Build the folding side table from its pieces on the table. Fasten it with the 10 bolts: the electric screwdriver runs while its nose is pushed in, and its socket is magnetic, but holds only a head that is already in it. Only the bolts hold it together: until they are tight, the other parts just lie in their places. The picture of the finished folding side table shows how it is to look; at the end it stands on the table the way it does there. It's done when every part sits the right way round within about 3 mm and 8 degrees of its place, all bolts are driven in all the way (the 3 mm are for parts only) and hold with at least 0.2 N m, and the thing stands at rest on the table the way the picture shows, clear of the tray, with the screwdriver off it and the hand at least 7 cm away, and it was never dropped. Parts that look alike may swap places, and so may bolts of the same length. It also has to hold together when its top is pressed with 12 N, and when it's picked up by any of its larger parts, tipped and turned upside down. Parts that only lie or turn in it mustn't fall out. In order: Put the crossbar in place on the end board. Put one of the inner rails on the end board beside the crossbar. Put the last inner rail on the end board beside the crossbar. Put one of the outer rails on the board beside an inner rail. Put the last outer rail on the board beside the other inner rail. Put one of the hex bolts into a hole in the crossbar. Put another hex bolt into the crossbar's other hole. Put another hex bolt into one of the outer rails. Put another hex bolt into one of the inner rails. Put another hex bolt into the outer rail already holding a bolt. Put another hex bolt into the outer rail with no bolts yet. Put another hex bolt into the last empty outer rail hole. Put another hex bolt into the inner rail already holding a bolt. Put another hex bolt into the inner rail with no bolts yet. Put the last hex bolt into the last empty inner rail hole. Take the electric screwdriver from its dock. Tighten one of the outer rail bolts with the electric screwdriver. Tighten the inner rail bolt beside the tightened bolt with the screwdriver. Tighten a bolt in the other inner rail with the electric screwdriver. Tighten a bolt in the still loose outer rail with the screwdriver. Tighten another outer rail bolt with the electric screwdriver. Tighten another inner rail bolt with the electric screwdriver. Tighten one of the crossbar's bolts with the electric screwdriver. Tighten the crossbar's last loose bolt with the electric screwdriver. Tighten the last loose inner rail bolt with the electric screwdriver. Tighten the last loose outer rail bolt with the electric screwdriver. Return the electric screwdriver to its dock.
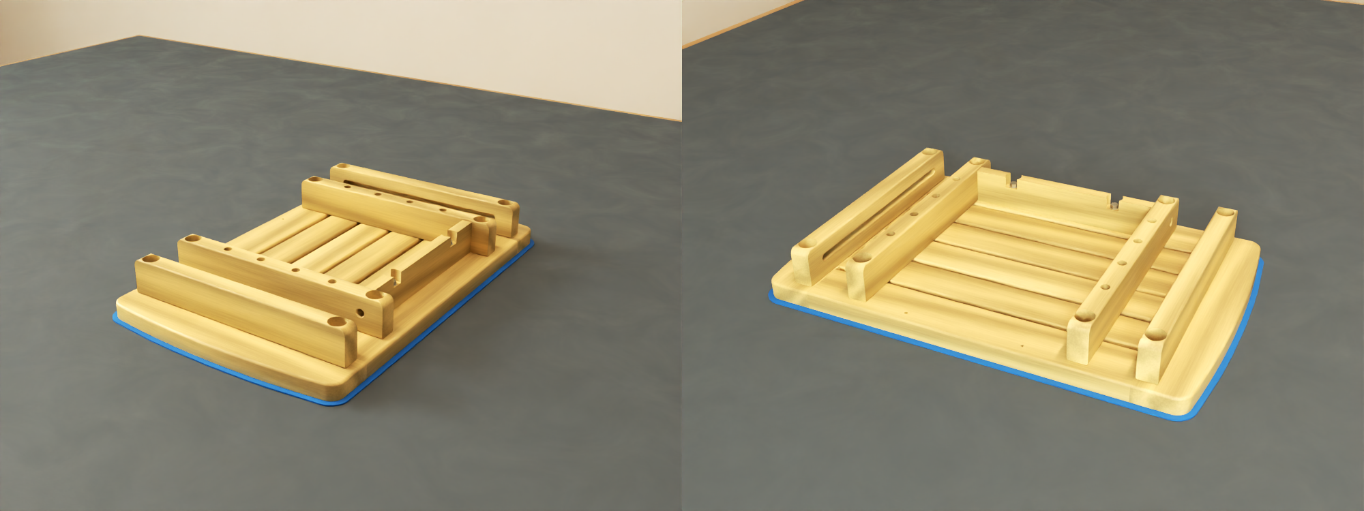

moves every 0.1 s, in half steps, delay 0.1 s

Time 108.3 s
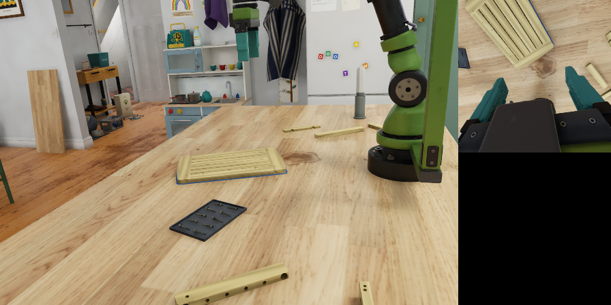C519 R515520520500600500533500594094e586467488

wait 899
R500492500
R500484502500500500495
R512492518500496502500
R527512539501492506484
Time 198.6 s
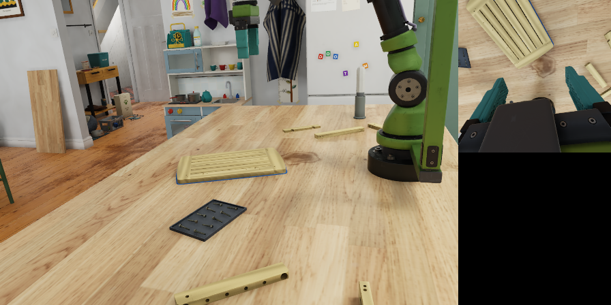C519 R516518522499600500532500595093e587467488

R537532555502488508500
R541548563504486507492
R543558566504484507500
R545562566502484510493
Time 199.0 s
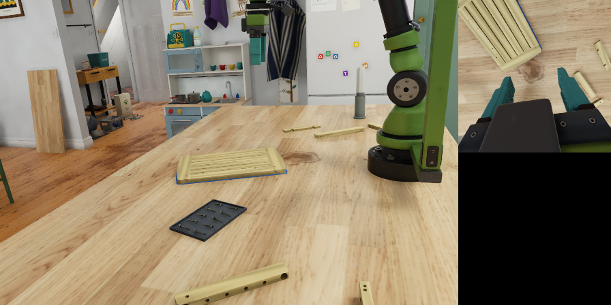C519 R524528535493600502522500597070e592466489

R545562564502486510500
R545562564502486510493
R543562564502486508500
R543562564502486508494
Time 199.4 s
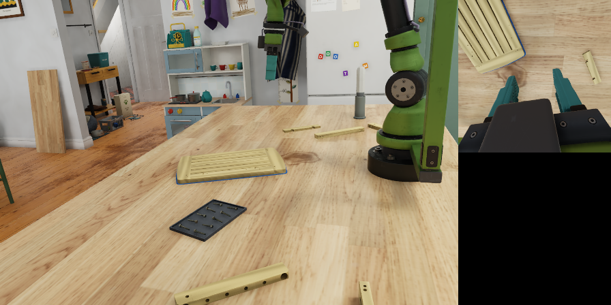C519 R535543550485599502510500599051e593466492

R543562564502486508500
R543562564500486510494
R541564563500486510500
R541564565502486508500
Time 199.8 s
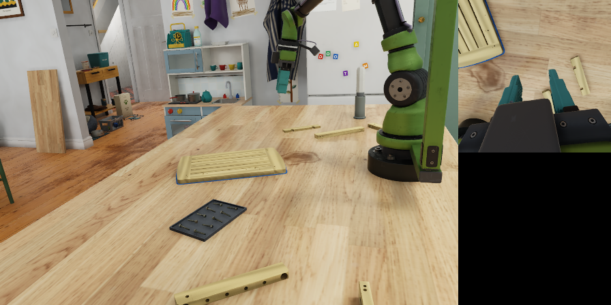C519 R543555563479598500501500600044e591469500

R543562564502486508500
R543562564500486510500
R543564562500486510500
R542566560500486508500
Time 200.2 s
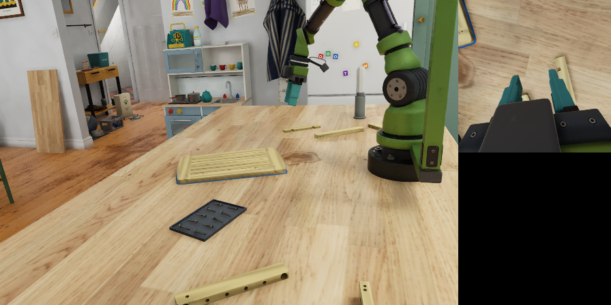C519 R554571578472596497489500599044e590475514

R540562559500488508500
R537558555500488508500
R531552548499490506500
R525544538501492504500
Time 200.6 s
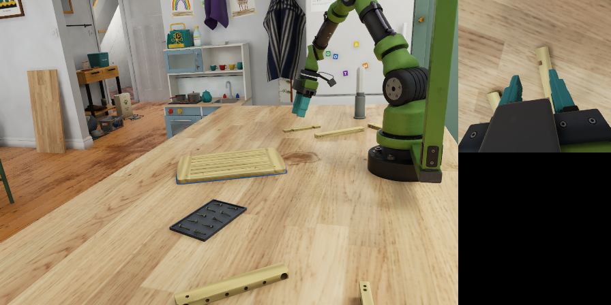C519 R562584589468594493481500598044e593484529

R515532523501494504500e498526527
R509520514
R503512505
hold
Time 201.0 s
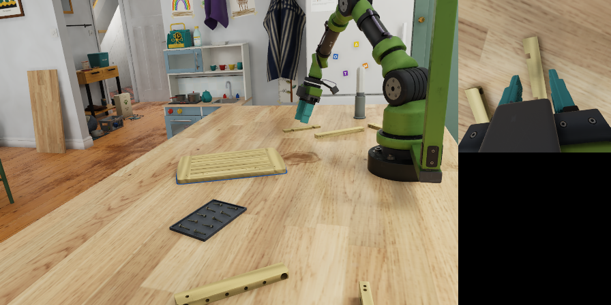C519 R563588592467594493479500598044e592488533

hold
hold
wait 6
R500500502
hold
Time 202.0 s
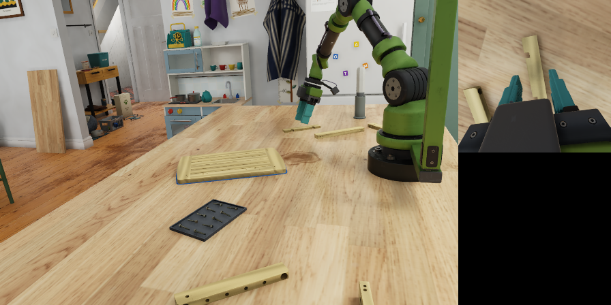C519 R563588592467594493479499598044e592488533

hold
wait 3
R498506498
R496514499
R494520499
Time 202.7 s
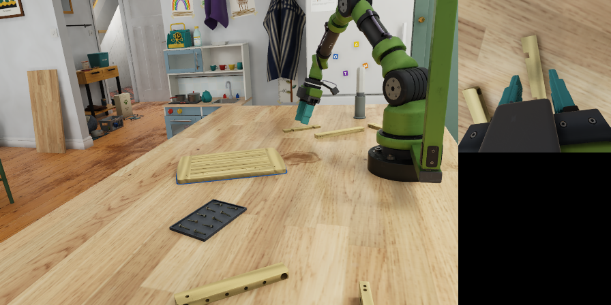C519 R563589592467594493479500598044e592489534

R494522499
R496520499
R498516500
hold
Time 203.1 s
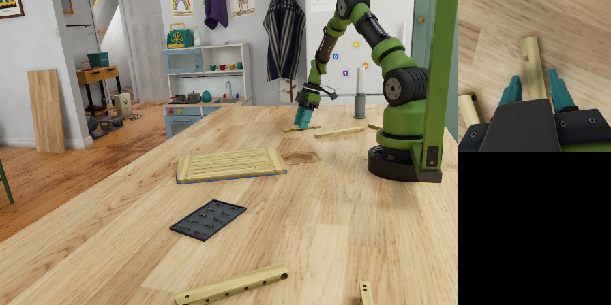C519 R562594592467594493479500598044e592491535

R500502500
R500500500500500500460
R500500500500500500460
R500500500500500500460
hold
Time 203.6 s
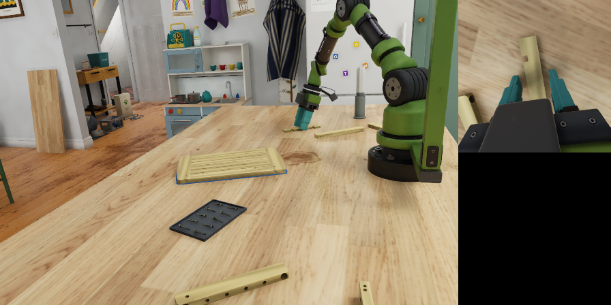C519 R562594592467594493479500598042e592491536

R500500500500500500460
R500500500500500500472
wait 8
R500496500
R500486500
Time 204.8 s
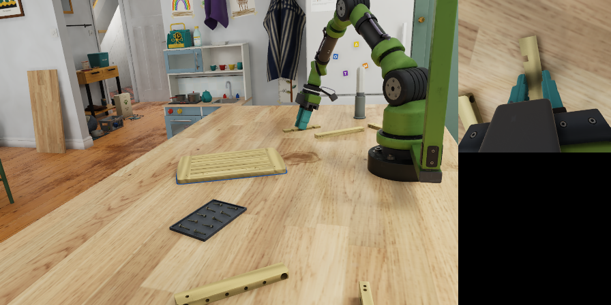C519 R562593592467594493479500598025e592491535

R502472498502500498500
R504456489501506487500
R505444474503514475500
R505446458504522462500
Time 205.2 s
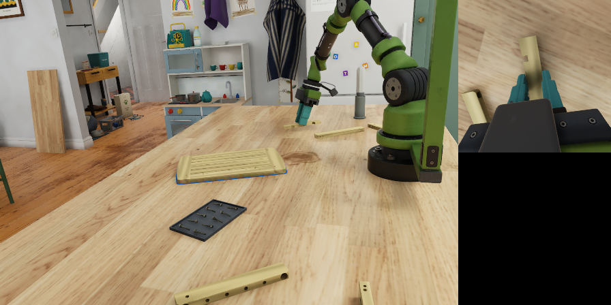C519 R563585589475597496484500599025e589485528

R507456449506528452500
R508464445502532446500e431482429
R510468444498532445500
R510472444494532444500
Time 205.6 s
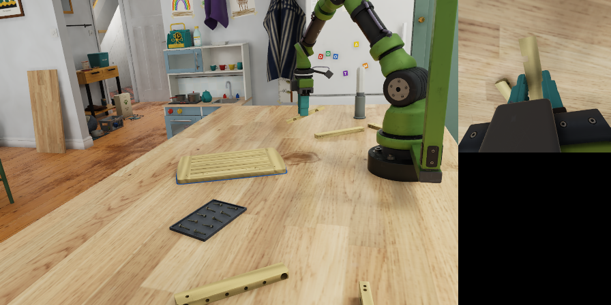C519 R564577579507600500503500600025e576480513

R510474444492532444500
R512478444490532445500
R512480444486532446500
R512480442482532447500
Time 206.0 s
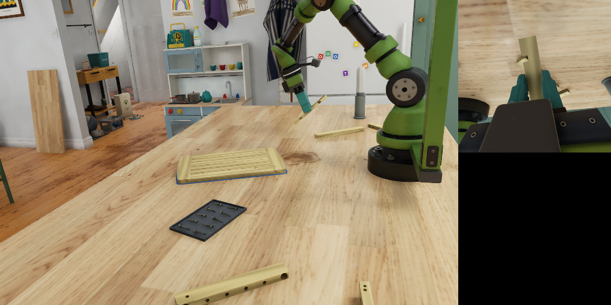C519 R567571566548587486529500596025e564485509

R512482442478532449500
R511484440477532450500
R514488442475530450500
R512494444472528455500
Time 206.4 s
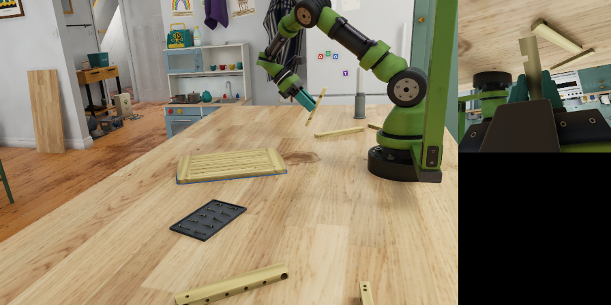C519 R569567554567564463548500588025e555496512

R510504451473528463500
R506520462479522472500
R504530472485516481500
R503528485492508490500
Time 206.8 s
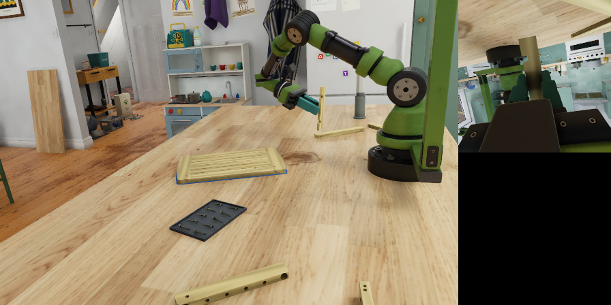C519 R571569545572537442563500578025e551506517

R501520496
R500510500
hold
hold
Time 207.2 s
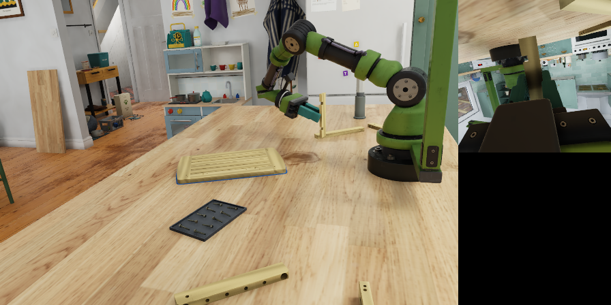C519 R571573544572534439565500576025e550508518

hold
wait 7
R500502500
R500508500
R500514500
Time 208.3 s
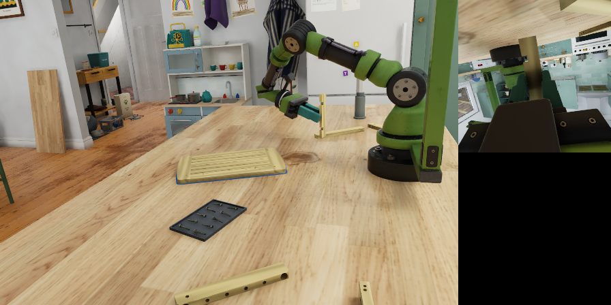C519 R571574544572534439565500576025e550509518

R500520500
R500522500
R500518500
R500514500
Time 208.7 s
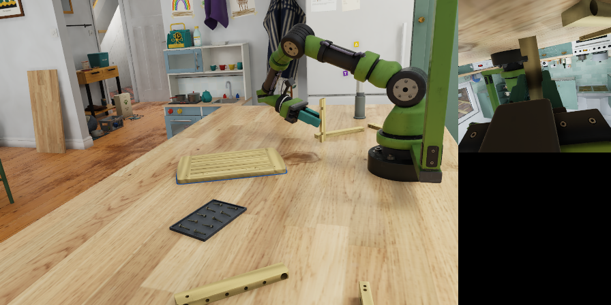C519 R571578544572534439565500576025e549512519

R500510500
R500508500
hold
hold
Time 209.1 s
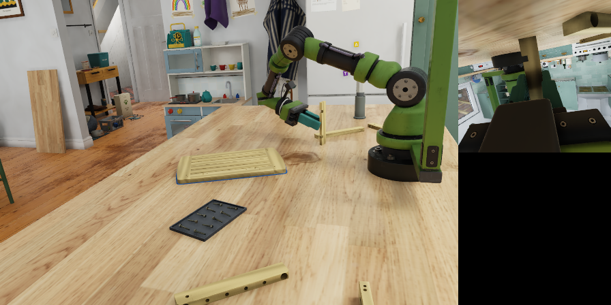C519 R571579544572534439565500576025e549513520

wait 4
R500502500500500502523
hold
hold
R500500500500500500500
hold
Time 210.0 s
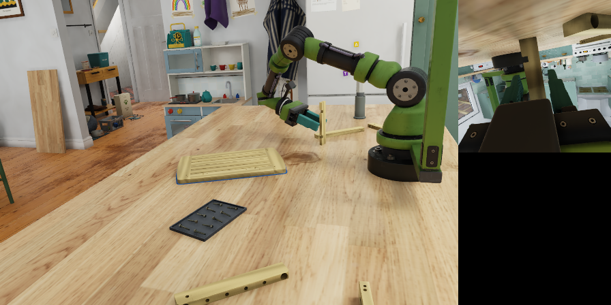C519 R571580544571534439565500576048e549513520

R500500500500496500500
R500500500500488500500e488502484
R500500500500476500500
R500500500500462500500
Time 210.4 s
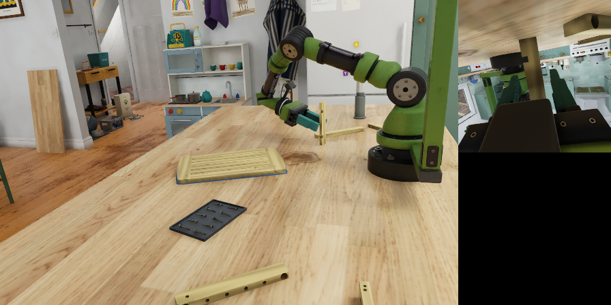C519 R572580544577534446557500582048e547512516

R500498498500450500500
R500498498500442500500
R502500500500438500500
R502500500500438500500
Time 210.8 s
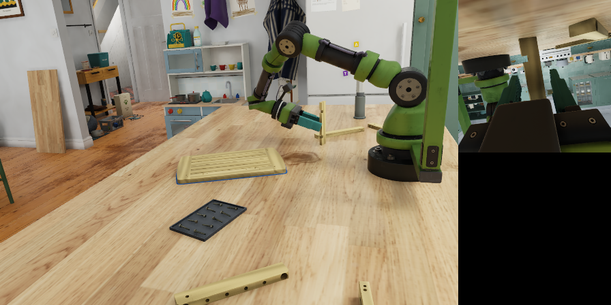C519 R572579543591535476525500597048e543506503

R500500500500436500500
R500500500500436500500
R500498500500436500500
R500498500500438500500
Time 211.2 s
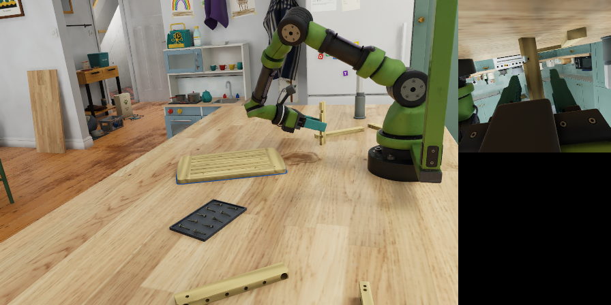C519 R572579543590535526472500596048e545498488

R500500502500440500500
R500500502500442500500
R500500500500450500500
R498500500500462500500
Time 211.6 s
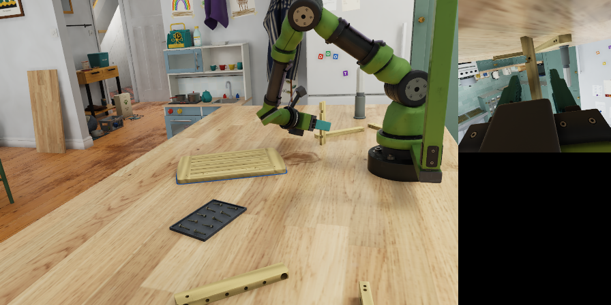C519 R572579543571535561435500576048e549491477

R500500500500474500500
R500500500500482500500
R500500500500490500500
R500500500500496500500
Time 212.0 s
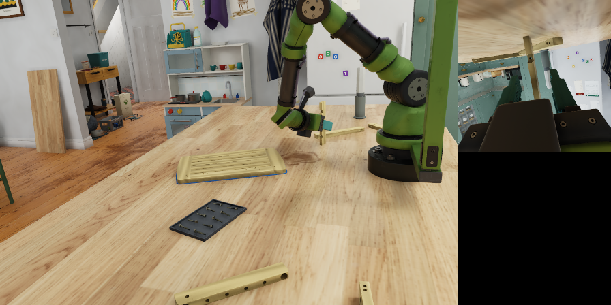C519 R572579543562535571424500566048e551489473

hold
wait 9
R500500500500500500460
R500500500500500500460
R500500500500500500460
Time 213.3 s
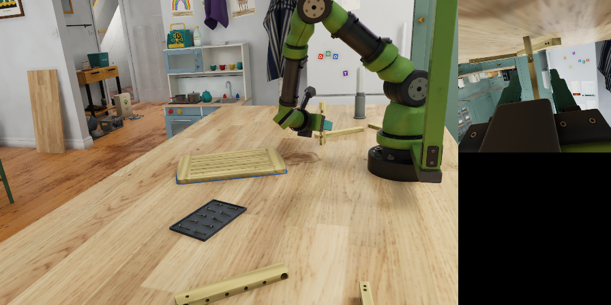C519 R572579543561535571424500565048e551489473

hold
R500500500500500500465
hold
hold
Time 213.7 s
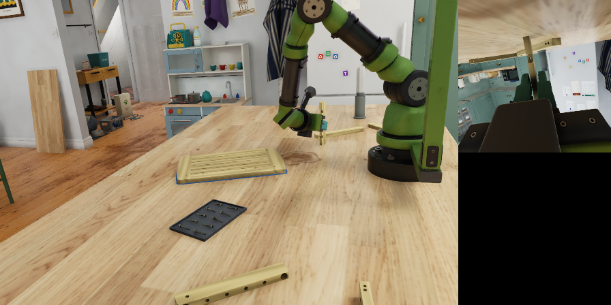C519 R572579543561535571424501565007e551489473

hold
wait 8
R500490500
R500478500
R490462494497502503500
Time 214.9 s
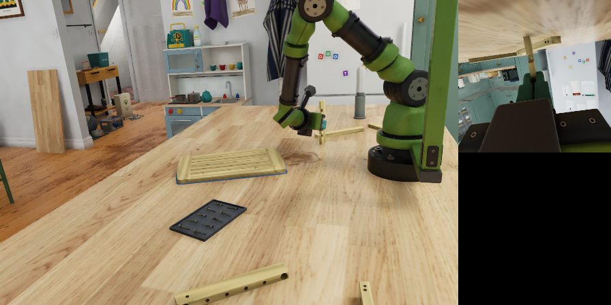C519 R572577543561535571424500565007e553487473

R478448482490508508500
R451454466480516519500
R428470451470522529500
R413484440466526538500
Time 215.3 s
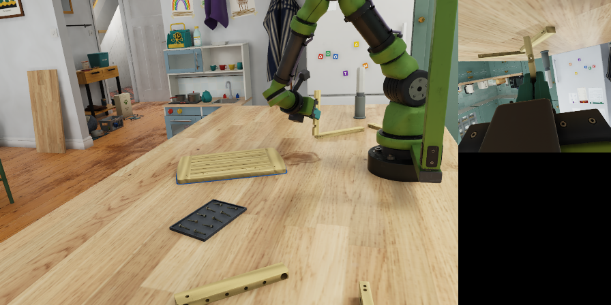C519 R562568536561553559431500572007e565476475

R407494433464528543500
R405502431465528545500
R403504432468530548500
R401506432471530552500
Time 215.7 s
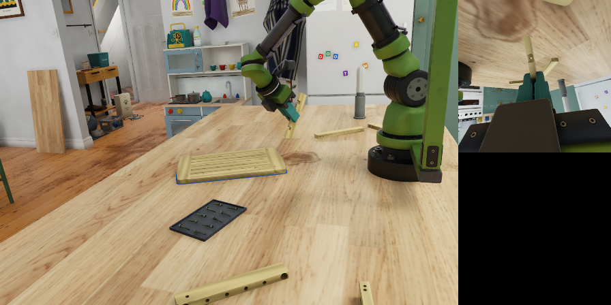C519 R541567522548583530448500585007e570473479

R399508432473530553500
R399510432475530555500
R401512432478530556500
R401516434482530557500
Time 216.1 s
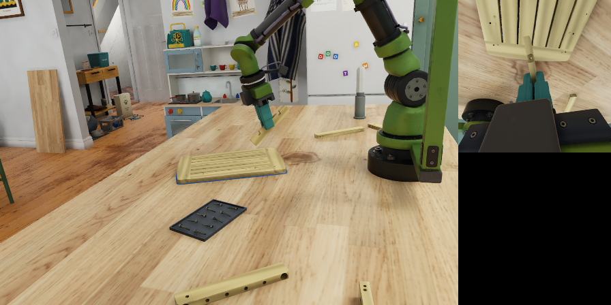C519 R520569507515599506468499595007e573472480

R401518434484530557500
R406524437488528556500
R413530441491526551500
R439540456494520538500
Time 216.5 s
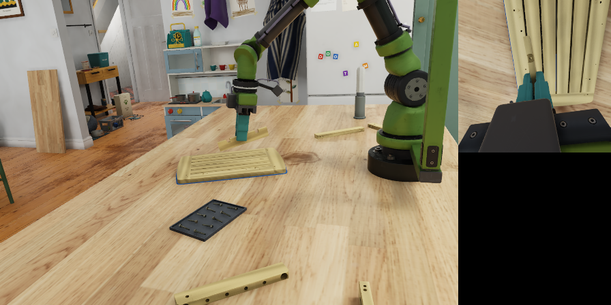C519 R500574494475597498488499599007e574471479

R468548476497512523500
R488544490498506511500e475514497
R496534499
R500520500
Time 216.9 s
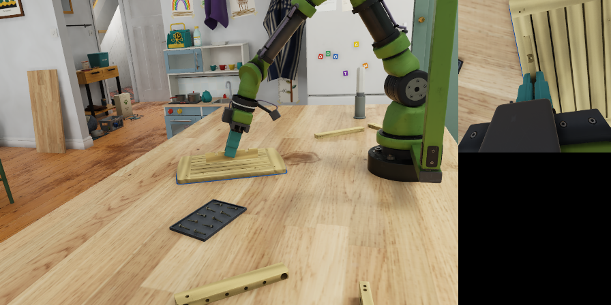C519 R495583491465594498493500600007e569474479

hold
hold
R500500500
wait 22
R500502500
R498506500
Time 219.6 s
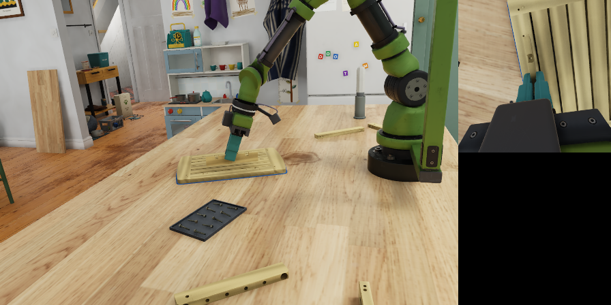C519 R495583491465594498494500600007e569474479

R498510498
R496510499
R496512501
R498512500
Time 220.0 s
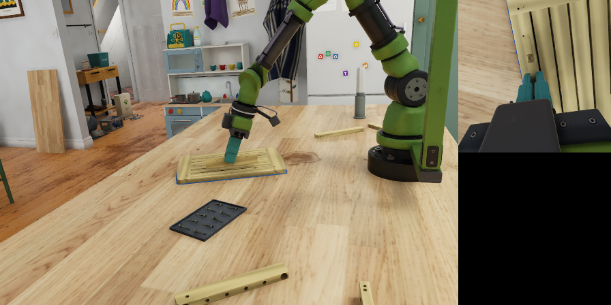C519 R495586491465594498494500600007e567475479

R498510498
R498510498
R498510500
R500508500
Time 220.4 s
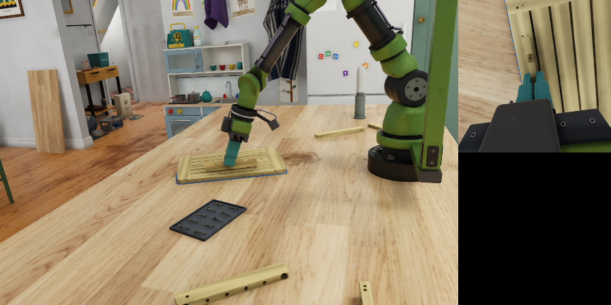C519 R494588491465594498494500600007e565476480

R500506500
R500506500
hold
hold
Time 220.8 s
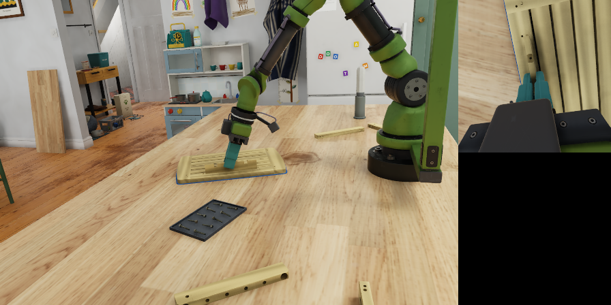C519 R494589491465594498494500600007e565477480

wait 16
R502502500500500500515
hold
hold
R500502500
hold
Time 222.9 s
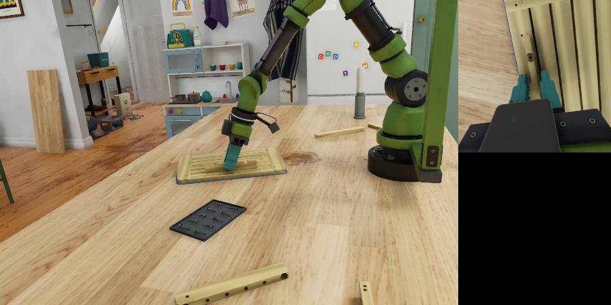C519 R495589491465594498494500600022e565477480

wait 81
R500494500
R500484500
R500470490
R500454471500498502500
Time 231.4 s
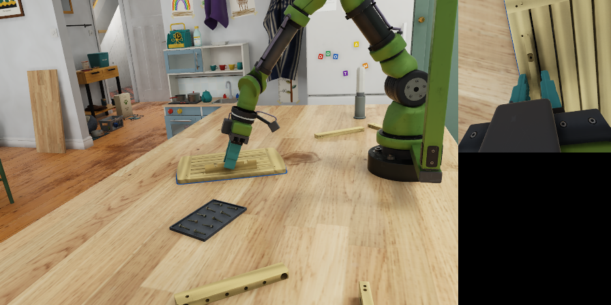C519 R495587491465594498494500600022e567475479

R500450443501496504506
R500462416501494504500
R500478398499494504510
R501490393499494506500
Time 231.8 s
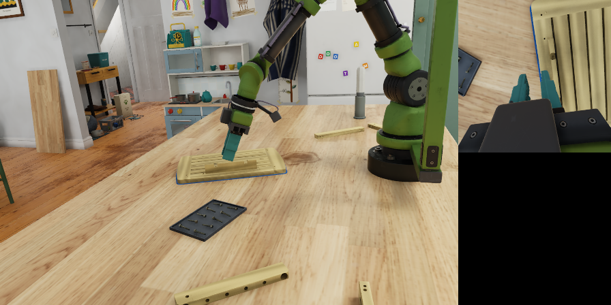C519 R494577473462593497490500599027e574472471

R503496393499492506508
R500500391499492506500
R501504393499492504503
R500504391499492504500
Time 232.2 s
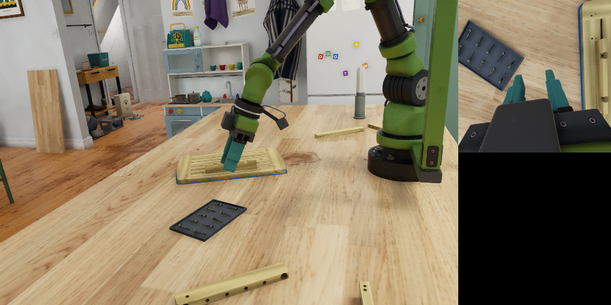C519 R495577450459591494484499599038e576473461

R502504391497494507503e501512459
R502506391497494507500e498514464
R500508391497492507503e494516462
R500510391499492506500
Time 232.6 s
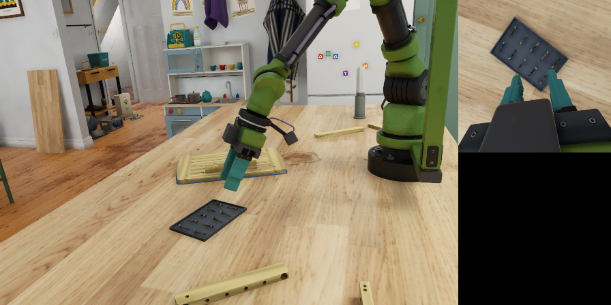C519 R495578429455589491480500598044e575476452

R502510391499492504500
R502510391497492505500
R501508393497494507500
R500508391497494507500
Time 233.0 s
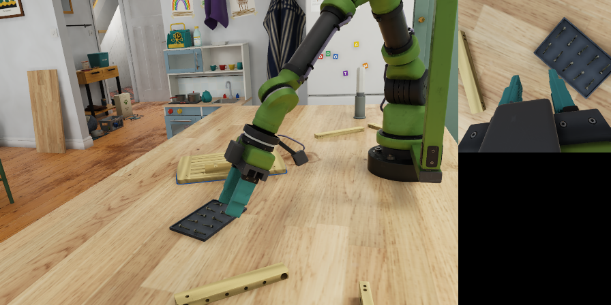C519 R495581405453587487474500596044e572481444

R498508392497492507504
R499510396497492505500
R501510405497494505500
R501512424497494505500e475536479
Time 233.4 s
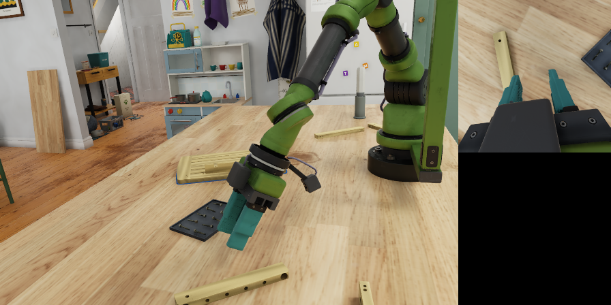C519 R496583380450585483468500595045e567490437

R500512445499496504503
R499512467498498502497e487522489
R500508482
R499504494
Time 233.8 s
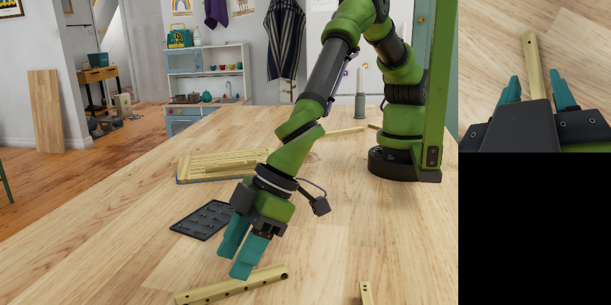C519 R496585372449584482467500594048e564495434

R502502498500498500507
hold
R500500502500500500500
hold
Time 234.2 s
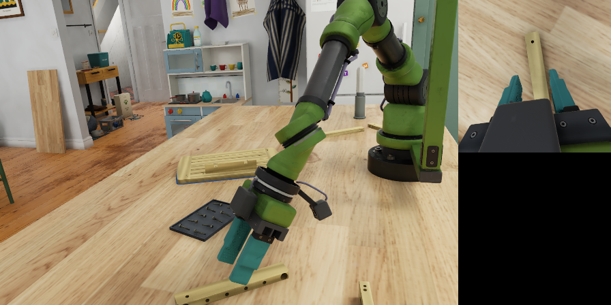C519 R496586371449584481466500594045e564495434

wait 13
R498504500
R494512501e488510503
R490522502
R492528502e482518502
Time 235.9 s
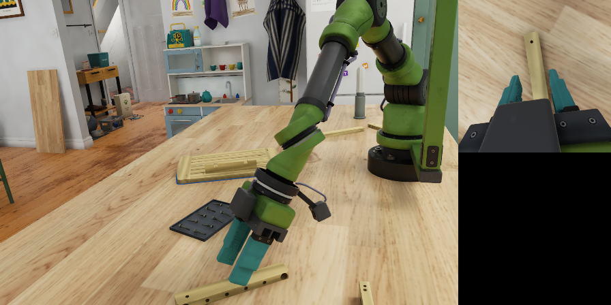C519 R495588372449584481466500594045e562496434

R496528501
R498522502e486512503
R500514500
hold
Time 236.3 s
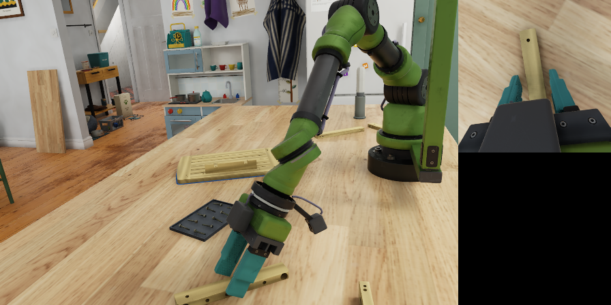C519 R494593372449584481466500594045e559499434

hold
R500500500500500500460
R500500500500500500460
R500500500500500500460
hold
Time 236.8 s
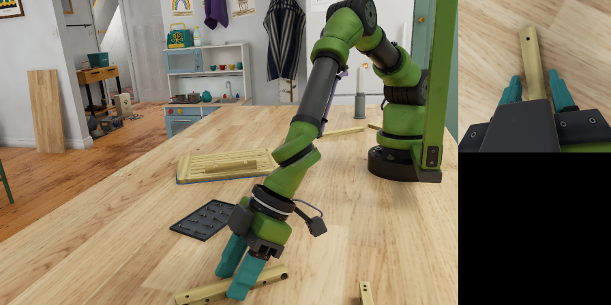C519 R494593372449584481466500594033e559499434

R500500500500500500467
hold
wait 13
R500496500
R500486500
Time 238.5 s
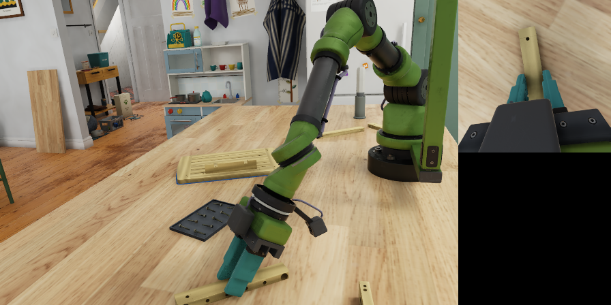C519 R494593372449584481466500594026e559499434

R502470508502500498500e489486525
R506452519504500489500
R513444540507500478500
R522444563513500466500
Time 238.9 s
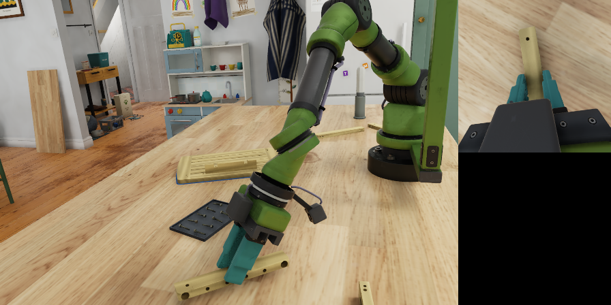C519 R495585375453587483466500594026e557494443

R530452581517500455500
R537458590517502449500
R540464596519502447500
R540466598519500447500
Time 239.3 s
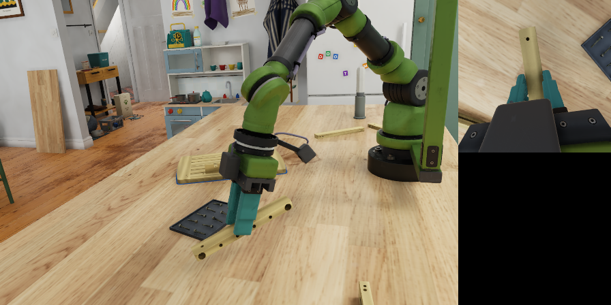C519 R502575392484598494467500594026e554490455

R540468598518500445500
R543468599518500445500
R543472601520502444500
R543474601520502444500
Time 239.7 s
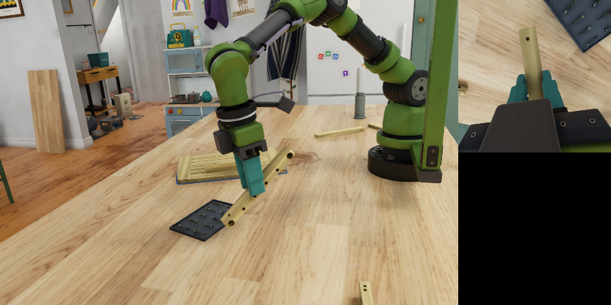C519 R510568414523597507467501594026e551491461

R541476601520500444500
R542478603520500444500
R543484599518502445500
R541494593517502447500
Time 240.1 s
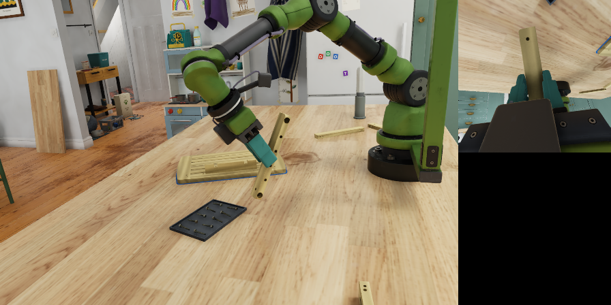C519 R520563438563575521468501595026e547495465

R534508579517500455500
R523524558511500469500
R514530536508500482500
R508528517504500491500
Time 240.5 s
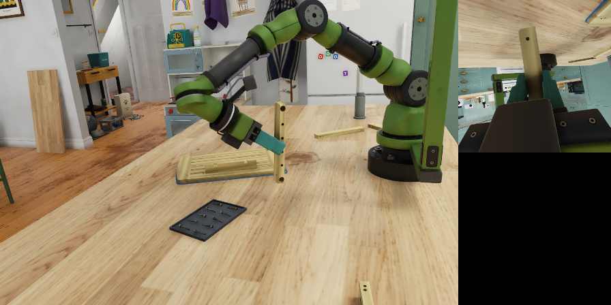C519 R526566451579556526468501595026e543500467

R503518503
R500508500
hold
hold
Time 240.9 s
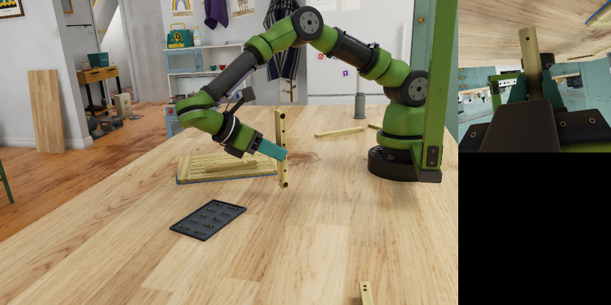C519 R526569452580554526468501595026e542501467

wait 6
R500506500
R500512500
R500518500
R502522500
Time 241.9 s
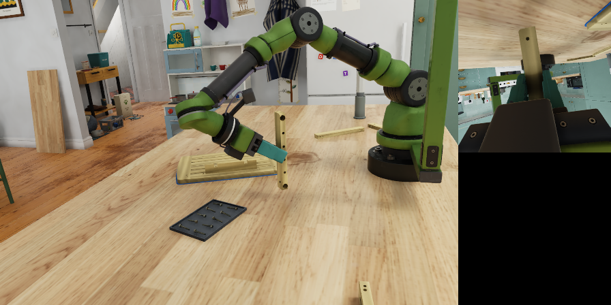C519 R526571452580554526468501595026e542503467

R502520500
R500514498
R498510498
R498508500
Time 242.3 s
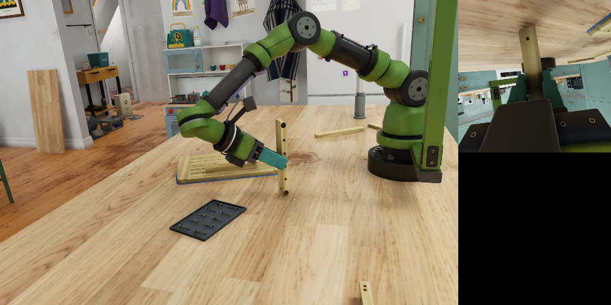C519 R526574451580554526468501595026e541504467

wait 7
R500502500500500500521
hold
hold
hold
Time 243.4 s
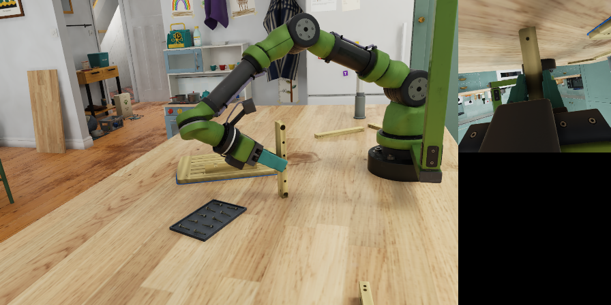C519 R526575451580554526469501595026e540505467

hold
hold
hold
hold
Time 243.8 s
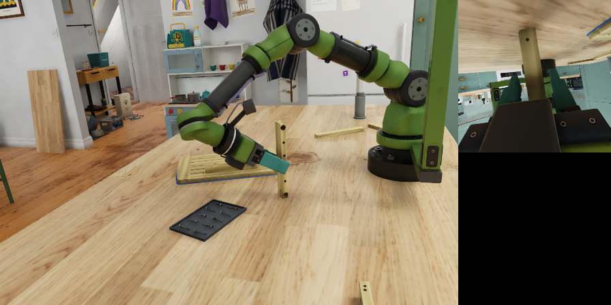C519 R526575451580554526468501595047e540505467

R500498500502496500500
R502498500502490500500
R502498500502480498500
R502496500501466496500
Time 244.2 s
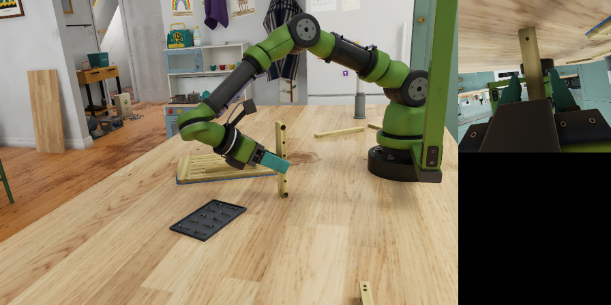C519 R526575452579554531464500593047e541505465

R502496500503454493500
R502494502505446493500
R502492502505440495500
R500492502507436494500e524484462
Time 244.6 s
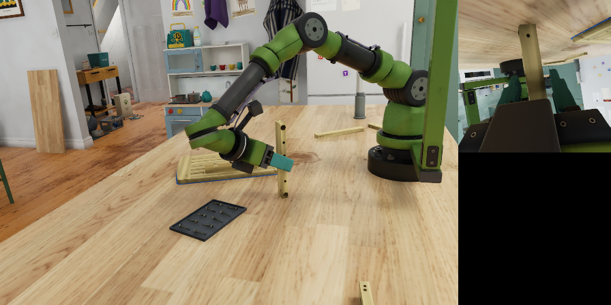C519 R527573452561549562429500570047e544503455

R500492500509436494500
R500494500507436494500
R500494500507436496500
R500492500510438498500
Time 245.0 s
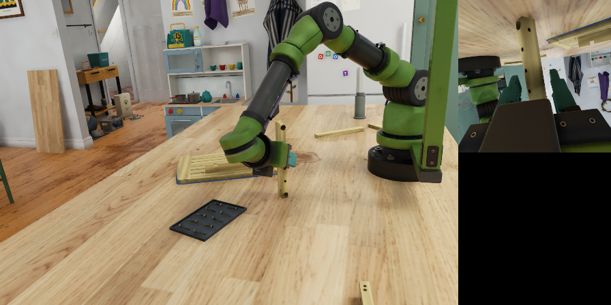C519 R527572452532543584406501535047e550498449

R500492500510440500500e527472492
R498492500508442500500
R498494498506448501500
R500494498506458501500
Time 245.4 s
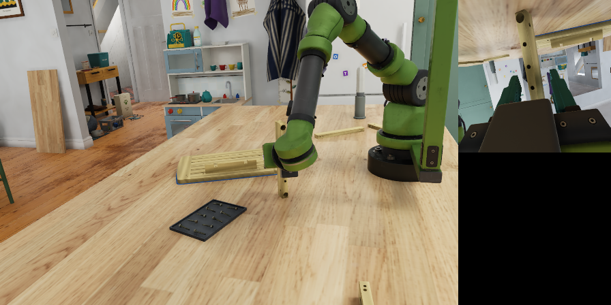C519 R526570452491537592400500490047e556492447

R500496500504470499500
R500498500502480500500
R502498500502488500500
hold
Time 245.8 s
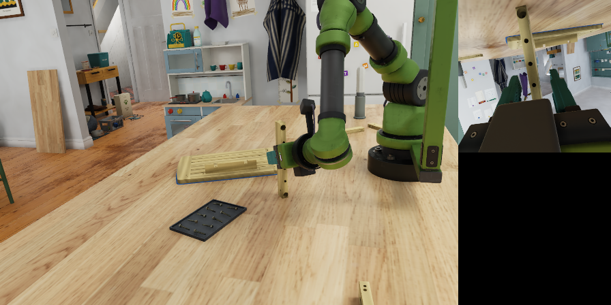C519 R526570452472535589405501470047e559490447

R500500500500498500500
hold
hold
hold
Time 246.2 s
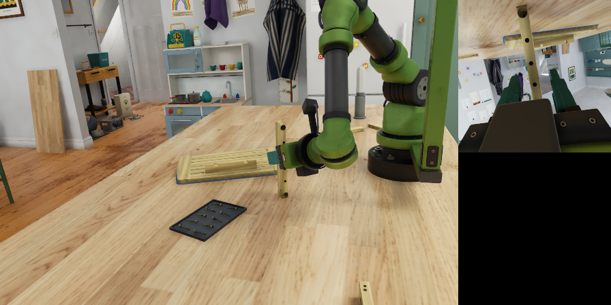C519 R527570452470535589405501468047e559489447

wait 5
R500500500500500500460
R500500500500500500460
R500500500500500500460
hold
hold
R500500500500500500464
hold
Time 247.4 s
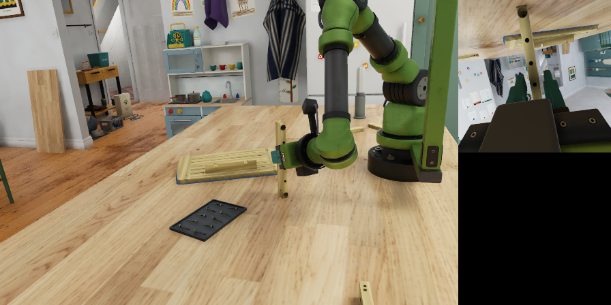C519 R527570452470535589405501468013e559490447

hold
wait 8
R500494500
R500484500
R499466506496502499500
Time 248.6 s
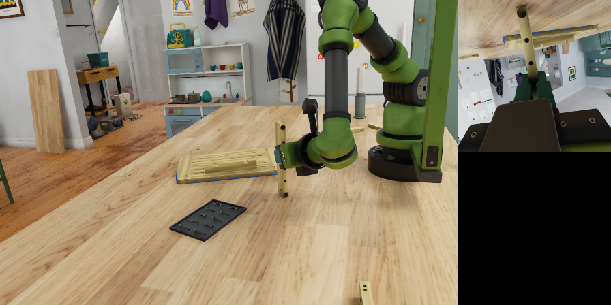C519 R527569452470535589405501468012e560488448

R496452517489502496500
R491460541474504492500
R488478564456508487500
R486494577447510485500
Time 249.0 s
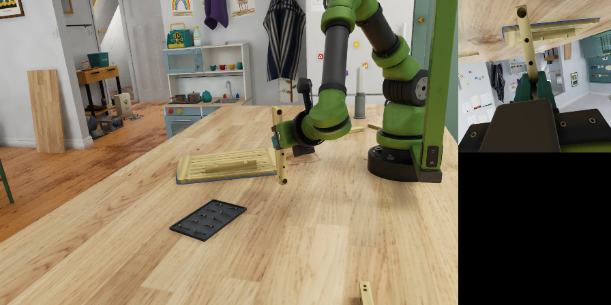C519 R525561458475549583405501470012e567477463

R487504581444510486500
R487512581444510486500
R485516579444510486500
R487520579442508488500e549484555
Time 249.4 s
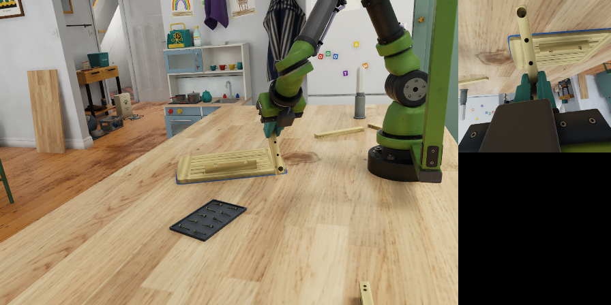C519 R522563477489584553402501479012e581468480

R487522579443508490500
R487524579443510490500
R487524579443510492500
R486526577443510494500
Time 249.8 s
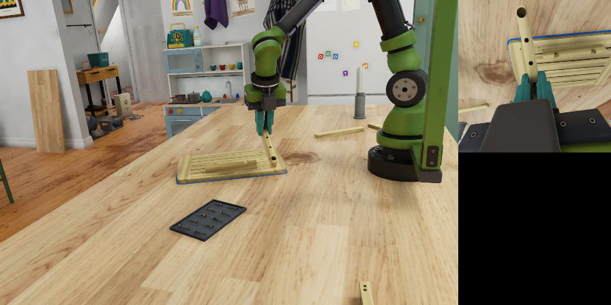C519 R519568494498599513401500486012e585468493

R486528575443510494500
R489532570445508494500
R491538561452506496500
R493544543467504497500
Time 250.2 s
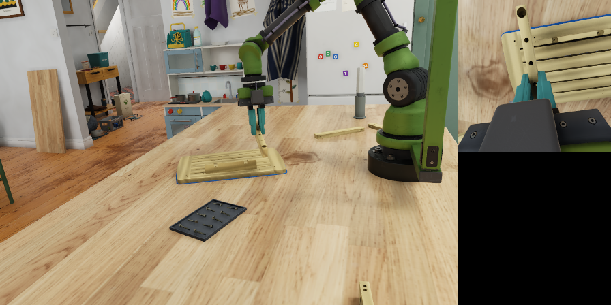C519 R517573508502597477400500492012e581478515

R495546524484502500500
R498538509494502499500
R500524502
R500512500
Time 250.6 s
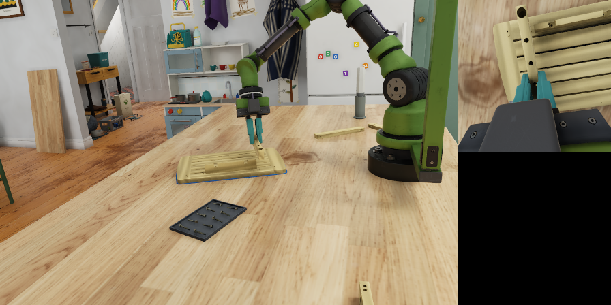C519 R516582513502594465400500494012e578485522

hold
hold
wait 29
R500502500
R498506500
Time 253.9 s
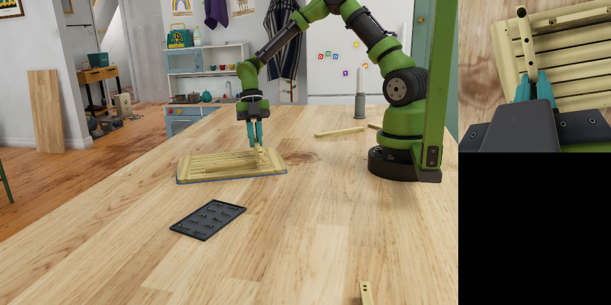C519 R516583513502594465400500494012e578485522

R498510500
R498510500
R498510500
R497510503
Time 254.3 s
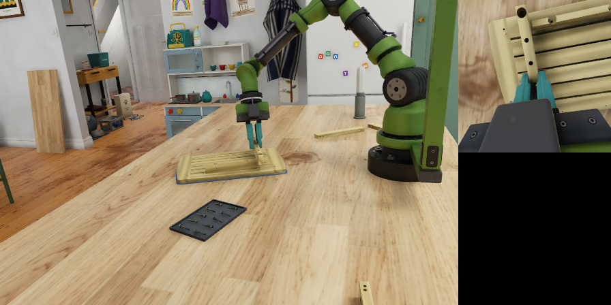C519 R515585513502594465400500494012e576486523

R497510503
R498510500
R498510500
R498508500
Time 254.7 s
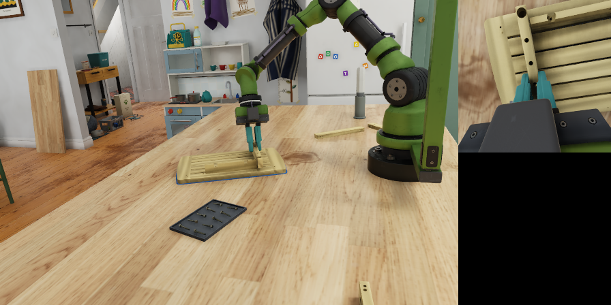C519 R515588513502594465400500494012e575488524

R500506500
R500506500
R500506500
hold
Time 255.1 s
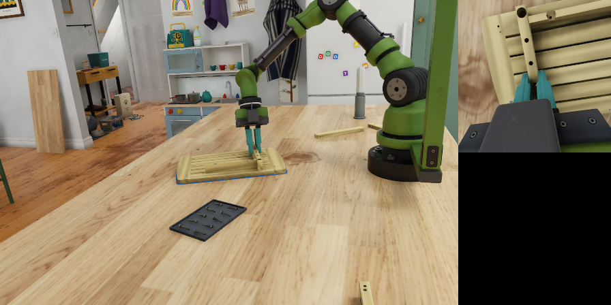C519 R514589513502594465400500494012e575488524

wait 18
R500504500500500500515
hold
hold
hold
hold
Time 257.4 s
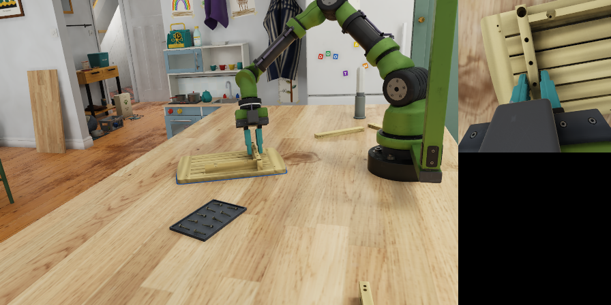C519 R514589513502594465400500494027e575488525

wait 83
R500494500
R502482502
R506468509500506500500
R516456525498516500500
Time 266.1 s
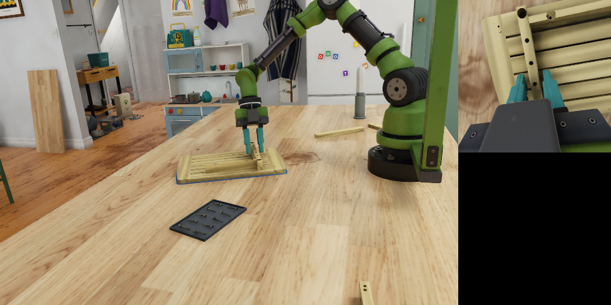C519 R515586513502594465400500494027e577486523

R531452546498532500503
R546464568496546501500
R556478578496556501506
R567488579494560499500e552474486
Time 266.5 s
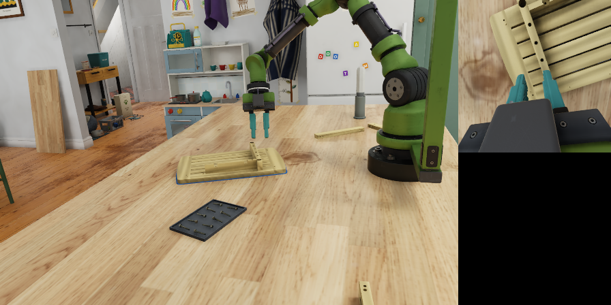C519 R522578525491593464402499521030e589480522

R572492576494560501500e539472473
R576496573497560503500e528472467
R581500570497560503504e519476467
R584502565497560503500e514482472
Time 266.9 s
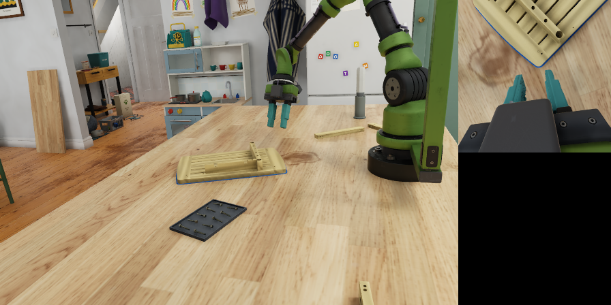C519 R541576543472591470426499567037e596474515

R585504561498560502500e513486477
R588504556498560502500e510488479
R593504551497560503504e509490484
R597506548499562504500e510492488
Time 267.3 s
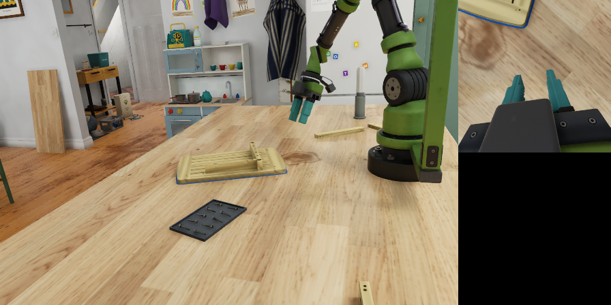C519 R560577556459590484463500593041e598471511

R600508543499562504500e510494492
R600508537499562504500e511496493
R603508532501564504504
R606508526501564504500e511498495
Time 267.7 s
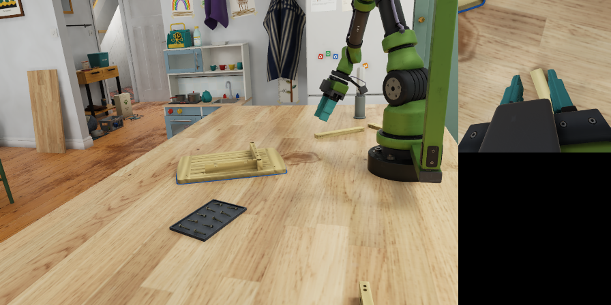C519 R583579564453588505510499599045e602470510

R606510517501564504500e504500499
R605512511501564504500e503502503
R608512507500564502500e504502507
R607510501502564502500e502504510
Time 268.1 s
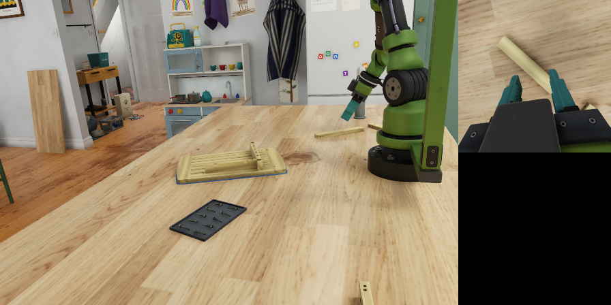C519 R606581567459587528556500583045e603471510

R604510497505564503500e501506512
R599512492505560503500e500508516
R588510489502554502500e498510519
R571510486502546500500
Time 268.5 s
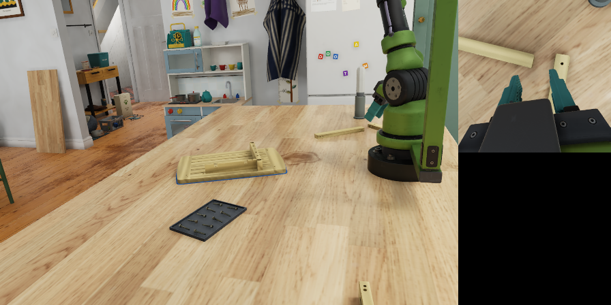C519 R625583565472585544584500554045e603472514

R548510487502534500500
R531512491500520500500e498510519
R516510497500510500500
R506506499
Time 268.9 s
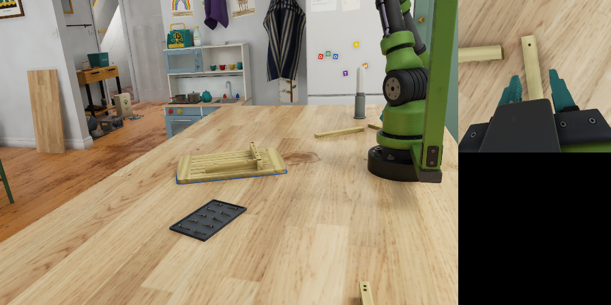C519 R635585563482584550594500535045e603474517

hold
hold
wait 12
R498502500
R492508502
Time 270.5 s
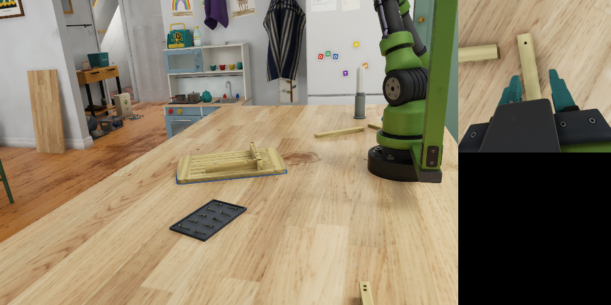C519 R635586563482584551594499534045e603474517

R488516501
R488526501
R492530502e484528538
R496524501e480528537
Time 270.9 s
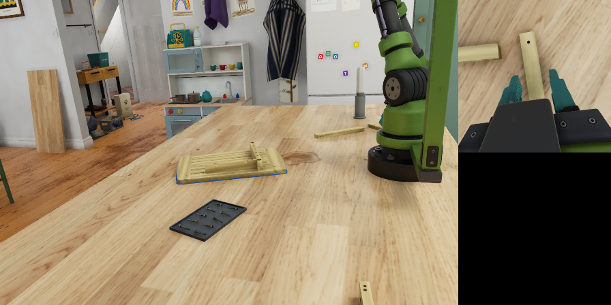C519 R633591563482584551594500534045e601478523

R498516500
R500508500
hold
hold
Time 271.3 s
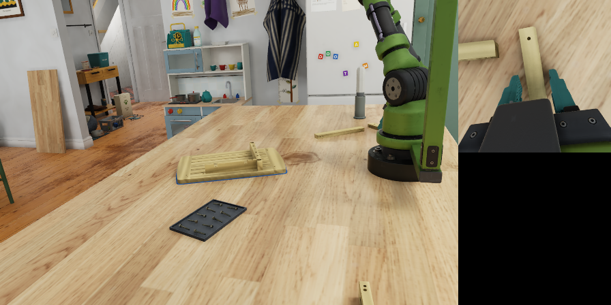C519 R633593563482584551594499534045e599480526

R500500500500502500460
R500500500500500500460
R500500500500500500460
hold
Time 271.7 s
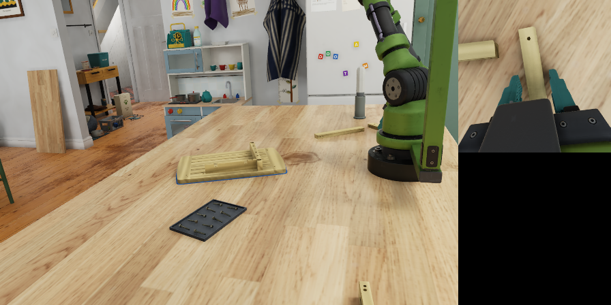C519 R633593563483584551594499534027e599480526

R500500500500500500467
hold
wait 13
R500496500
R500486500
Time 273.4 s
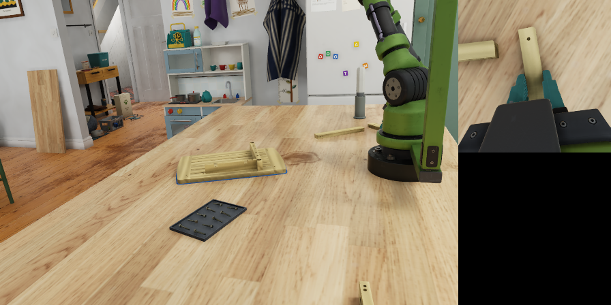C519 R633593563482584551594499534027e599480525

R496468499498496500500
R485448499493490497500
R471440498487478495500e481458424
R452442496479462490500
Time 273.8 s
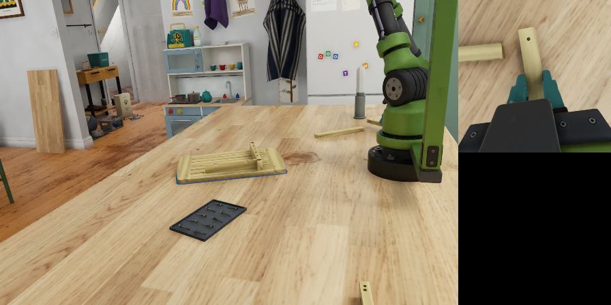C519 R630584563481586547592499539027e597473513

R441452495474452483500
R439462491473450479500
R438470487475448479500e464496465
R437474485476448477500
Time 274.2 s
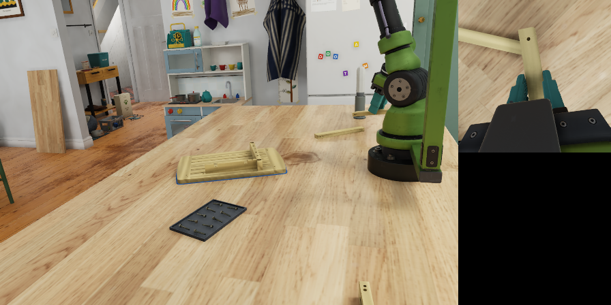C519 R618574562480595523573499568027e591469502

R439478485480448474500
R441480482482448473500
R441482482485448471500e460504468
R440482481487448470500
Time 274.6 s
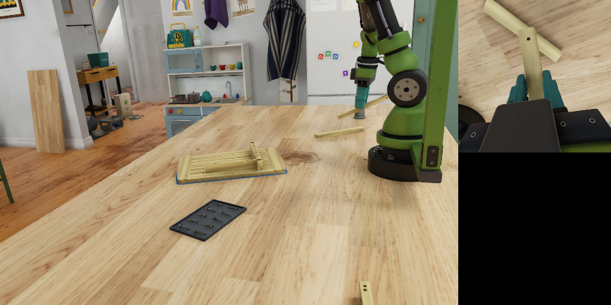C519 R603569558498600502537499593027e583470495

R442484478491448469500
R444484478495450468500e463508455
R446486479497450468500
R446486479501448467500
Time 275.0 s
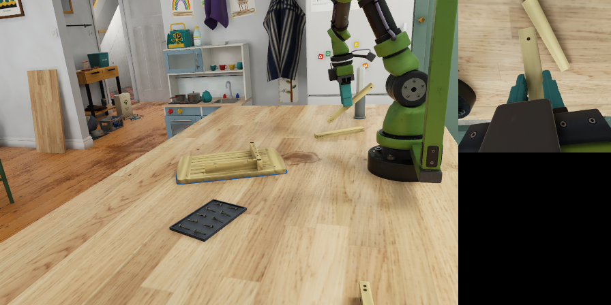C519 R592566554519598501503499600027e575471485

R448486477503448467500
R447488475507450468500
R449490474510450469500e476516430
R449490474512448471500
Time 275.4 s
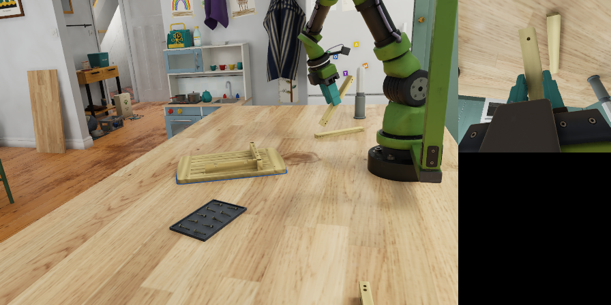C519 R580563549539591516465499594027e570474471

R451490474516448472500
R451492474519450473500
R456494477520454477500
R467498479516462482500e524498462
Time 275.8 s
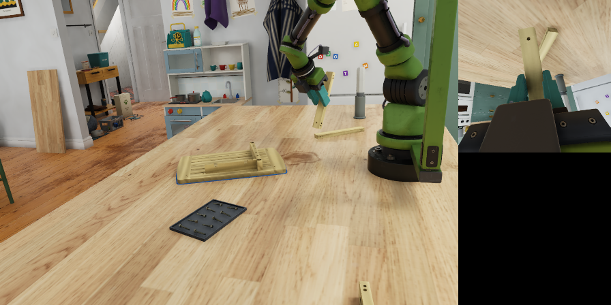C519 R570561544546577544432499573027e569478455

R473500481513468485500e556462520
R472500484514470489500e560454548
R465504483520464489500e540472534
R465510479524460488500e514490509
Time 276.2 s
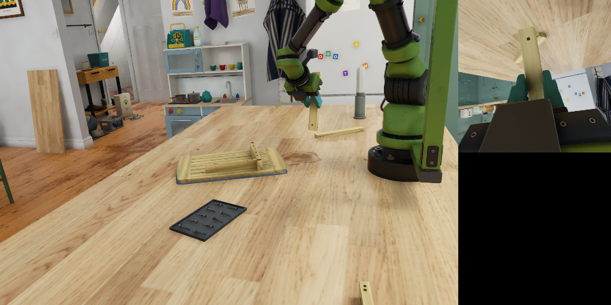C519 R563561539540567563416500554027e579471460

R469522482520464489500e490508490
R477532487515474493500e472518484
R488530492507486496500
R495522497e481510498
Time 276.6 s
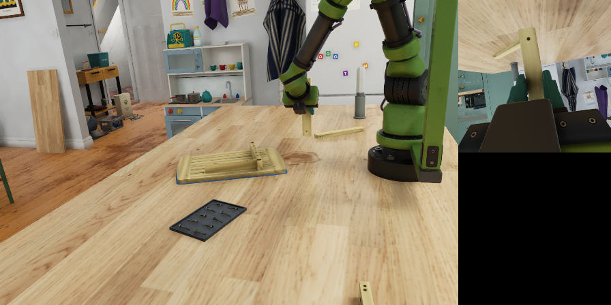C519 R557566536528554579405500533027e575474457

R500512500
hold
R500500500
hold
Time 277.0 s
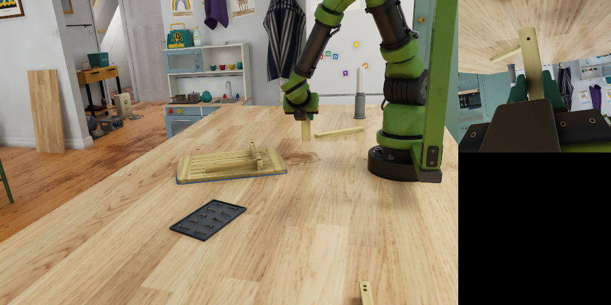C519 R557569536527555579405500532027e574475457

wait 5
R500504500
R500510500e491504504
R500516500
R500520500e482508504
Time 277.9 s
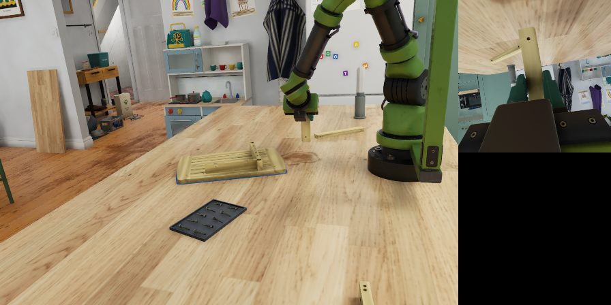C519 R557571536527554579405501532027e572476457

R500520498
R500516500
R500512500
R500508500
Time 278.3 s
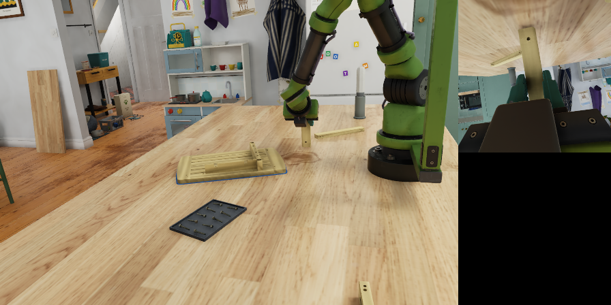C519 R557574536527554579405501532027e568478457

R500506500
hold
hold
hold
hold
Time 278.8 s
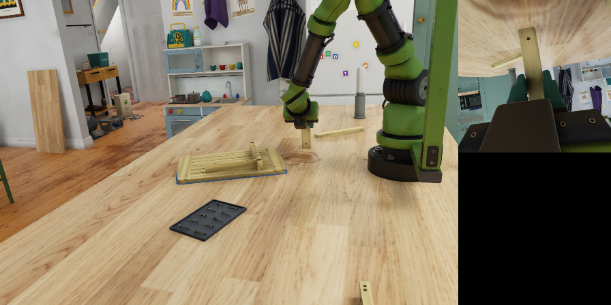C519 R557575536527554579405501532027e568478457

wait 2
R500502500500498502521
hold
R498502500500500500500
R500500500
hold
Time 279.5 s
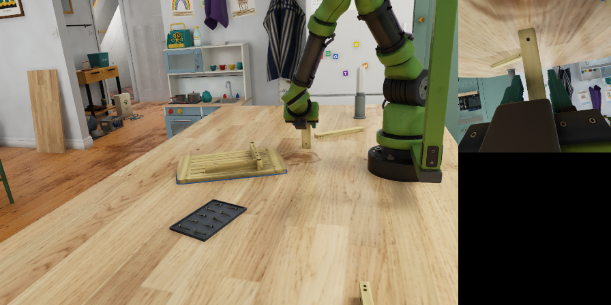C519 R557575536527554580405500532048e567479457

hold
R500500500500502500500
R500498502500508500500
R498498502502518500500
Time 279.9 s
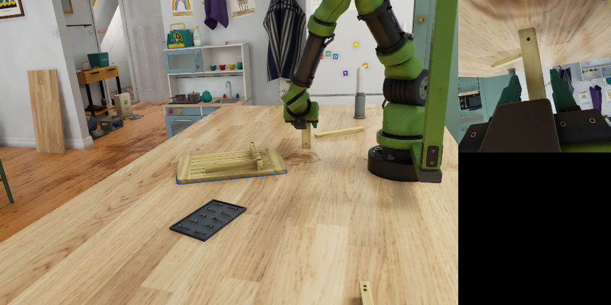C519 R557575536528554579406500533048e567479457

R498496502505532497500
R500494502507544496500
R500494502505554497500
R500494502505560495500
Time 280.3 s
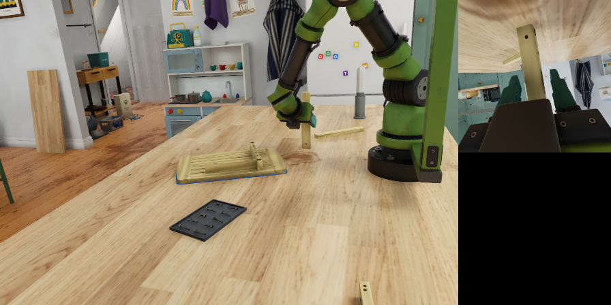C519 R557574536553550568421500561048e558484460

R502494502505564493500
R502494502507564492500
R502494502505564493500
R502492502504562491500
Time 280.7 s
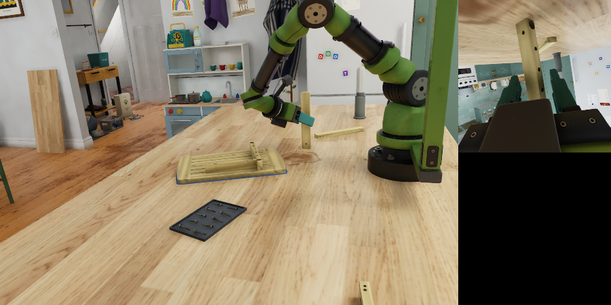C519 R557572537579545542453500588048e546495470

R502492502502562491500
R502492500502562491500
R502492500500560492500
R502494500500554492500
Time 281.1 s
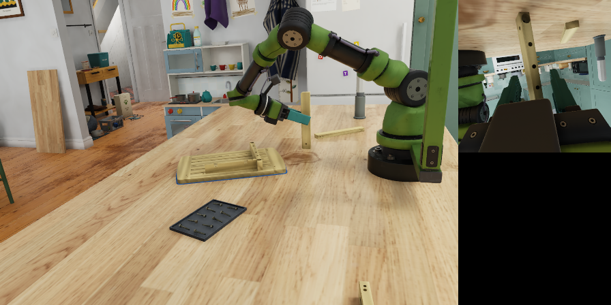C519 R557571537592539502498500600048e539506484

R502496498501544494500
R500498498499532496500
R500498500500522498500
R502498500500514498500
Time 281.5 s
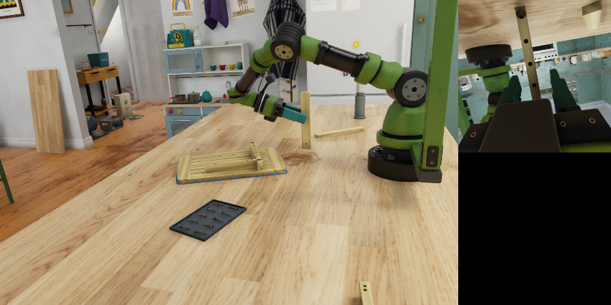C519 R558570537590535474527500596048e538510494

hold
hold
hold
hold
hold
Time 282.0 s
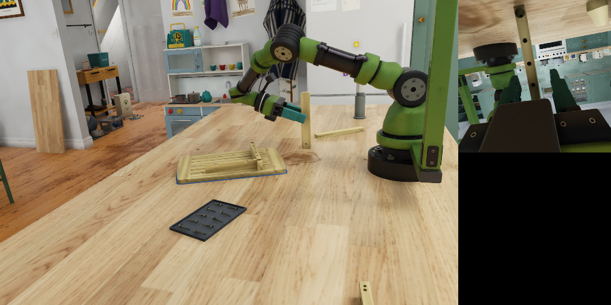C519 R558570537589534471531500595048e538511495

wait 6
R498500498500502500500
R497500497500502500460
R499500496500500500460
R500500498500500500460
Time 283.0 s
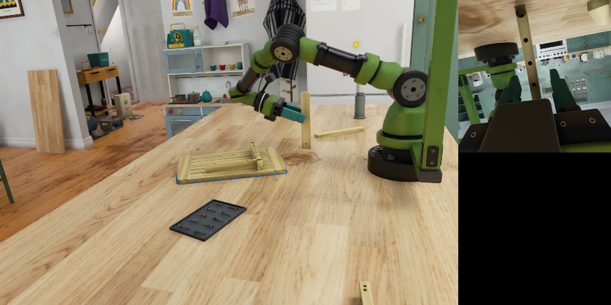C519 R557570536589534470532500595048e538511494

hold
R500500500500500500460
hold
hold
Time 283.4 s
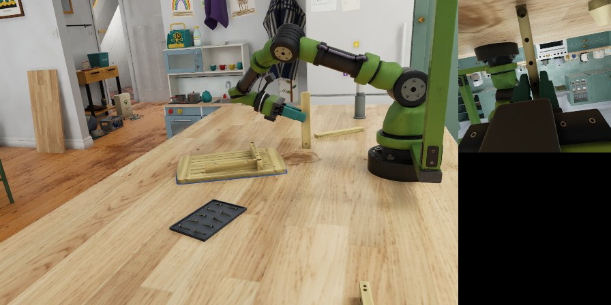C519 R557570536589534470532500595013e538511494

hold
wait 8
R500496500
R500486500
R498468500
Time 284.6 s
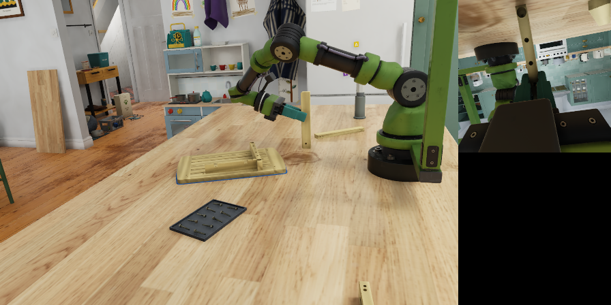C519 R557568536589534470532500595012e539510494

R496446499500498502500
R487434495502490508500e516456472
R466432487504476518500
R449442481506462527500
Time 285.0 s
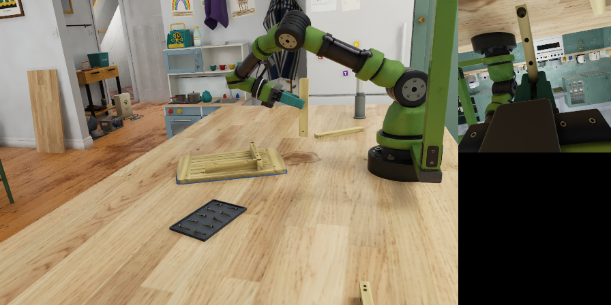C519 R554555535589541479523501597012e543500488

R440464479505454534500
R436484477502454538500
R432496478499452539500
R432504478494452538500
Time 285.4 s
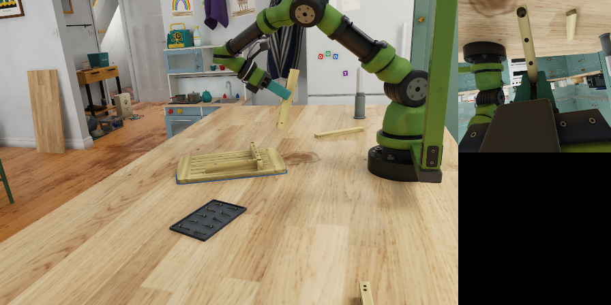C519 R538551529573567512483500599012e552488477

R432510478492452539500
R432512478488452538500
R430514479484452536500
R430516481481452535500
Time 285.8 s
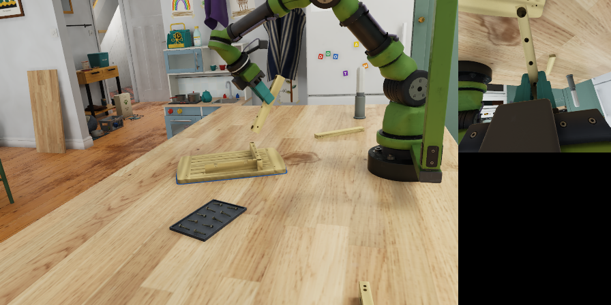C519 R522554525545586525449501586012e560480474

R430518481479452533500
R430518479476452532500
R430520481474452528500
R428522481471452525500
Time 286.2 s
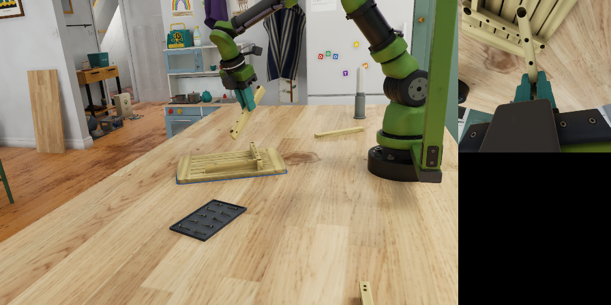C519 R507558520516597519422500563012e565477477

R426524482466452524500
R426526482466450522500
R426528482465450518500
R424532480462452513500e451546548
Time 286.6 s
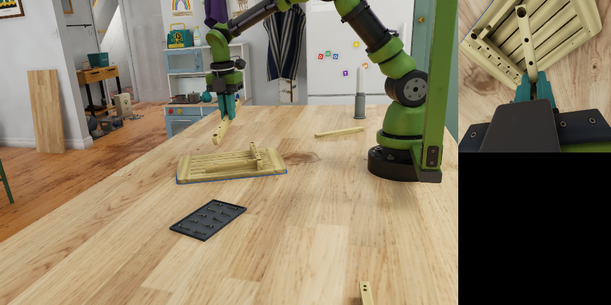C519 R491563516499600496405500531012e560480486

R424538480461452509500
R430546479462454506500
R438554481466460505500
R452558486474470502500
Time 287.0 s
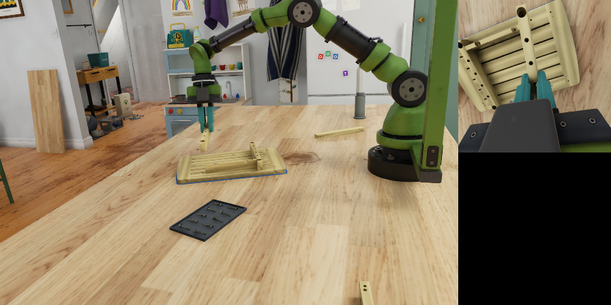C519 R478572511499596472400500502012e547497497

R474558494486482501500
R492550500494492499500
R498536500
R500522502
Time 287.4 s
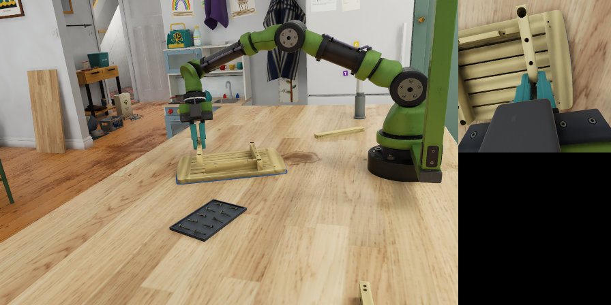C519 R474583511502594466400500493012e542508501

hold
hold
hold
R500500500
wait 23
R500502500
R502506500
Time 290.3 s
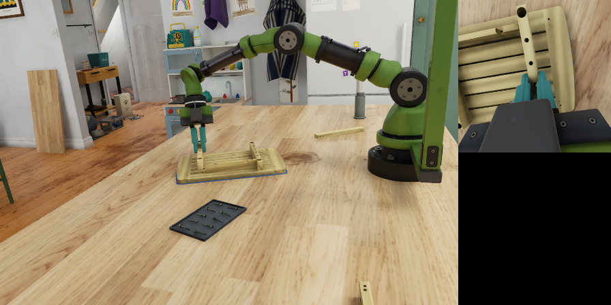C519 R474584511502594466400500493012e542508501

R502510500
R502510500
R504510499
R504510501
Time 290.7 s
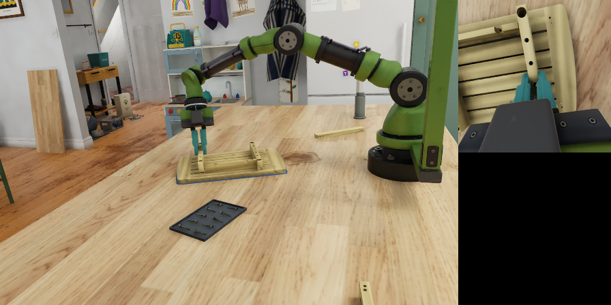C519 R475586511502594466400500493012e542508502

R502510502
R502510500
R502508500
R502506500
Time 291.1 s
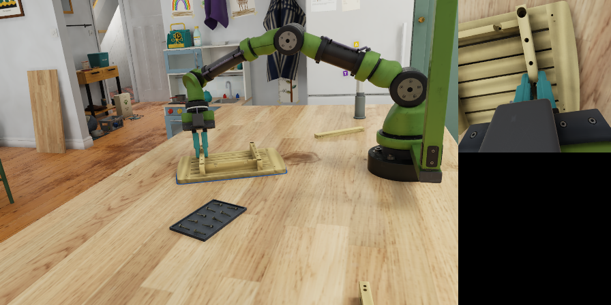C519 R475588511502594466400500493012e542508502

R500506500
R500506500
R500504500
hold
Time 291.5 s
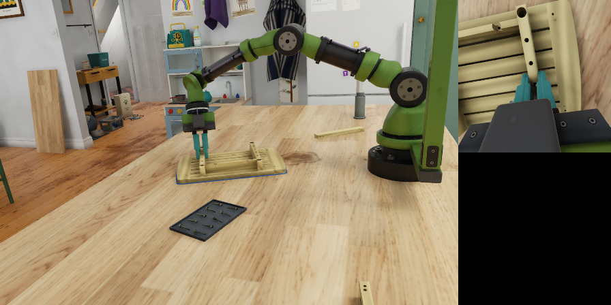C519 R475589511502594466400500493012e542509502

hold
R500502500500500502500
hold
hold
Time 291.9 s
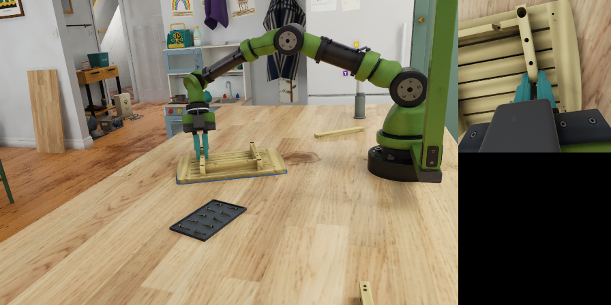C519 R475589511502594466400499494012e542508502

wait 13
R500502500500500500515
hold
hold
hold
hold
hold
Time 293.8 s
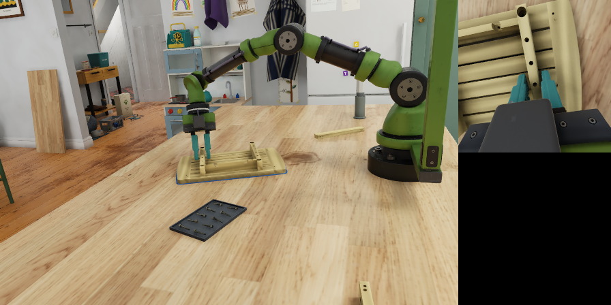C519 R475589511502594466400500494027e542508502

hold
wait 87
R500496500
R500486500
R505472503500502500500
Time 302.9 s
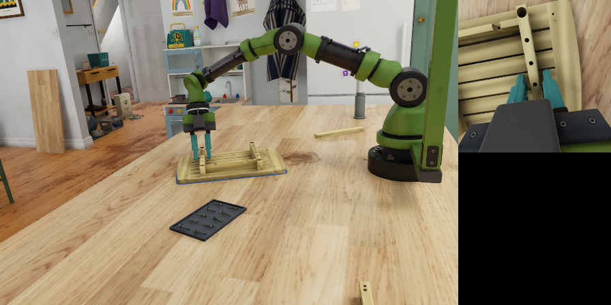C519 R476587511502594466400499494027e542508502

R516456509500506500500
R535450519500512500503
R558456530500520500500
R576468538500526500506e552428496
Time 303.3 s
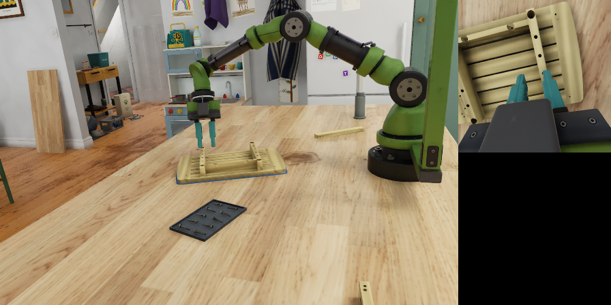C519 R483578514498594466400499503027e549497502

R586482544500528498500
R588490544500530498503
R588496544500530500500
R588500544500530500500
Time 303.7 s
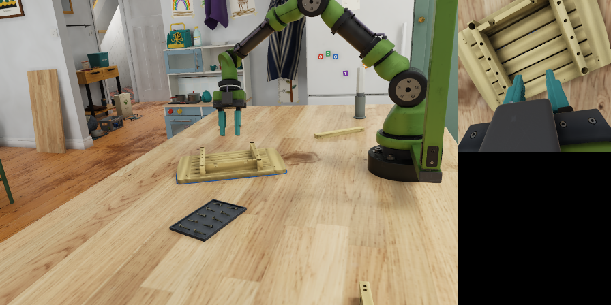C519 R504575525489594467404499528035e561484502

R590502544500530498500
R592504545500530498504
R590504545500530498500
R590506545500530498500
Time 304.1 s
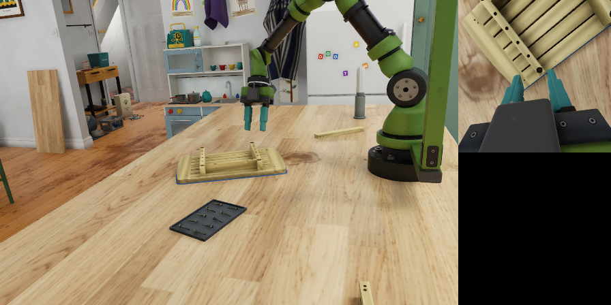C519 R521576534483594470412499547039e572477503

R590508544500530500500
R592510543502530500504
R592510543502528498500
R592510543500530498500e524494507
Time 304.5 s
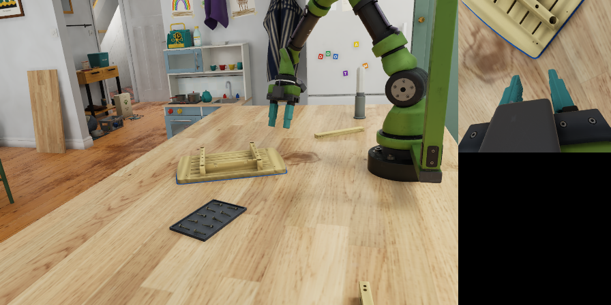C519 R541578543477594475424499565043e580474505

R592512543500530500500
R591512541500530500500
R592512543500530498500
R590512544500530498505
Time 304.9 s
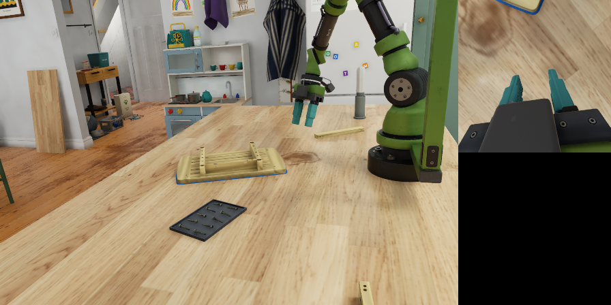C519 R564581554472594481444500583043e586473508

R589512542500530500500
R591512541500530500500
R589512540500530500500
R580512536502526498505
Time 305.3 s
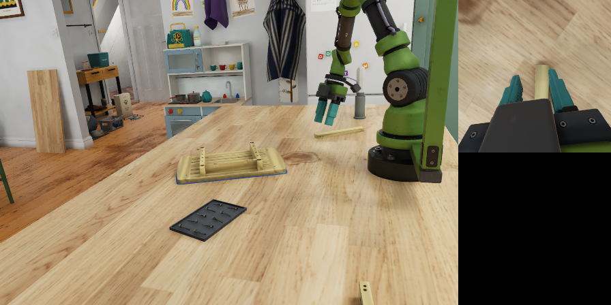C519 R583583562468594488464500593043e591475514

R564512529502522498505
R548510522500516500505
R530512514500510500497
R514510507
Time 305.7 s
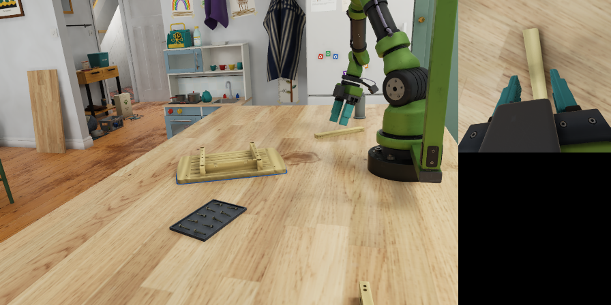C519 R592586567467594491474500596045e593477519

R504506501500502500500
hold
R500500500
hold
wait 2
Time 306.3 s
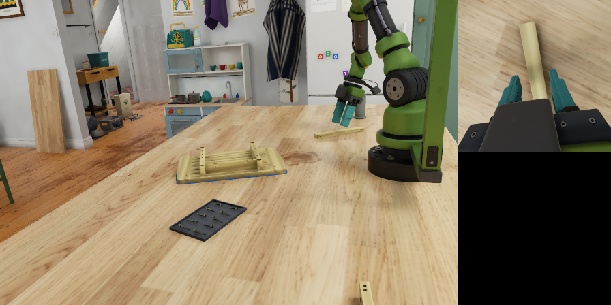C519 R592586567467594491474500597045e594477520

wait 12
R496508499
R491516498
R489526498
R492530500e485516518
R498526500
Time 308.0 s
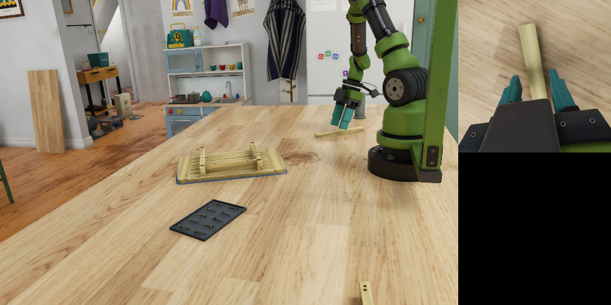C519 R590591566467594491474500597045e592479522

R500518500
R500510500
hold
hold
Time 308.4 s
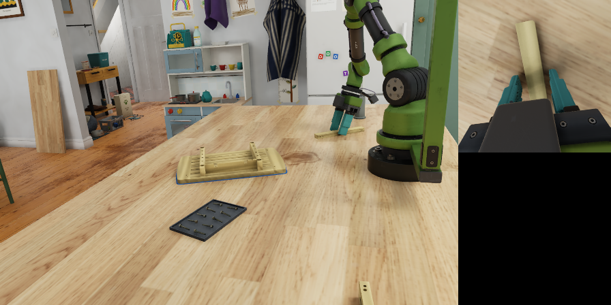C519 R590594566467594491474500597045e591481524

R500500502500500500460
R500500500500500500460
R500500500500500500460
hold
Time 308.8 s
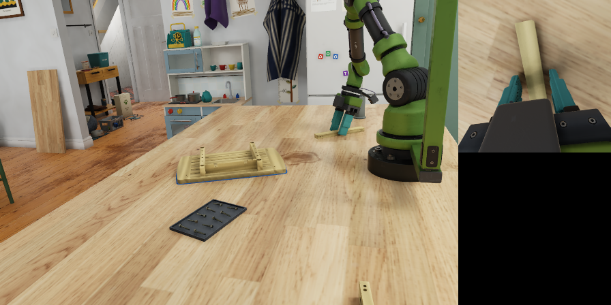C519 R590594566467594491474500597040e591481524

R500500500500500500460
R500500500
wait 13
R500496500
R500486500
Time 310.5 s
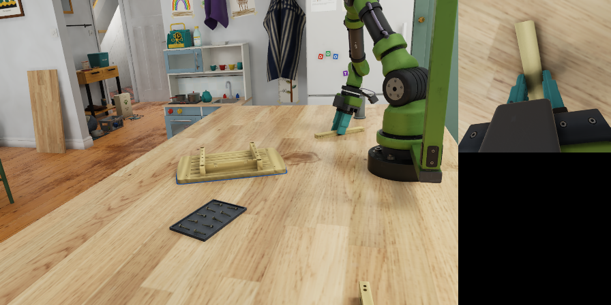C519 R590594567467594491474500597026e591481524

R497470497501498496500
R489452486503494487500
R477442472507486478500
R465444453513478464500
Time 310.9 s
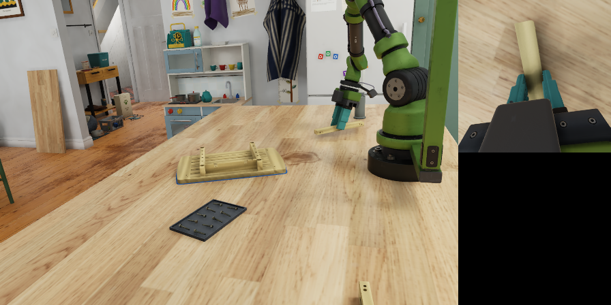C519 R588584564476597493469499595026e590474513

R458450440516472453500
R453456437520468451500e511466395
R451460437524468452500
R452464439529468455500
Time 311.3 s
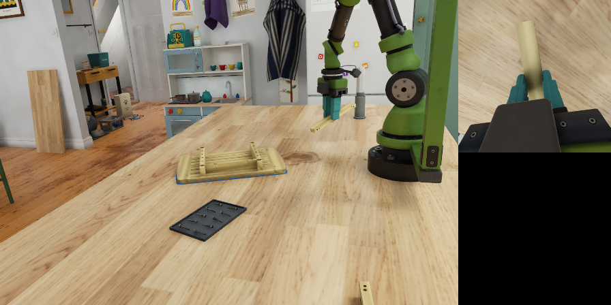C519 R579575552507600504451500587026e591466491

R452468439531470456500
R452470439534470458500
R454470441536468459500
R452472441539468463500
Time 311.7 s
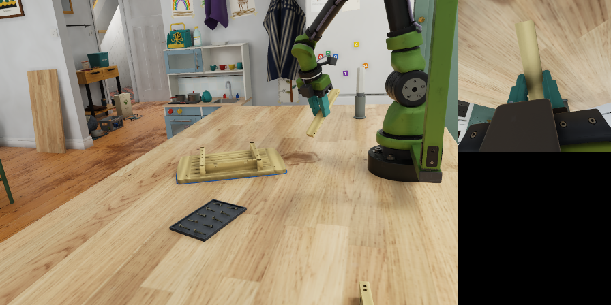C519 R567567537535586536429500570026e593465482

R452476441541470464500
R452478441544470466500
R452482441542470470500
R455490444541470474500
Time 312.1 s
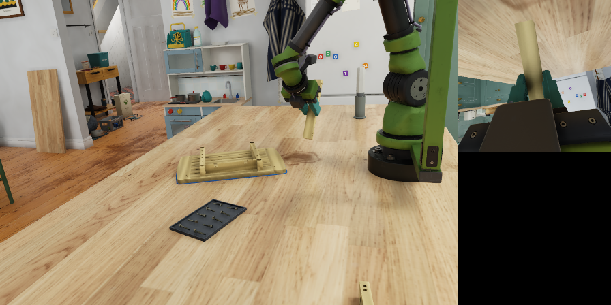C519 R557562524542559569415499552026e581469472

R461502453538474477500
R469518464531480483500
R481528478521488491500
R490528490509494496500
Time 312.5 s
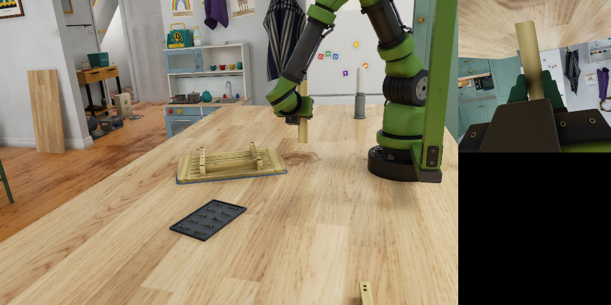C519 R550565516536535586408500538026e568477460

R495520497
R500510500
hold
hold
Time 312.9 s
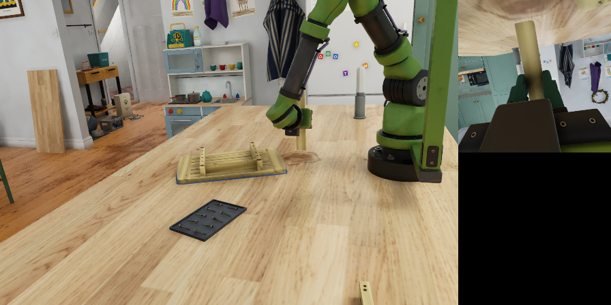C519 R550568515535534587407500537026e565480459

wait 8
R500502500
R500510500
R500516500
R500520500
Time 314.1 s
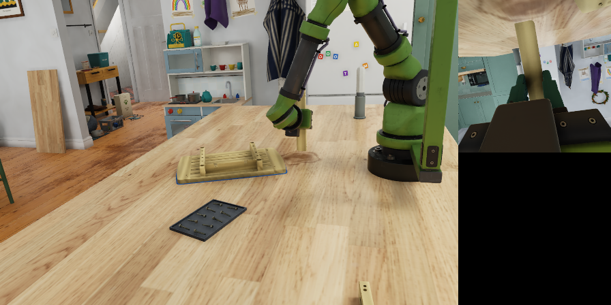C519 R550570515535534587407501538026e564481458

R500520500
R500516500
R500512500
R500510498
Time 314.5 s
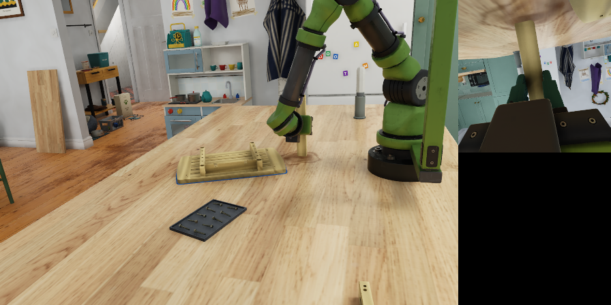C519 R550573515535534587407501538026e561483457

hold
R500502500
hold
hold
hold
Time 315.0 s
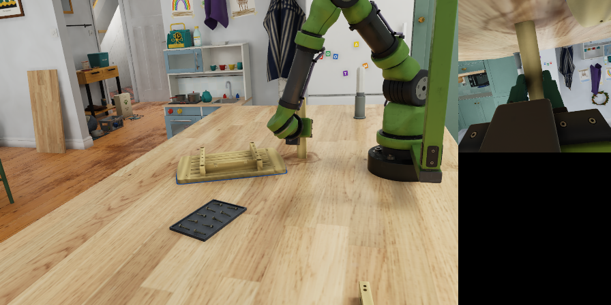C519 R550574515535535587407501538026e560484457

hold
hold
R500500500500500500521
hold
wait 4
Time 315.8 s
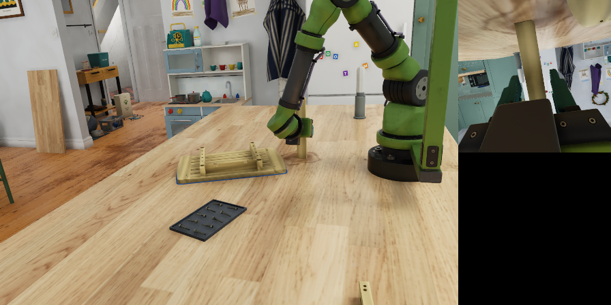C519 R550574515535535587407501538047e560484457

hold
R500500500500506500500
R498500500498516500500
R498500500497528503500
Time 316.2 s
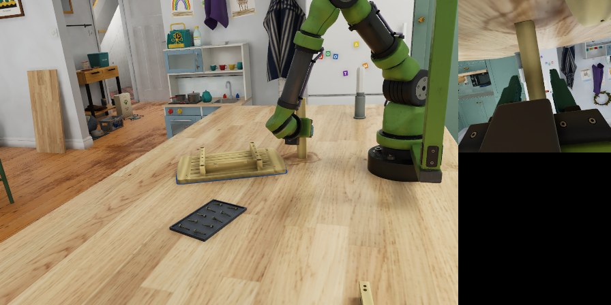C519 R550574515542536583411501545047e559484458

R500498500495540503500
R500496500495552505500
R500498498493560506500
R498498498493562506500
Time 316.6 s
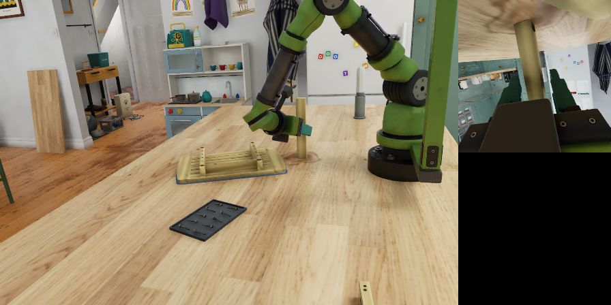C519 R549574515566540563431500572047e554487464

R498498500495562507500
R500498500496564509500
R500496500496564509500
R498496502498562509500
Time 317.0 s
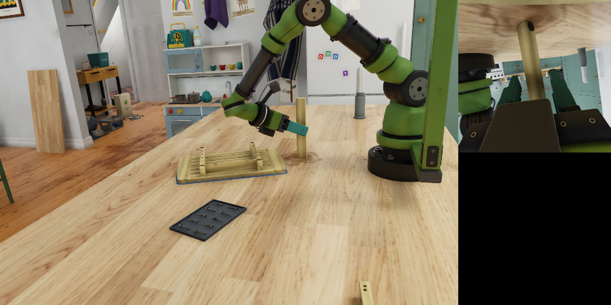C519 R549573515586547520478500597047e548492474

R498498502500562508500
R500498502500560508500
R500496502500556508500
R498498502501546506500
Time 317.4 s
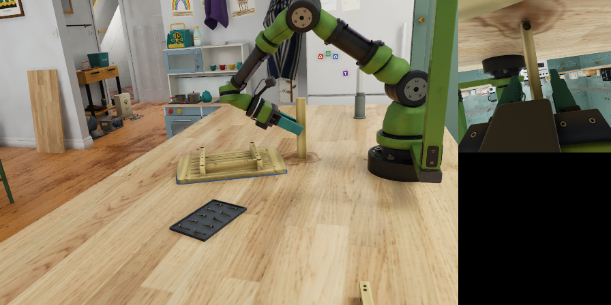C519 R549572515584552486517500599047e547494485

R498498502501534504500
R500500502501524504500
R500500500501516504500
R500500500500508502500
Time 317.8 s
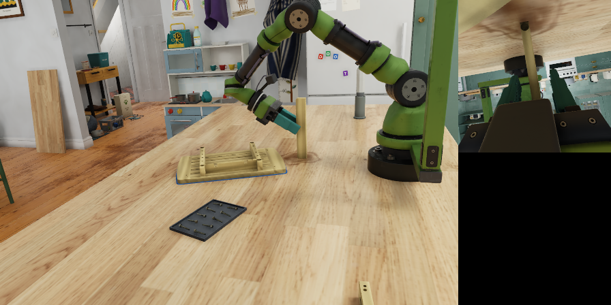C519 R549572516578554470536500593047e548494490

hold
hold
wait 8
R500500498
R499498496500500500460
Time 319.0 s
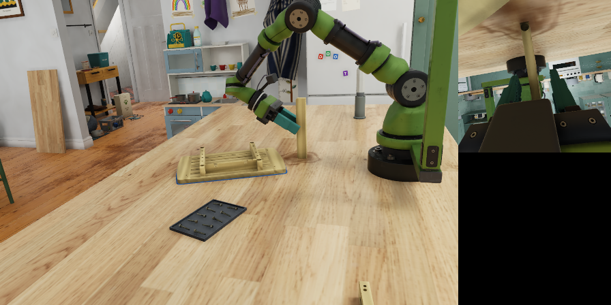C519 R549572515578555469537500593047e548494490

R499498496500500500460
R500500498500500500460
R500500500500500500460
R500500500500500500472
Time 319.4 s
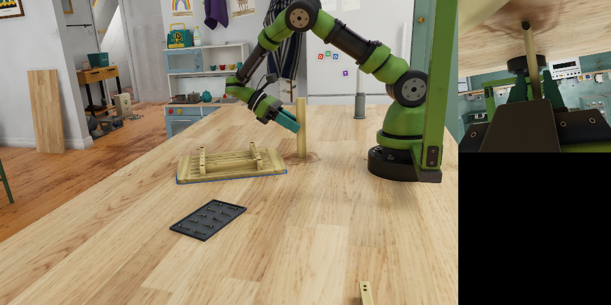C519 R549572515578555469537500593013e548493490

hold
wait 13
R500498500
R502490500
R500476500
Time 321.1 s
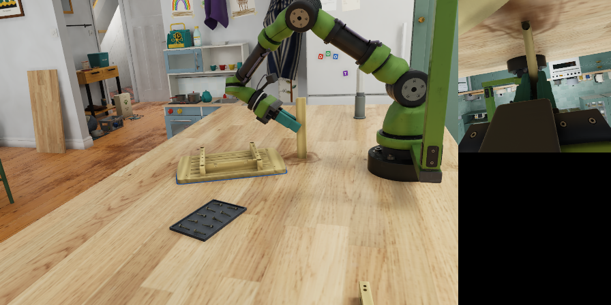C519 R549571515578555469537500593013e548493490

R498454500500502500500
R490436500503504503500
R467428497508512517500e533464491
R444432496514522528500
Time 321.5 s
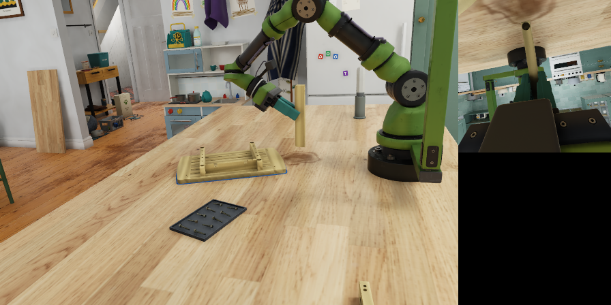C519 R544557515570563467543500590013e554486489

R425454494520530536500
R412478493525534539500
R408496492528536541500
R408504492531536540500
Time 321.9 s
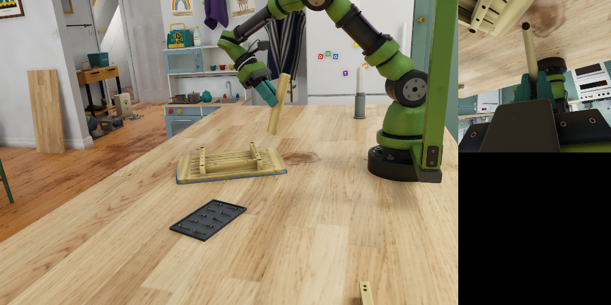C519 R525553513540585467564499577013e558482485

R406510490535536537500e506492454
R406514490536536535500
R406518490540536534500
R406520490542536532500
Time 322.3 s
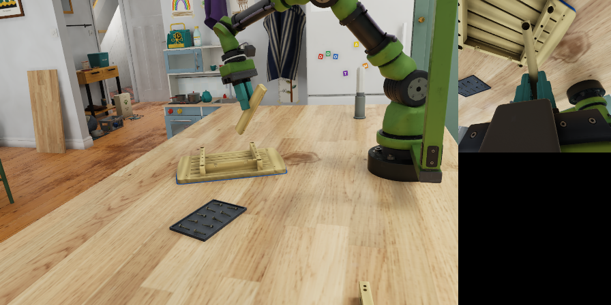C519 R507555512514598483580499559012e559481475

R405524488545536527500
R405528488546536524500e476536421
R405530488548536522500
R405534488549536520500
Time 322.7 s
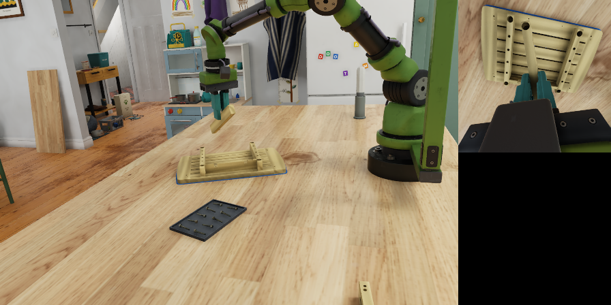C519 R487560509495599516594499535012e554488460

R408540490549534516500
R414544491546532512500
R428552491539526508500
R445560494530520506500
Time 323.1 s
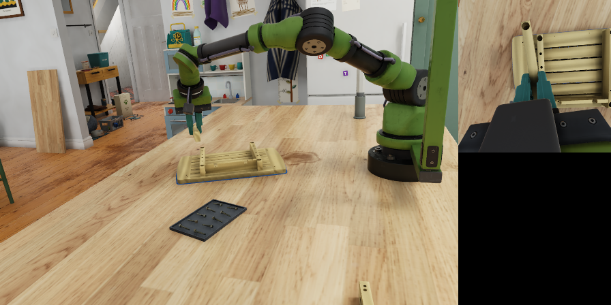C519 R469569507495588547599500512012e543510449

R467562499519512502500
R488556501
R498540502502500502500
R500526502
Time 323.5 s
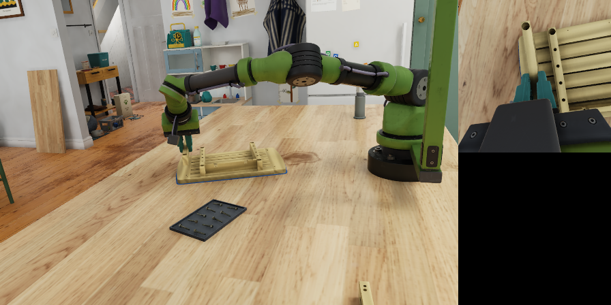C519 R465580507496584555600500507012e539521449

R500512500
R500504500
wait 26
R500502500
R500506500
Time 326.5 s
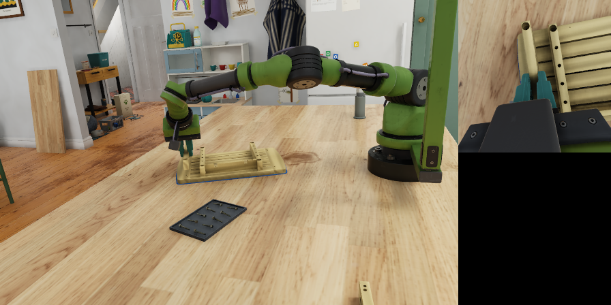C519 R465582507496583555600500507012e539521448

R500508500
R500510500
R500510500500502498500
R500512500
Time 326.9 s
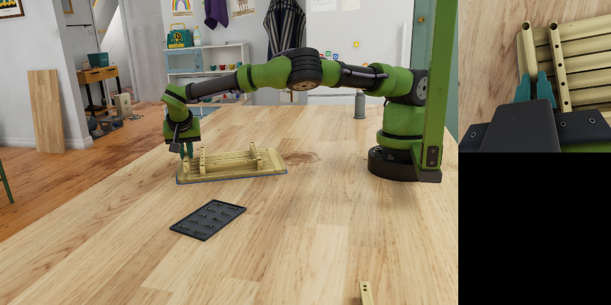C519 R465584507497583555600500507012e539523449

R500510500
R500510500
R500510500
R500510500
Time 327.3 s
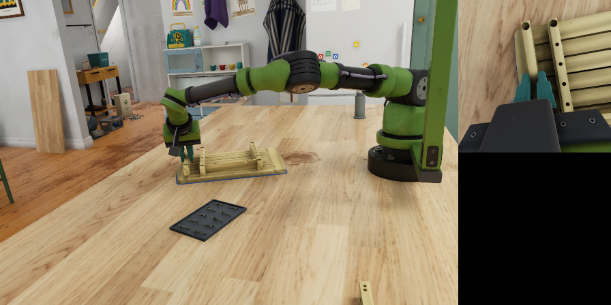C519 R465586507497584555600499506012e538524449

R500508500
R500506500
R500506500
hold
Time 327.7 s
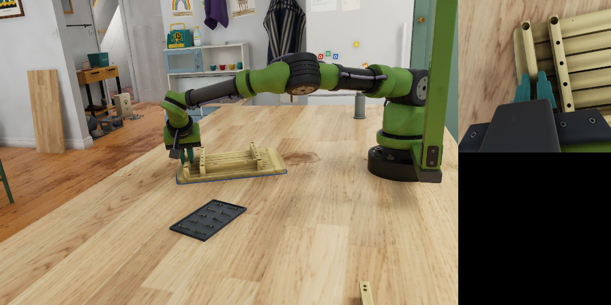C519 R465587507497584555600500506012e538525449

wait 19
R502504500500500500515
hold
hold
hold
R500500500500500500500
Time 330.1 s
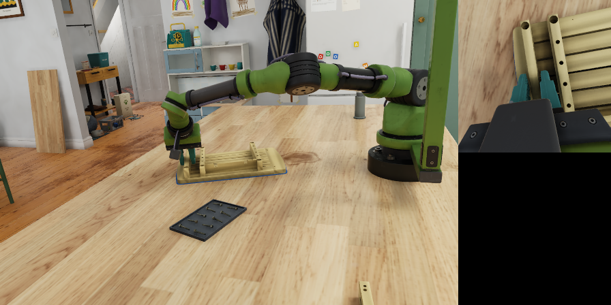C519 R465588506497584555600500506027e538525449

hold
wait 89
R500498500
R500490500
R502478498500498500500
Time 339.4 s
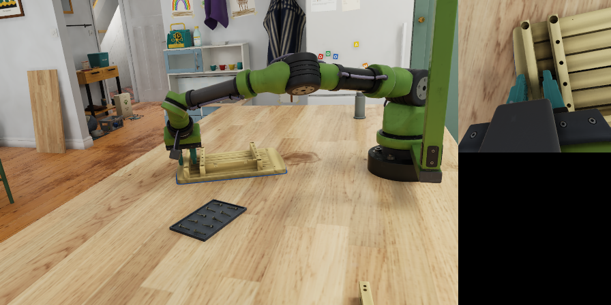C519 R465587506497584555600500506027e538524449

R508466482500490500500
R518460461500480500500e535460453
R528470434500468500500
R539482416500460500504e572428437
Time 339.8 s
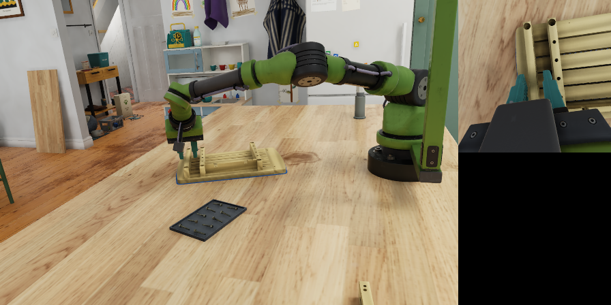C519 R468580501491584554599500517027e546516440

R542492413500456498500e575400471
R542494415500456498500e569386515
R542496411500454500500e562390539
R542496403500452500504e559408544
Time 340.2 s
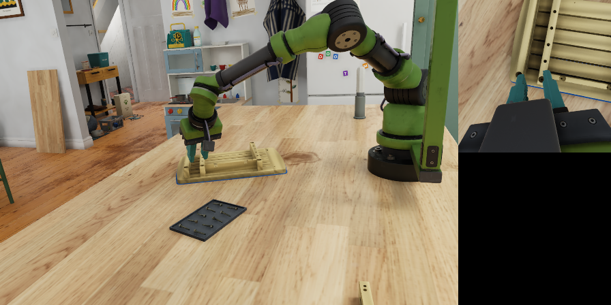C519 R478578479472584547585500552031e561493440

R543494400500452500500e552428542
R544494402500452500500
R544498404500450500500
R544500402500450498500
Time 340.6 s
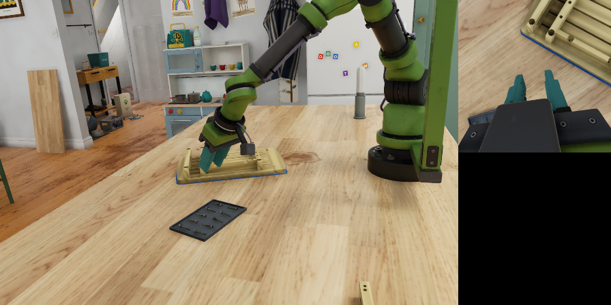C519 R486577460458584535564500577032e572480447

R544500402500452498503
R546500402500450500500e523476528
R547500399500450500495e516480527
R547500399500450500500e511486522
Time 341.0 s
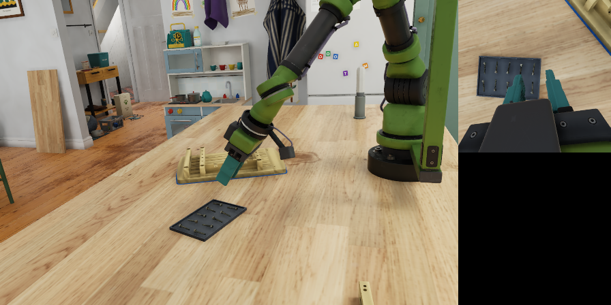C519 R498577435448584515527500596035e578475452

R547500399500450500500e506490519
R547498399500448500506e498494519
R547500399500448498500e491498514
R547502397500450498500e486504509
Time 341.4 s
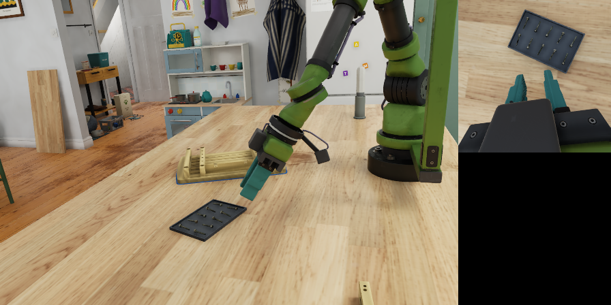C519 R508577413446584494488500599030e578473456

R547502397500448500500
R545500398500448500500
R546500395498448500500
R547502397498448498500
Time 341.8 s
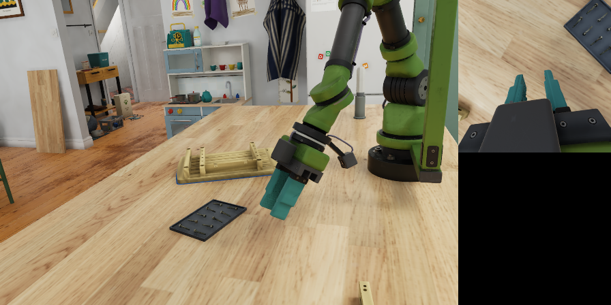C519 R517577394451584477456500590031e575475454

R547502397500448498500
R545502398500448500500
R545502398500448500500
R545504400500450500500
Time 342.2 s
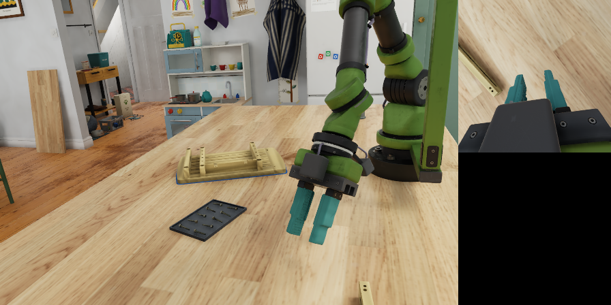C519 R527578371464584459425500566031e568481450

R544504404498452500500
R545502408498452500500
R536504422500458500500
R529506436500468500500
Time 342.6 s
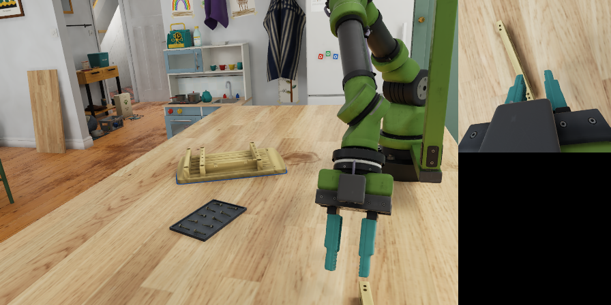C519 R538579349482584449405500533031e558492445

R521506456498478500500
R513508475498486500500
R504506489
R502502498500498500500
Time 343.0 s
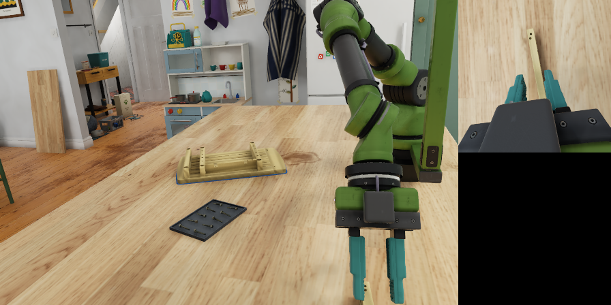C519 R541580342488584446402500522031e555497442

hold
hold
hold
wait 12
R498504500
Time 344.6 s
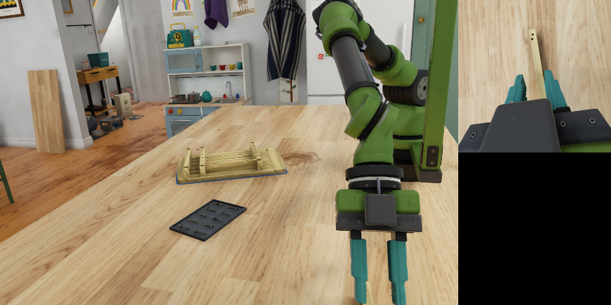C519 R541580343488584446402500521031e555497443

R494510501
R492522502
R492534500
R494538499
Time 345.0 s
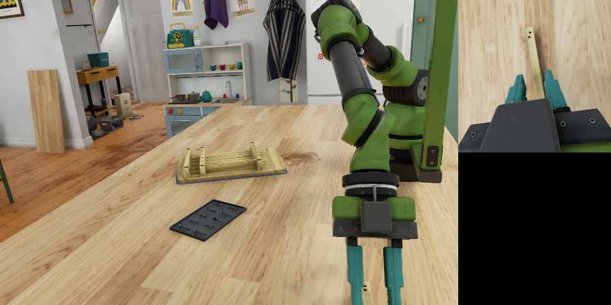C519 R539586343488584447402500521031e554499441

R498534500
R500526502
R502518502
R500512502
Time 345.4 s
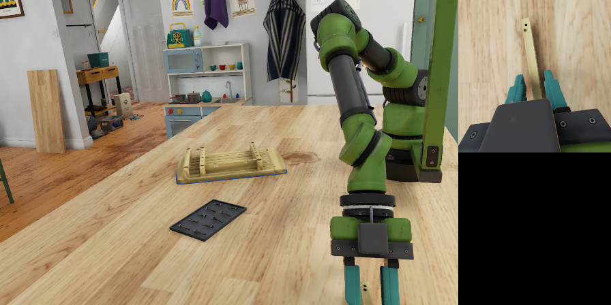C519 R539591343488584446402500521031e554501440

hold
hold
hold
R500498500500500500468
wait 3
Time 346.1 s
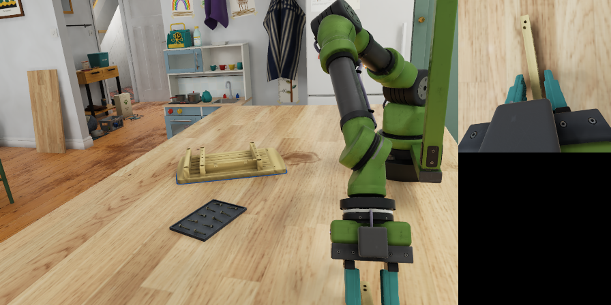C519 R539591343488584446402500521029e554502439

hold
hold
hold
hold
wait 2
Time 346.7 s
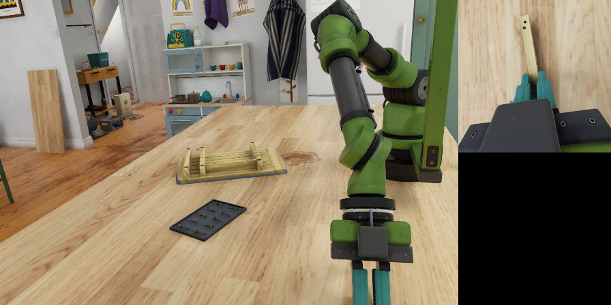C519 R539591343488584446402500521012e554502439

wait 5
R500498500
R500488500
R499472504504500499500
R497456521512498497500
R495446544521498495500
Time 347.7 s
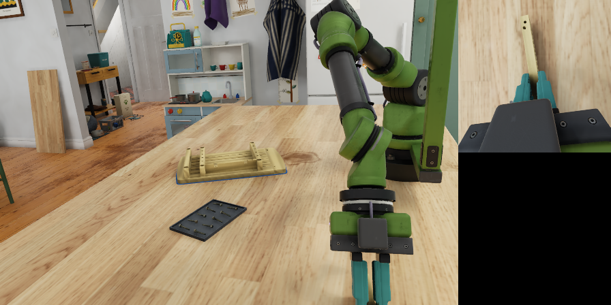C519 R539585345489586450402500521012e553499442

R493444571533496493500
R494450592543494490500
R494456604549494491500e509474523
R495458608551494491500
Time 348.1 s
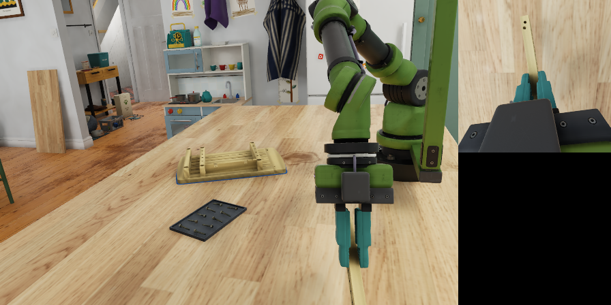C519 R537574363496597476402500517012e555493449

R494460612553492490500
R494462612556492492500
R497464613558494493500
R495466616558494493500
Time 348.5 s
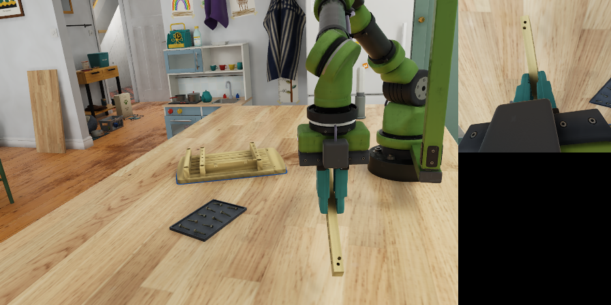C519 R536566387502599515401500512012e559488449

R493468616558492493500
R493470616560492495500
R495474616561494497500
R495480616559494497500
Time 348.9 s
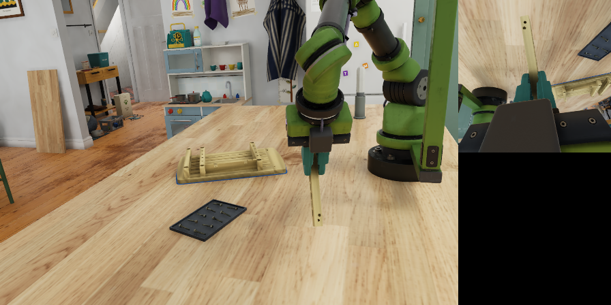C519 R535559415503581559400500506012e564486447

R494488612556494496500
R494500600551494497500e500504492
R494516575539494500500
R496526548525496501500
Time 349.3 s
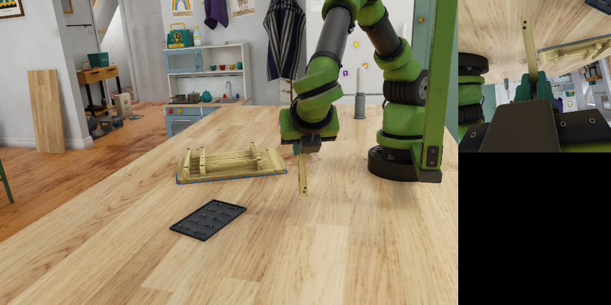C519 R534561434502558582400501502012e564486445

R499526523512498499500
R500520508
R500510502502500500500
hold
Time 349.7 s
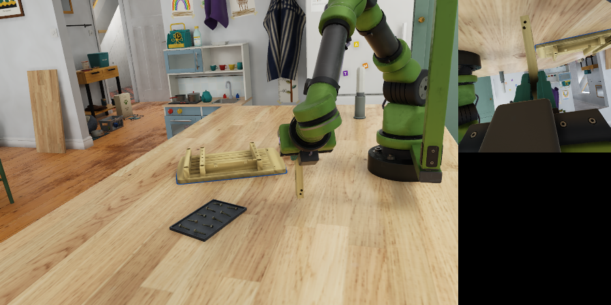C519 R534564436502554584400501501012e563488444

hold
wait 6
R500504500
R500510500
R500518502
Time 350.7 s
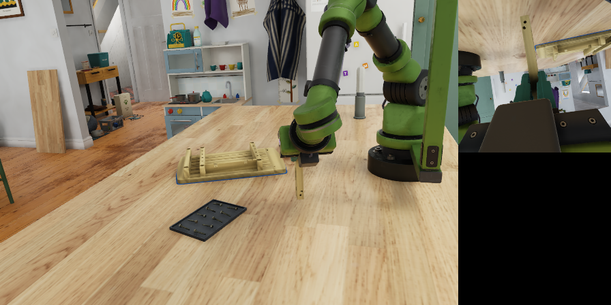C519 R534565436502554584400501501012e562489444

R500522502498500502500
R500520500
R498516500
R498512500
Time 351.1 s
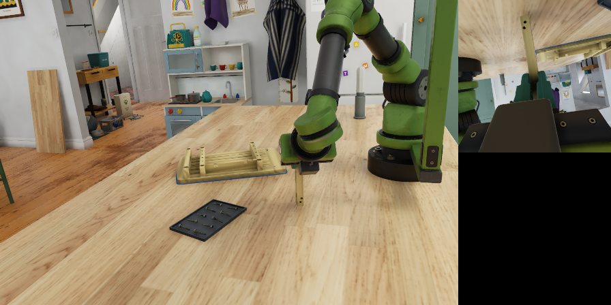C519 R534570436501555584400500501012e561490443

R500510500
R500506500
hold
hold
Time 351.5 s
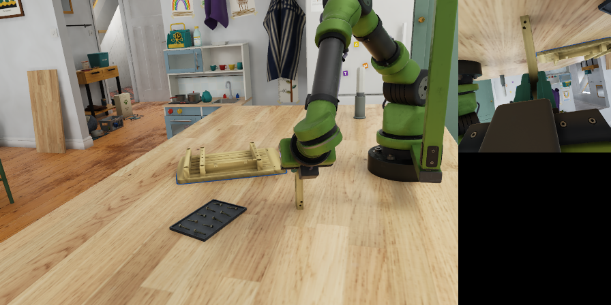C519 R534571436501555584400500501012e560491443

hold
hold
hold
hold
R500500500500500500535
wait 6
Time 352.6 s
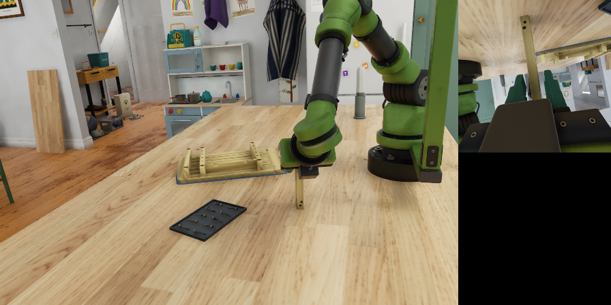C519 R534571436501555584400500501047e560491443

hold
R500500500498500498500
R500496500492500500500
R500490502482500500500
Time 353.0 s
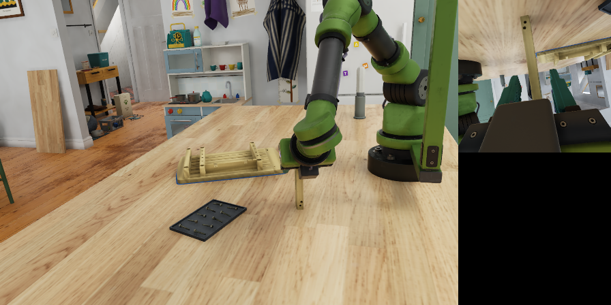C519 R534571436501556583400500501047e560490445

R501484504469500501500
R499480506457500501500
R499478506447500502500e532440595
R499478506441500501500
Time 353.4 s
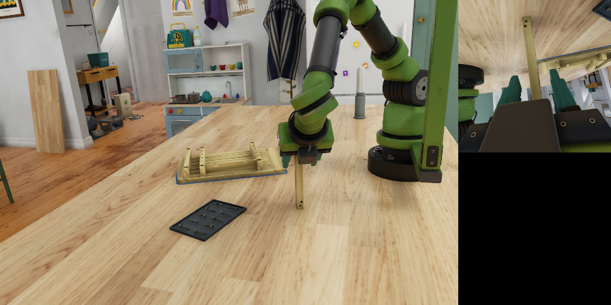C519 R534566437501579561400500501047e565479460

R499482506439500501500
R501488506436500500500
R501494506436500500500
R499502506436500500500
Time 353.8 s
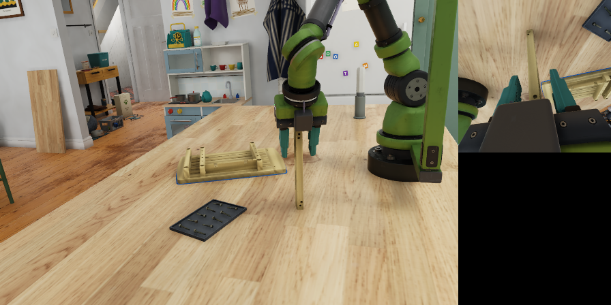C519 R534563438501597524400500501047e580469477

R499508504436500500500
R498516502437500502500
R498522502437502502500
R498526502439502501500
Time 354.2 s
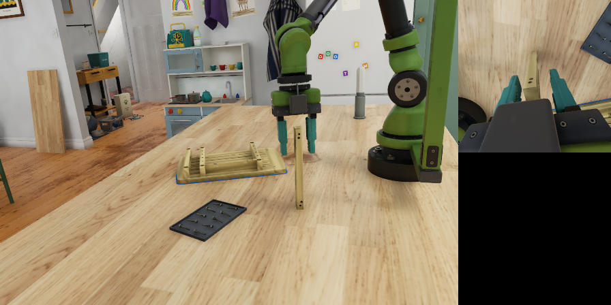C519 R534566439500598478400500501047e590466484

R498528500441500501500
R500528500447500502500
R500522500457500501500
R500516498469500501500
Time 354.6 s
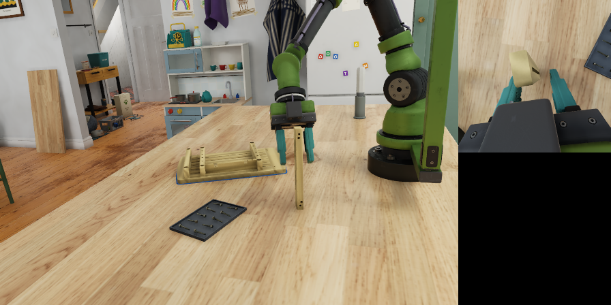C519 R533572440498578438400500502047e582473505

R500512498478500501500
R500508500486502501500
hold
hold
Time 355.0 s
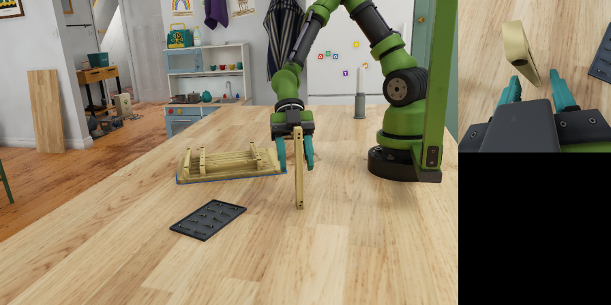C519 R533574440497571429400499503047e579479514

hold
hold
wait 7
R502502498500498500500
R501502496500496500500
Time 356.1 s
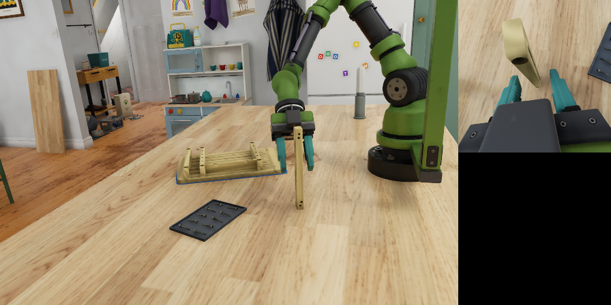C519 R533574440498571430400499503047e578479514

R501502496500496500460
R500502498500498500460
R500502500500500500460
hold
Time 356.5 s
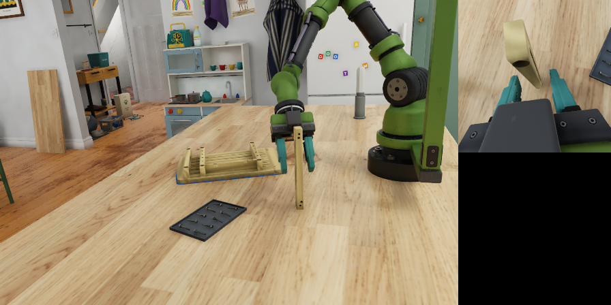C519 R534575439499571430400499501041e577479514

R500500500498500500466
hold
hold
hold
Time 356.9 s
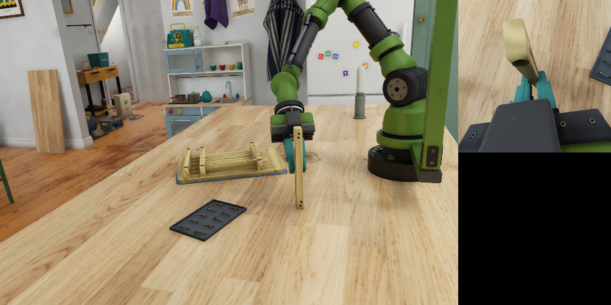C519 R534575439499571429400499501012e577480515

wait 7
R500496500
R500488500
R498476502502500500500
R496460511508500498500
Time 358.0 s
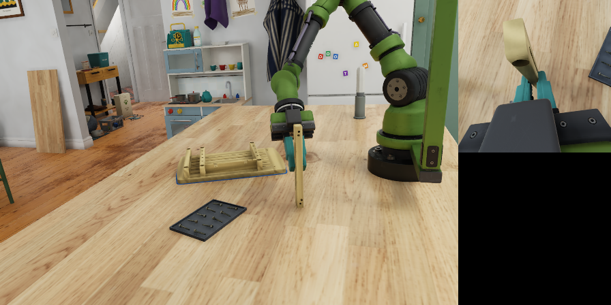C519 R533571439499571430400499501012e580478513

R491450525516500498500
R483458553533498501500
R477474579549498499500
R474486594557498500500
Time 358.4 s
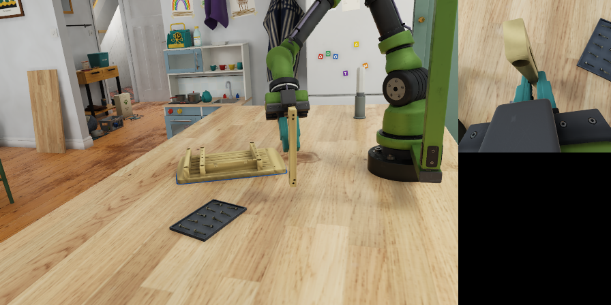C519 R530563450500585448400499500012e590468498

R475494598560498501500
R479502601562498501500
R483506600562496501500
R486508602562496501500
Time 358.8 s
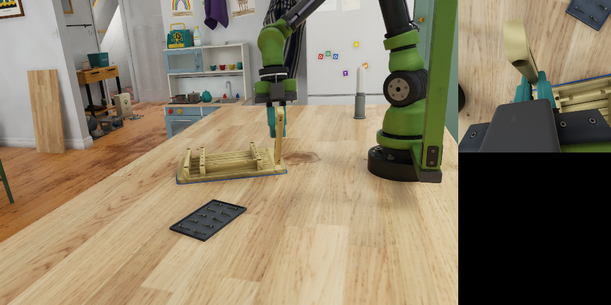C519 R526563471500599490400500498012e591466489

R488510601562498503500
R492514600560498503500
R497518599560498501500
R501522598562496503500
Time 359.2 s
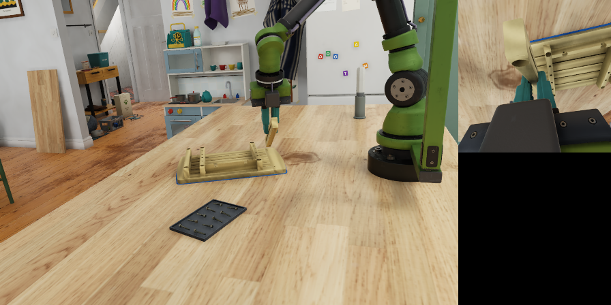C519 R524566495499592539400500496012e587467488

R504528593560496503500
R506536581552498503500
R506544564541498501500
R504550538527498500500
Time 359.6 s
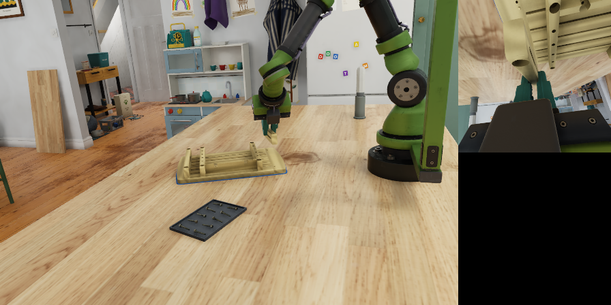C519 R525573510497575566400500495012e576472490

R503548516
R501536504502498500500
R500524500500498500500
hold
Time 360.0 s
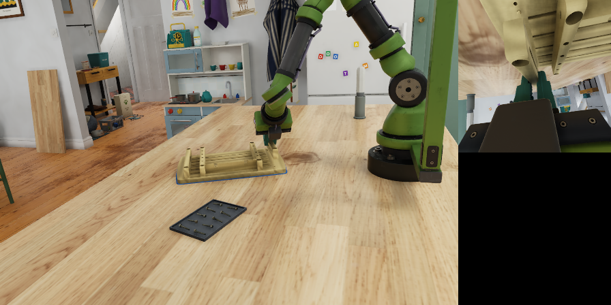C519 R526581512496571570400500494012e568476491

R502504498
hold
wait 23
R500502502
R498506502
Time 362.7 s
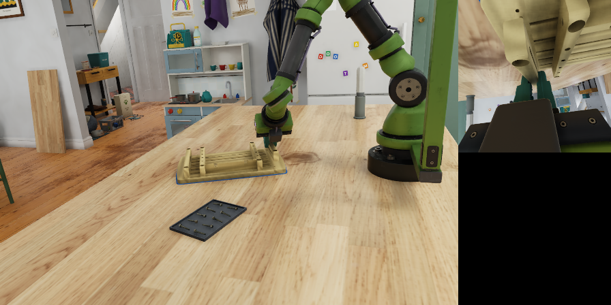C519 R526581512496572570400500494012e568476491

R498508502502500500500
R498510502
R500510502
R500510502e490510508
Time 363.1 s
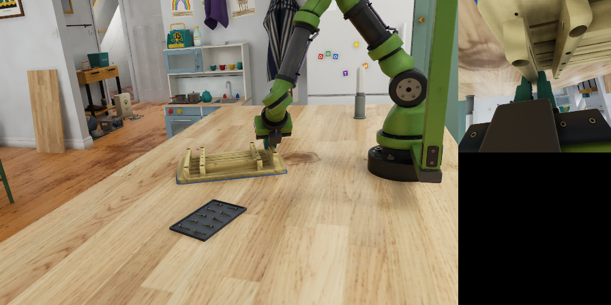C519 R526583513496571570400500494012e566477492

R498510502502500502500
R498510502
R500510500
R500508500
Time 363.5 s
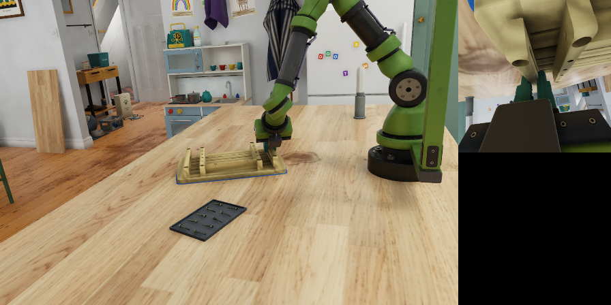C519 R525585513495570571400500494012e564479493

R500506500
R500506500
hold
R500502500
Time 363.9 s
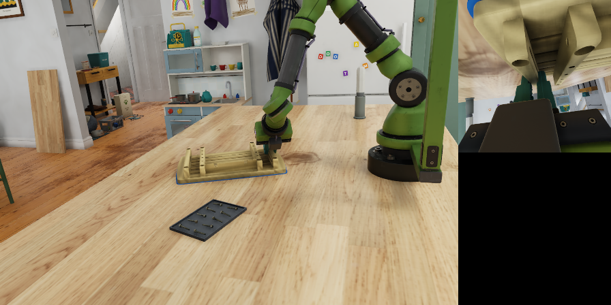C519 R525587513496570571400500494012e563480493

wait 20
R500502500500500500515
hold
hold
hold
hold
hold
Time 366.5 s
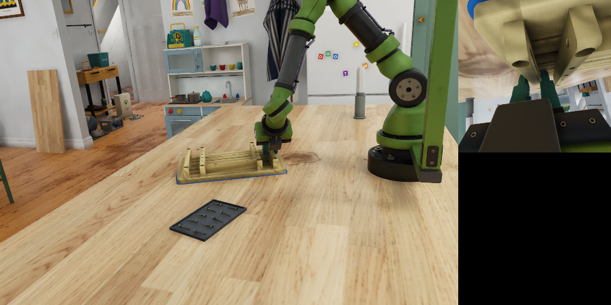C519 R525587513496570571400500494027e562480493

hold
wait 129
R500494500
R500484500
R496470491500508500500
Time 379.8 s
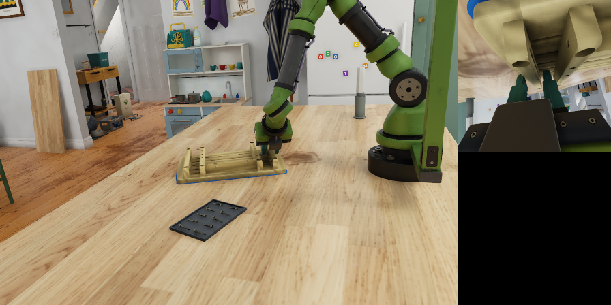C519 R525585513495570571400500494027e564479493

R488458476500520500500
R480462457500536500500
R474476438500552500500
R473492426500562498500
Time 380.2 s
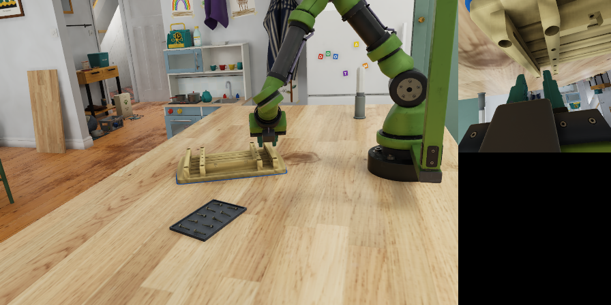C519 R521578504514570570402500519027e561481489

R473500424500564498504
R471502425500562500500e438560477
R471504426500562500500
R471506426500564500500
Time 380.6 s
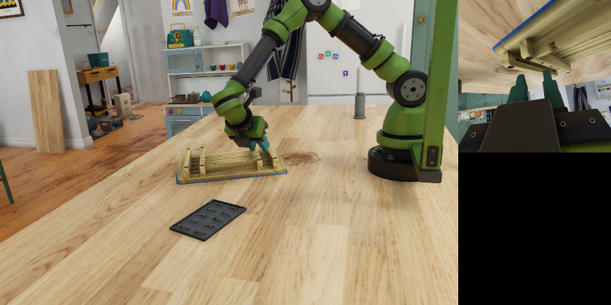C519 R515578488545570556422501562031e547493483

R471506426500564500500
R471506426500562500500
R471506426500562500500
R471508426500562500500
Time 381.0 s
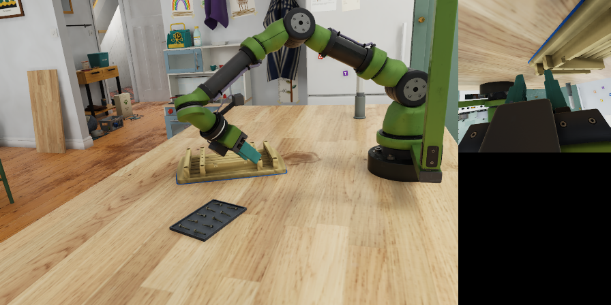C519 R510579474564569533454501589031e538507477

R470508429500564500503
R470508429500564502500
R469508427500564502500
R471508426500562500500
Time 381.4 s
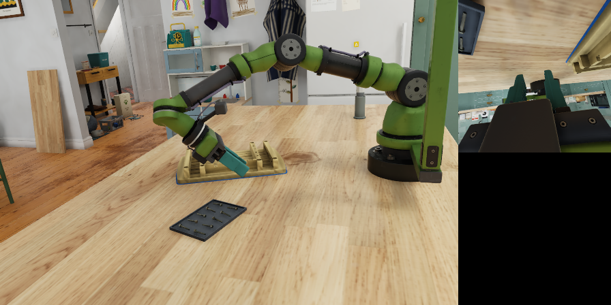C519 R504581458572570500499500600031e534518475

R469510427500564500503e492526518
R470512429500562500495
R471512433500560502500
R474514440500552502500
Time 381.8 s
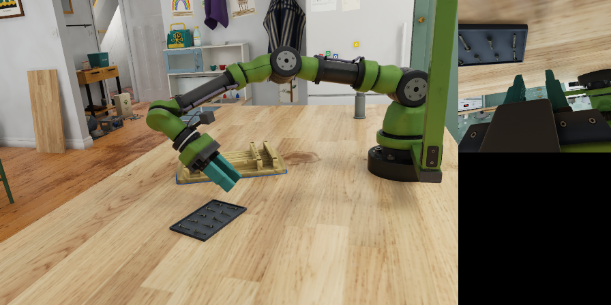C519 R497583442565569469544500590034e533522478

R479512451498544502505
R484514467498532500500
R490514482500518502500
R496512493500508502500
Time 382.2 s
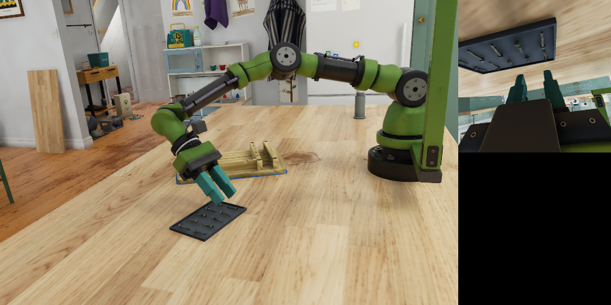C519 R493586432554569451567500574029e533520480

hold
hold
R500500500
hold
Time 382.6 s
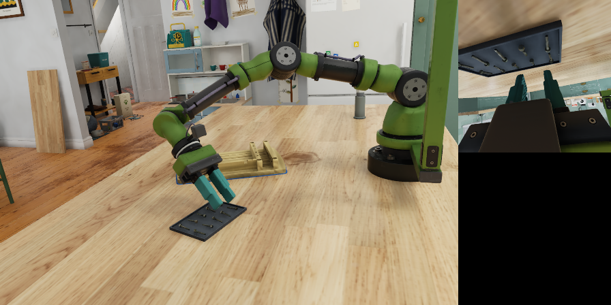C519 R493587432552570450569501573029e533520481

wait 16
R500500500500500500488
hold
hold
hold
R498504500
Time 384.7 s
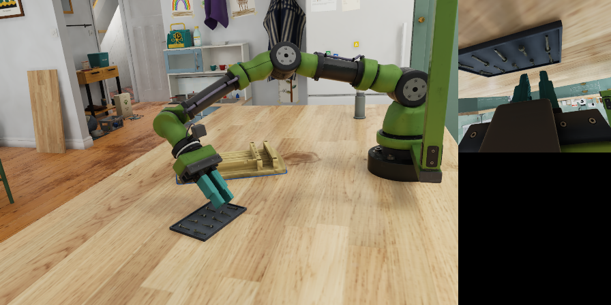C519 R493587432552570450569501573017e533520481

R497512503
R497518505500498500500
R497518505
R498516502
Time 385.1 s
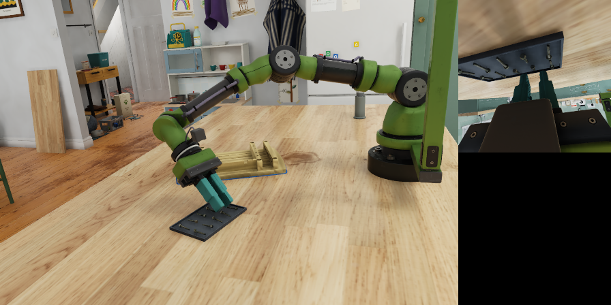C519 R493591433552570451568501573017e533523480

R500512500
R500508498
hold
hold
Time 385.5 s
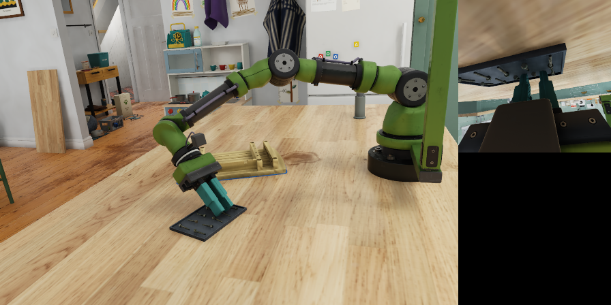C519 R492592432552570451568501573017e532524480

R500500502502500500482
hold
R500500500500500500500
hold
hold
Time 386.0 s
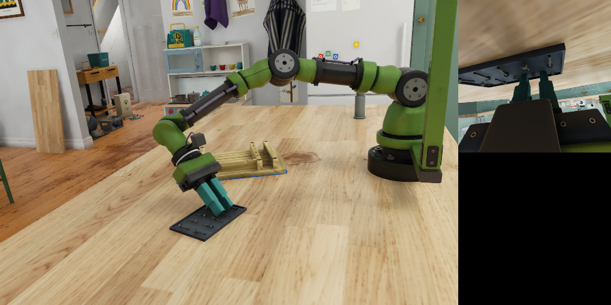C519 R492592433552570451568500573014e532524480

hold
hold
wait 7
R500494500
R500484500
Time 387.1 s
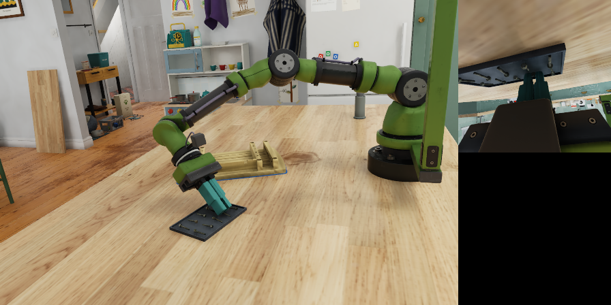C519 R493592433552570451568500573006e532524480

R499472513506504507500
R497464531516512517500
R495466550528520526500
R494472565538524531500
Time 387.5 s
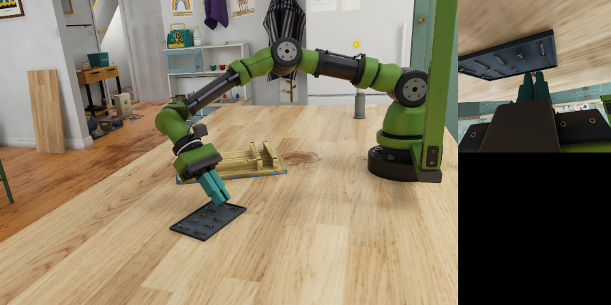C519 R492585439540580456574500567006e538508484

R493478571542528532500
R491480572544528531500
R491482572548526530500
R491484570549526528500
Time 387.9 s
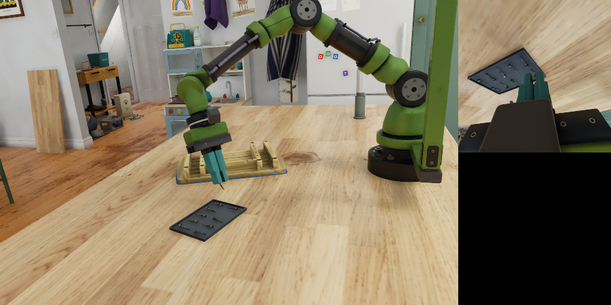C519 R490581452515596476585500552006e551489482

R491488570551528526500
R491488572550528522500
R491490572551528519500e518486459
R491492570553528517500
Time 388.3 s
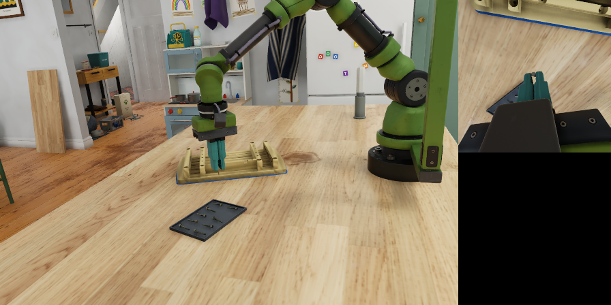C519 R488578470494598517595500531006e558482473

R491494568552528513500
R492498565549526510500
R493500559544522506500
R492504547536518504500
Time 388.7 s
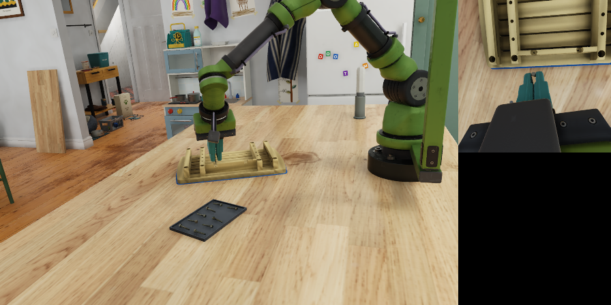C519 R487577482493587548599500515006e555486463

R495508532525512503500
R498512519515506501500
R500510508506504501500
hold
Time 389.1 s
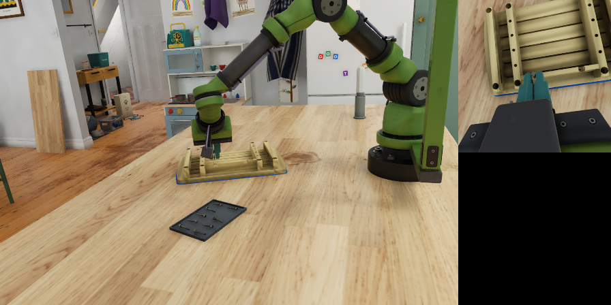C519 R486579488496578562600500506006e552491459

R500502500
hold
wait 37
R500504500
R500510500
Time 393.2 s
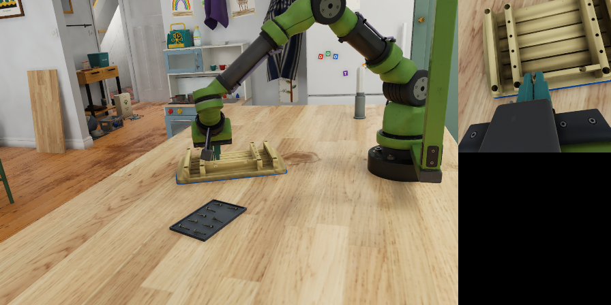C519 R486580488496578562600500506006e552491459

R502516500
R502516500
R500514500
R500510500
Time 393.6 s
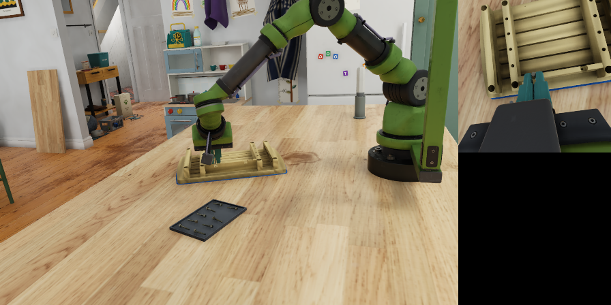C519 R486583488496578562600500506006e551492459

R500506500
R500504500
hold
R500502500
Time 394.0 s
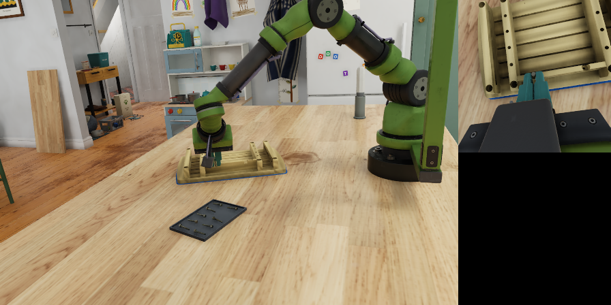C519 R486584489496578562600500506006e550493459

R502502500
hold
R500502500
R498502502
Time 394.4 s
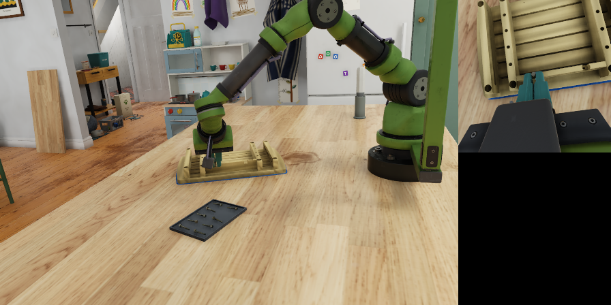C519 R486584488496578562600500506006e550493458

R498502502
R500502500
hold
hold
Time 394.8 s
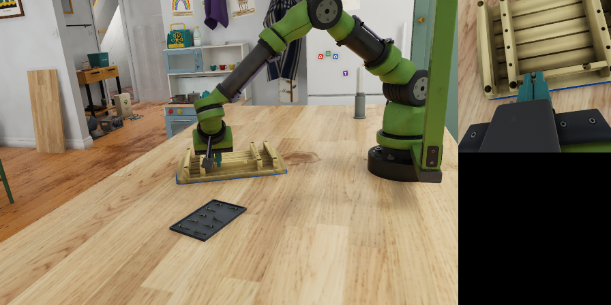C519 R486585489496578562600500506006e550493459

hold
hold
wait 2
R500502500
R500504500
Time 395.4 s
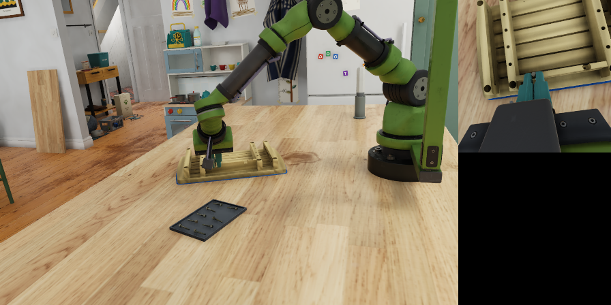C519 R486585489496578562600500506006e550493458

hold
R500500500500500500515
R500500500500500500505
hold
hold
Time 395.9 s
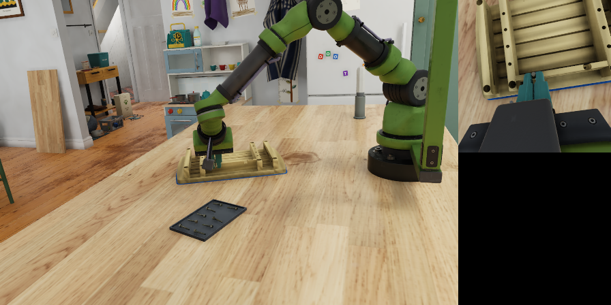C519 R486585489496578562600500506006e550493458

hold
hold
hold
hold
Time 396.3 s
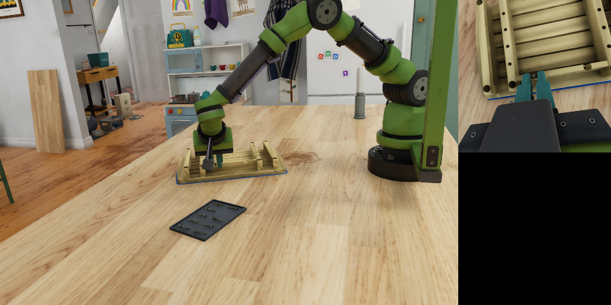C519 R486585489496578562600500506011e550493458

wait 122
R500496500
R500488500
R500480492496496499500
R500474473483490498500
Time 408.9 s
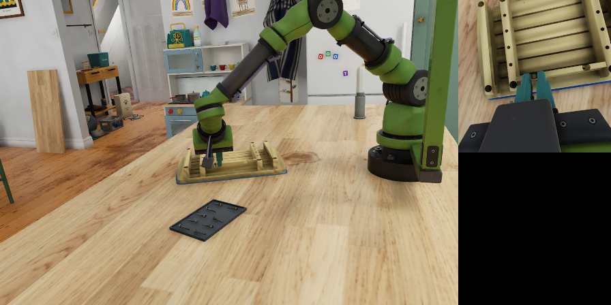C519 R486583488496579561600500507011e551492459

R502476454470484496506
R502484436460476495500
R503496423453472492504
R503504420450472487500
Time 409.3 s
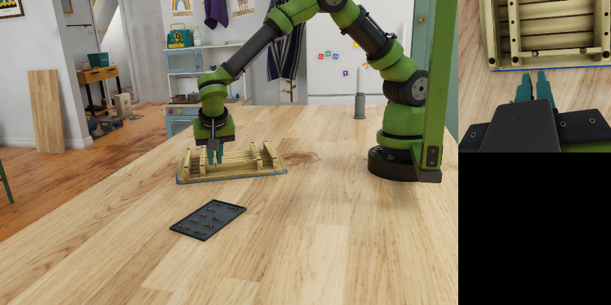C519 R487580473492595532597500526016e556485466

R500506418449470485505
R500506418451470482500
R502508418452470480503
R504510417452470476500
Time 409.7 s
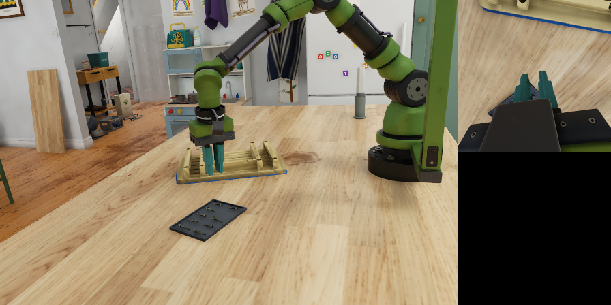C519 R487581457500600500589500545018e553487475

R504512417453472474500
R503512420457472471500
R503512421459472470500
R502514426462472469500
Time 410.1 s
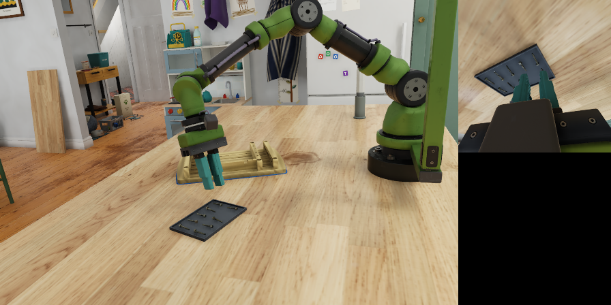C519 R488583439524592470578500563018e542500479

R502514434467476472500
R500514447474480477500
R500512461482486482500
R501512475489492488500
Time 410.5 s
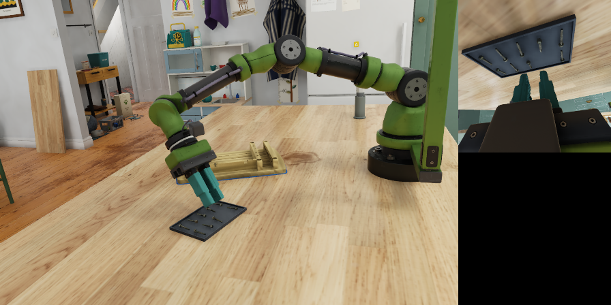C519 R488586428545579459567500574018e533520474

R501510487495496495500
R501506494
R500502498
hold
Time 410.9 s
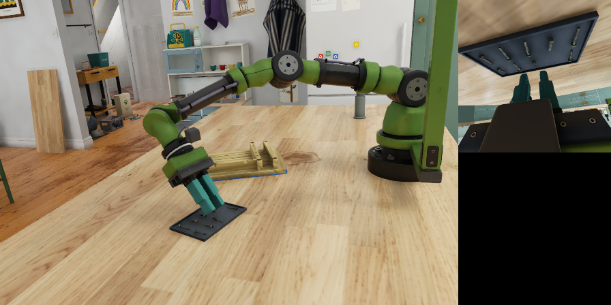C519 R488588426548577458566500575018e532524472

hold
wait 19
R500508502
R501514504
R501518504
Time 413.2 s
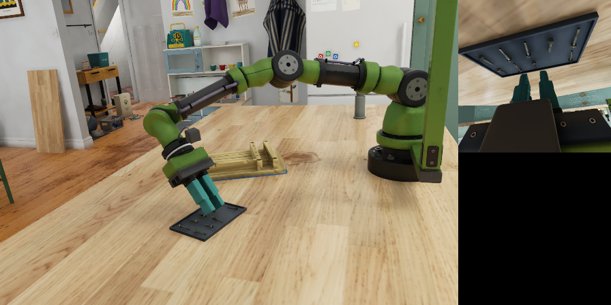C519 R488589426548577458566500575018e532524472

R500516502
R500514500
R500510500
hold
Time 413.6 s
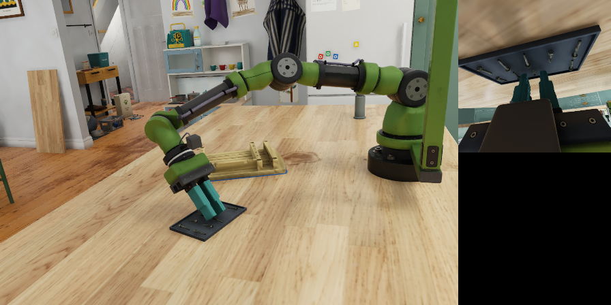C519 R488592427548577458566500575018e532526472

hold
R500500500500500500482
hold
hold
hold
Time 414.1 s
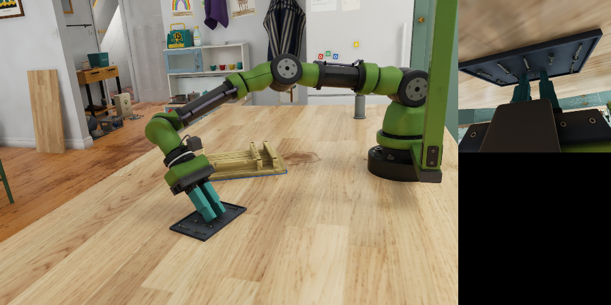C519 R488592427548577458566500575007e532526472

hold
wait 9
R500494500
R500484500
R503474512505504505500
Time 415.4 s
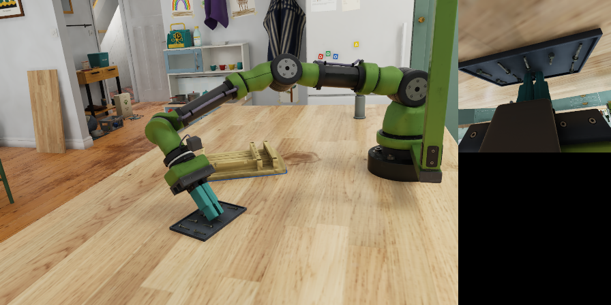C519 R488591427548577458566500575006e532525472

R509468533514510515500
R516466552524518525500e545376545
R522470569534524531500
R525476576540528532500
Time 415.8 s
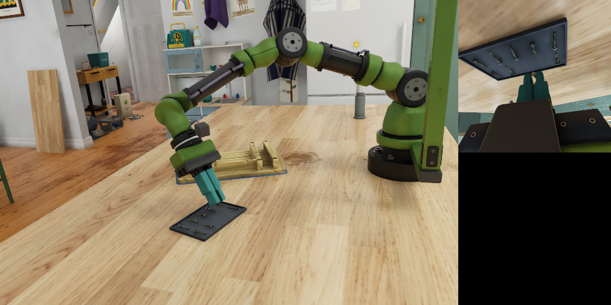C519 R491584437529590467575501566006e542501480

R526484580544530531500
R527486582546528531500
R526488580547528528500
R524490581549528526500
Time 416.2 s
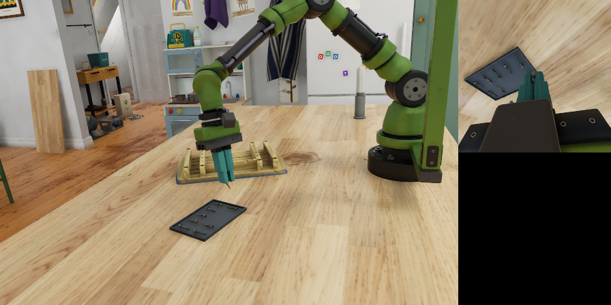C519 R496581452504599491586501551006e558482477

R522490581552530521500
R522490581553530519500
R522492581553528517500
R524494579553528515500
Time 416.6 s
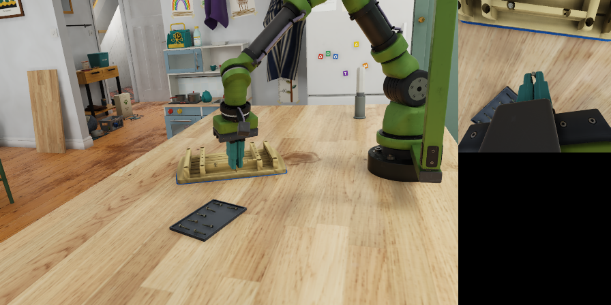C519 R502578472490594533596500528006e567476468

R523496575552528511500
R517500568547524508500
R512502555540520503500e475524471
R511504539529514502500
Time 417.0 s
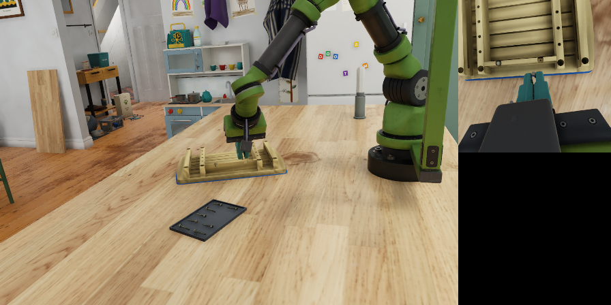C519 R506578486493577564599500511006e564480460

R505510523517508502500
R503510512508504500500
R501506504
hold
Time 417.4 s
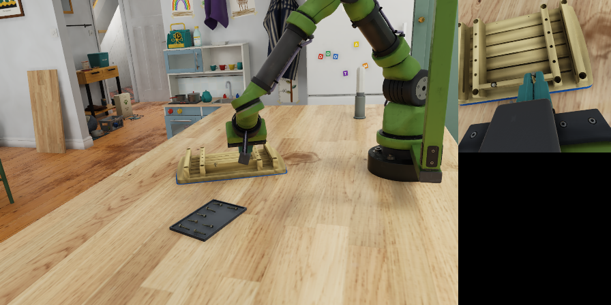C519 R506580490496571570600500506006e562482457

R500500500500500500500
hold
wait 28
R500504500
R500510500
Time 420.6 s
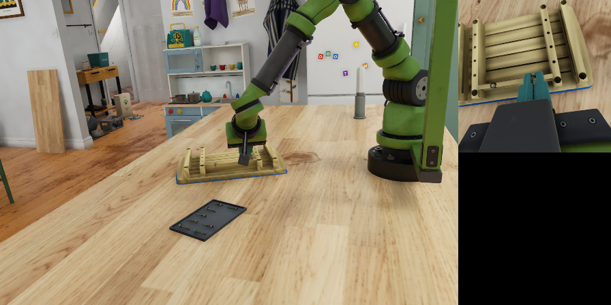C519 R506580490496571570600500506006e562483457

R500514500
R500514500
R500514500
R500512500
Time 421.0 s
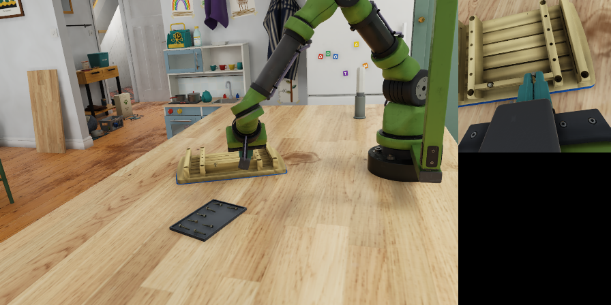C519 R506583490496571570600500506006e560484457

R500508500
hold
R500502500
R500502498
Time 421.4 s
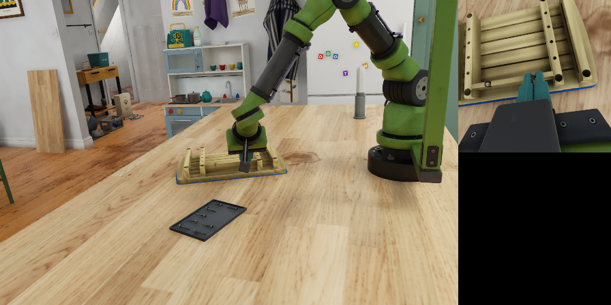C519 R506584490496571570600500506006e559485456

hold
R502502500
hold
R500502502
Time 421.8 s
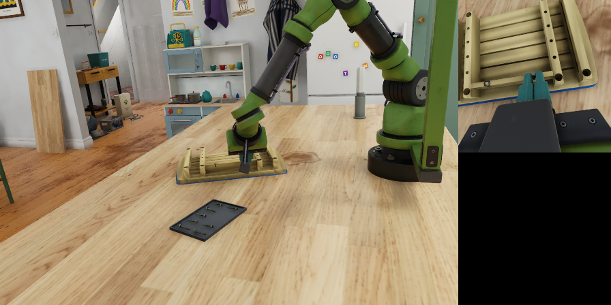C519 R507585490496571570600500506006e559485456

R498502502
R498502500
hold
hold
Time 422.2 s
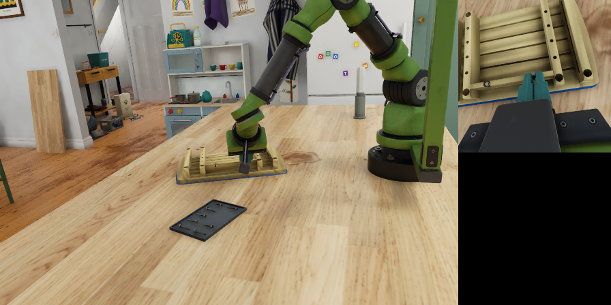C519 R506585490496571570600500506006e559485456

hold
hold
hold
hold
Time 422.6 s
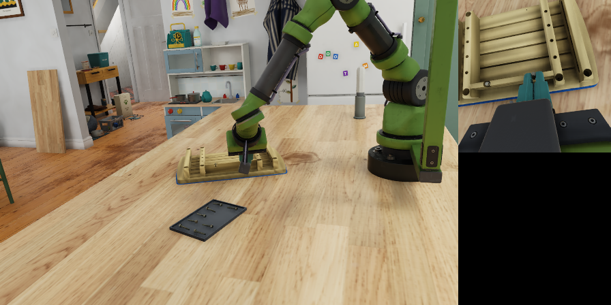C519 R506585490496571570600500506006e559485456

R500502500
R500504500
hold
R500500500500500500514
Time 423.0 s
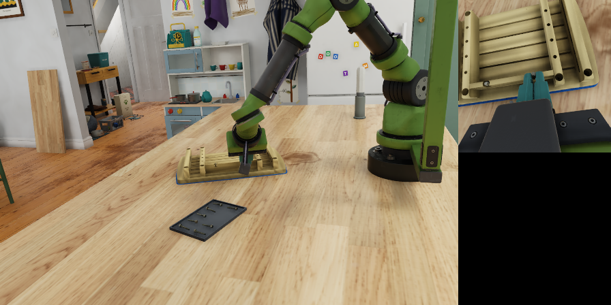C519 R506585490496571570600500506006e559485456

R500500500500500500505
hold
hold
hold
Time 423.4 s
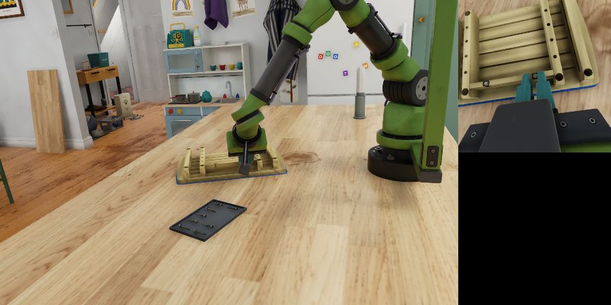C519 R506585490496571570600500506011e559485456

hold
hold
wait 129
R500498500
R500488500
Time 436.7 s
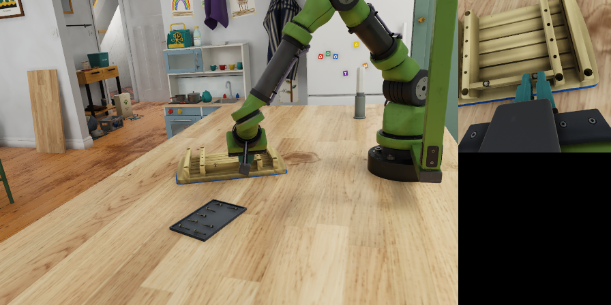C519 R506585490496571570600500506011e559485456

R499478496500498500504
R488472474500490500500
R474472448500480500500
R462484422500472500500
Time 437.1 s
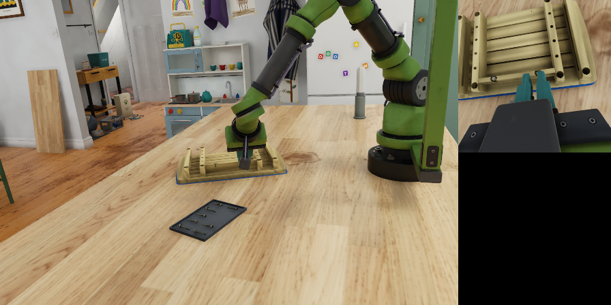C519 R503579482488571569599500517015e562483455

R455498408500466500505
R451508400498462500500
R451510400498460500500
R451512400500462500500e487522478
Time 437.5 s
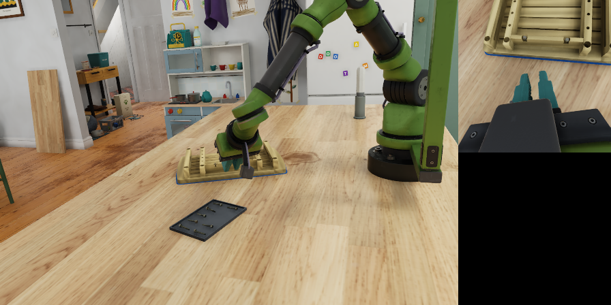C519 R492581461470572563590500544016e562486449

R451512400500462500500
R454514404498462500505e483526481
R455516408498464500500
R462516422500470500497
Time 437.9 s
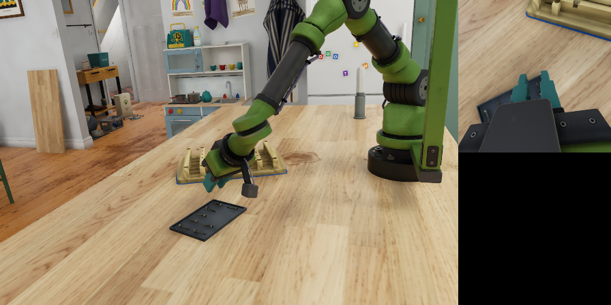C519 R483584442456572554577500564021e558492444

R472516439500476500500e480524494
R481514461498486500500
R490514482498492500500
R496508493
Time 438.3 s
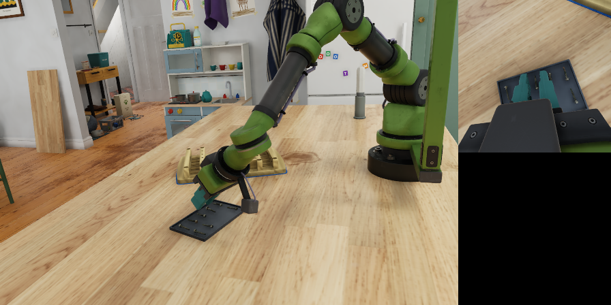C519 R479587433449572547568500573018e555496443

R500504498
hold
hold
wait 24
R498508502
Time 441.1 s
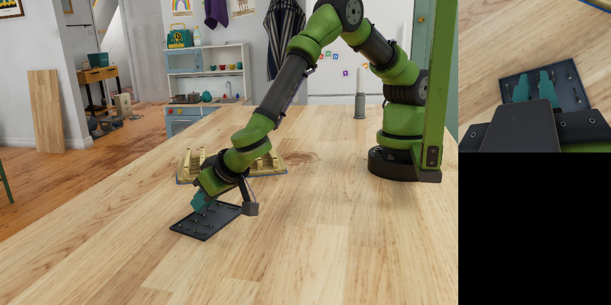C519 R479587433449572547568500573018e555496443

R499516506
R499520506
R500518502
R500512500
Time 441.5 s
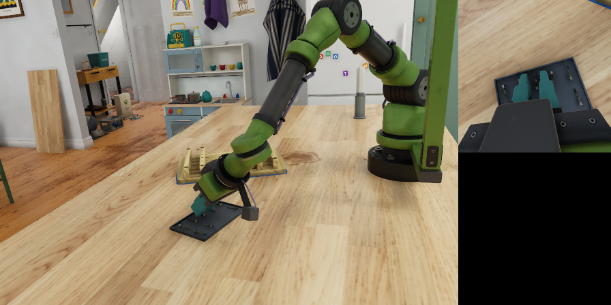C519 R479591434449572547568500573018e554498442

R500508500
R500506500
hold
hold
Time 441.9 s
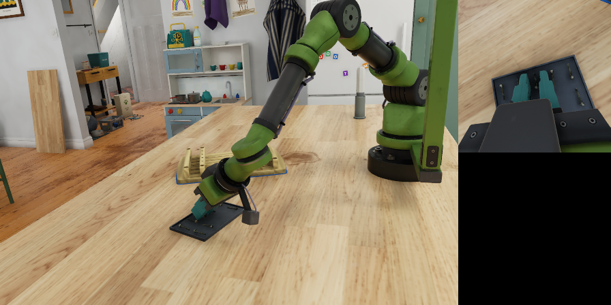C519 R479592434449572547568500573018e554499442

R500500500500500500482
hold
hold
hold
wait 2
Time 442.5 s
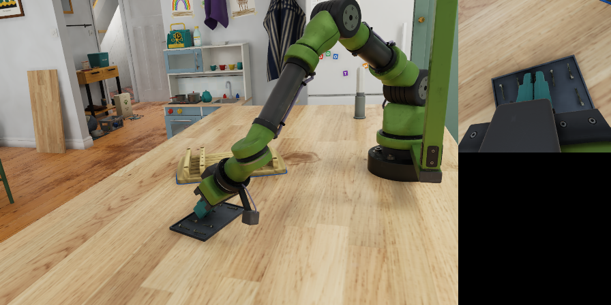C519 R479592434449572547568500573006e554499442

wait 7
R500498500
R500490500
R501480504500502498500
R509470521494514493500
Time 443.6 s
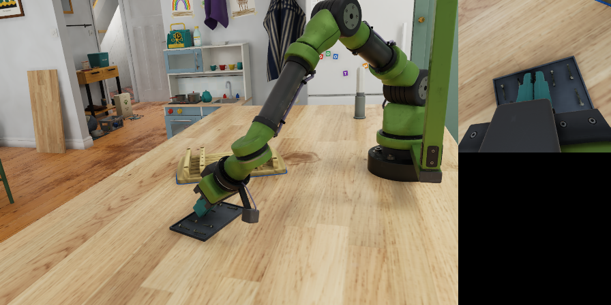C519 R479589434451573548570500572006e554498443

R517466541487528487500
R526470560478540484500
R532476571474548483500
R535480576472550484500
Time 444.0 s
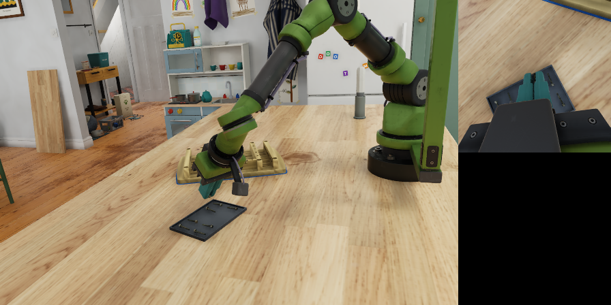C519 R484584446471583547586501551006e554491453

R535480576470550486500
R535484576469552489500
R535486576469552490500
R536486578468552495500
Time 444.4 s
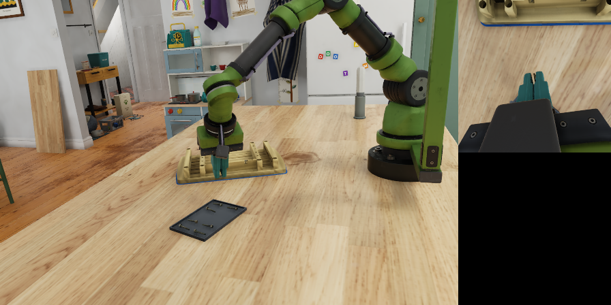C519 R493579464497595530600500510006e556484468

R536484578467552499500
R535486576467550501500e535470572
R537486576468550505500
R537486576469552507500
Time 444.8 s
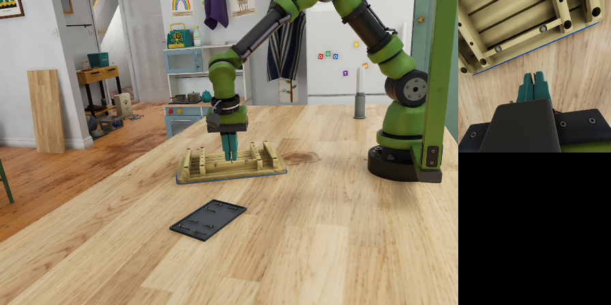C519 R500577479501600509597501476006e564477483

R536488578470552511500
R536490578471550515500
R537492576473550516500
R537492574474550520500
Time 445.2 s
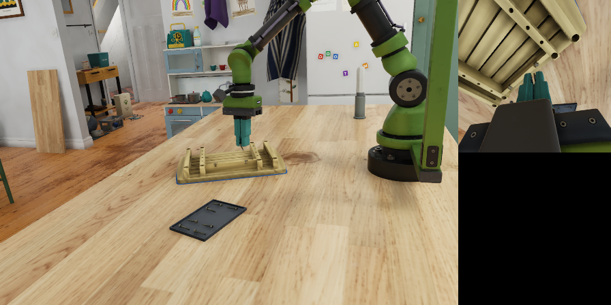C519 R508574496490599488580501441006e576472492

R537494574476552522500
R537496574479552523500
R537496574481550525500
R538498571484550528500
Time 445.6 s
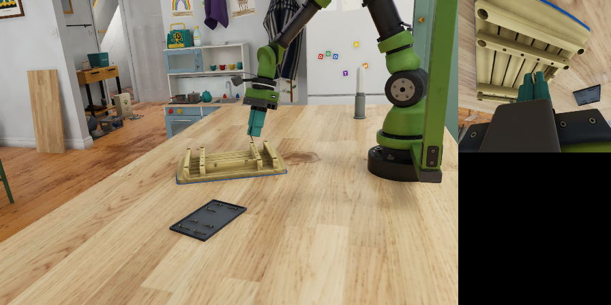C519 R517573514463591480548500412006e587469497

R538500571486550530500
R535506566490548529500
R531512559494544526500
R525520546497536521500
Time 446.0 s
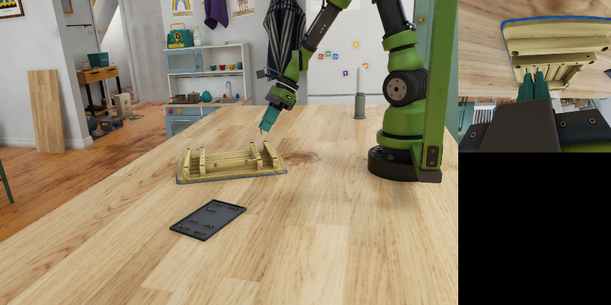C519 R524574527442581489519500402006e595468500

R518526535498526517500
R511524520500514508500e506512536
R504518507501506504500
R500510502
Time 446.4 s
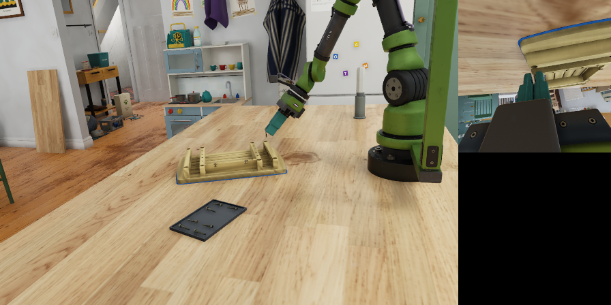C519 R527580531435576497506500400006e596470507

hold
hold
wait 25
R498502498
R497506497
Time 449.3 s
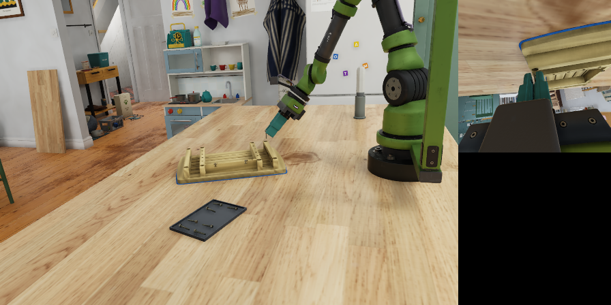C519 R527580532435576497506501400006e596470508

R497510497
R498514498
R498514498
R500512500
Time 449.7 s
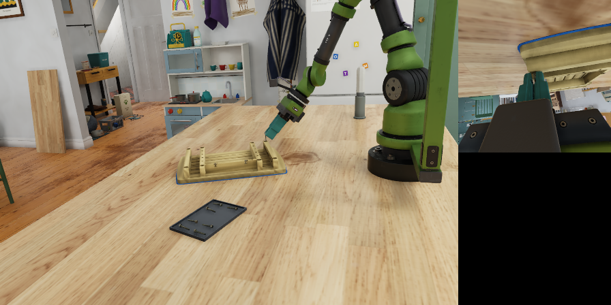C519 R526582531435576497506501400006e595472510

R500510500
hold
hold
R500502500
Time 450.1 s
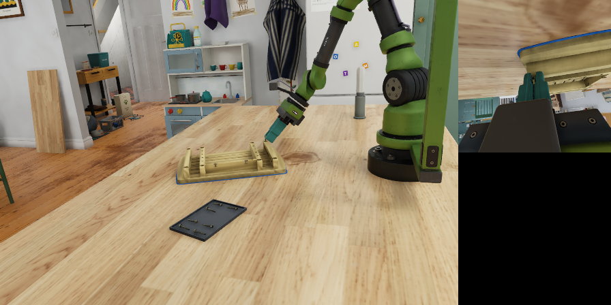C519 R526584531435576497506501400006e594472511

hold
hold
R500500502
hold
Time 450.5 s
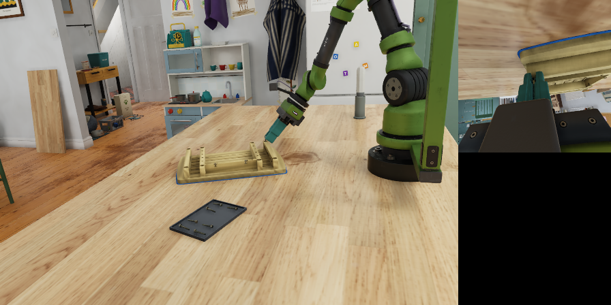C519 R526584531435576497506501400006e594472512

R500502502
R500504500
hold
hold
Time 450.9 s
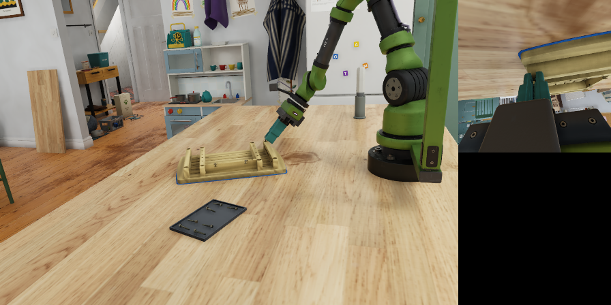C519 R526585531435576497506500400006e594473512

hold
hold
hold
R500500500498500500515
R500500500498500500505
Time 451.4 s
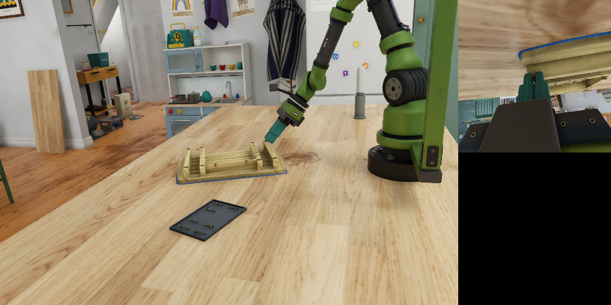C519 R526585531435576496506500400006e594473512

R500500500500500500500
hold
hold
hold
hold
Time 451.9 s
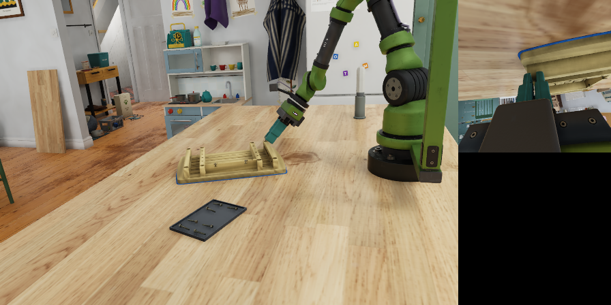C519 R526585531435576496506500400011e594473512

hold
hold
hold
hold
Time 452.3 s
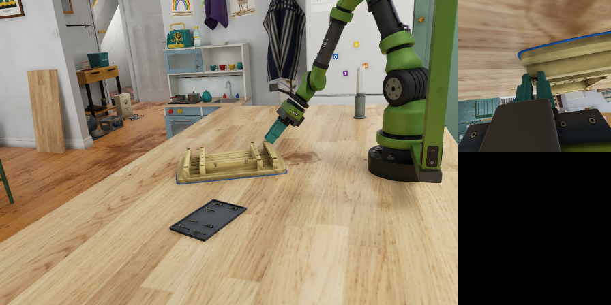C519 R526585531435576496506500400011e594473512

hold
hold
hold
hold
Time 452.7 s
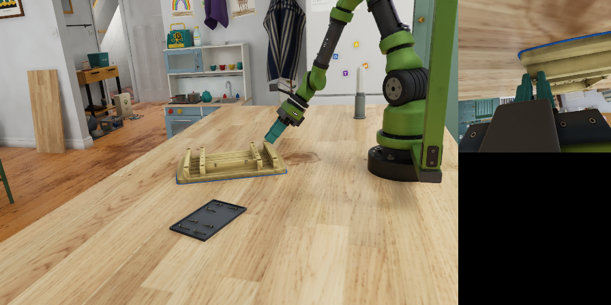C519 R526585531435576496506500400011e594473512

hold
hold
hold
hold
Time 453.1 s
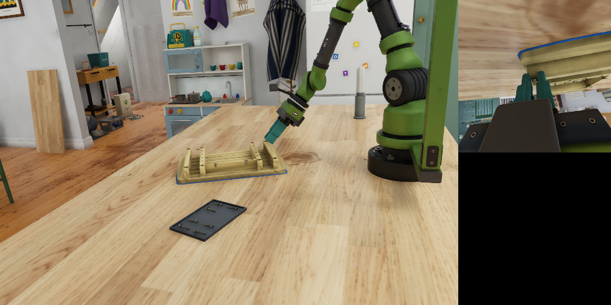C519 R526585531435576496506500400011e594473512

hold
hold
hold
hold
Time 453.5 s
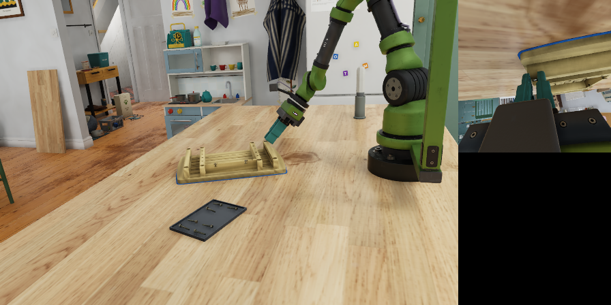C519 R526585531435576496506500400011e594473512

hold
hold
hold
hold
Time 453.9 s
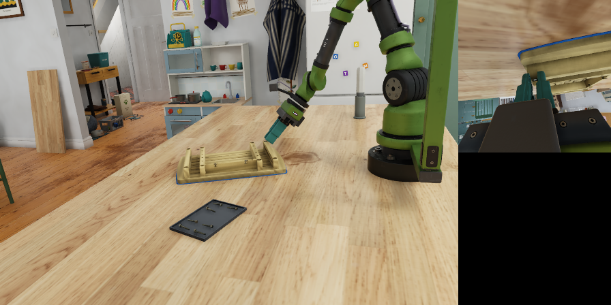C519 R526585531435576496506500400011e594473512

hold
hold
hold
hold
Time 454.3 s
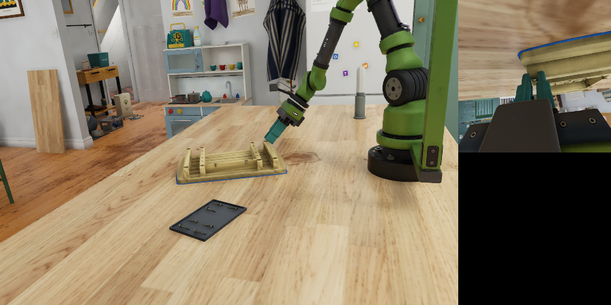C519 R526585531435576496506500400011e594473512

hold
hold
hold
hold
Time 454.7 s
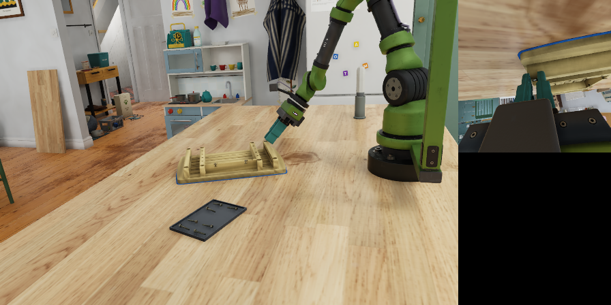C519 R526585531435576496506500400011e594473512

hold
hold
hold
hold
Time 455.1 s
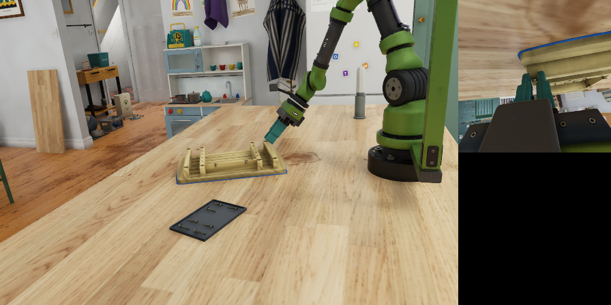C519 R526585531435576496506500400011e594473512

hold
hold
hold
hold
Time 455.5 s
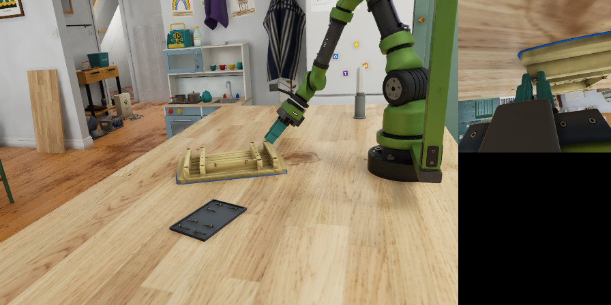C519 R526585531435576496506500400011e594473512

hold
hold
hold
hold
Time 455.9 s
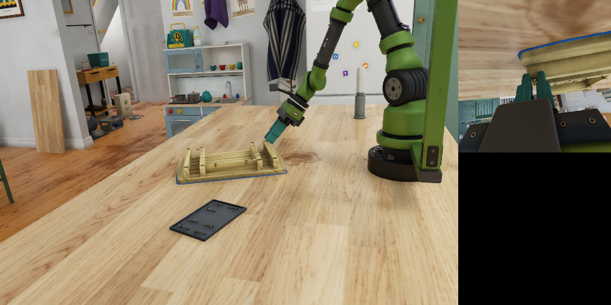C519 R526585531435576496506500400011e594473512

hold
hold
hold
hold
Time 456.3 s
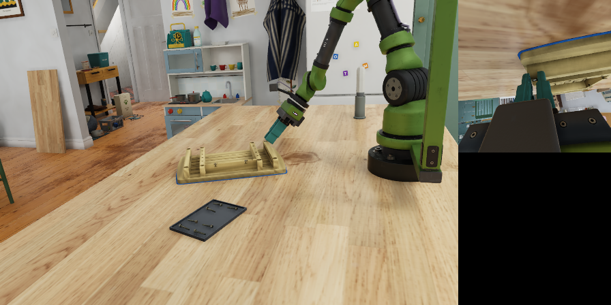C519 R526585531435576496506500400011e594473512

R500498500
R500490498
R497480495500498498500
R487476476502484489500
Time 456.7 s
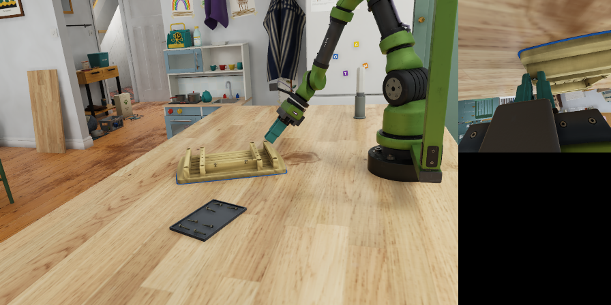C519 R526583531435576496506500400011e594472510

R476478456502468481505
R468486438505458474500
R463492426510452469500
R462498422513448468500
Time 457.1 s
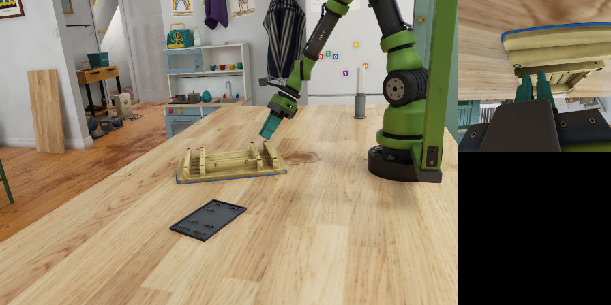C519 R520579520450585484530500405016e589470502

R464500422516448470500
R464502422518448471500
R463502424523448472500
R463504424525448474500
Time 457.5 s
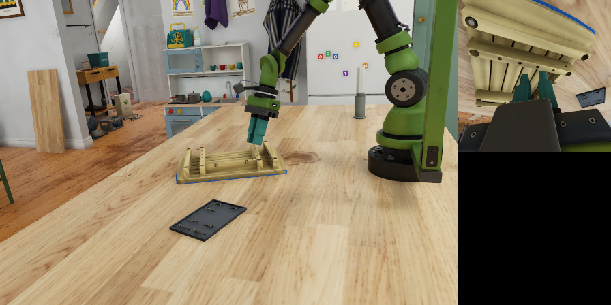C519 R512579503477595481565501424016e577472494

R464504422526448478500
R464504422529448481500
R462504422529448483500
R460506421530448487500
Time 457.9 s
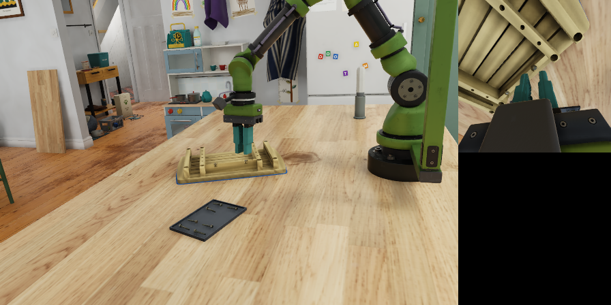C519 R504580486498600497589500455016e565477484

R460506423533446491505
R462506422534446495500
R463506424534448497500
R463506424533448501500
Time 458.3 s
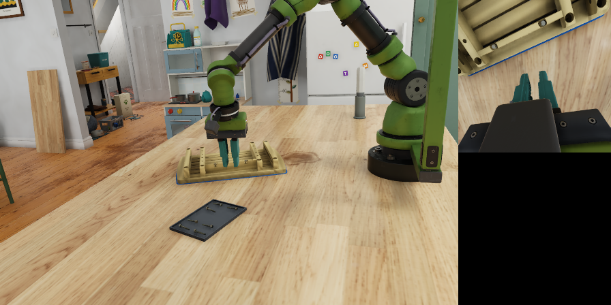C519 R494581467500597525600500498016e557483470

R462506422533448503505
R462506422532448507497
R462506422531448511500
R461506425532448513500e501528438
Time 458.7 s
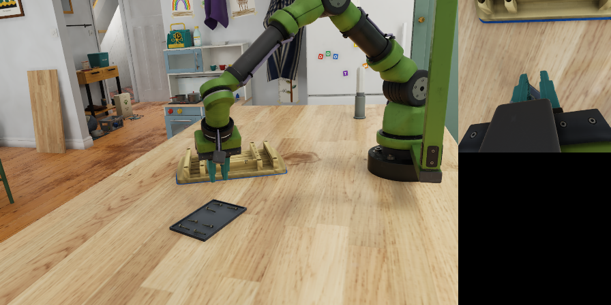C519 R486583450482588544593500537018e555490454

R463506424530448516500
R465508426527450519500
R466510430523454520500e506524456
R471510443518462516500
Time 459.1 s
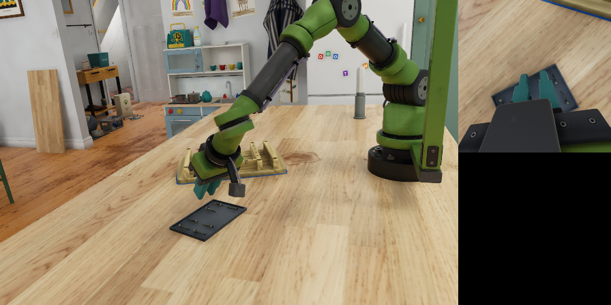C519 R479584436457575550576500565018e556496443

R478510456513470513500e497518484
R486510472508480510500
R490512484503488505500e492510500
hold
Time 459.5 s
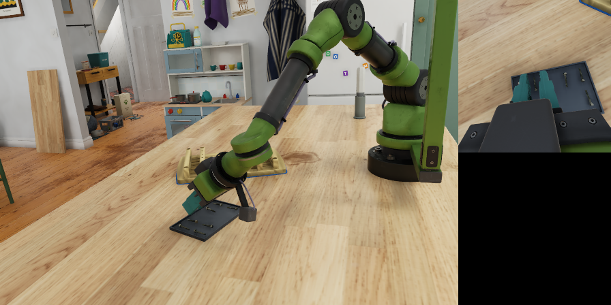C519 R475587427441566546561499579018e555500440

R498502498500498502500
hold
hold
hold
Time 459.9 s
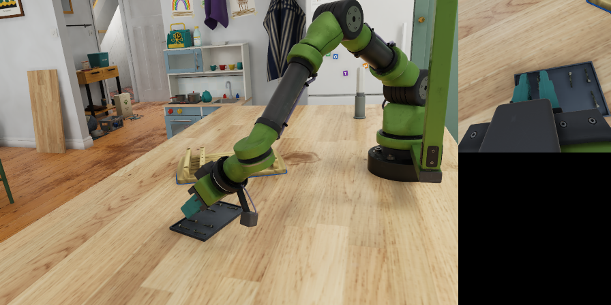C519 R474587427440566545560500580018e555500440

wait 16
R500506502
R501514504
R501518504
R500518502
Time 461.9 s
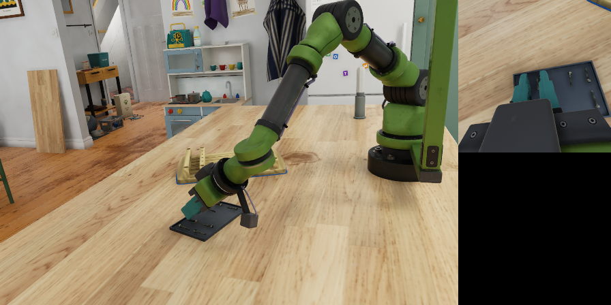C519 R475589427440566545560500580018e554501440

R500514502
R500510500
R500506500
hold
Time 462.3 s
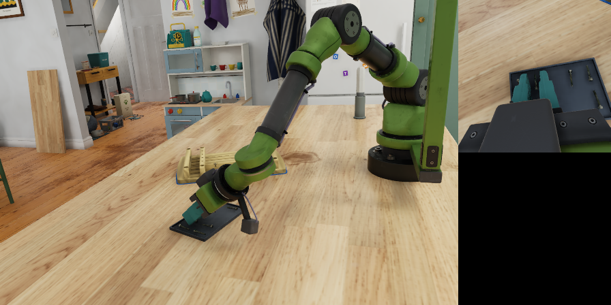C519 R475592428440566545560500580018e553502439

R500502500500500500482
hold
R500500500
hold
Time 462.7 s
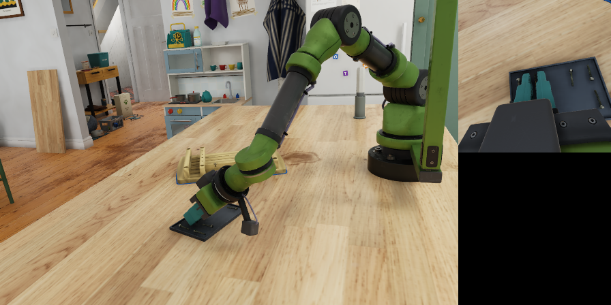C519 R475592428440566545560500580006e553502439

hold
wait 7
R500496500
R500486500
R500476508497504497500
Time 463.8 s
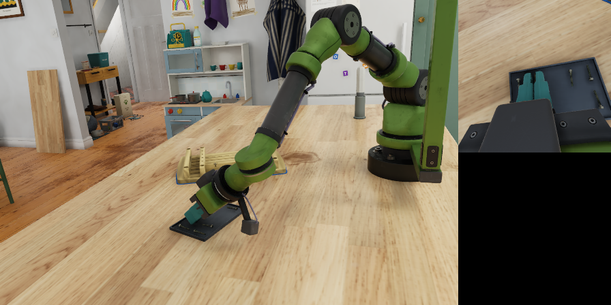C519 R475590428440566545560500580006e554501439

R499468531492518490500
R498464554484534483500
R497466570477546480500
R497472579473552479500
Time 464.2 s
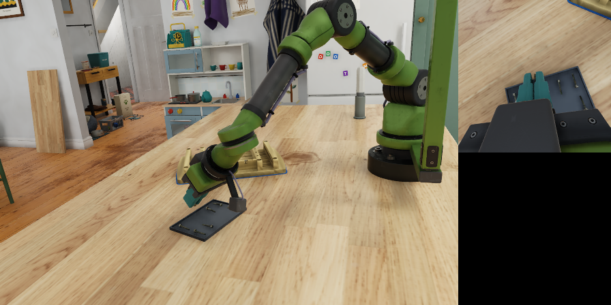C519 R474583440462578549580501560006e551497448

R498478584471554480500
R498482584469554482500
R499484586468554487500
R501484586465552491500
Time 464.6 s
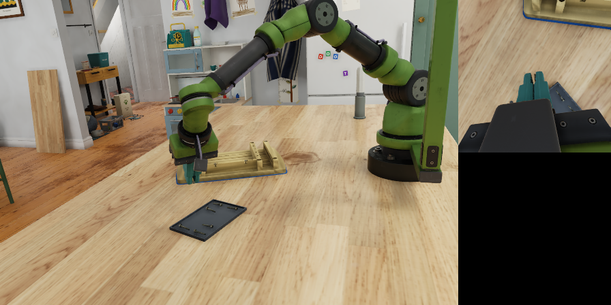C519 R474579456488591540596500529006e546497462

R503484585464552494500e492492584
R503486585465554498500
R501486586466554502500
R501486586466552503500
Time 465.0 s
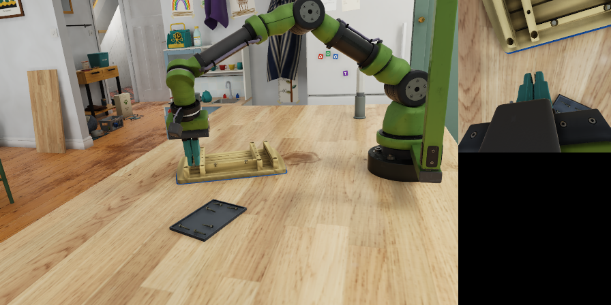C519 R474575477501599513599501484006e546495479

R501488586467554507500
R502490584468554511500
R504490581469552515500
R504492581469552519500
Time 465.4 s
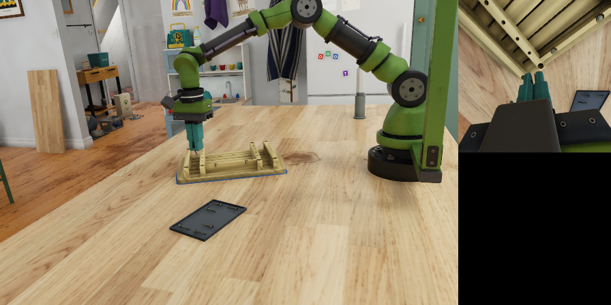C519 R474573493495600492587500450006e551491495

R504494581472554523500
R504496581475554524500
R502498582477554526500e550484557
R503502579479552527500
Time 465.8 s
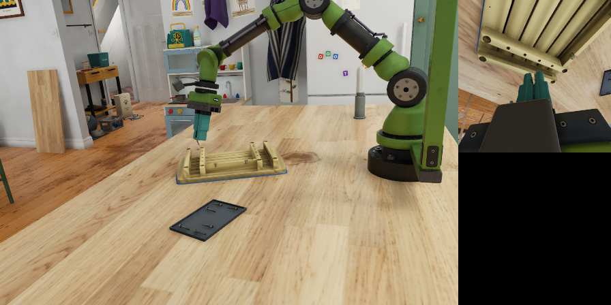C519 R475572513468592479555500417006e561487508

R504506575482550529500
R503512567486544528500
R502522555493536522500
R502530536496526517500
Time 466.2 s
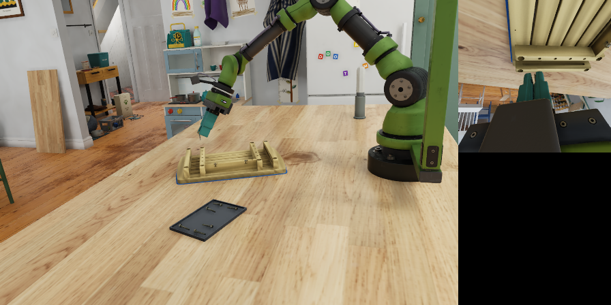C519 R476575526447583483530500405006e569486516

R502526518498514509500
R502520508
hold
R498502500500500502500
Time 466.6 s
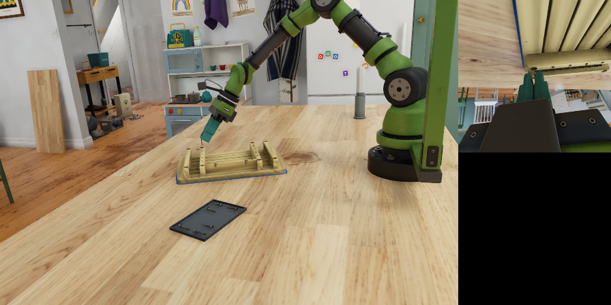C519 R476580528443581486524500403006e570488519

hold
hold
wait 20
R500502500
R502506500
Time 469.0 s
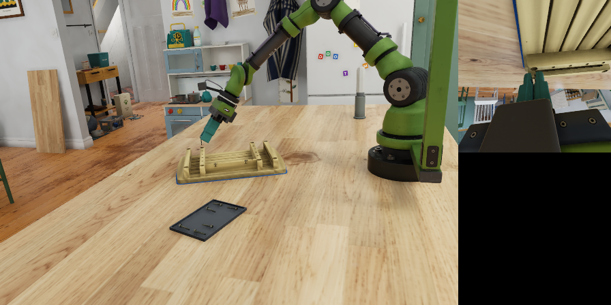C519 R476580528442581486524500403006e570488520

R502510502
R500514502
R500516500
R500514500
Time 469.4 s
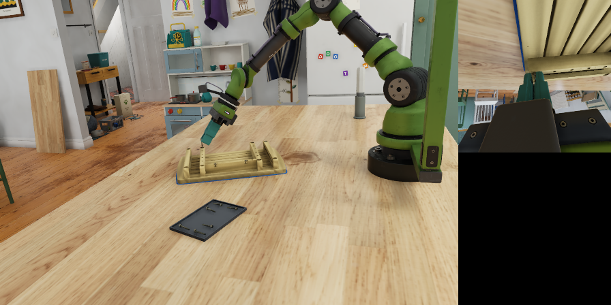C519 R476583528442581486524500403006e569489521

R500510502
R500506502
R500504500
R500504498
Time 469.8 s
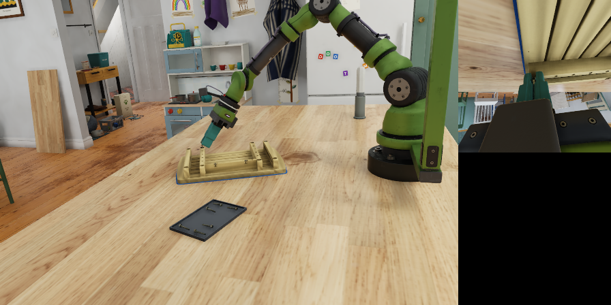C519 R476584529442581486523500403006e569490522

hold
R502502500
hold
hold
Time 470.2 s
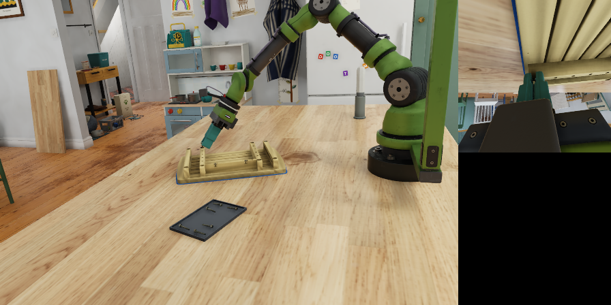C519 R476584528442581486523500403006e569490522

R500502502
hold
R500502500
hold
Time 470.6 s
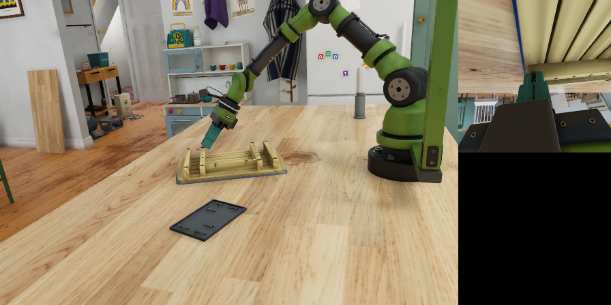C519 R476585529442581486524500403006e569490522

hold
hold
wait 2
R500500500500500500514
R500500500500500500505
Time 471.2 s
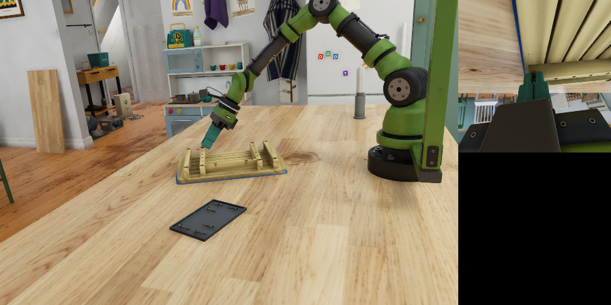C519 R476585529442581486523500403006e569490522

hold
hold
hold
hold
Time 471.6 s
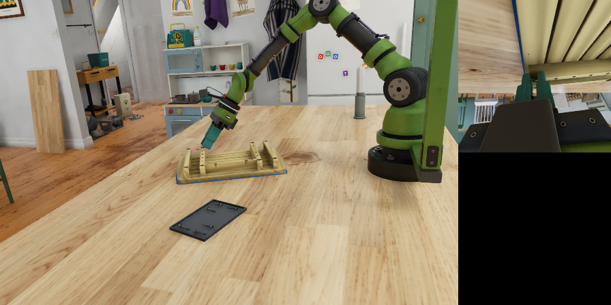C519 R476585529442581486523500403011e569490522

hold
hold
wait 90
R500490500
R499480496502498498500
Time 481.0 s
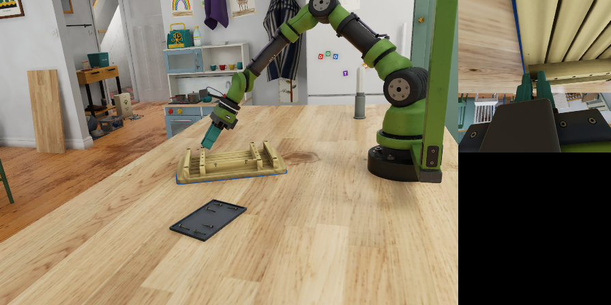C519 R476585529442581486523500403011e569490522

R501476475504486491500
R501476451506470482505
R503482432509458475500
R504490419512450473503
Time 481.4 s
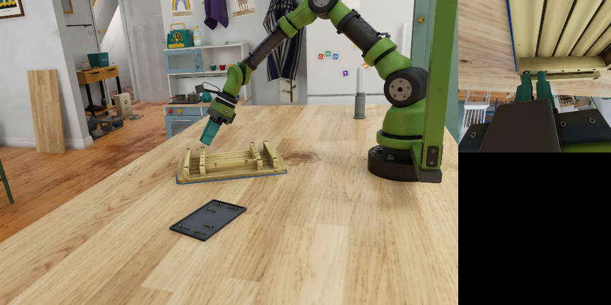C519 R477579519456587480542501409012e565487514

R505498413516448472500
R505502413521448473500e461508453
R505502413523446476500
R505502413524446478500
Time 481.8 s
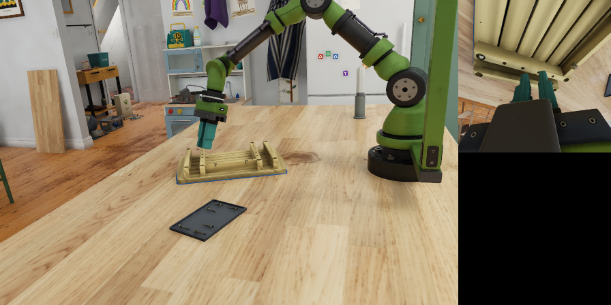C519 R478579500482597481574501433014e557488503

R505504411526446480500
R507506412529448483500
R507504412530448487500
R507504412530446489503
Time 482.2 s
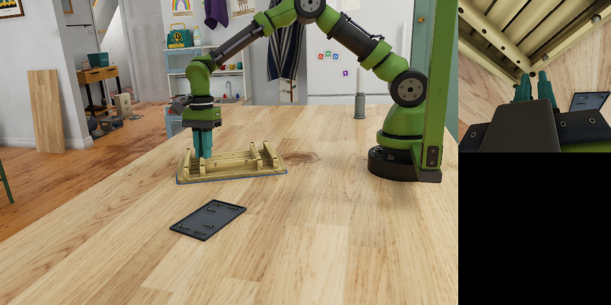C519 R479580483498600496593500463014e550490488

R505506413531446493500
R504506415532448497504
R503506413533448501500
R505506411533446503500
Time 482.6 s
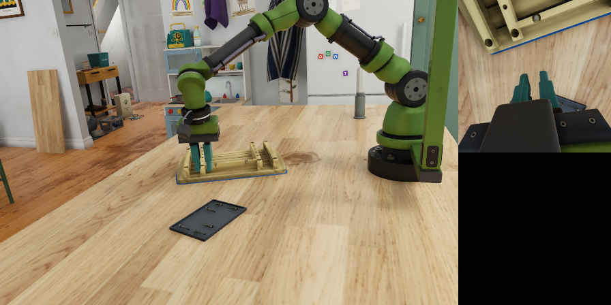C519 R480581464499598520600500503018e548492472

R507508410532446507500
R507508412531448510500e512506434
R505508413529448512500
R503508411528448516500
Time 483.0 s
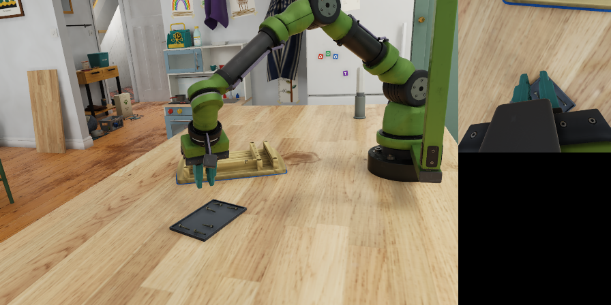C519 R482583443479589541589500546018e551494456

R504510415527448519500
R505510421522452518500
R504510436518460516500
R503510448511468514500
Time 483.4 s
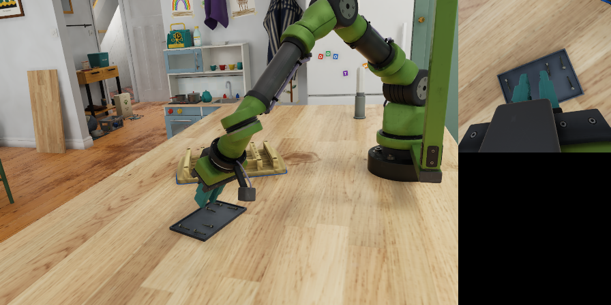C519 R482585427455578543569500572018e556495444

R502512465508480510500
R502512479506488507500e498508492
R500508492
hold
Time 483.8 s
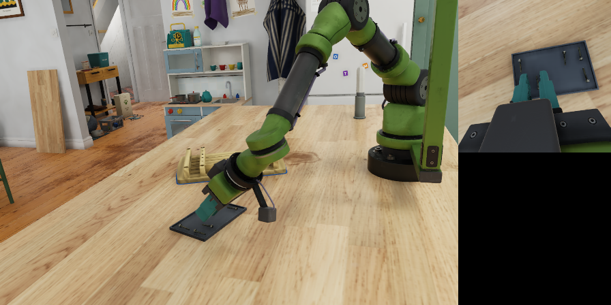C519 R483587421444572541558500581018e557497441

hold
hold
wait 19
R500502500
R500508502500498500500
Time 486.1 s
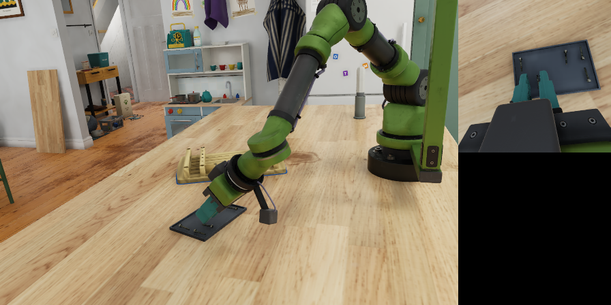C519 R483587421444572541558500581018e557497441

R501516504
R501518506500498500500
R501516504
R500512502
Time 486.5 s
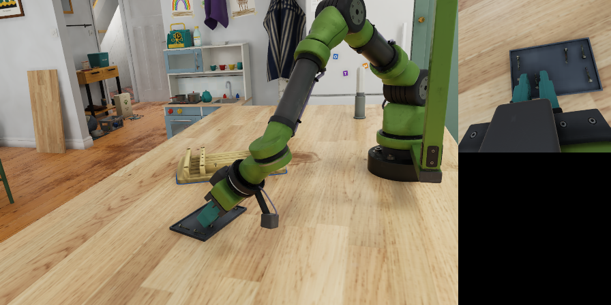C519 R483591422443572540557500582018e556498441

R500510500
hold
hold
R500500500500500500482
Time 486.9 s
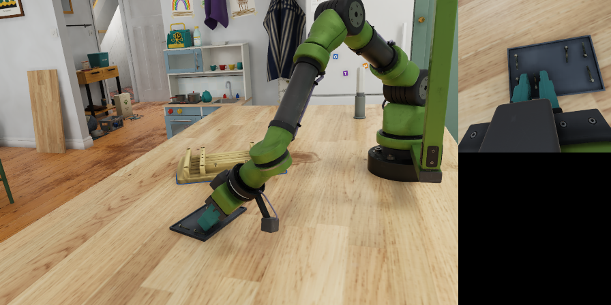C519 R483592422443572540557500582018e555498440

hold
hold
hold
hold
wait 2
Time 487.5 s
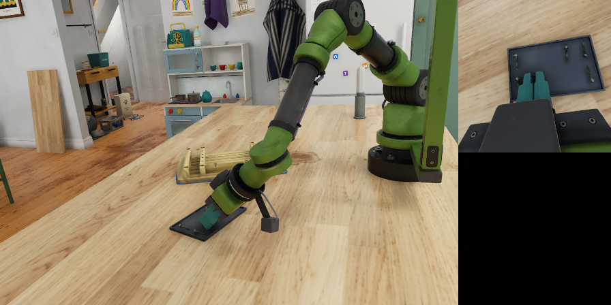C519 R483592422443572540557500582006e555498440

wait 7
R502494500
R502482500
R509472514494494493500
R520468536488490482500
R531470559481484469500
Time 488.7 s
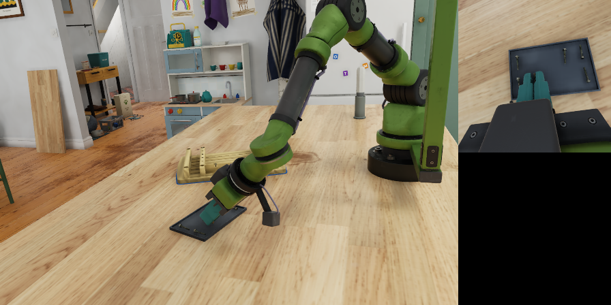C519 R485587425446577534554500584006e557491447

R543474572477480460500
R549478581475478454500
R552480587479478451500
R553484589480476449500
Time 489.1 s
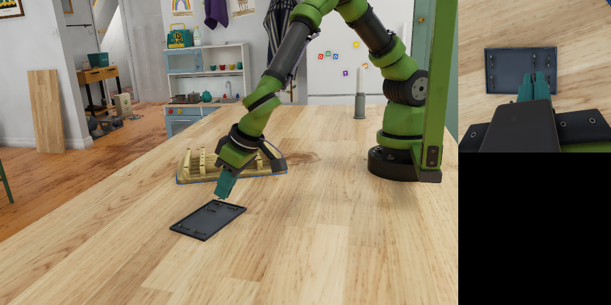C519 R494582440466593516542500591006e561479471

R555486588480474447500e504496608
R555488590482474445500
R555488590485474442500
R557488590487474441500
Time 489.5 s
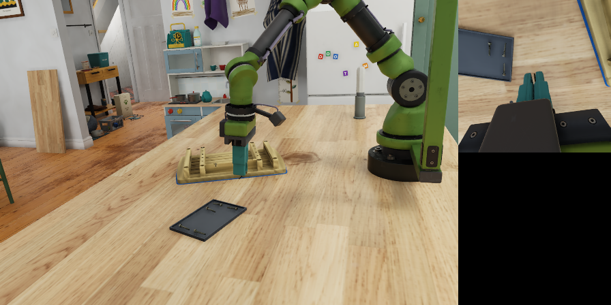C519 R505579459502600500524500597006e562480491

R559490589489474441500
R557494590493474442500
R554498586496476444500
R547502574499480451500
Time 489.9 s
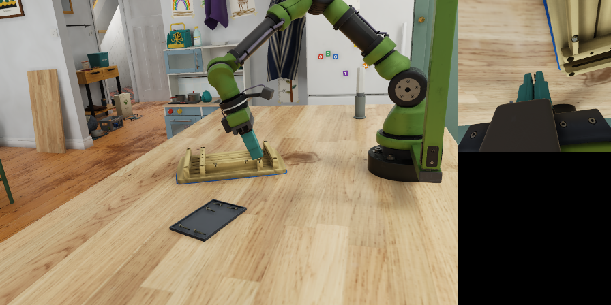C519 R517577478543590498505500600006e556487499

R538508559501484461500
R526512541502488473500
R515516521501492485500
R508512508501496494500
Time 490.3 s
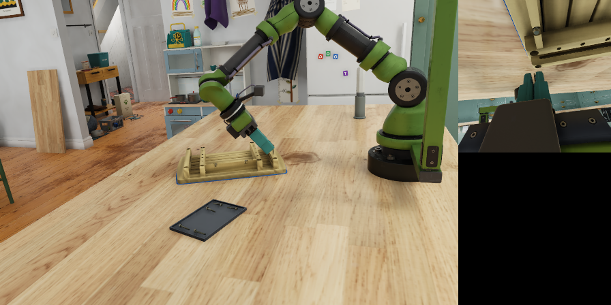C519 R525579490565576504494500600006e551493500

hold
hold
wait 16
R498502500
R498508500
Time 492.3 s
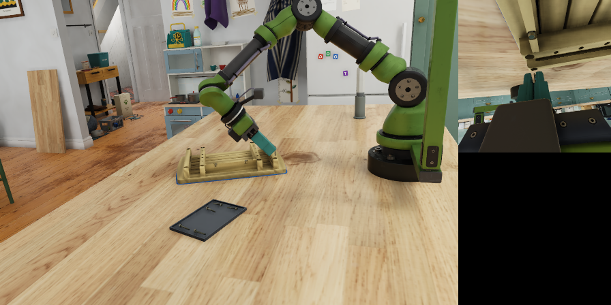C519 R525580490565576504493500600006e551493500

R500512500e496510509
R500514500
R500514502
R498512500
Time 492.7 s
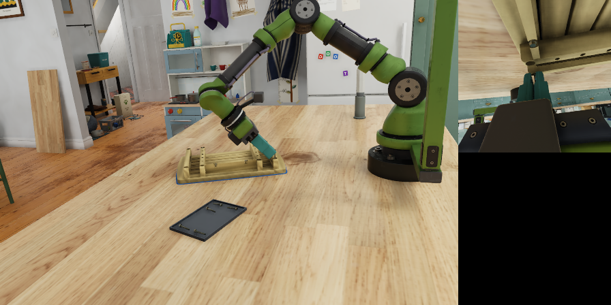C519 R525583491565576504493500600006e550495502

R500508500
R498504500
R500504500
hold
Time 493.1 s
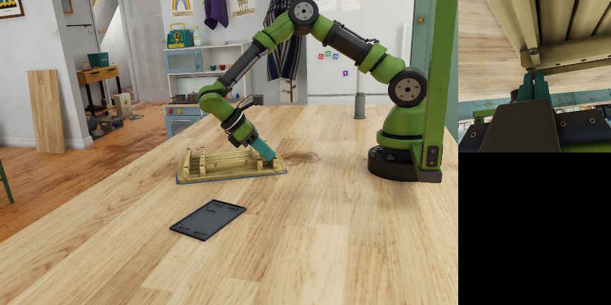C519 R525584491565576504493500600006e549496502

hold
R502500500
hold
R498502502
hold
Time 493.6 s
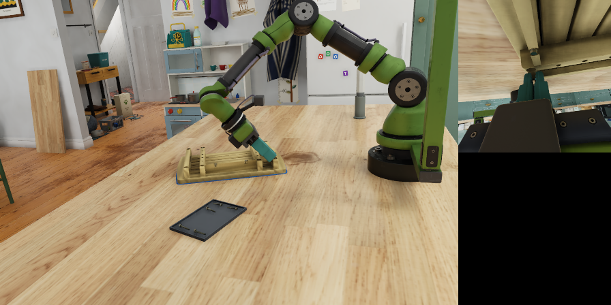C519 R525584490565576504493500600006e549496502

R500502500
hold
hold
hold
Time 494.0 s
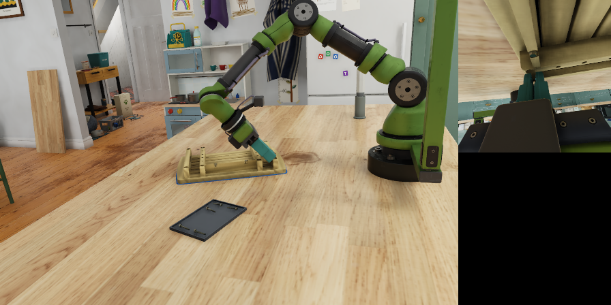C519 R525585491565576504493500600006e549496502

hold
hold
R500500500500500500515
R500500500500500500505
hold
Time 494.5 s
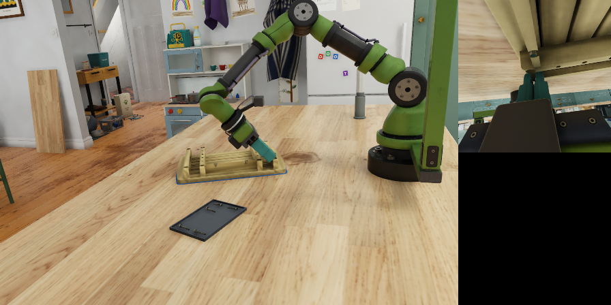C519 R525585491565576504493500600008e549496502

hold
hold
hold
hold
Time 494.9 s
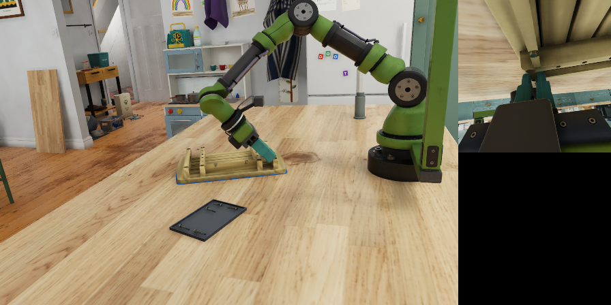C519 R525585491565576504493500600011e549496502

hold
hold
hold
hold
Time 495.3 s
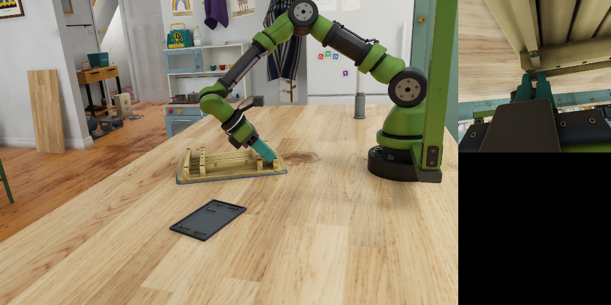C519 R525585491565576504493500600011e549496502

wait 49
R500490500
R500478498500498500500
R491474488500482498500
R480474474501464496505
R471480463503450493500
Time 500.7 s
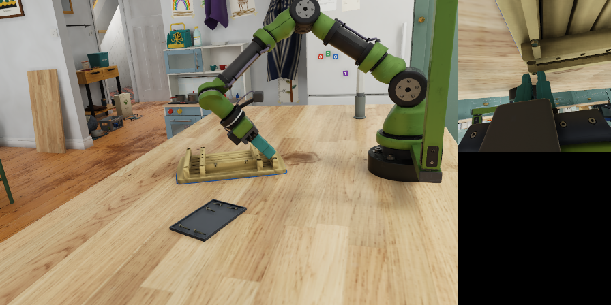C519 R524580489565575510484500599011e549495497

R468490458503442493503
R466498456503438493500
R463502455505436493500
R463502455505436495500
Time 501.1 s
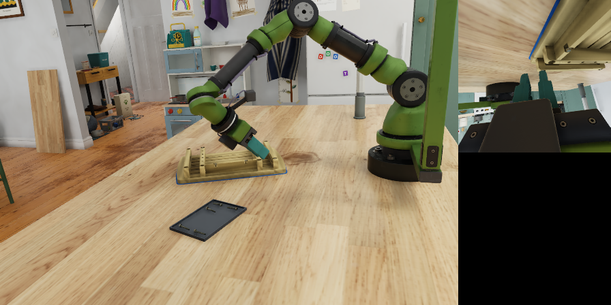C519 R516578480558572539443500582014e544498482

R466504456505438495500
R466506456507438494500e496510446
R464506457507436496503
R464506457506436499500
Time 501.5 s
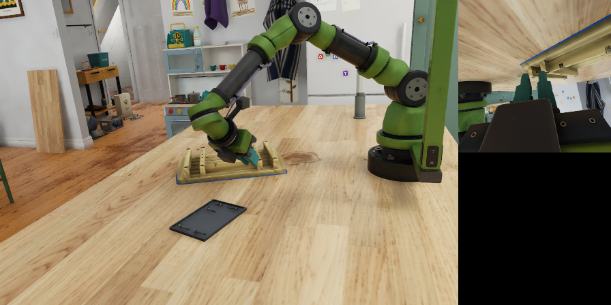C519 R509579470536567565412501547014e543500469

R466506456506436499504
R465508454508438498500
R465508454508438500500
R464510457506436501500e510496479
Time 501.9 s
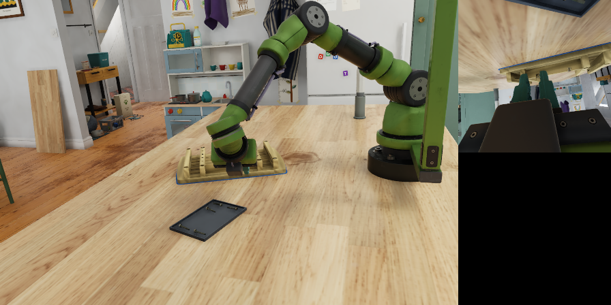C519 R500581459497562578400500496018e545500460

R463510455506436501500
R466512456507440503500
R469512460505444503500
R472512467505452503500
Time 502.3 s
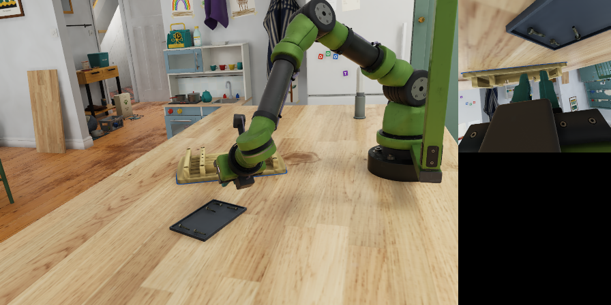C519 R493583451465559573410501456018e547498457

R479512472503462503500e500498502
R488514482500474502500
R492514492500484502500
R495508495
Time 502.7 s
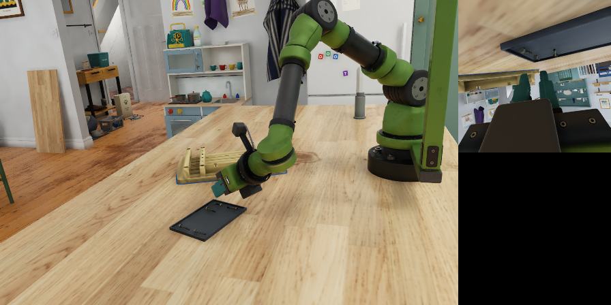C519 R489587446446556562425500434018e547498457

hold
R500500500
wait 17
R500500500500500500493
hold
hold
hold
hold
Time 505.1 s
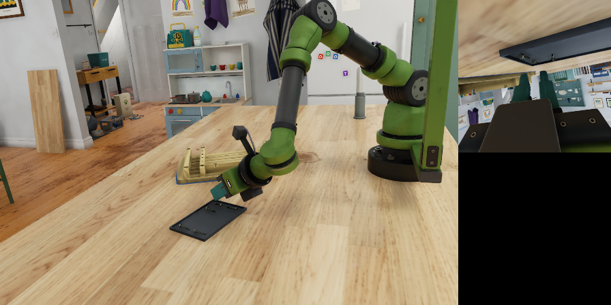C519 R489587445445556562425500434018e547499457

hold
hold
hold
R500502500
R498506500
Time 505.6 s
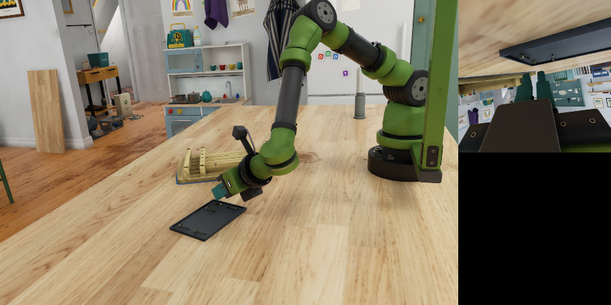C519 R489587445445556562425500434011e547499457

R496512499
R496514499
R498514498
R500510500
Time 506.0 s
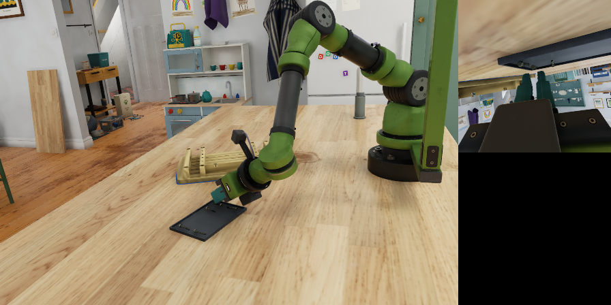C519 R488590445445556562425500434011e545501456

R500506500
hold
hold
R498502498
R495502497
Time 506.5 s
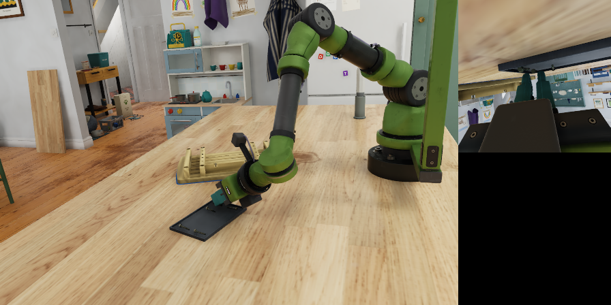C519 R488591445445556562425500434011e545501456

R495502497
R497504497
R500506498
R500504500
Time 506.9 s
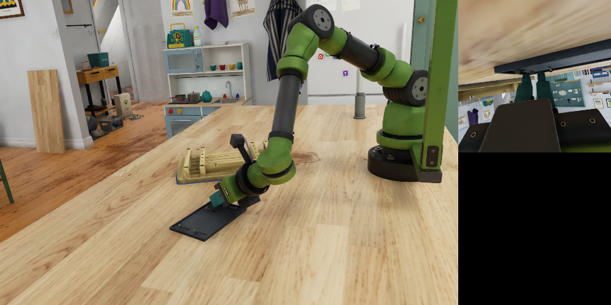C519 R488592444445556562425500434011e545502455

hold
R500500500500500500489
hold
hold
hold
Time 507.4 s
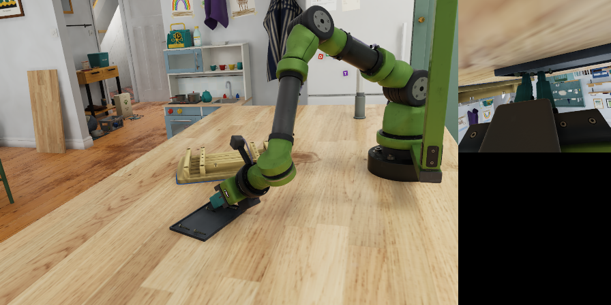C519 R488592444445556562425500434008e545503455

hold
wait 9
R500498500
R498488502
R497478505497506497500
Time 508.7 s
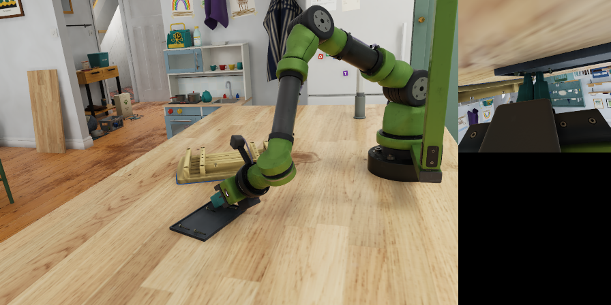C519 R487591445445556562425500434006e545502456

R493472514490520492500
R489470523483534487500
R484474530474544485500e487500542
R481478535470548484500
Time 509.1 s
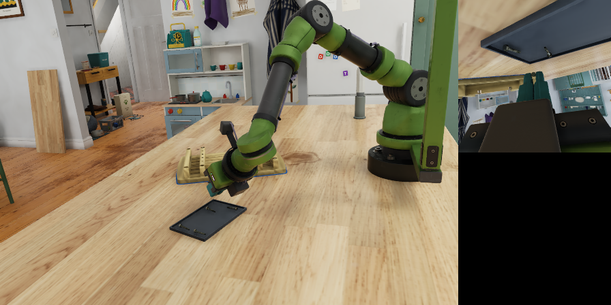C519 R485584450469570564410500457006e544500462

R482484537468550487500
R482486537467552491500
R482488539466552493500
R484488536465552498500
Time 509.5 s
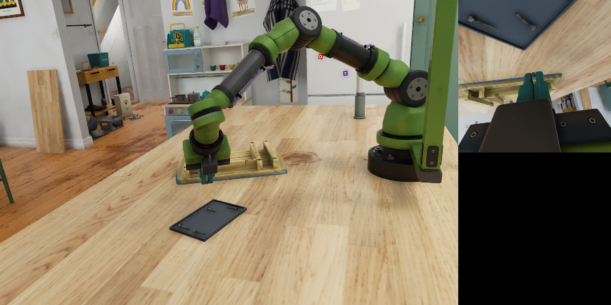C519 R481581458497586550400500495006e541503471

R484488536466552502500
R484490536466552503500e494510563
R485490536465552508500
R487490536466552512500
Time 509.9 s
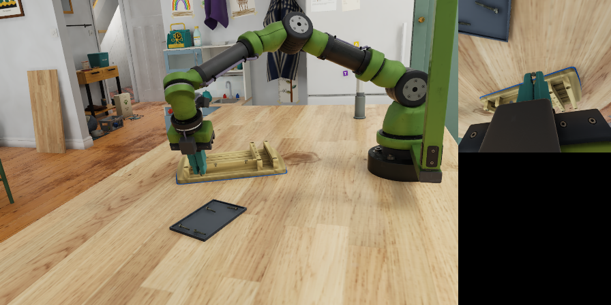C519 R477579466509597525406500534006e540505484

R487492536469552515500
R485492536471552517500
R485492536471552519500
R487494534472550523500
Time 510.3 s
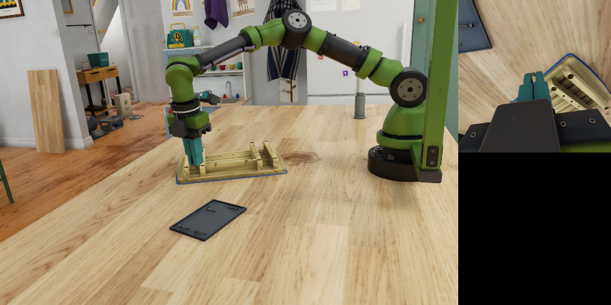C519 R474577474500600500426500568006e544502498

R487494532475550526500
R485494532479552527500e543482562
R485496534482552529500
R487498532484552530500
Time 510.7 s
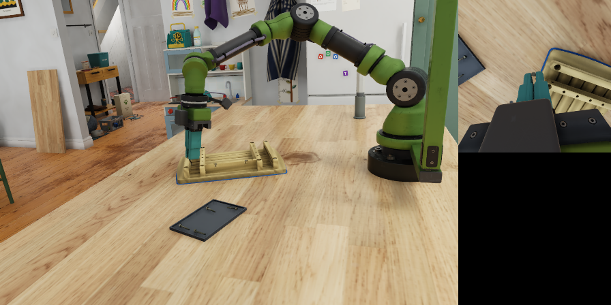C519 R471576480480597490453500588006e553498512

R488500529487550532500
R488504527492546528500
R489508523495538524500
R491510514496528519500
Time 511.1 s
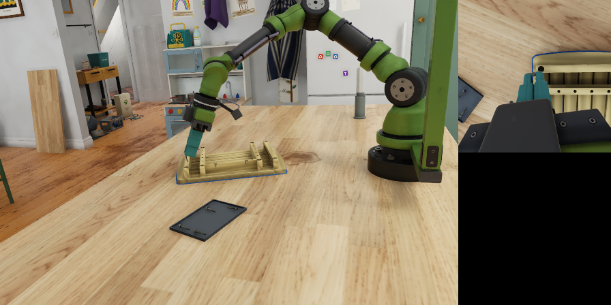C519 R469577486457590494485500599006e560492513

R496512509499516513500
R499512504499508506500
R500508502
R500502500500502500500
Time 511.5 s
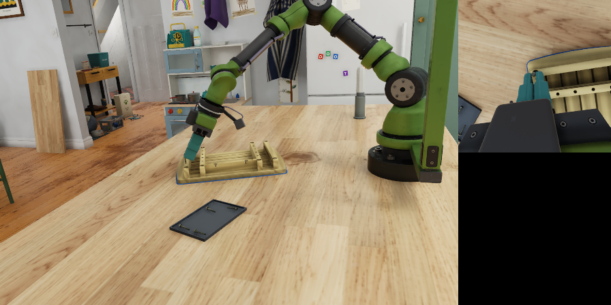C519 R468579487451587496493500600006e560490511

hold
R500500500
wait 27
R500502500
R498506500
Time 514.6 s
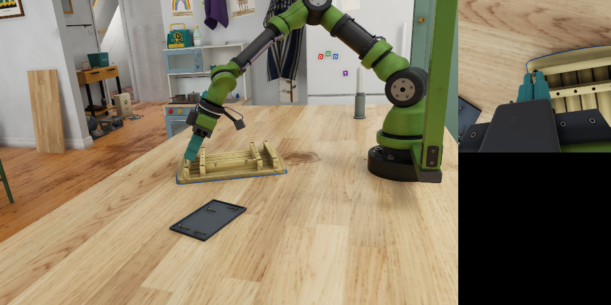C519 R468579487451587497494500600006e560490511

R498510500
R498514500
R500516502
R500514502
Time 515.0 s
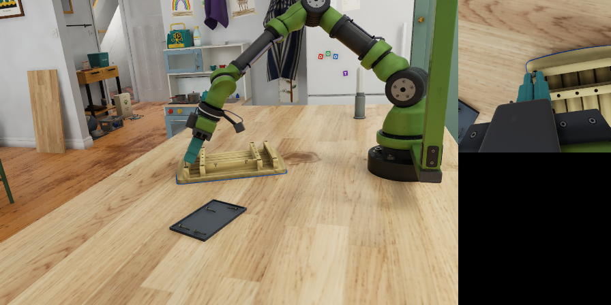C519 R468582487451587497494500600006e559491511

R500512500
R498508498e497508505
hold
R500502500
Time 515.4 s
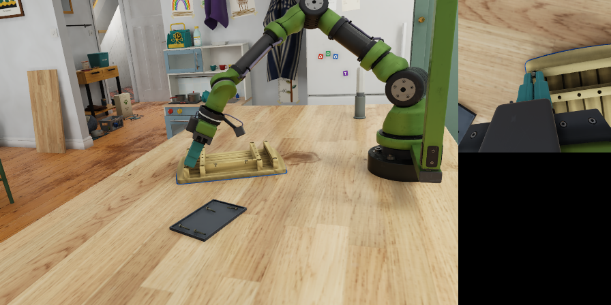C519 R468584487452587496493500600006e558492512

hold
R502502500
R502504502
hold
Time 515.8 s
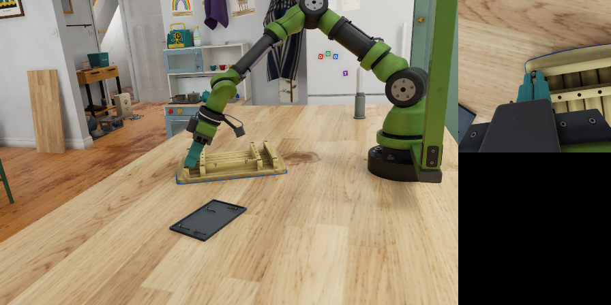C519 R468584487451587497494500600006e558492512

R500502500
R500502500
hold
hold
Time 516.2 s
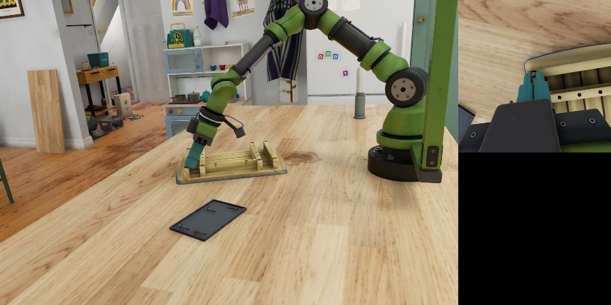C519 R468584487451587496494500600006e558492512

hold
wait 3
R500500500500500500515
R500500500500500500505
hold
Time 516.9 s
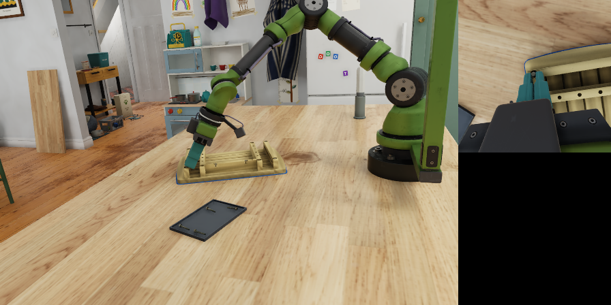C519 R468584487451587496494500600006e558492512

hold
hold
hold
hold
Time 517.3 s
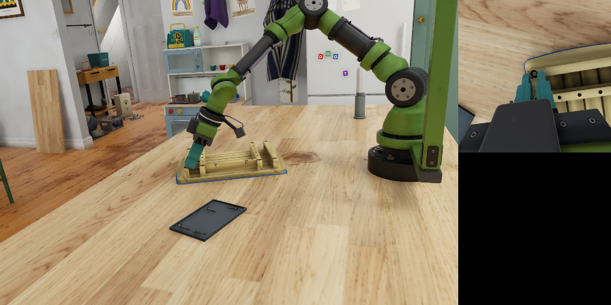C519 R468584487451587497494500600011e558492512

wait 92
R500498500
R500488498
R501480496500496498500
R508478488502482489500
R514480479503466479505
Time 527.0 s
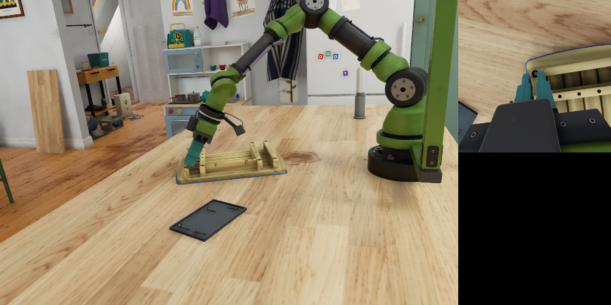C519 R469581486455589494488500599011e559492513

R517486467506456472500
R520494463510450471503
R524498460512446471500
R524500460516444470500
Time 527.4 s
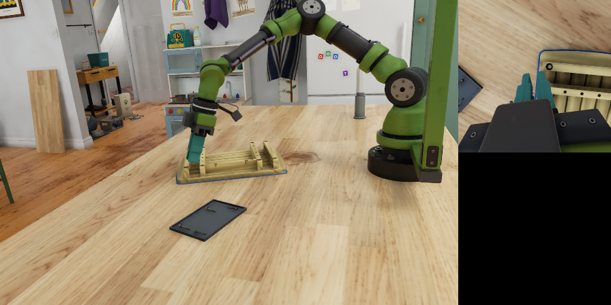C519 R473579478478597488454500589016e554497513

R524502462519446473500
R524504462521446475500
R524504462523446476500e467514446
R524504462526446480500
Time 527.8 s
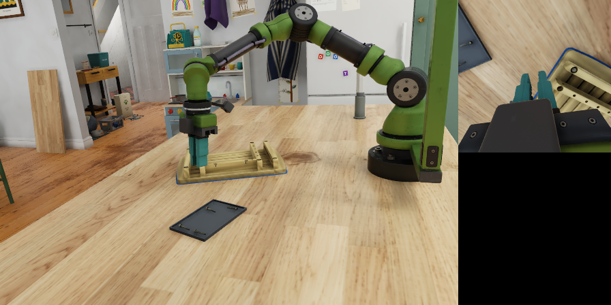C519 R478580470500600499422500563014e546500502

R524506462529446483500
R522506462529446485503
R522506462530446489500
R522504462533446493504
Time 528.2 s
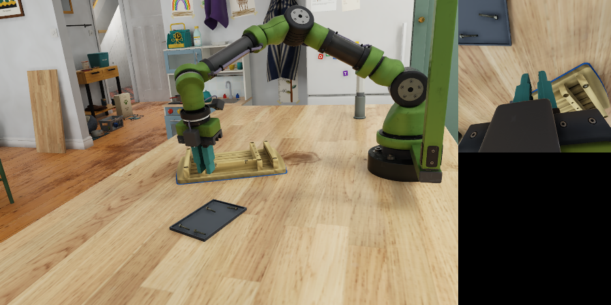C519 R484581462506597523404500526014e543500488

R522504462534448495500
R522506460532448497500e502494444
R524508460533446501500
R524508460532446505500
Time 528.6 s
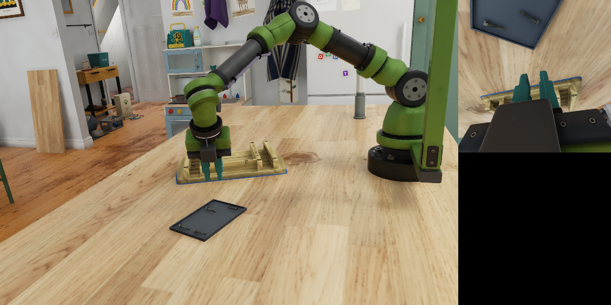C519 R488582454496590544400500491018e543499475

R522508462531448510500
R522508462529448512500
R522508462527450512500e516490460
R521508465526454515500
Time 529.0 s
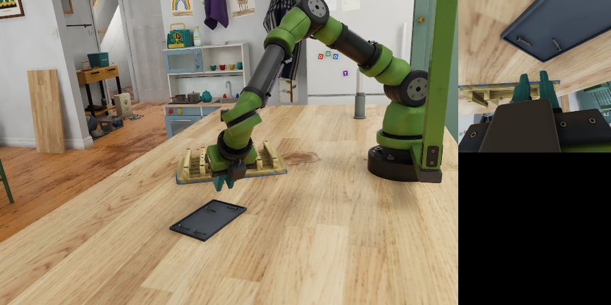C519 R493584446470576557412500453018e547495465

R516510472520462514500
R514510479515470511500
R509510486510480506500
R504510491505490503500
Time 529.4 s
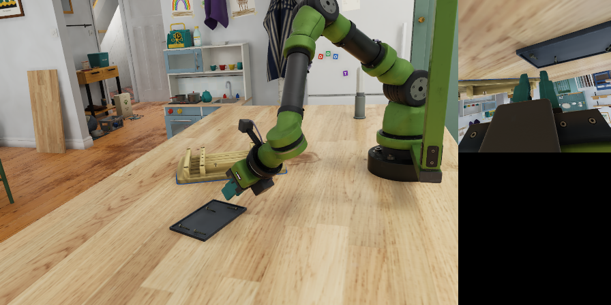C519 R497586440447564555428501430018e549495459

R502506498500496502500
hold
R500500500500500500500
hold
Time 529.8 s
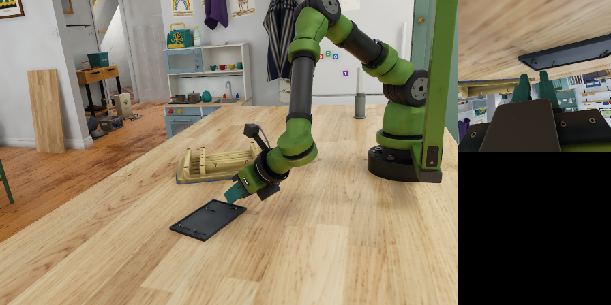C519 R497587439445563555430500429018e549495458

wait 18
R500500500500500500493
hold
hold
hold
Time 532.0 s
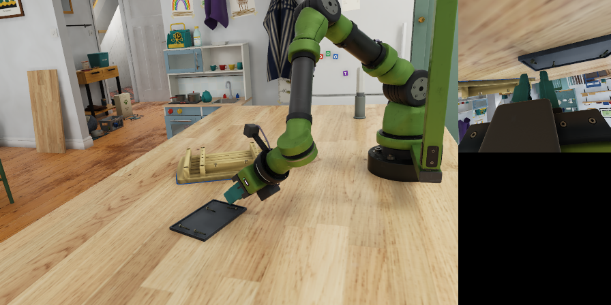C519 R497587439445563555430500429011e549495458

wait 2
R500502500
R500508498
R500512498
R500514500
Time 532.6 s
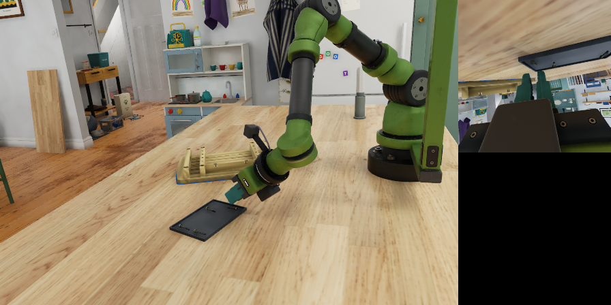C519 R497588439445563555429500429011e548496458

R500512500
R500510500
R500506500
R500504500
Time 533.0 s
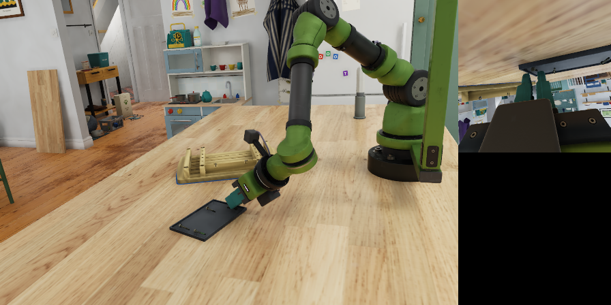C519 R497591439445563555429500429011e548497457

R500502498
R497500497
R497500495
R497500495
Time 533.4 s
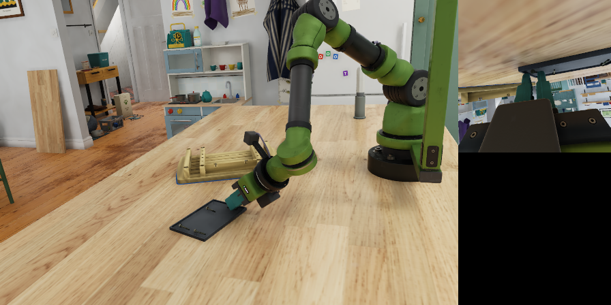C519 R496591439445563555430500429011e547498457

R497502495
R498506498
R500506500
hold
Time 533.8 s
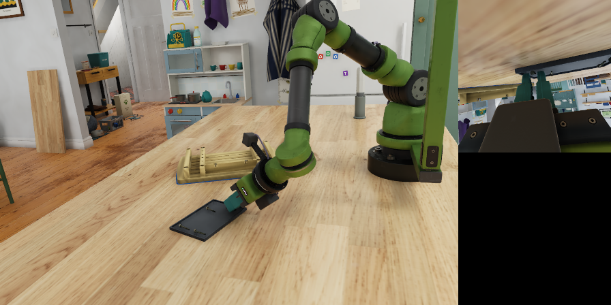C519 R496592438445563555429500429011e547499456

hold
R500500500500500500489
hold
hold
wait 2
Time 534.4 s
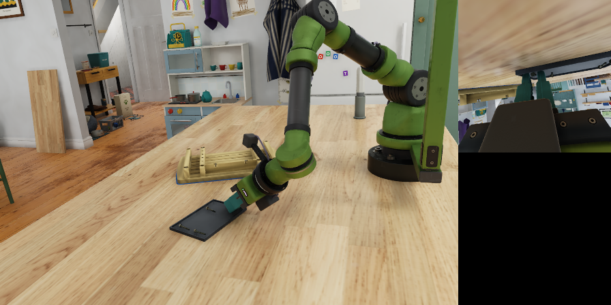C519 R496592438445563555430500429006e547499456

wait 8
R500498500
R500490500
R499478504500502498500
R492468518495512495500e503482530
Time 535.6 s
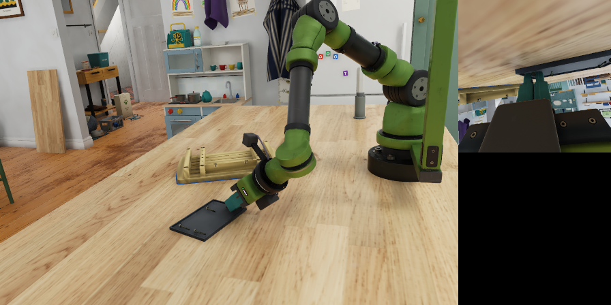C519 R496589438446564555429501429006e548497457

R485462534488524490500
R479464554480538486500
R475470563474546483500
R474478569472550484500
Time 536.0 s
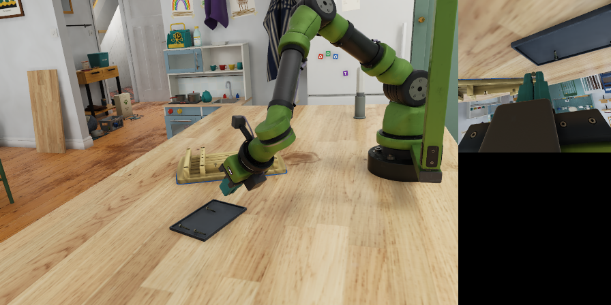C519 R492583447463574557416500446006e547494468

R474482569470552486500
R475484571469550490500
R475484571468550493500
R475486571467550497500e495512571
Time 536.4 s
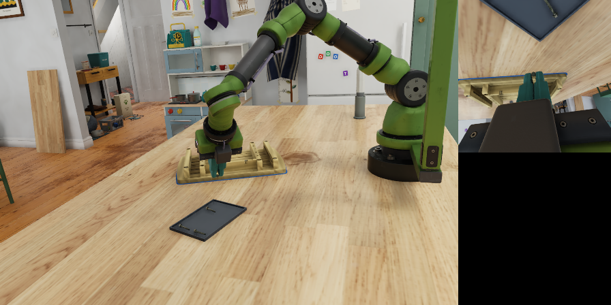C519 R486578464494589544401500486006e546494481

R477488571467550499500
R479490572468550503500
R479490572468552505500
R477492571469552509500
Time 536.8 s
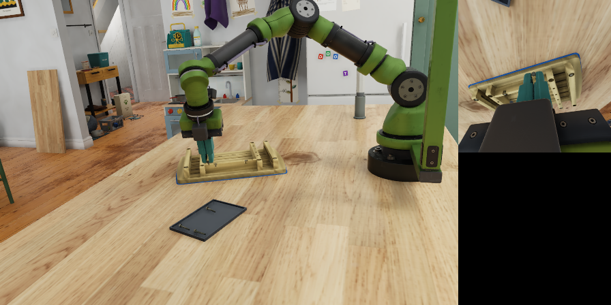C519 R482576477504597524402500520006e547497496

R476494569470550513500
R478492568471550515500
R479492570471550517500e530508571
R479494570474550520500
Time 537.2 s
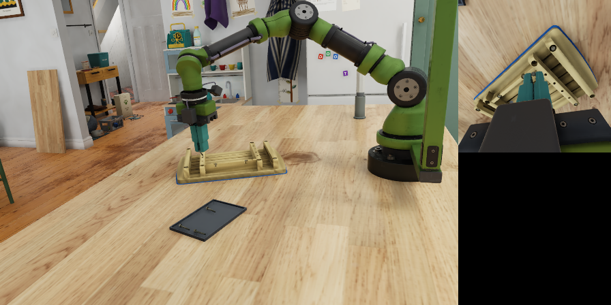C519 R476574495498600497419500559006e552499511

R478496568477550524500
R478496566479550525500
R480496568481550527500
R480498566484550528500
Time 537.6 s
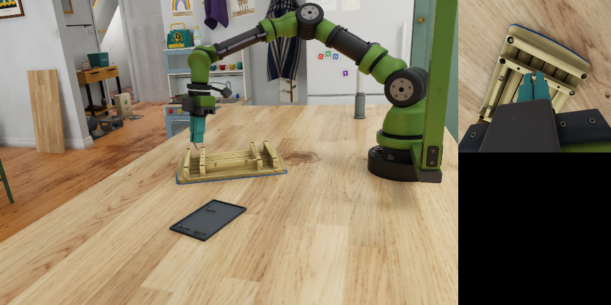C519 R471573509476596486448500585006e560499523

R477502564486550530500
R479506560488548529500e536500531
R482510555492544528500
R485520544495534524500
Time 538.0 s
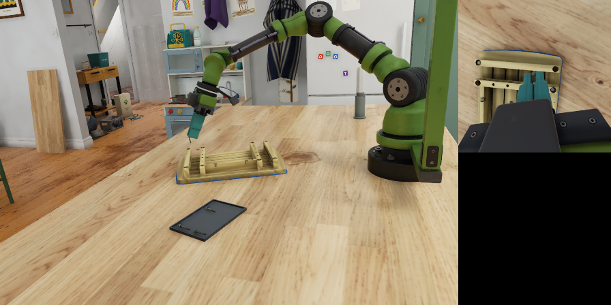C519 R467574523452587490481500598006e568498529

R491526533498526517500
R496524519500516508500
R497518507501506504500
R498510502
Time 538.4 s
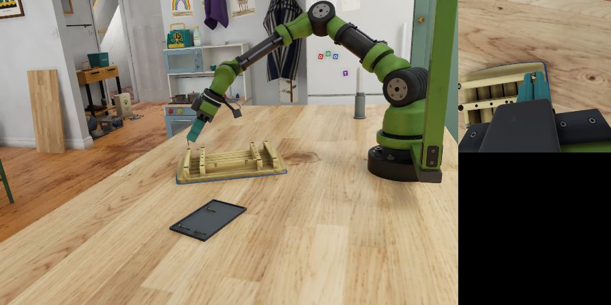C519 R466578527444583496494500600006e568498529

hold
R500500500
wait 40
R500502500
R500506498
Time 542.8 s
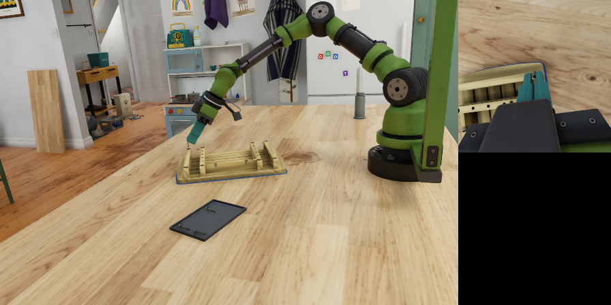C519 R466579527444583496494500600006e568498529

R500512498
R500516498
R500514500
R500510500
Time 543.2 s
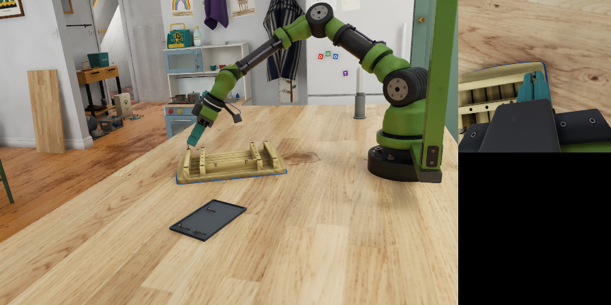C519 R466582527444583496494500600006e567499529

R500508500
hold
R500502500
R500502500
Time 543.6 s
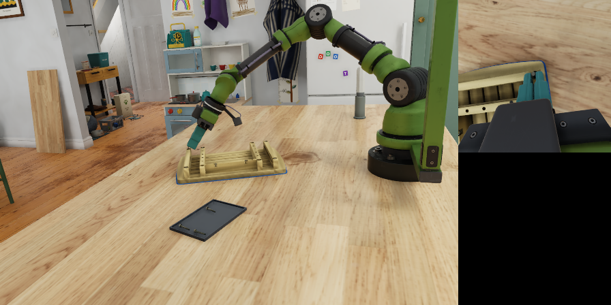C519 R466583527444583496494500600006e567500529

hold
hold
R500502502
hold
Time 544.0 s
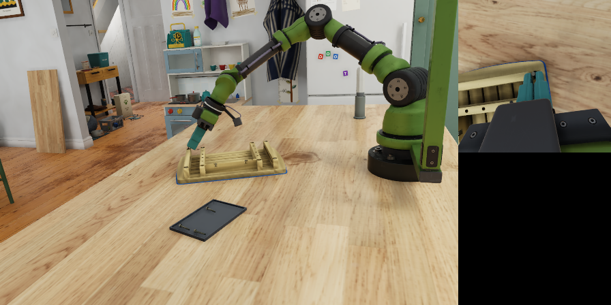C519 R466584527444583496494500600006e567500529

R500502502
R500502500
hold
hold
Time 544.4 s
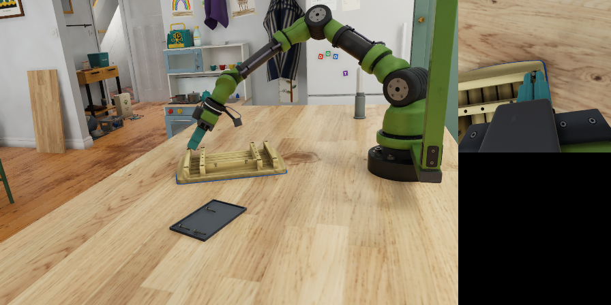C519 R466584527444583496494500600006e567500530

hold
hold
R500500500
hold
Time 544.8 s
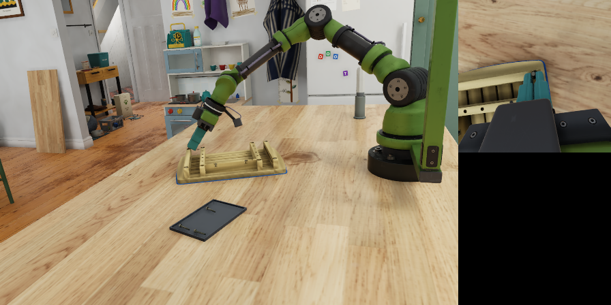C519 R466584527444583496494500600006e566500529

hold
R500502500
hold
R500502500500500500514
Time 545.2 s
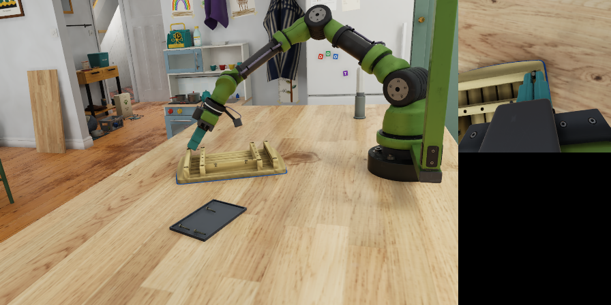C519 R466585527444583496494500600006e566500529

R500500500500500500505
hold
R500500500
hold
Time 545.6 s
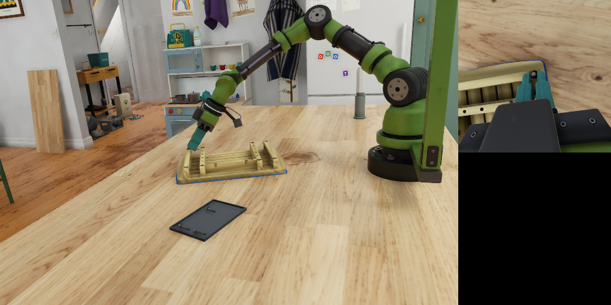C519 R466585527444583496494500600017e566500529

hold
hold
hold
hold
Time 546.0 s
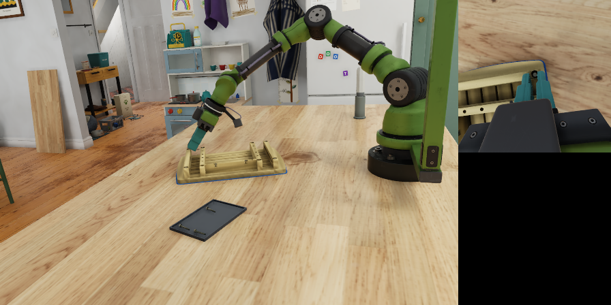C519 R466585527444583496494500600011e566500529

hold
hold
hold
hold
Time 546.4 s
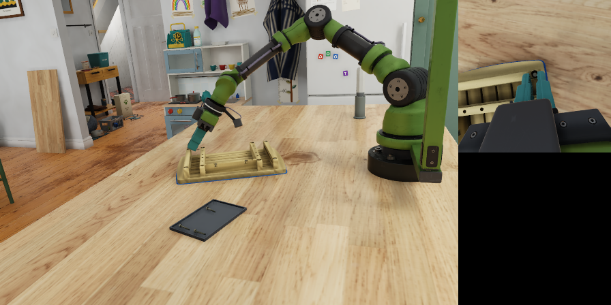C519 R466585527444583496494500600011e566500529

hold
hold
hold
hold
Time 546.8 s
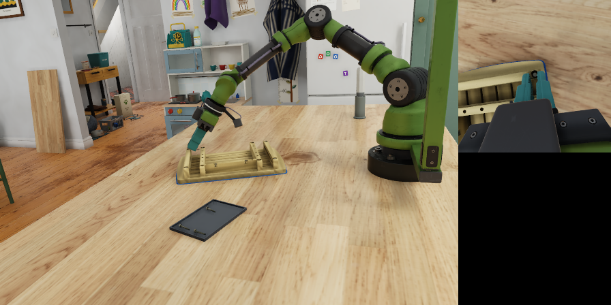C519 R466585527444583496494500600011e566500529

hold
hold
hold
hold
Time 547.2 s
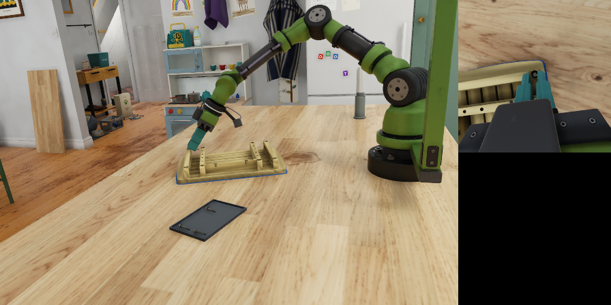C519 R466585527444583496494500600011e566500529

hold
hold
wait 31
R500492500
R502482498
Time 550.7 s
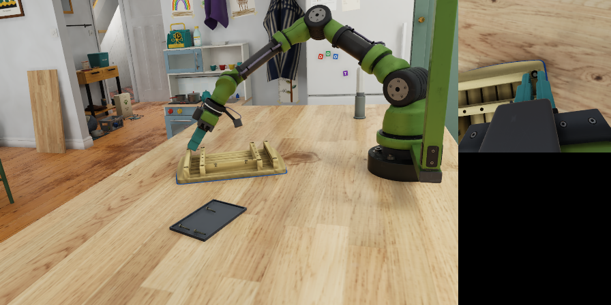C519 R466584527444583496494500600011e567500529

R504476481501506494500
R509476457500512484505
R513482431501516475500
R518490414500522471504e468470431
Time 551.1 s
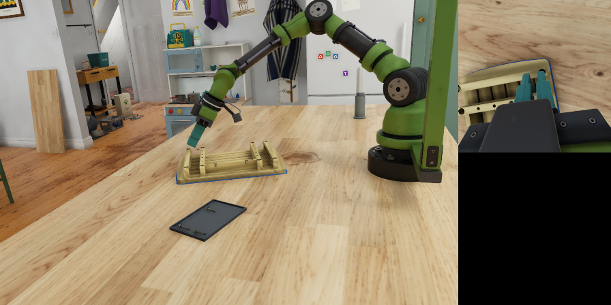C519 R467579519453588500501500600012e564493521

R519496403497524468500
R519498402497526466500
R519500400495526466500
R519502400493524467500
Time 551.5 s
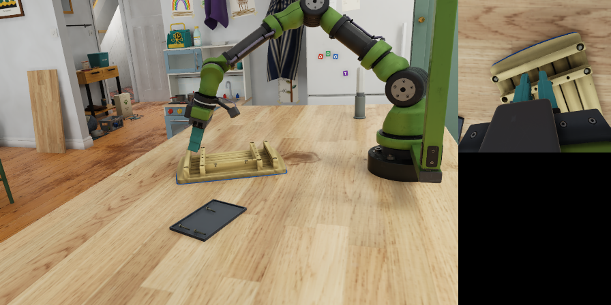C519 R472579497476597505520500598015e555491506

R521504399491524467500
R522504397491526467503
R522504397489526468500
R520506397487526468500
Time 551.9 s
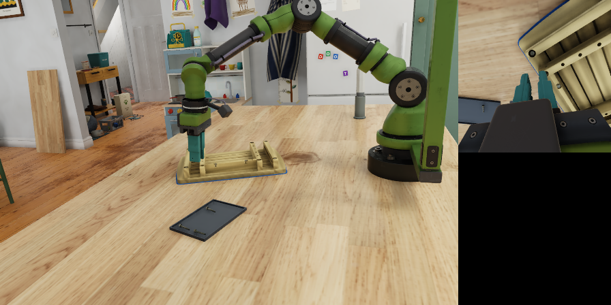C519 R476580478498600501536500593015e547496495

R520510397483526469500e461546464
R522512395483526469500
R521512399481524471500
R519514403482524475500
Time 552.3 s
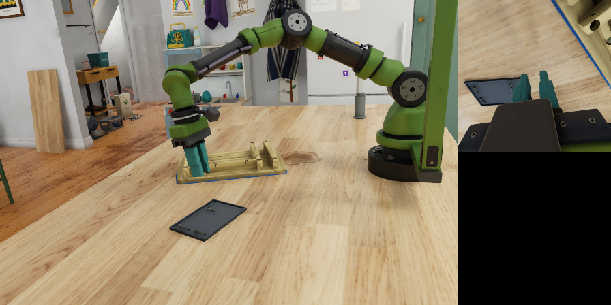C519 R481582453522596485556500583018e539506486

R518518422485520479500
R513522440486514485500
R506522462490510490500
R502520481
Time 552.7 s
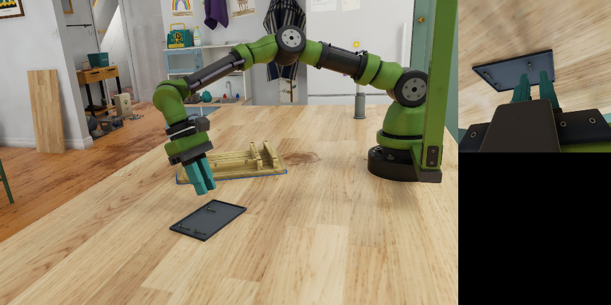C519 R483586440531591474565500576018e535514482

R501512494
R500506500500500500500
hold
R500500500
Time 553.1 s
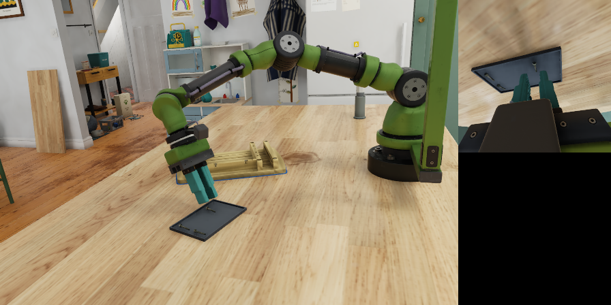C519 R484588438532591472566500575018e535515481

hold
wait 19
R502506502
R502514502500502500500
R502518502
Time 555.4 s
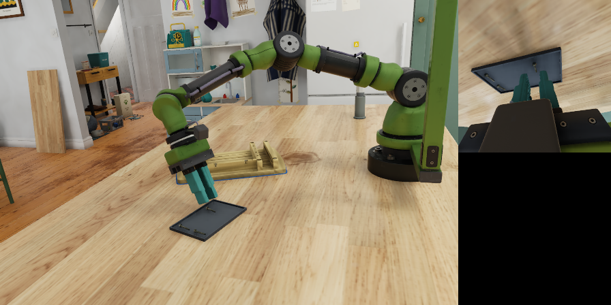C519 R484589438531591472566500575018e535515482

R502518502
R502516502
R500512500
hold
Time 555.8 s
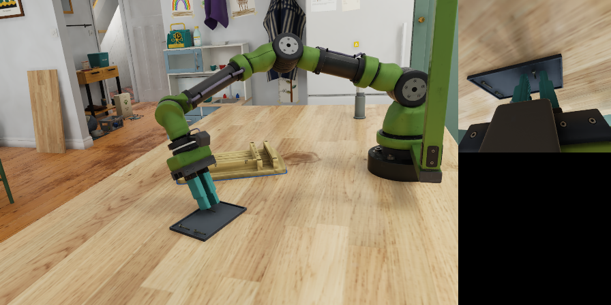C519 R484593439532591472566500575018e535516482

R500502500
R500500500500502500482
hold
R500500500500500500500
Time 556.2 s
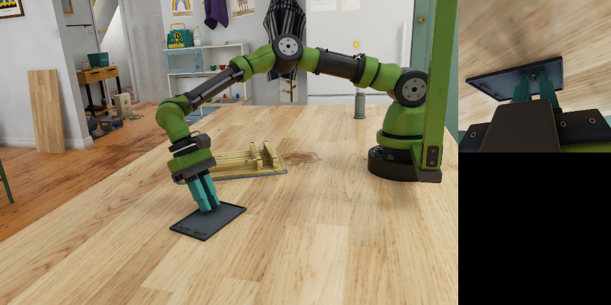C519 R484593438531591472567500574018e535516482

hold
R500500500
hold
hold
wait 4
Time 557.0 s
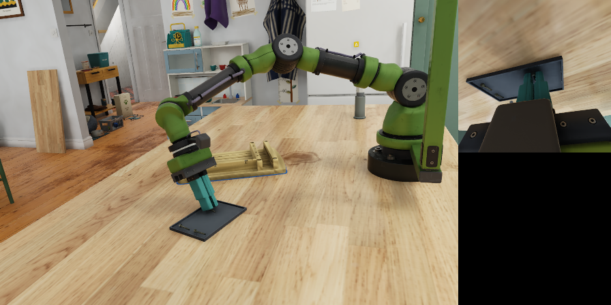C519 R484593438531591472567500575006e535516482

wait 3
R500498500
R500490500
R507480503500498500500
R524472507500492500500e513470520
R546472514500486500500
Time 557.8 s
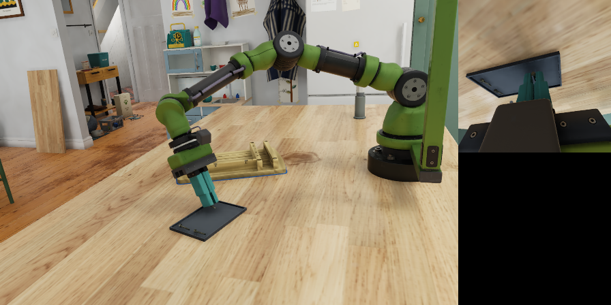C519 R487589439532591473565500576006e536512484

R568480520500478500500
R583492524500474498500
R586500526500472498500
R579506523500474498500
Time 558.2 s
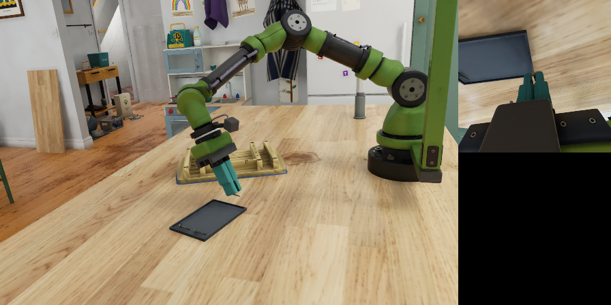C519 R503587444536591478550501586006e543501491

R566512520500480500500
R550516513500484500500
R530520508500490498500
R515522505
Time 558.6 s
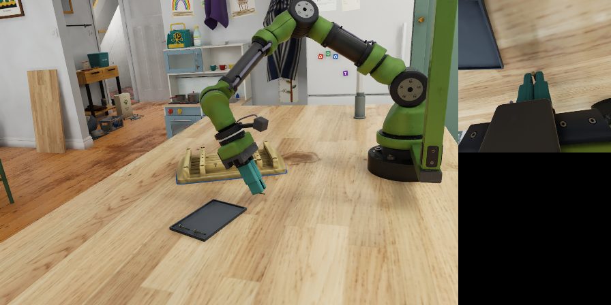C519 R514590447539591483539501592006e546497494

R507520503500498500500
R504514501
R502512500
R500508500
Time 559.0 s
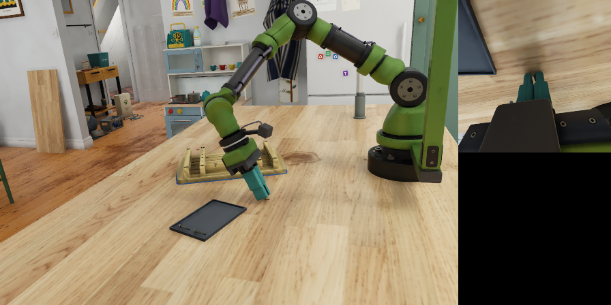C519 R515594448539591483539501592006e546498494

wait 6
R500504500500500500515
R500504500500500500512
hold
hold
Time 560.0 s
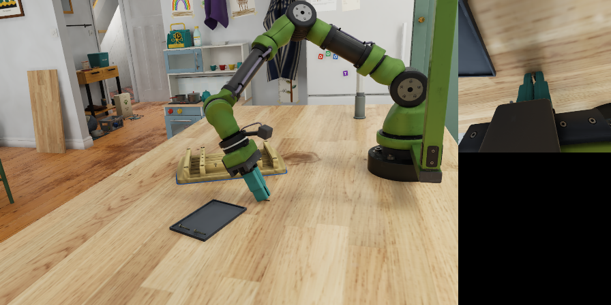C519 R515594448539591483539501592015e545498494

R500502500
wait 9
R500500502
R500494502e501500506
R500486500500500498500
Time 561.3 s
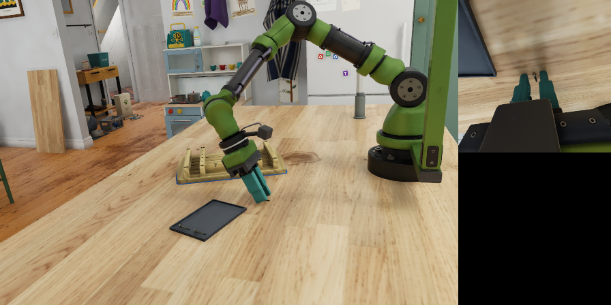C519 R515593448539591483539501592018e545498495

R500480498495500487500
R498482500490500474500
R498486500483500461500
R496486499479500453500
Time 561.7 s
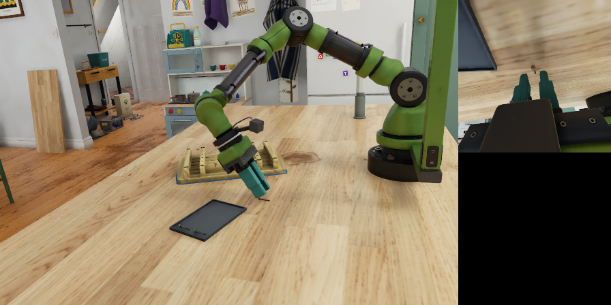C519 R515589448558578475539501592018e542505495

R496488499482498455500
R498490500483498459500
R500492498486500466500
R500494500490500474500
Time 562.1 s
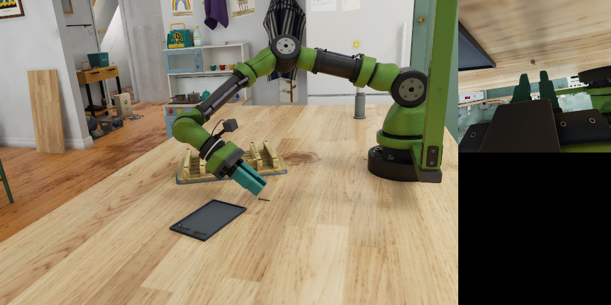C519 R514587448576557469538501592018e535520492

R500498500494500483500
R500502500495500489500
hold
hold
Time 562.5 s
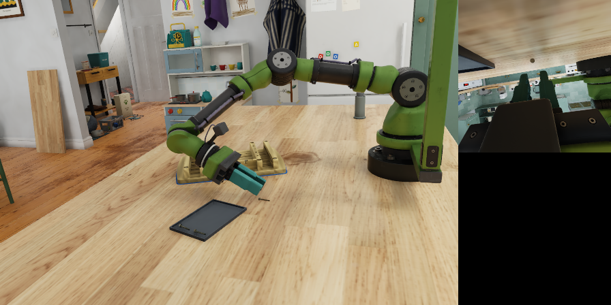C519 R514587448581548467538500593018e533525491

hold
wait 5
R500504500
R500512502500498500500
R502518502
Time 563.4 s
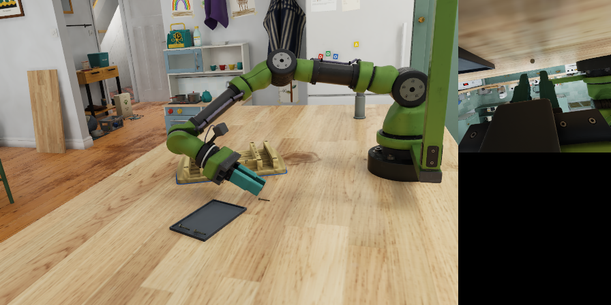C519 R514588448581549467538500593018e533526491

R502518502
R500516500
R500514500
R500510500
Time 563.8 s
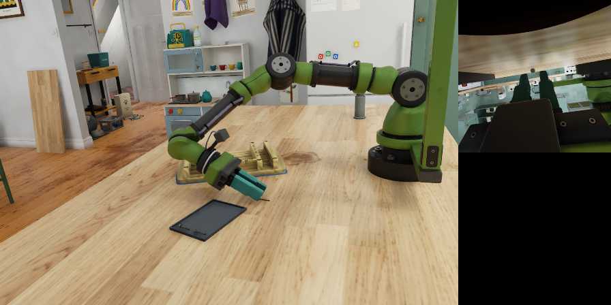C519 R514592448581549468537500593018e532528490

hold
hold
R498502500500500500482
hold
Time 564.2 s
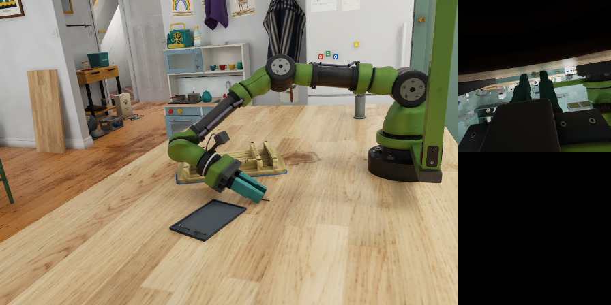C519 R514592448582548468537500593018e532528490

hold
hold
hold
hold
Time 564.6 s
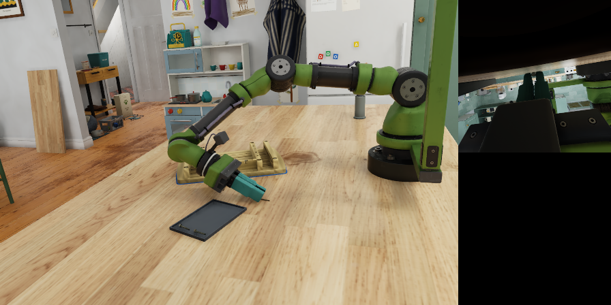C519 R514592448581548468537500593006e532528490

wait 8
R500500500
R500490500500500502500
R497478505501500506500
R484466518508504519500e515452521
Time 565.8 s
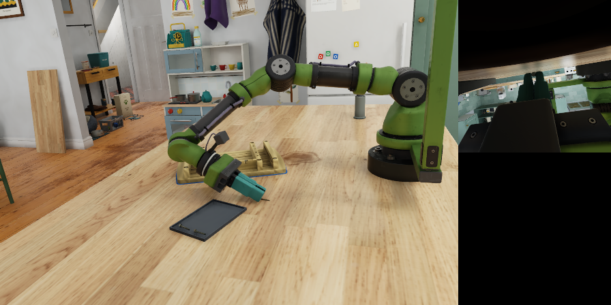C519 R514591448581549468537500593006e533526491

R471460533514506534500
R457462546521508547500
R451468554524510554500
R449474556527512556500
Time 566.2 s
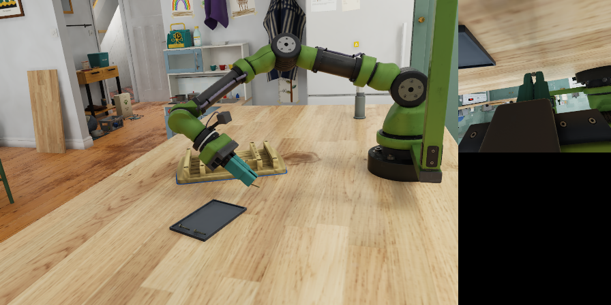C519 R507583456562573471541500591006e540508497

R449478556529512557500
R449480556531510557500e554426513
R447482557531510555500
R447484557533510554500
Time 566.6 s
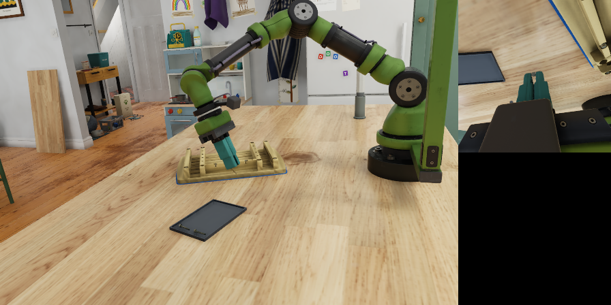C519 R494578470519598489550500587006e552492499

R447488557533510554500
R450490552532510552500
R454494549531510548500
R460502542527508539500
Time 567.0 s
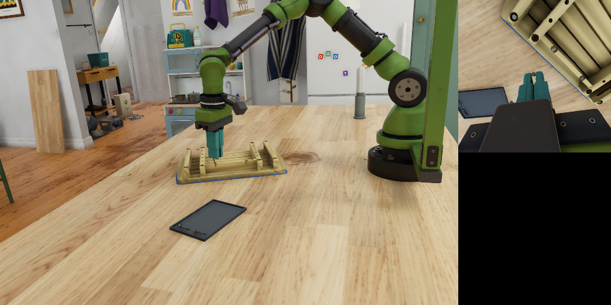C519 R484576481481597513557500582006e560483494

R468508532521506530500
R482514518512504518500
R492514508506502509500
R497510503
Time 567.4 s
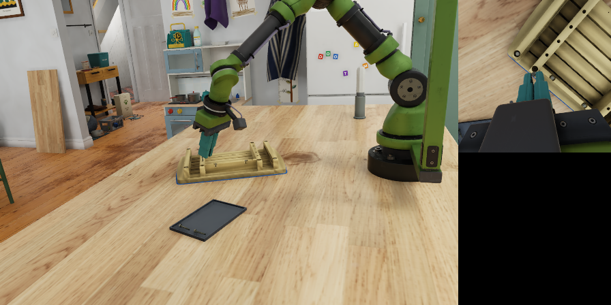C519 R479578486467592523559500581006e560482490

hold
hold
hold
hold
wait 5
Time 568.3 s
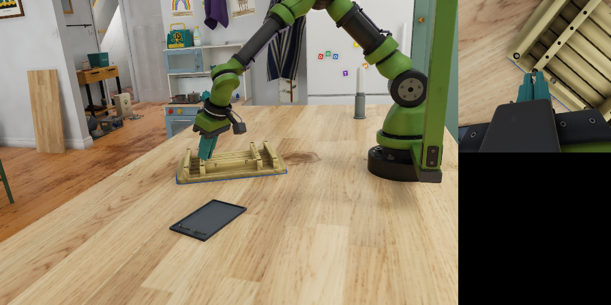C519 R479579486467591524559500581006e559482490

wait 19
R500504500
R498510502
R498514502
R500516500
R500514500
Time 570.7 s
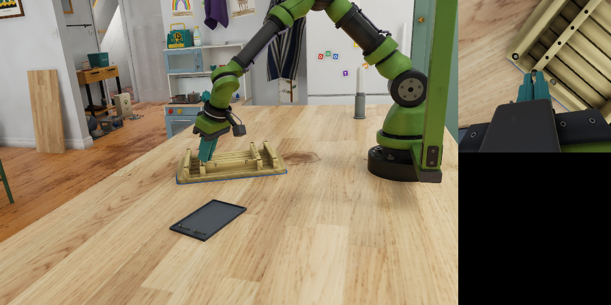C519 R479581486467591524559500581006e558483490

R500512498
R500508498
R500504500
R500502500
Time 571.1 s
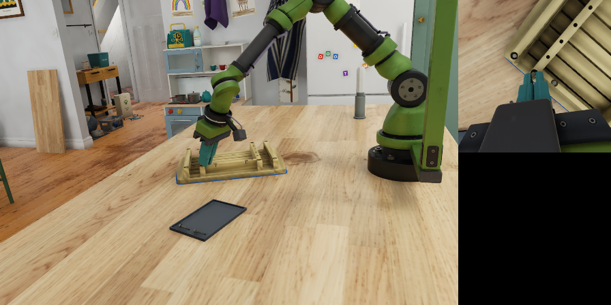C519 R479583486467591524559500581006e557484490

R500502500
R500502500
R502502500
R500502500
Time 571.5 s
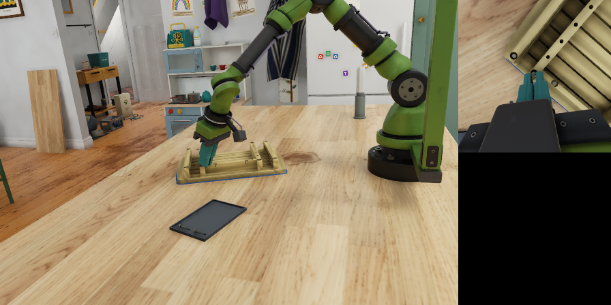C519 R479584486467591524559500581006e557484490

R498502502
hold
R500502500
hold
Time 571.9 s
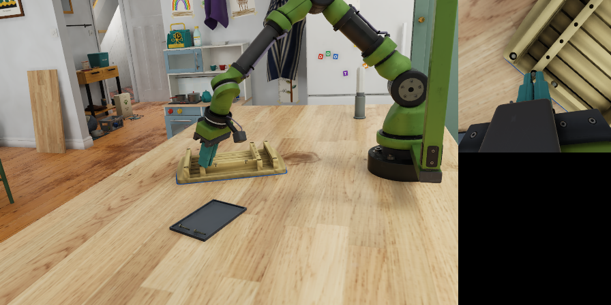C519 R479584486467591524559500581006e557484490

hold
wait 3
R500500500500500500514
R500500500500500500505
hold
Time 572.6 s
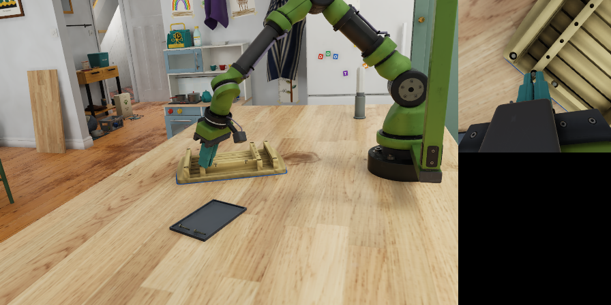C519 R479584486467591524559500581006e557484490

hold
hold
hold
hold
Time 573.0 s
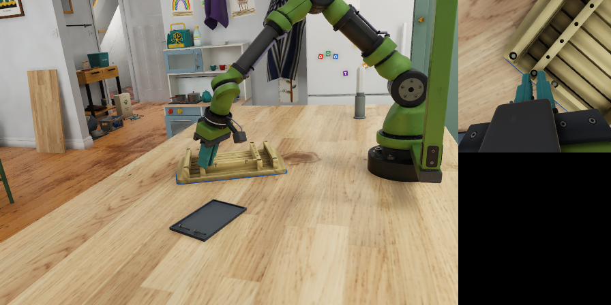C519 R479584486467591524559500581011e557484490

hold
hold
hold
hold
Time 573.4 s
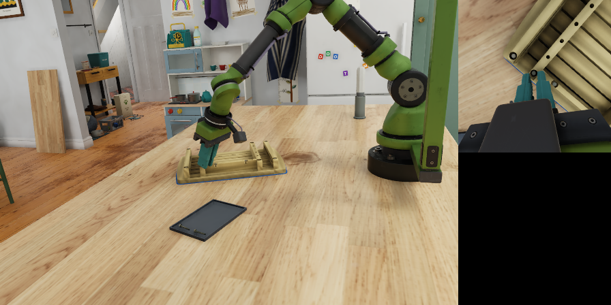C519 R479584486467591524559500581011e557484490

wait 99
R500492500
R500482498500500500504
R497478478497502495500
R494478454492504490503
R490486428488506484500e476520493
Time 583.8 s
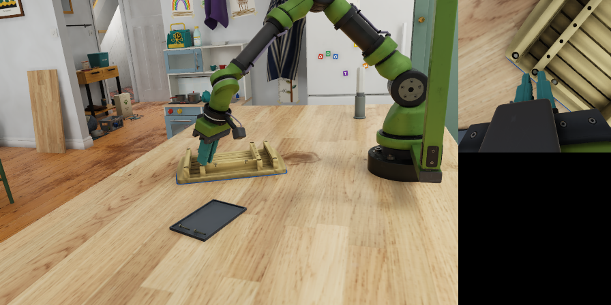C519 R478581483470593522560500580015e557484489

R489496412485506481500
R488506402483508479500
R488510400483508479503
R488512400481508480500
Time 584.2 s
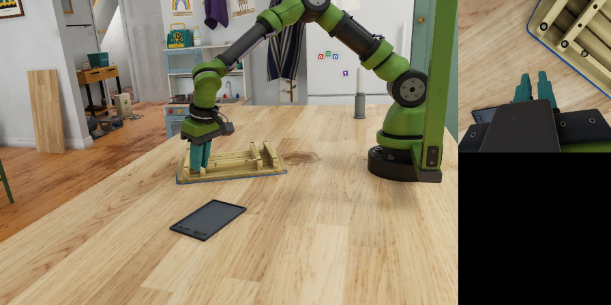C519 R476580464485598513564500576014e548492484

R486514403481508480504
R486514403481508480500
R486516401482508482500
R487516405482508484500
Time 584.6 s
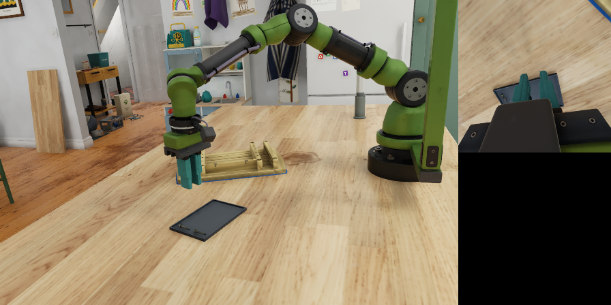C519 R473583440502600498569500572018e539506474

R489516412482506484500
R490516426485506487500
R491516443488504490500
R494516462490504494500
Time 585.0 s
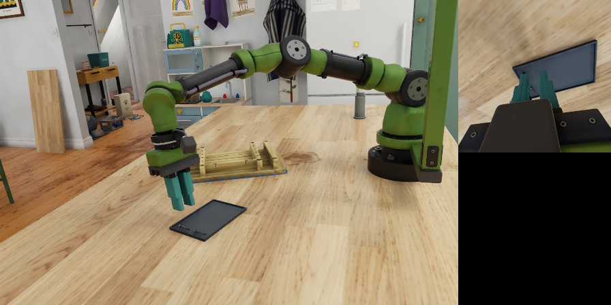C519 R471587425512599488572500569018e534522462

R496514480495502497500
R498508492
hold
R498500500
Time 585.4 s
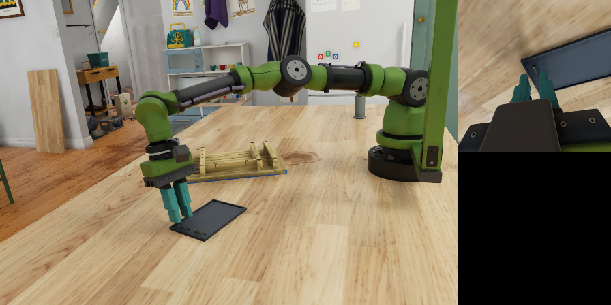C519 R471589421514598485573500569018e534527460

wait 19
R500500500500500500493
hold
hold
hold
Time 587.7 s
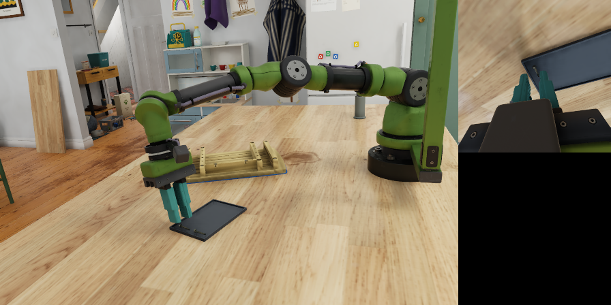C519 R470589421514598485573500568018e534527460

hold
hold
R500502500
R502506500
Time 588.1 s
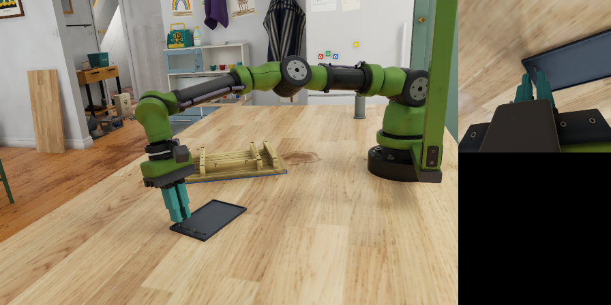C519 R470589421514598485573500569011e534527460

R502512502
R502514502
R502514500
R500510500
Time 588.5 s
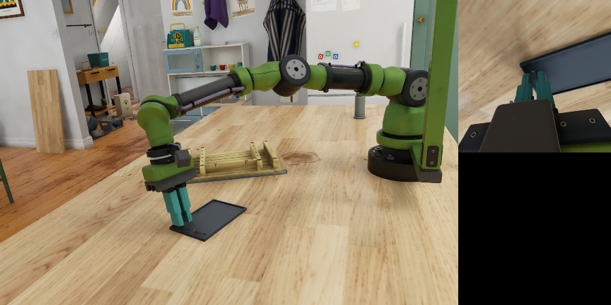C519 R471592421514598485573500568011e534527461

R500508500
hold
hold
R502500502
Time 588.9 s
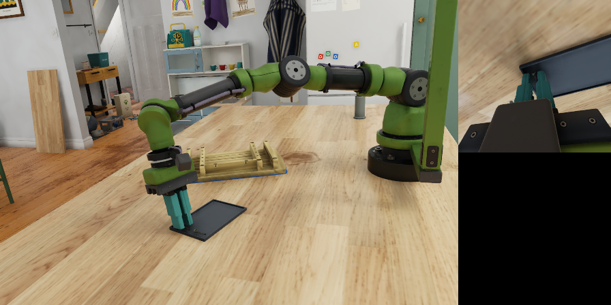C519 R471593421514598485573500568011e534527461

R503500505
R503500505
R503502505
R503504503
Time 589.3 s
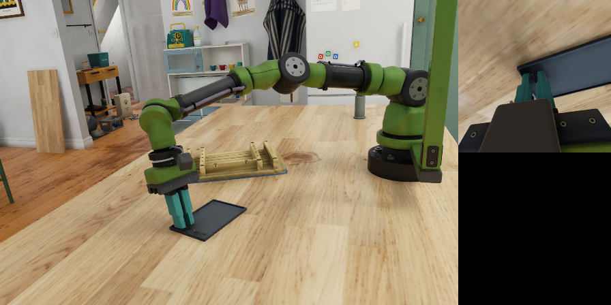C519 R472593422514598485573500569011e534525462

R502506502
hold
hold
R500500500500500500489
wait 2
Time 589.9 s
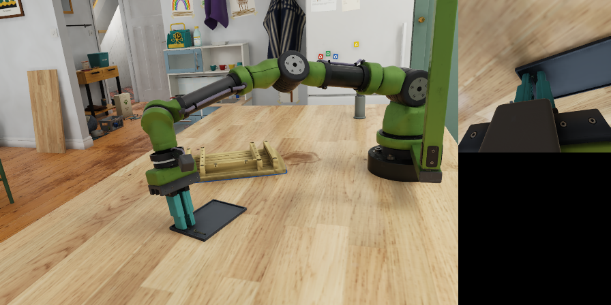C519 R472594422514598485573500568011e534524463

hold
hold
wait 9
R500494500
R500482500
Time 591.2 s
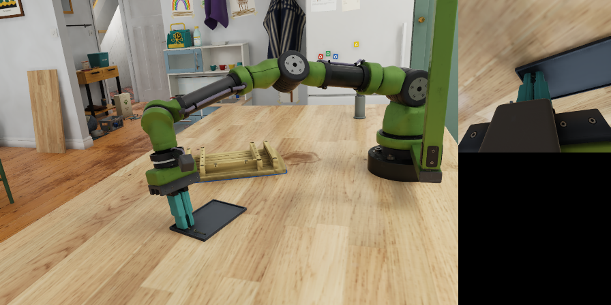C519 R472594422514598485573500568006e534524463

R515474505500494500500e505468521
R541470511500486500500
R570476519500476500500
R592486525500470498500
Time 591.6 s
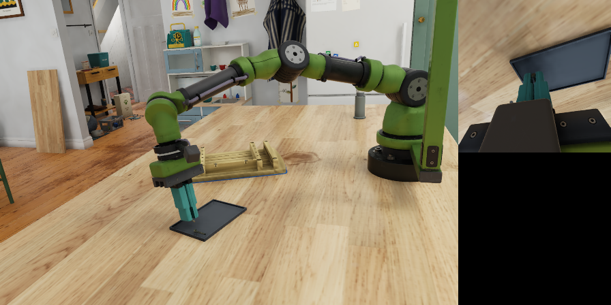C519 R480588424515598486566501575006e536512471

R601494529500468498500
R603498530500466498500
R601502529502466498500e536446543
R598508527502468498500
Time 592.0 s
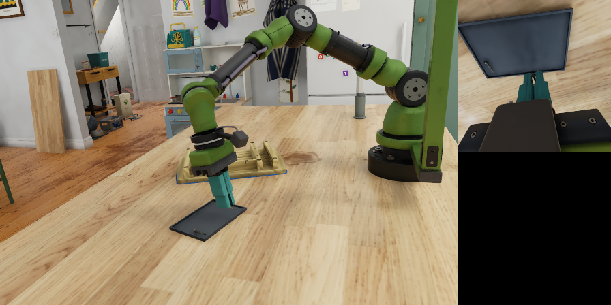C519 R499587430518598489548501588006e545497482

R587512524500470498500
R574512518500476498500
R556516512500482500500
R537518508500488500500
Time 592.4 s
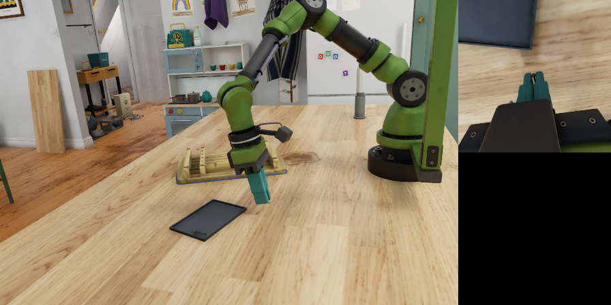C519 R517589434520598493530501595006e550490486

R519518504500494500500
R509518502
R502516500
R500512500500498500500
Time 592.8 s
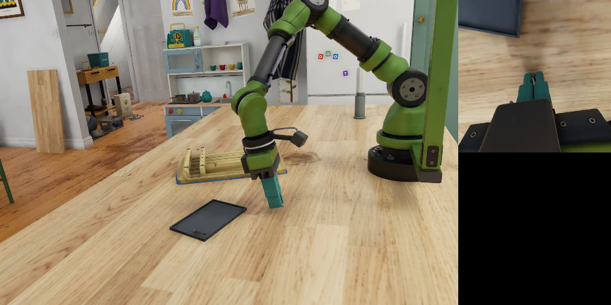C519 R521593435520598494526501597006e550491486

R500508500
hold
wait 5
R500502500500500500514
R500502500500500500512
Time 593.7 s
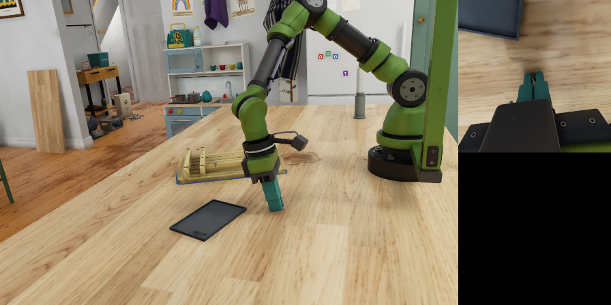C519 R521595435520598494525501597006e549491486

hold
hold
hold
hold
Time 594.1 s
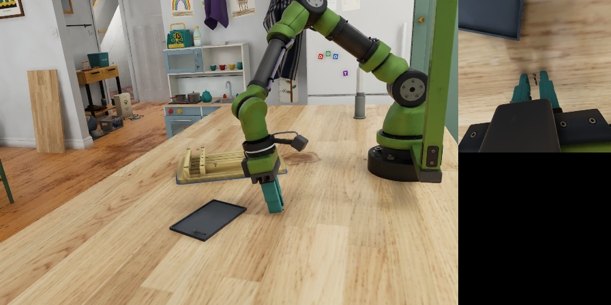C519 R521595435520598494525501597018e549491486

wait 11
R500498500
R500490500
R500482500498502492500
R498482500495502479500
R500484500490500465500e467544518
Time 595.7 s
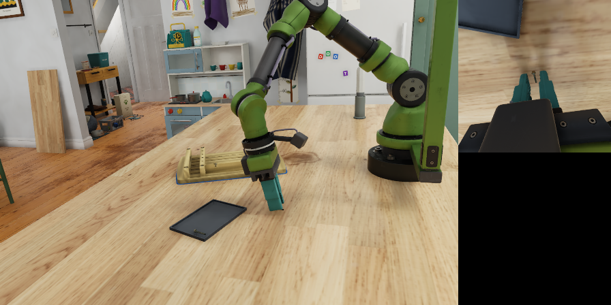C519 R521592435524597493526501597018e548492487

R500486498488500456500
R498488498487500450500
R500488498486500446500
R500488500486500448500
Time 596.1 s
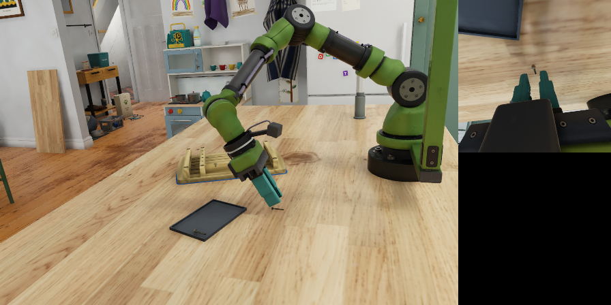C519 R520589435555582485526501597018e539506488

R500490498487500452500
R500492498488500457500
R500496500491500467500
R500498500495500477500
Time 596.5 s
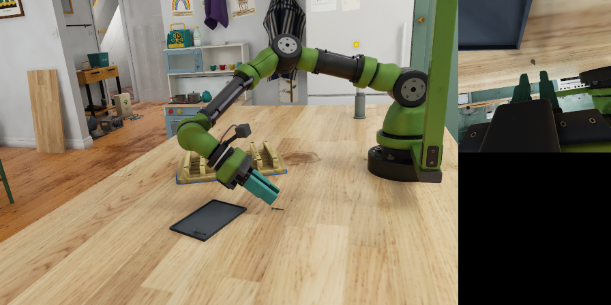C519 R520587435579558479526501597018e533521484

R502500500497500484500
R502502500498500490500
hold
hold
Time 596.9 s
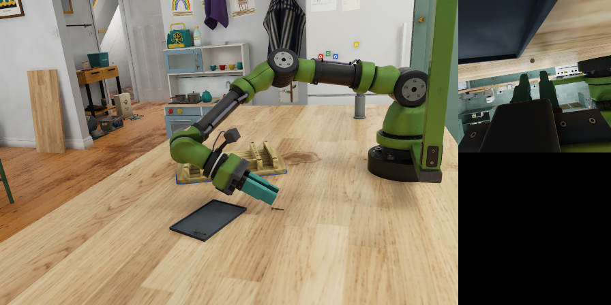C519 R521587435584548477526501597018e532525483

hold
hold
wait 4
R500506500
R500514502500498500500
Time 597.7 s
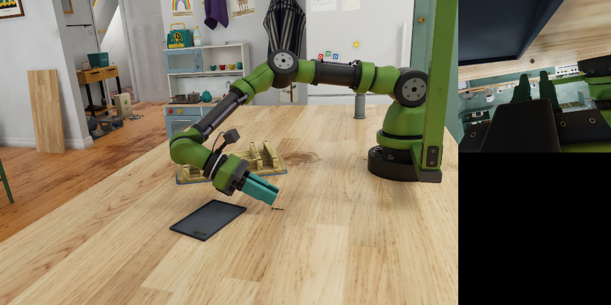C519 R520588435584549477526500597018e532525483

R500518502500496500500
R500518502
R500516500500498500500
R500512500
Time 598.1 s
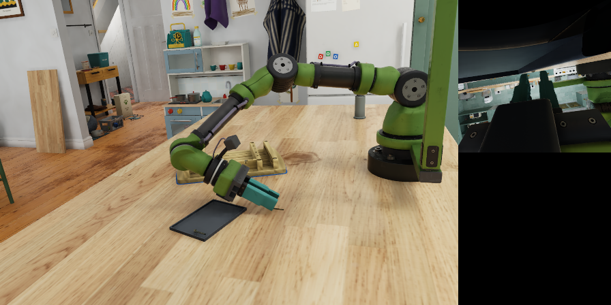C519 R521592435585549479524500597018e532528482

R502508500
hold
hold
R500502500500500500482
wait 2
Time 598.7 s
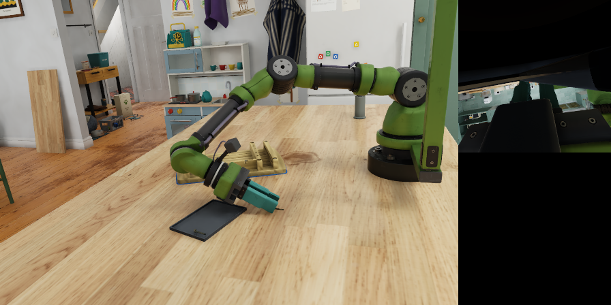C519 R521592435585549479524500597018e531528482

hold
hold
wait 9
R502494498
R502482500
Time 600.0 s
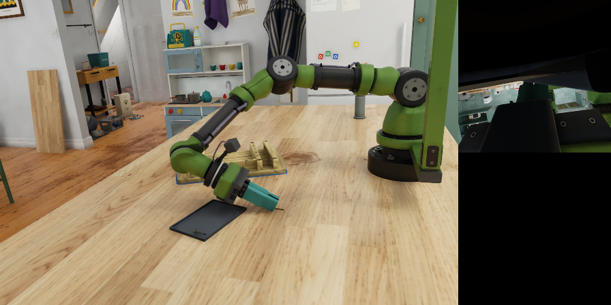C519 R521592435585549479523500597006e532528482

R500470516503502514500e511456530
R499462539507504529500
R497460560512508544500
R496466573516510554500
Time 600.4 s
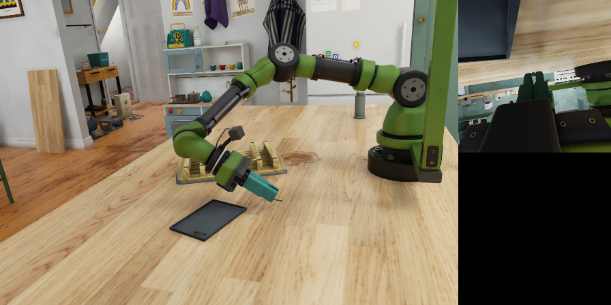C519 R521586441576561479526501597006e537512492

R497472579519510559500
R497476580519508559500e598386544
R497478580521508559500
R497482580521508559500
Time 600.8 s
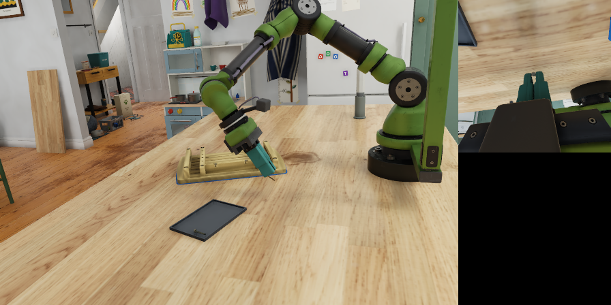C519 R520579460535593487534501594006e558486501

R496486581523508558500
R495488579523510558500
R494490575525510558500
R496492573524508554500
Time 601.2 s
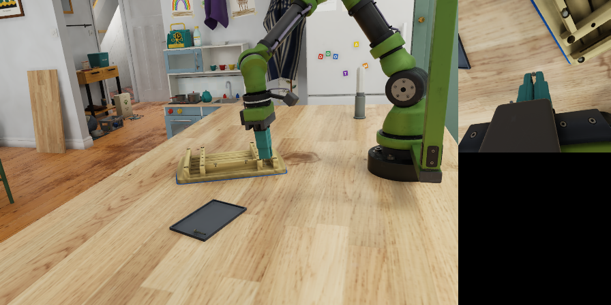C519 R519576475497600500540501592006e581470495

R495498562523506546500
R495506550518506537500
R497512531512504524500
R497516515505502513500
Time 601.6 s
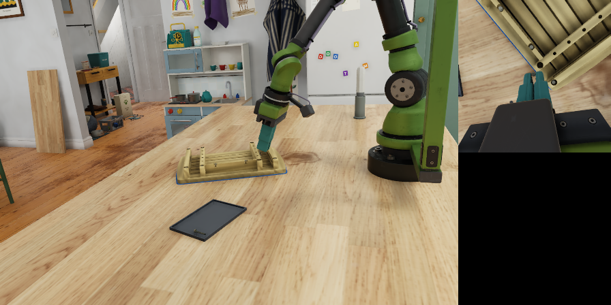C519 R518577488466592517544500590006e589466487

R499512506
hold
hold
hold
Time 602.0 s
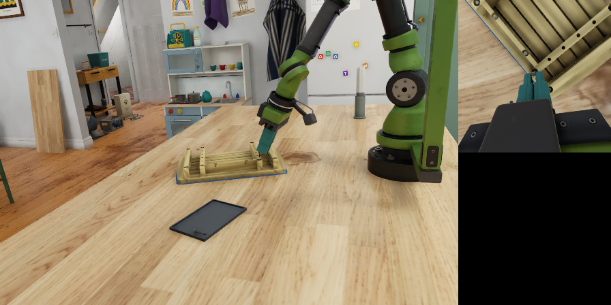C519 R518579489464592517545501589006e588467487

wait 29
R500502500
R498506500
R498512502
R498514502
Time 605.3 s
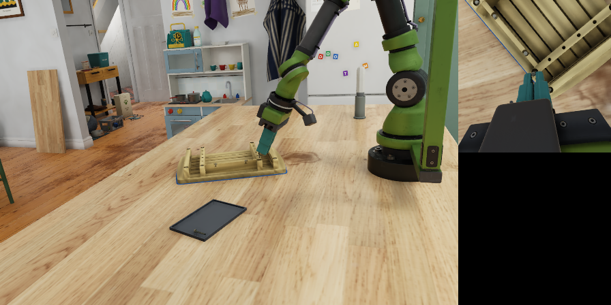C519 R518580489464592517545501589006e587467487

R500514500
R502512500
R502510500
R500506500
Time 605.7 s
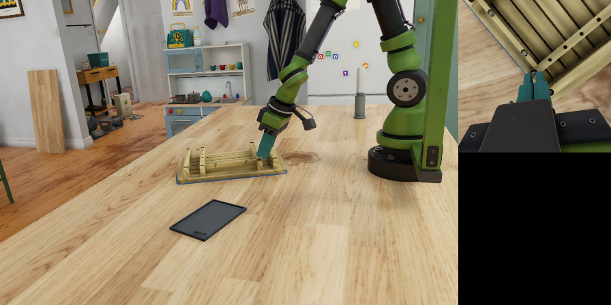C519 R518583489464592517545501589006e585468488

R498504500
R500502500
hold
R502502500
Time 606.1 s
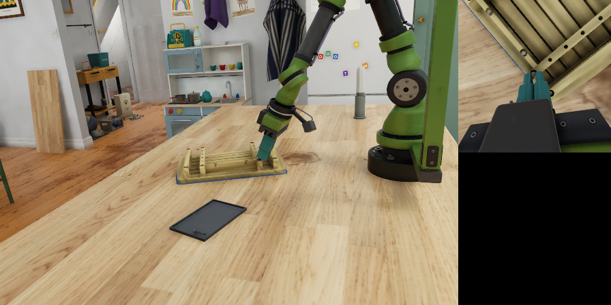C519 R518583489464592517545501589006e584468488

hold
R500502502
R498502502
R498504500
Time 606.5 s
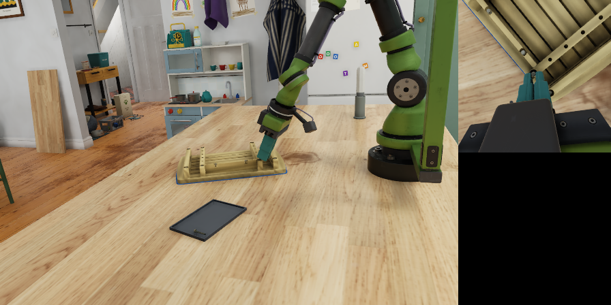C519 R518584489464592517545501590006e584468488

hold
hold
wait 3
R500500500500500500514
R500500500500500500505
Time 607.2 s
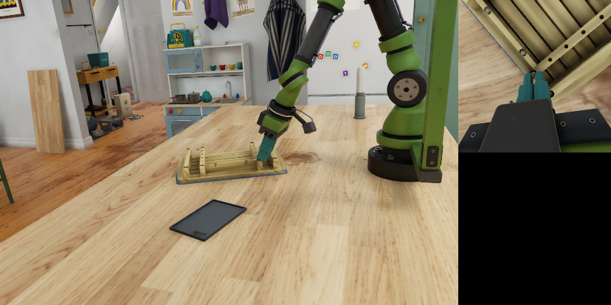C519 R518584489464592517545501589006e583468488

hold
hold
hold
hold
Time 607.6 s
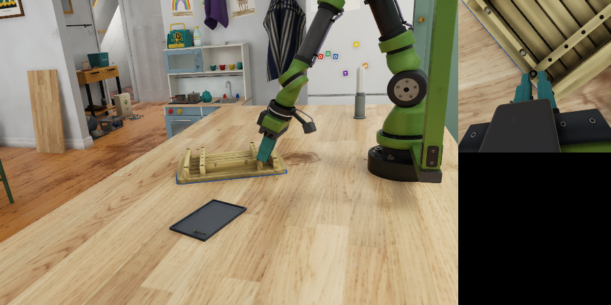C519 R518584489464592517545501589011e583468488

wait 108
R500494500
R500484500
R491478488502502502504
R475478461503504503500
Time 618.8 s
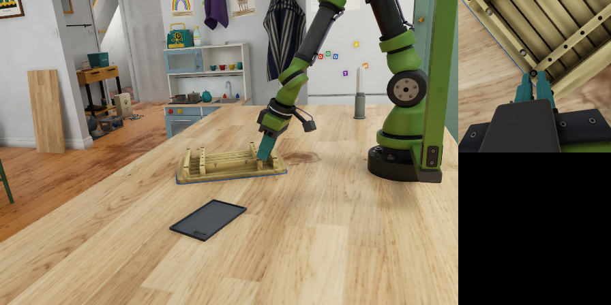C519 R517581488464591518545500589011e585468487

R461482435504506507503e475506491
R453490418504506507500
R447498411504508509500
R445504410504508509500
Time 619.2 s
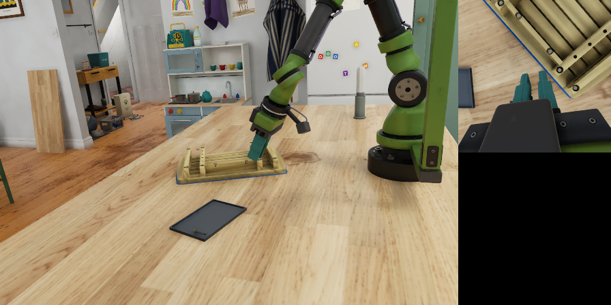C519 R509579474461589522549500587015e576471484

R444508412506508509500
R443508410506508509500
R445508410504508509504
R445508412504508509500
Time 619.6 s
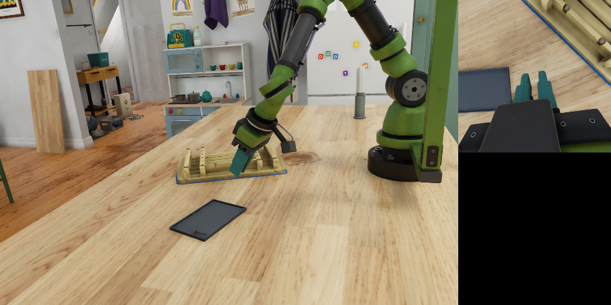C519 R496581452456585529555500583014e562479475

R445510412506506509500
R447510411506506509500
R447512411506508509500
R448512413506508509500e462566433
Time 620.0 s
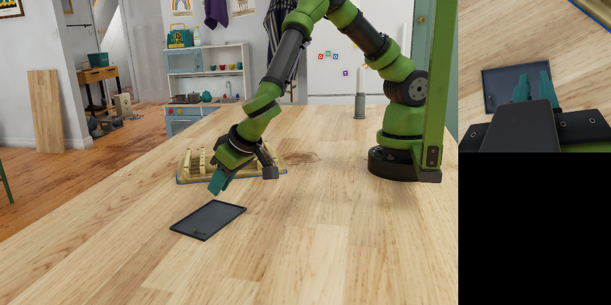C519 R484583433453581536560499580018e552491460

R454514424504506507500
R462514439503504505500
R472512455503502505500
R482512473
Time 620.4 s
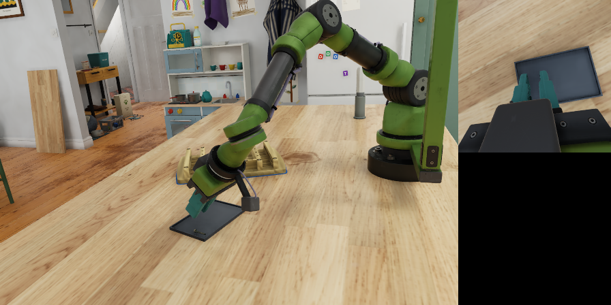C519 R476586419451577541563499577018e547504448

R491508486500500502500
R495504495
hold
hold
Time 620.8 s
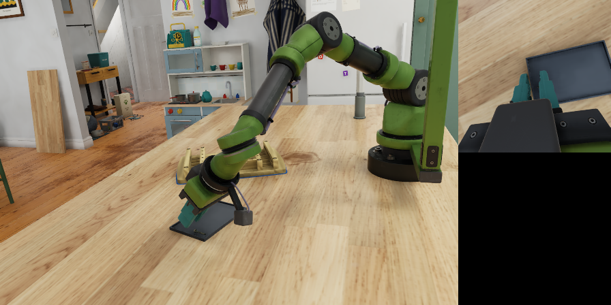C519 R474587417451577541563500577018e546506447

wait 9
R500500500500500500493
hold
hold
hold
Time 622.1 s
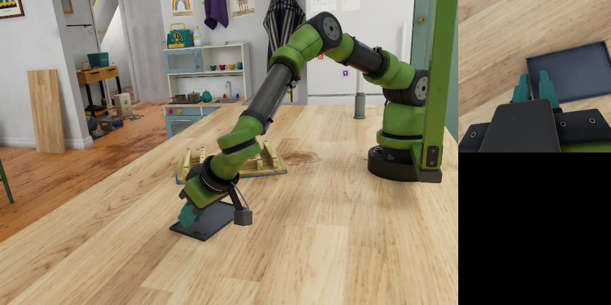C519 R474587418451577541563500577011e546506447

R500502502
R503508503500502500500
R505512503500504500500
R504514501
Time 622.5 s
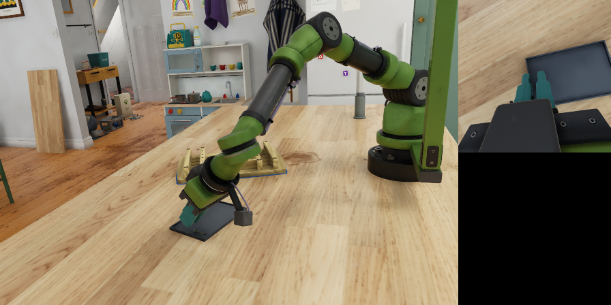C519 R475589418451577541564500576011e546506446

R504512501500502500500
R502510500
R502508500
R500504500
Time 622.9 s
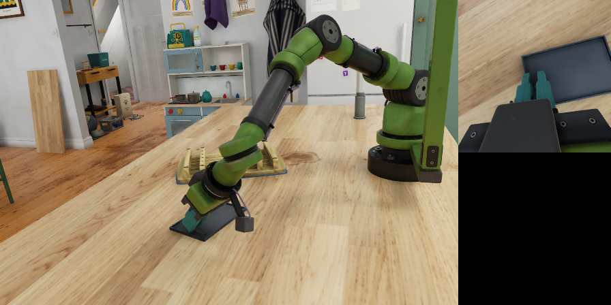C519 R475591418452577542565500576011e546508446

hold
R502500502
R505500505
R504500507
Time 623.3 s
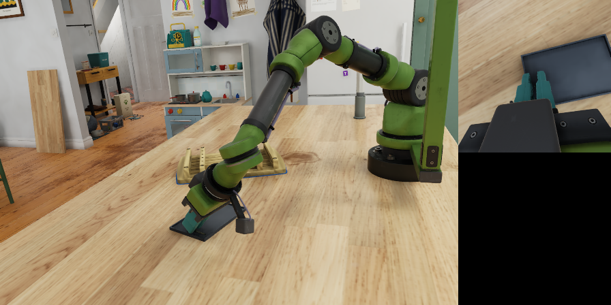C519 R476591418452577542565499576011e546507446

R501502506
R500506502
R500506500
R500504500
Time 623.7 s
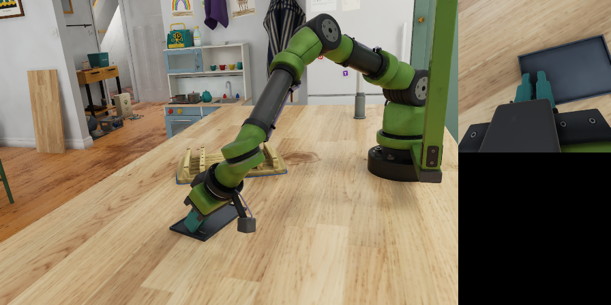C519 R476592419452577542565500576011e546507447

hold
R502500500500500500489
hold
R500500500
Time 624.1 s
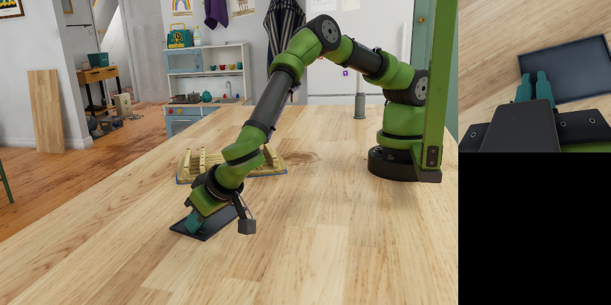C519 R476592419452577542565500576007e546507447

hold
hold
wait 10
R500492500
R502480502
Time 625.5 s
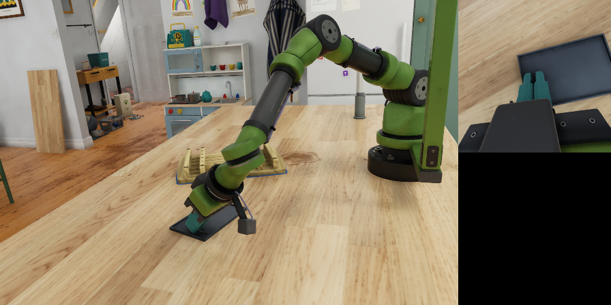C519 R476592419452577542565500576006e546507447

R521474514
R543472529
R565478543500498500500
R581490550e531438540
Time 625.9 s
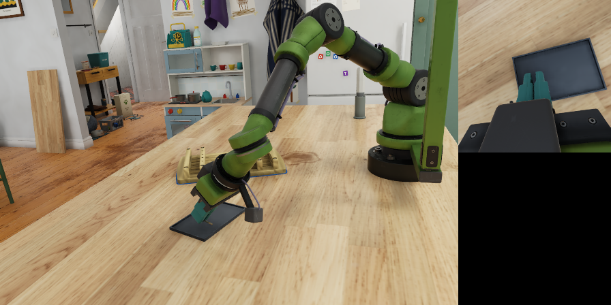C519 R485586425451577541564500577006e551496452

R588498554
R588502554500500500500
R588504554
R586506555502498498500
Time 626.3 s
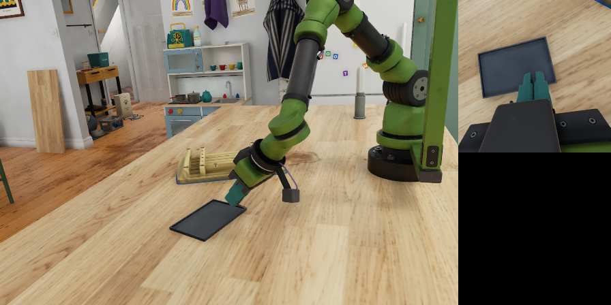C519 R504586436450577540564501577006e558485459

R576510549
R564514539500500500500
R547516528
R531518520
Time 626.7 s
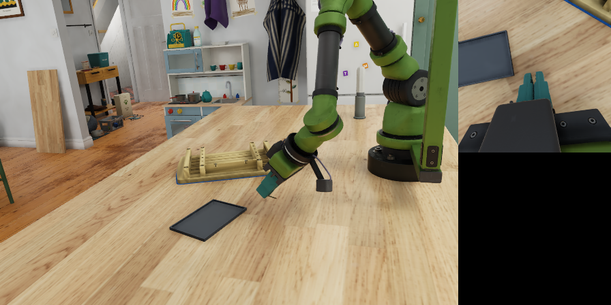C519 R518589445450577540563500578006e564480462

R517520511
R507520505
R502516502
R500510500
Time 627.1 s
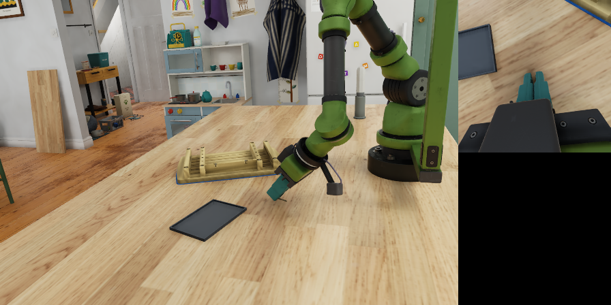C519 R520592447450577540563500578006e562481460

R500506500
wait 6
R500504500500500500514
R500504500500500500512
hold
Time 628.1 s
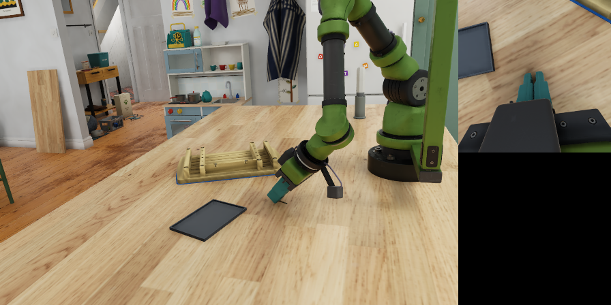C519 R521593447450577541563500577017e562482460

hold
hold
hold
hold
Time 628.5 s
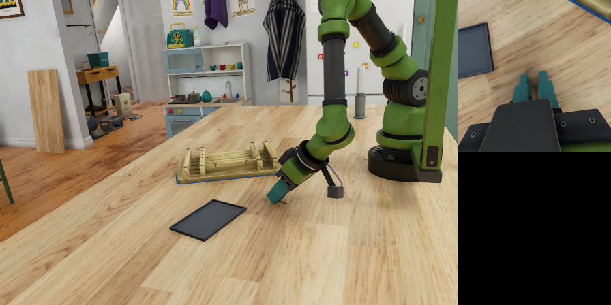C519 R521593447450577541563500577017e562482460

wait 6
R498502498
R498494498498498498500
R498488498497498495500
R500488500488500484500
R502490498478500474500
R502492498471500463500e508484572
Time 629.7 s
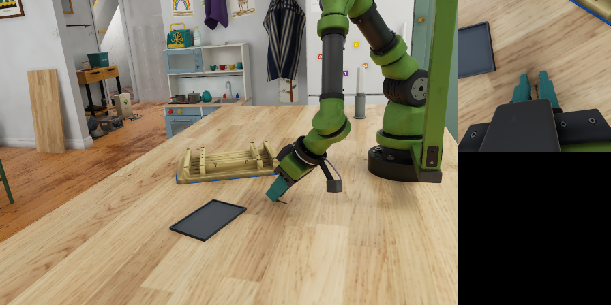C519 R521591447459585533563500578018e564478467

R503494497466500456500
R503494497463500455500
R503494495461500455500
R503496495461500453500e466538594
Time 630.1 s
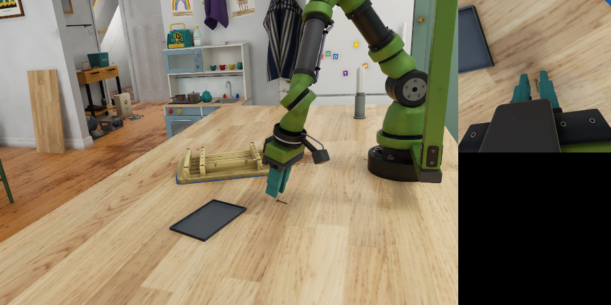C519 R521589446485598512563500578018e563478484

R503496495461500453500
R503496495461498453500
R503496495463498453500
R505496497463498453500
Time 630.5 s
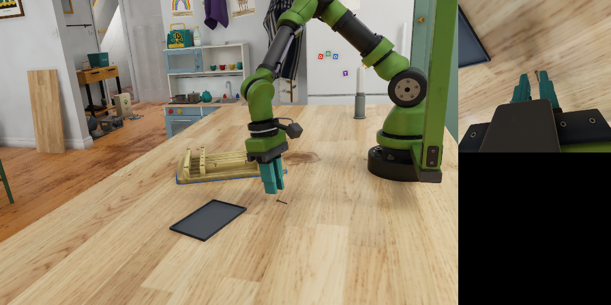C519 R521588445520597483563501578018e554491502

R505498497463498453500e459584554
R503498497463500453500
R503498497463500455500
R503498497466500456500
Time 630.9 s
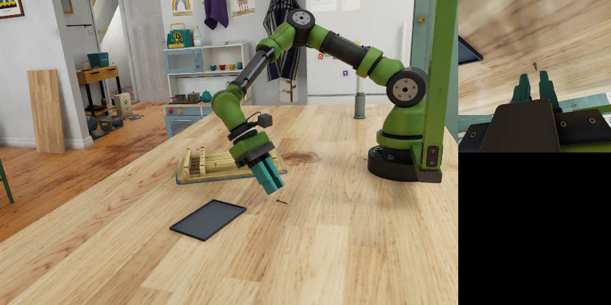C519 R522587444551576459563500578018e546509512

R503498497469500460500
R503498497474498467500
R503500497480498476500
R502500498486500483500
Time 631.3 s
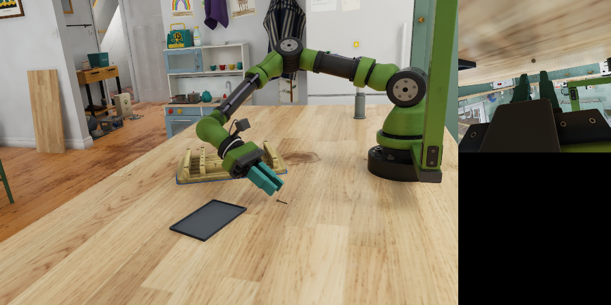C519 R523587444569546445562500578018e541523513

R500500500492500490500
hold
R502500500500500498500
hold
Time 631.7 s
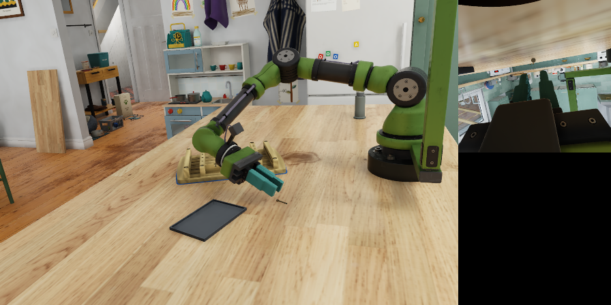C519 R523587444571541443562501578018e540526513

hold
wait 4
R500502500
R502510500e499512504
R504520501500498500500
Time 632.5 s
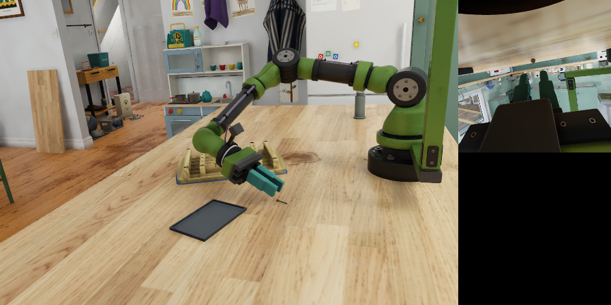C519 R523588444571541443562500578018e540527513

R504520501
R502518502
R500514500
R500510500
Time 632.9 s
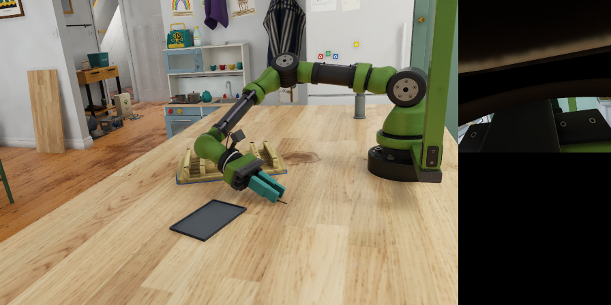C519 R524592444572541444562500579018e539530513

hold
hold
R500502500500500502482
hold
hold
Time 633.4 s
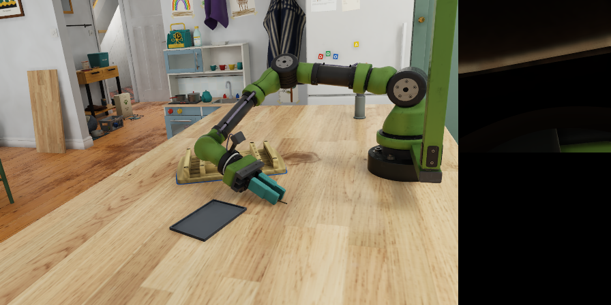C519 R524592444572541444562500579016e539530513

R500502500500500500500
hold
hold
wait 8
R500496500
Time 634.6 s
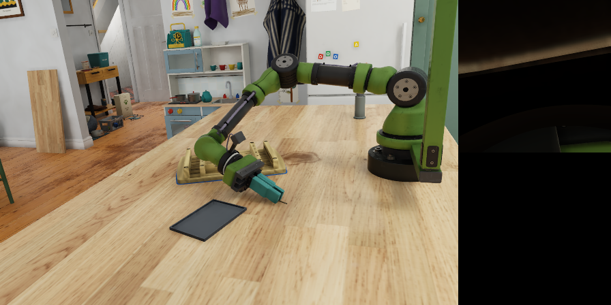C519 R524592444572541444562500579006e539530513

R500488500
R498472509503502503500
R497460525508504508500
R494456548514508517500
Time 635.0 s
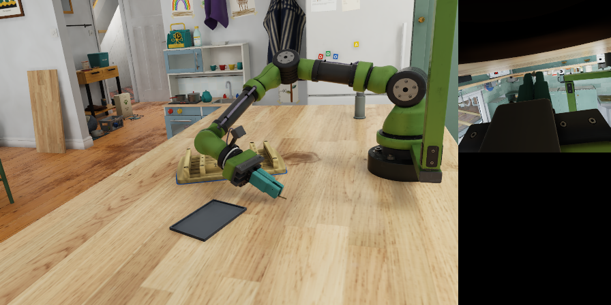C519 R524586448568547444563500577006e542524515

R491458570520512526500e554418541
R490464584527514531500
R490472592532514532500
R489476597532516532500
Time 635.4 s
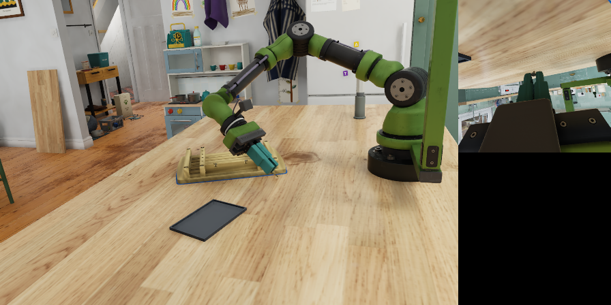C519 R521579464551568448570501571006e555505522

R489478599534516531500e574424510
R489480599536516531500
R490482601540516530500
R489484605539518528500
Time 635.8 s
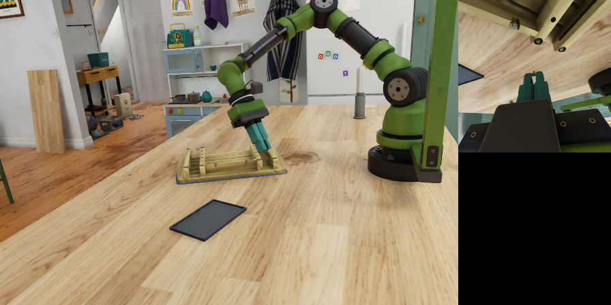C519 R519575485527590465579501562006e571488522

R487486607541518528500e558448477
R487488609543518527500
R489492609545518527500
R491498607544518525500
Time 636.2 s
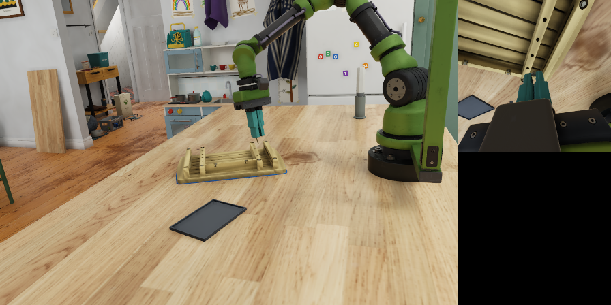C519 R516572512501600497587500549006e583478516

R492504600542516521500
R492514582535514517500e505490487
R492524555525510513500
R495528532516506507500
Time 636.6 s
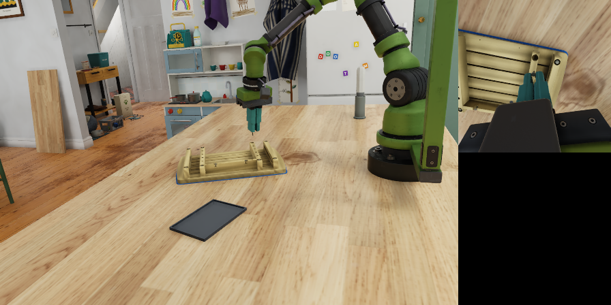C519 R515576528491598520591501540006e584475512

R497524515
R501516504502500502500
hold
hold
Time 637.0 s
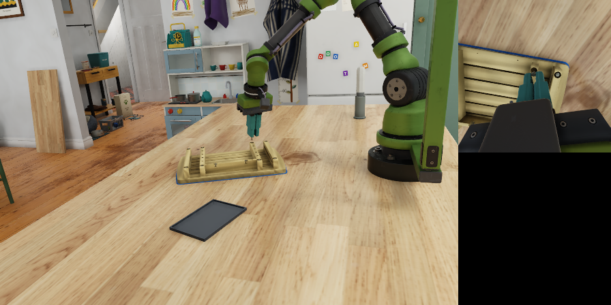C519 R515579529490597522592501540006e583476512

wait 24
R500502500
R500506500
R498510498
R498512498
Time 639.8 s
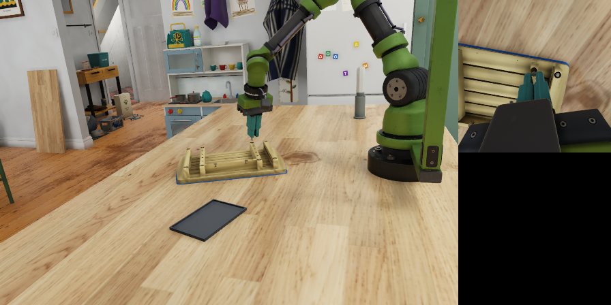C519 R515579529490597522592501540006e582477513

R498514500
R500514502
R500510500
R500506500
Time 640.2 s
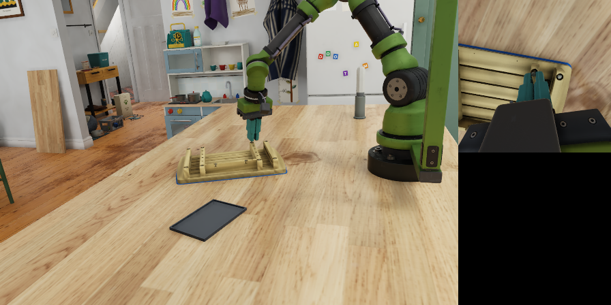C519 R514582529490597522592501540006e580478514

R500504500
R500504500
hold
R502502500
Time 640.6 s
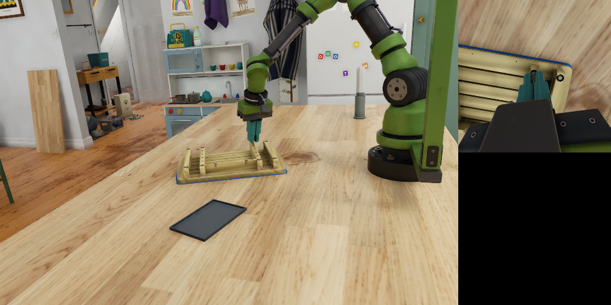C519 R514583529490597522592501540006e580478514

hold
R500502500
R498502500
hold
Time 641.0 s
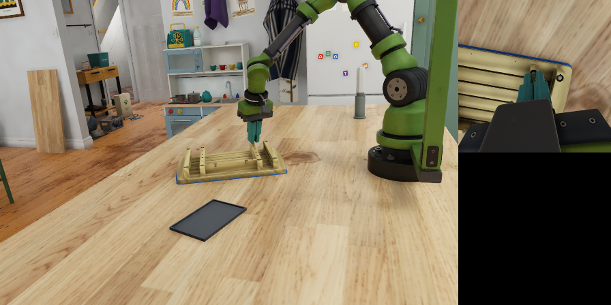C519 R514584529490597522592501540006e580478514

R500502500
hold
hold
hold
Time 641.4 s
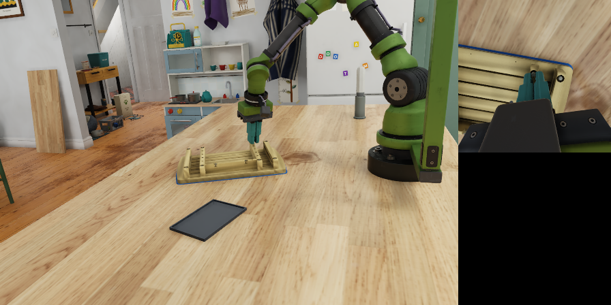C519 R514584529490597522592501540006e580478514

hold
hold
R500500500500500500515
R500500500500500500505
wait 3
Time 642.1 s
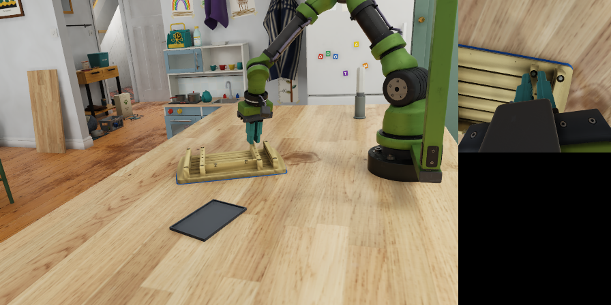C519 R514584529490597522592501540011e580478514

hold
hold
hold
hold
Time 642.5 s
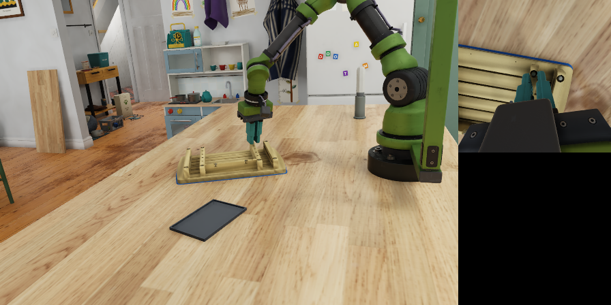C519 R514584529490597522592501540011e580478514

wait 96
R500496500
R500486500
R508476507500502500500
R527466521500504500500
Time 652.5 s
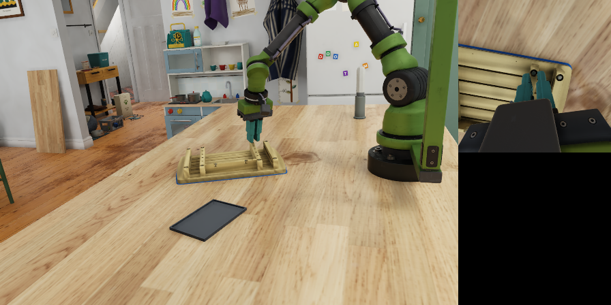C519 R516580530490597522592501540011e581477513

R547460537500508500509
R564458549500510500500
R574460557500512500516
R579462560500512498500e546472457
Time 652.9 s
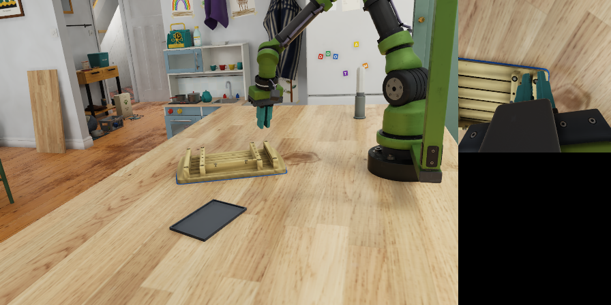C519 R528572539491597523594501533016e593471508

R579464560500512498517e531476446
R579464562502512500500e524480450
R577466563502512500505e519486459
R578466565500512500500
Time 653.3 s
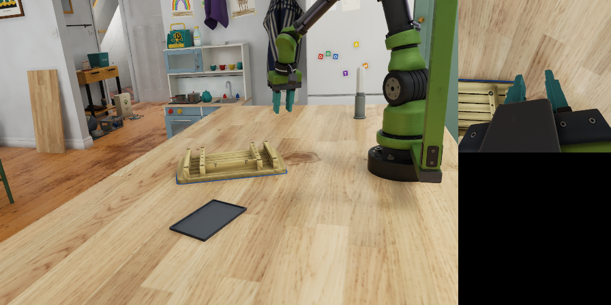C519 R547564554493597524597501524038e599466497

R578466565500512500505e510494479
R578466565500514498500
R575466561502512498505
R579468562502512500500e506500499
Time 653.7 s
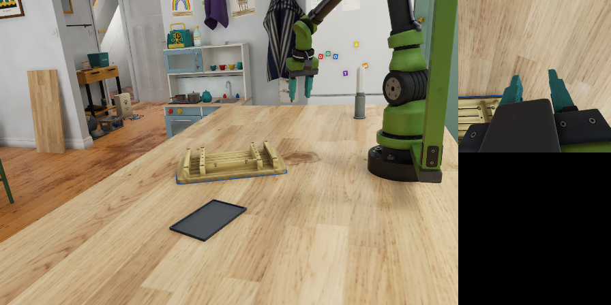C519 R564556568496597525599500514048e602466495

R579470562500512500505
R577468563500512500500
R581470562502514500505e500504516
R581470560502514500500
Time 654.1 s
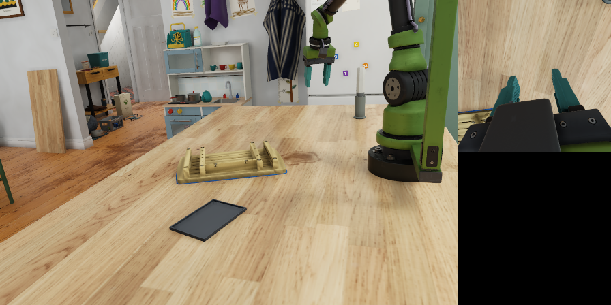C519 R579550580498597525600501506058e602466497

R579468560500512498500
R582468564500512498500e496510536
R580468564502512500500
R577470563502512500500e493516543
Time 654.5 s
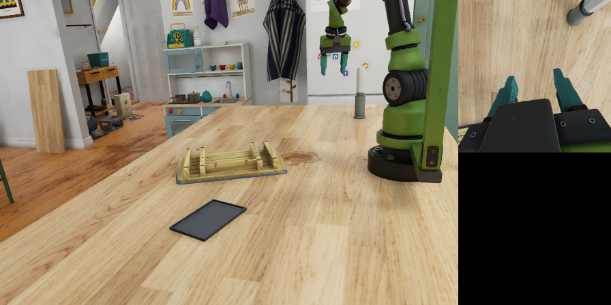C519 R599542595501597526600500496058e602468504

R581470562500514500504e490520549
R577470563500514500500
R579472562502514500500e493532561
R577474561502512500500e488538564
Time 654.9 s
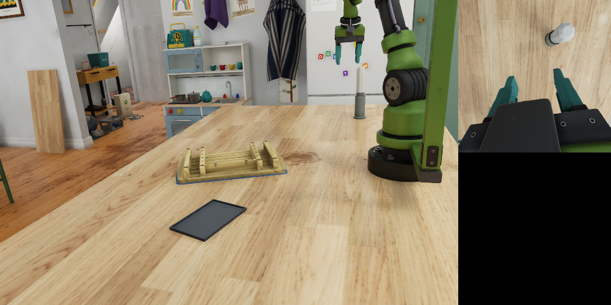C519 R614537607503597525599500486058e601474516

R568476557502510500504e490544566
R559482546502508500497e499544560
R545490535502506500500
R530496524502506500500e503526532
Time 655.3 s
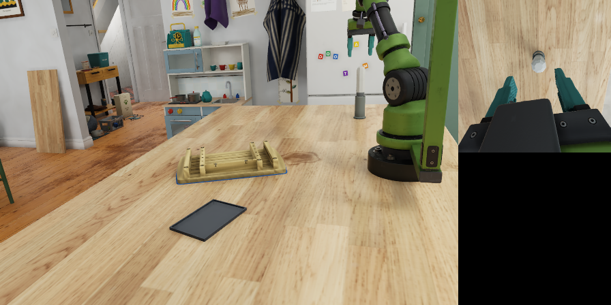C519 R628533618505597526598500480059e600483529

R516500515
R507502505
hold
R500500500
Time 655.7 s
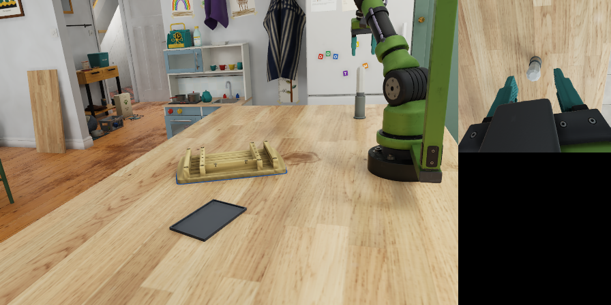C519 R629533619506596526598500479059e600485531

hold
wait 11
R496508499
R494518499
R491534498500502500500
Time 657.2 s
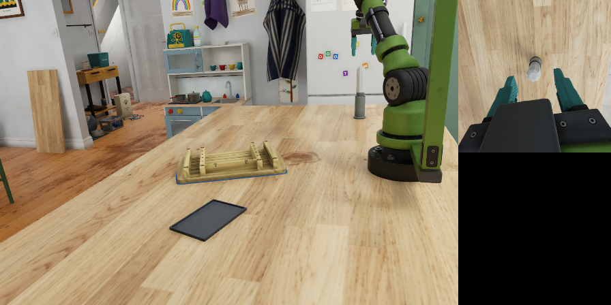C519 R629534619506596526598500479059e600485531

R489550498
R493556497
R498556498
R500546500
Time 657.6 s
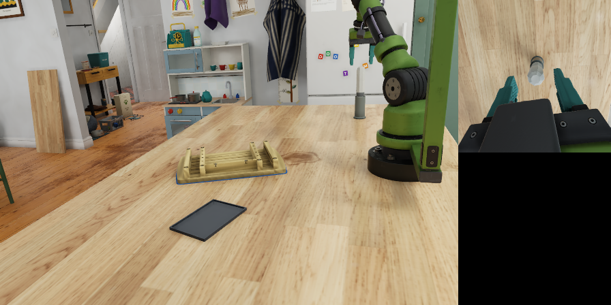C519 R627545619506596526598500478059e597485531

R500534500
R500522500
R500516500
hold
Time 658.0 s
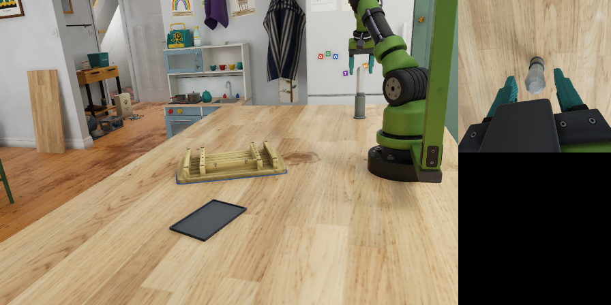C519 R627552619506596526598500478059e597486531

hold
hold
R500500500500500500460
R500500500500500500460
R500500500500500500460
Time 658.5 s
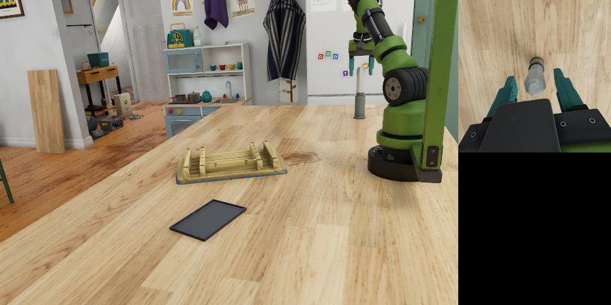C519 R627552619506596526598500478047e597486531

R500500500500500500460
R500500500500500500460
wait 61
R500496500
R500486500
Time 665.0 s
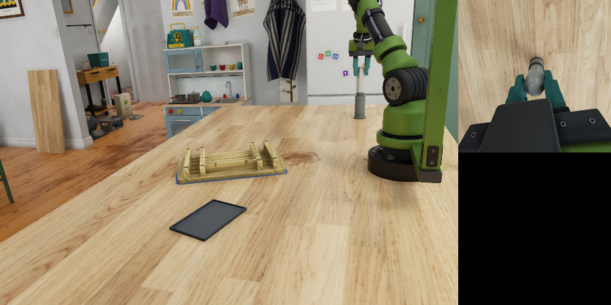C519 R627552619506596526598500478030e597486531

R500468500
R502438500
R502416500
R500402500
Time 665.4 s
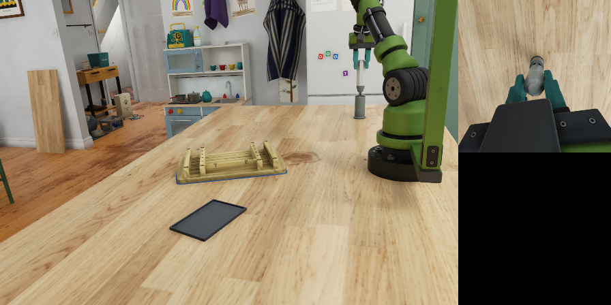C519 R627538618506597526598500478030e598484530

R491404496500498500500
R463424480500494500500
R433452464500488500500
R414476454500484500500
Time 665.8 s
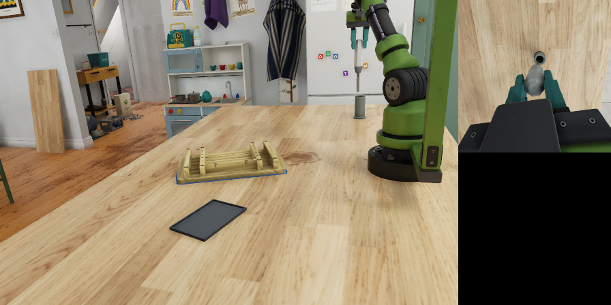C519 R617524613504597526599500484030e597480525

R408492447500484500500
R407500443500484500500e470464429
R409504440500484500500
R409506440500482500500
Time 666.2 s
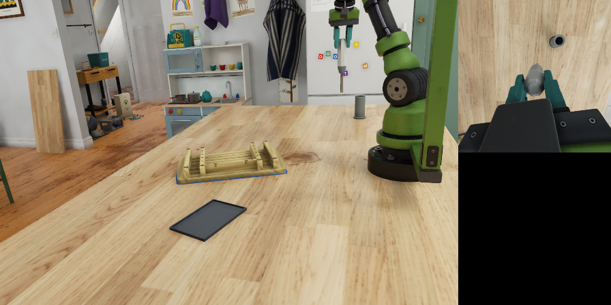C519 R600524602502596527600499494030e591472509

R410506438498482500500
R412506436498484500500
R413508433500484500500
R413508433500484502500
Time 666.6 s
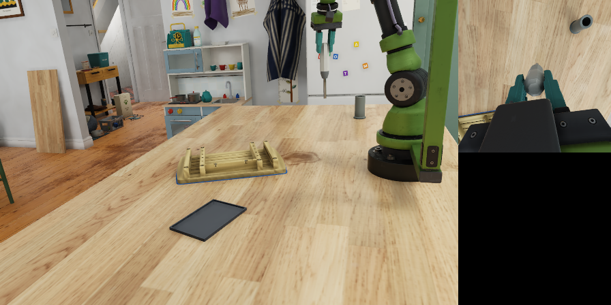C519 R580526589499596527600499507030e593467496

R415506431498484502500
R416506428498482500500
R418508428500482500500
R420510428500482500500
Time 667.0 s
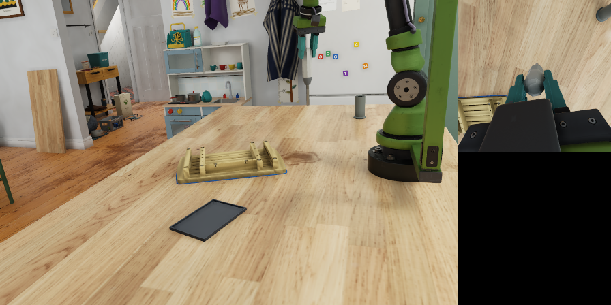C519 R560528571495596526598500522030e598465488

R420510426498482500500
R421510423498484500500
R423510423500484500500
R425510422500482500500
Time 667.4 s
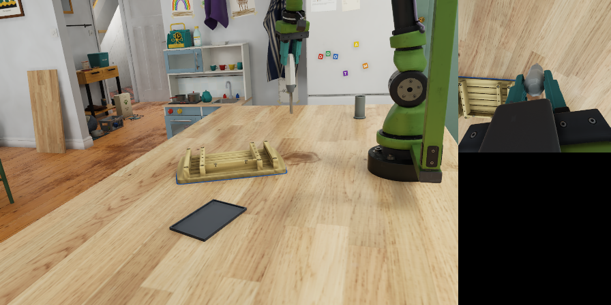C519 R545530557492596525595500532030e601464484

R429508420500482500500
R431508421498482502500
R438508426498484502500
R449508438500486500500
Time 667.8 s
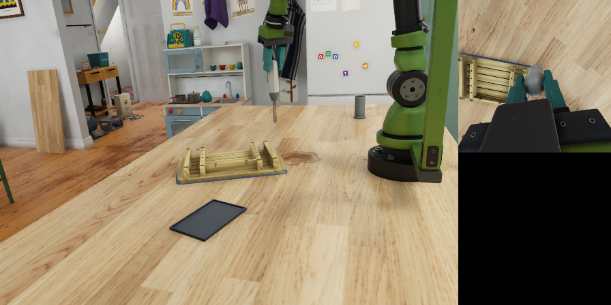C519 R530533540488596524590500544030e600464483

R460508451500488500500
R475508469500492500500
R486506483
hold
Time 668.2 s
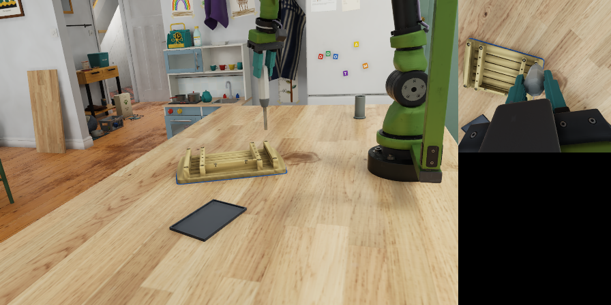C519 R524535532487596523587500550030e599464482

R500500498
hold
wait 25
R500500500
R500508500
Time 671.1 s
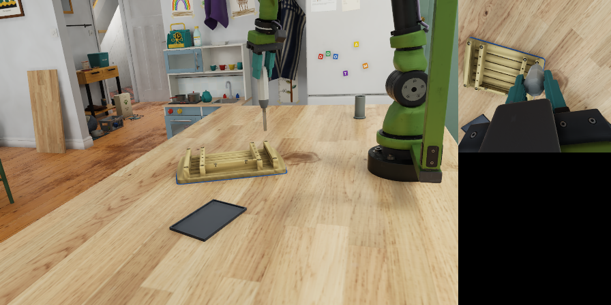C519 R524535532487596523587500550030e599464482

R500516498
R500522498
R502524498
R502520498
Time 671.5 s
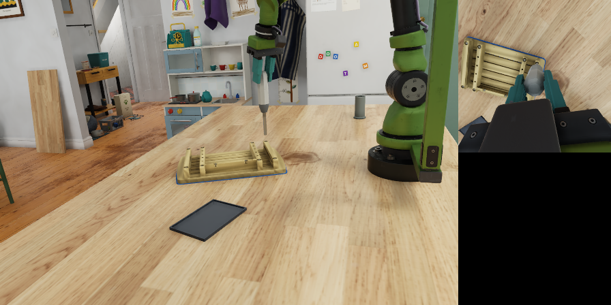C519 R524540532487596523587500550030e598464482

R500512498
R500504500
hold
hold
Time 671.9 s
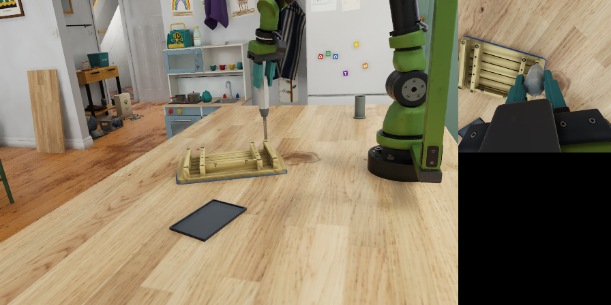C519 R524542532487596523587500550030e597464482

R500498500
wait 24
R500502500
R498504500
R498508500
R500508500
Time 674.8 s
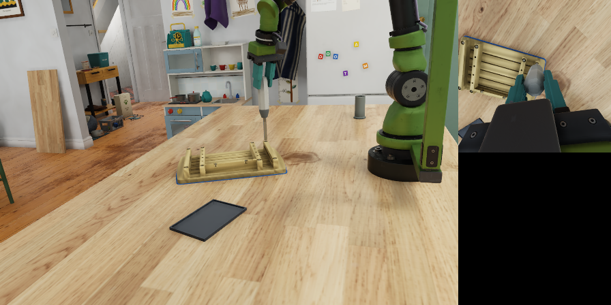C519 R524543532487596523587500550030e597465482

R500508500
R500508500
R500508500
R500510500
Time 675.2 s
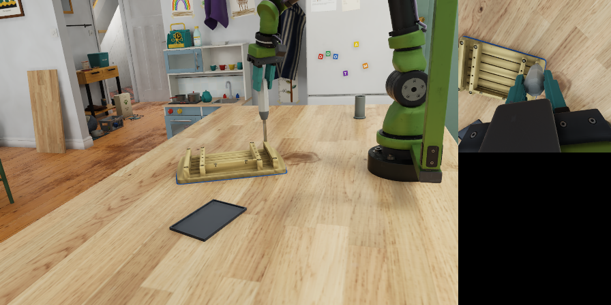C519 R524544532487596523587500550030e596465482

hold
R500508500
R500508500
hold
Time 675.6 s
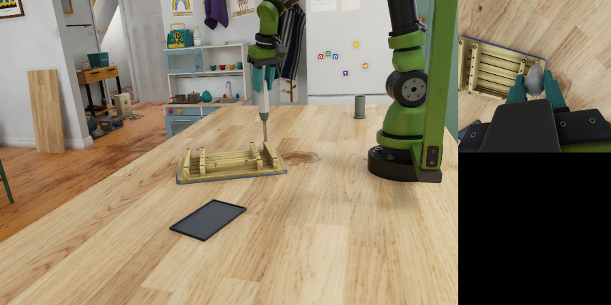C519 R524545532487596523587500550030e596465482

hold
R500508500
hold
hold
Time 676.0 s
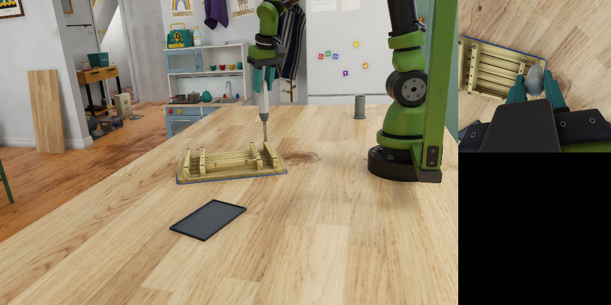C519 R524545532487596523587500550030e595465482

hold
hold
hold
hold
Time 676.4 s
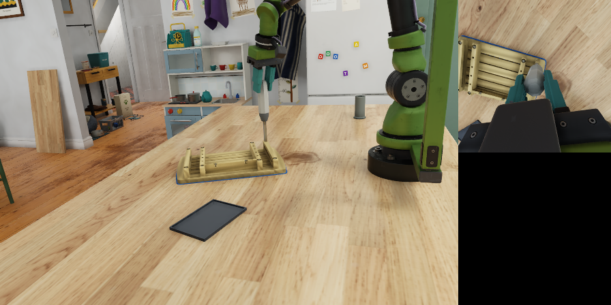C519 R524545532487596523587500550030e595465483

hold
hold
hold
hold
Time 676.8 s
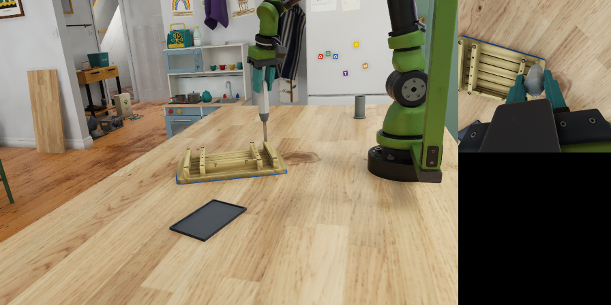C519 R524545532487596523587500550030e595465483

hold
hold
hold
hold
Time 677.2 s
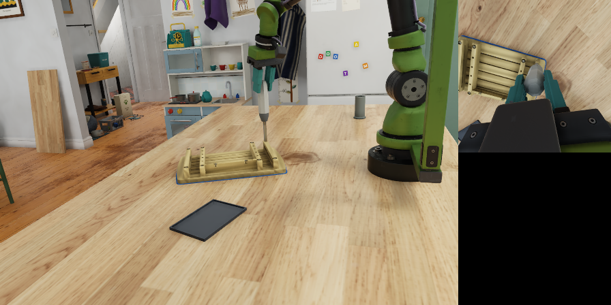C519 R524545532487596523587500550030e595465483

hold
hold
hold
hold
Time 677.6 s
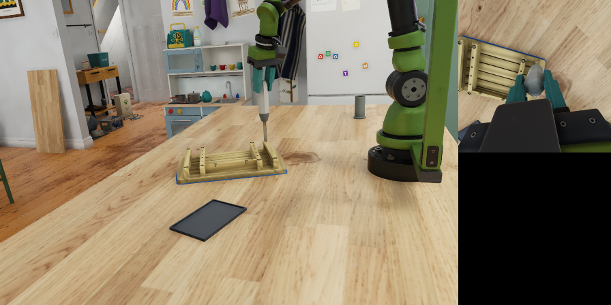C519 R524545532487596523587500550030e595465483

hold
hold
hold
R500508500
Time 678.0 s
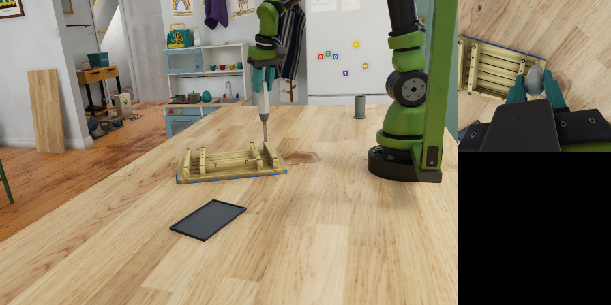C519 R524545532487596523587500550030e595465483

hold
R502508500
R502508500
R500508500
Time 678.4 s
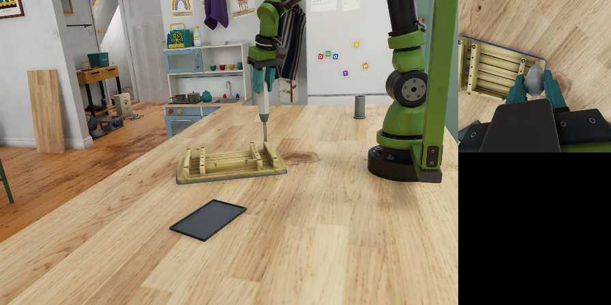C519 R524546532487596523587500550030e596465482

R500508500
hold
hold
R500508500
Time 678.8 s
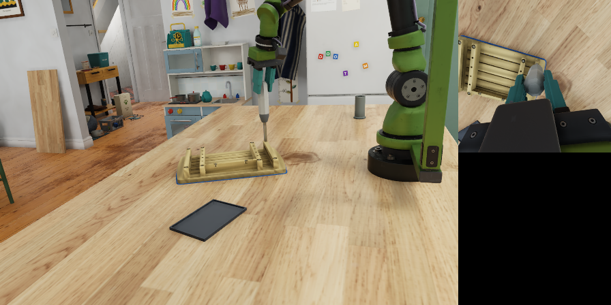C519 R524546532487596523587500550030e595465483

hold
R500508500
hold
R500508500
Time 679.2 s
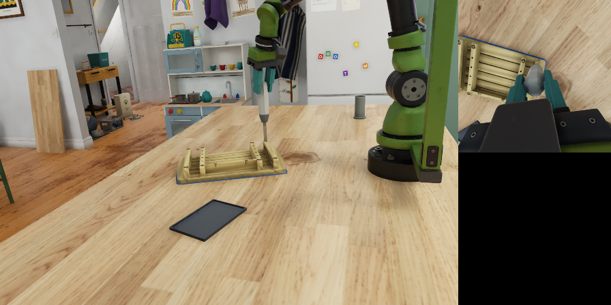C519 R524546532487596523587500550030e595465483

hold
R500508500
hold
hold
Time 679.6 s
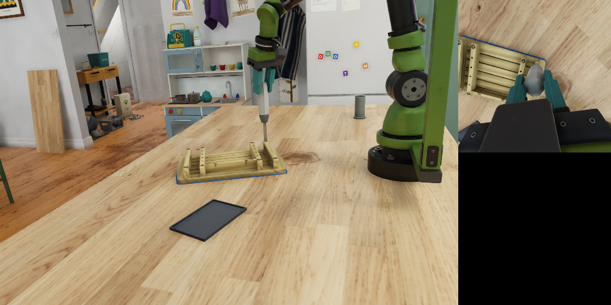C519 R524546532487596523587500550030e595465483

R500508500
hold
hold
R502508500
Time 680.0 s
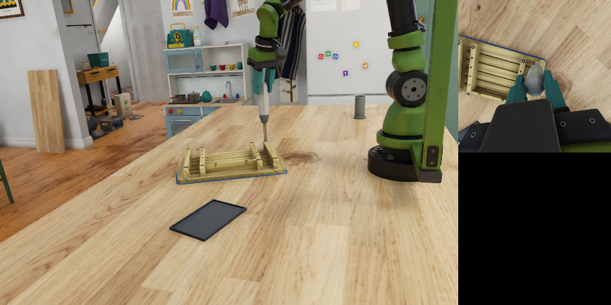C519 R524546532487596523587500550030e595465483

hold
hold
R500508500
hold
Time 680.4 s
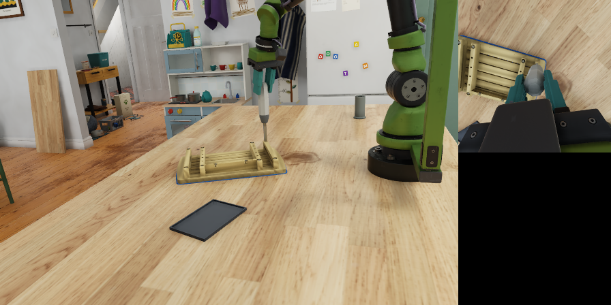C519 R524547532487596523587500550030e595465483

hold
hold
hold
hold
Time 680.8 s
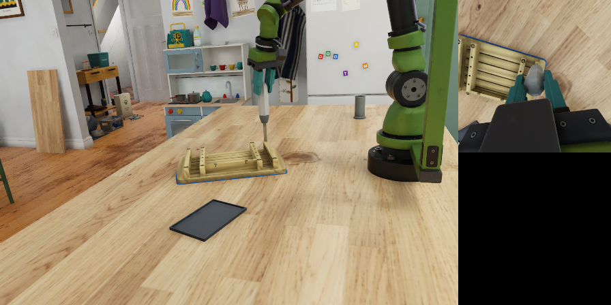C519 R524547532487596523587500550030e595465483

hold
hold
hold
hold
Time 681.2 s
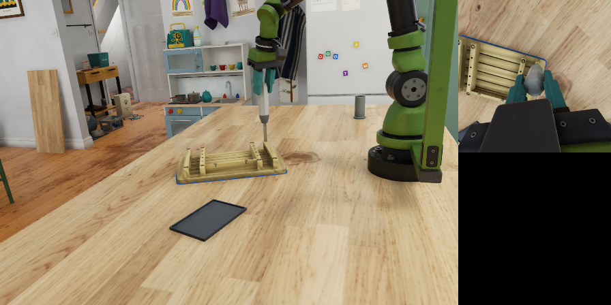C519 R524547532487596523587500550030e595465483

hold
hold
hold
hold
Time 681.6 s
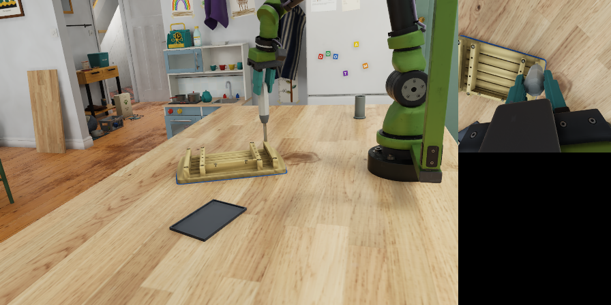C519 R524547532487596523587500550030e595465483

hold
hold
hold
hold
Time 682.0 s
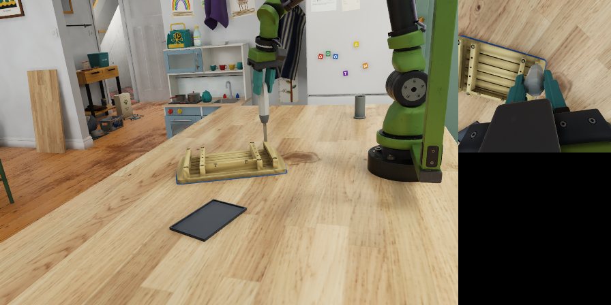C519 R524547532487596523587500550030e595465483

hold
hold
hold
hold
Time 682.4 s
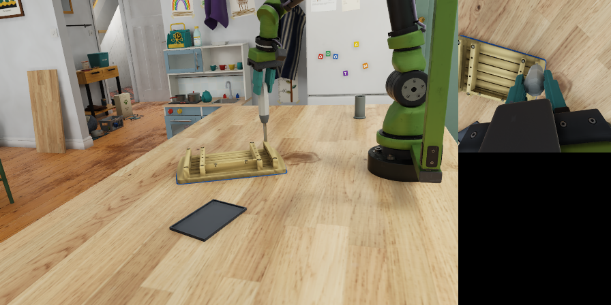C519 R524547532487596523587500550030e595465483

hold
hold
hold
hold
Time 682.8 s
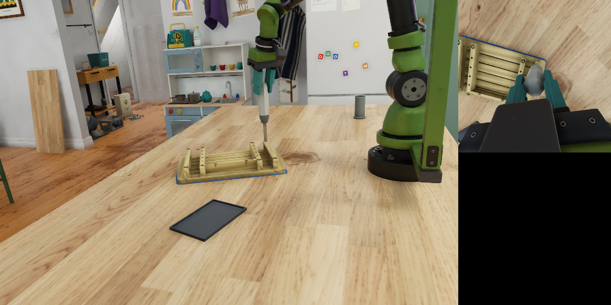C519 R524547532487596523587500550030e595465483

hold
hold
hold
hold
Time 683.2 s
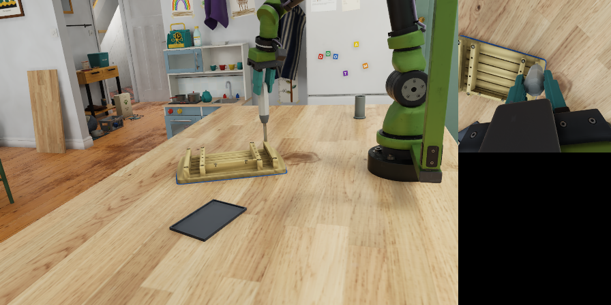C519 R524547532487596523587500550030e595465483

hold
hold
hold
hold
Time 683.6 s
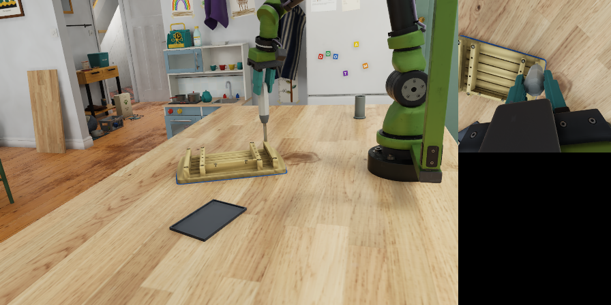C519 R524547532487596523587500550030e595465483

hold
hold
hold
hold
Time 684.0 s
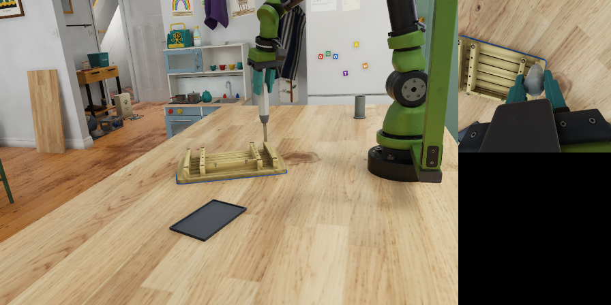C519 R524547532487596523587500550030e595465483

R500504500
R502494498
R496482499
R481468498
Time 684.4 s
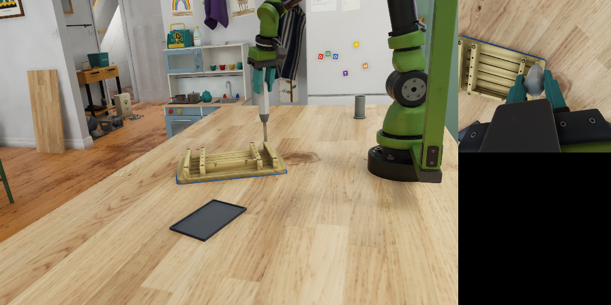C519 R523544532488596523587499550030e596465482

R465460498
R450476497
R452496498
R469506499
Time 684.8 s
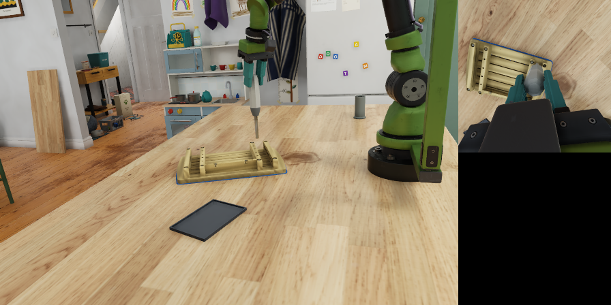C519 R515540531487596523587500550030e589466483

R485506499
hold
R500500500
hold
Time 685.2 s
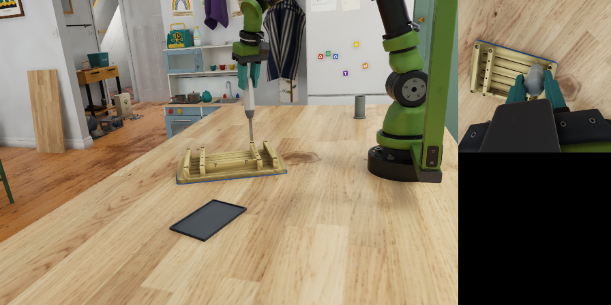C519 R513542531487596523587500550030e587467483

hold
hold
hold
hold
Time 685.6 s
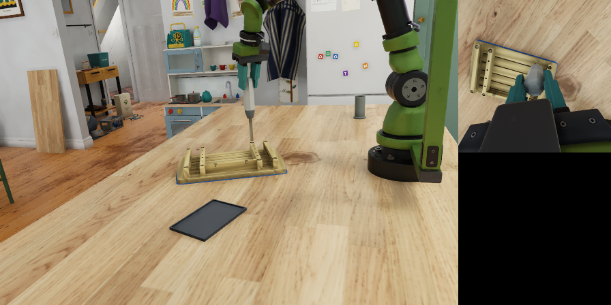C519 R513542531487596523587500550030e587467483

hold
hold
hold
hold
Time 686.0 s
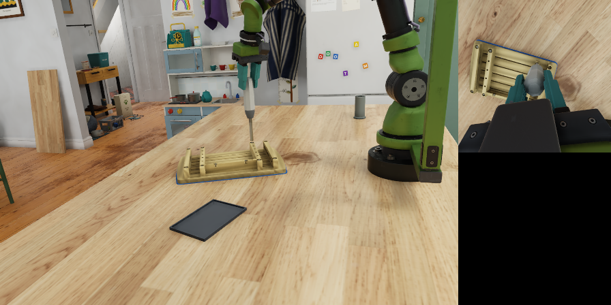C519 R513542531487596523587500550030e587467483

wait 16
R500500500
R500504500
R500506498
R500508498
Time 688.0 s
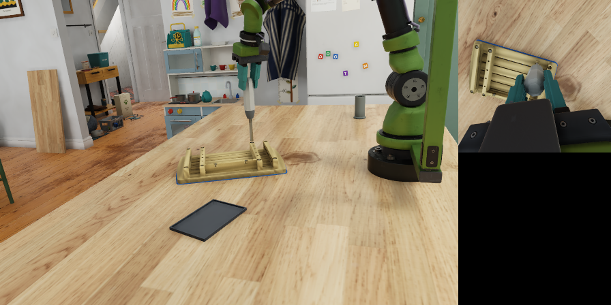C519 R513542531487596523587500550030e587467483

R498508500
R500508500
R500510500
R500510500
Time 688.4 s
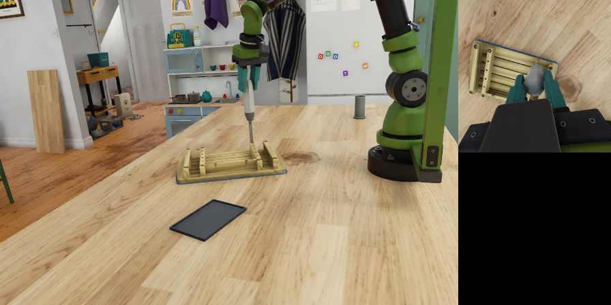C519 R513544531487596523587500550030e587467483

R500510500
R502508500
R502510500
hold
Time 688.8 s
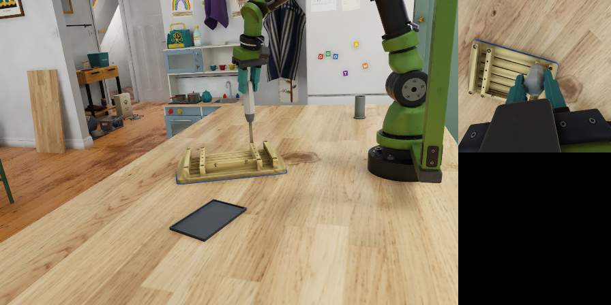C519 R513545531487596523587500550030e587467483

R500508500
R500508500
hold
hold
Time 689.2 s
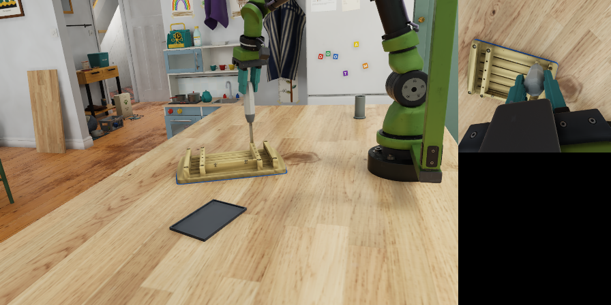C519 R513545531487596523587500550030e586467483

hold
hold
hold
hold
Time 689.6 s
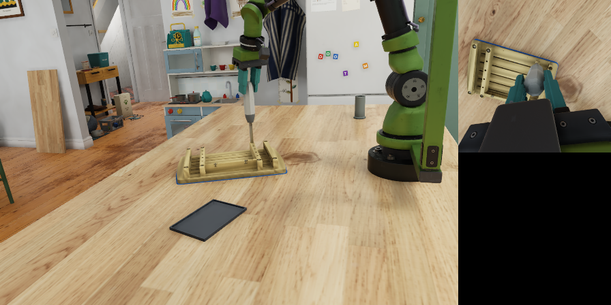C519 R513545531487596523587500550030e586467483

hold
hold
hold
hold
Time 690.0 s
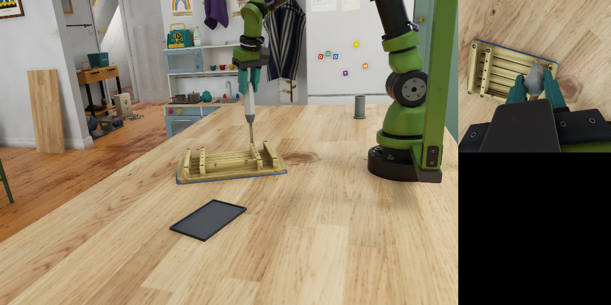C519 R513545531487596523587500550030e586467483

hold
hold
hold
hold
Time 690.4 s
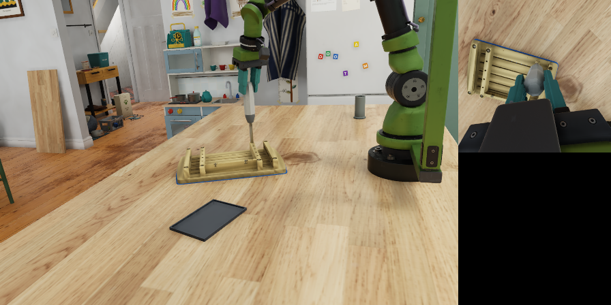C519 R513545531487596523587500550030e586467483

hold
hold
hold
hold
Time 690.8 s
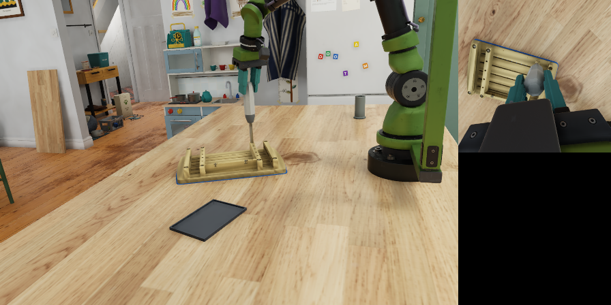C519 R513545531487596523587500550030e586467483

hold
hold
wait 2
R500508500
hold
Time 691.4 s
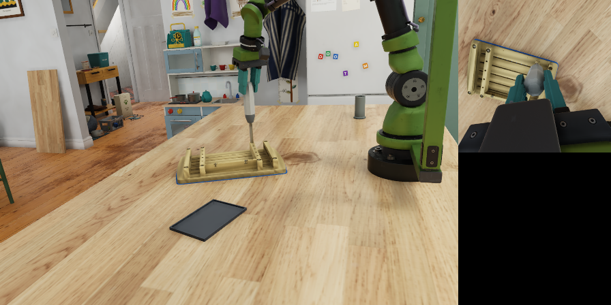C519 R513545531487596523587500550030e586467483

R500510500
hold
R500510500
hold
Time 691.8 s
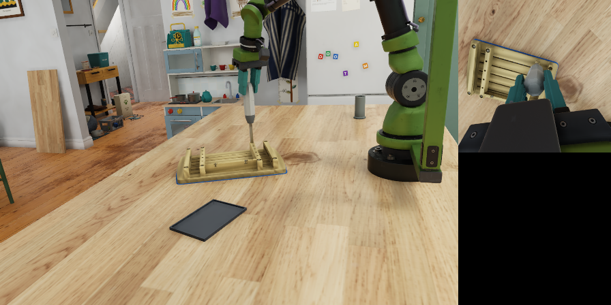C519 R513546531487596523587500550030e586467483

hold
hold
hold
hold
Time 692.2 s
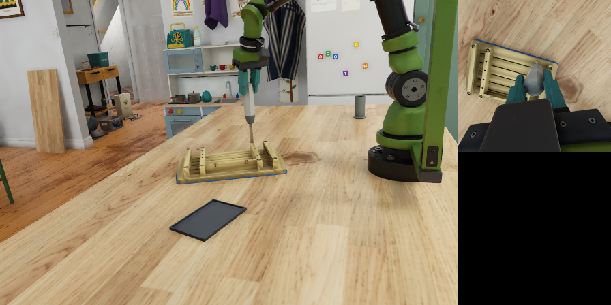C519 R513546531487596523587500550030e586467483

R500510500
hold
hold
hold
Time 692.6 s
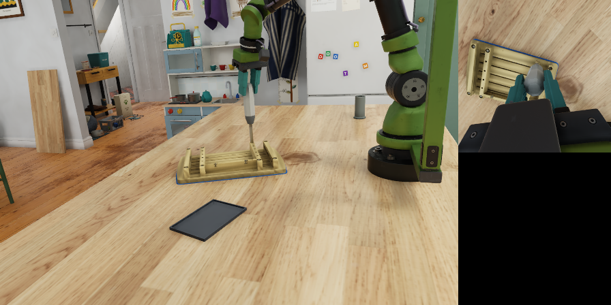C519 R513546531487596523587500550030e586467483

hold
hold
hold
R500510500
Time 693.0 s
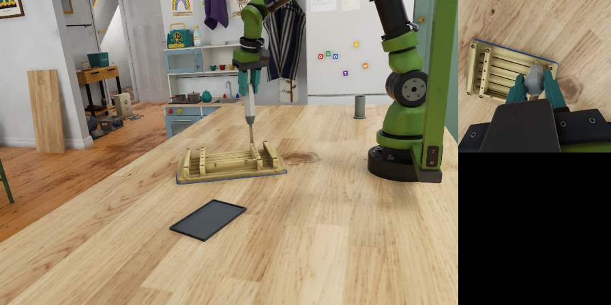C519 R513546531487596523587500550030e586467483

hold
hold
hold
hold
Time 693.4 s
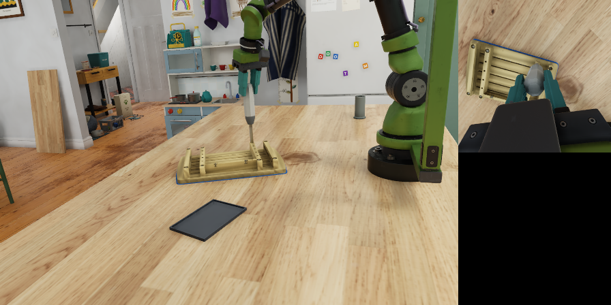C519 R513546531487596523587500550030e586467483

hold
hold
R500510500
hold
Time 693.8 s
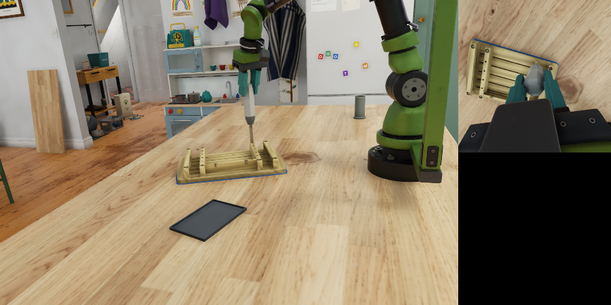C519 R513547531487596523587500550030e586467483

R500508500
hold
hold
hold
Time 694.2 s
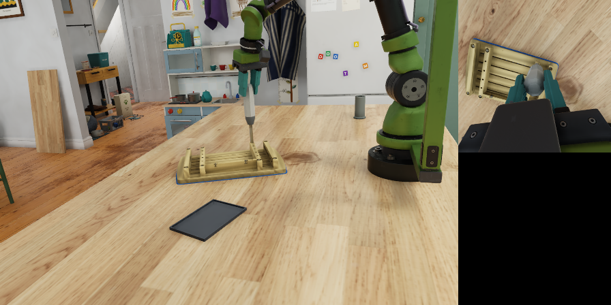C519 R513547531487596523587500550030e586467483

hold
hold
hold
hold
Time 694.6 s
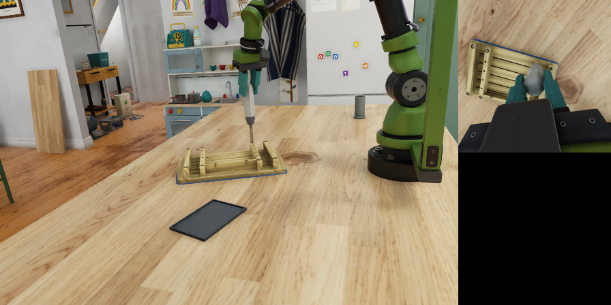C519 R513547531487596523587500550030e586467483

hold
hold
hold
hold
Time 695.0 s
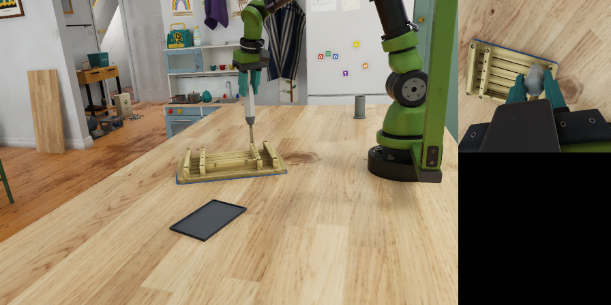C519 R513547531487596523587500550030e586467483

hold
hold
hold
hold
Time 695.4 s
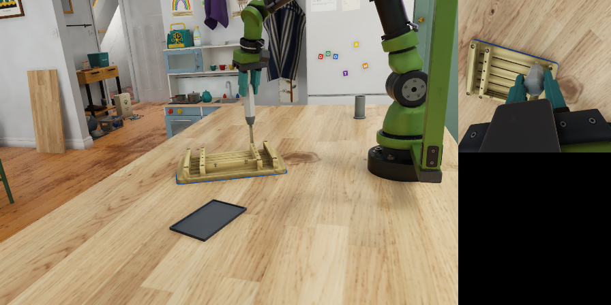C519 R513547531487596523587500550030e586467483

R500500500
R500490500
R494474499
R484454500
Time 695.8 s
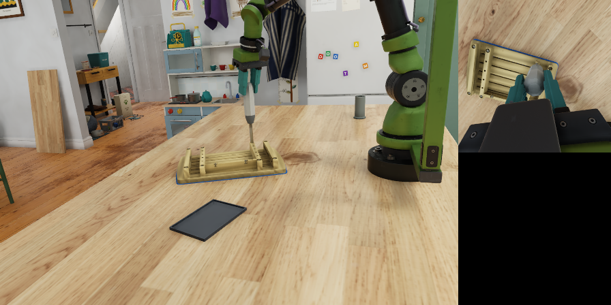C519 R512543531488597523587499549030e586467483

R456456497
R425474496
R406490494
R402498493
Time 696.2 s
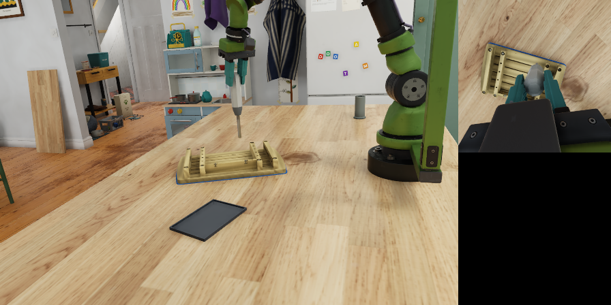C519 R496538530487597523587500549030e575471485

R406504494
R413506495
R427506496
R442508497
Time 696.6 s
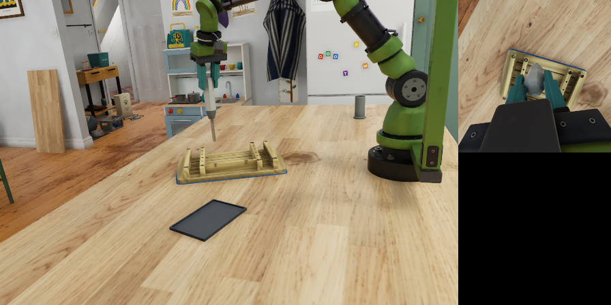C519 R478540529487597523587500550030e559481487

R461508500
R478508501
R490506500
hold
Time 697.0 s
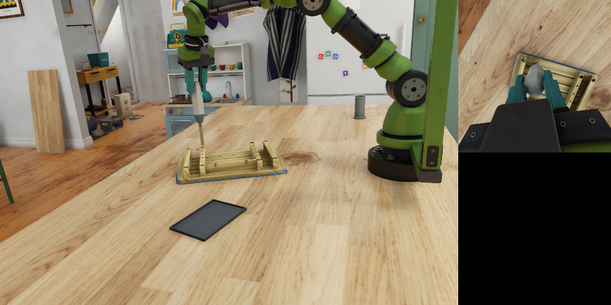C519 R474542529487596523587500550030e554486488

hold
hold
hold
hold
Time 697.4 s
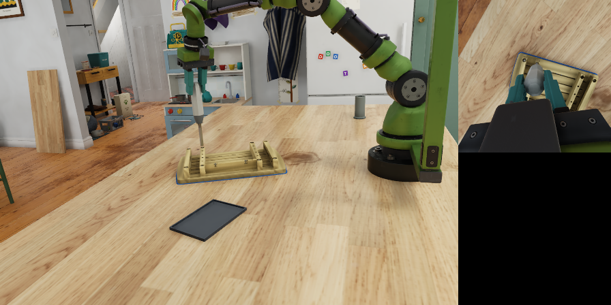C519 R474542529487596523587500550030e554486488

hold
hold
hold
hold
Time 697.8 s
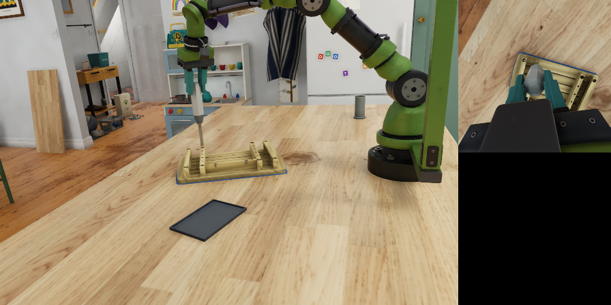C519 R474542529487596523587500550030e554486488

hold
hold
hold
hold
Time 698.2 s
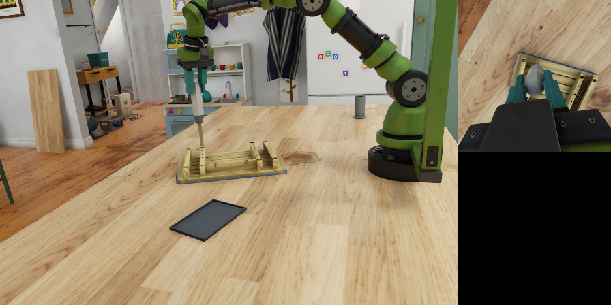C519 R474542529487596523587500550030e554486488

hold
hold
hold
hold
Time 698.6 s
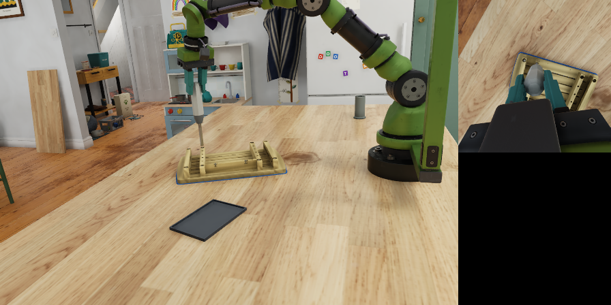C519 R474542529487596523587500550030e554486488

hold
hold
hold
hold
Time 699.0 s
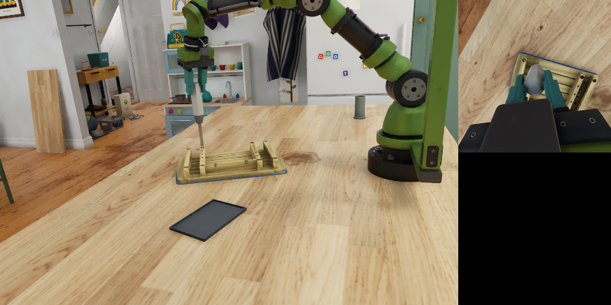C519 R474542529487596523587500550030e554486488

hold
R500502500
R500506500
R500508500
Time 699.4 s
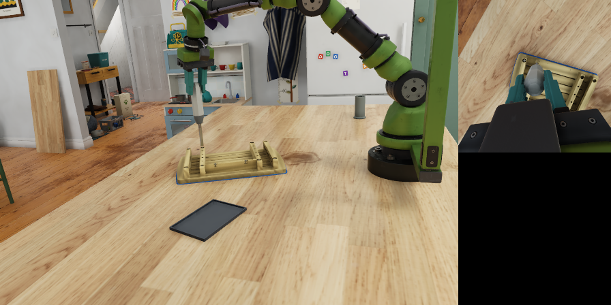C519 R474543529487596523587500550030e554486488

R500508500
R500508500
R500508500
R500510500
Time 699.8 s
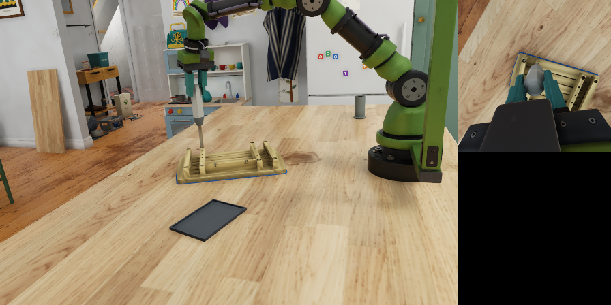C519 R474544529487596523587500550030e554486488

R500512500
R502512500
R502508500
R500508500
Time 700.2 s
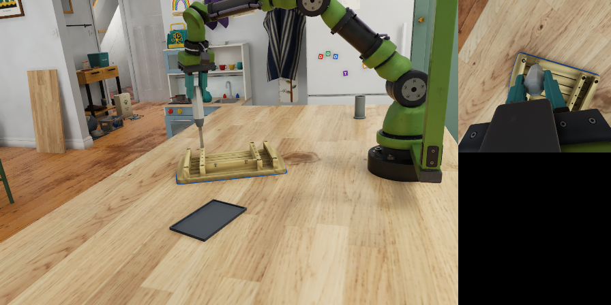C519 R474545529487596523587500550030e554486488

hold
R500508500
hold
R500508500
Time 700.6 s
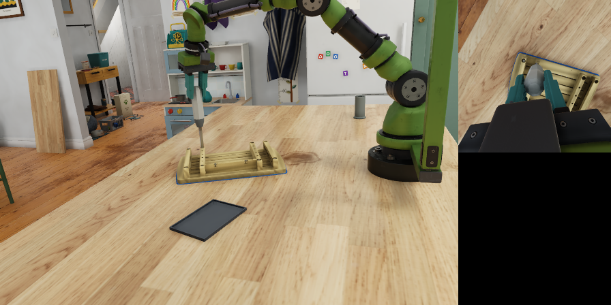C519 R474545528487596523587500550030e554486488

hold
hold
hold
hold
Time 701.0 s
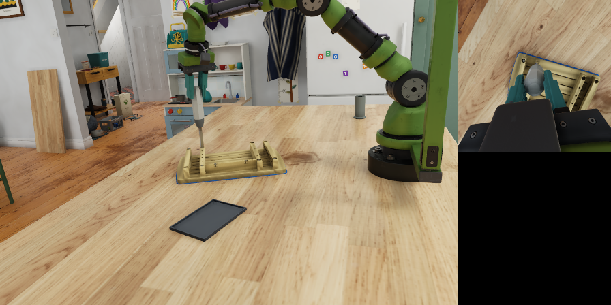C519 R474545528487596523587500550030e554486488

hold
hold
hold
hold
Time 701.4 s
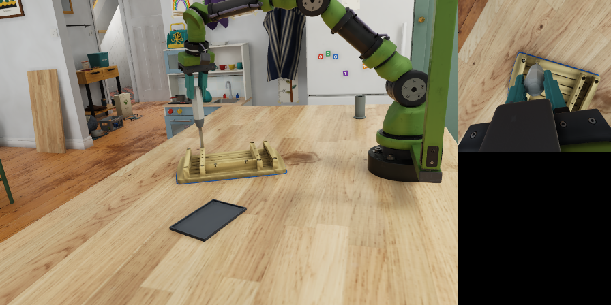C519 R474545528487596523587500550030e554486488

hold
hold
hold
hold
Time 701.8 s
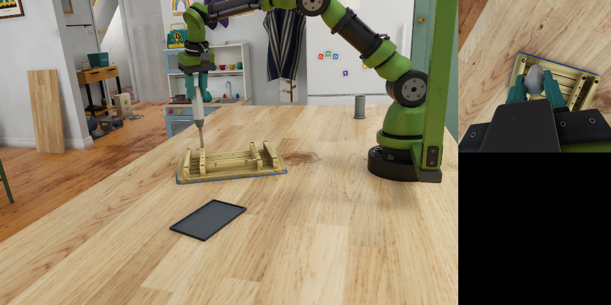C519 R474545528487596523587500550030e554486488

hold
hold
hold
hold
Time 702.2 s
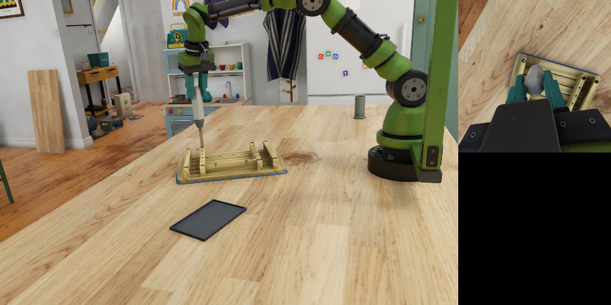C519 R474545528487596523587500550030e554486488

hold
hold
R500508500
R500510500
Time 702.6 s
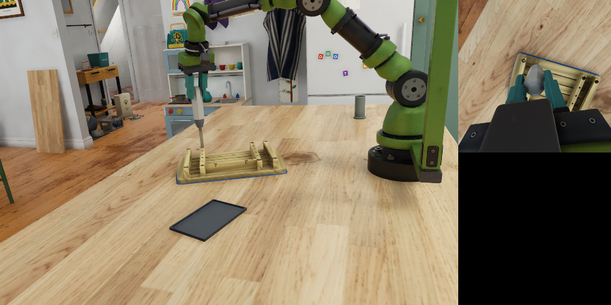C519 R474545528487596523587500550030e554486488

R500512500
hold
R498510500
hold
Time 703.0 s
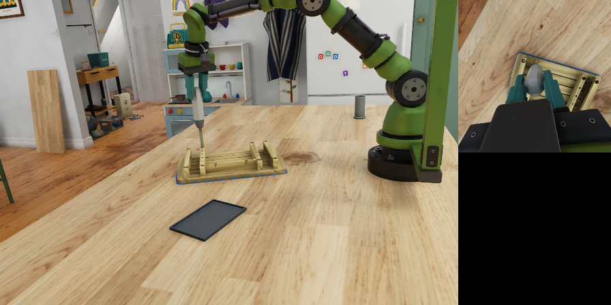C519 R474545528487596523587500550030e554486488

R500510500
hold
R500510500
hold
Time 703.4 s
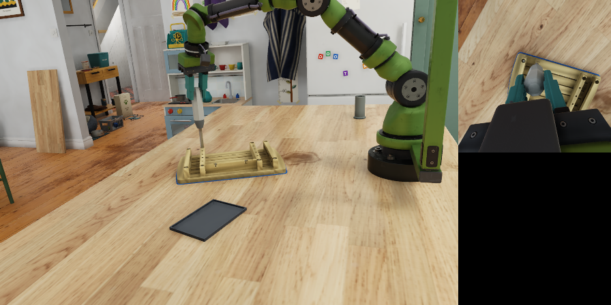C519 R474546528487596523587500550030e554486488

hold
R500510500
hold
hold
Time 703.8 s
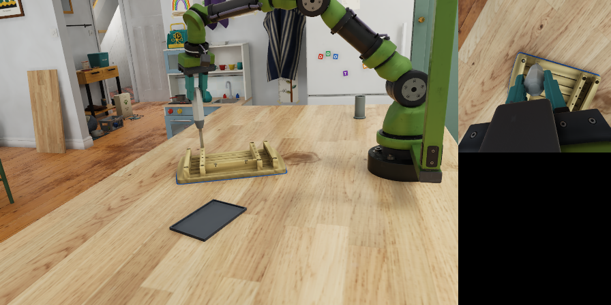C519 R474546528487596523587500550030e554486488

R500510500
hold
hold
R500510500
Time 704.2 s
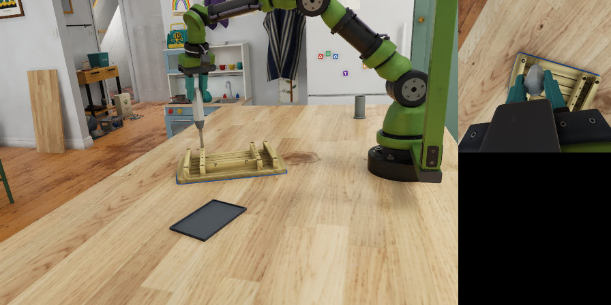C519 R474546528487596523587500550030e554486488

hold
R500510502
hold
hold
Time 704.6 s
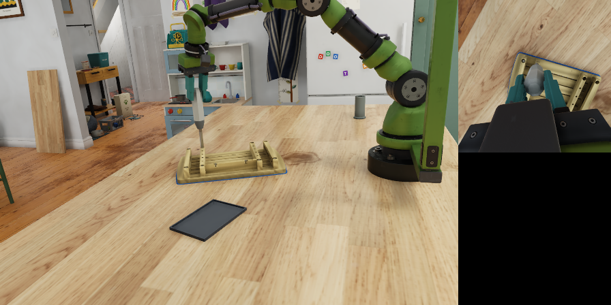C519 R474546529487596523587500550030e554486488

R500510500
hold
hold
hold
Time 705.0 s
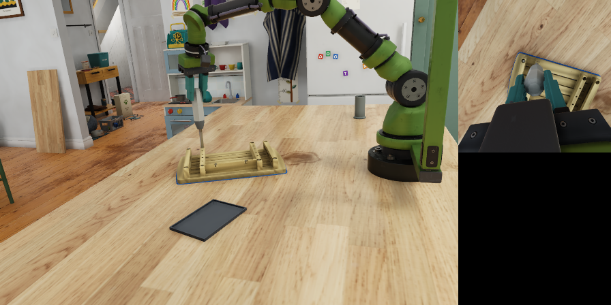C519 R474546529487596523587500550030e554486488

hold
hold
hold
hold
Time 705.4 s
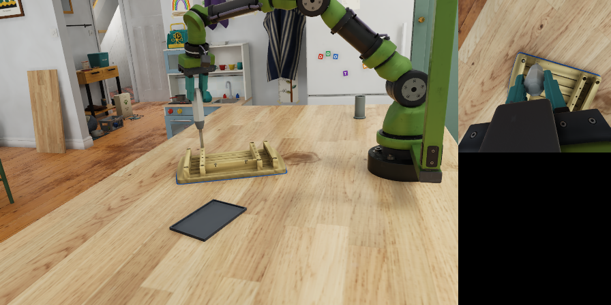C519 R474546529487596523587500550030e554486488

hold
hold
hold
hold
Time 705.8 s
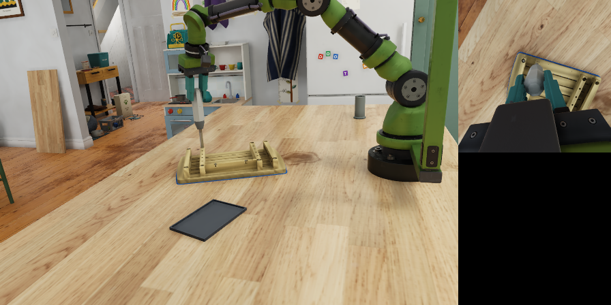C519 R474546529487596523587500550030e554486488

hold
hold
hold
hold
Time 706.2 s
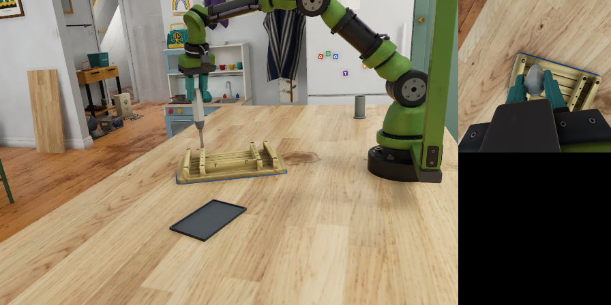C519 R474546529487596523587500550030e554486488

hold
hold
hold
R500504500
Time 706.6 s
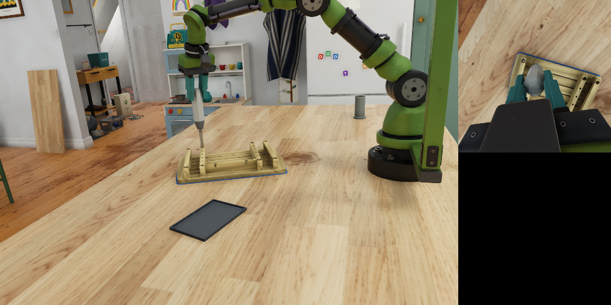C519 R474546529487596523587500550030e554486488

R500494500
R494482499
R479466498
R463460498
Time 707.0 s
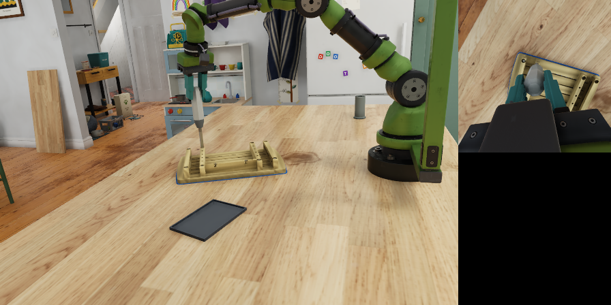C519 R472543528489597523587498550030e552488488

R449478499
R455496500
R473508498
R488508501
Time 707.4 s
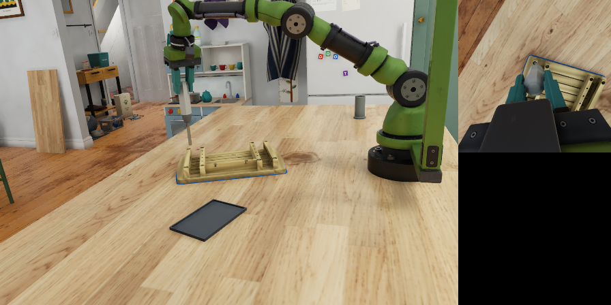C519 R464541528487596523587500550030e544499491

hold
hold
R500500500
hold
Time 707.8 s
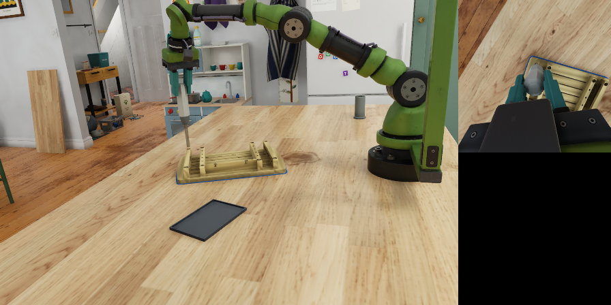C519 R463542528487596523587500550030e544500492

hold
hold
hold
hold
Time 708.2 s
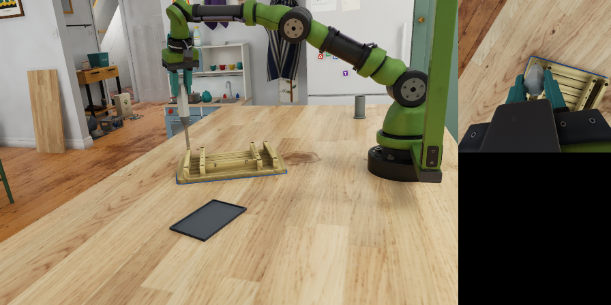C519 R463542528487596523587500550030e544500492

hold
hold
hold
hold
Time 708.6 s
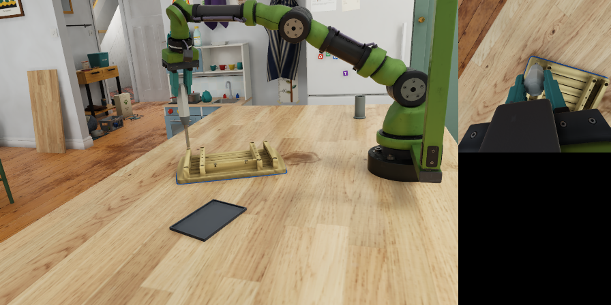C519 R463542528487596523587500550030e544500492

hold
hold
hold
hold
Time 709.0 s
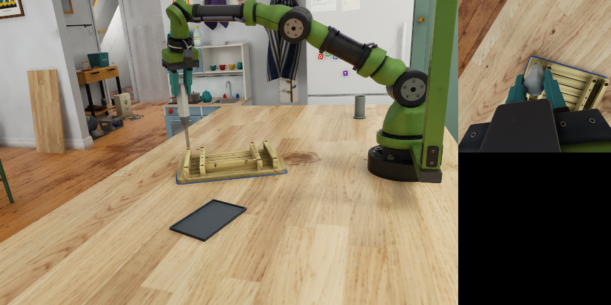C519 R463542528487596523587500550030e544500492

hold
hold
hold
hold
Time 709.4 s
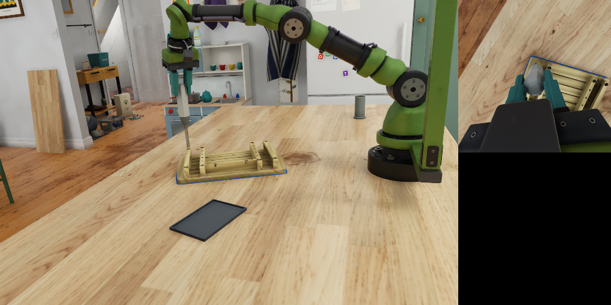C519 R463542528487596523587500550030e544500492

hold
hold
hold
hold
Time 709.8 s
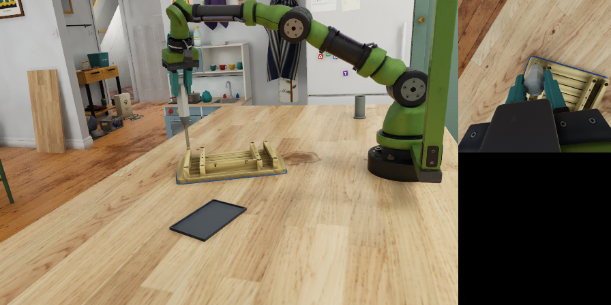C519 R463542528487596523587500550030e544500492

hold
R500500498
R500502498
R500506498
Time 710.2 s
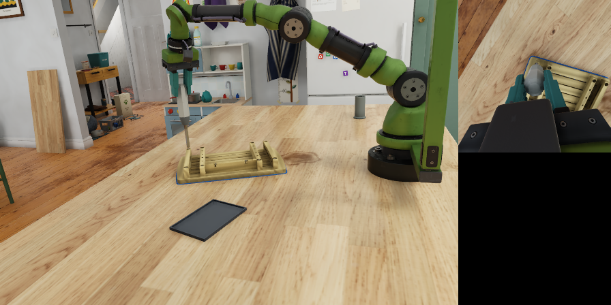C519 R463542528487596523587500550030e544500491

R500506498
R500506498
R500506500
R500508500
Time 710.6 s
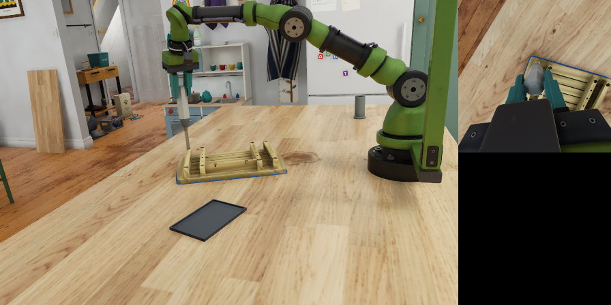C519 R463543528487596523587500550030e544499491

R500510500
R500512500
R498512500
hold
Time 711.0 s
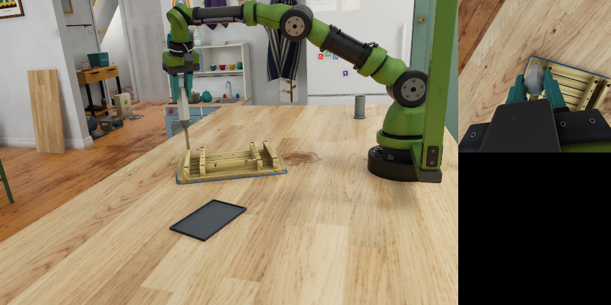C519 R463544528487596523587500550030e544499491

R498508500
R498510500
hold
hold
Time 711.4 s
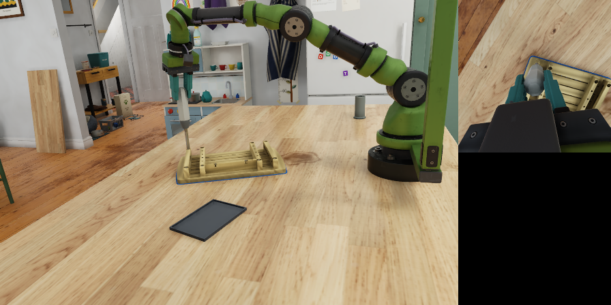C519 R463545528487596523587500550030e544499491

hold
hold
hold
R500508500
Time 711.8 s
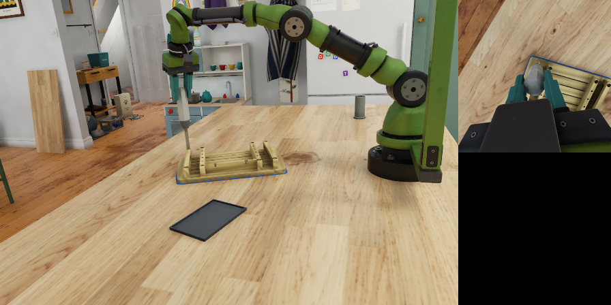C519 R463545528487596523587500550030e544499491

hold
hold
hold
hold
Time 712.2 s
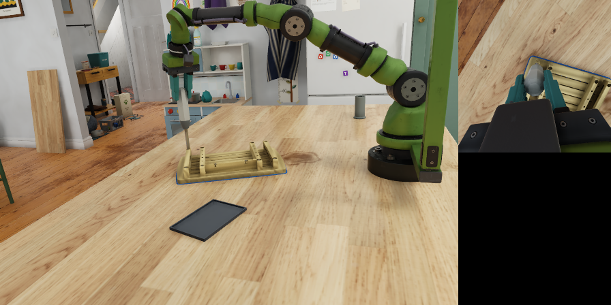C519 R463545528487596523587500550030e544499491

hold
hold
hold
hold
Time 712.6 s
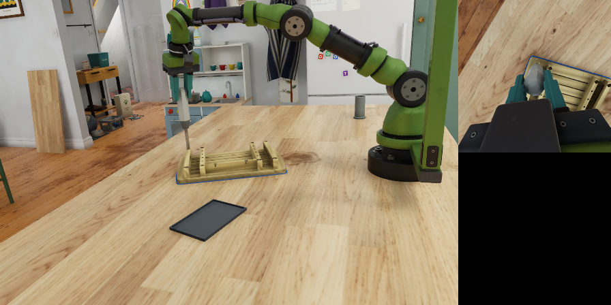C519 R463545528487596523587500550030e544499491

hold
hold
hold
hold
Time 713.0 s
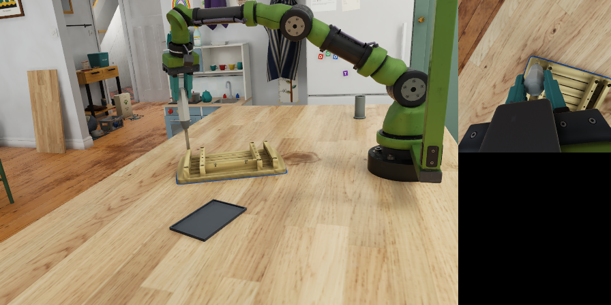C519 R463545528487596523587500550030e544499491

hold
hold
hold
hold
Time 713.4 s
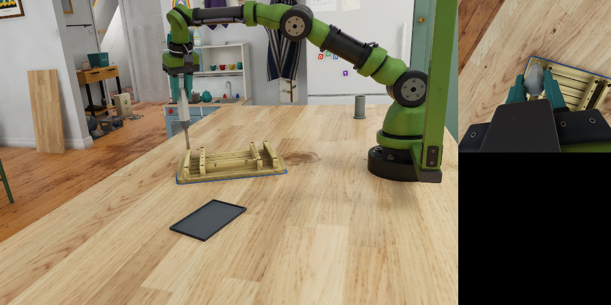C519 R463545528487596523587500550030e544499491

hold
hold
R498510500
hold
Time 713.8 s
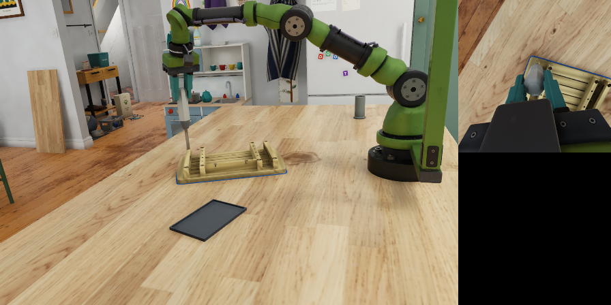C519 R463545528487596523587500550030e544499491

R500510500
R500512500
hold
hold
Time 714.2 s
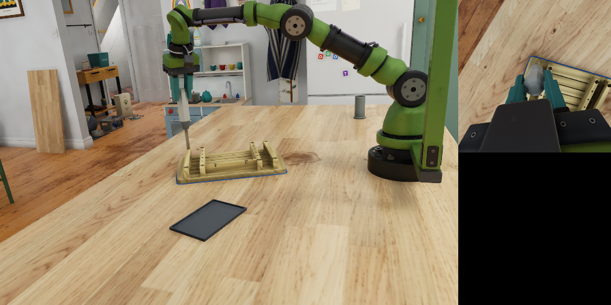C519 R463545528487596523587500550030e544498491

hold
hold
hold
hold
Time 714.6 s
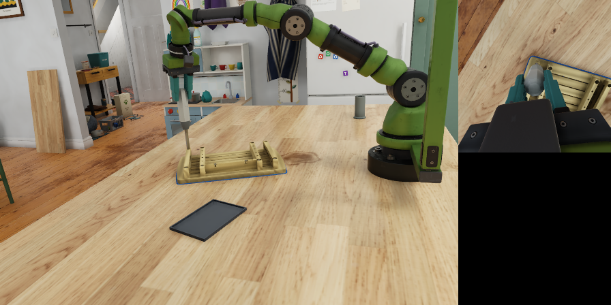C519 R463545528487596523587500550030e544499491

hold
hold
R498512500
hold
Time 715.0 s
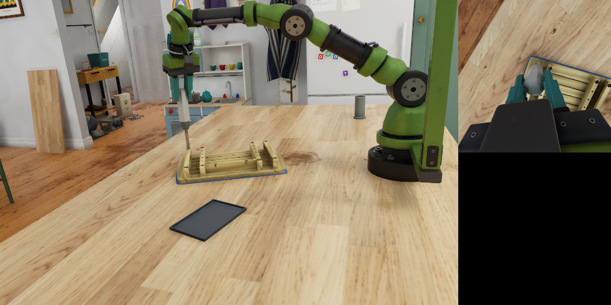C519 R463546528487596523587500550030e544499491

hold
hold
hold
hold
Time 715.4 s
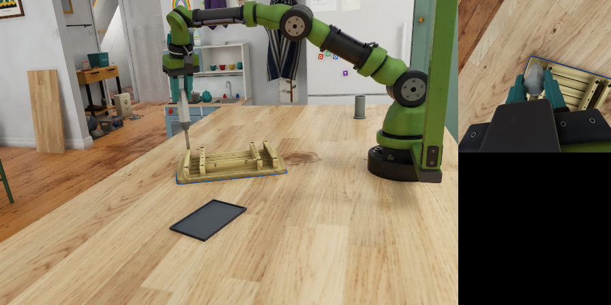C519 R463546528487596523587500550030e544499491

R500510500
R500512500
hold
hold
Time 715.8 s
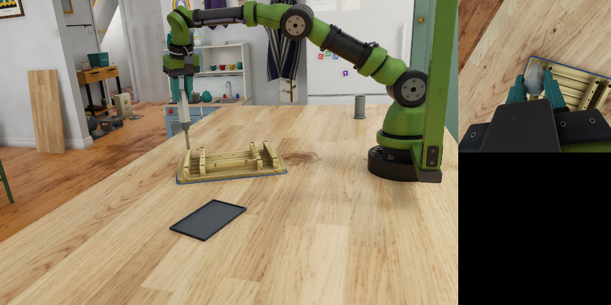C519 R463546528487596523587500550030e544498490

hold
hold
hold
hold
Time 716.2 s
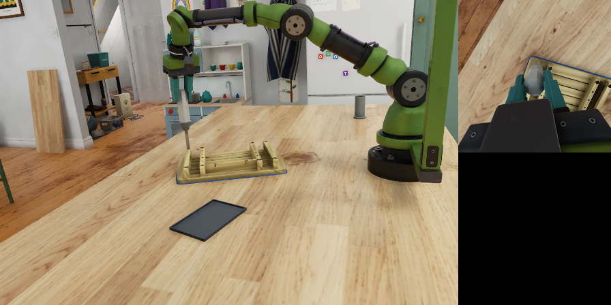C519 R463546528487596523587500550030e544498490

hold
hold
hold
hold
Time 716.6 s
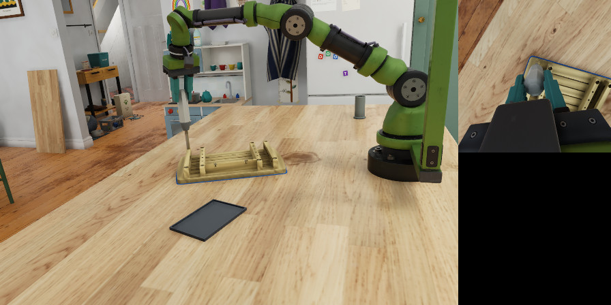C519 R463546528487596523587500550030e544498490

hold
hold
hold
hold
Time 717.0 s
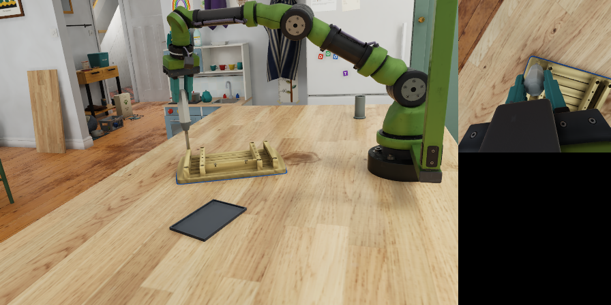C519 R463546528487596523587500550030e544498490

hold
hold
hold
hold
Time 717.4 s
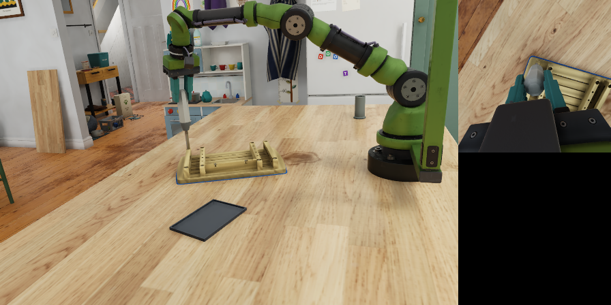C519 R463546528487596523587500550030e544498490

hold
hold
hold
hold
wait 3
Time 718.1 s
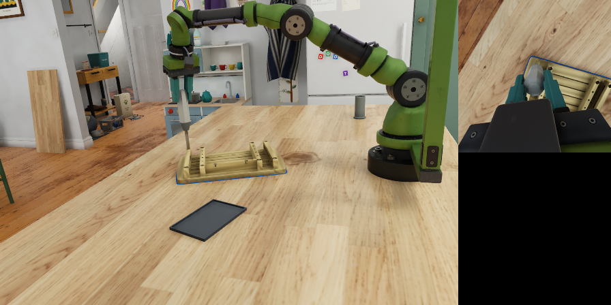C519 R463546528487596523587500550030e544498490

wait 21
R500502500
R500492500
R500476492
R500454480
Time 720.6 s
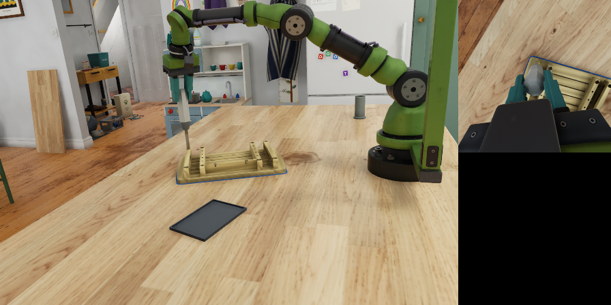C519 R463545528487596523587500550030e544499490

R501454451
R505474423
R505490405
R504500401
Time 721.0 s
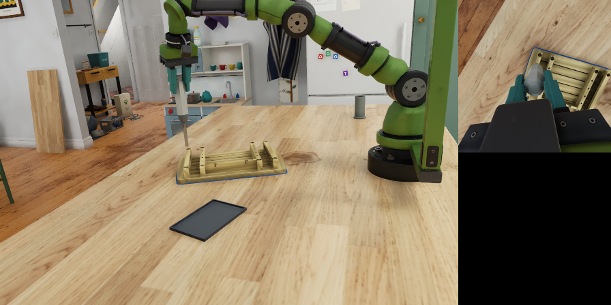C519 R464538512487596523587500550030e547494483

R505504405
R507504410
R507506423
R507508439
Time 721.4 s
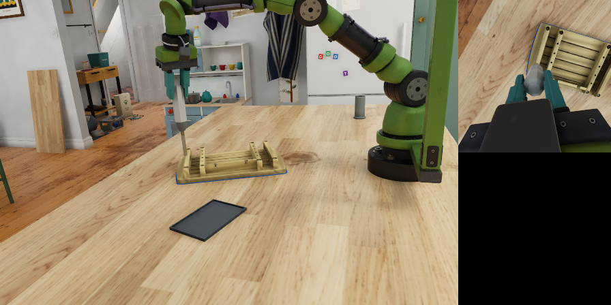C519 R465539495487596523587500550030e550490473

R503510460
R501510477
R500506490
hold
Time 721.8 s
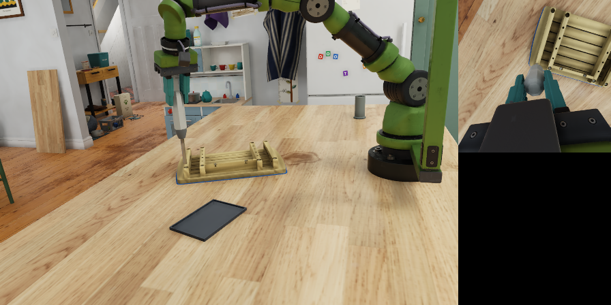C519 R465542487487596523587500550030e551489470

hold
hold
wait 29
R502502500
R502504502
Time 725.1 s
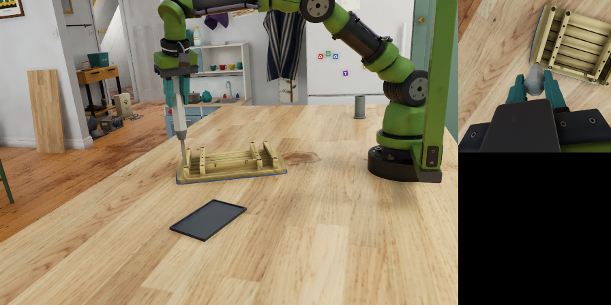C519 R466542487487596523587500550030e551489470

R500506500
R500506500
R500508500
R500506500
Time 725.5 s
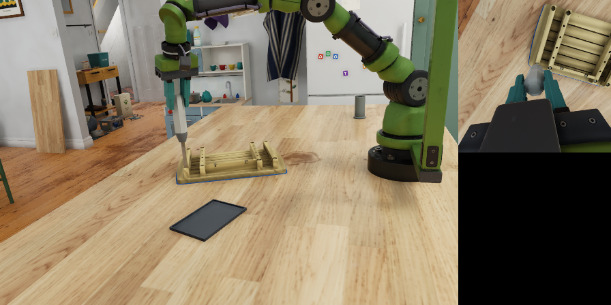C519 R466544487487596523587500550030e551489470

R500506500
R500506500
hold
R500508500
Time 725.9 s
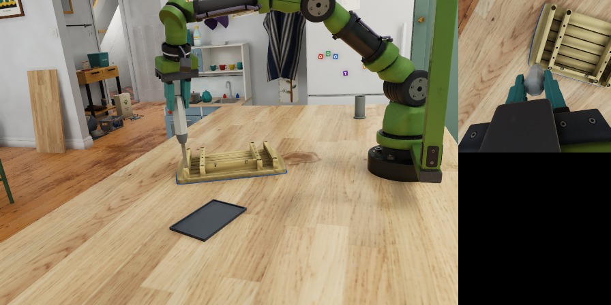C519 R466544487487596523587500550030e551489470

R500508500
R500508500
R500508500
hold
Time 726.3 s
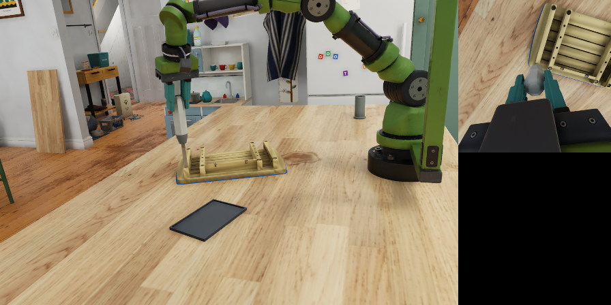C519 R466545487487596523587500550030e551489470

R500508500
hold
hold
hold
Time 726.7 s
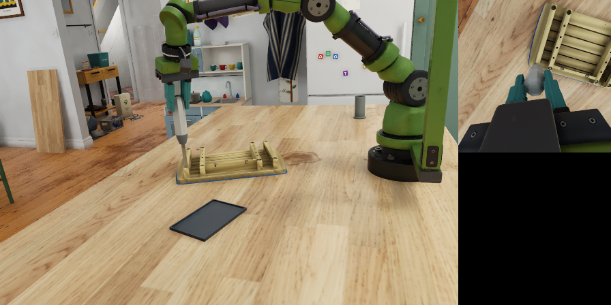C519 R466545487487596523587500550030e551489470

hold
R500508500
R500510500
hold
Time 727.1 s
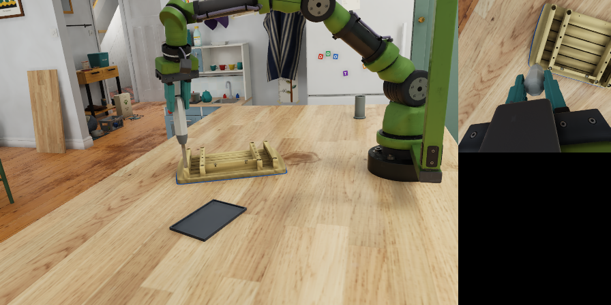C519 R466545487487596523587500550030e551489470

R498512500
hold
hold
R500510500
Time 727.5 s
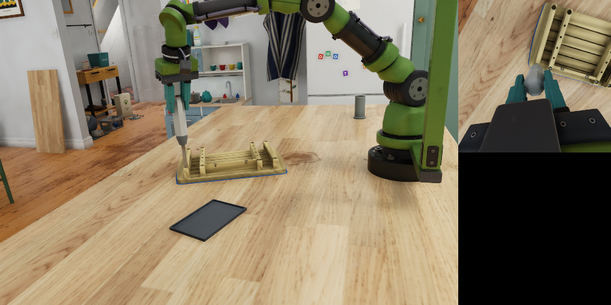C519 R465545487487596523587500550030e551489470

hold
hold
R500510500
hold
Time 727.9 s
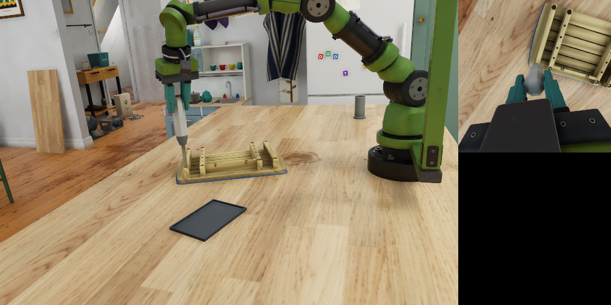C519 R466546487487596523587500550030e551489470

R500510500
hold
R500510500
hold
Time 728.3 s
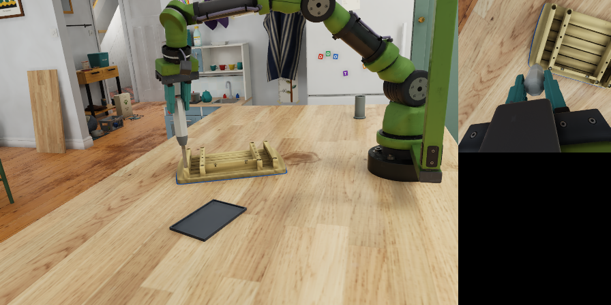C519 R466546487487596523587500550030e551489470

R500510500
hold
hold
R500510500
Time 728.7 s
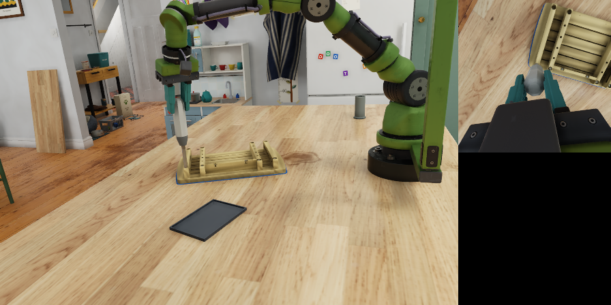C519 R466546487487596523587500550030e551489470

hold
hold
R500510500
hold
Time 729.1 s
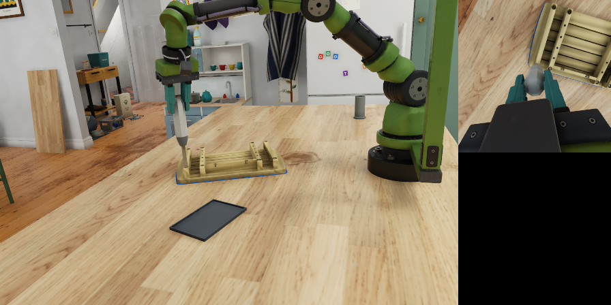C519 R466546487487596523587500550030e551489470

hold
R500510500
hold
hold
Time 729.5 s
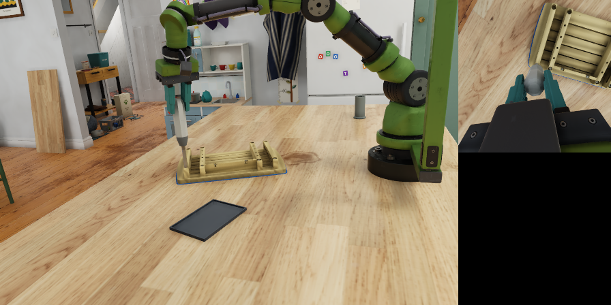C519 R466546487487596523587500550030e551489470

hold
hold
hold
hold
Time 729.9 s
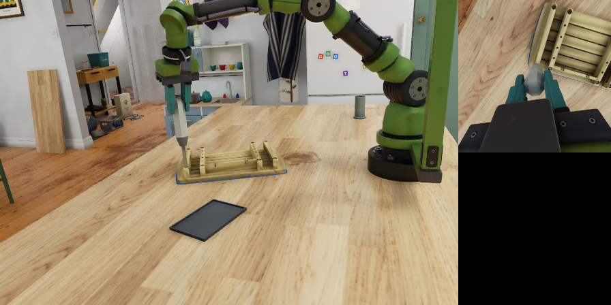C519 R466546487487596523587500550030e551489470

hold
hold
hold
hold
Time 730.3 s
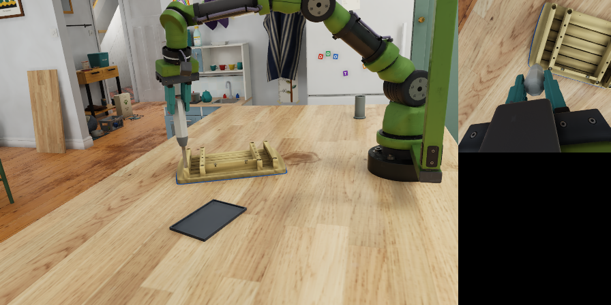C519 R466546487487596523587500550030e551489470

hold
hold
hold
R500508502
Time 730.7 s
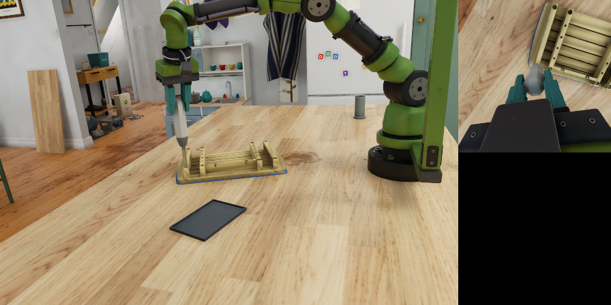C519 R466546487487596523587500550030e551489470

hold
hold
hold
R500504500
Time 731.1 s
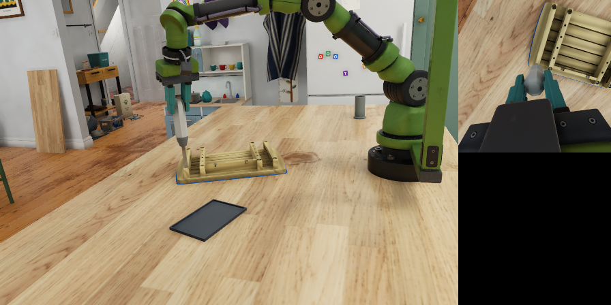C519 R466546487487596523587500550030e551489470

R500494500
R506482501
R521466502
R537460502
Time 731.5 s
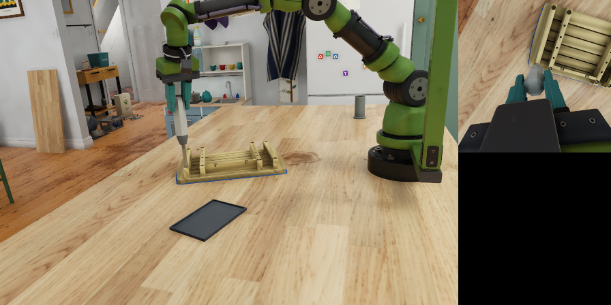C519 R468541488486596523587501550030e553487470

R548480504
R544496503
R529506500
R514508499
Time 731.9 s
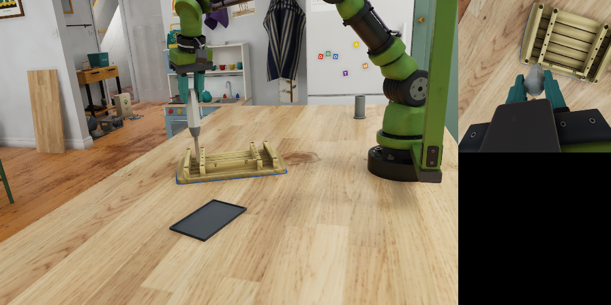C519 R476541488487596523587500550030e561480470

hold
hold
R500498500
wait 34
R500500500
R500504502
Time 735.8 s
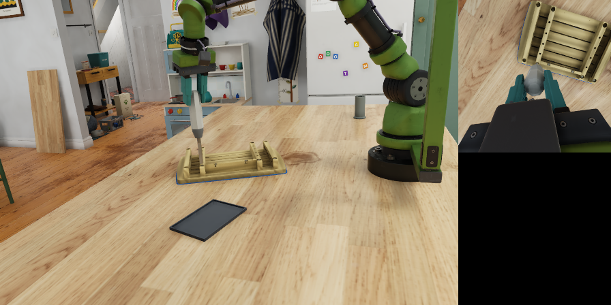C519 R476542488487596523587500550030e561480470

R500508502
R500508500
R500508500
R500506500
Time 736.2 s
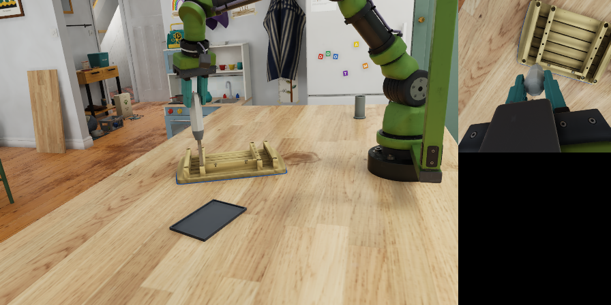C519 R476543488487596523587500550030e561480470

R500508500
R500510498
R502512498
hold
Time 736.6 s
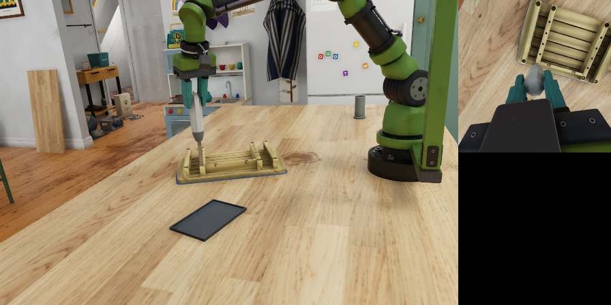C519 R476544488487596523587500550030e561480470

R500510500
R500512500
hold
hold
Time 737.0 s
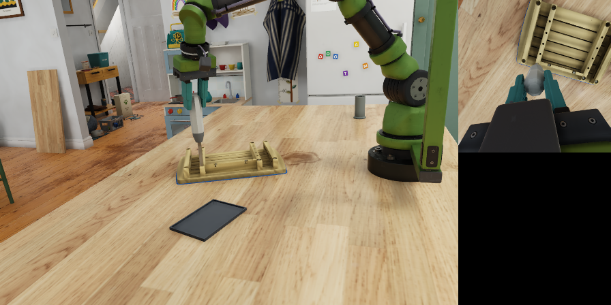C519 R477545488487596523587500550030e561480470

R500508500
hold
hold
hold
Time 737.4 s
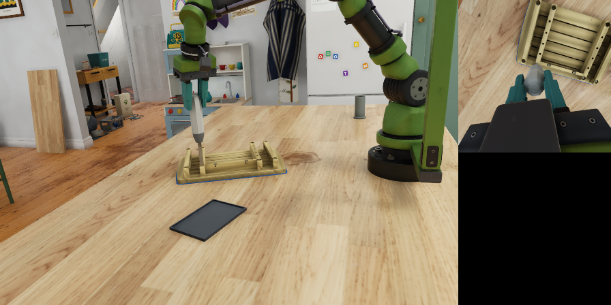C519 R476545488487596523587500550030e561480470

hold
hold
R500510500
R500512500
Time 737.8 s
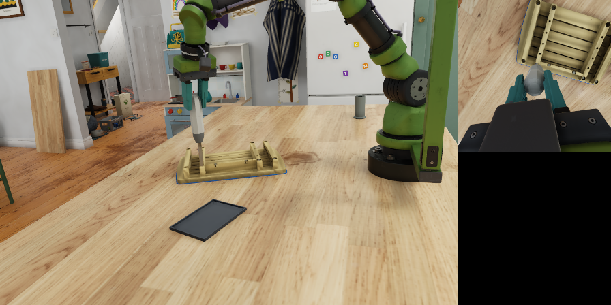C519 R476545488487596523587500550030e561480470

hold
R500510500
R500510500
hold
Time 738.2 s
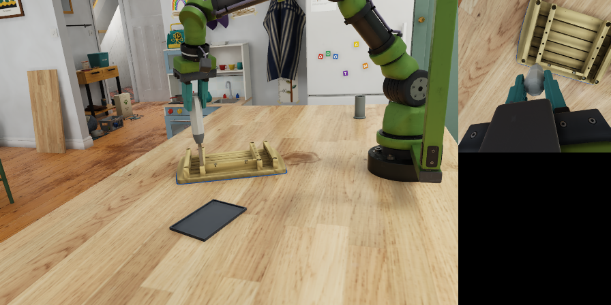C519 R476545488487596523587500550030e561480470

R500510500
hold
hold
R500510500
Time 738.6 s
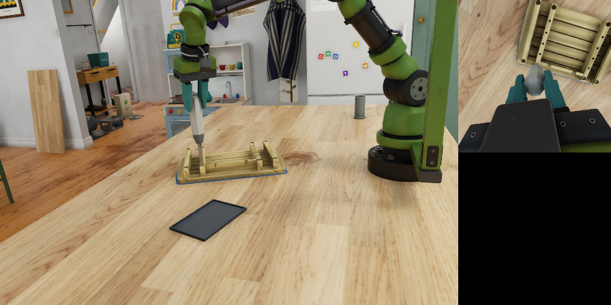C519 R476546488487596523587500550030e561480470

hold
hold
R500510500
hold
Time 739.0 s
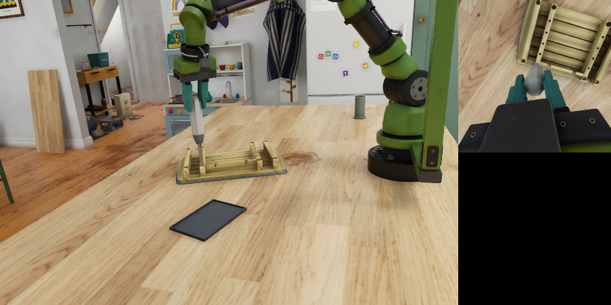C519 R476546488487596523587500550030e561480470

R500510500
hold
R500510500
hold
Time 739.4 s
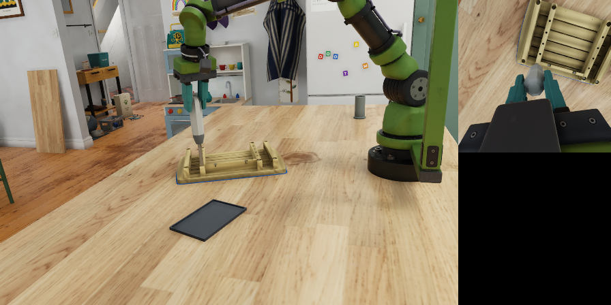C519 R476546488487596523587500550030e561480470

R500510500
hold
R500510500
hold
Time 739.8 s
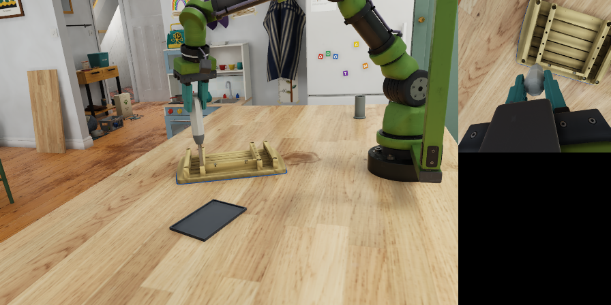C519 R476546488487596523587500550030e561480470

R500510500
hold
R500510500
hold
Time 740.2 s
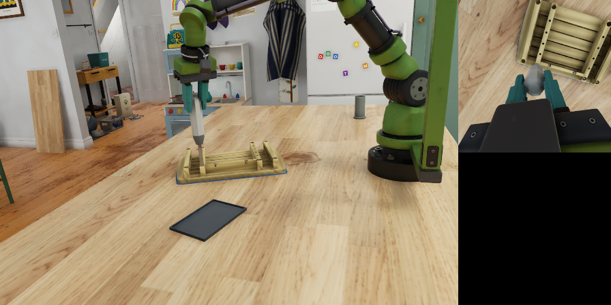C519 R476546488487596523587500550030e561480470

hold
hold
hold
hold
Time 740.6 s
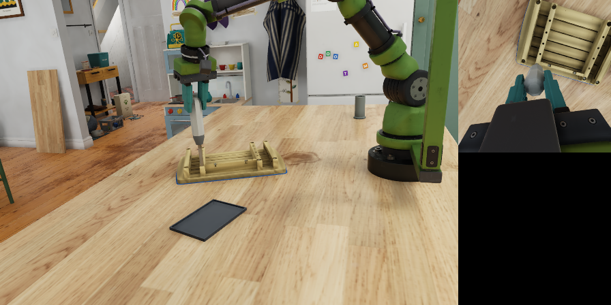C519 R476546488487596523587500550030e561480470

hold
hold
hold
hold
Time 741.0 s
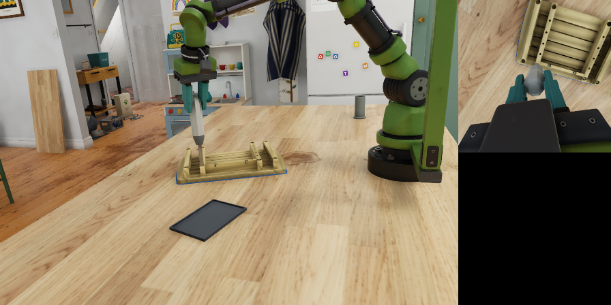C519 R476546488487596523586500550030e561480470

hold
hold
hold
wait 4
R500504500
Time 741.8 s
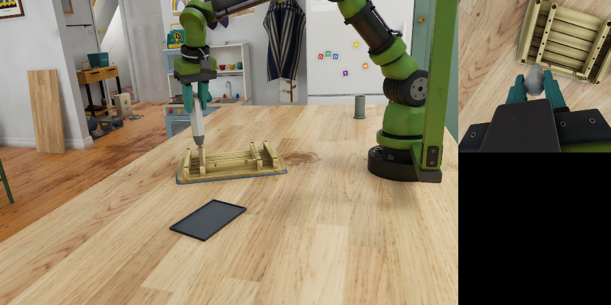C519 R476546488487596523587500550030e561480470

R500494500
R507482503
R518468506
R531460510
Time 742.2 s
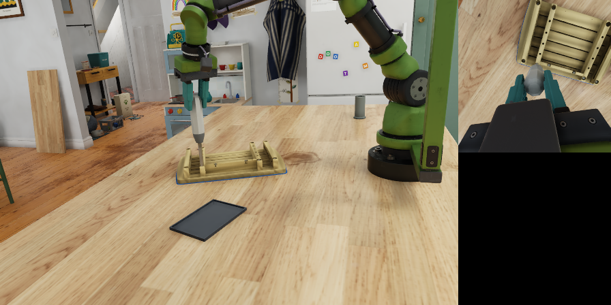C519 R479542489486596523587501550030e563478471

R544478513
R539496510
R524506507
R509508504
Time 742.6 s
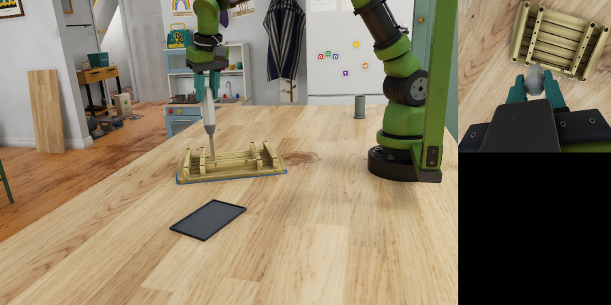C519 R485541491487596523587500550030e570474471

R502504502
hold
hold
hold
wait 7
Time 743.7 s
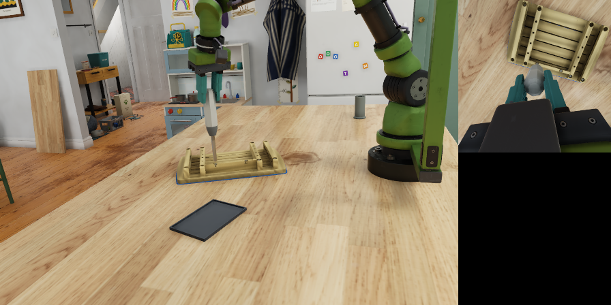C519 R486542491487596523587500550030e570474472

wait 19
R500500500
R500504500
R500506500
R500508500
R500508502
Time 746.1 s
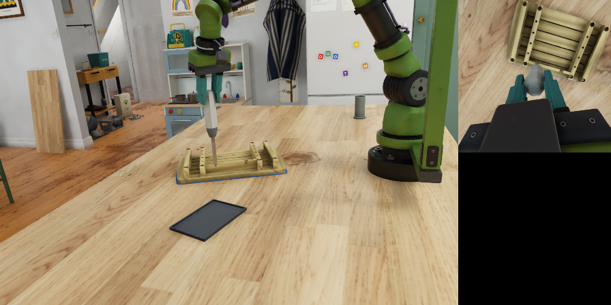C519 R486543491487596523587500550030e570474471

R500508502
R500506500
R500510498
hold
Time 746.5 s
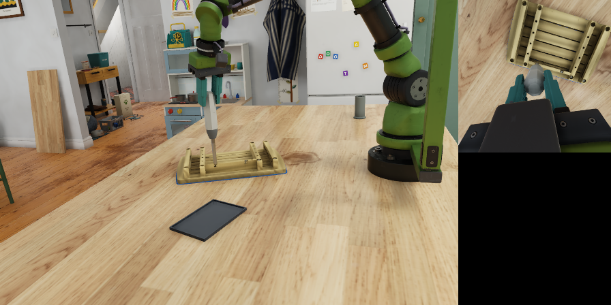C519 R485544491487596523587500550030e569474471

R500510500
hold
R500510500
R500510500
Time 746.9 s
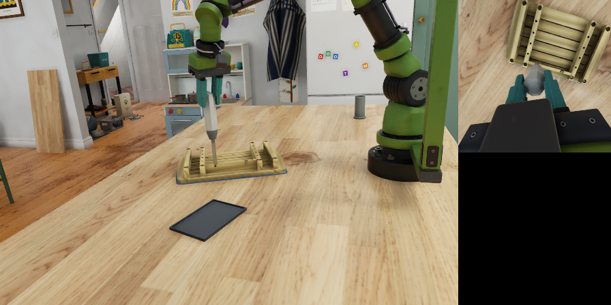C519 R485544491487596523587500550030e569474471

R500510500
R500508500
hold
hold
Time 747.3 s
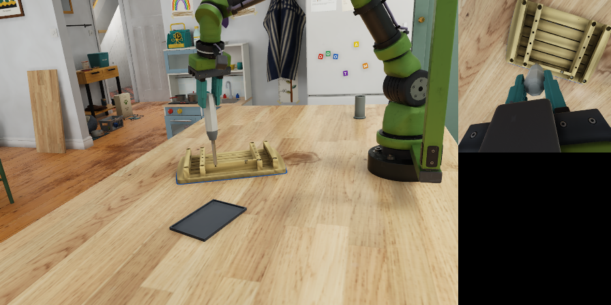C519 R485545491487596523587500550030e569474471

hold
hold
hold
hold
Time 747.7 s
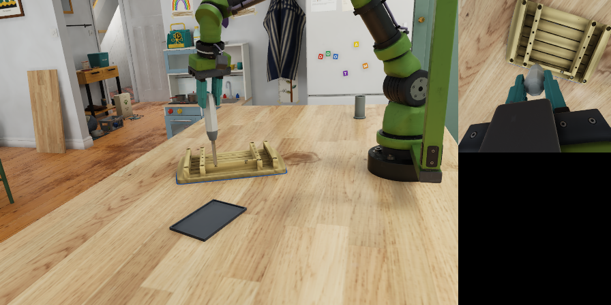C519 R485545491487596523587500550030e569474471

hold
hold
hold
hold
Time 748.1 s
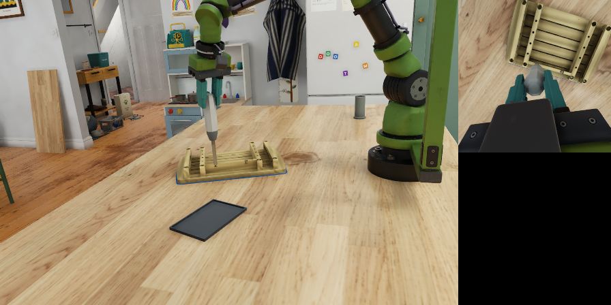C519 R485545491487596523587500550030e569474471

hold
hold
hold
hold
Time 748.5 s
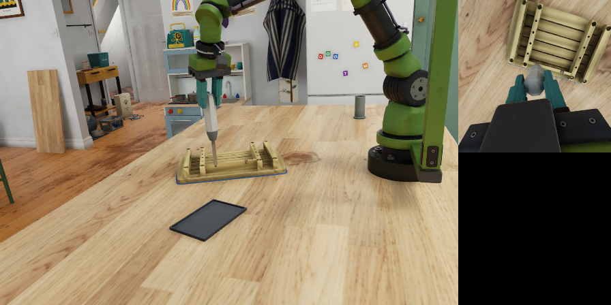C519 R485545491487596523587500550030e569474471

hold
hold
hold
hold
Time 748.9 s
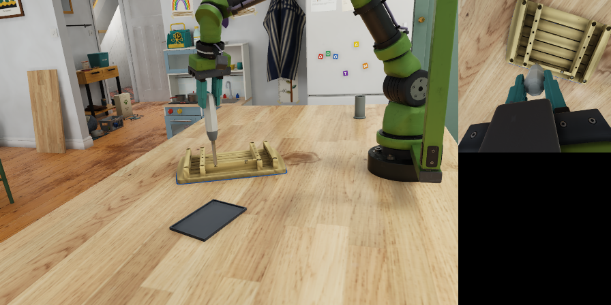C519 R485545491487596523587500550030e569474471

hold
hold
hold
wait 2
R500508500
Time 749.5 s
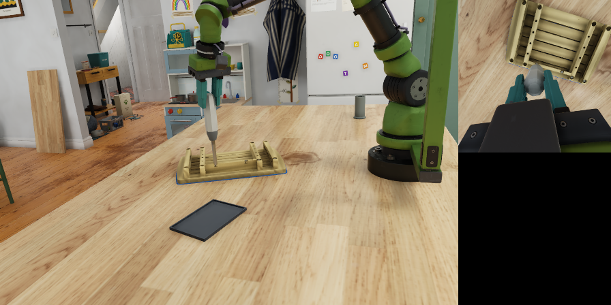C519 R485545491487596523587500550030e569474471

hold
R500510500e498502492
R500510500
hold
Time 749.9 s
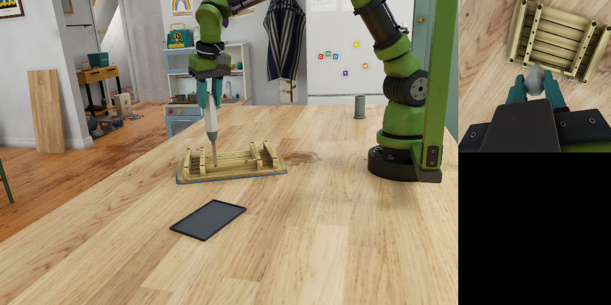C519 R485545491487597523587500550030e569475471

R500510500
hold
hold
hold
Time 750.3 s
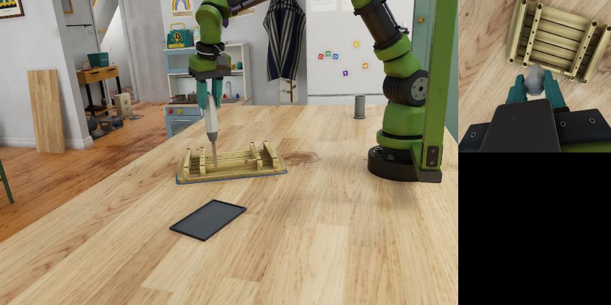C519 R485546491487596523587500550030e569475471

hold
R500510500
hold
hold
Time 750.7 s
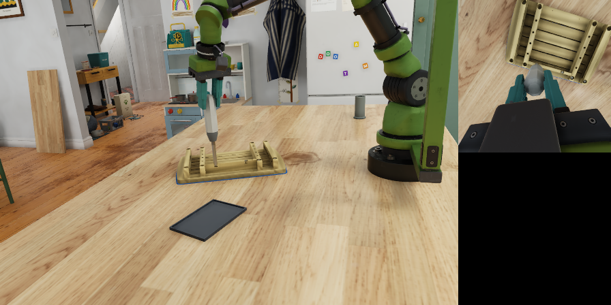C519 R485546491487596523587500550030e569475471

hold
R500510500
hold
hold
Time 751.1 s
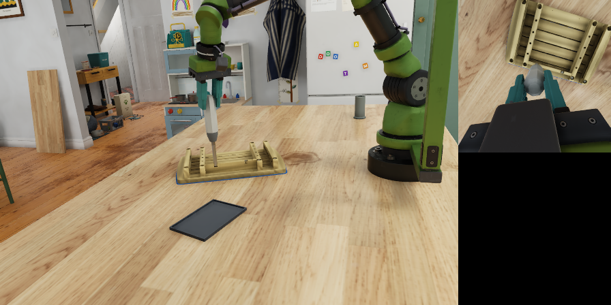C519 R485546491487596523587500550030e569475471

hold
R500510500
hold
hold
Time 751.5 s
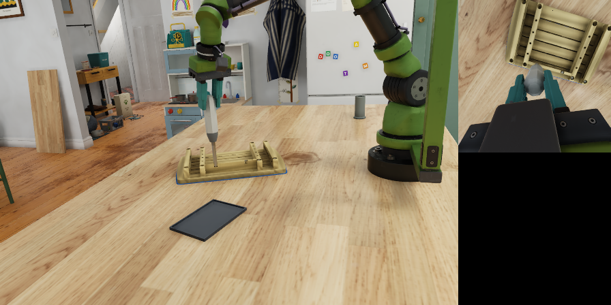C519 R485546491487596523587500550030e569475471

hold
R500510500
hold
hold
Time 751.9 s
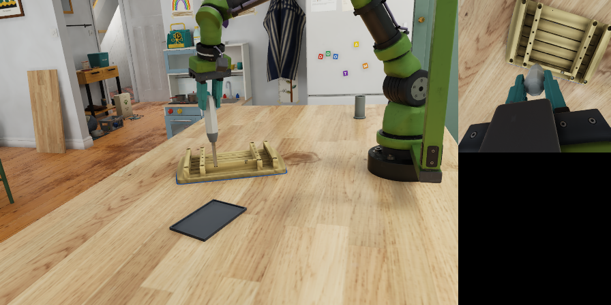C519 R485546491487596523587500550030e569475471

hold
hold
hold
hold
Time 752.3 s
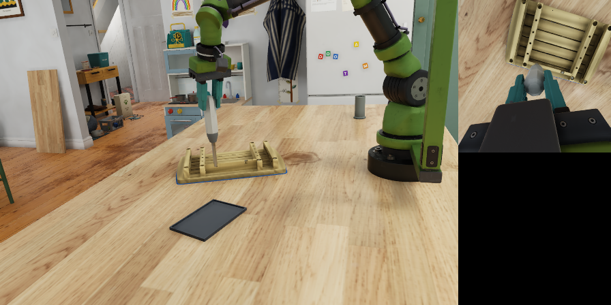C519 R485546491487596523587500550030e569475471

hold
hold
hold
hold
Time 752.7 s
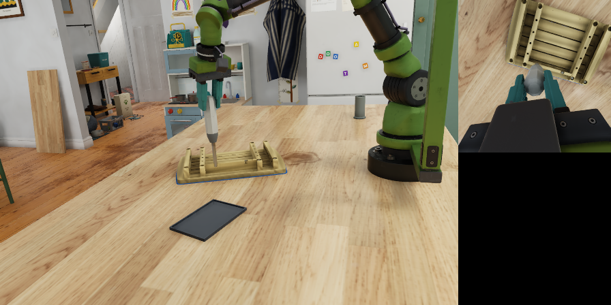C519 R485546491487596523586500550030e569475471

hold
hold
hold
hold
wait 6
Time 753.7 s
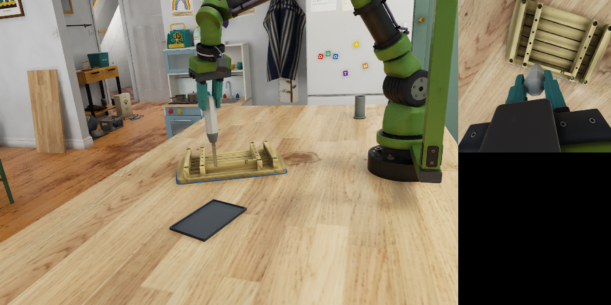C519 R485546491487596523587500550030e569475471

hold
hold
hold
hold
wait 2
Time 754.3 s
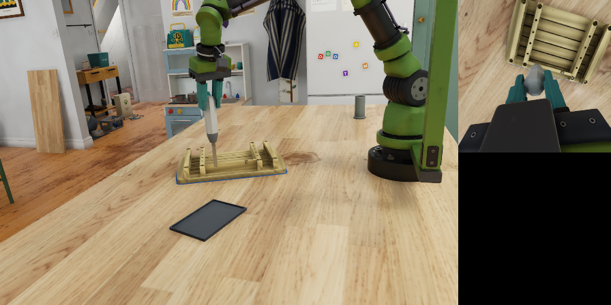C519 R485546491487596523587500550030e569475471

hold
hold
hold
hold
hold
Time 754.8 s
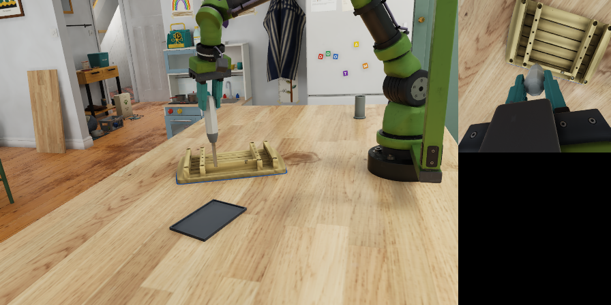C519 R485546491487596523587500550030e569475471

hold
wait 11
R500506500
R500498500
R504486499
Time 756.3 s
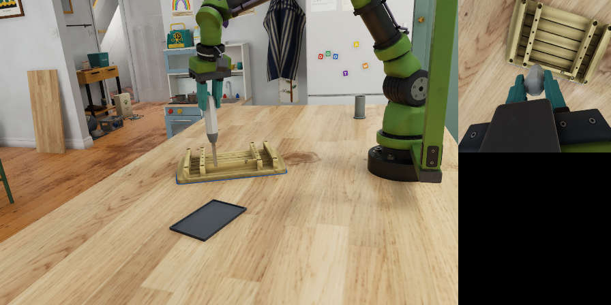C519 R485546491487596523587500550030e569475471

R516470500
R537456502
R564470504
R577488505
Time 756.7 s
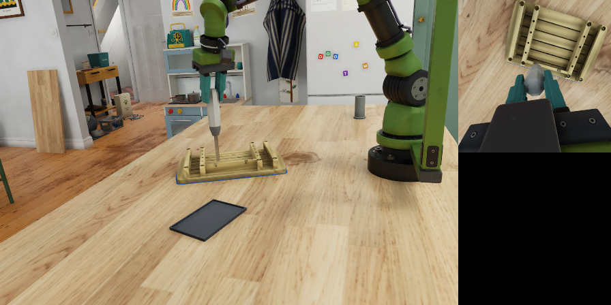C519 R491540491486596523587500550030e577470472

R573500504
R556506504
R535508500
R516508500
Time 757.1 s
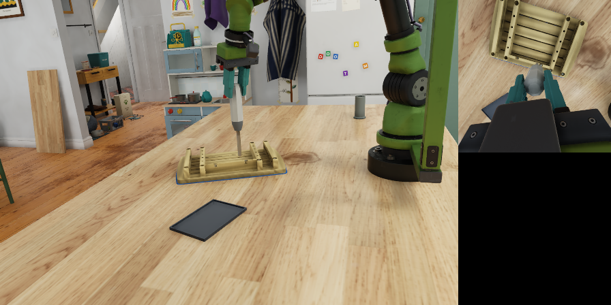C519 R505541492487596523587500550030e589466474

R506504499
hold
hold
hold
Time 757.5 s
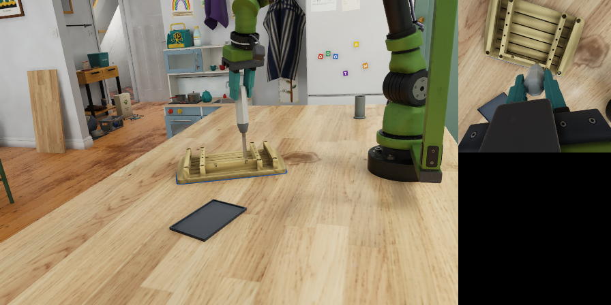C519 R506542492487596523587500550030e589466475

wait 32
R500502500
R500504502
R500508502
R498508500
R498508500
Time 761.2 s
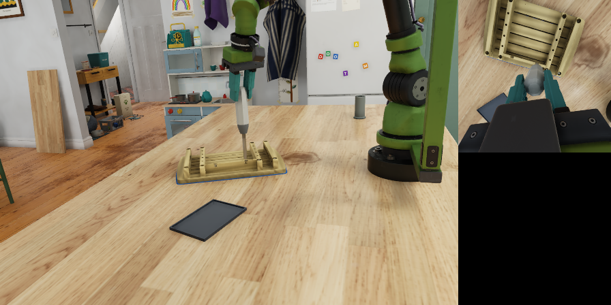C519 R506543492487596523587500550030e588466474

R500506500
R502510500
R502510500
R500510500
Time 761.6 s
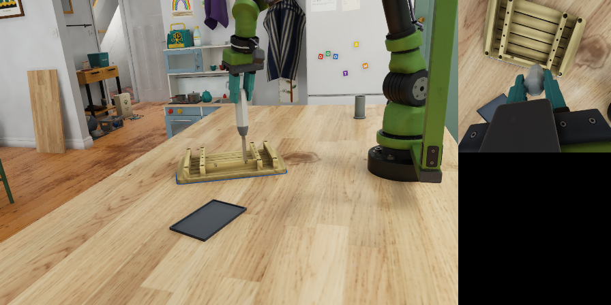C519 R506544492487596523587500550030e588466474

R500510498
R500510498
R500510500
hold
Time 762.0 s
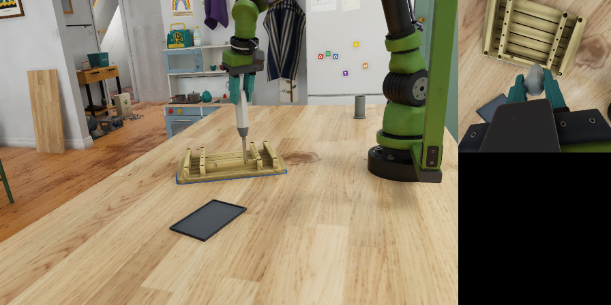C519 R506545492487596523587500550030e588466474

hold
hold
hold
hold
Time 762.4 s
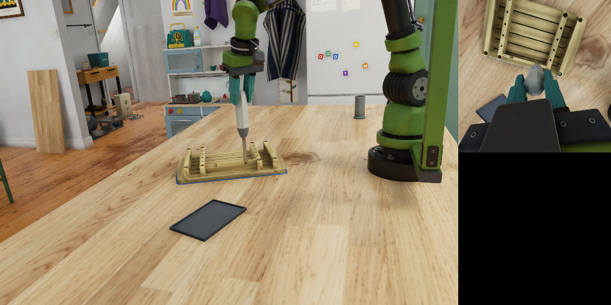C519 R506545492487597523587500550030e588466474

hold
hold
hold
R500508500
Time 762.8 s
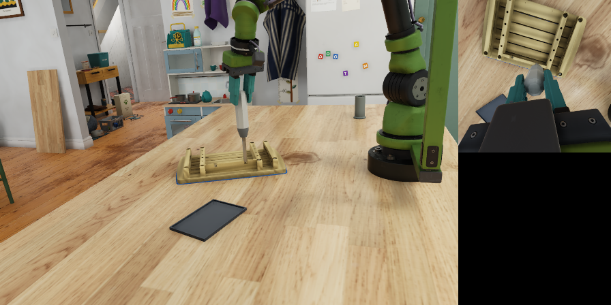C519 R506545492487596523587500550030e588466474

R500510500
R500510500
hold
R502510500
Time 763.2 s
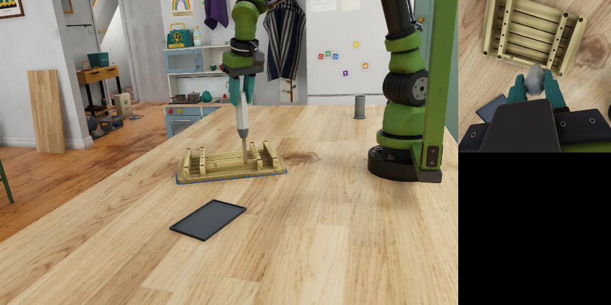C519 R506545492487597523587500550030e587466474

hold
hold
R500508500
hold
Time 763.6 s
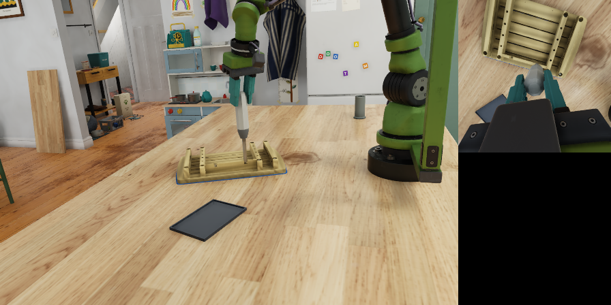C519 R506546492487596523587500550030e588466474

R500510500
hold
hold
hold
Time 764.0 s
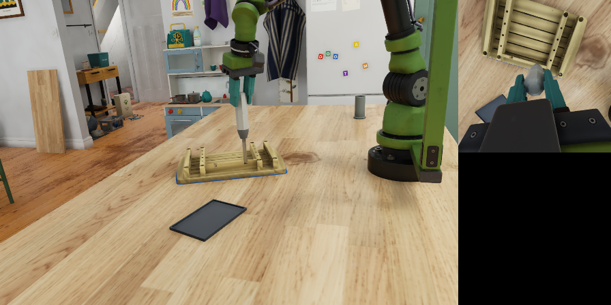C519 R506546492487596523587500550030e587466474

hold
hold
hold
hold
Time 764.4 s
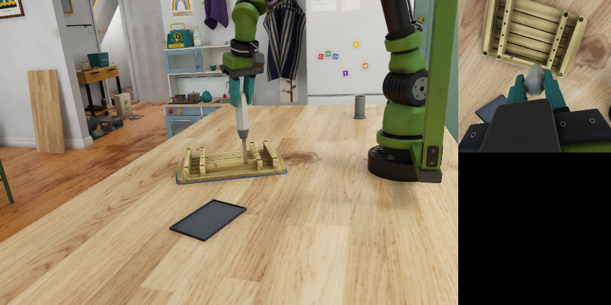C519 R506546492487596523587500550030e587466474

R500510500
hold
hold
hold
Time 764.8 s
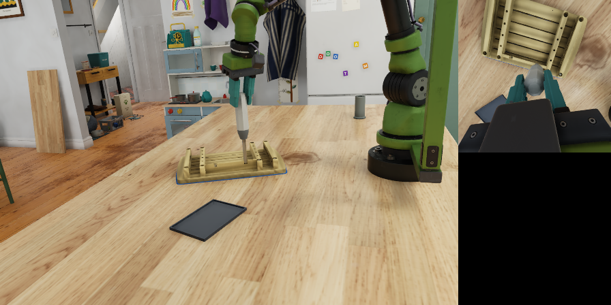C519 R506546492487596523587500550030e587467474

hold
R502508500
R502510500
hold
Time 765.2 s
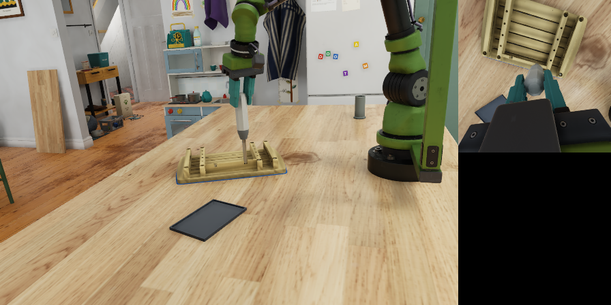C519 R506546492487596523587500550030e587466474

hold
hold
hold
hold
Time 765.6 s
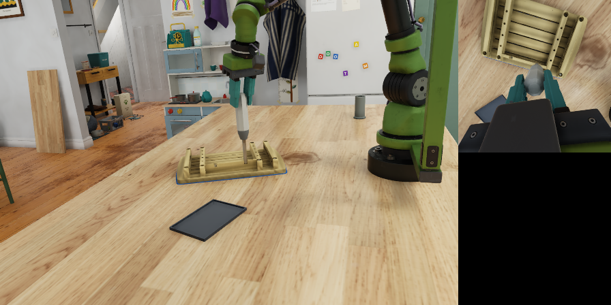C519 R506546492487596523587500550030e587466474

hold
hold
hold
hold
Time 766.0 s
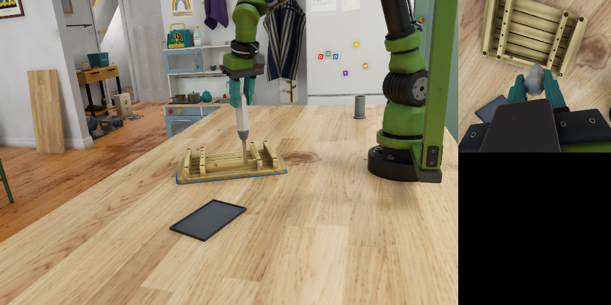C519 R506547492487596523587500550030e587466474

hold
hold
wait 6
R500504500
R500494500
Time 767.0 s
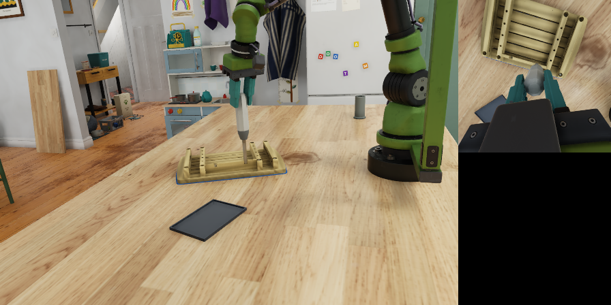C519 R506547492487596523587500550030e587466474

R504484499
R516470498
R530460495
R543474490
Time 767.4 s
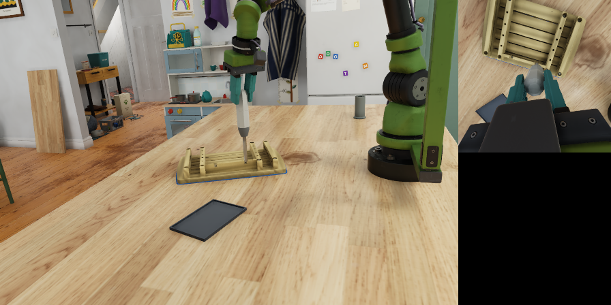C519 R509541492486596523587500550030e592465475

R541492491
R528506496
R512510497
hold
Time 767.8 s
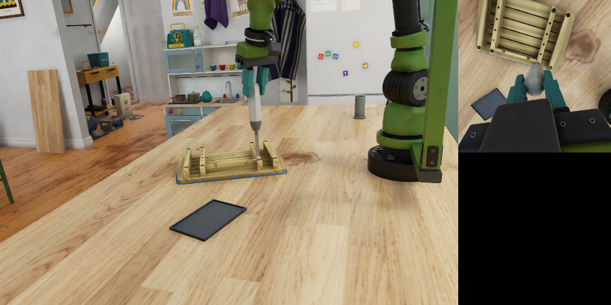C519 R515541491487596523587500550030e598464477

hold
hold
hold
hold
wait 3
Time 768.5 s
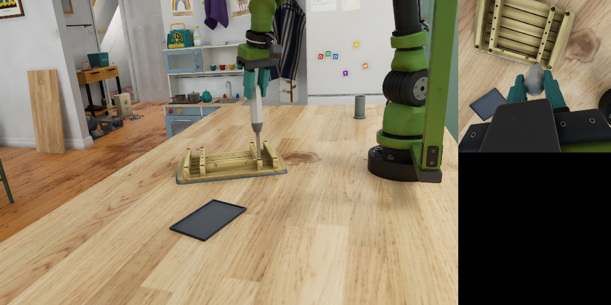C519 R515542491487596523587500550030e598464477

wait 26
R500502500
R500506502
R500508502
R500508500
R500508500
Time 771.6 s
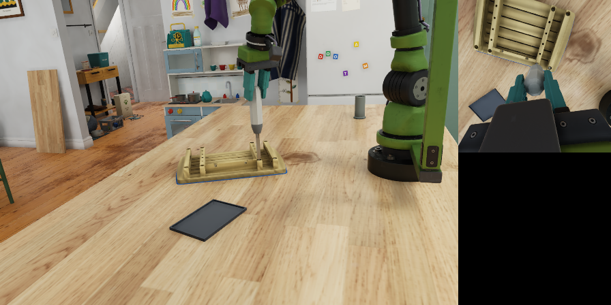C519 R515543491487596523587500550030e597464477

R500508500
R500508500
R500510500
R500510500
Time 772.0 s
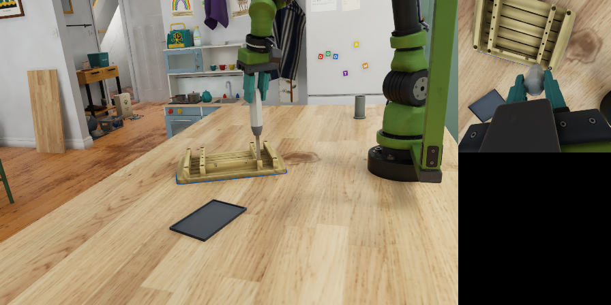C519 R515544491487596523587500550030e597464477

R500508500
R502508500
hold
hold
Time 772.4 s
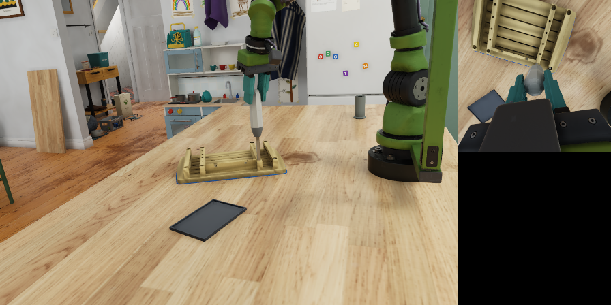C519 R515545491487596523587500550030e597464477

R500508500
hold
hold
hold
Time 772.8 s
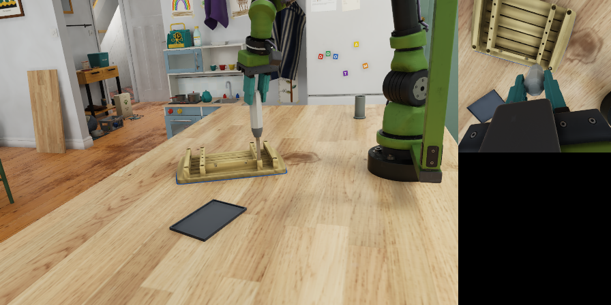C519 R515545491487596523587500550030e596464477

hold
hold
hold
R500508500
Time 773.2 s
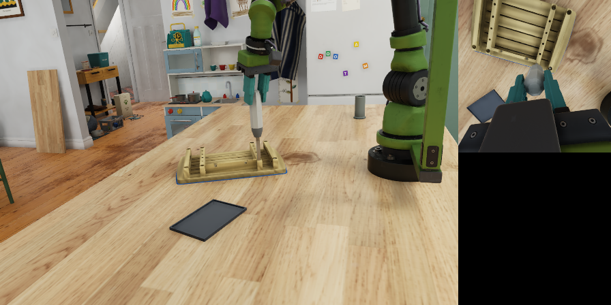C519 R515545491487596523587500550030e596464477

hold
R500510500
hold
hold
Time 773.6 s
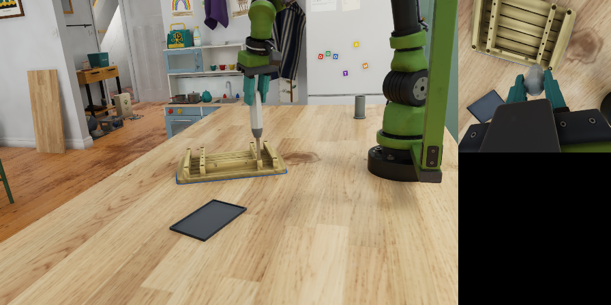C519 R515546491487596523587500550030e596464477

hold
R500508500
hold
hold
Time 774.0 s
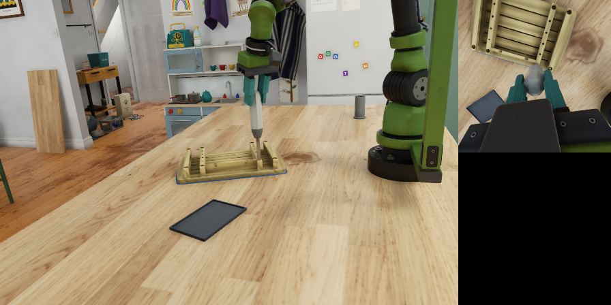C519 R515546491487596523587500550030e596465476

R500508502
hold
R500508500
R500508500
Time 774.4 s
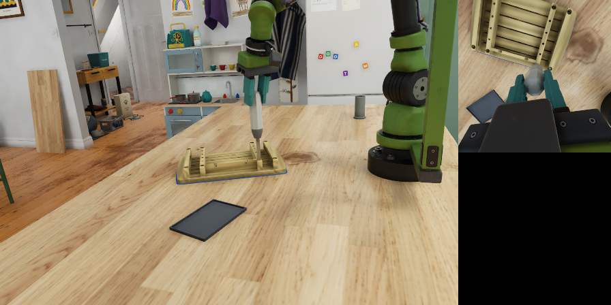C519 R515546491487597523587500550030e596465477

hold
R500508500
hold
R500510500
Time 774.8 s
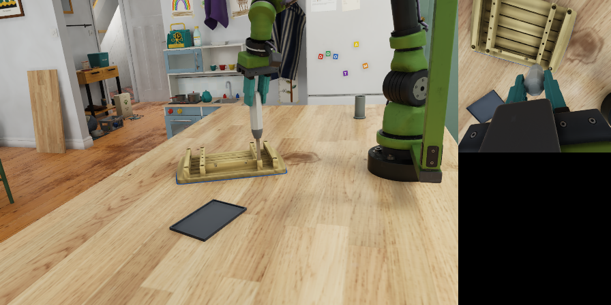C519 R515546491487597523587500550030e596465476

hold
hold
hold
hold
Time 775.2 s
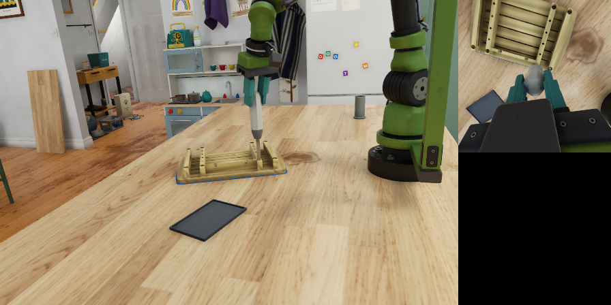C519 R515546491487597523587500550030e596465476

hold
hold
R500510500
hold
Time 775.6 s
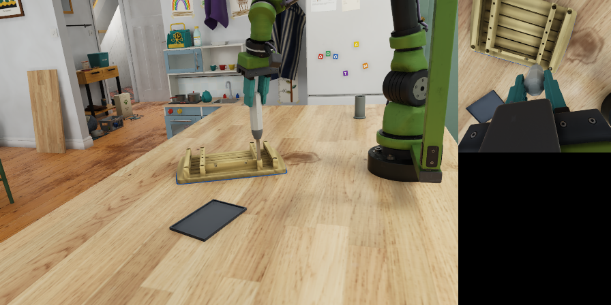C519 R515546491487597523587500550030e596465476

hold
hold
hold
hold
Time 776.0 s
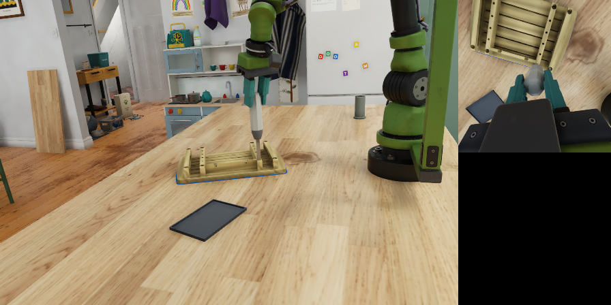C519 R515547491487597523587500550030e596465476

hold
hold
hold
hold
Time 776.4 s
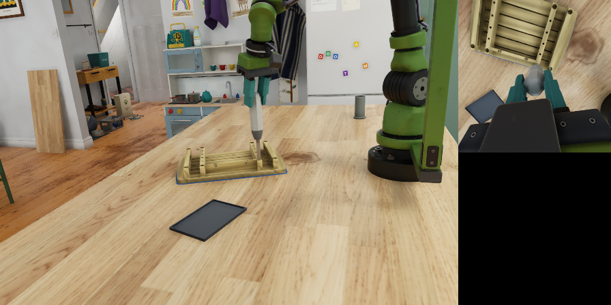C519 R515547491487597523587500550030e596465476

hold
hold
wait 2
R500500502
R502490502
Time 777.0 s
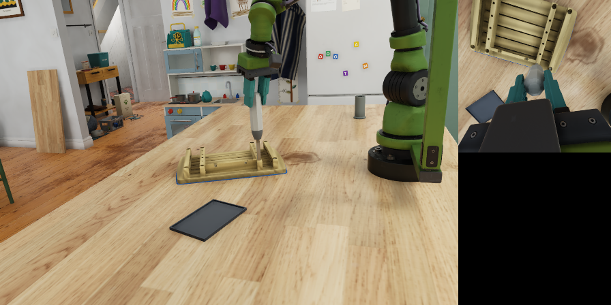C519 R515546491487597523587500550030e596465476

R513476501
R525462503
R540466503
R550486503
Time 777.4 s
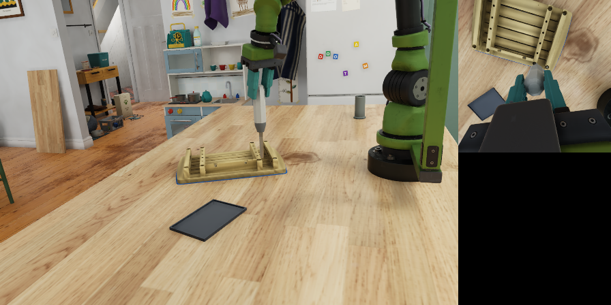C519 R522540491487596523587500550030e603464479

R541502501
R524508499
R510506500
hold
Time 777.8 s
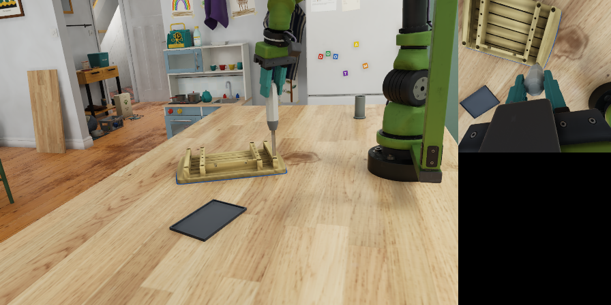C519 R526542491487596523587500550030e609464481

hold
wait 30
R500500500
R500504498
R500506498
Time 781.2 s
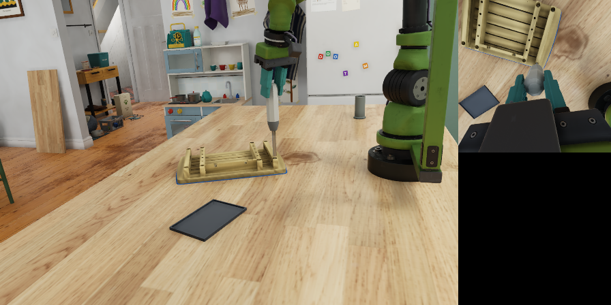C519 R526542491487596523587500550030e608464481

R500508500
R500508500
R500506500
R500508500
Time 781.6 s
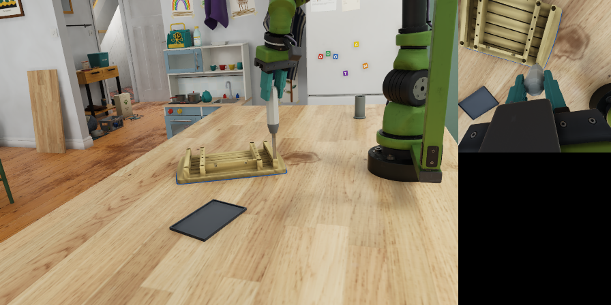C519 R526544491487596523587500550030e608464481

R500510500
R500510500
R500510500
hold
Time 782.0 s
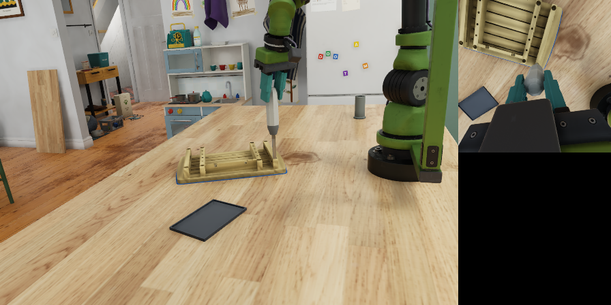C519 R526545491487596523587500550030e607464480

R500508500
hold
R500508500
hold
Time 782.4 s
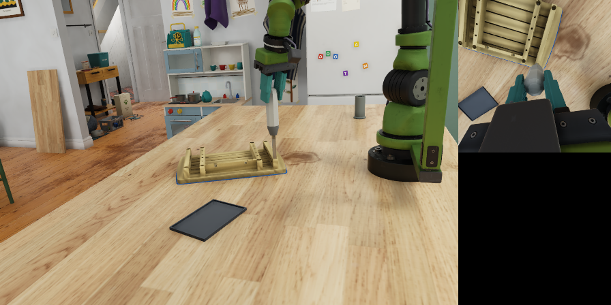C519 R526545491487596523587500550030e607464480

hold
hold
hold
hold
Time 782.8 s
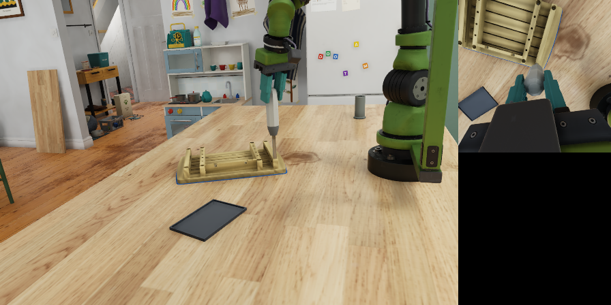C519 R526545491487597523587500550030e607464480

hold
R500508500
R500510500
hold
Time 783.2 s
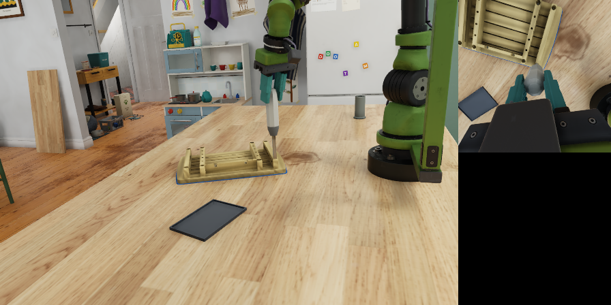C519 R526545491487597523587499550030e607464480

R500510502
hold
hold
hold
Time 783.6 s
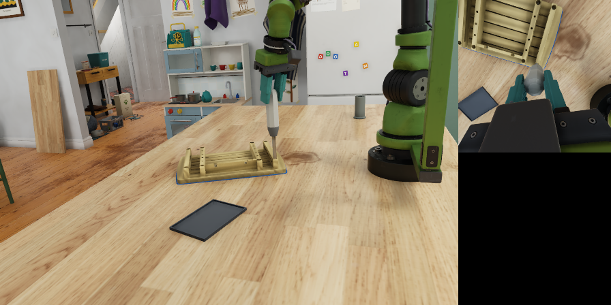C519 R526546491487597523587500550030e607464480

R500508500
hold
hold
R500510500
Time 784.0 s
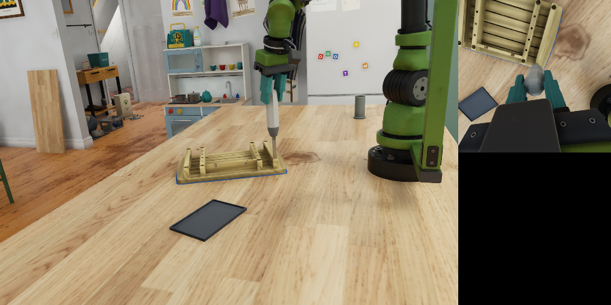C519 R526546491487597523587500550030e606464480

hold
hold
hold
hold
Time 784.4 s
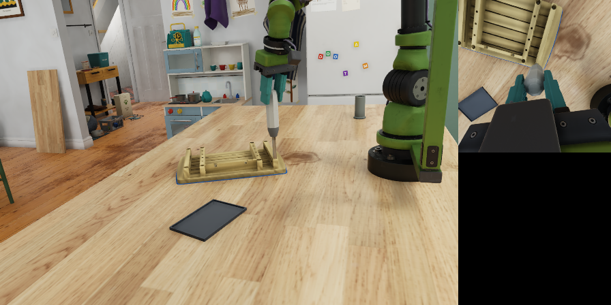C519 R526546491487597523587500550030e606464480

hold
hold
R500510500
hold
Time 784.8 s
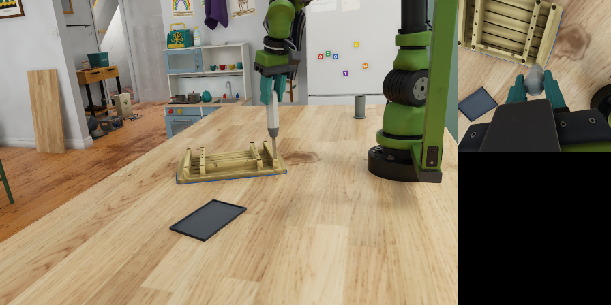C519 R526546491487597523587500550030e606464480

hold
hold
hold
hold
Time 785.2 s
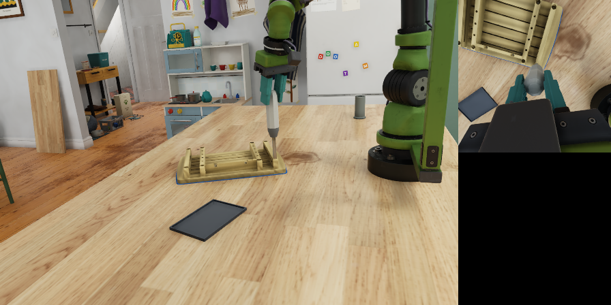C519 R526546491487597523587500550030e606464480

R502510500
hold
hold
hold
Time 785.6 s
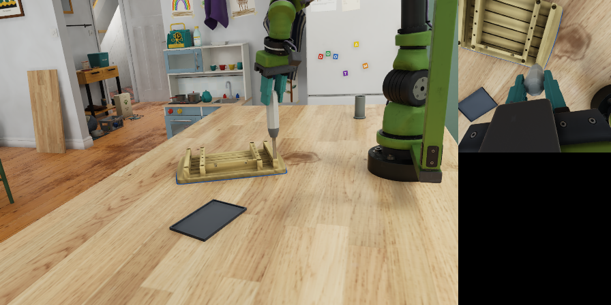C519 R526546491487596523587500550030e606464480

R500508500
hold
hold
hold
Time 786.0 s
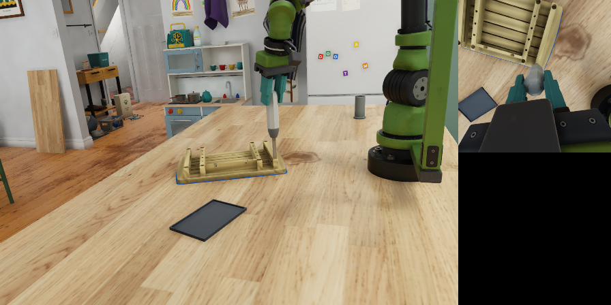C519 R526546491487596523587500550030e606464480

hold
hold
hold
hold
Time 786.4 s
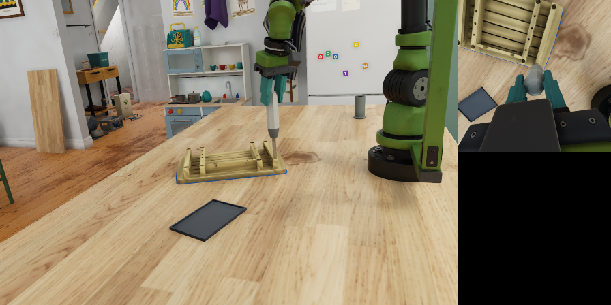C519 R526547491487596523586500551030e606464480

hold
hold
hold
hold
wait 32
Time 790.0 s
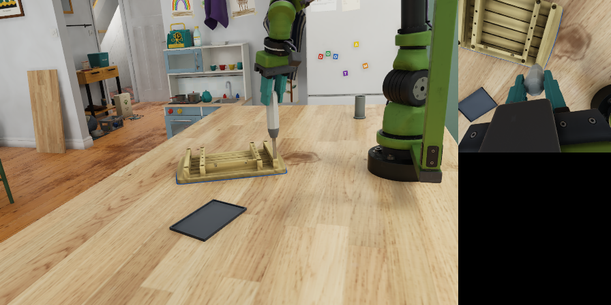C519 R526547491487596523587500550030e606464480

hold
hold
hold
hold
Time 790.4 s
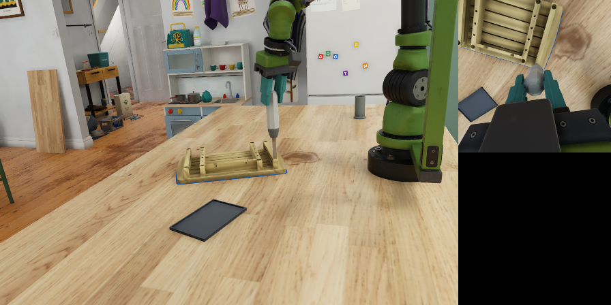C519 R526547491487596523587500550030e606464480

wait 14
R500502500
R500492500
R500480508
R501464522500504500500
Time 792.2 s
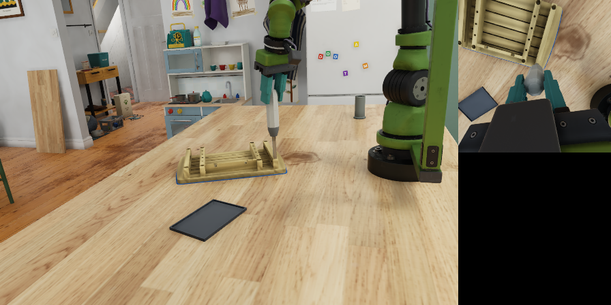C519 R526545492487597523587500550030e607464480

R502454547500508500500
R507464576504512499500
R511474596500514502500
R517482603500514502500
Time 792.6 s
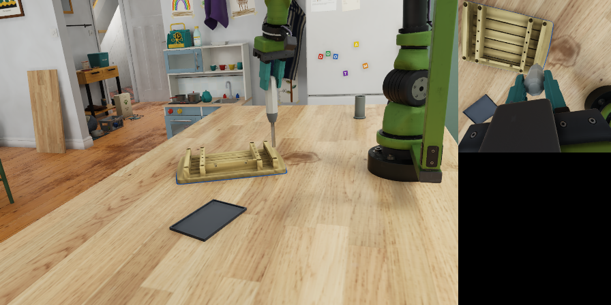C519 R528537509489597523591501541030e609464481

R523484602500514500500
R527486601502516500500
R528486600502516500500
R532486599500514500500
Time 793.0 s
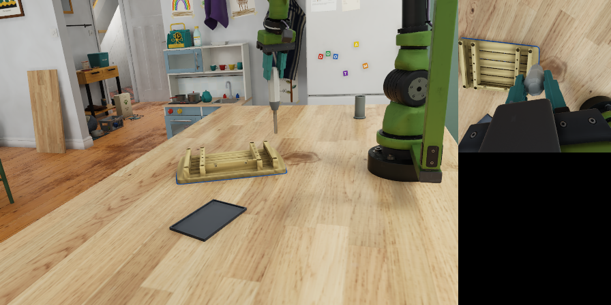C519 R533534529491596525595500532030e607464482

R538486596500514500500
R542486595502514500500
R545488592502512500500
R549488590502512500500
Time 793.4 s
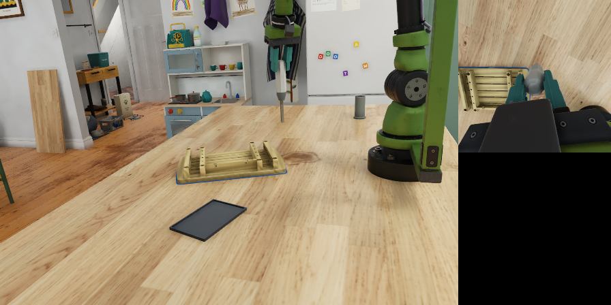C519 R543532552494596526598500521030e602464483

R553488589502514500500
R556488588500514500500
R560488585500512502500e458508515
R565490582502512500500
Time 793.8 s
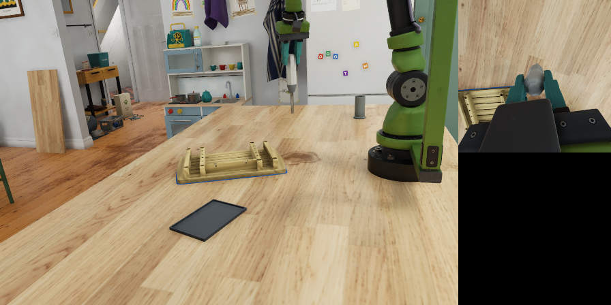C519 R556529571496596526599500512030e594465486

R566490577502512500500
R572490576500512500500
R573490572500512500500
R577492571502512500500
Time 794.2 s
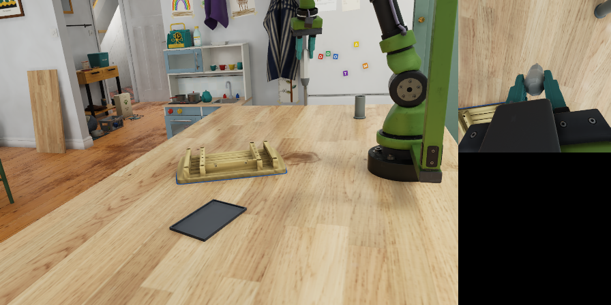C519 R572528587499596526600500503030e586468494

R578492567502512500500
R582492564502512500500
R583492561502512500500
R587490560502512500500
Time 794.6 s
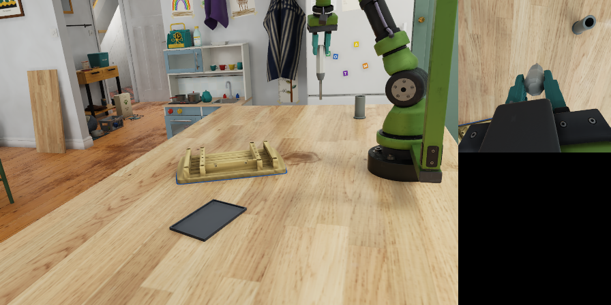C519 R588527600501596527600500495030e585473506

R588492556500512498500
R591492551500512498500
R594494547502512500500
R596494544502512500500
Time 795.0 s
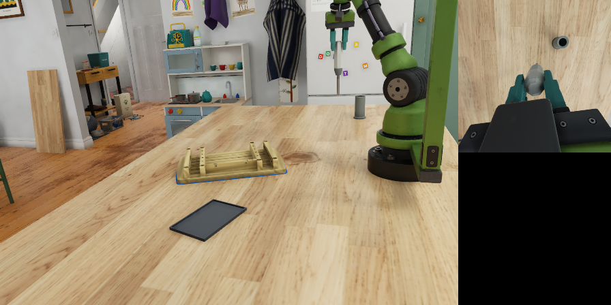C519 R610525612504596526599500485030e589479520

R595500538502512500500
R587514532502510500500
R569536524500508500500
R536566513500504500500
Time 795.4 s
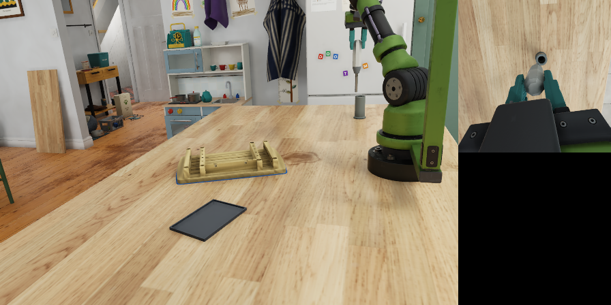C519 R627531619506596526598500478030e597485530

R509580504
R498572500
R498554498
R500536498
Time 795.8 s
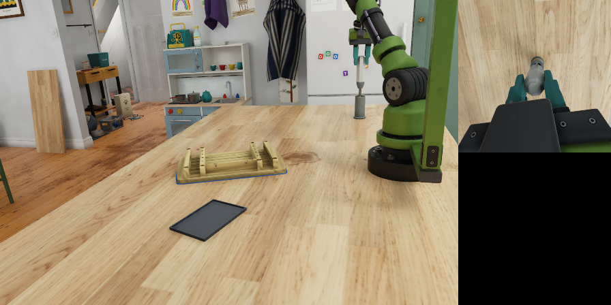C519 R627546619506596527598500478030e595486531

R500520498
R500508498
hold
hold
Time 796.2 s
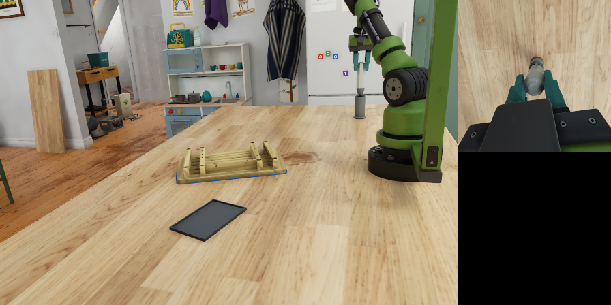C519 R627548619506596526598500478030e595486531

hold
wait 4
R500502500
R500508500
R500514500
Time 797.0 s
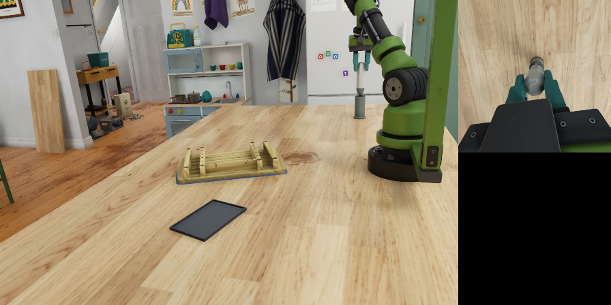C519 R627548619506596527598500478030e595486531

R500514500
R500512500
R500510500
R500506498
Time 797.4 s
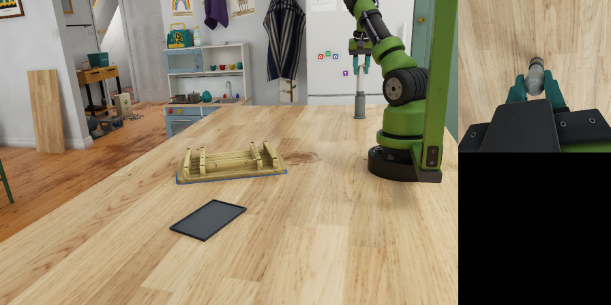C519 R627551619506596526598500478030e594487532

R500502500
hold
hold
hold
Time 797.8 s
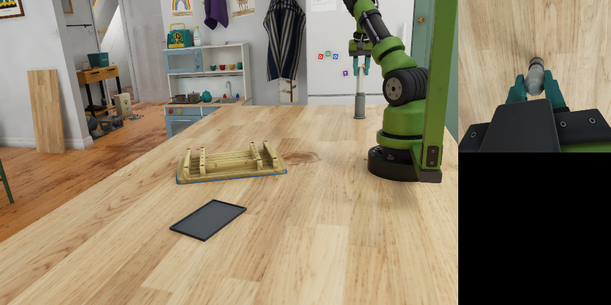C519 R627552619506596526598500478030e594487532

R500500500500500500532
hold
hold
hold
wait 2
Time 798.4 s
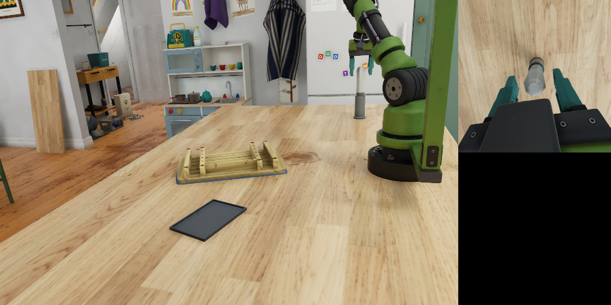C519 R627552619506596526598500478062e594487532

hold
R500494500e494502499
R500484500
R500468500
R502454500
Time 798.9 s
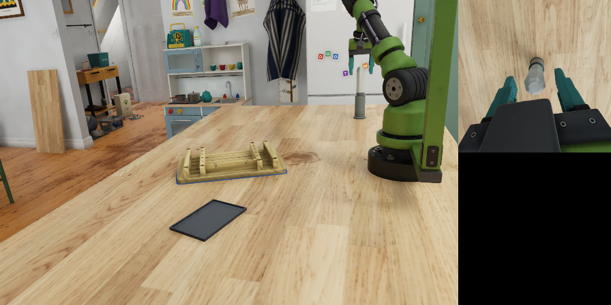C519 R627550619506596526598500478062e594487532

R502442498
R500436498
R500444500
R500456500
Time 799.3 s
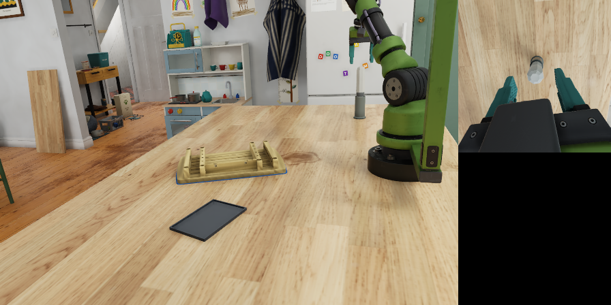C519 R627537618506596526598500478062e596485531

R502470500
R500480500
hold
hold
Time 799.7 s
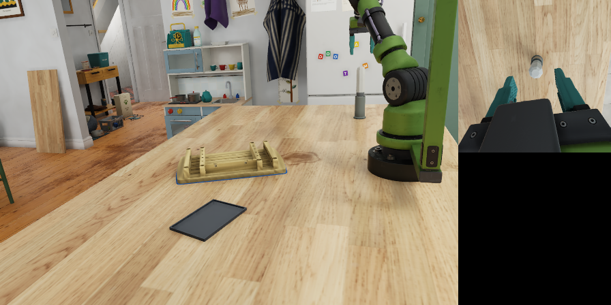C519 R627531618506596526598500478062e597485531

R500500500
hold
hold
hold
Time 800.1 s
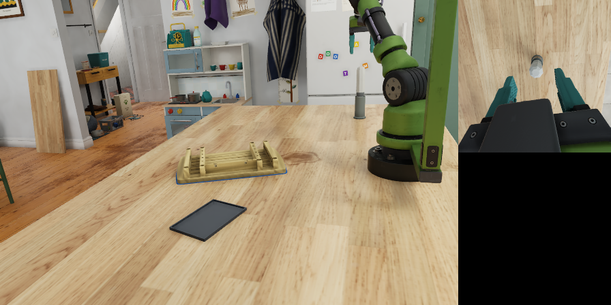C519 R627531618506596526598500478062e597485531

hold
hold
hold
hold
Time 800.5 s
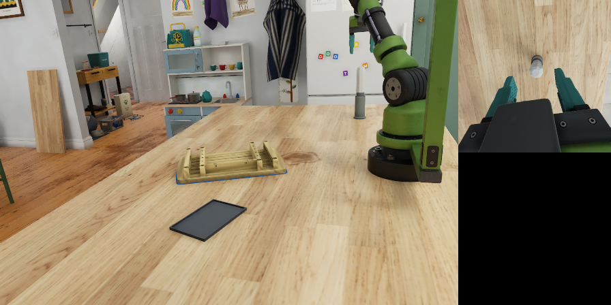C519 R627531618506596526598500478062e597485531

done
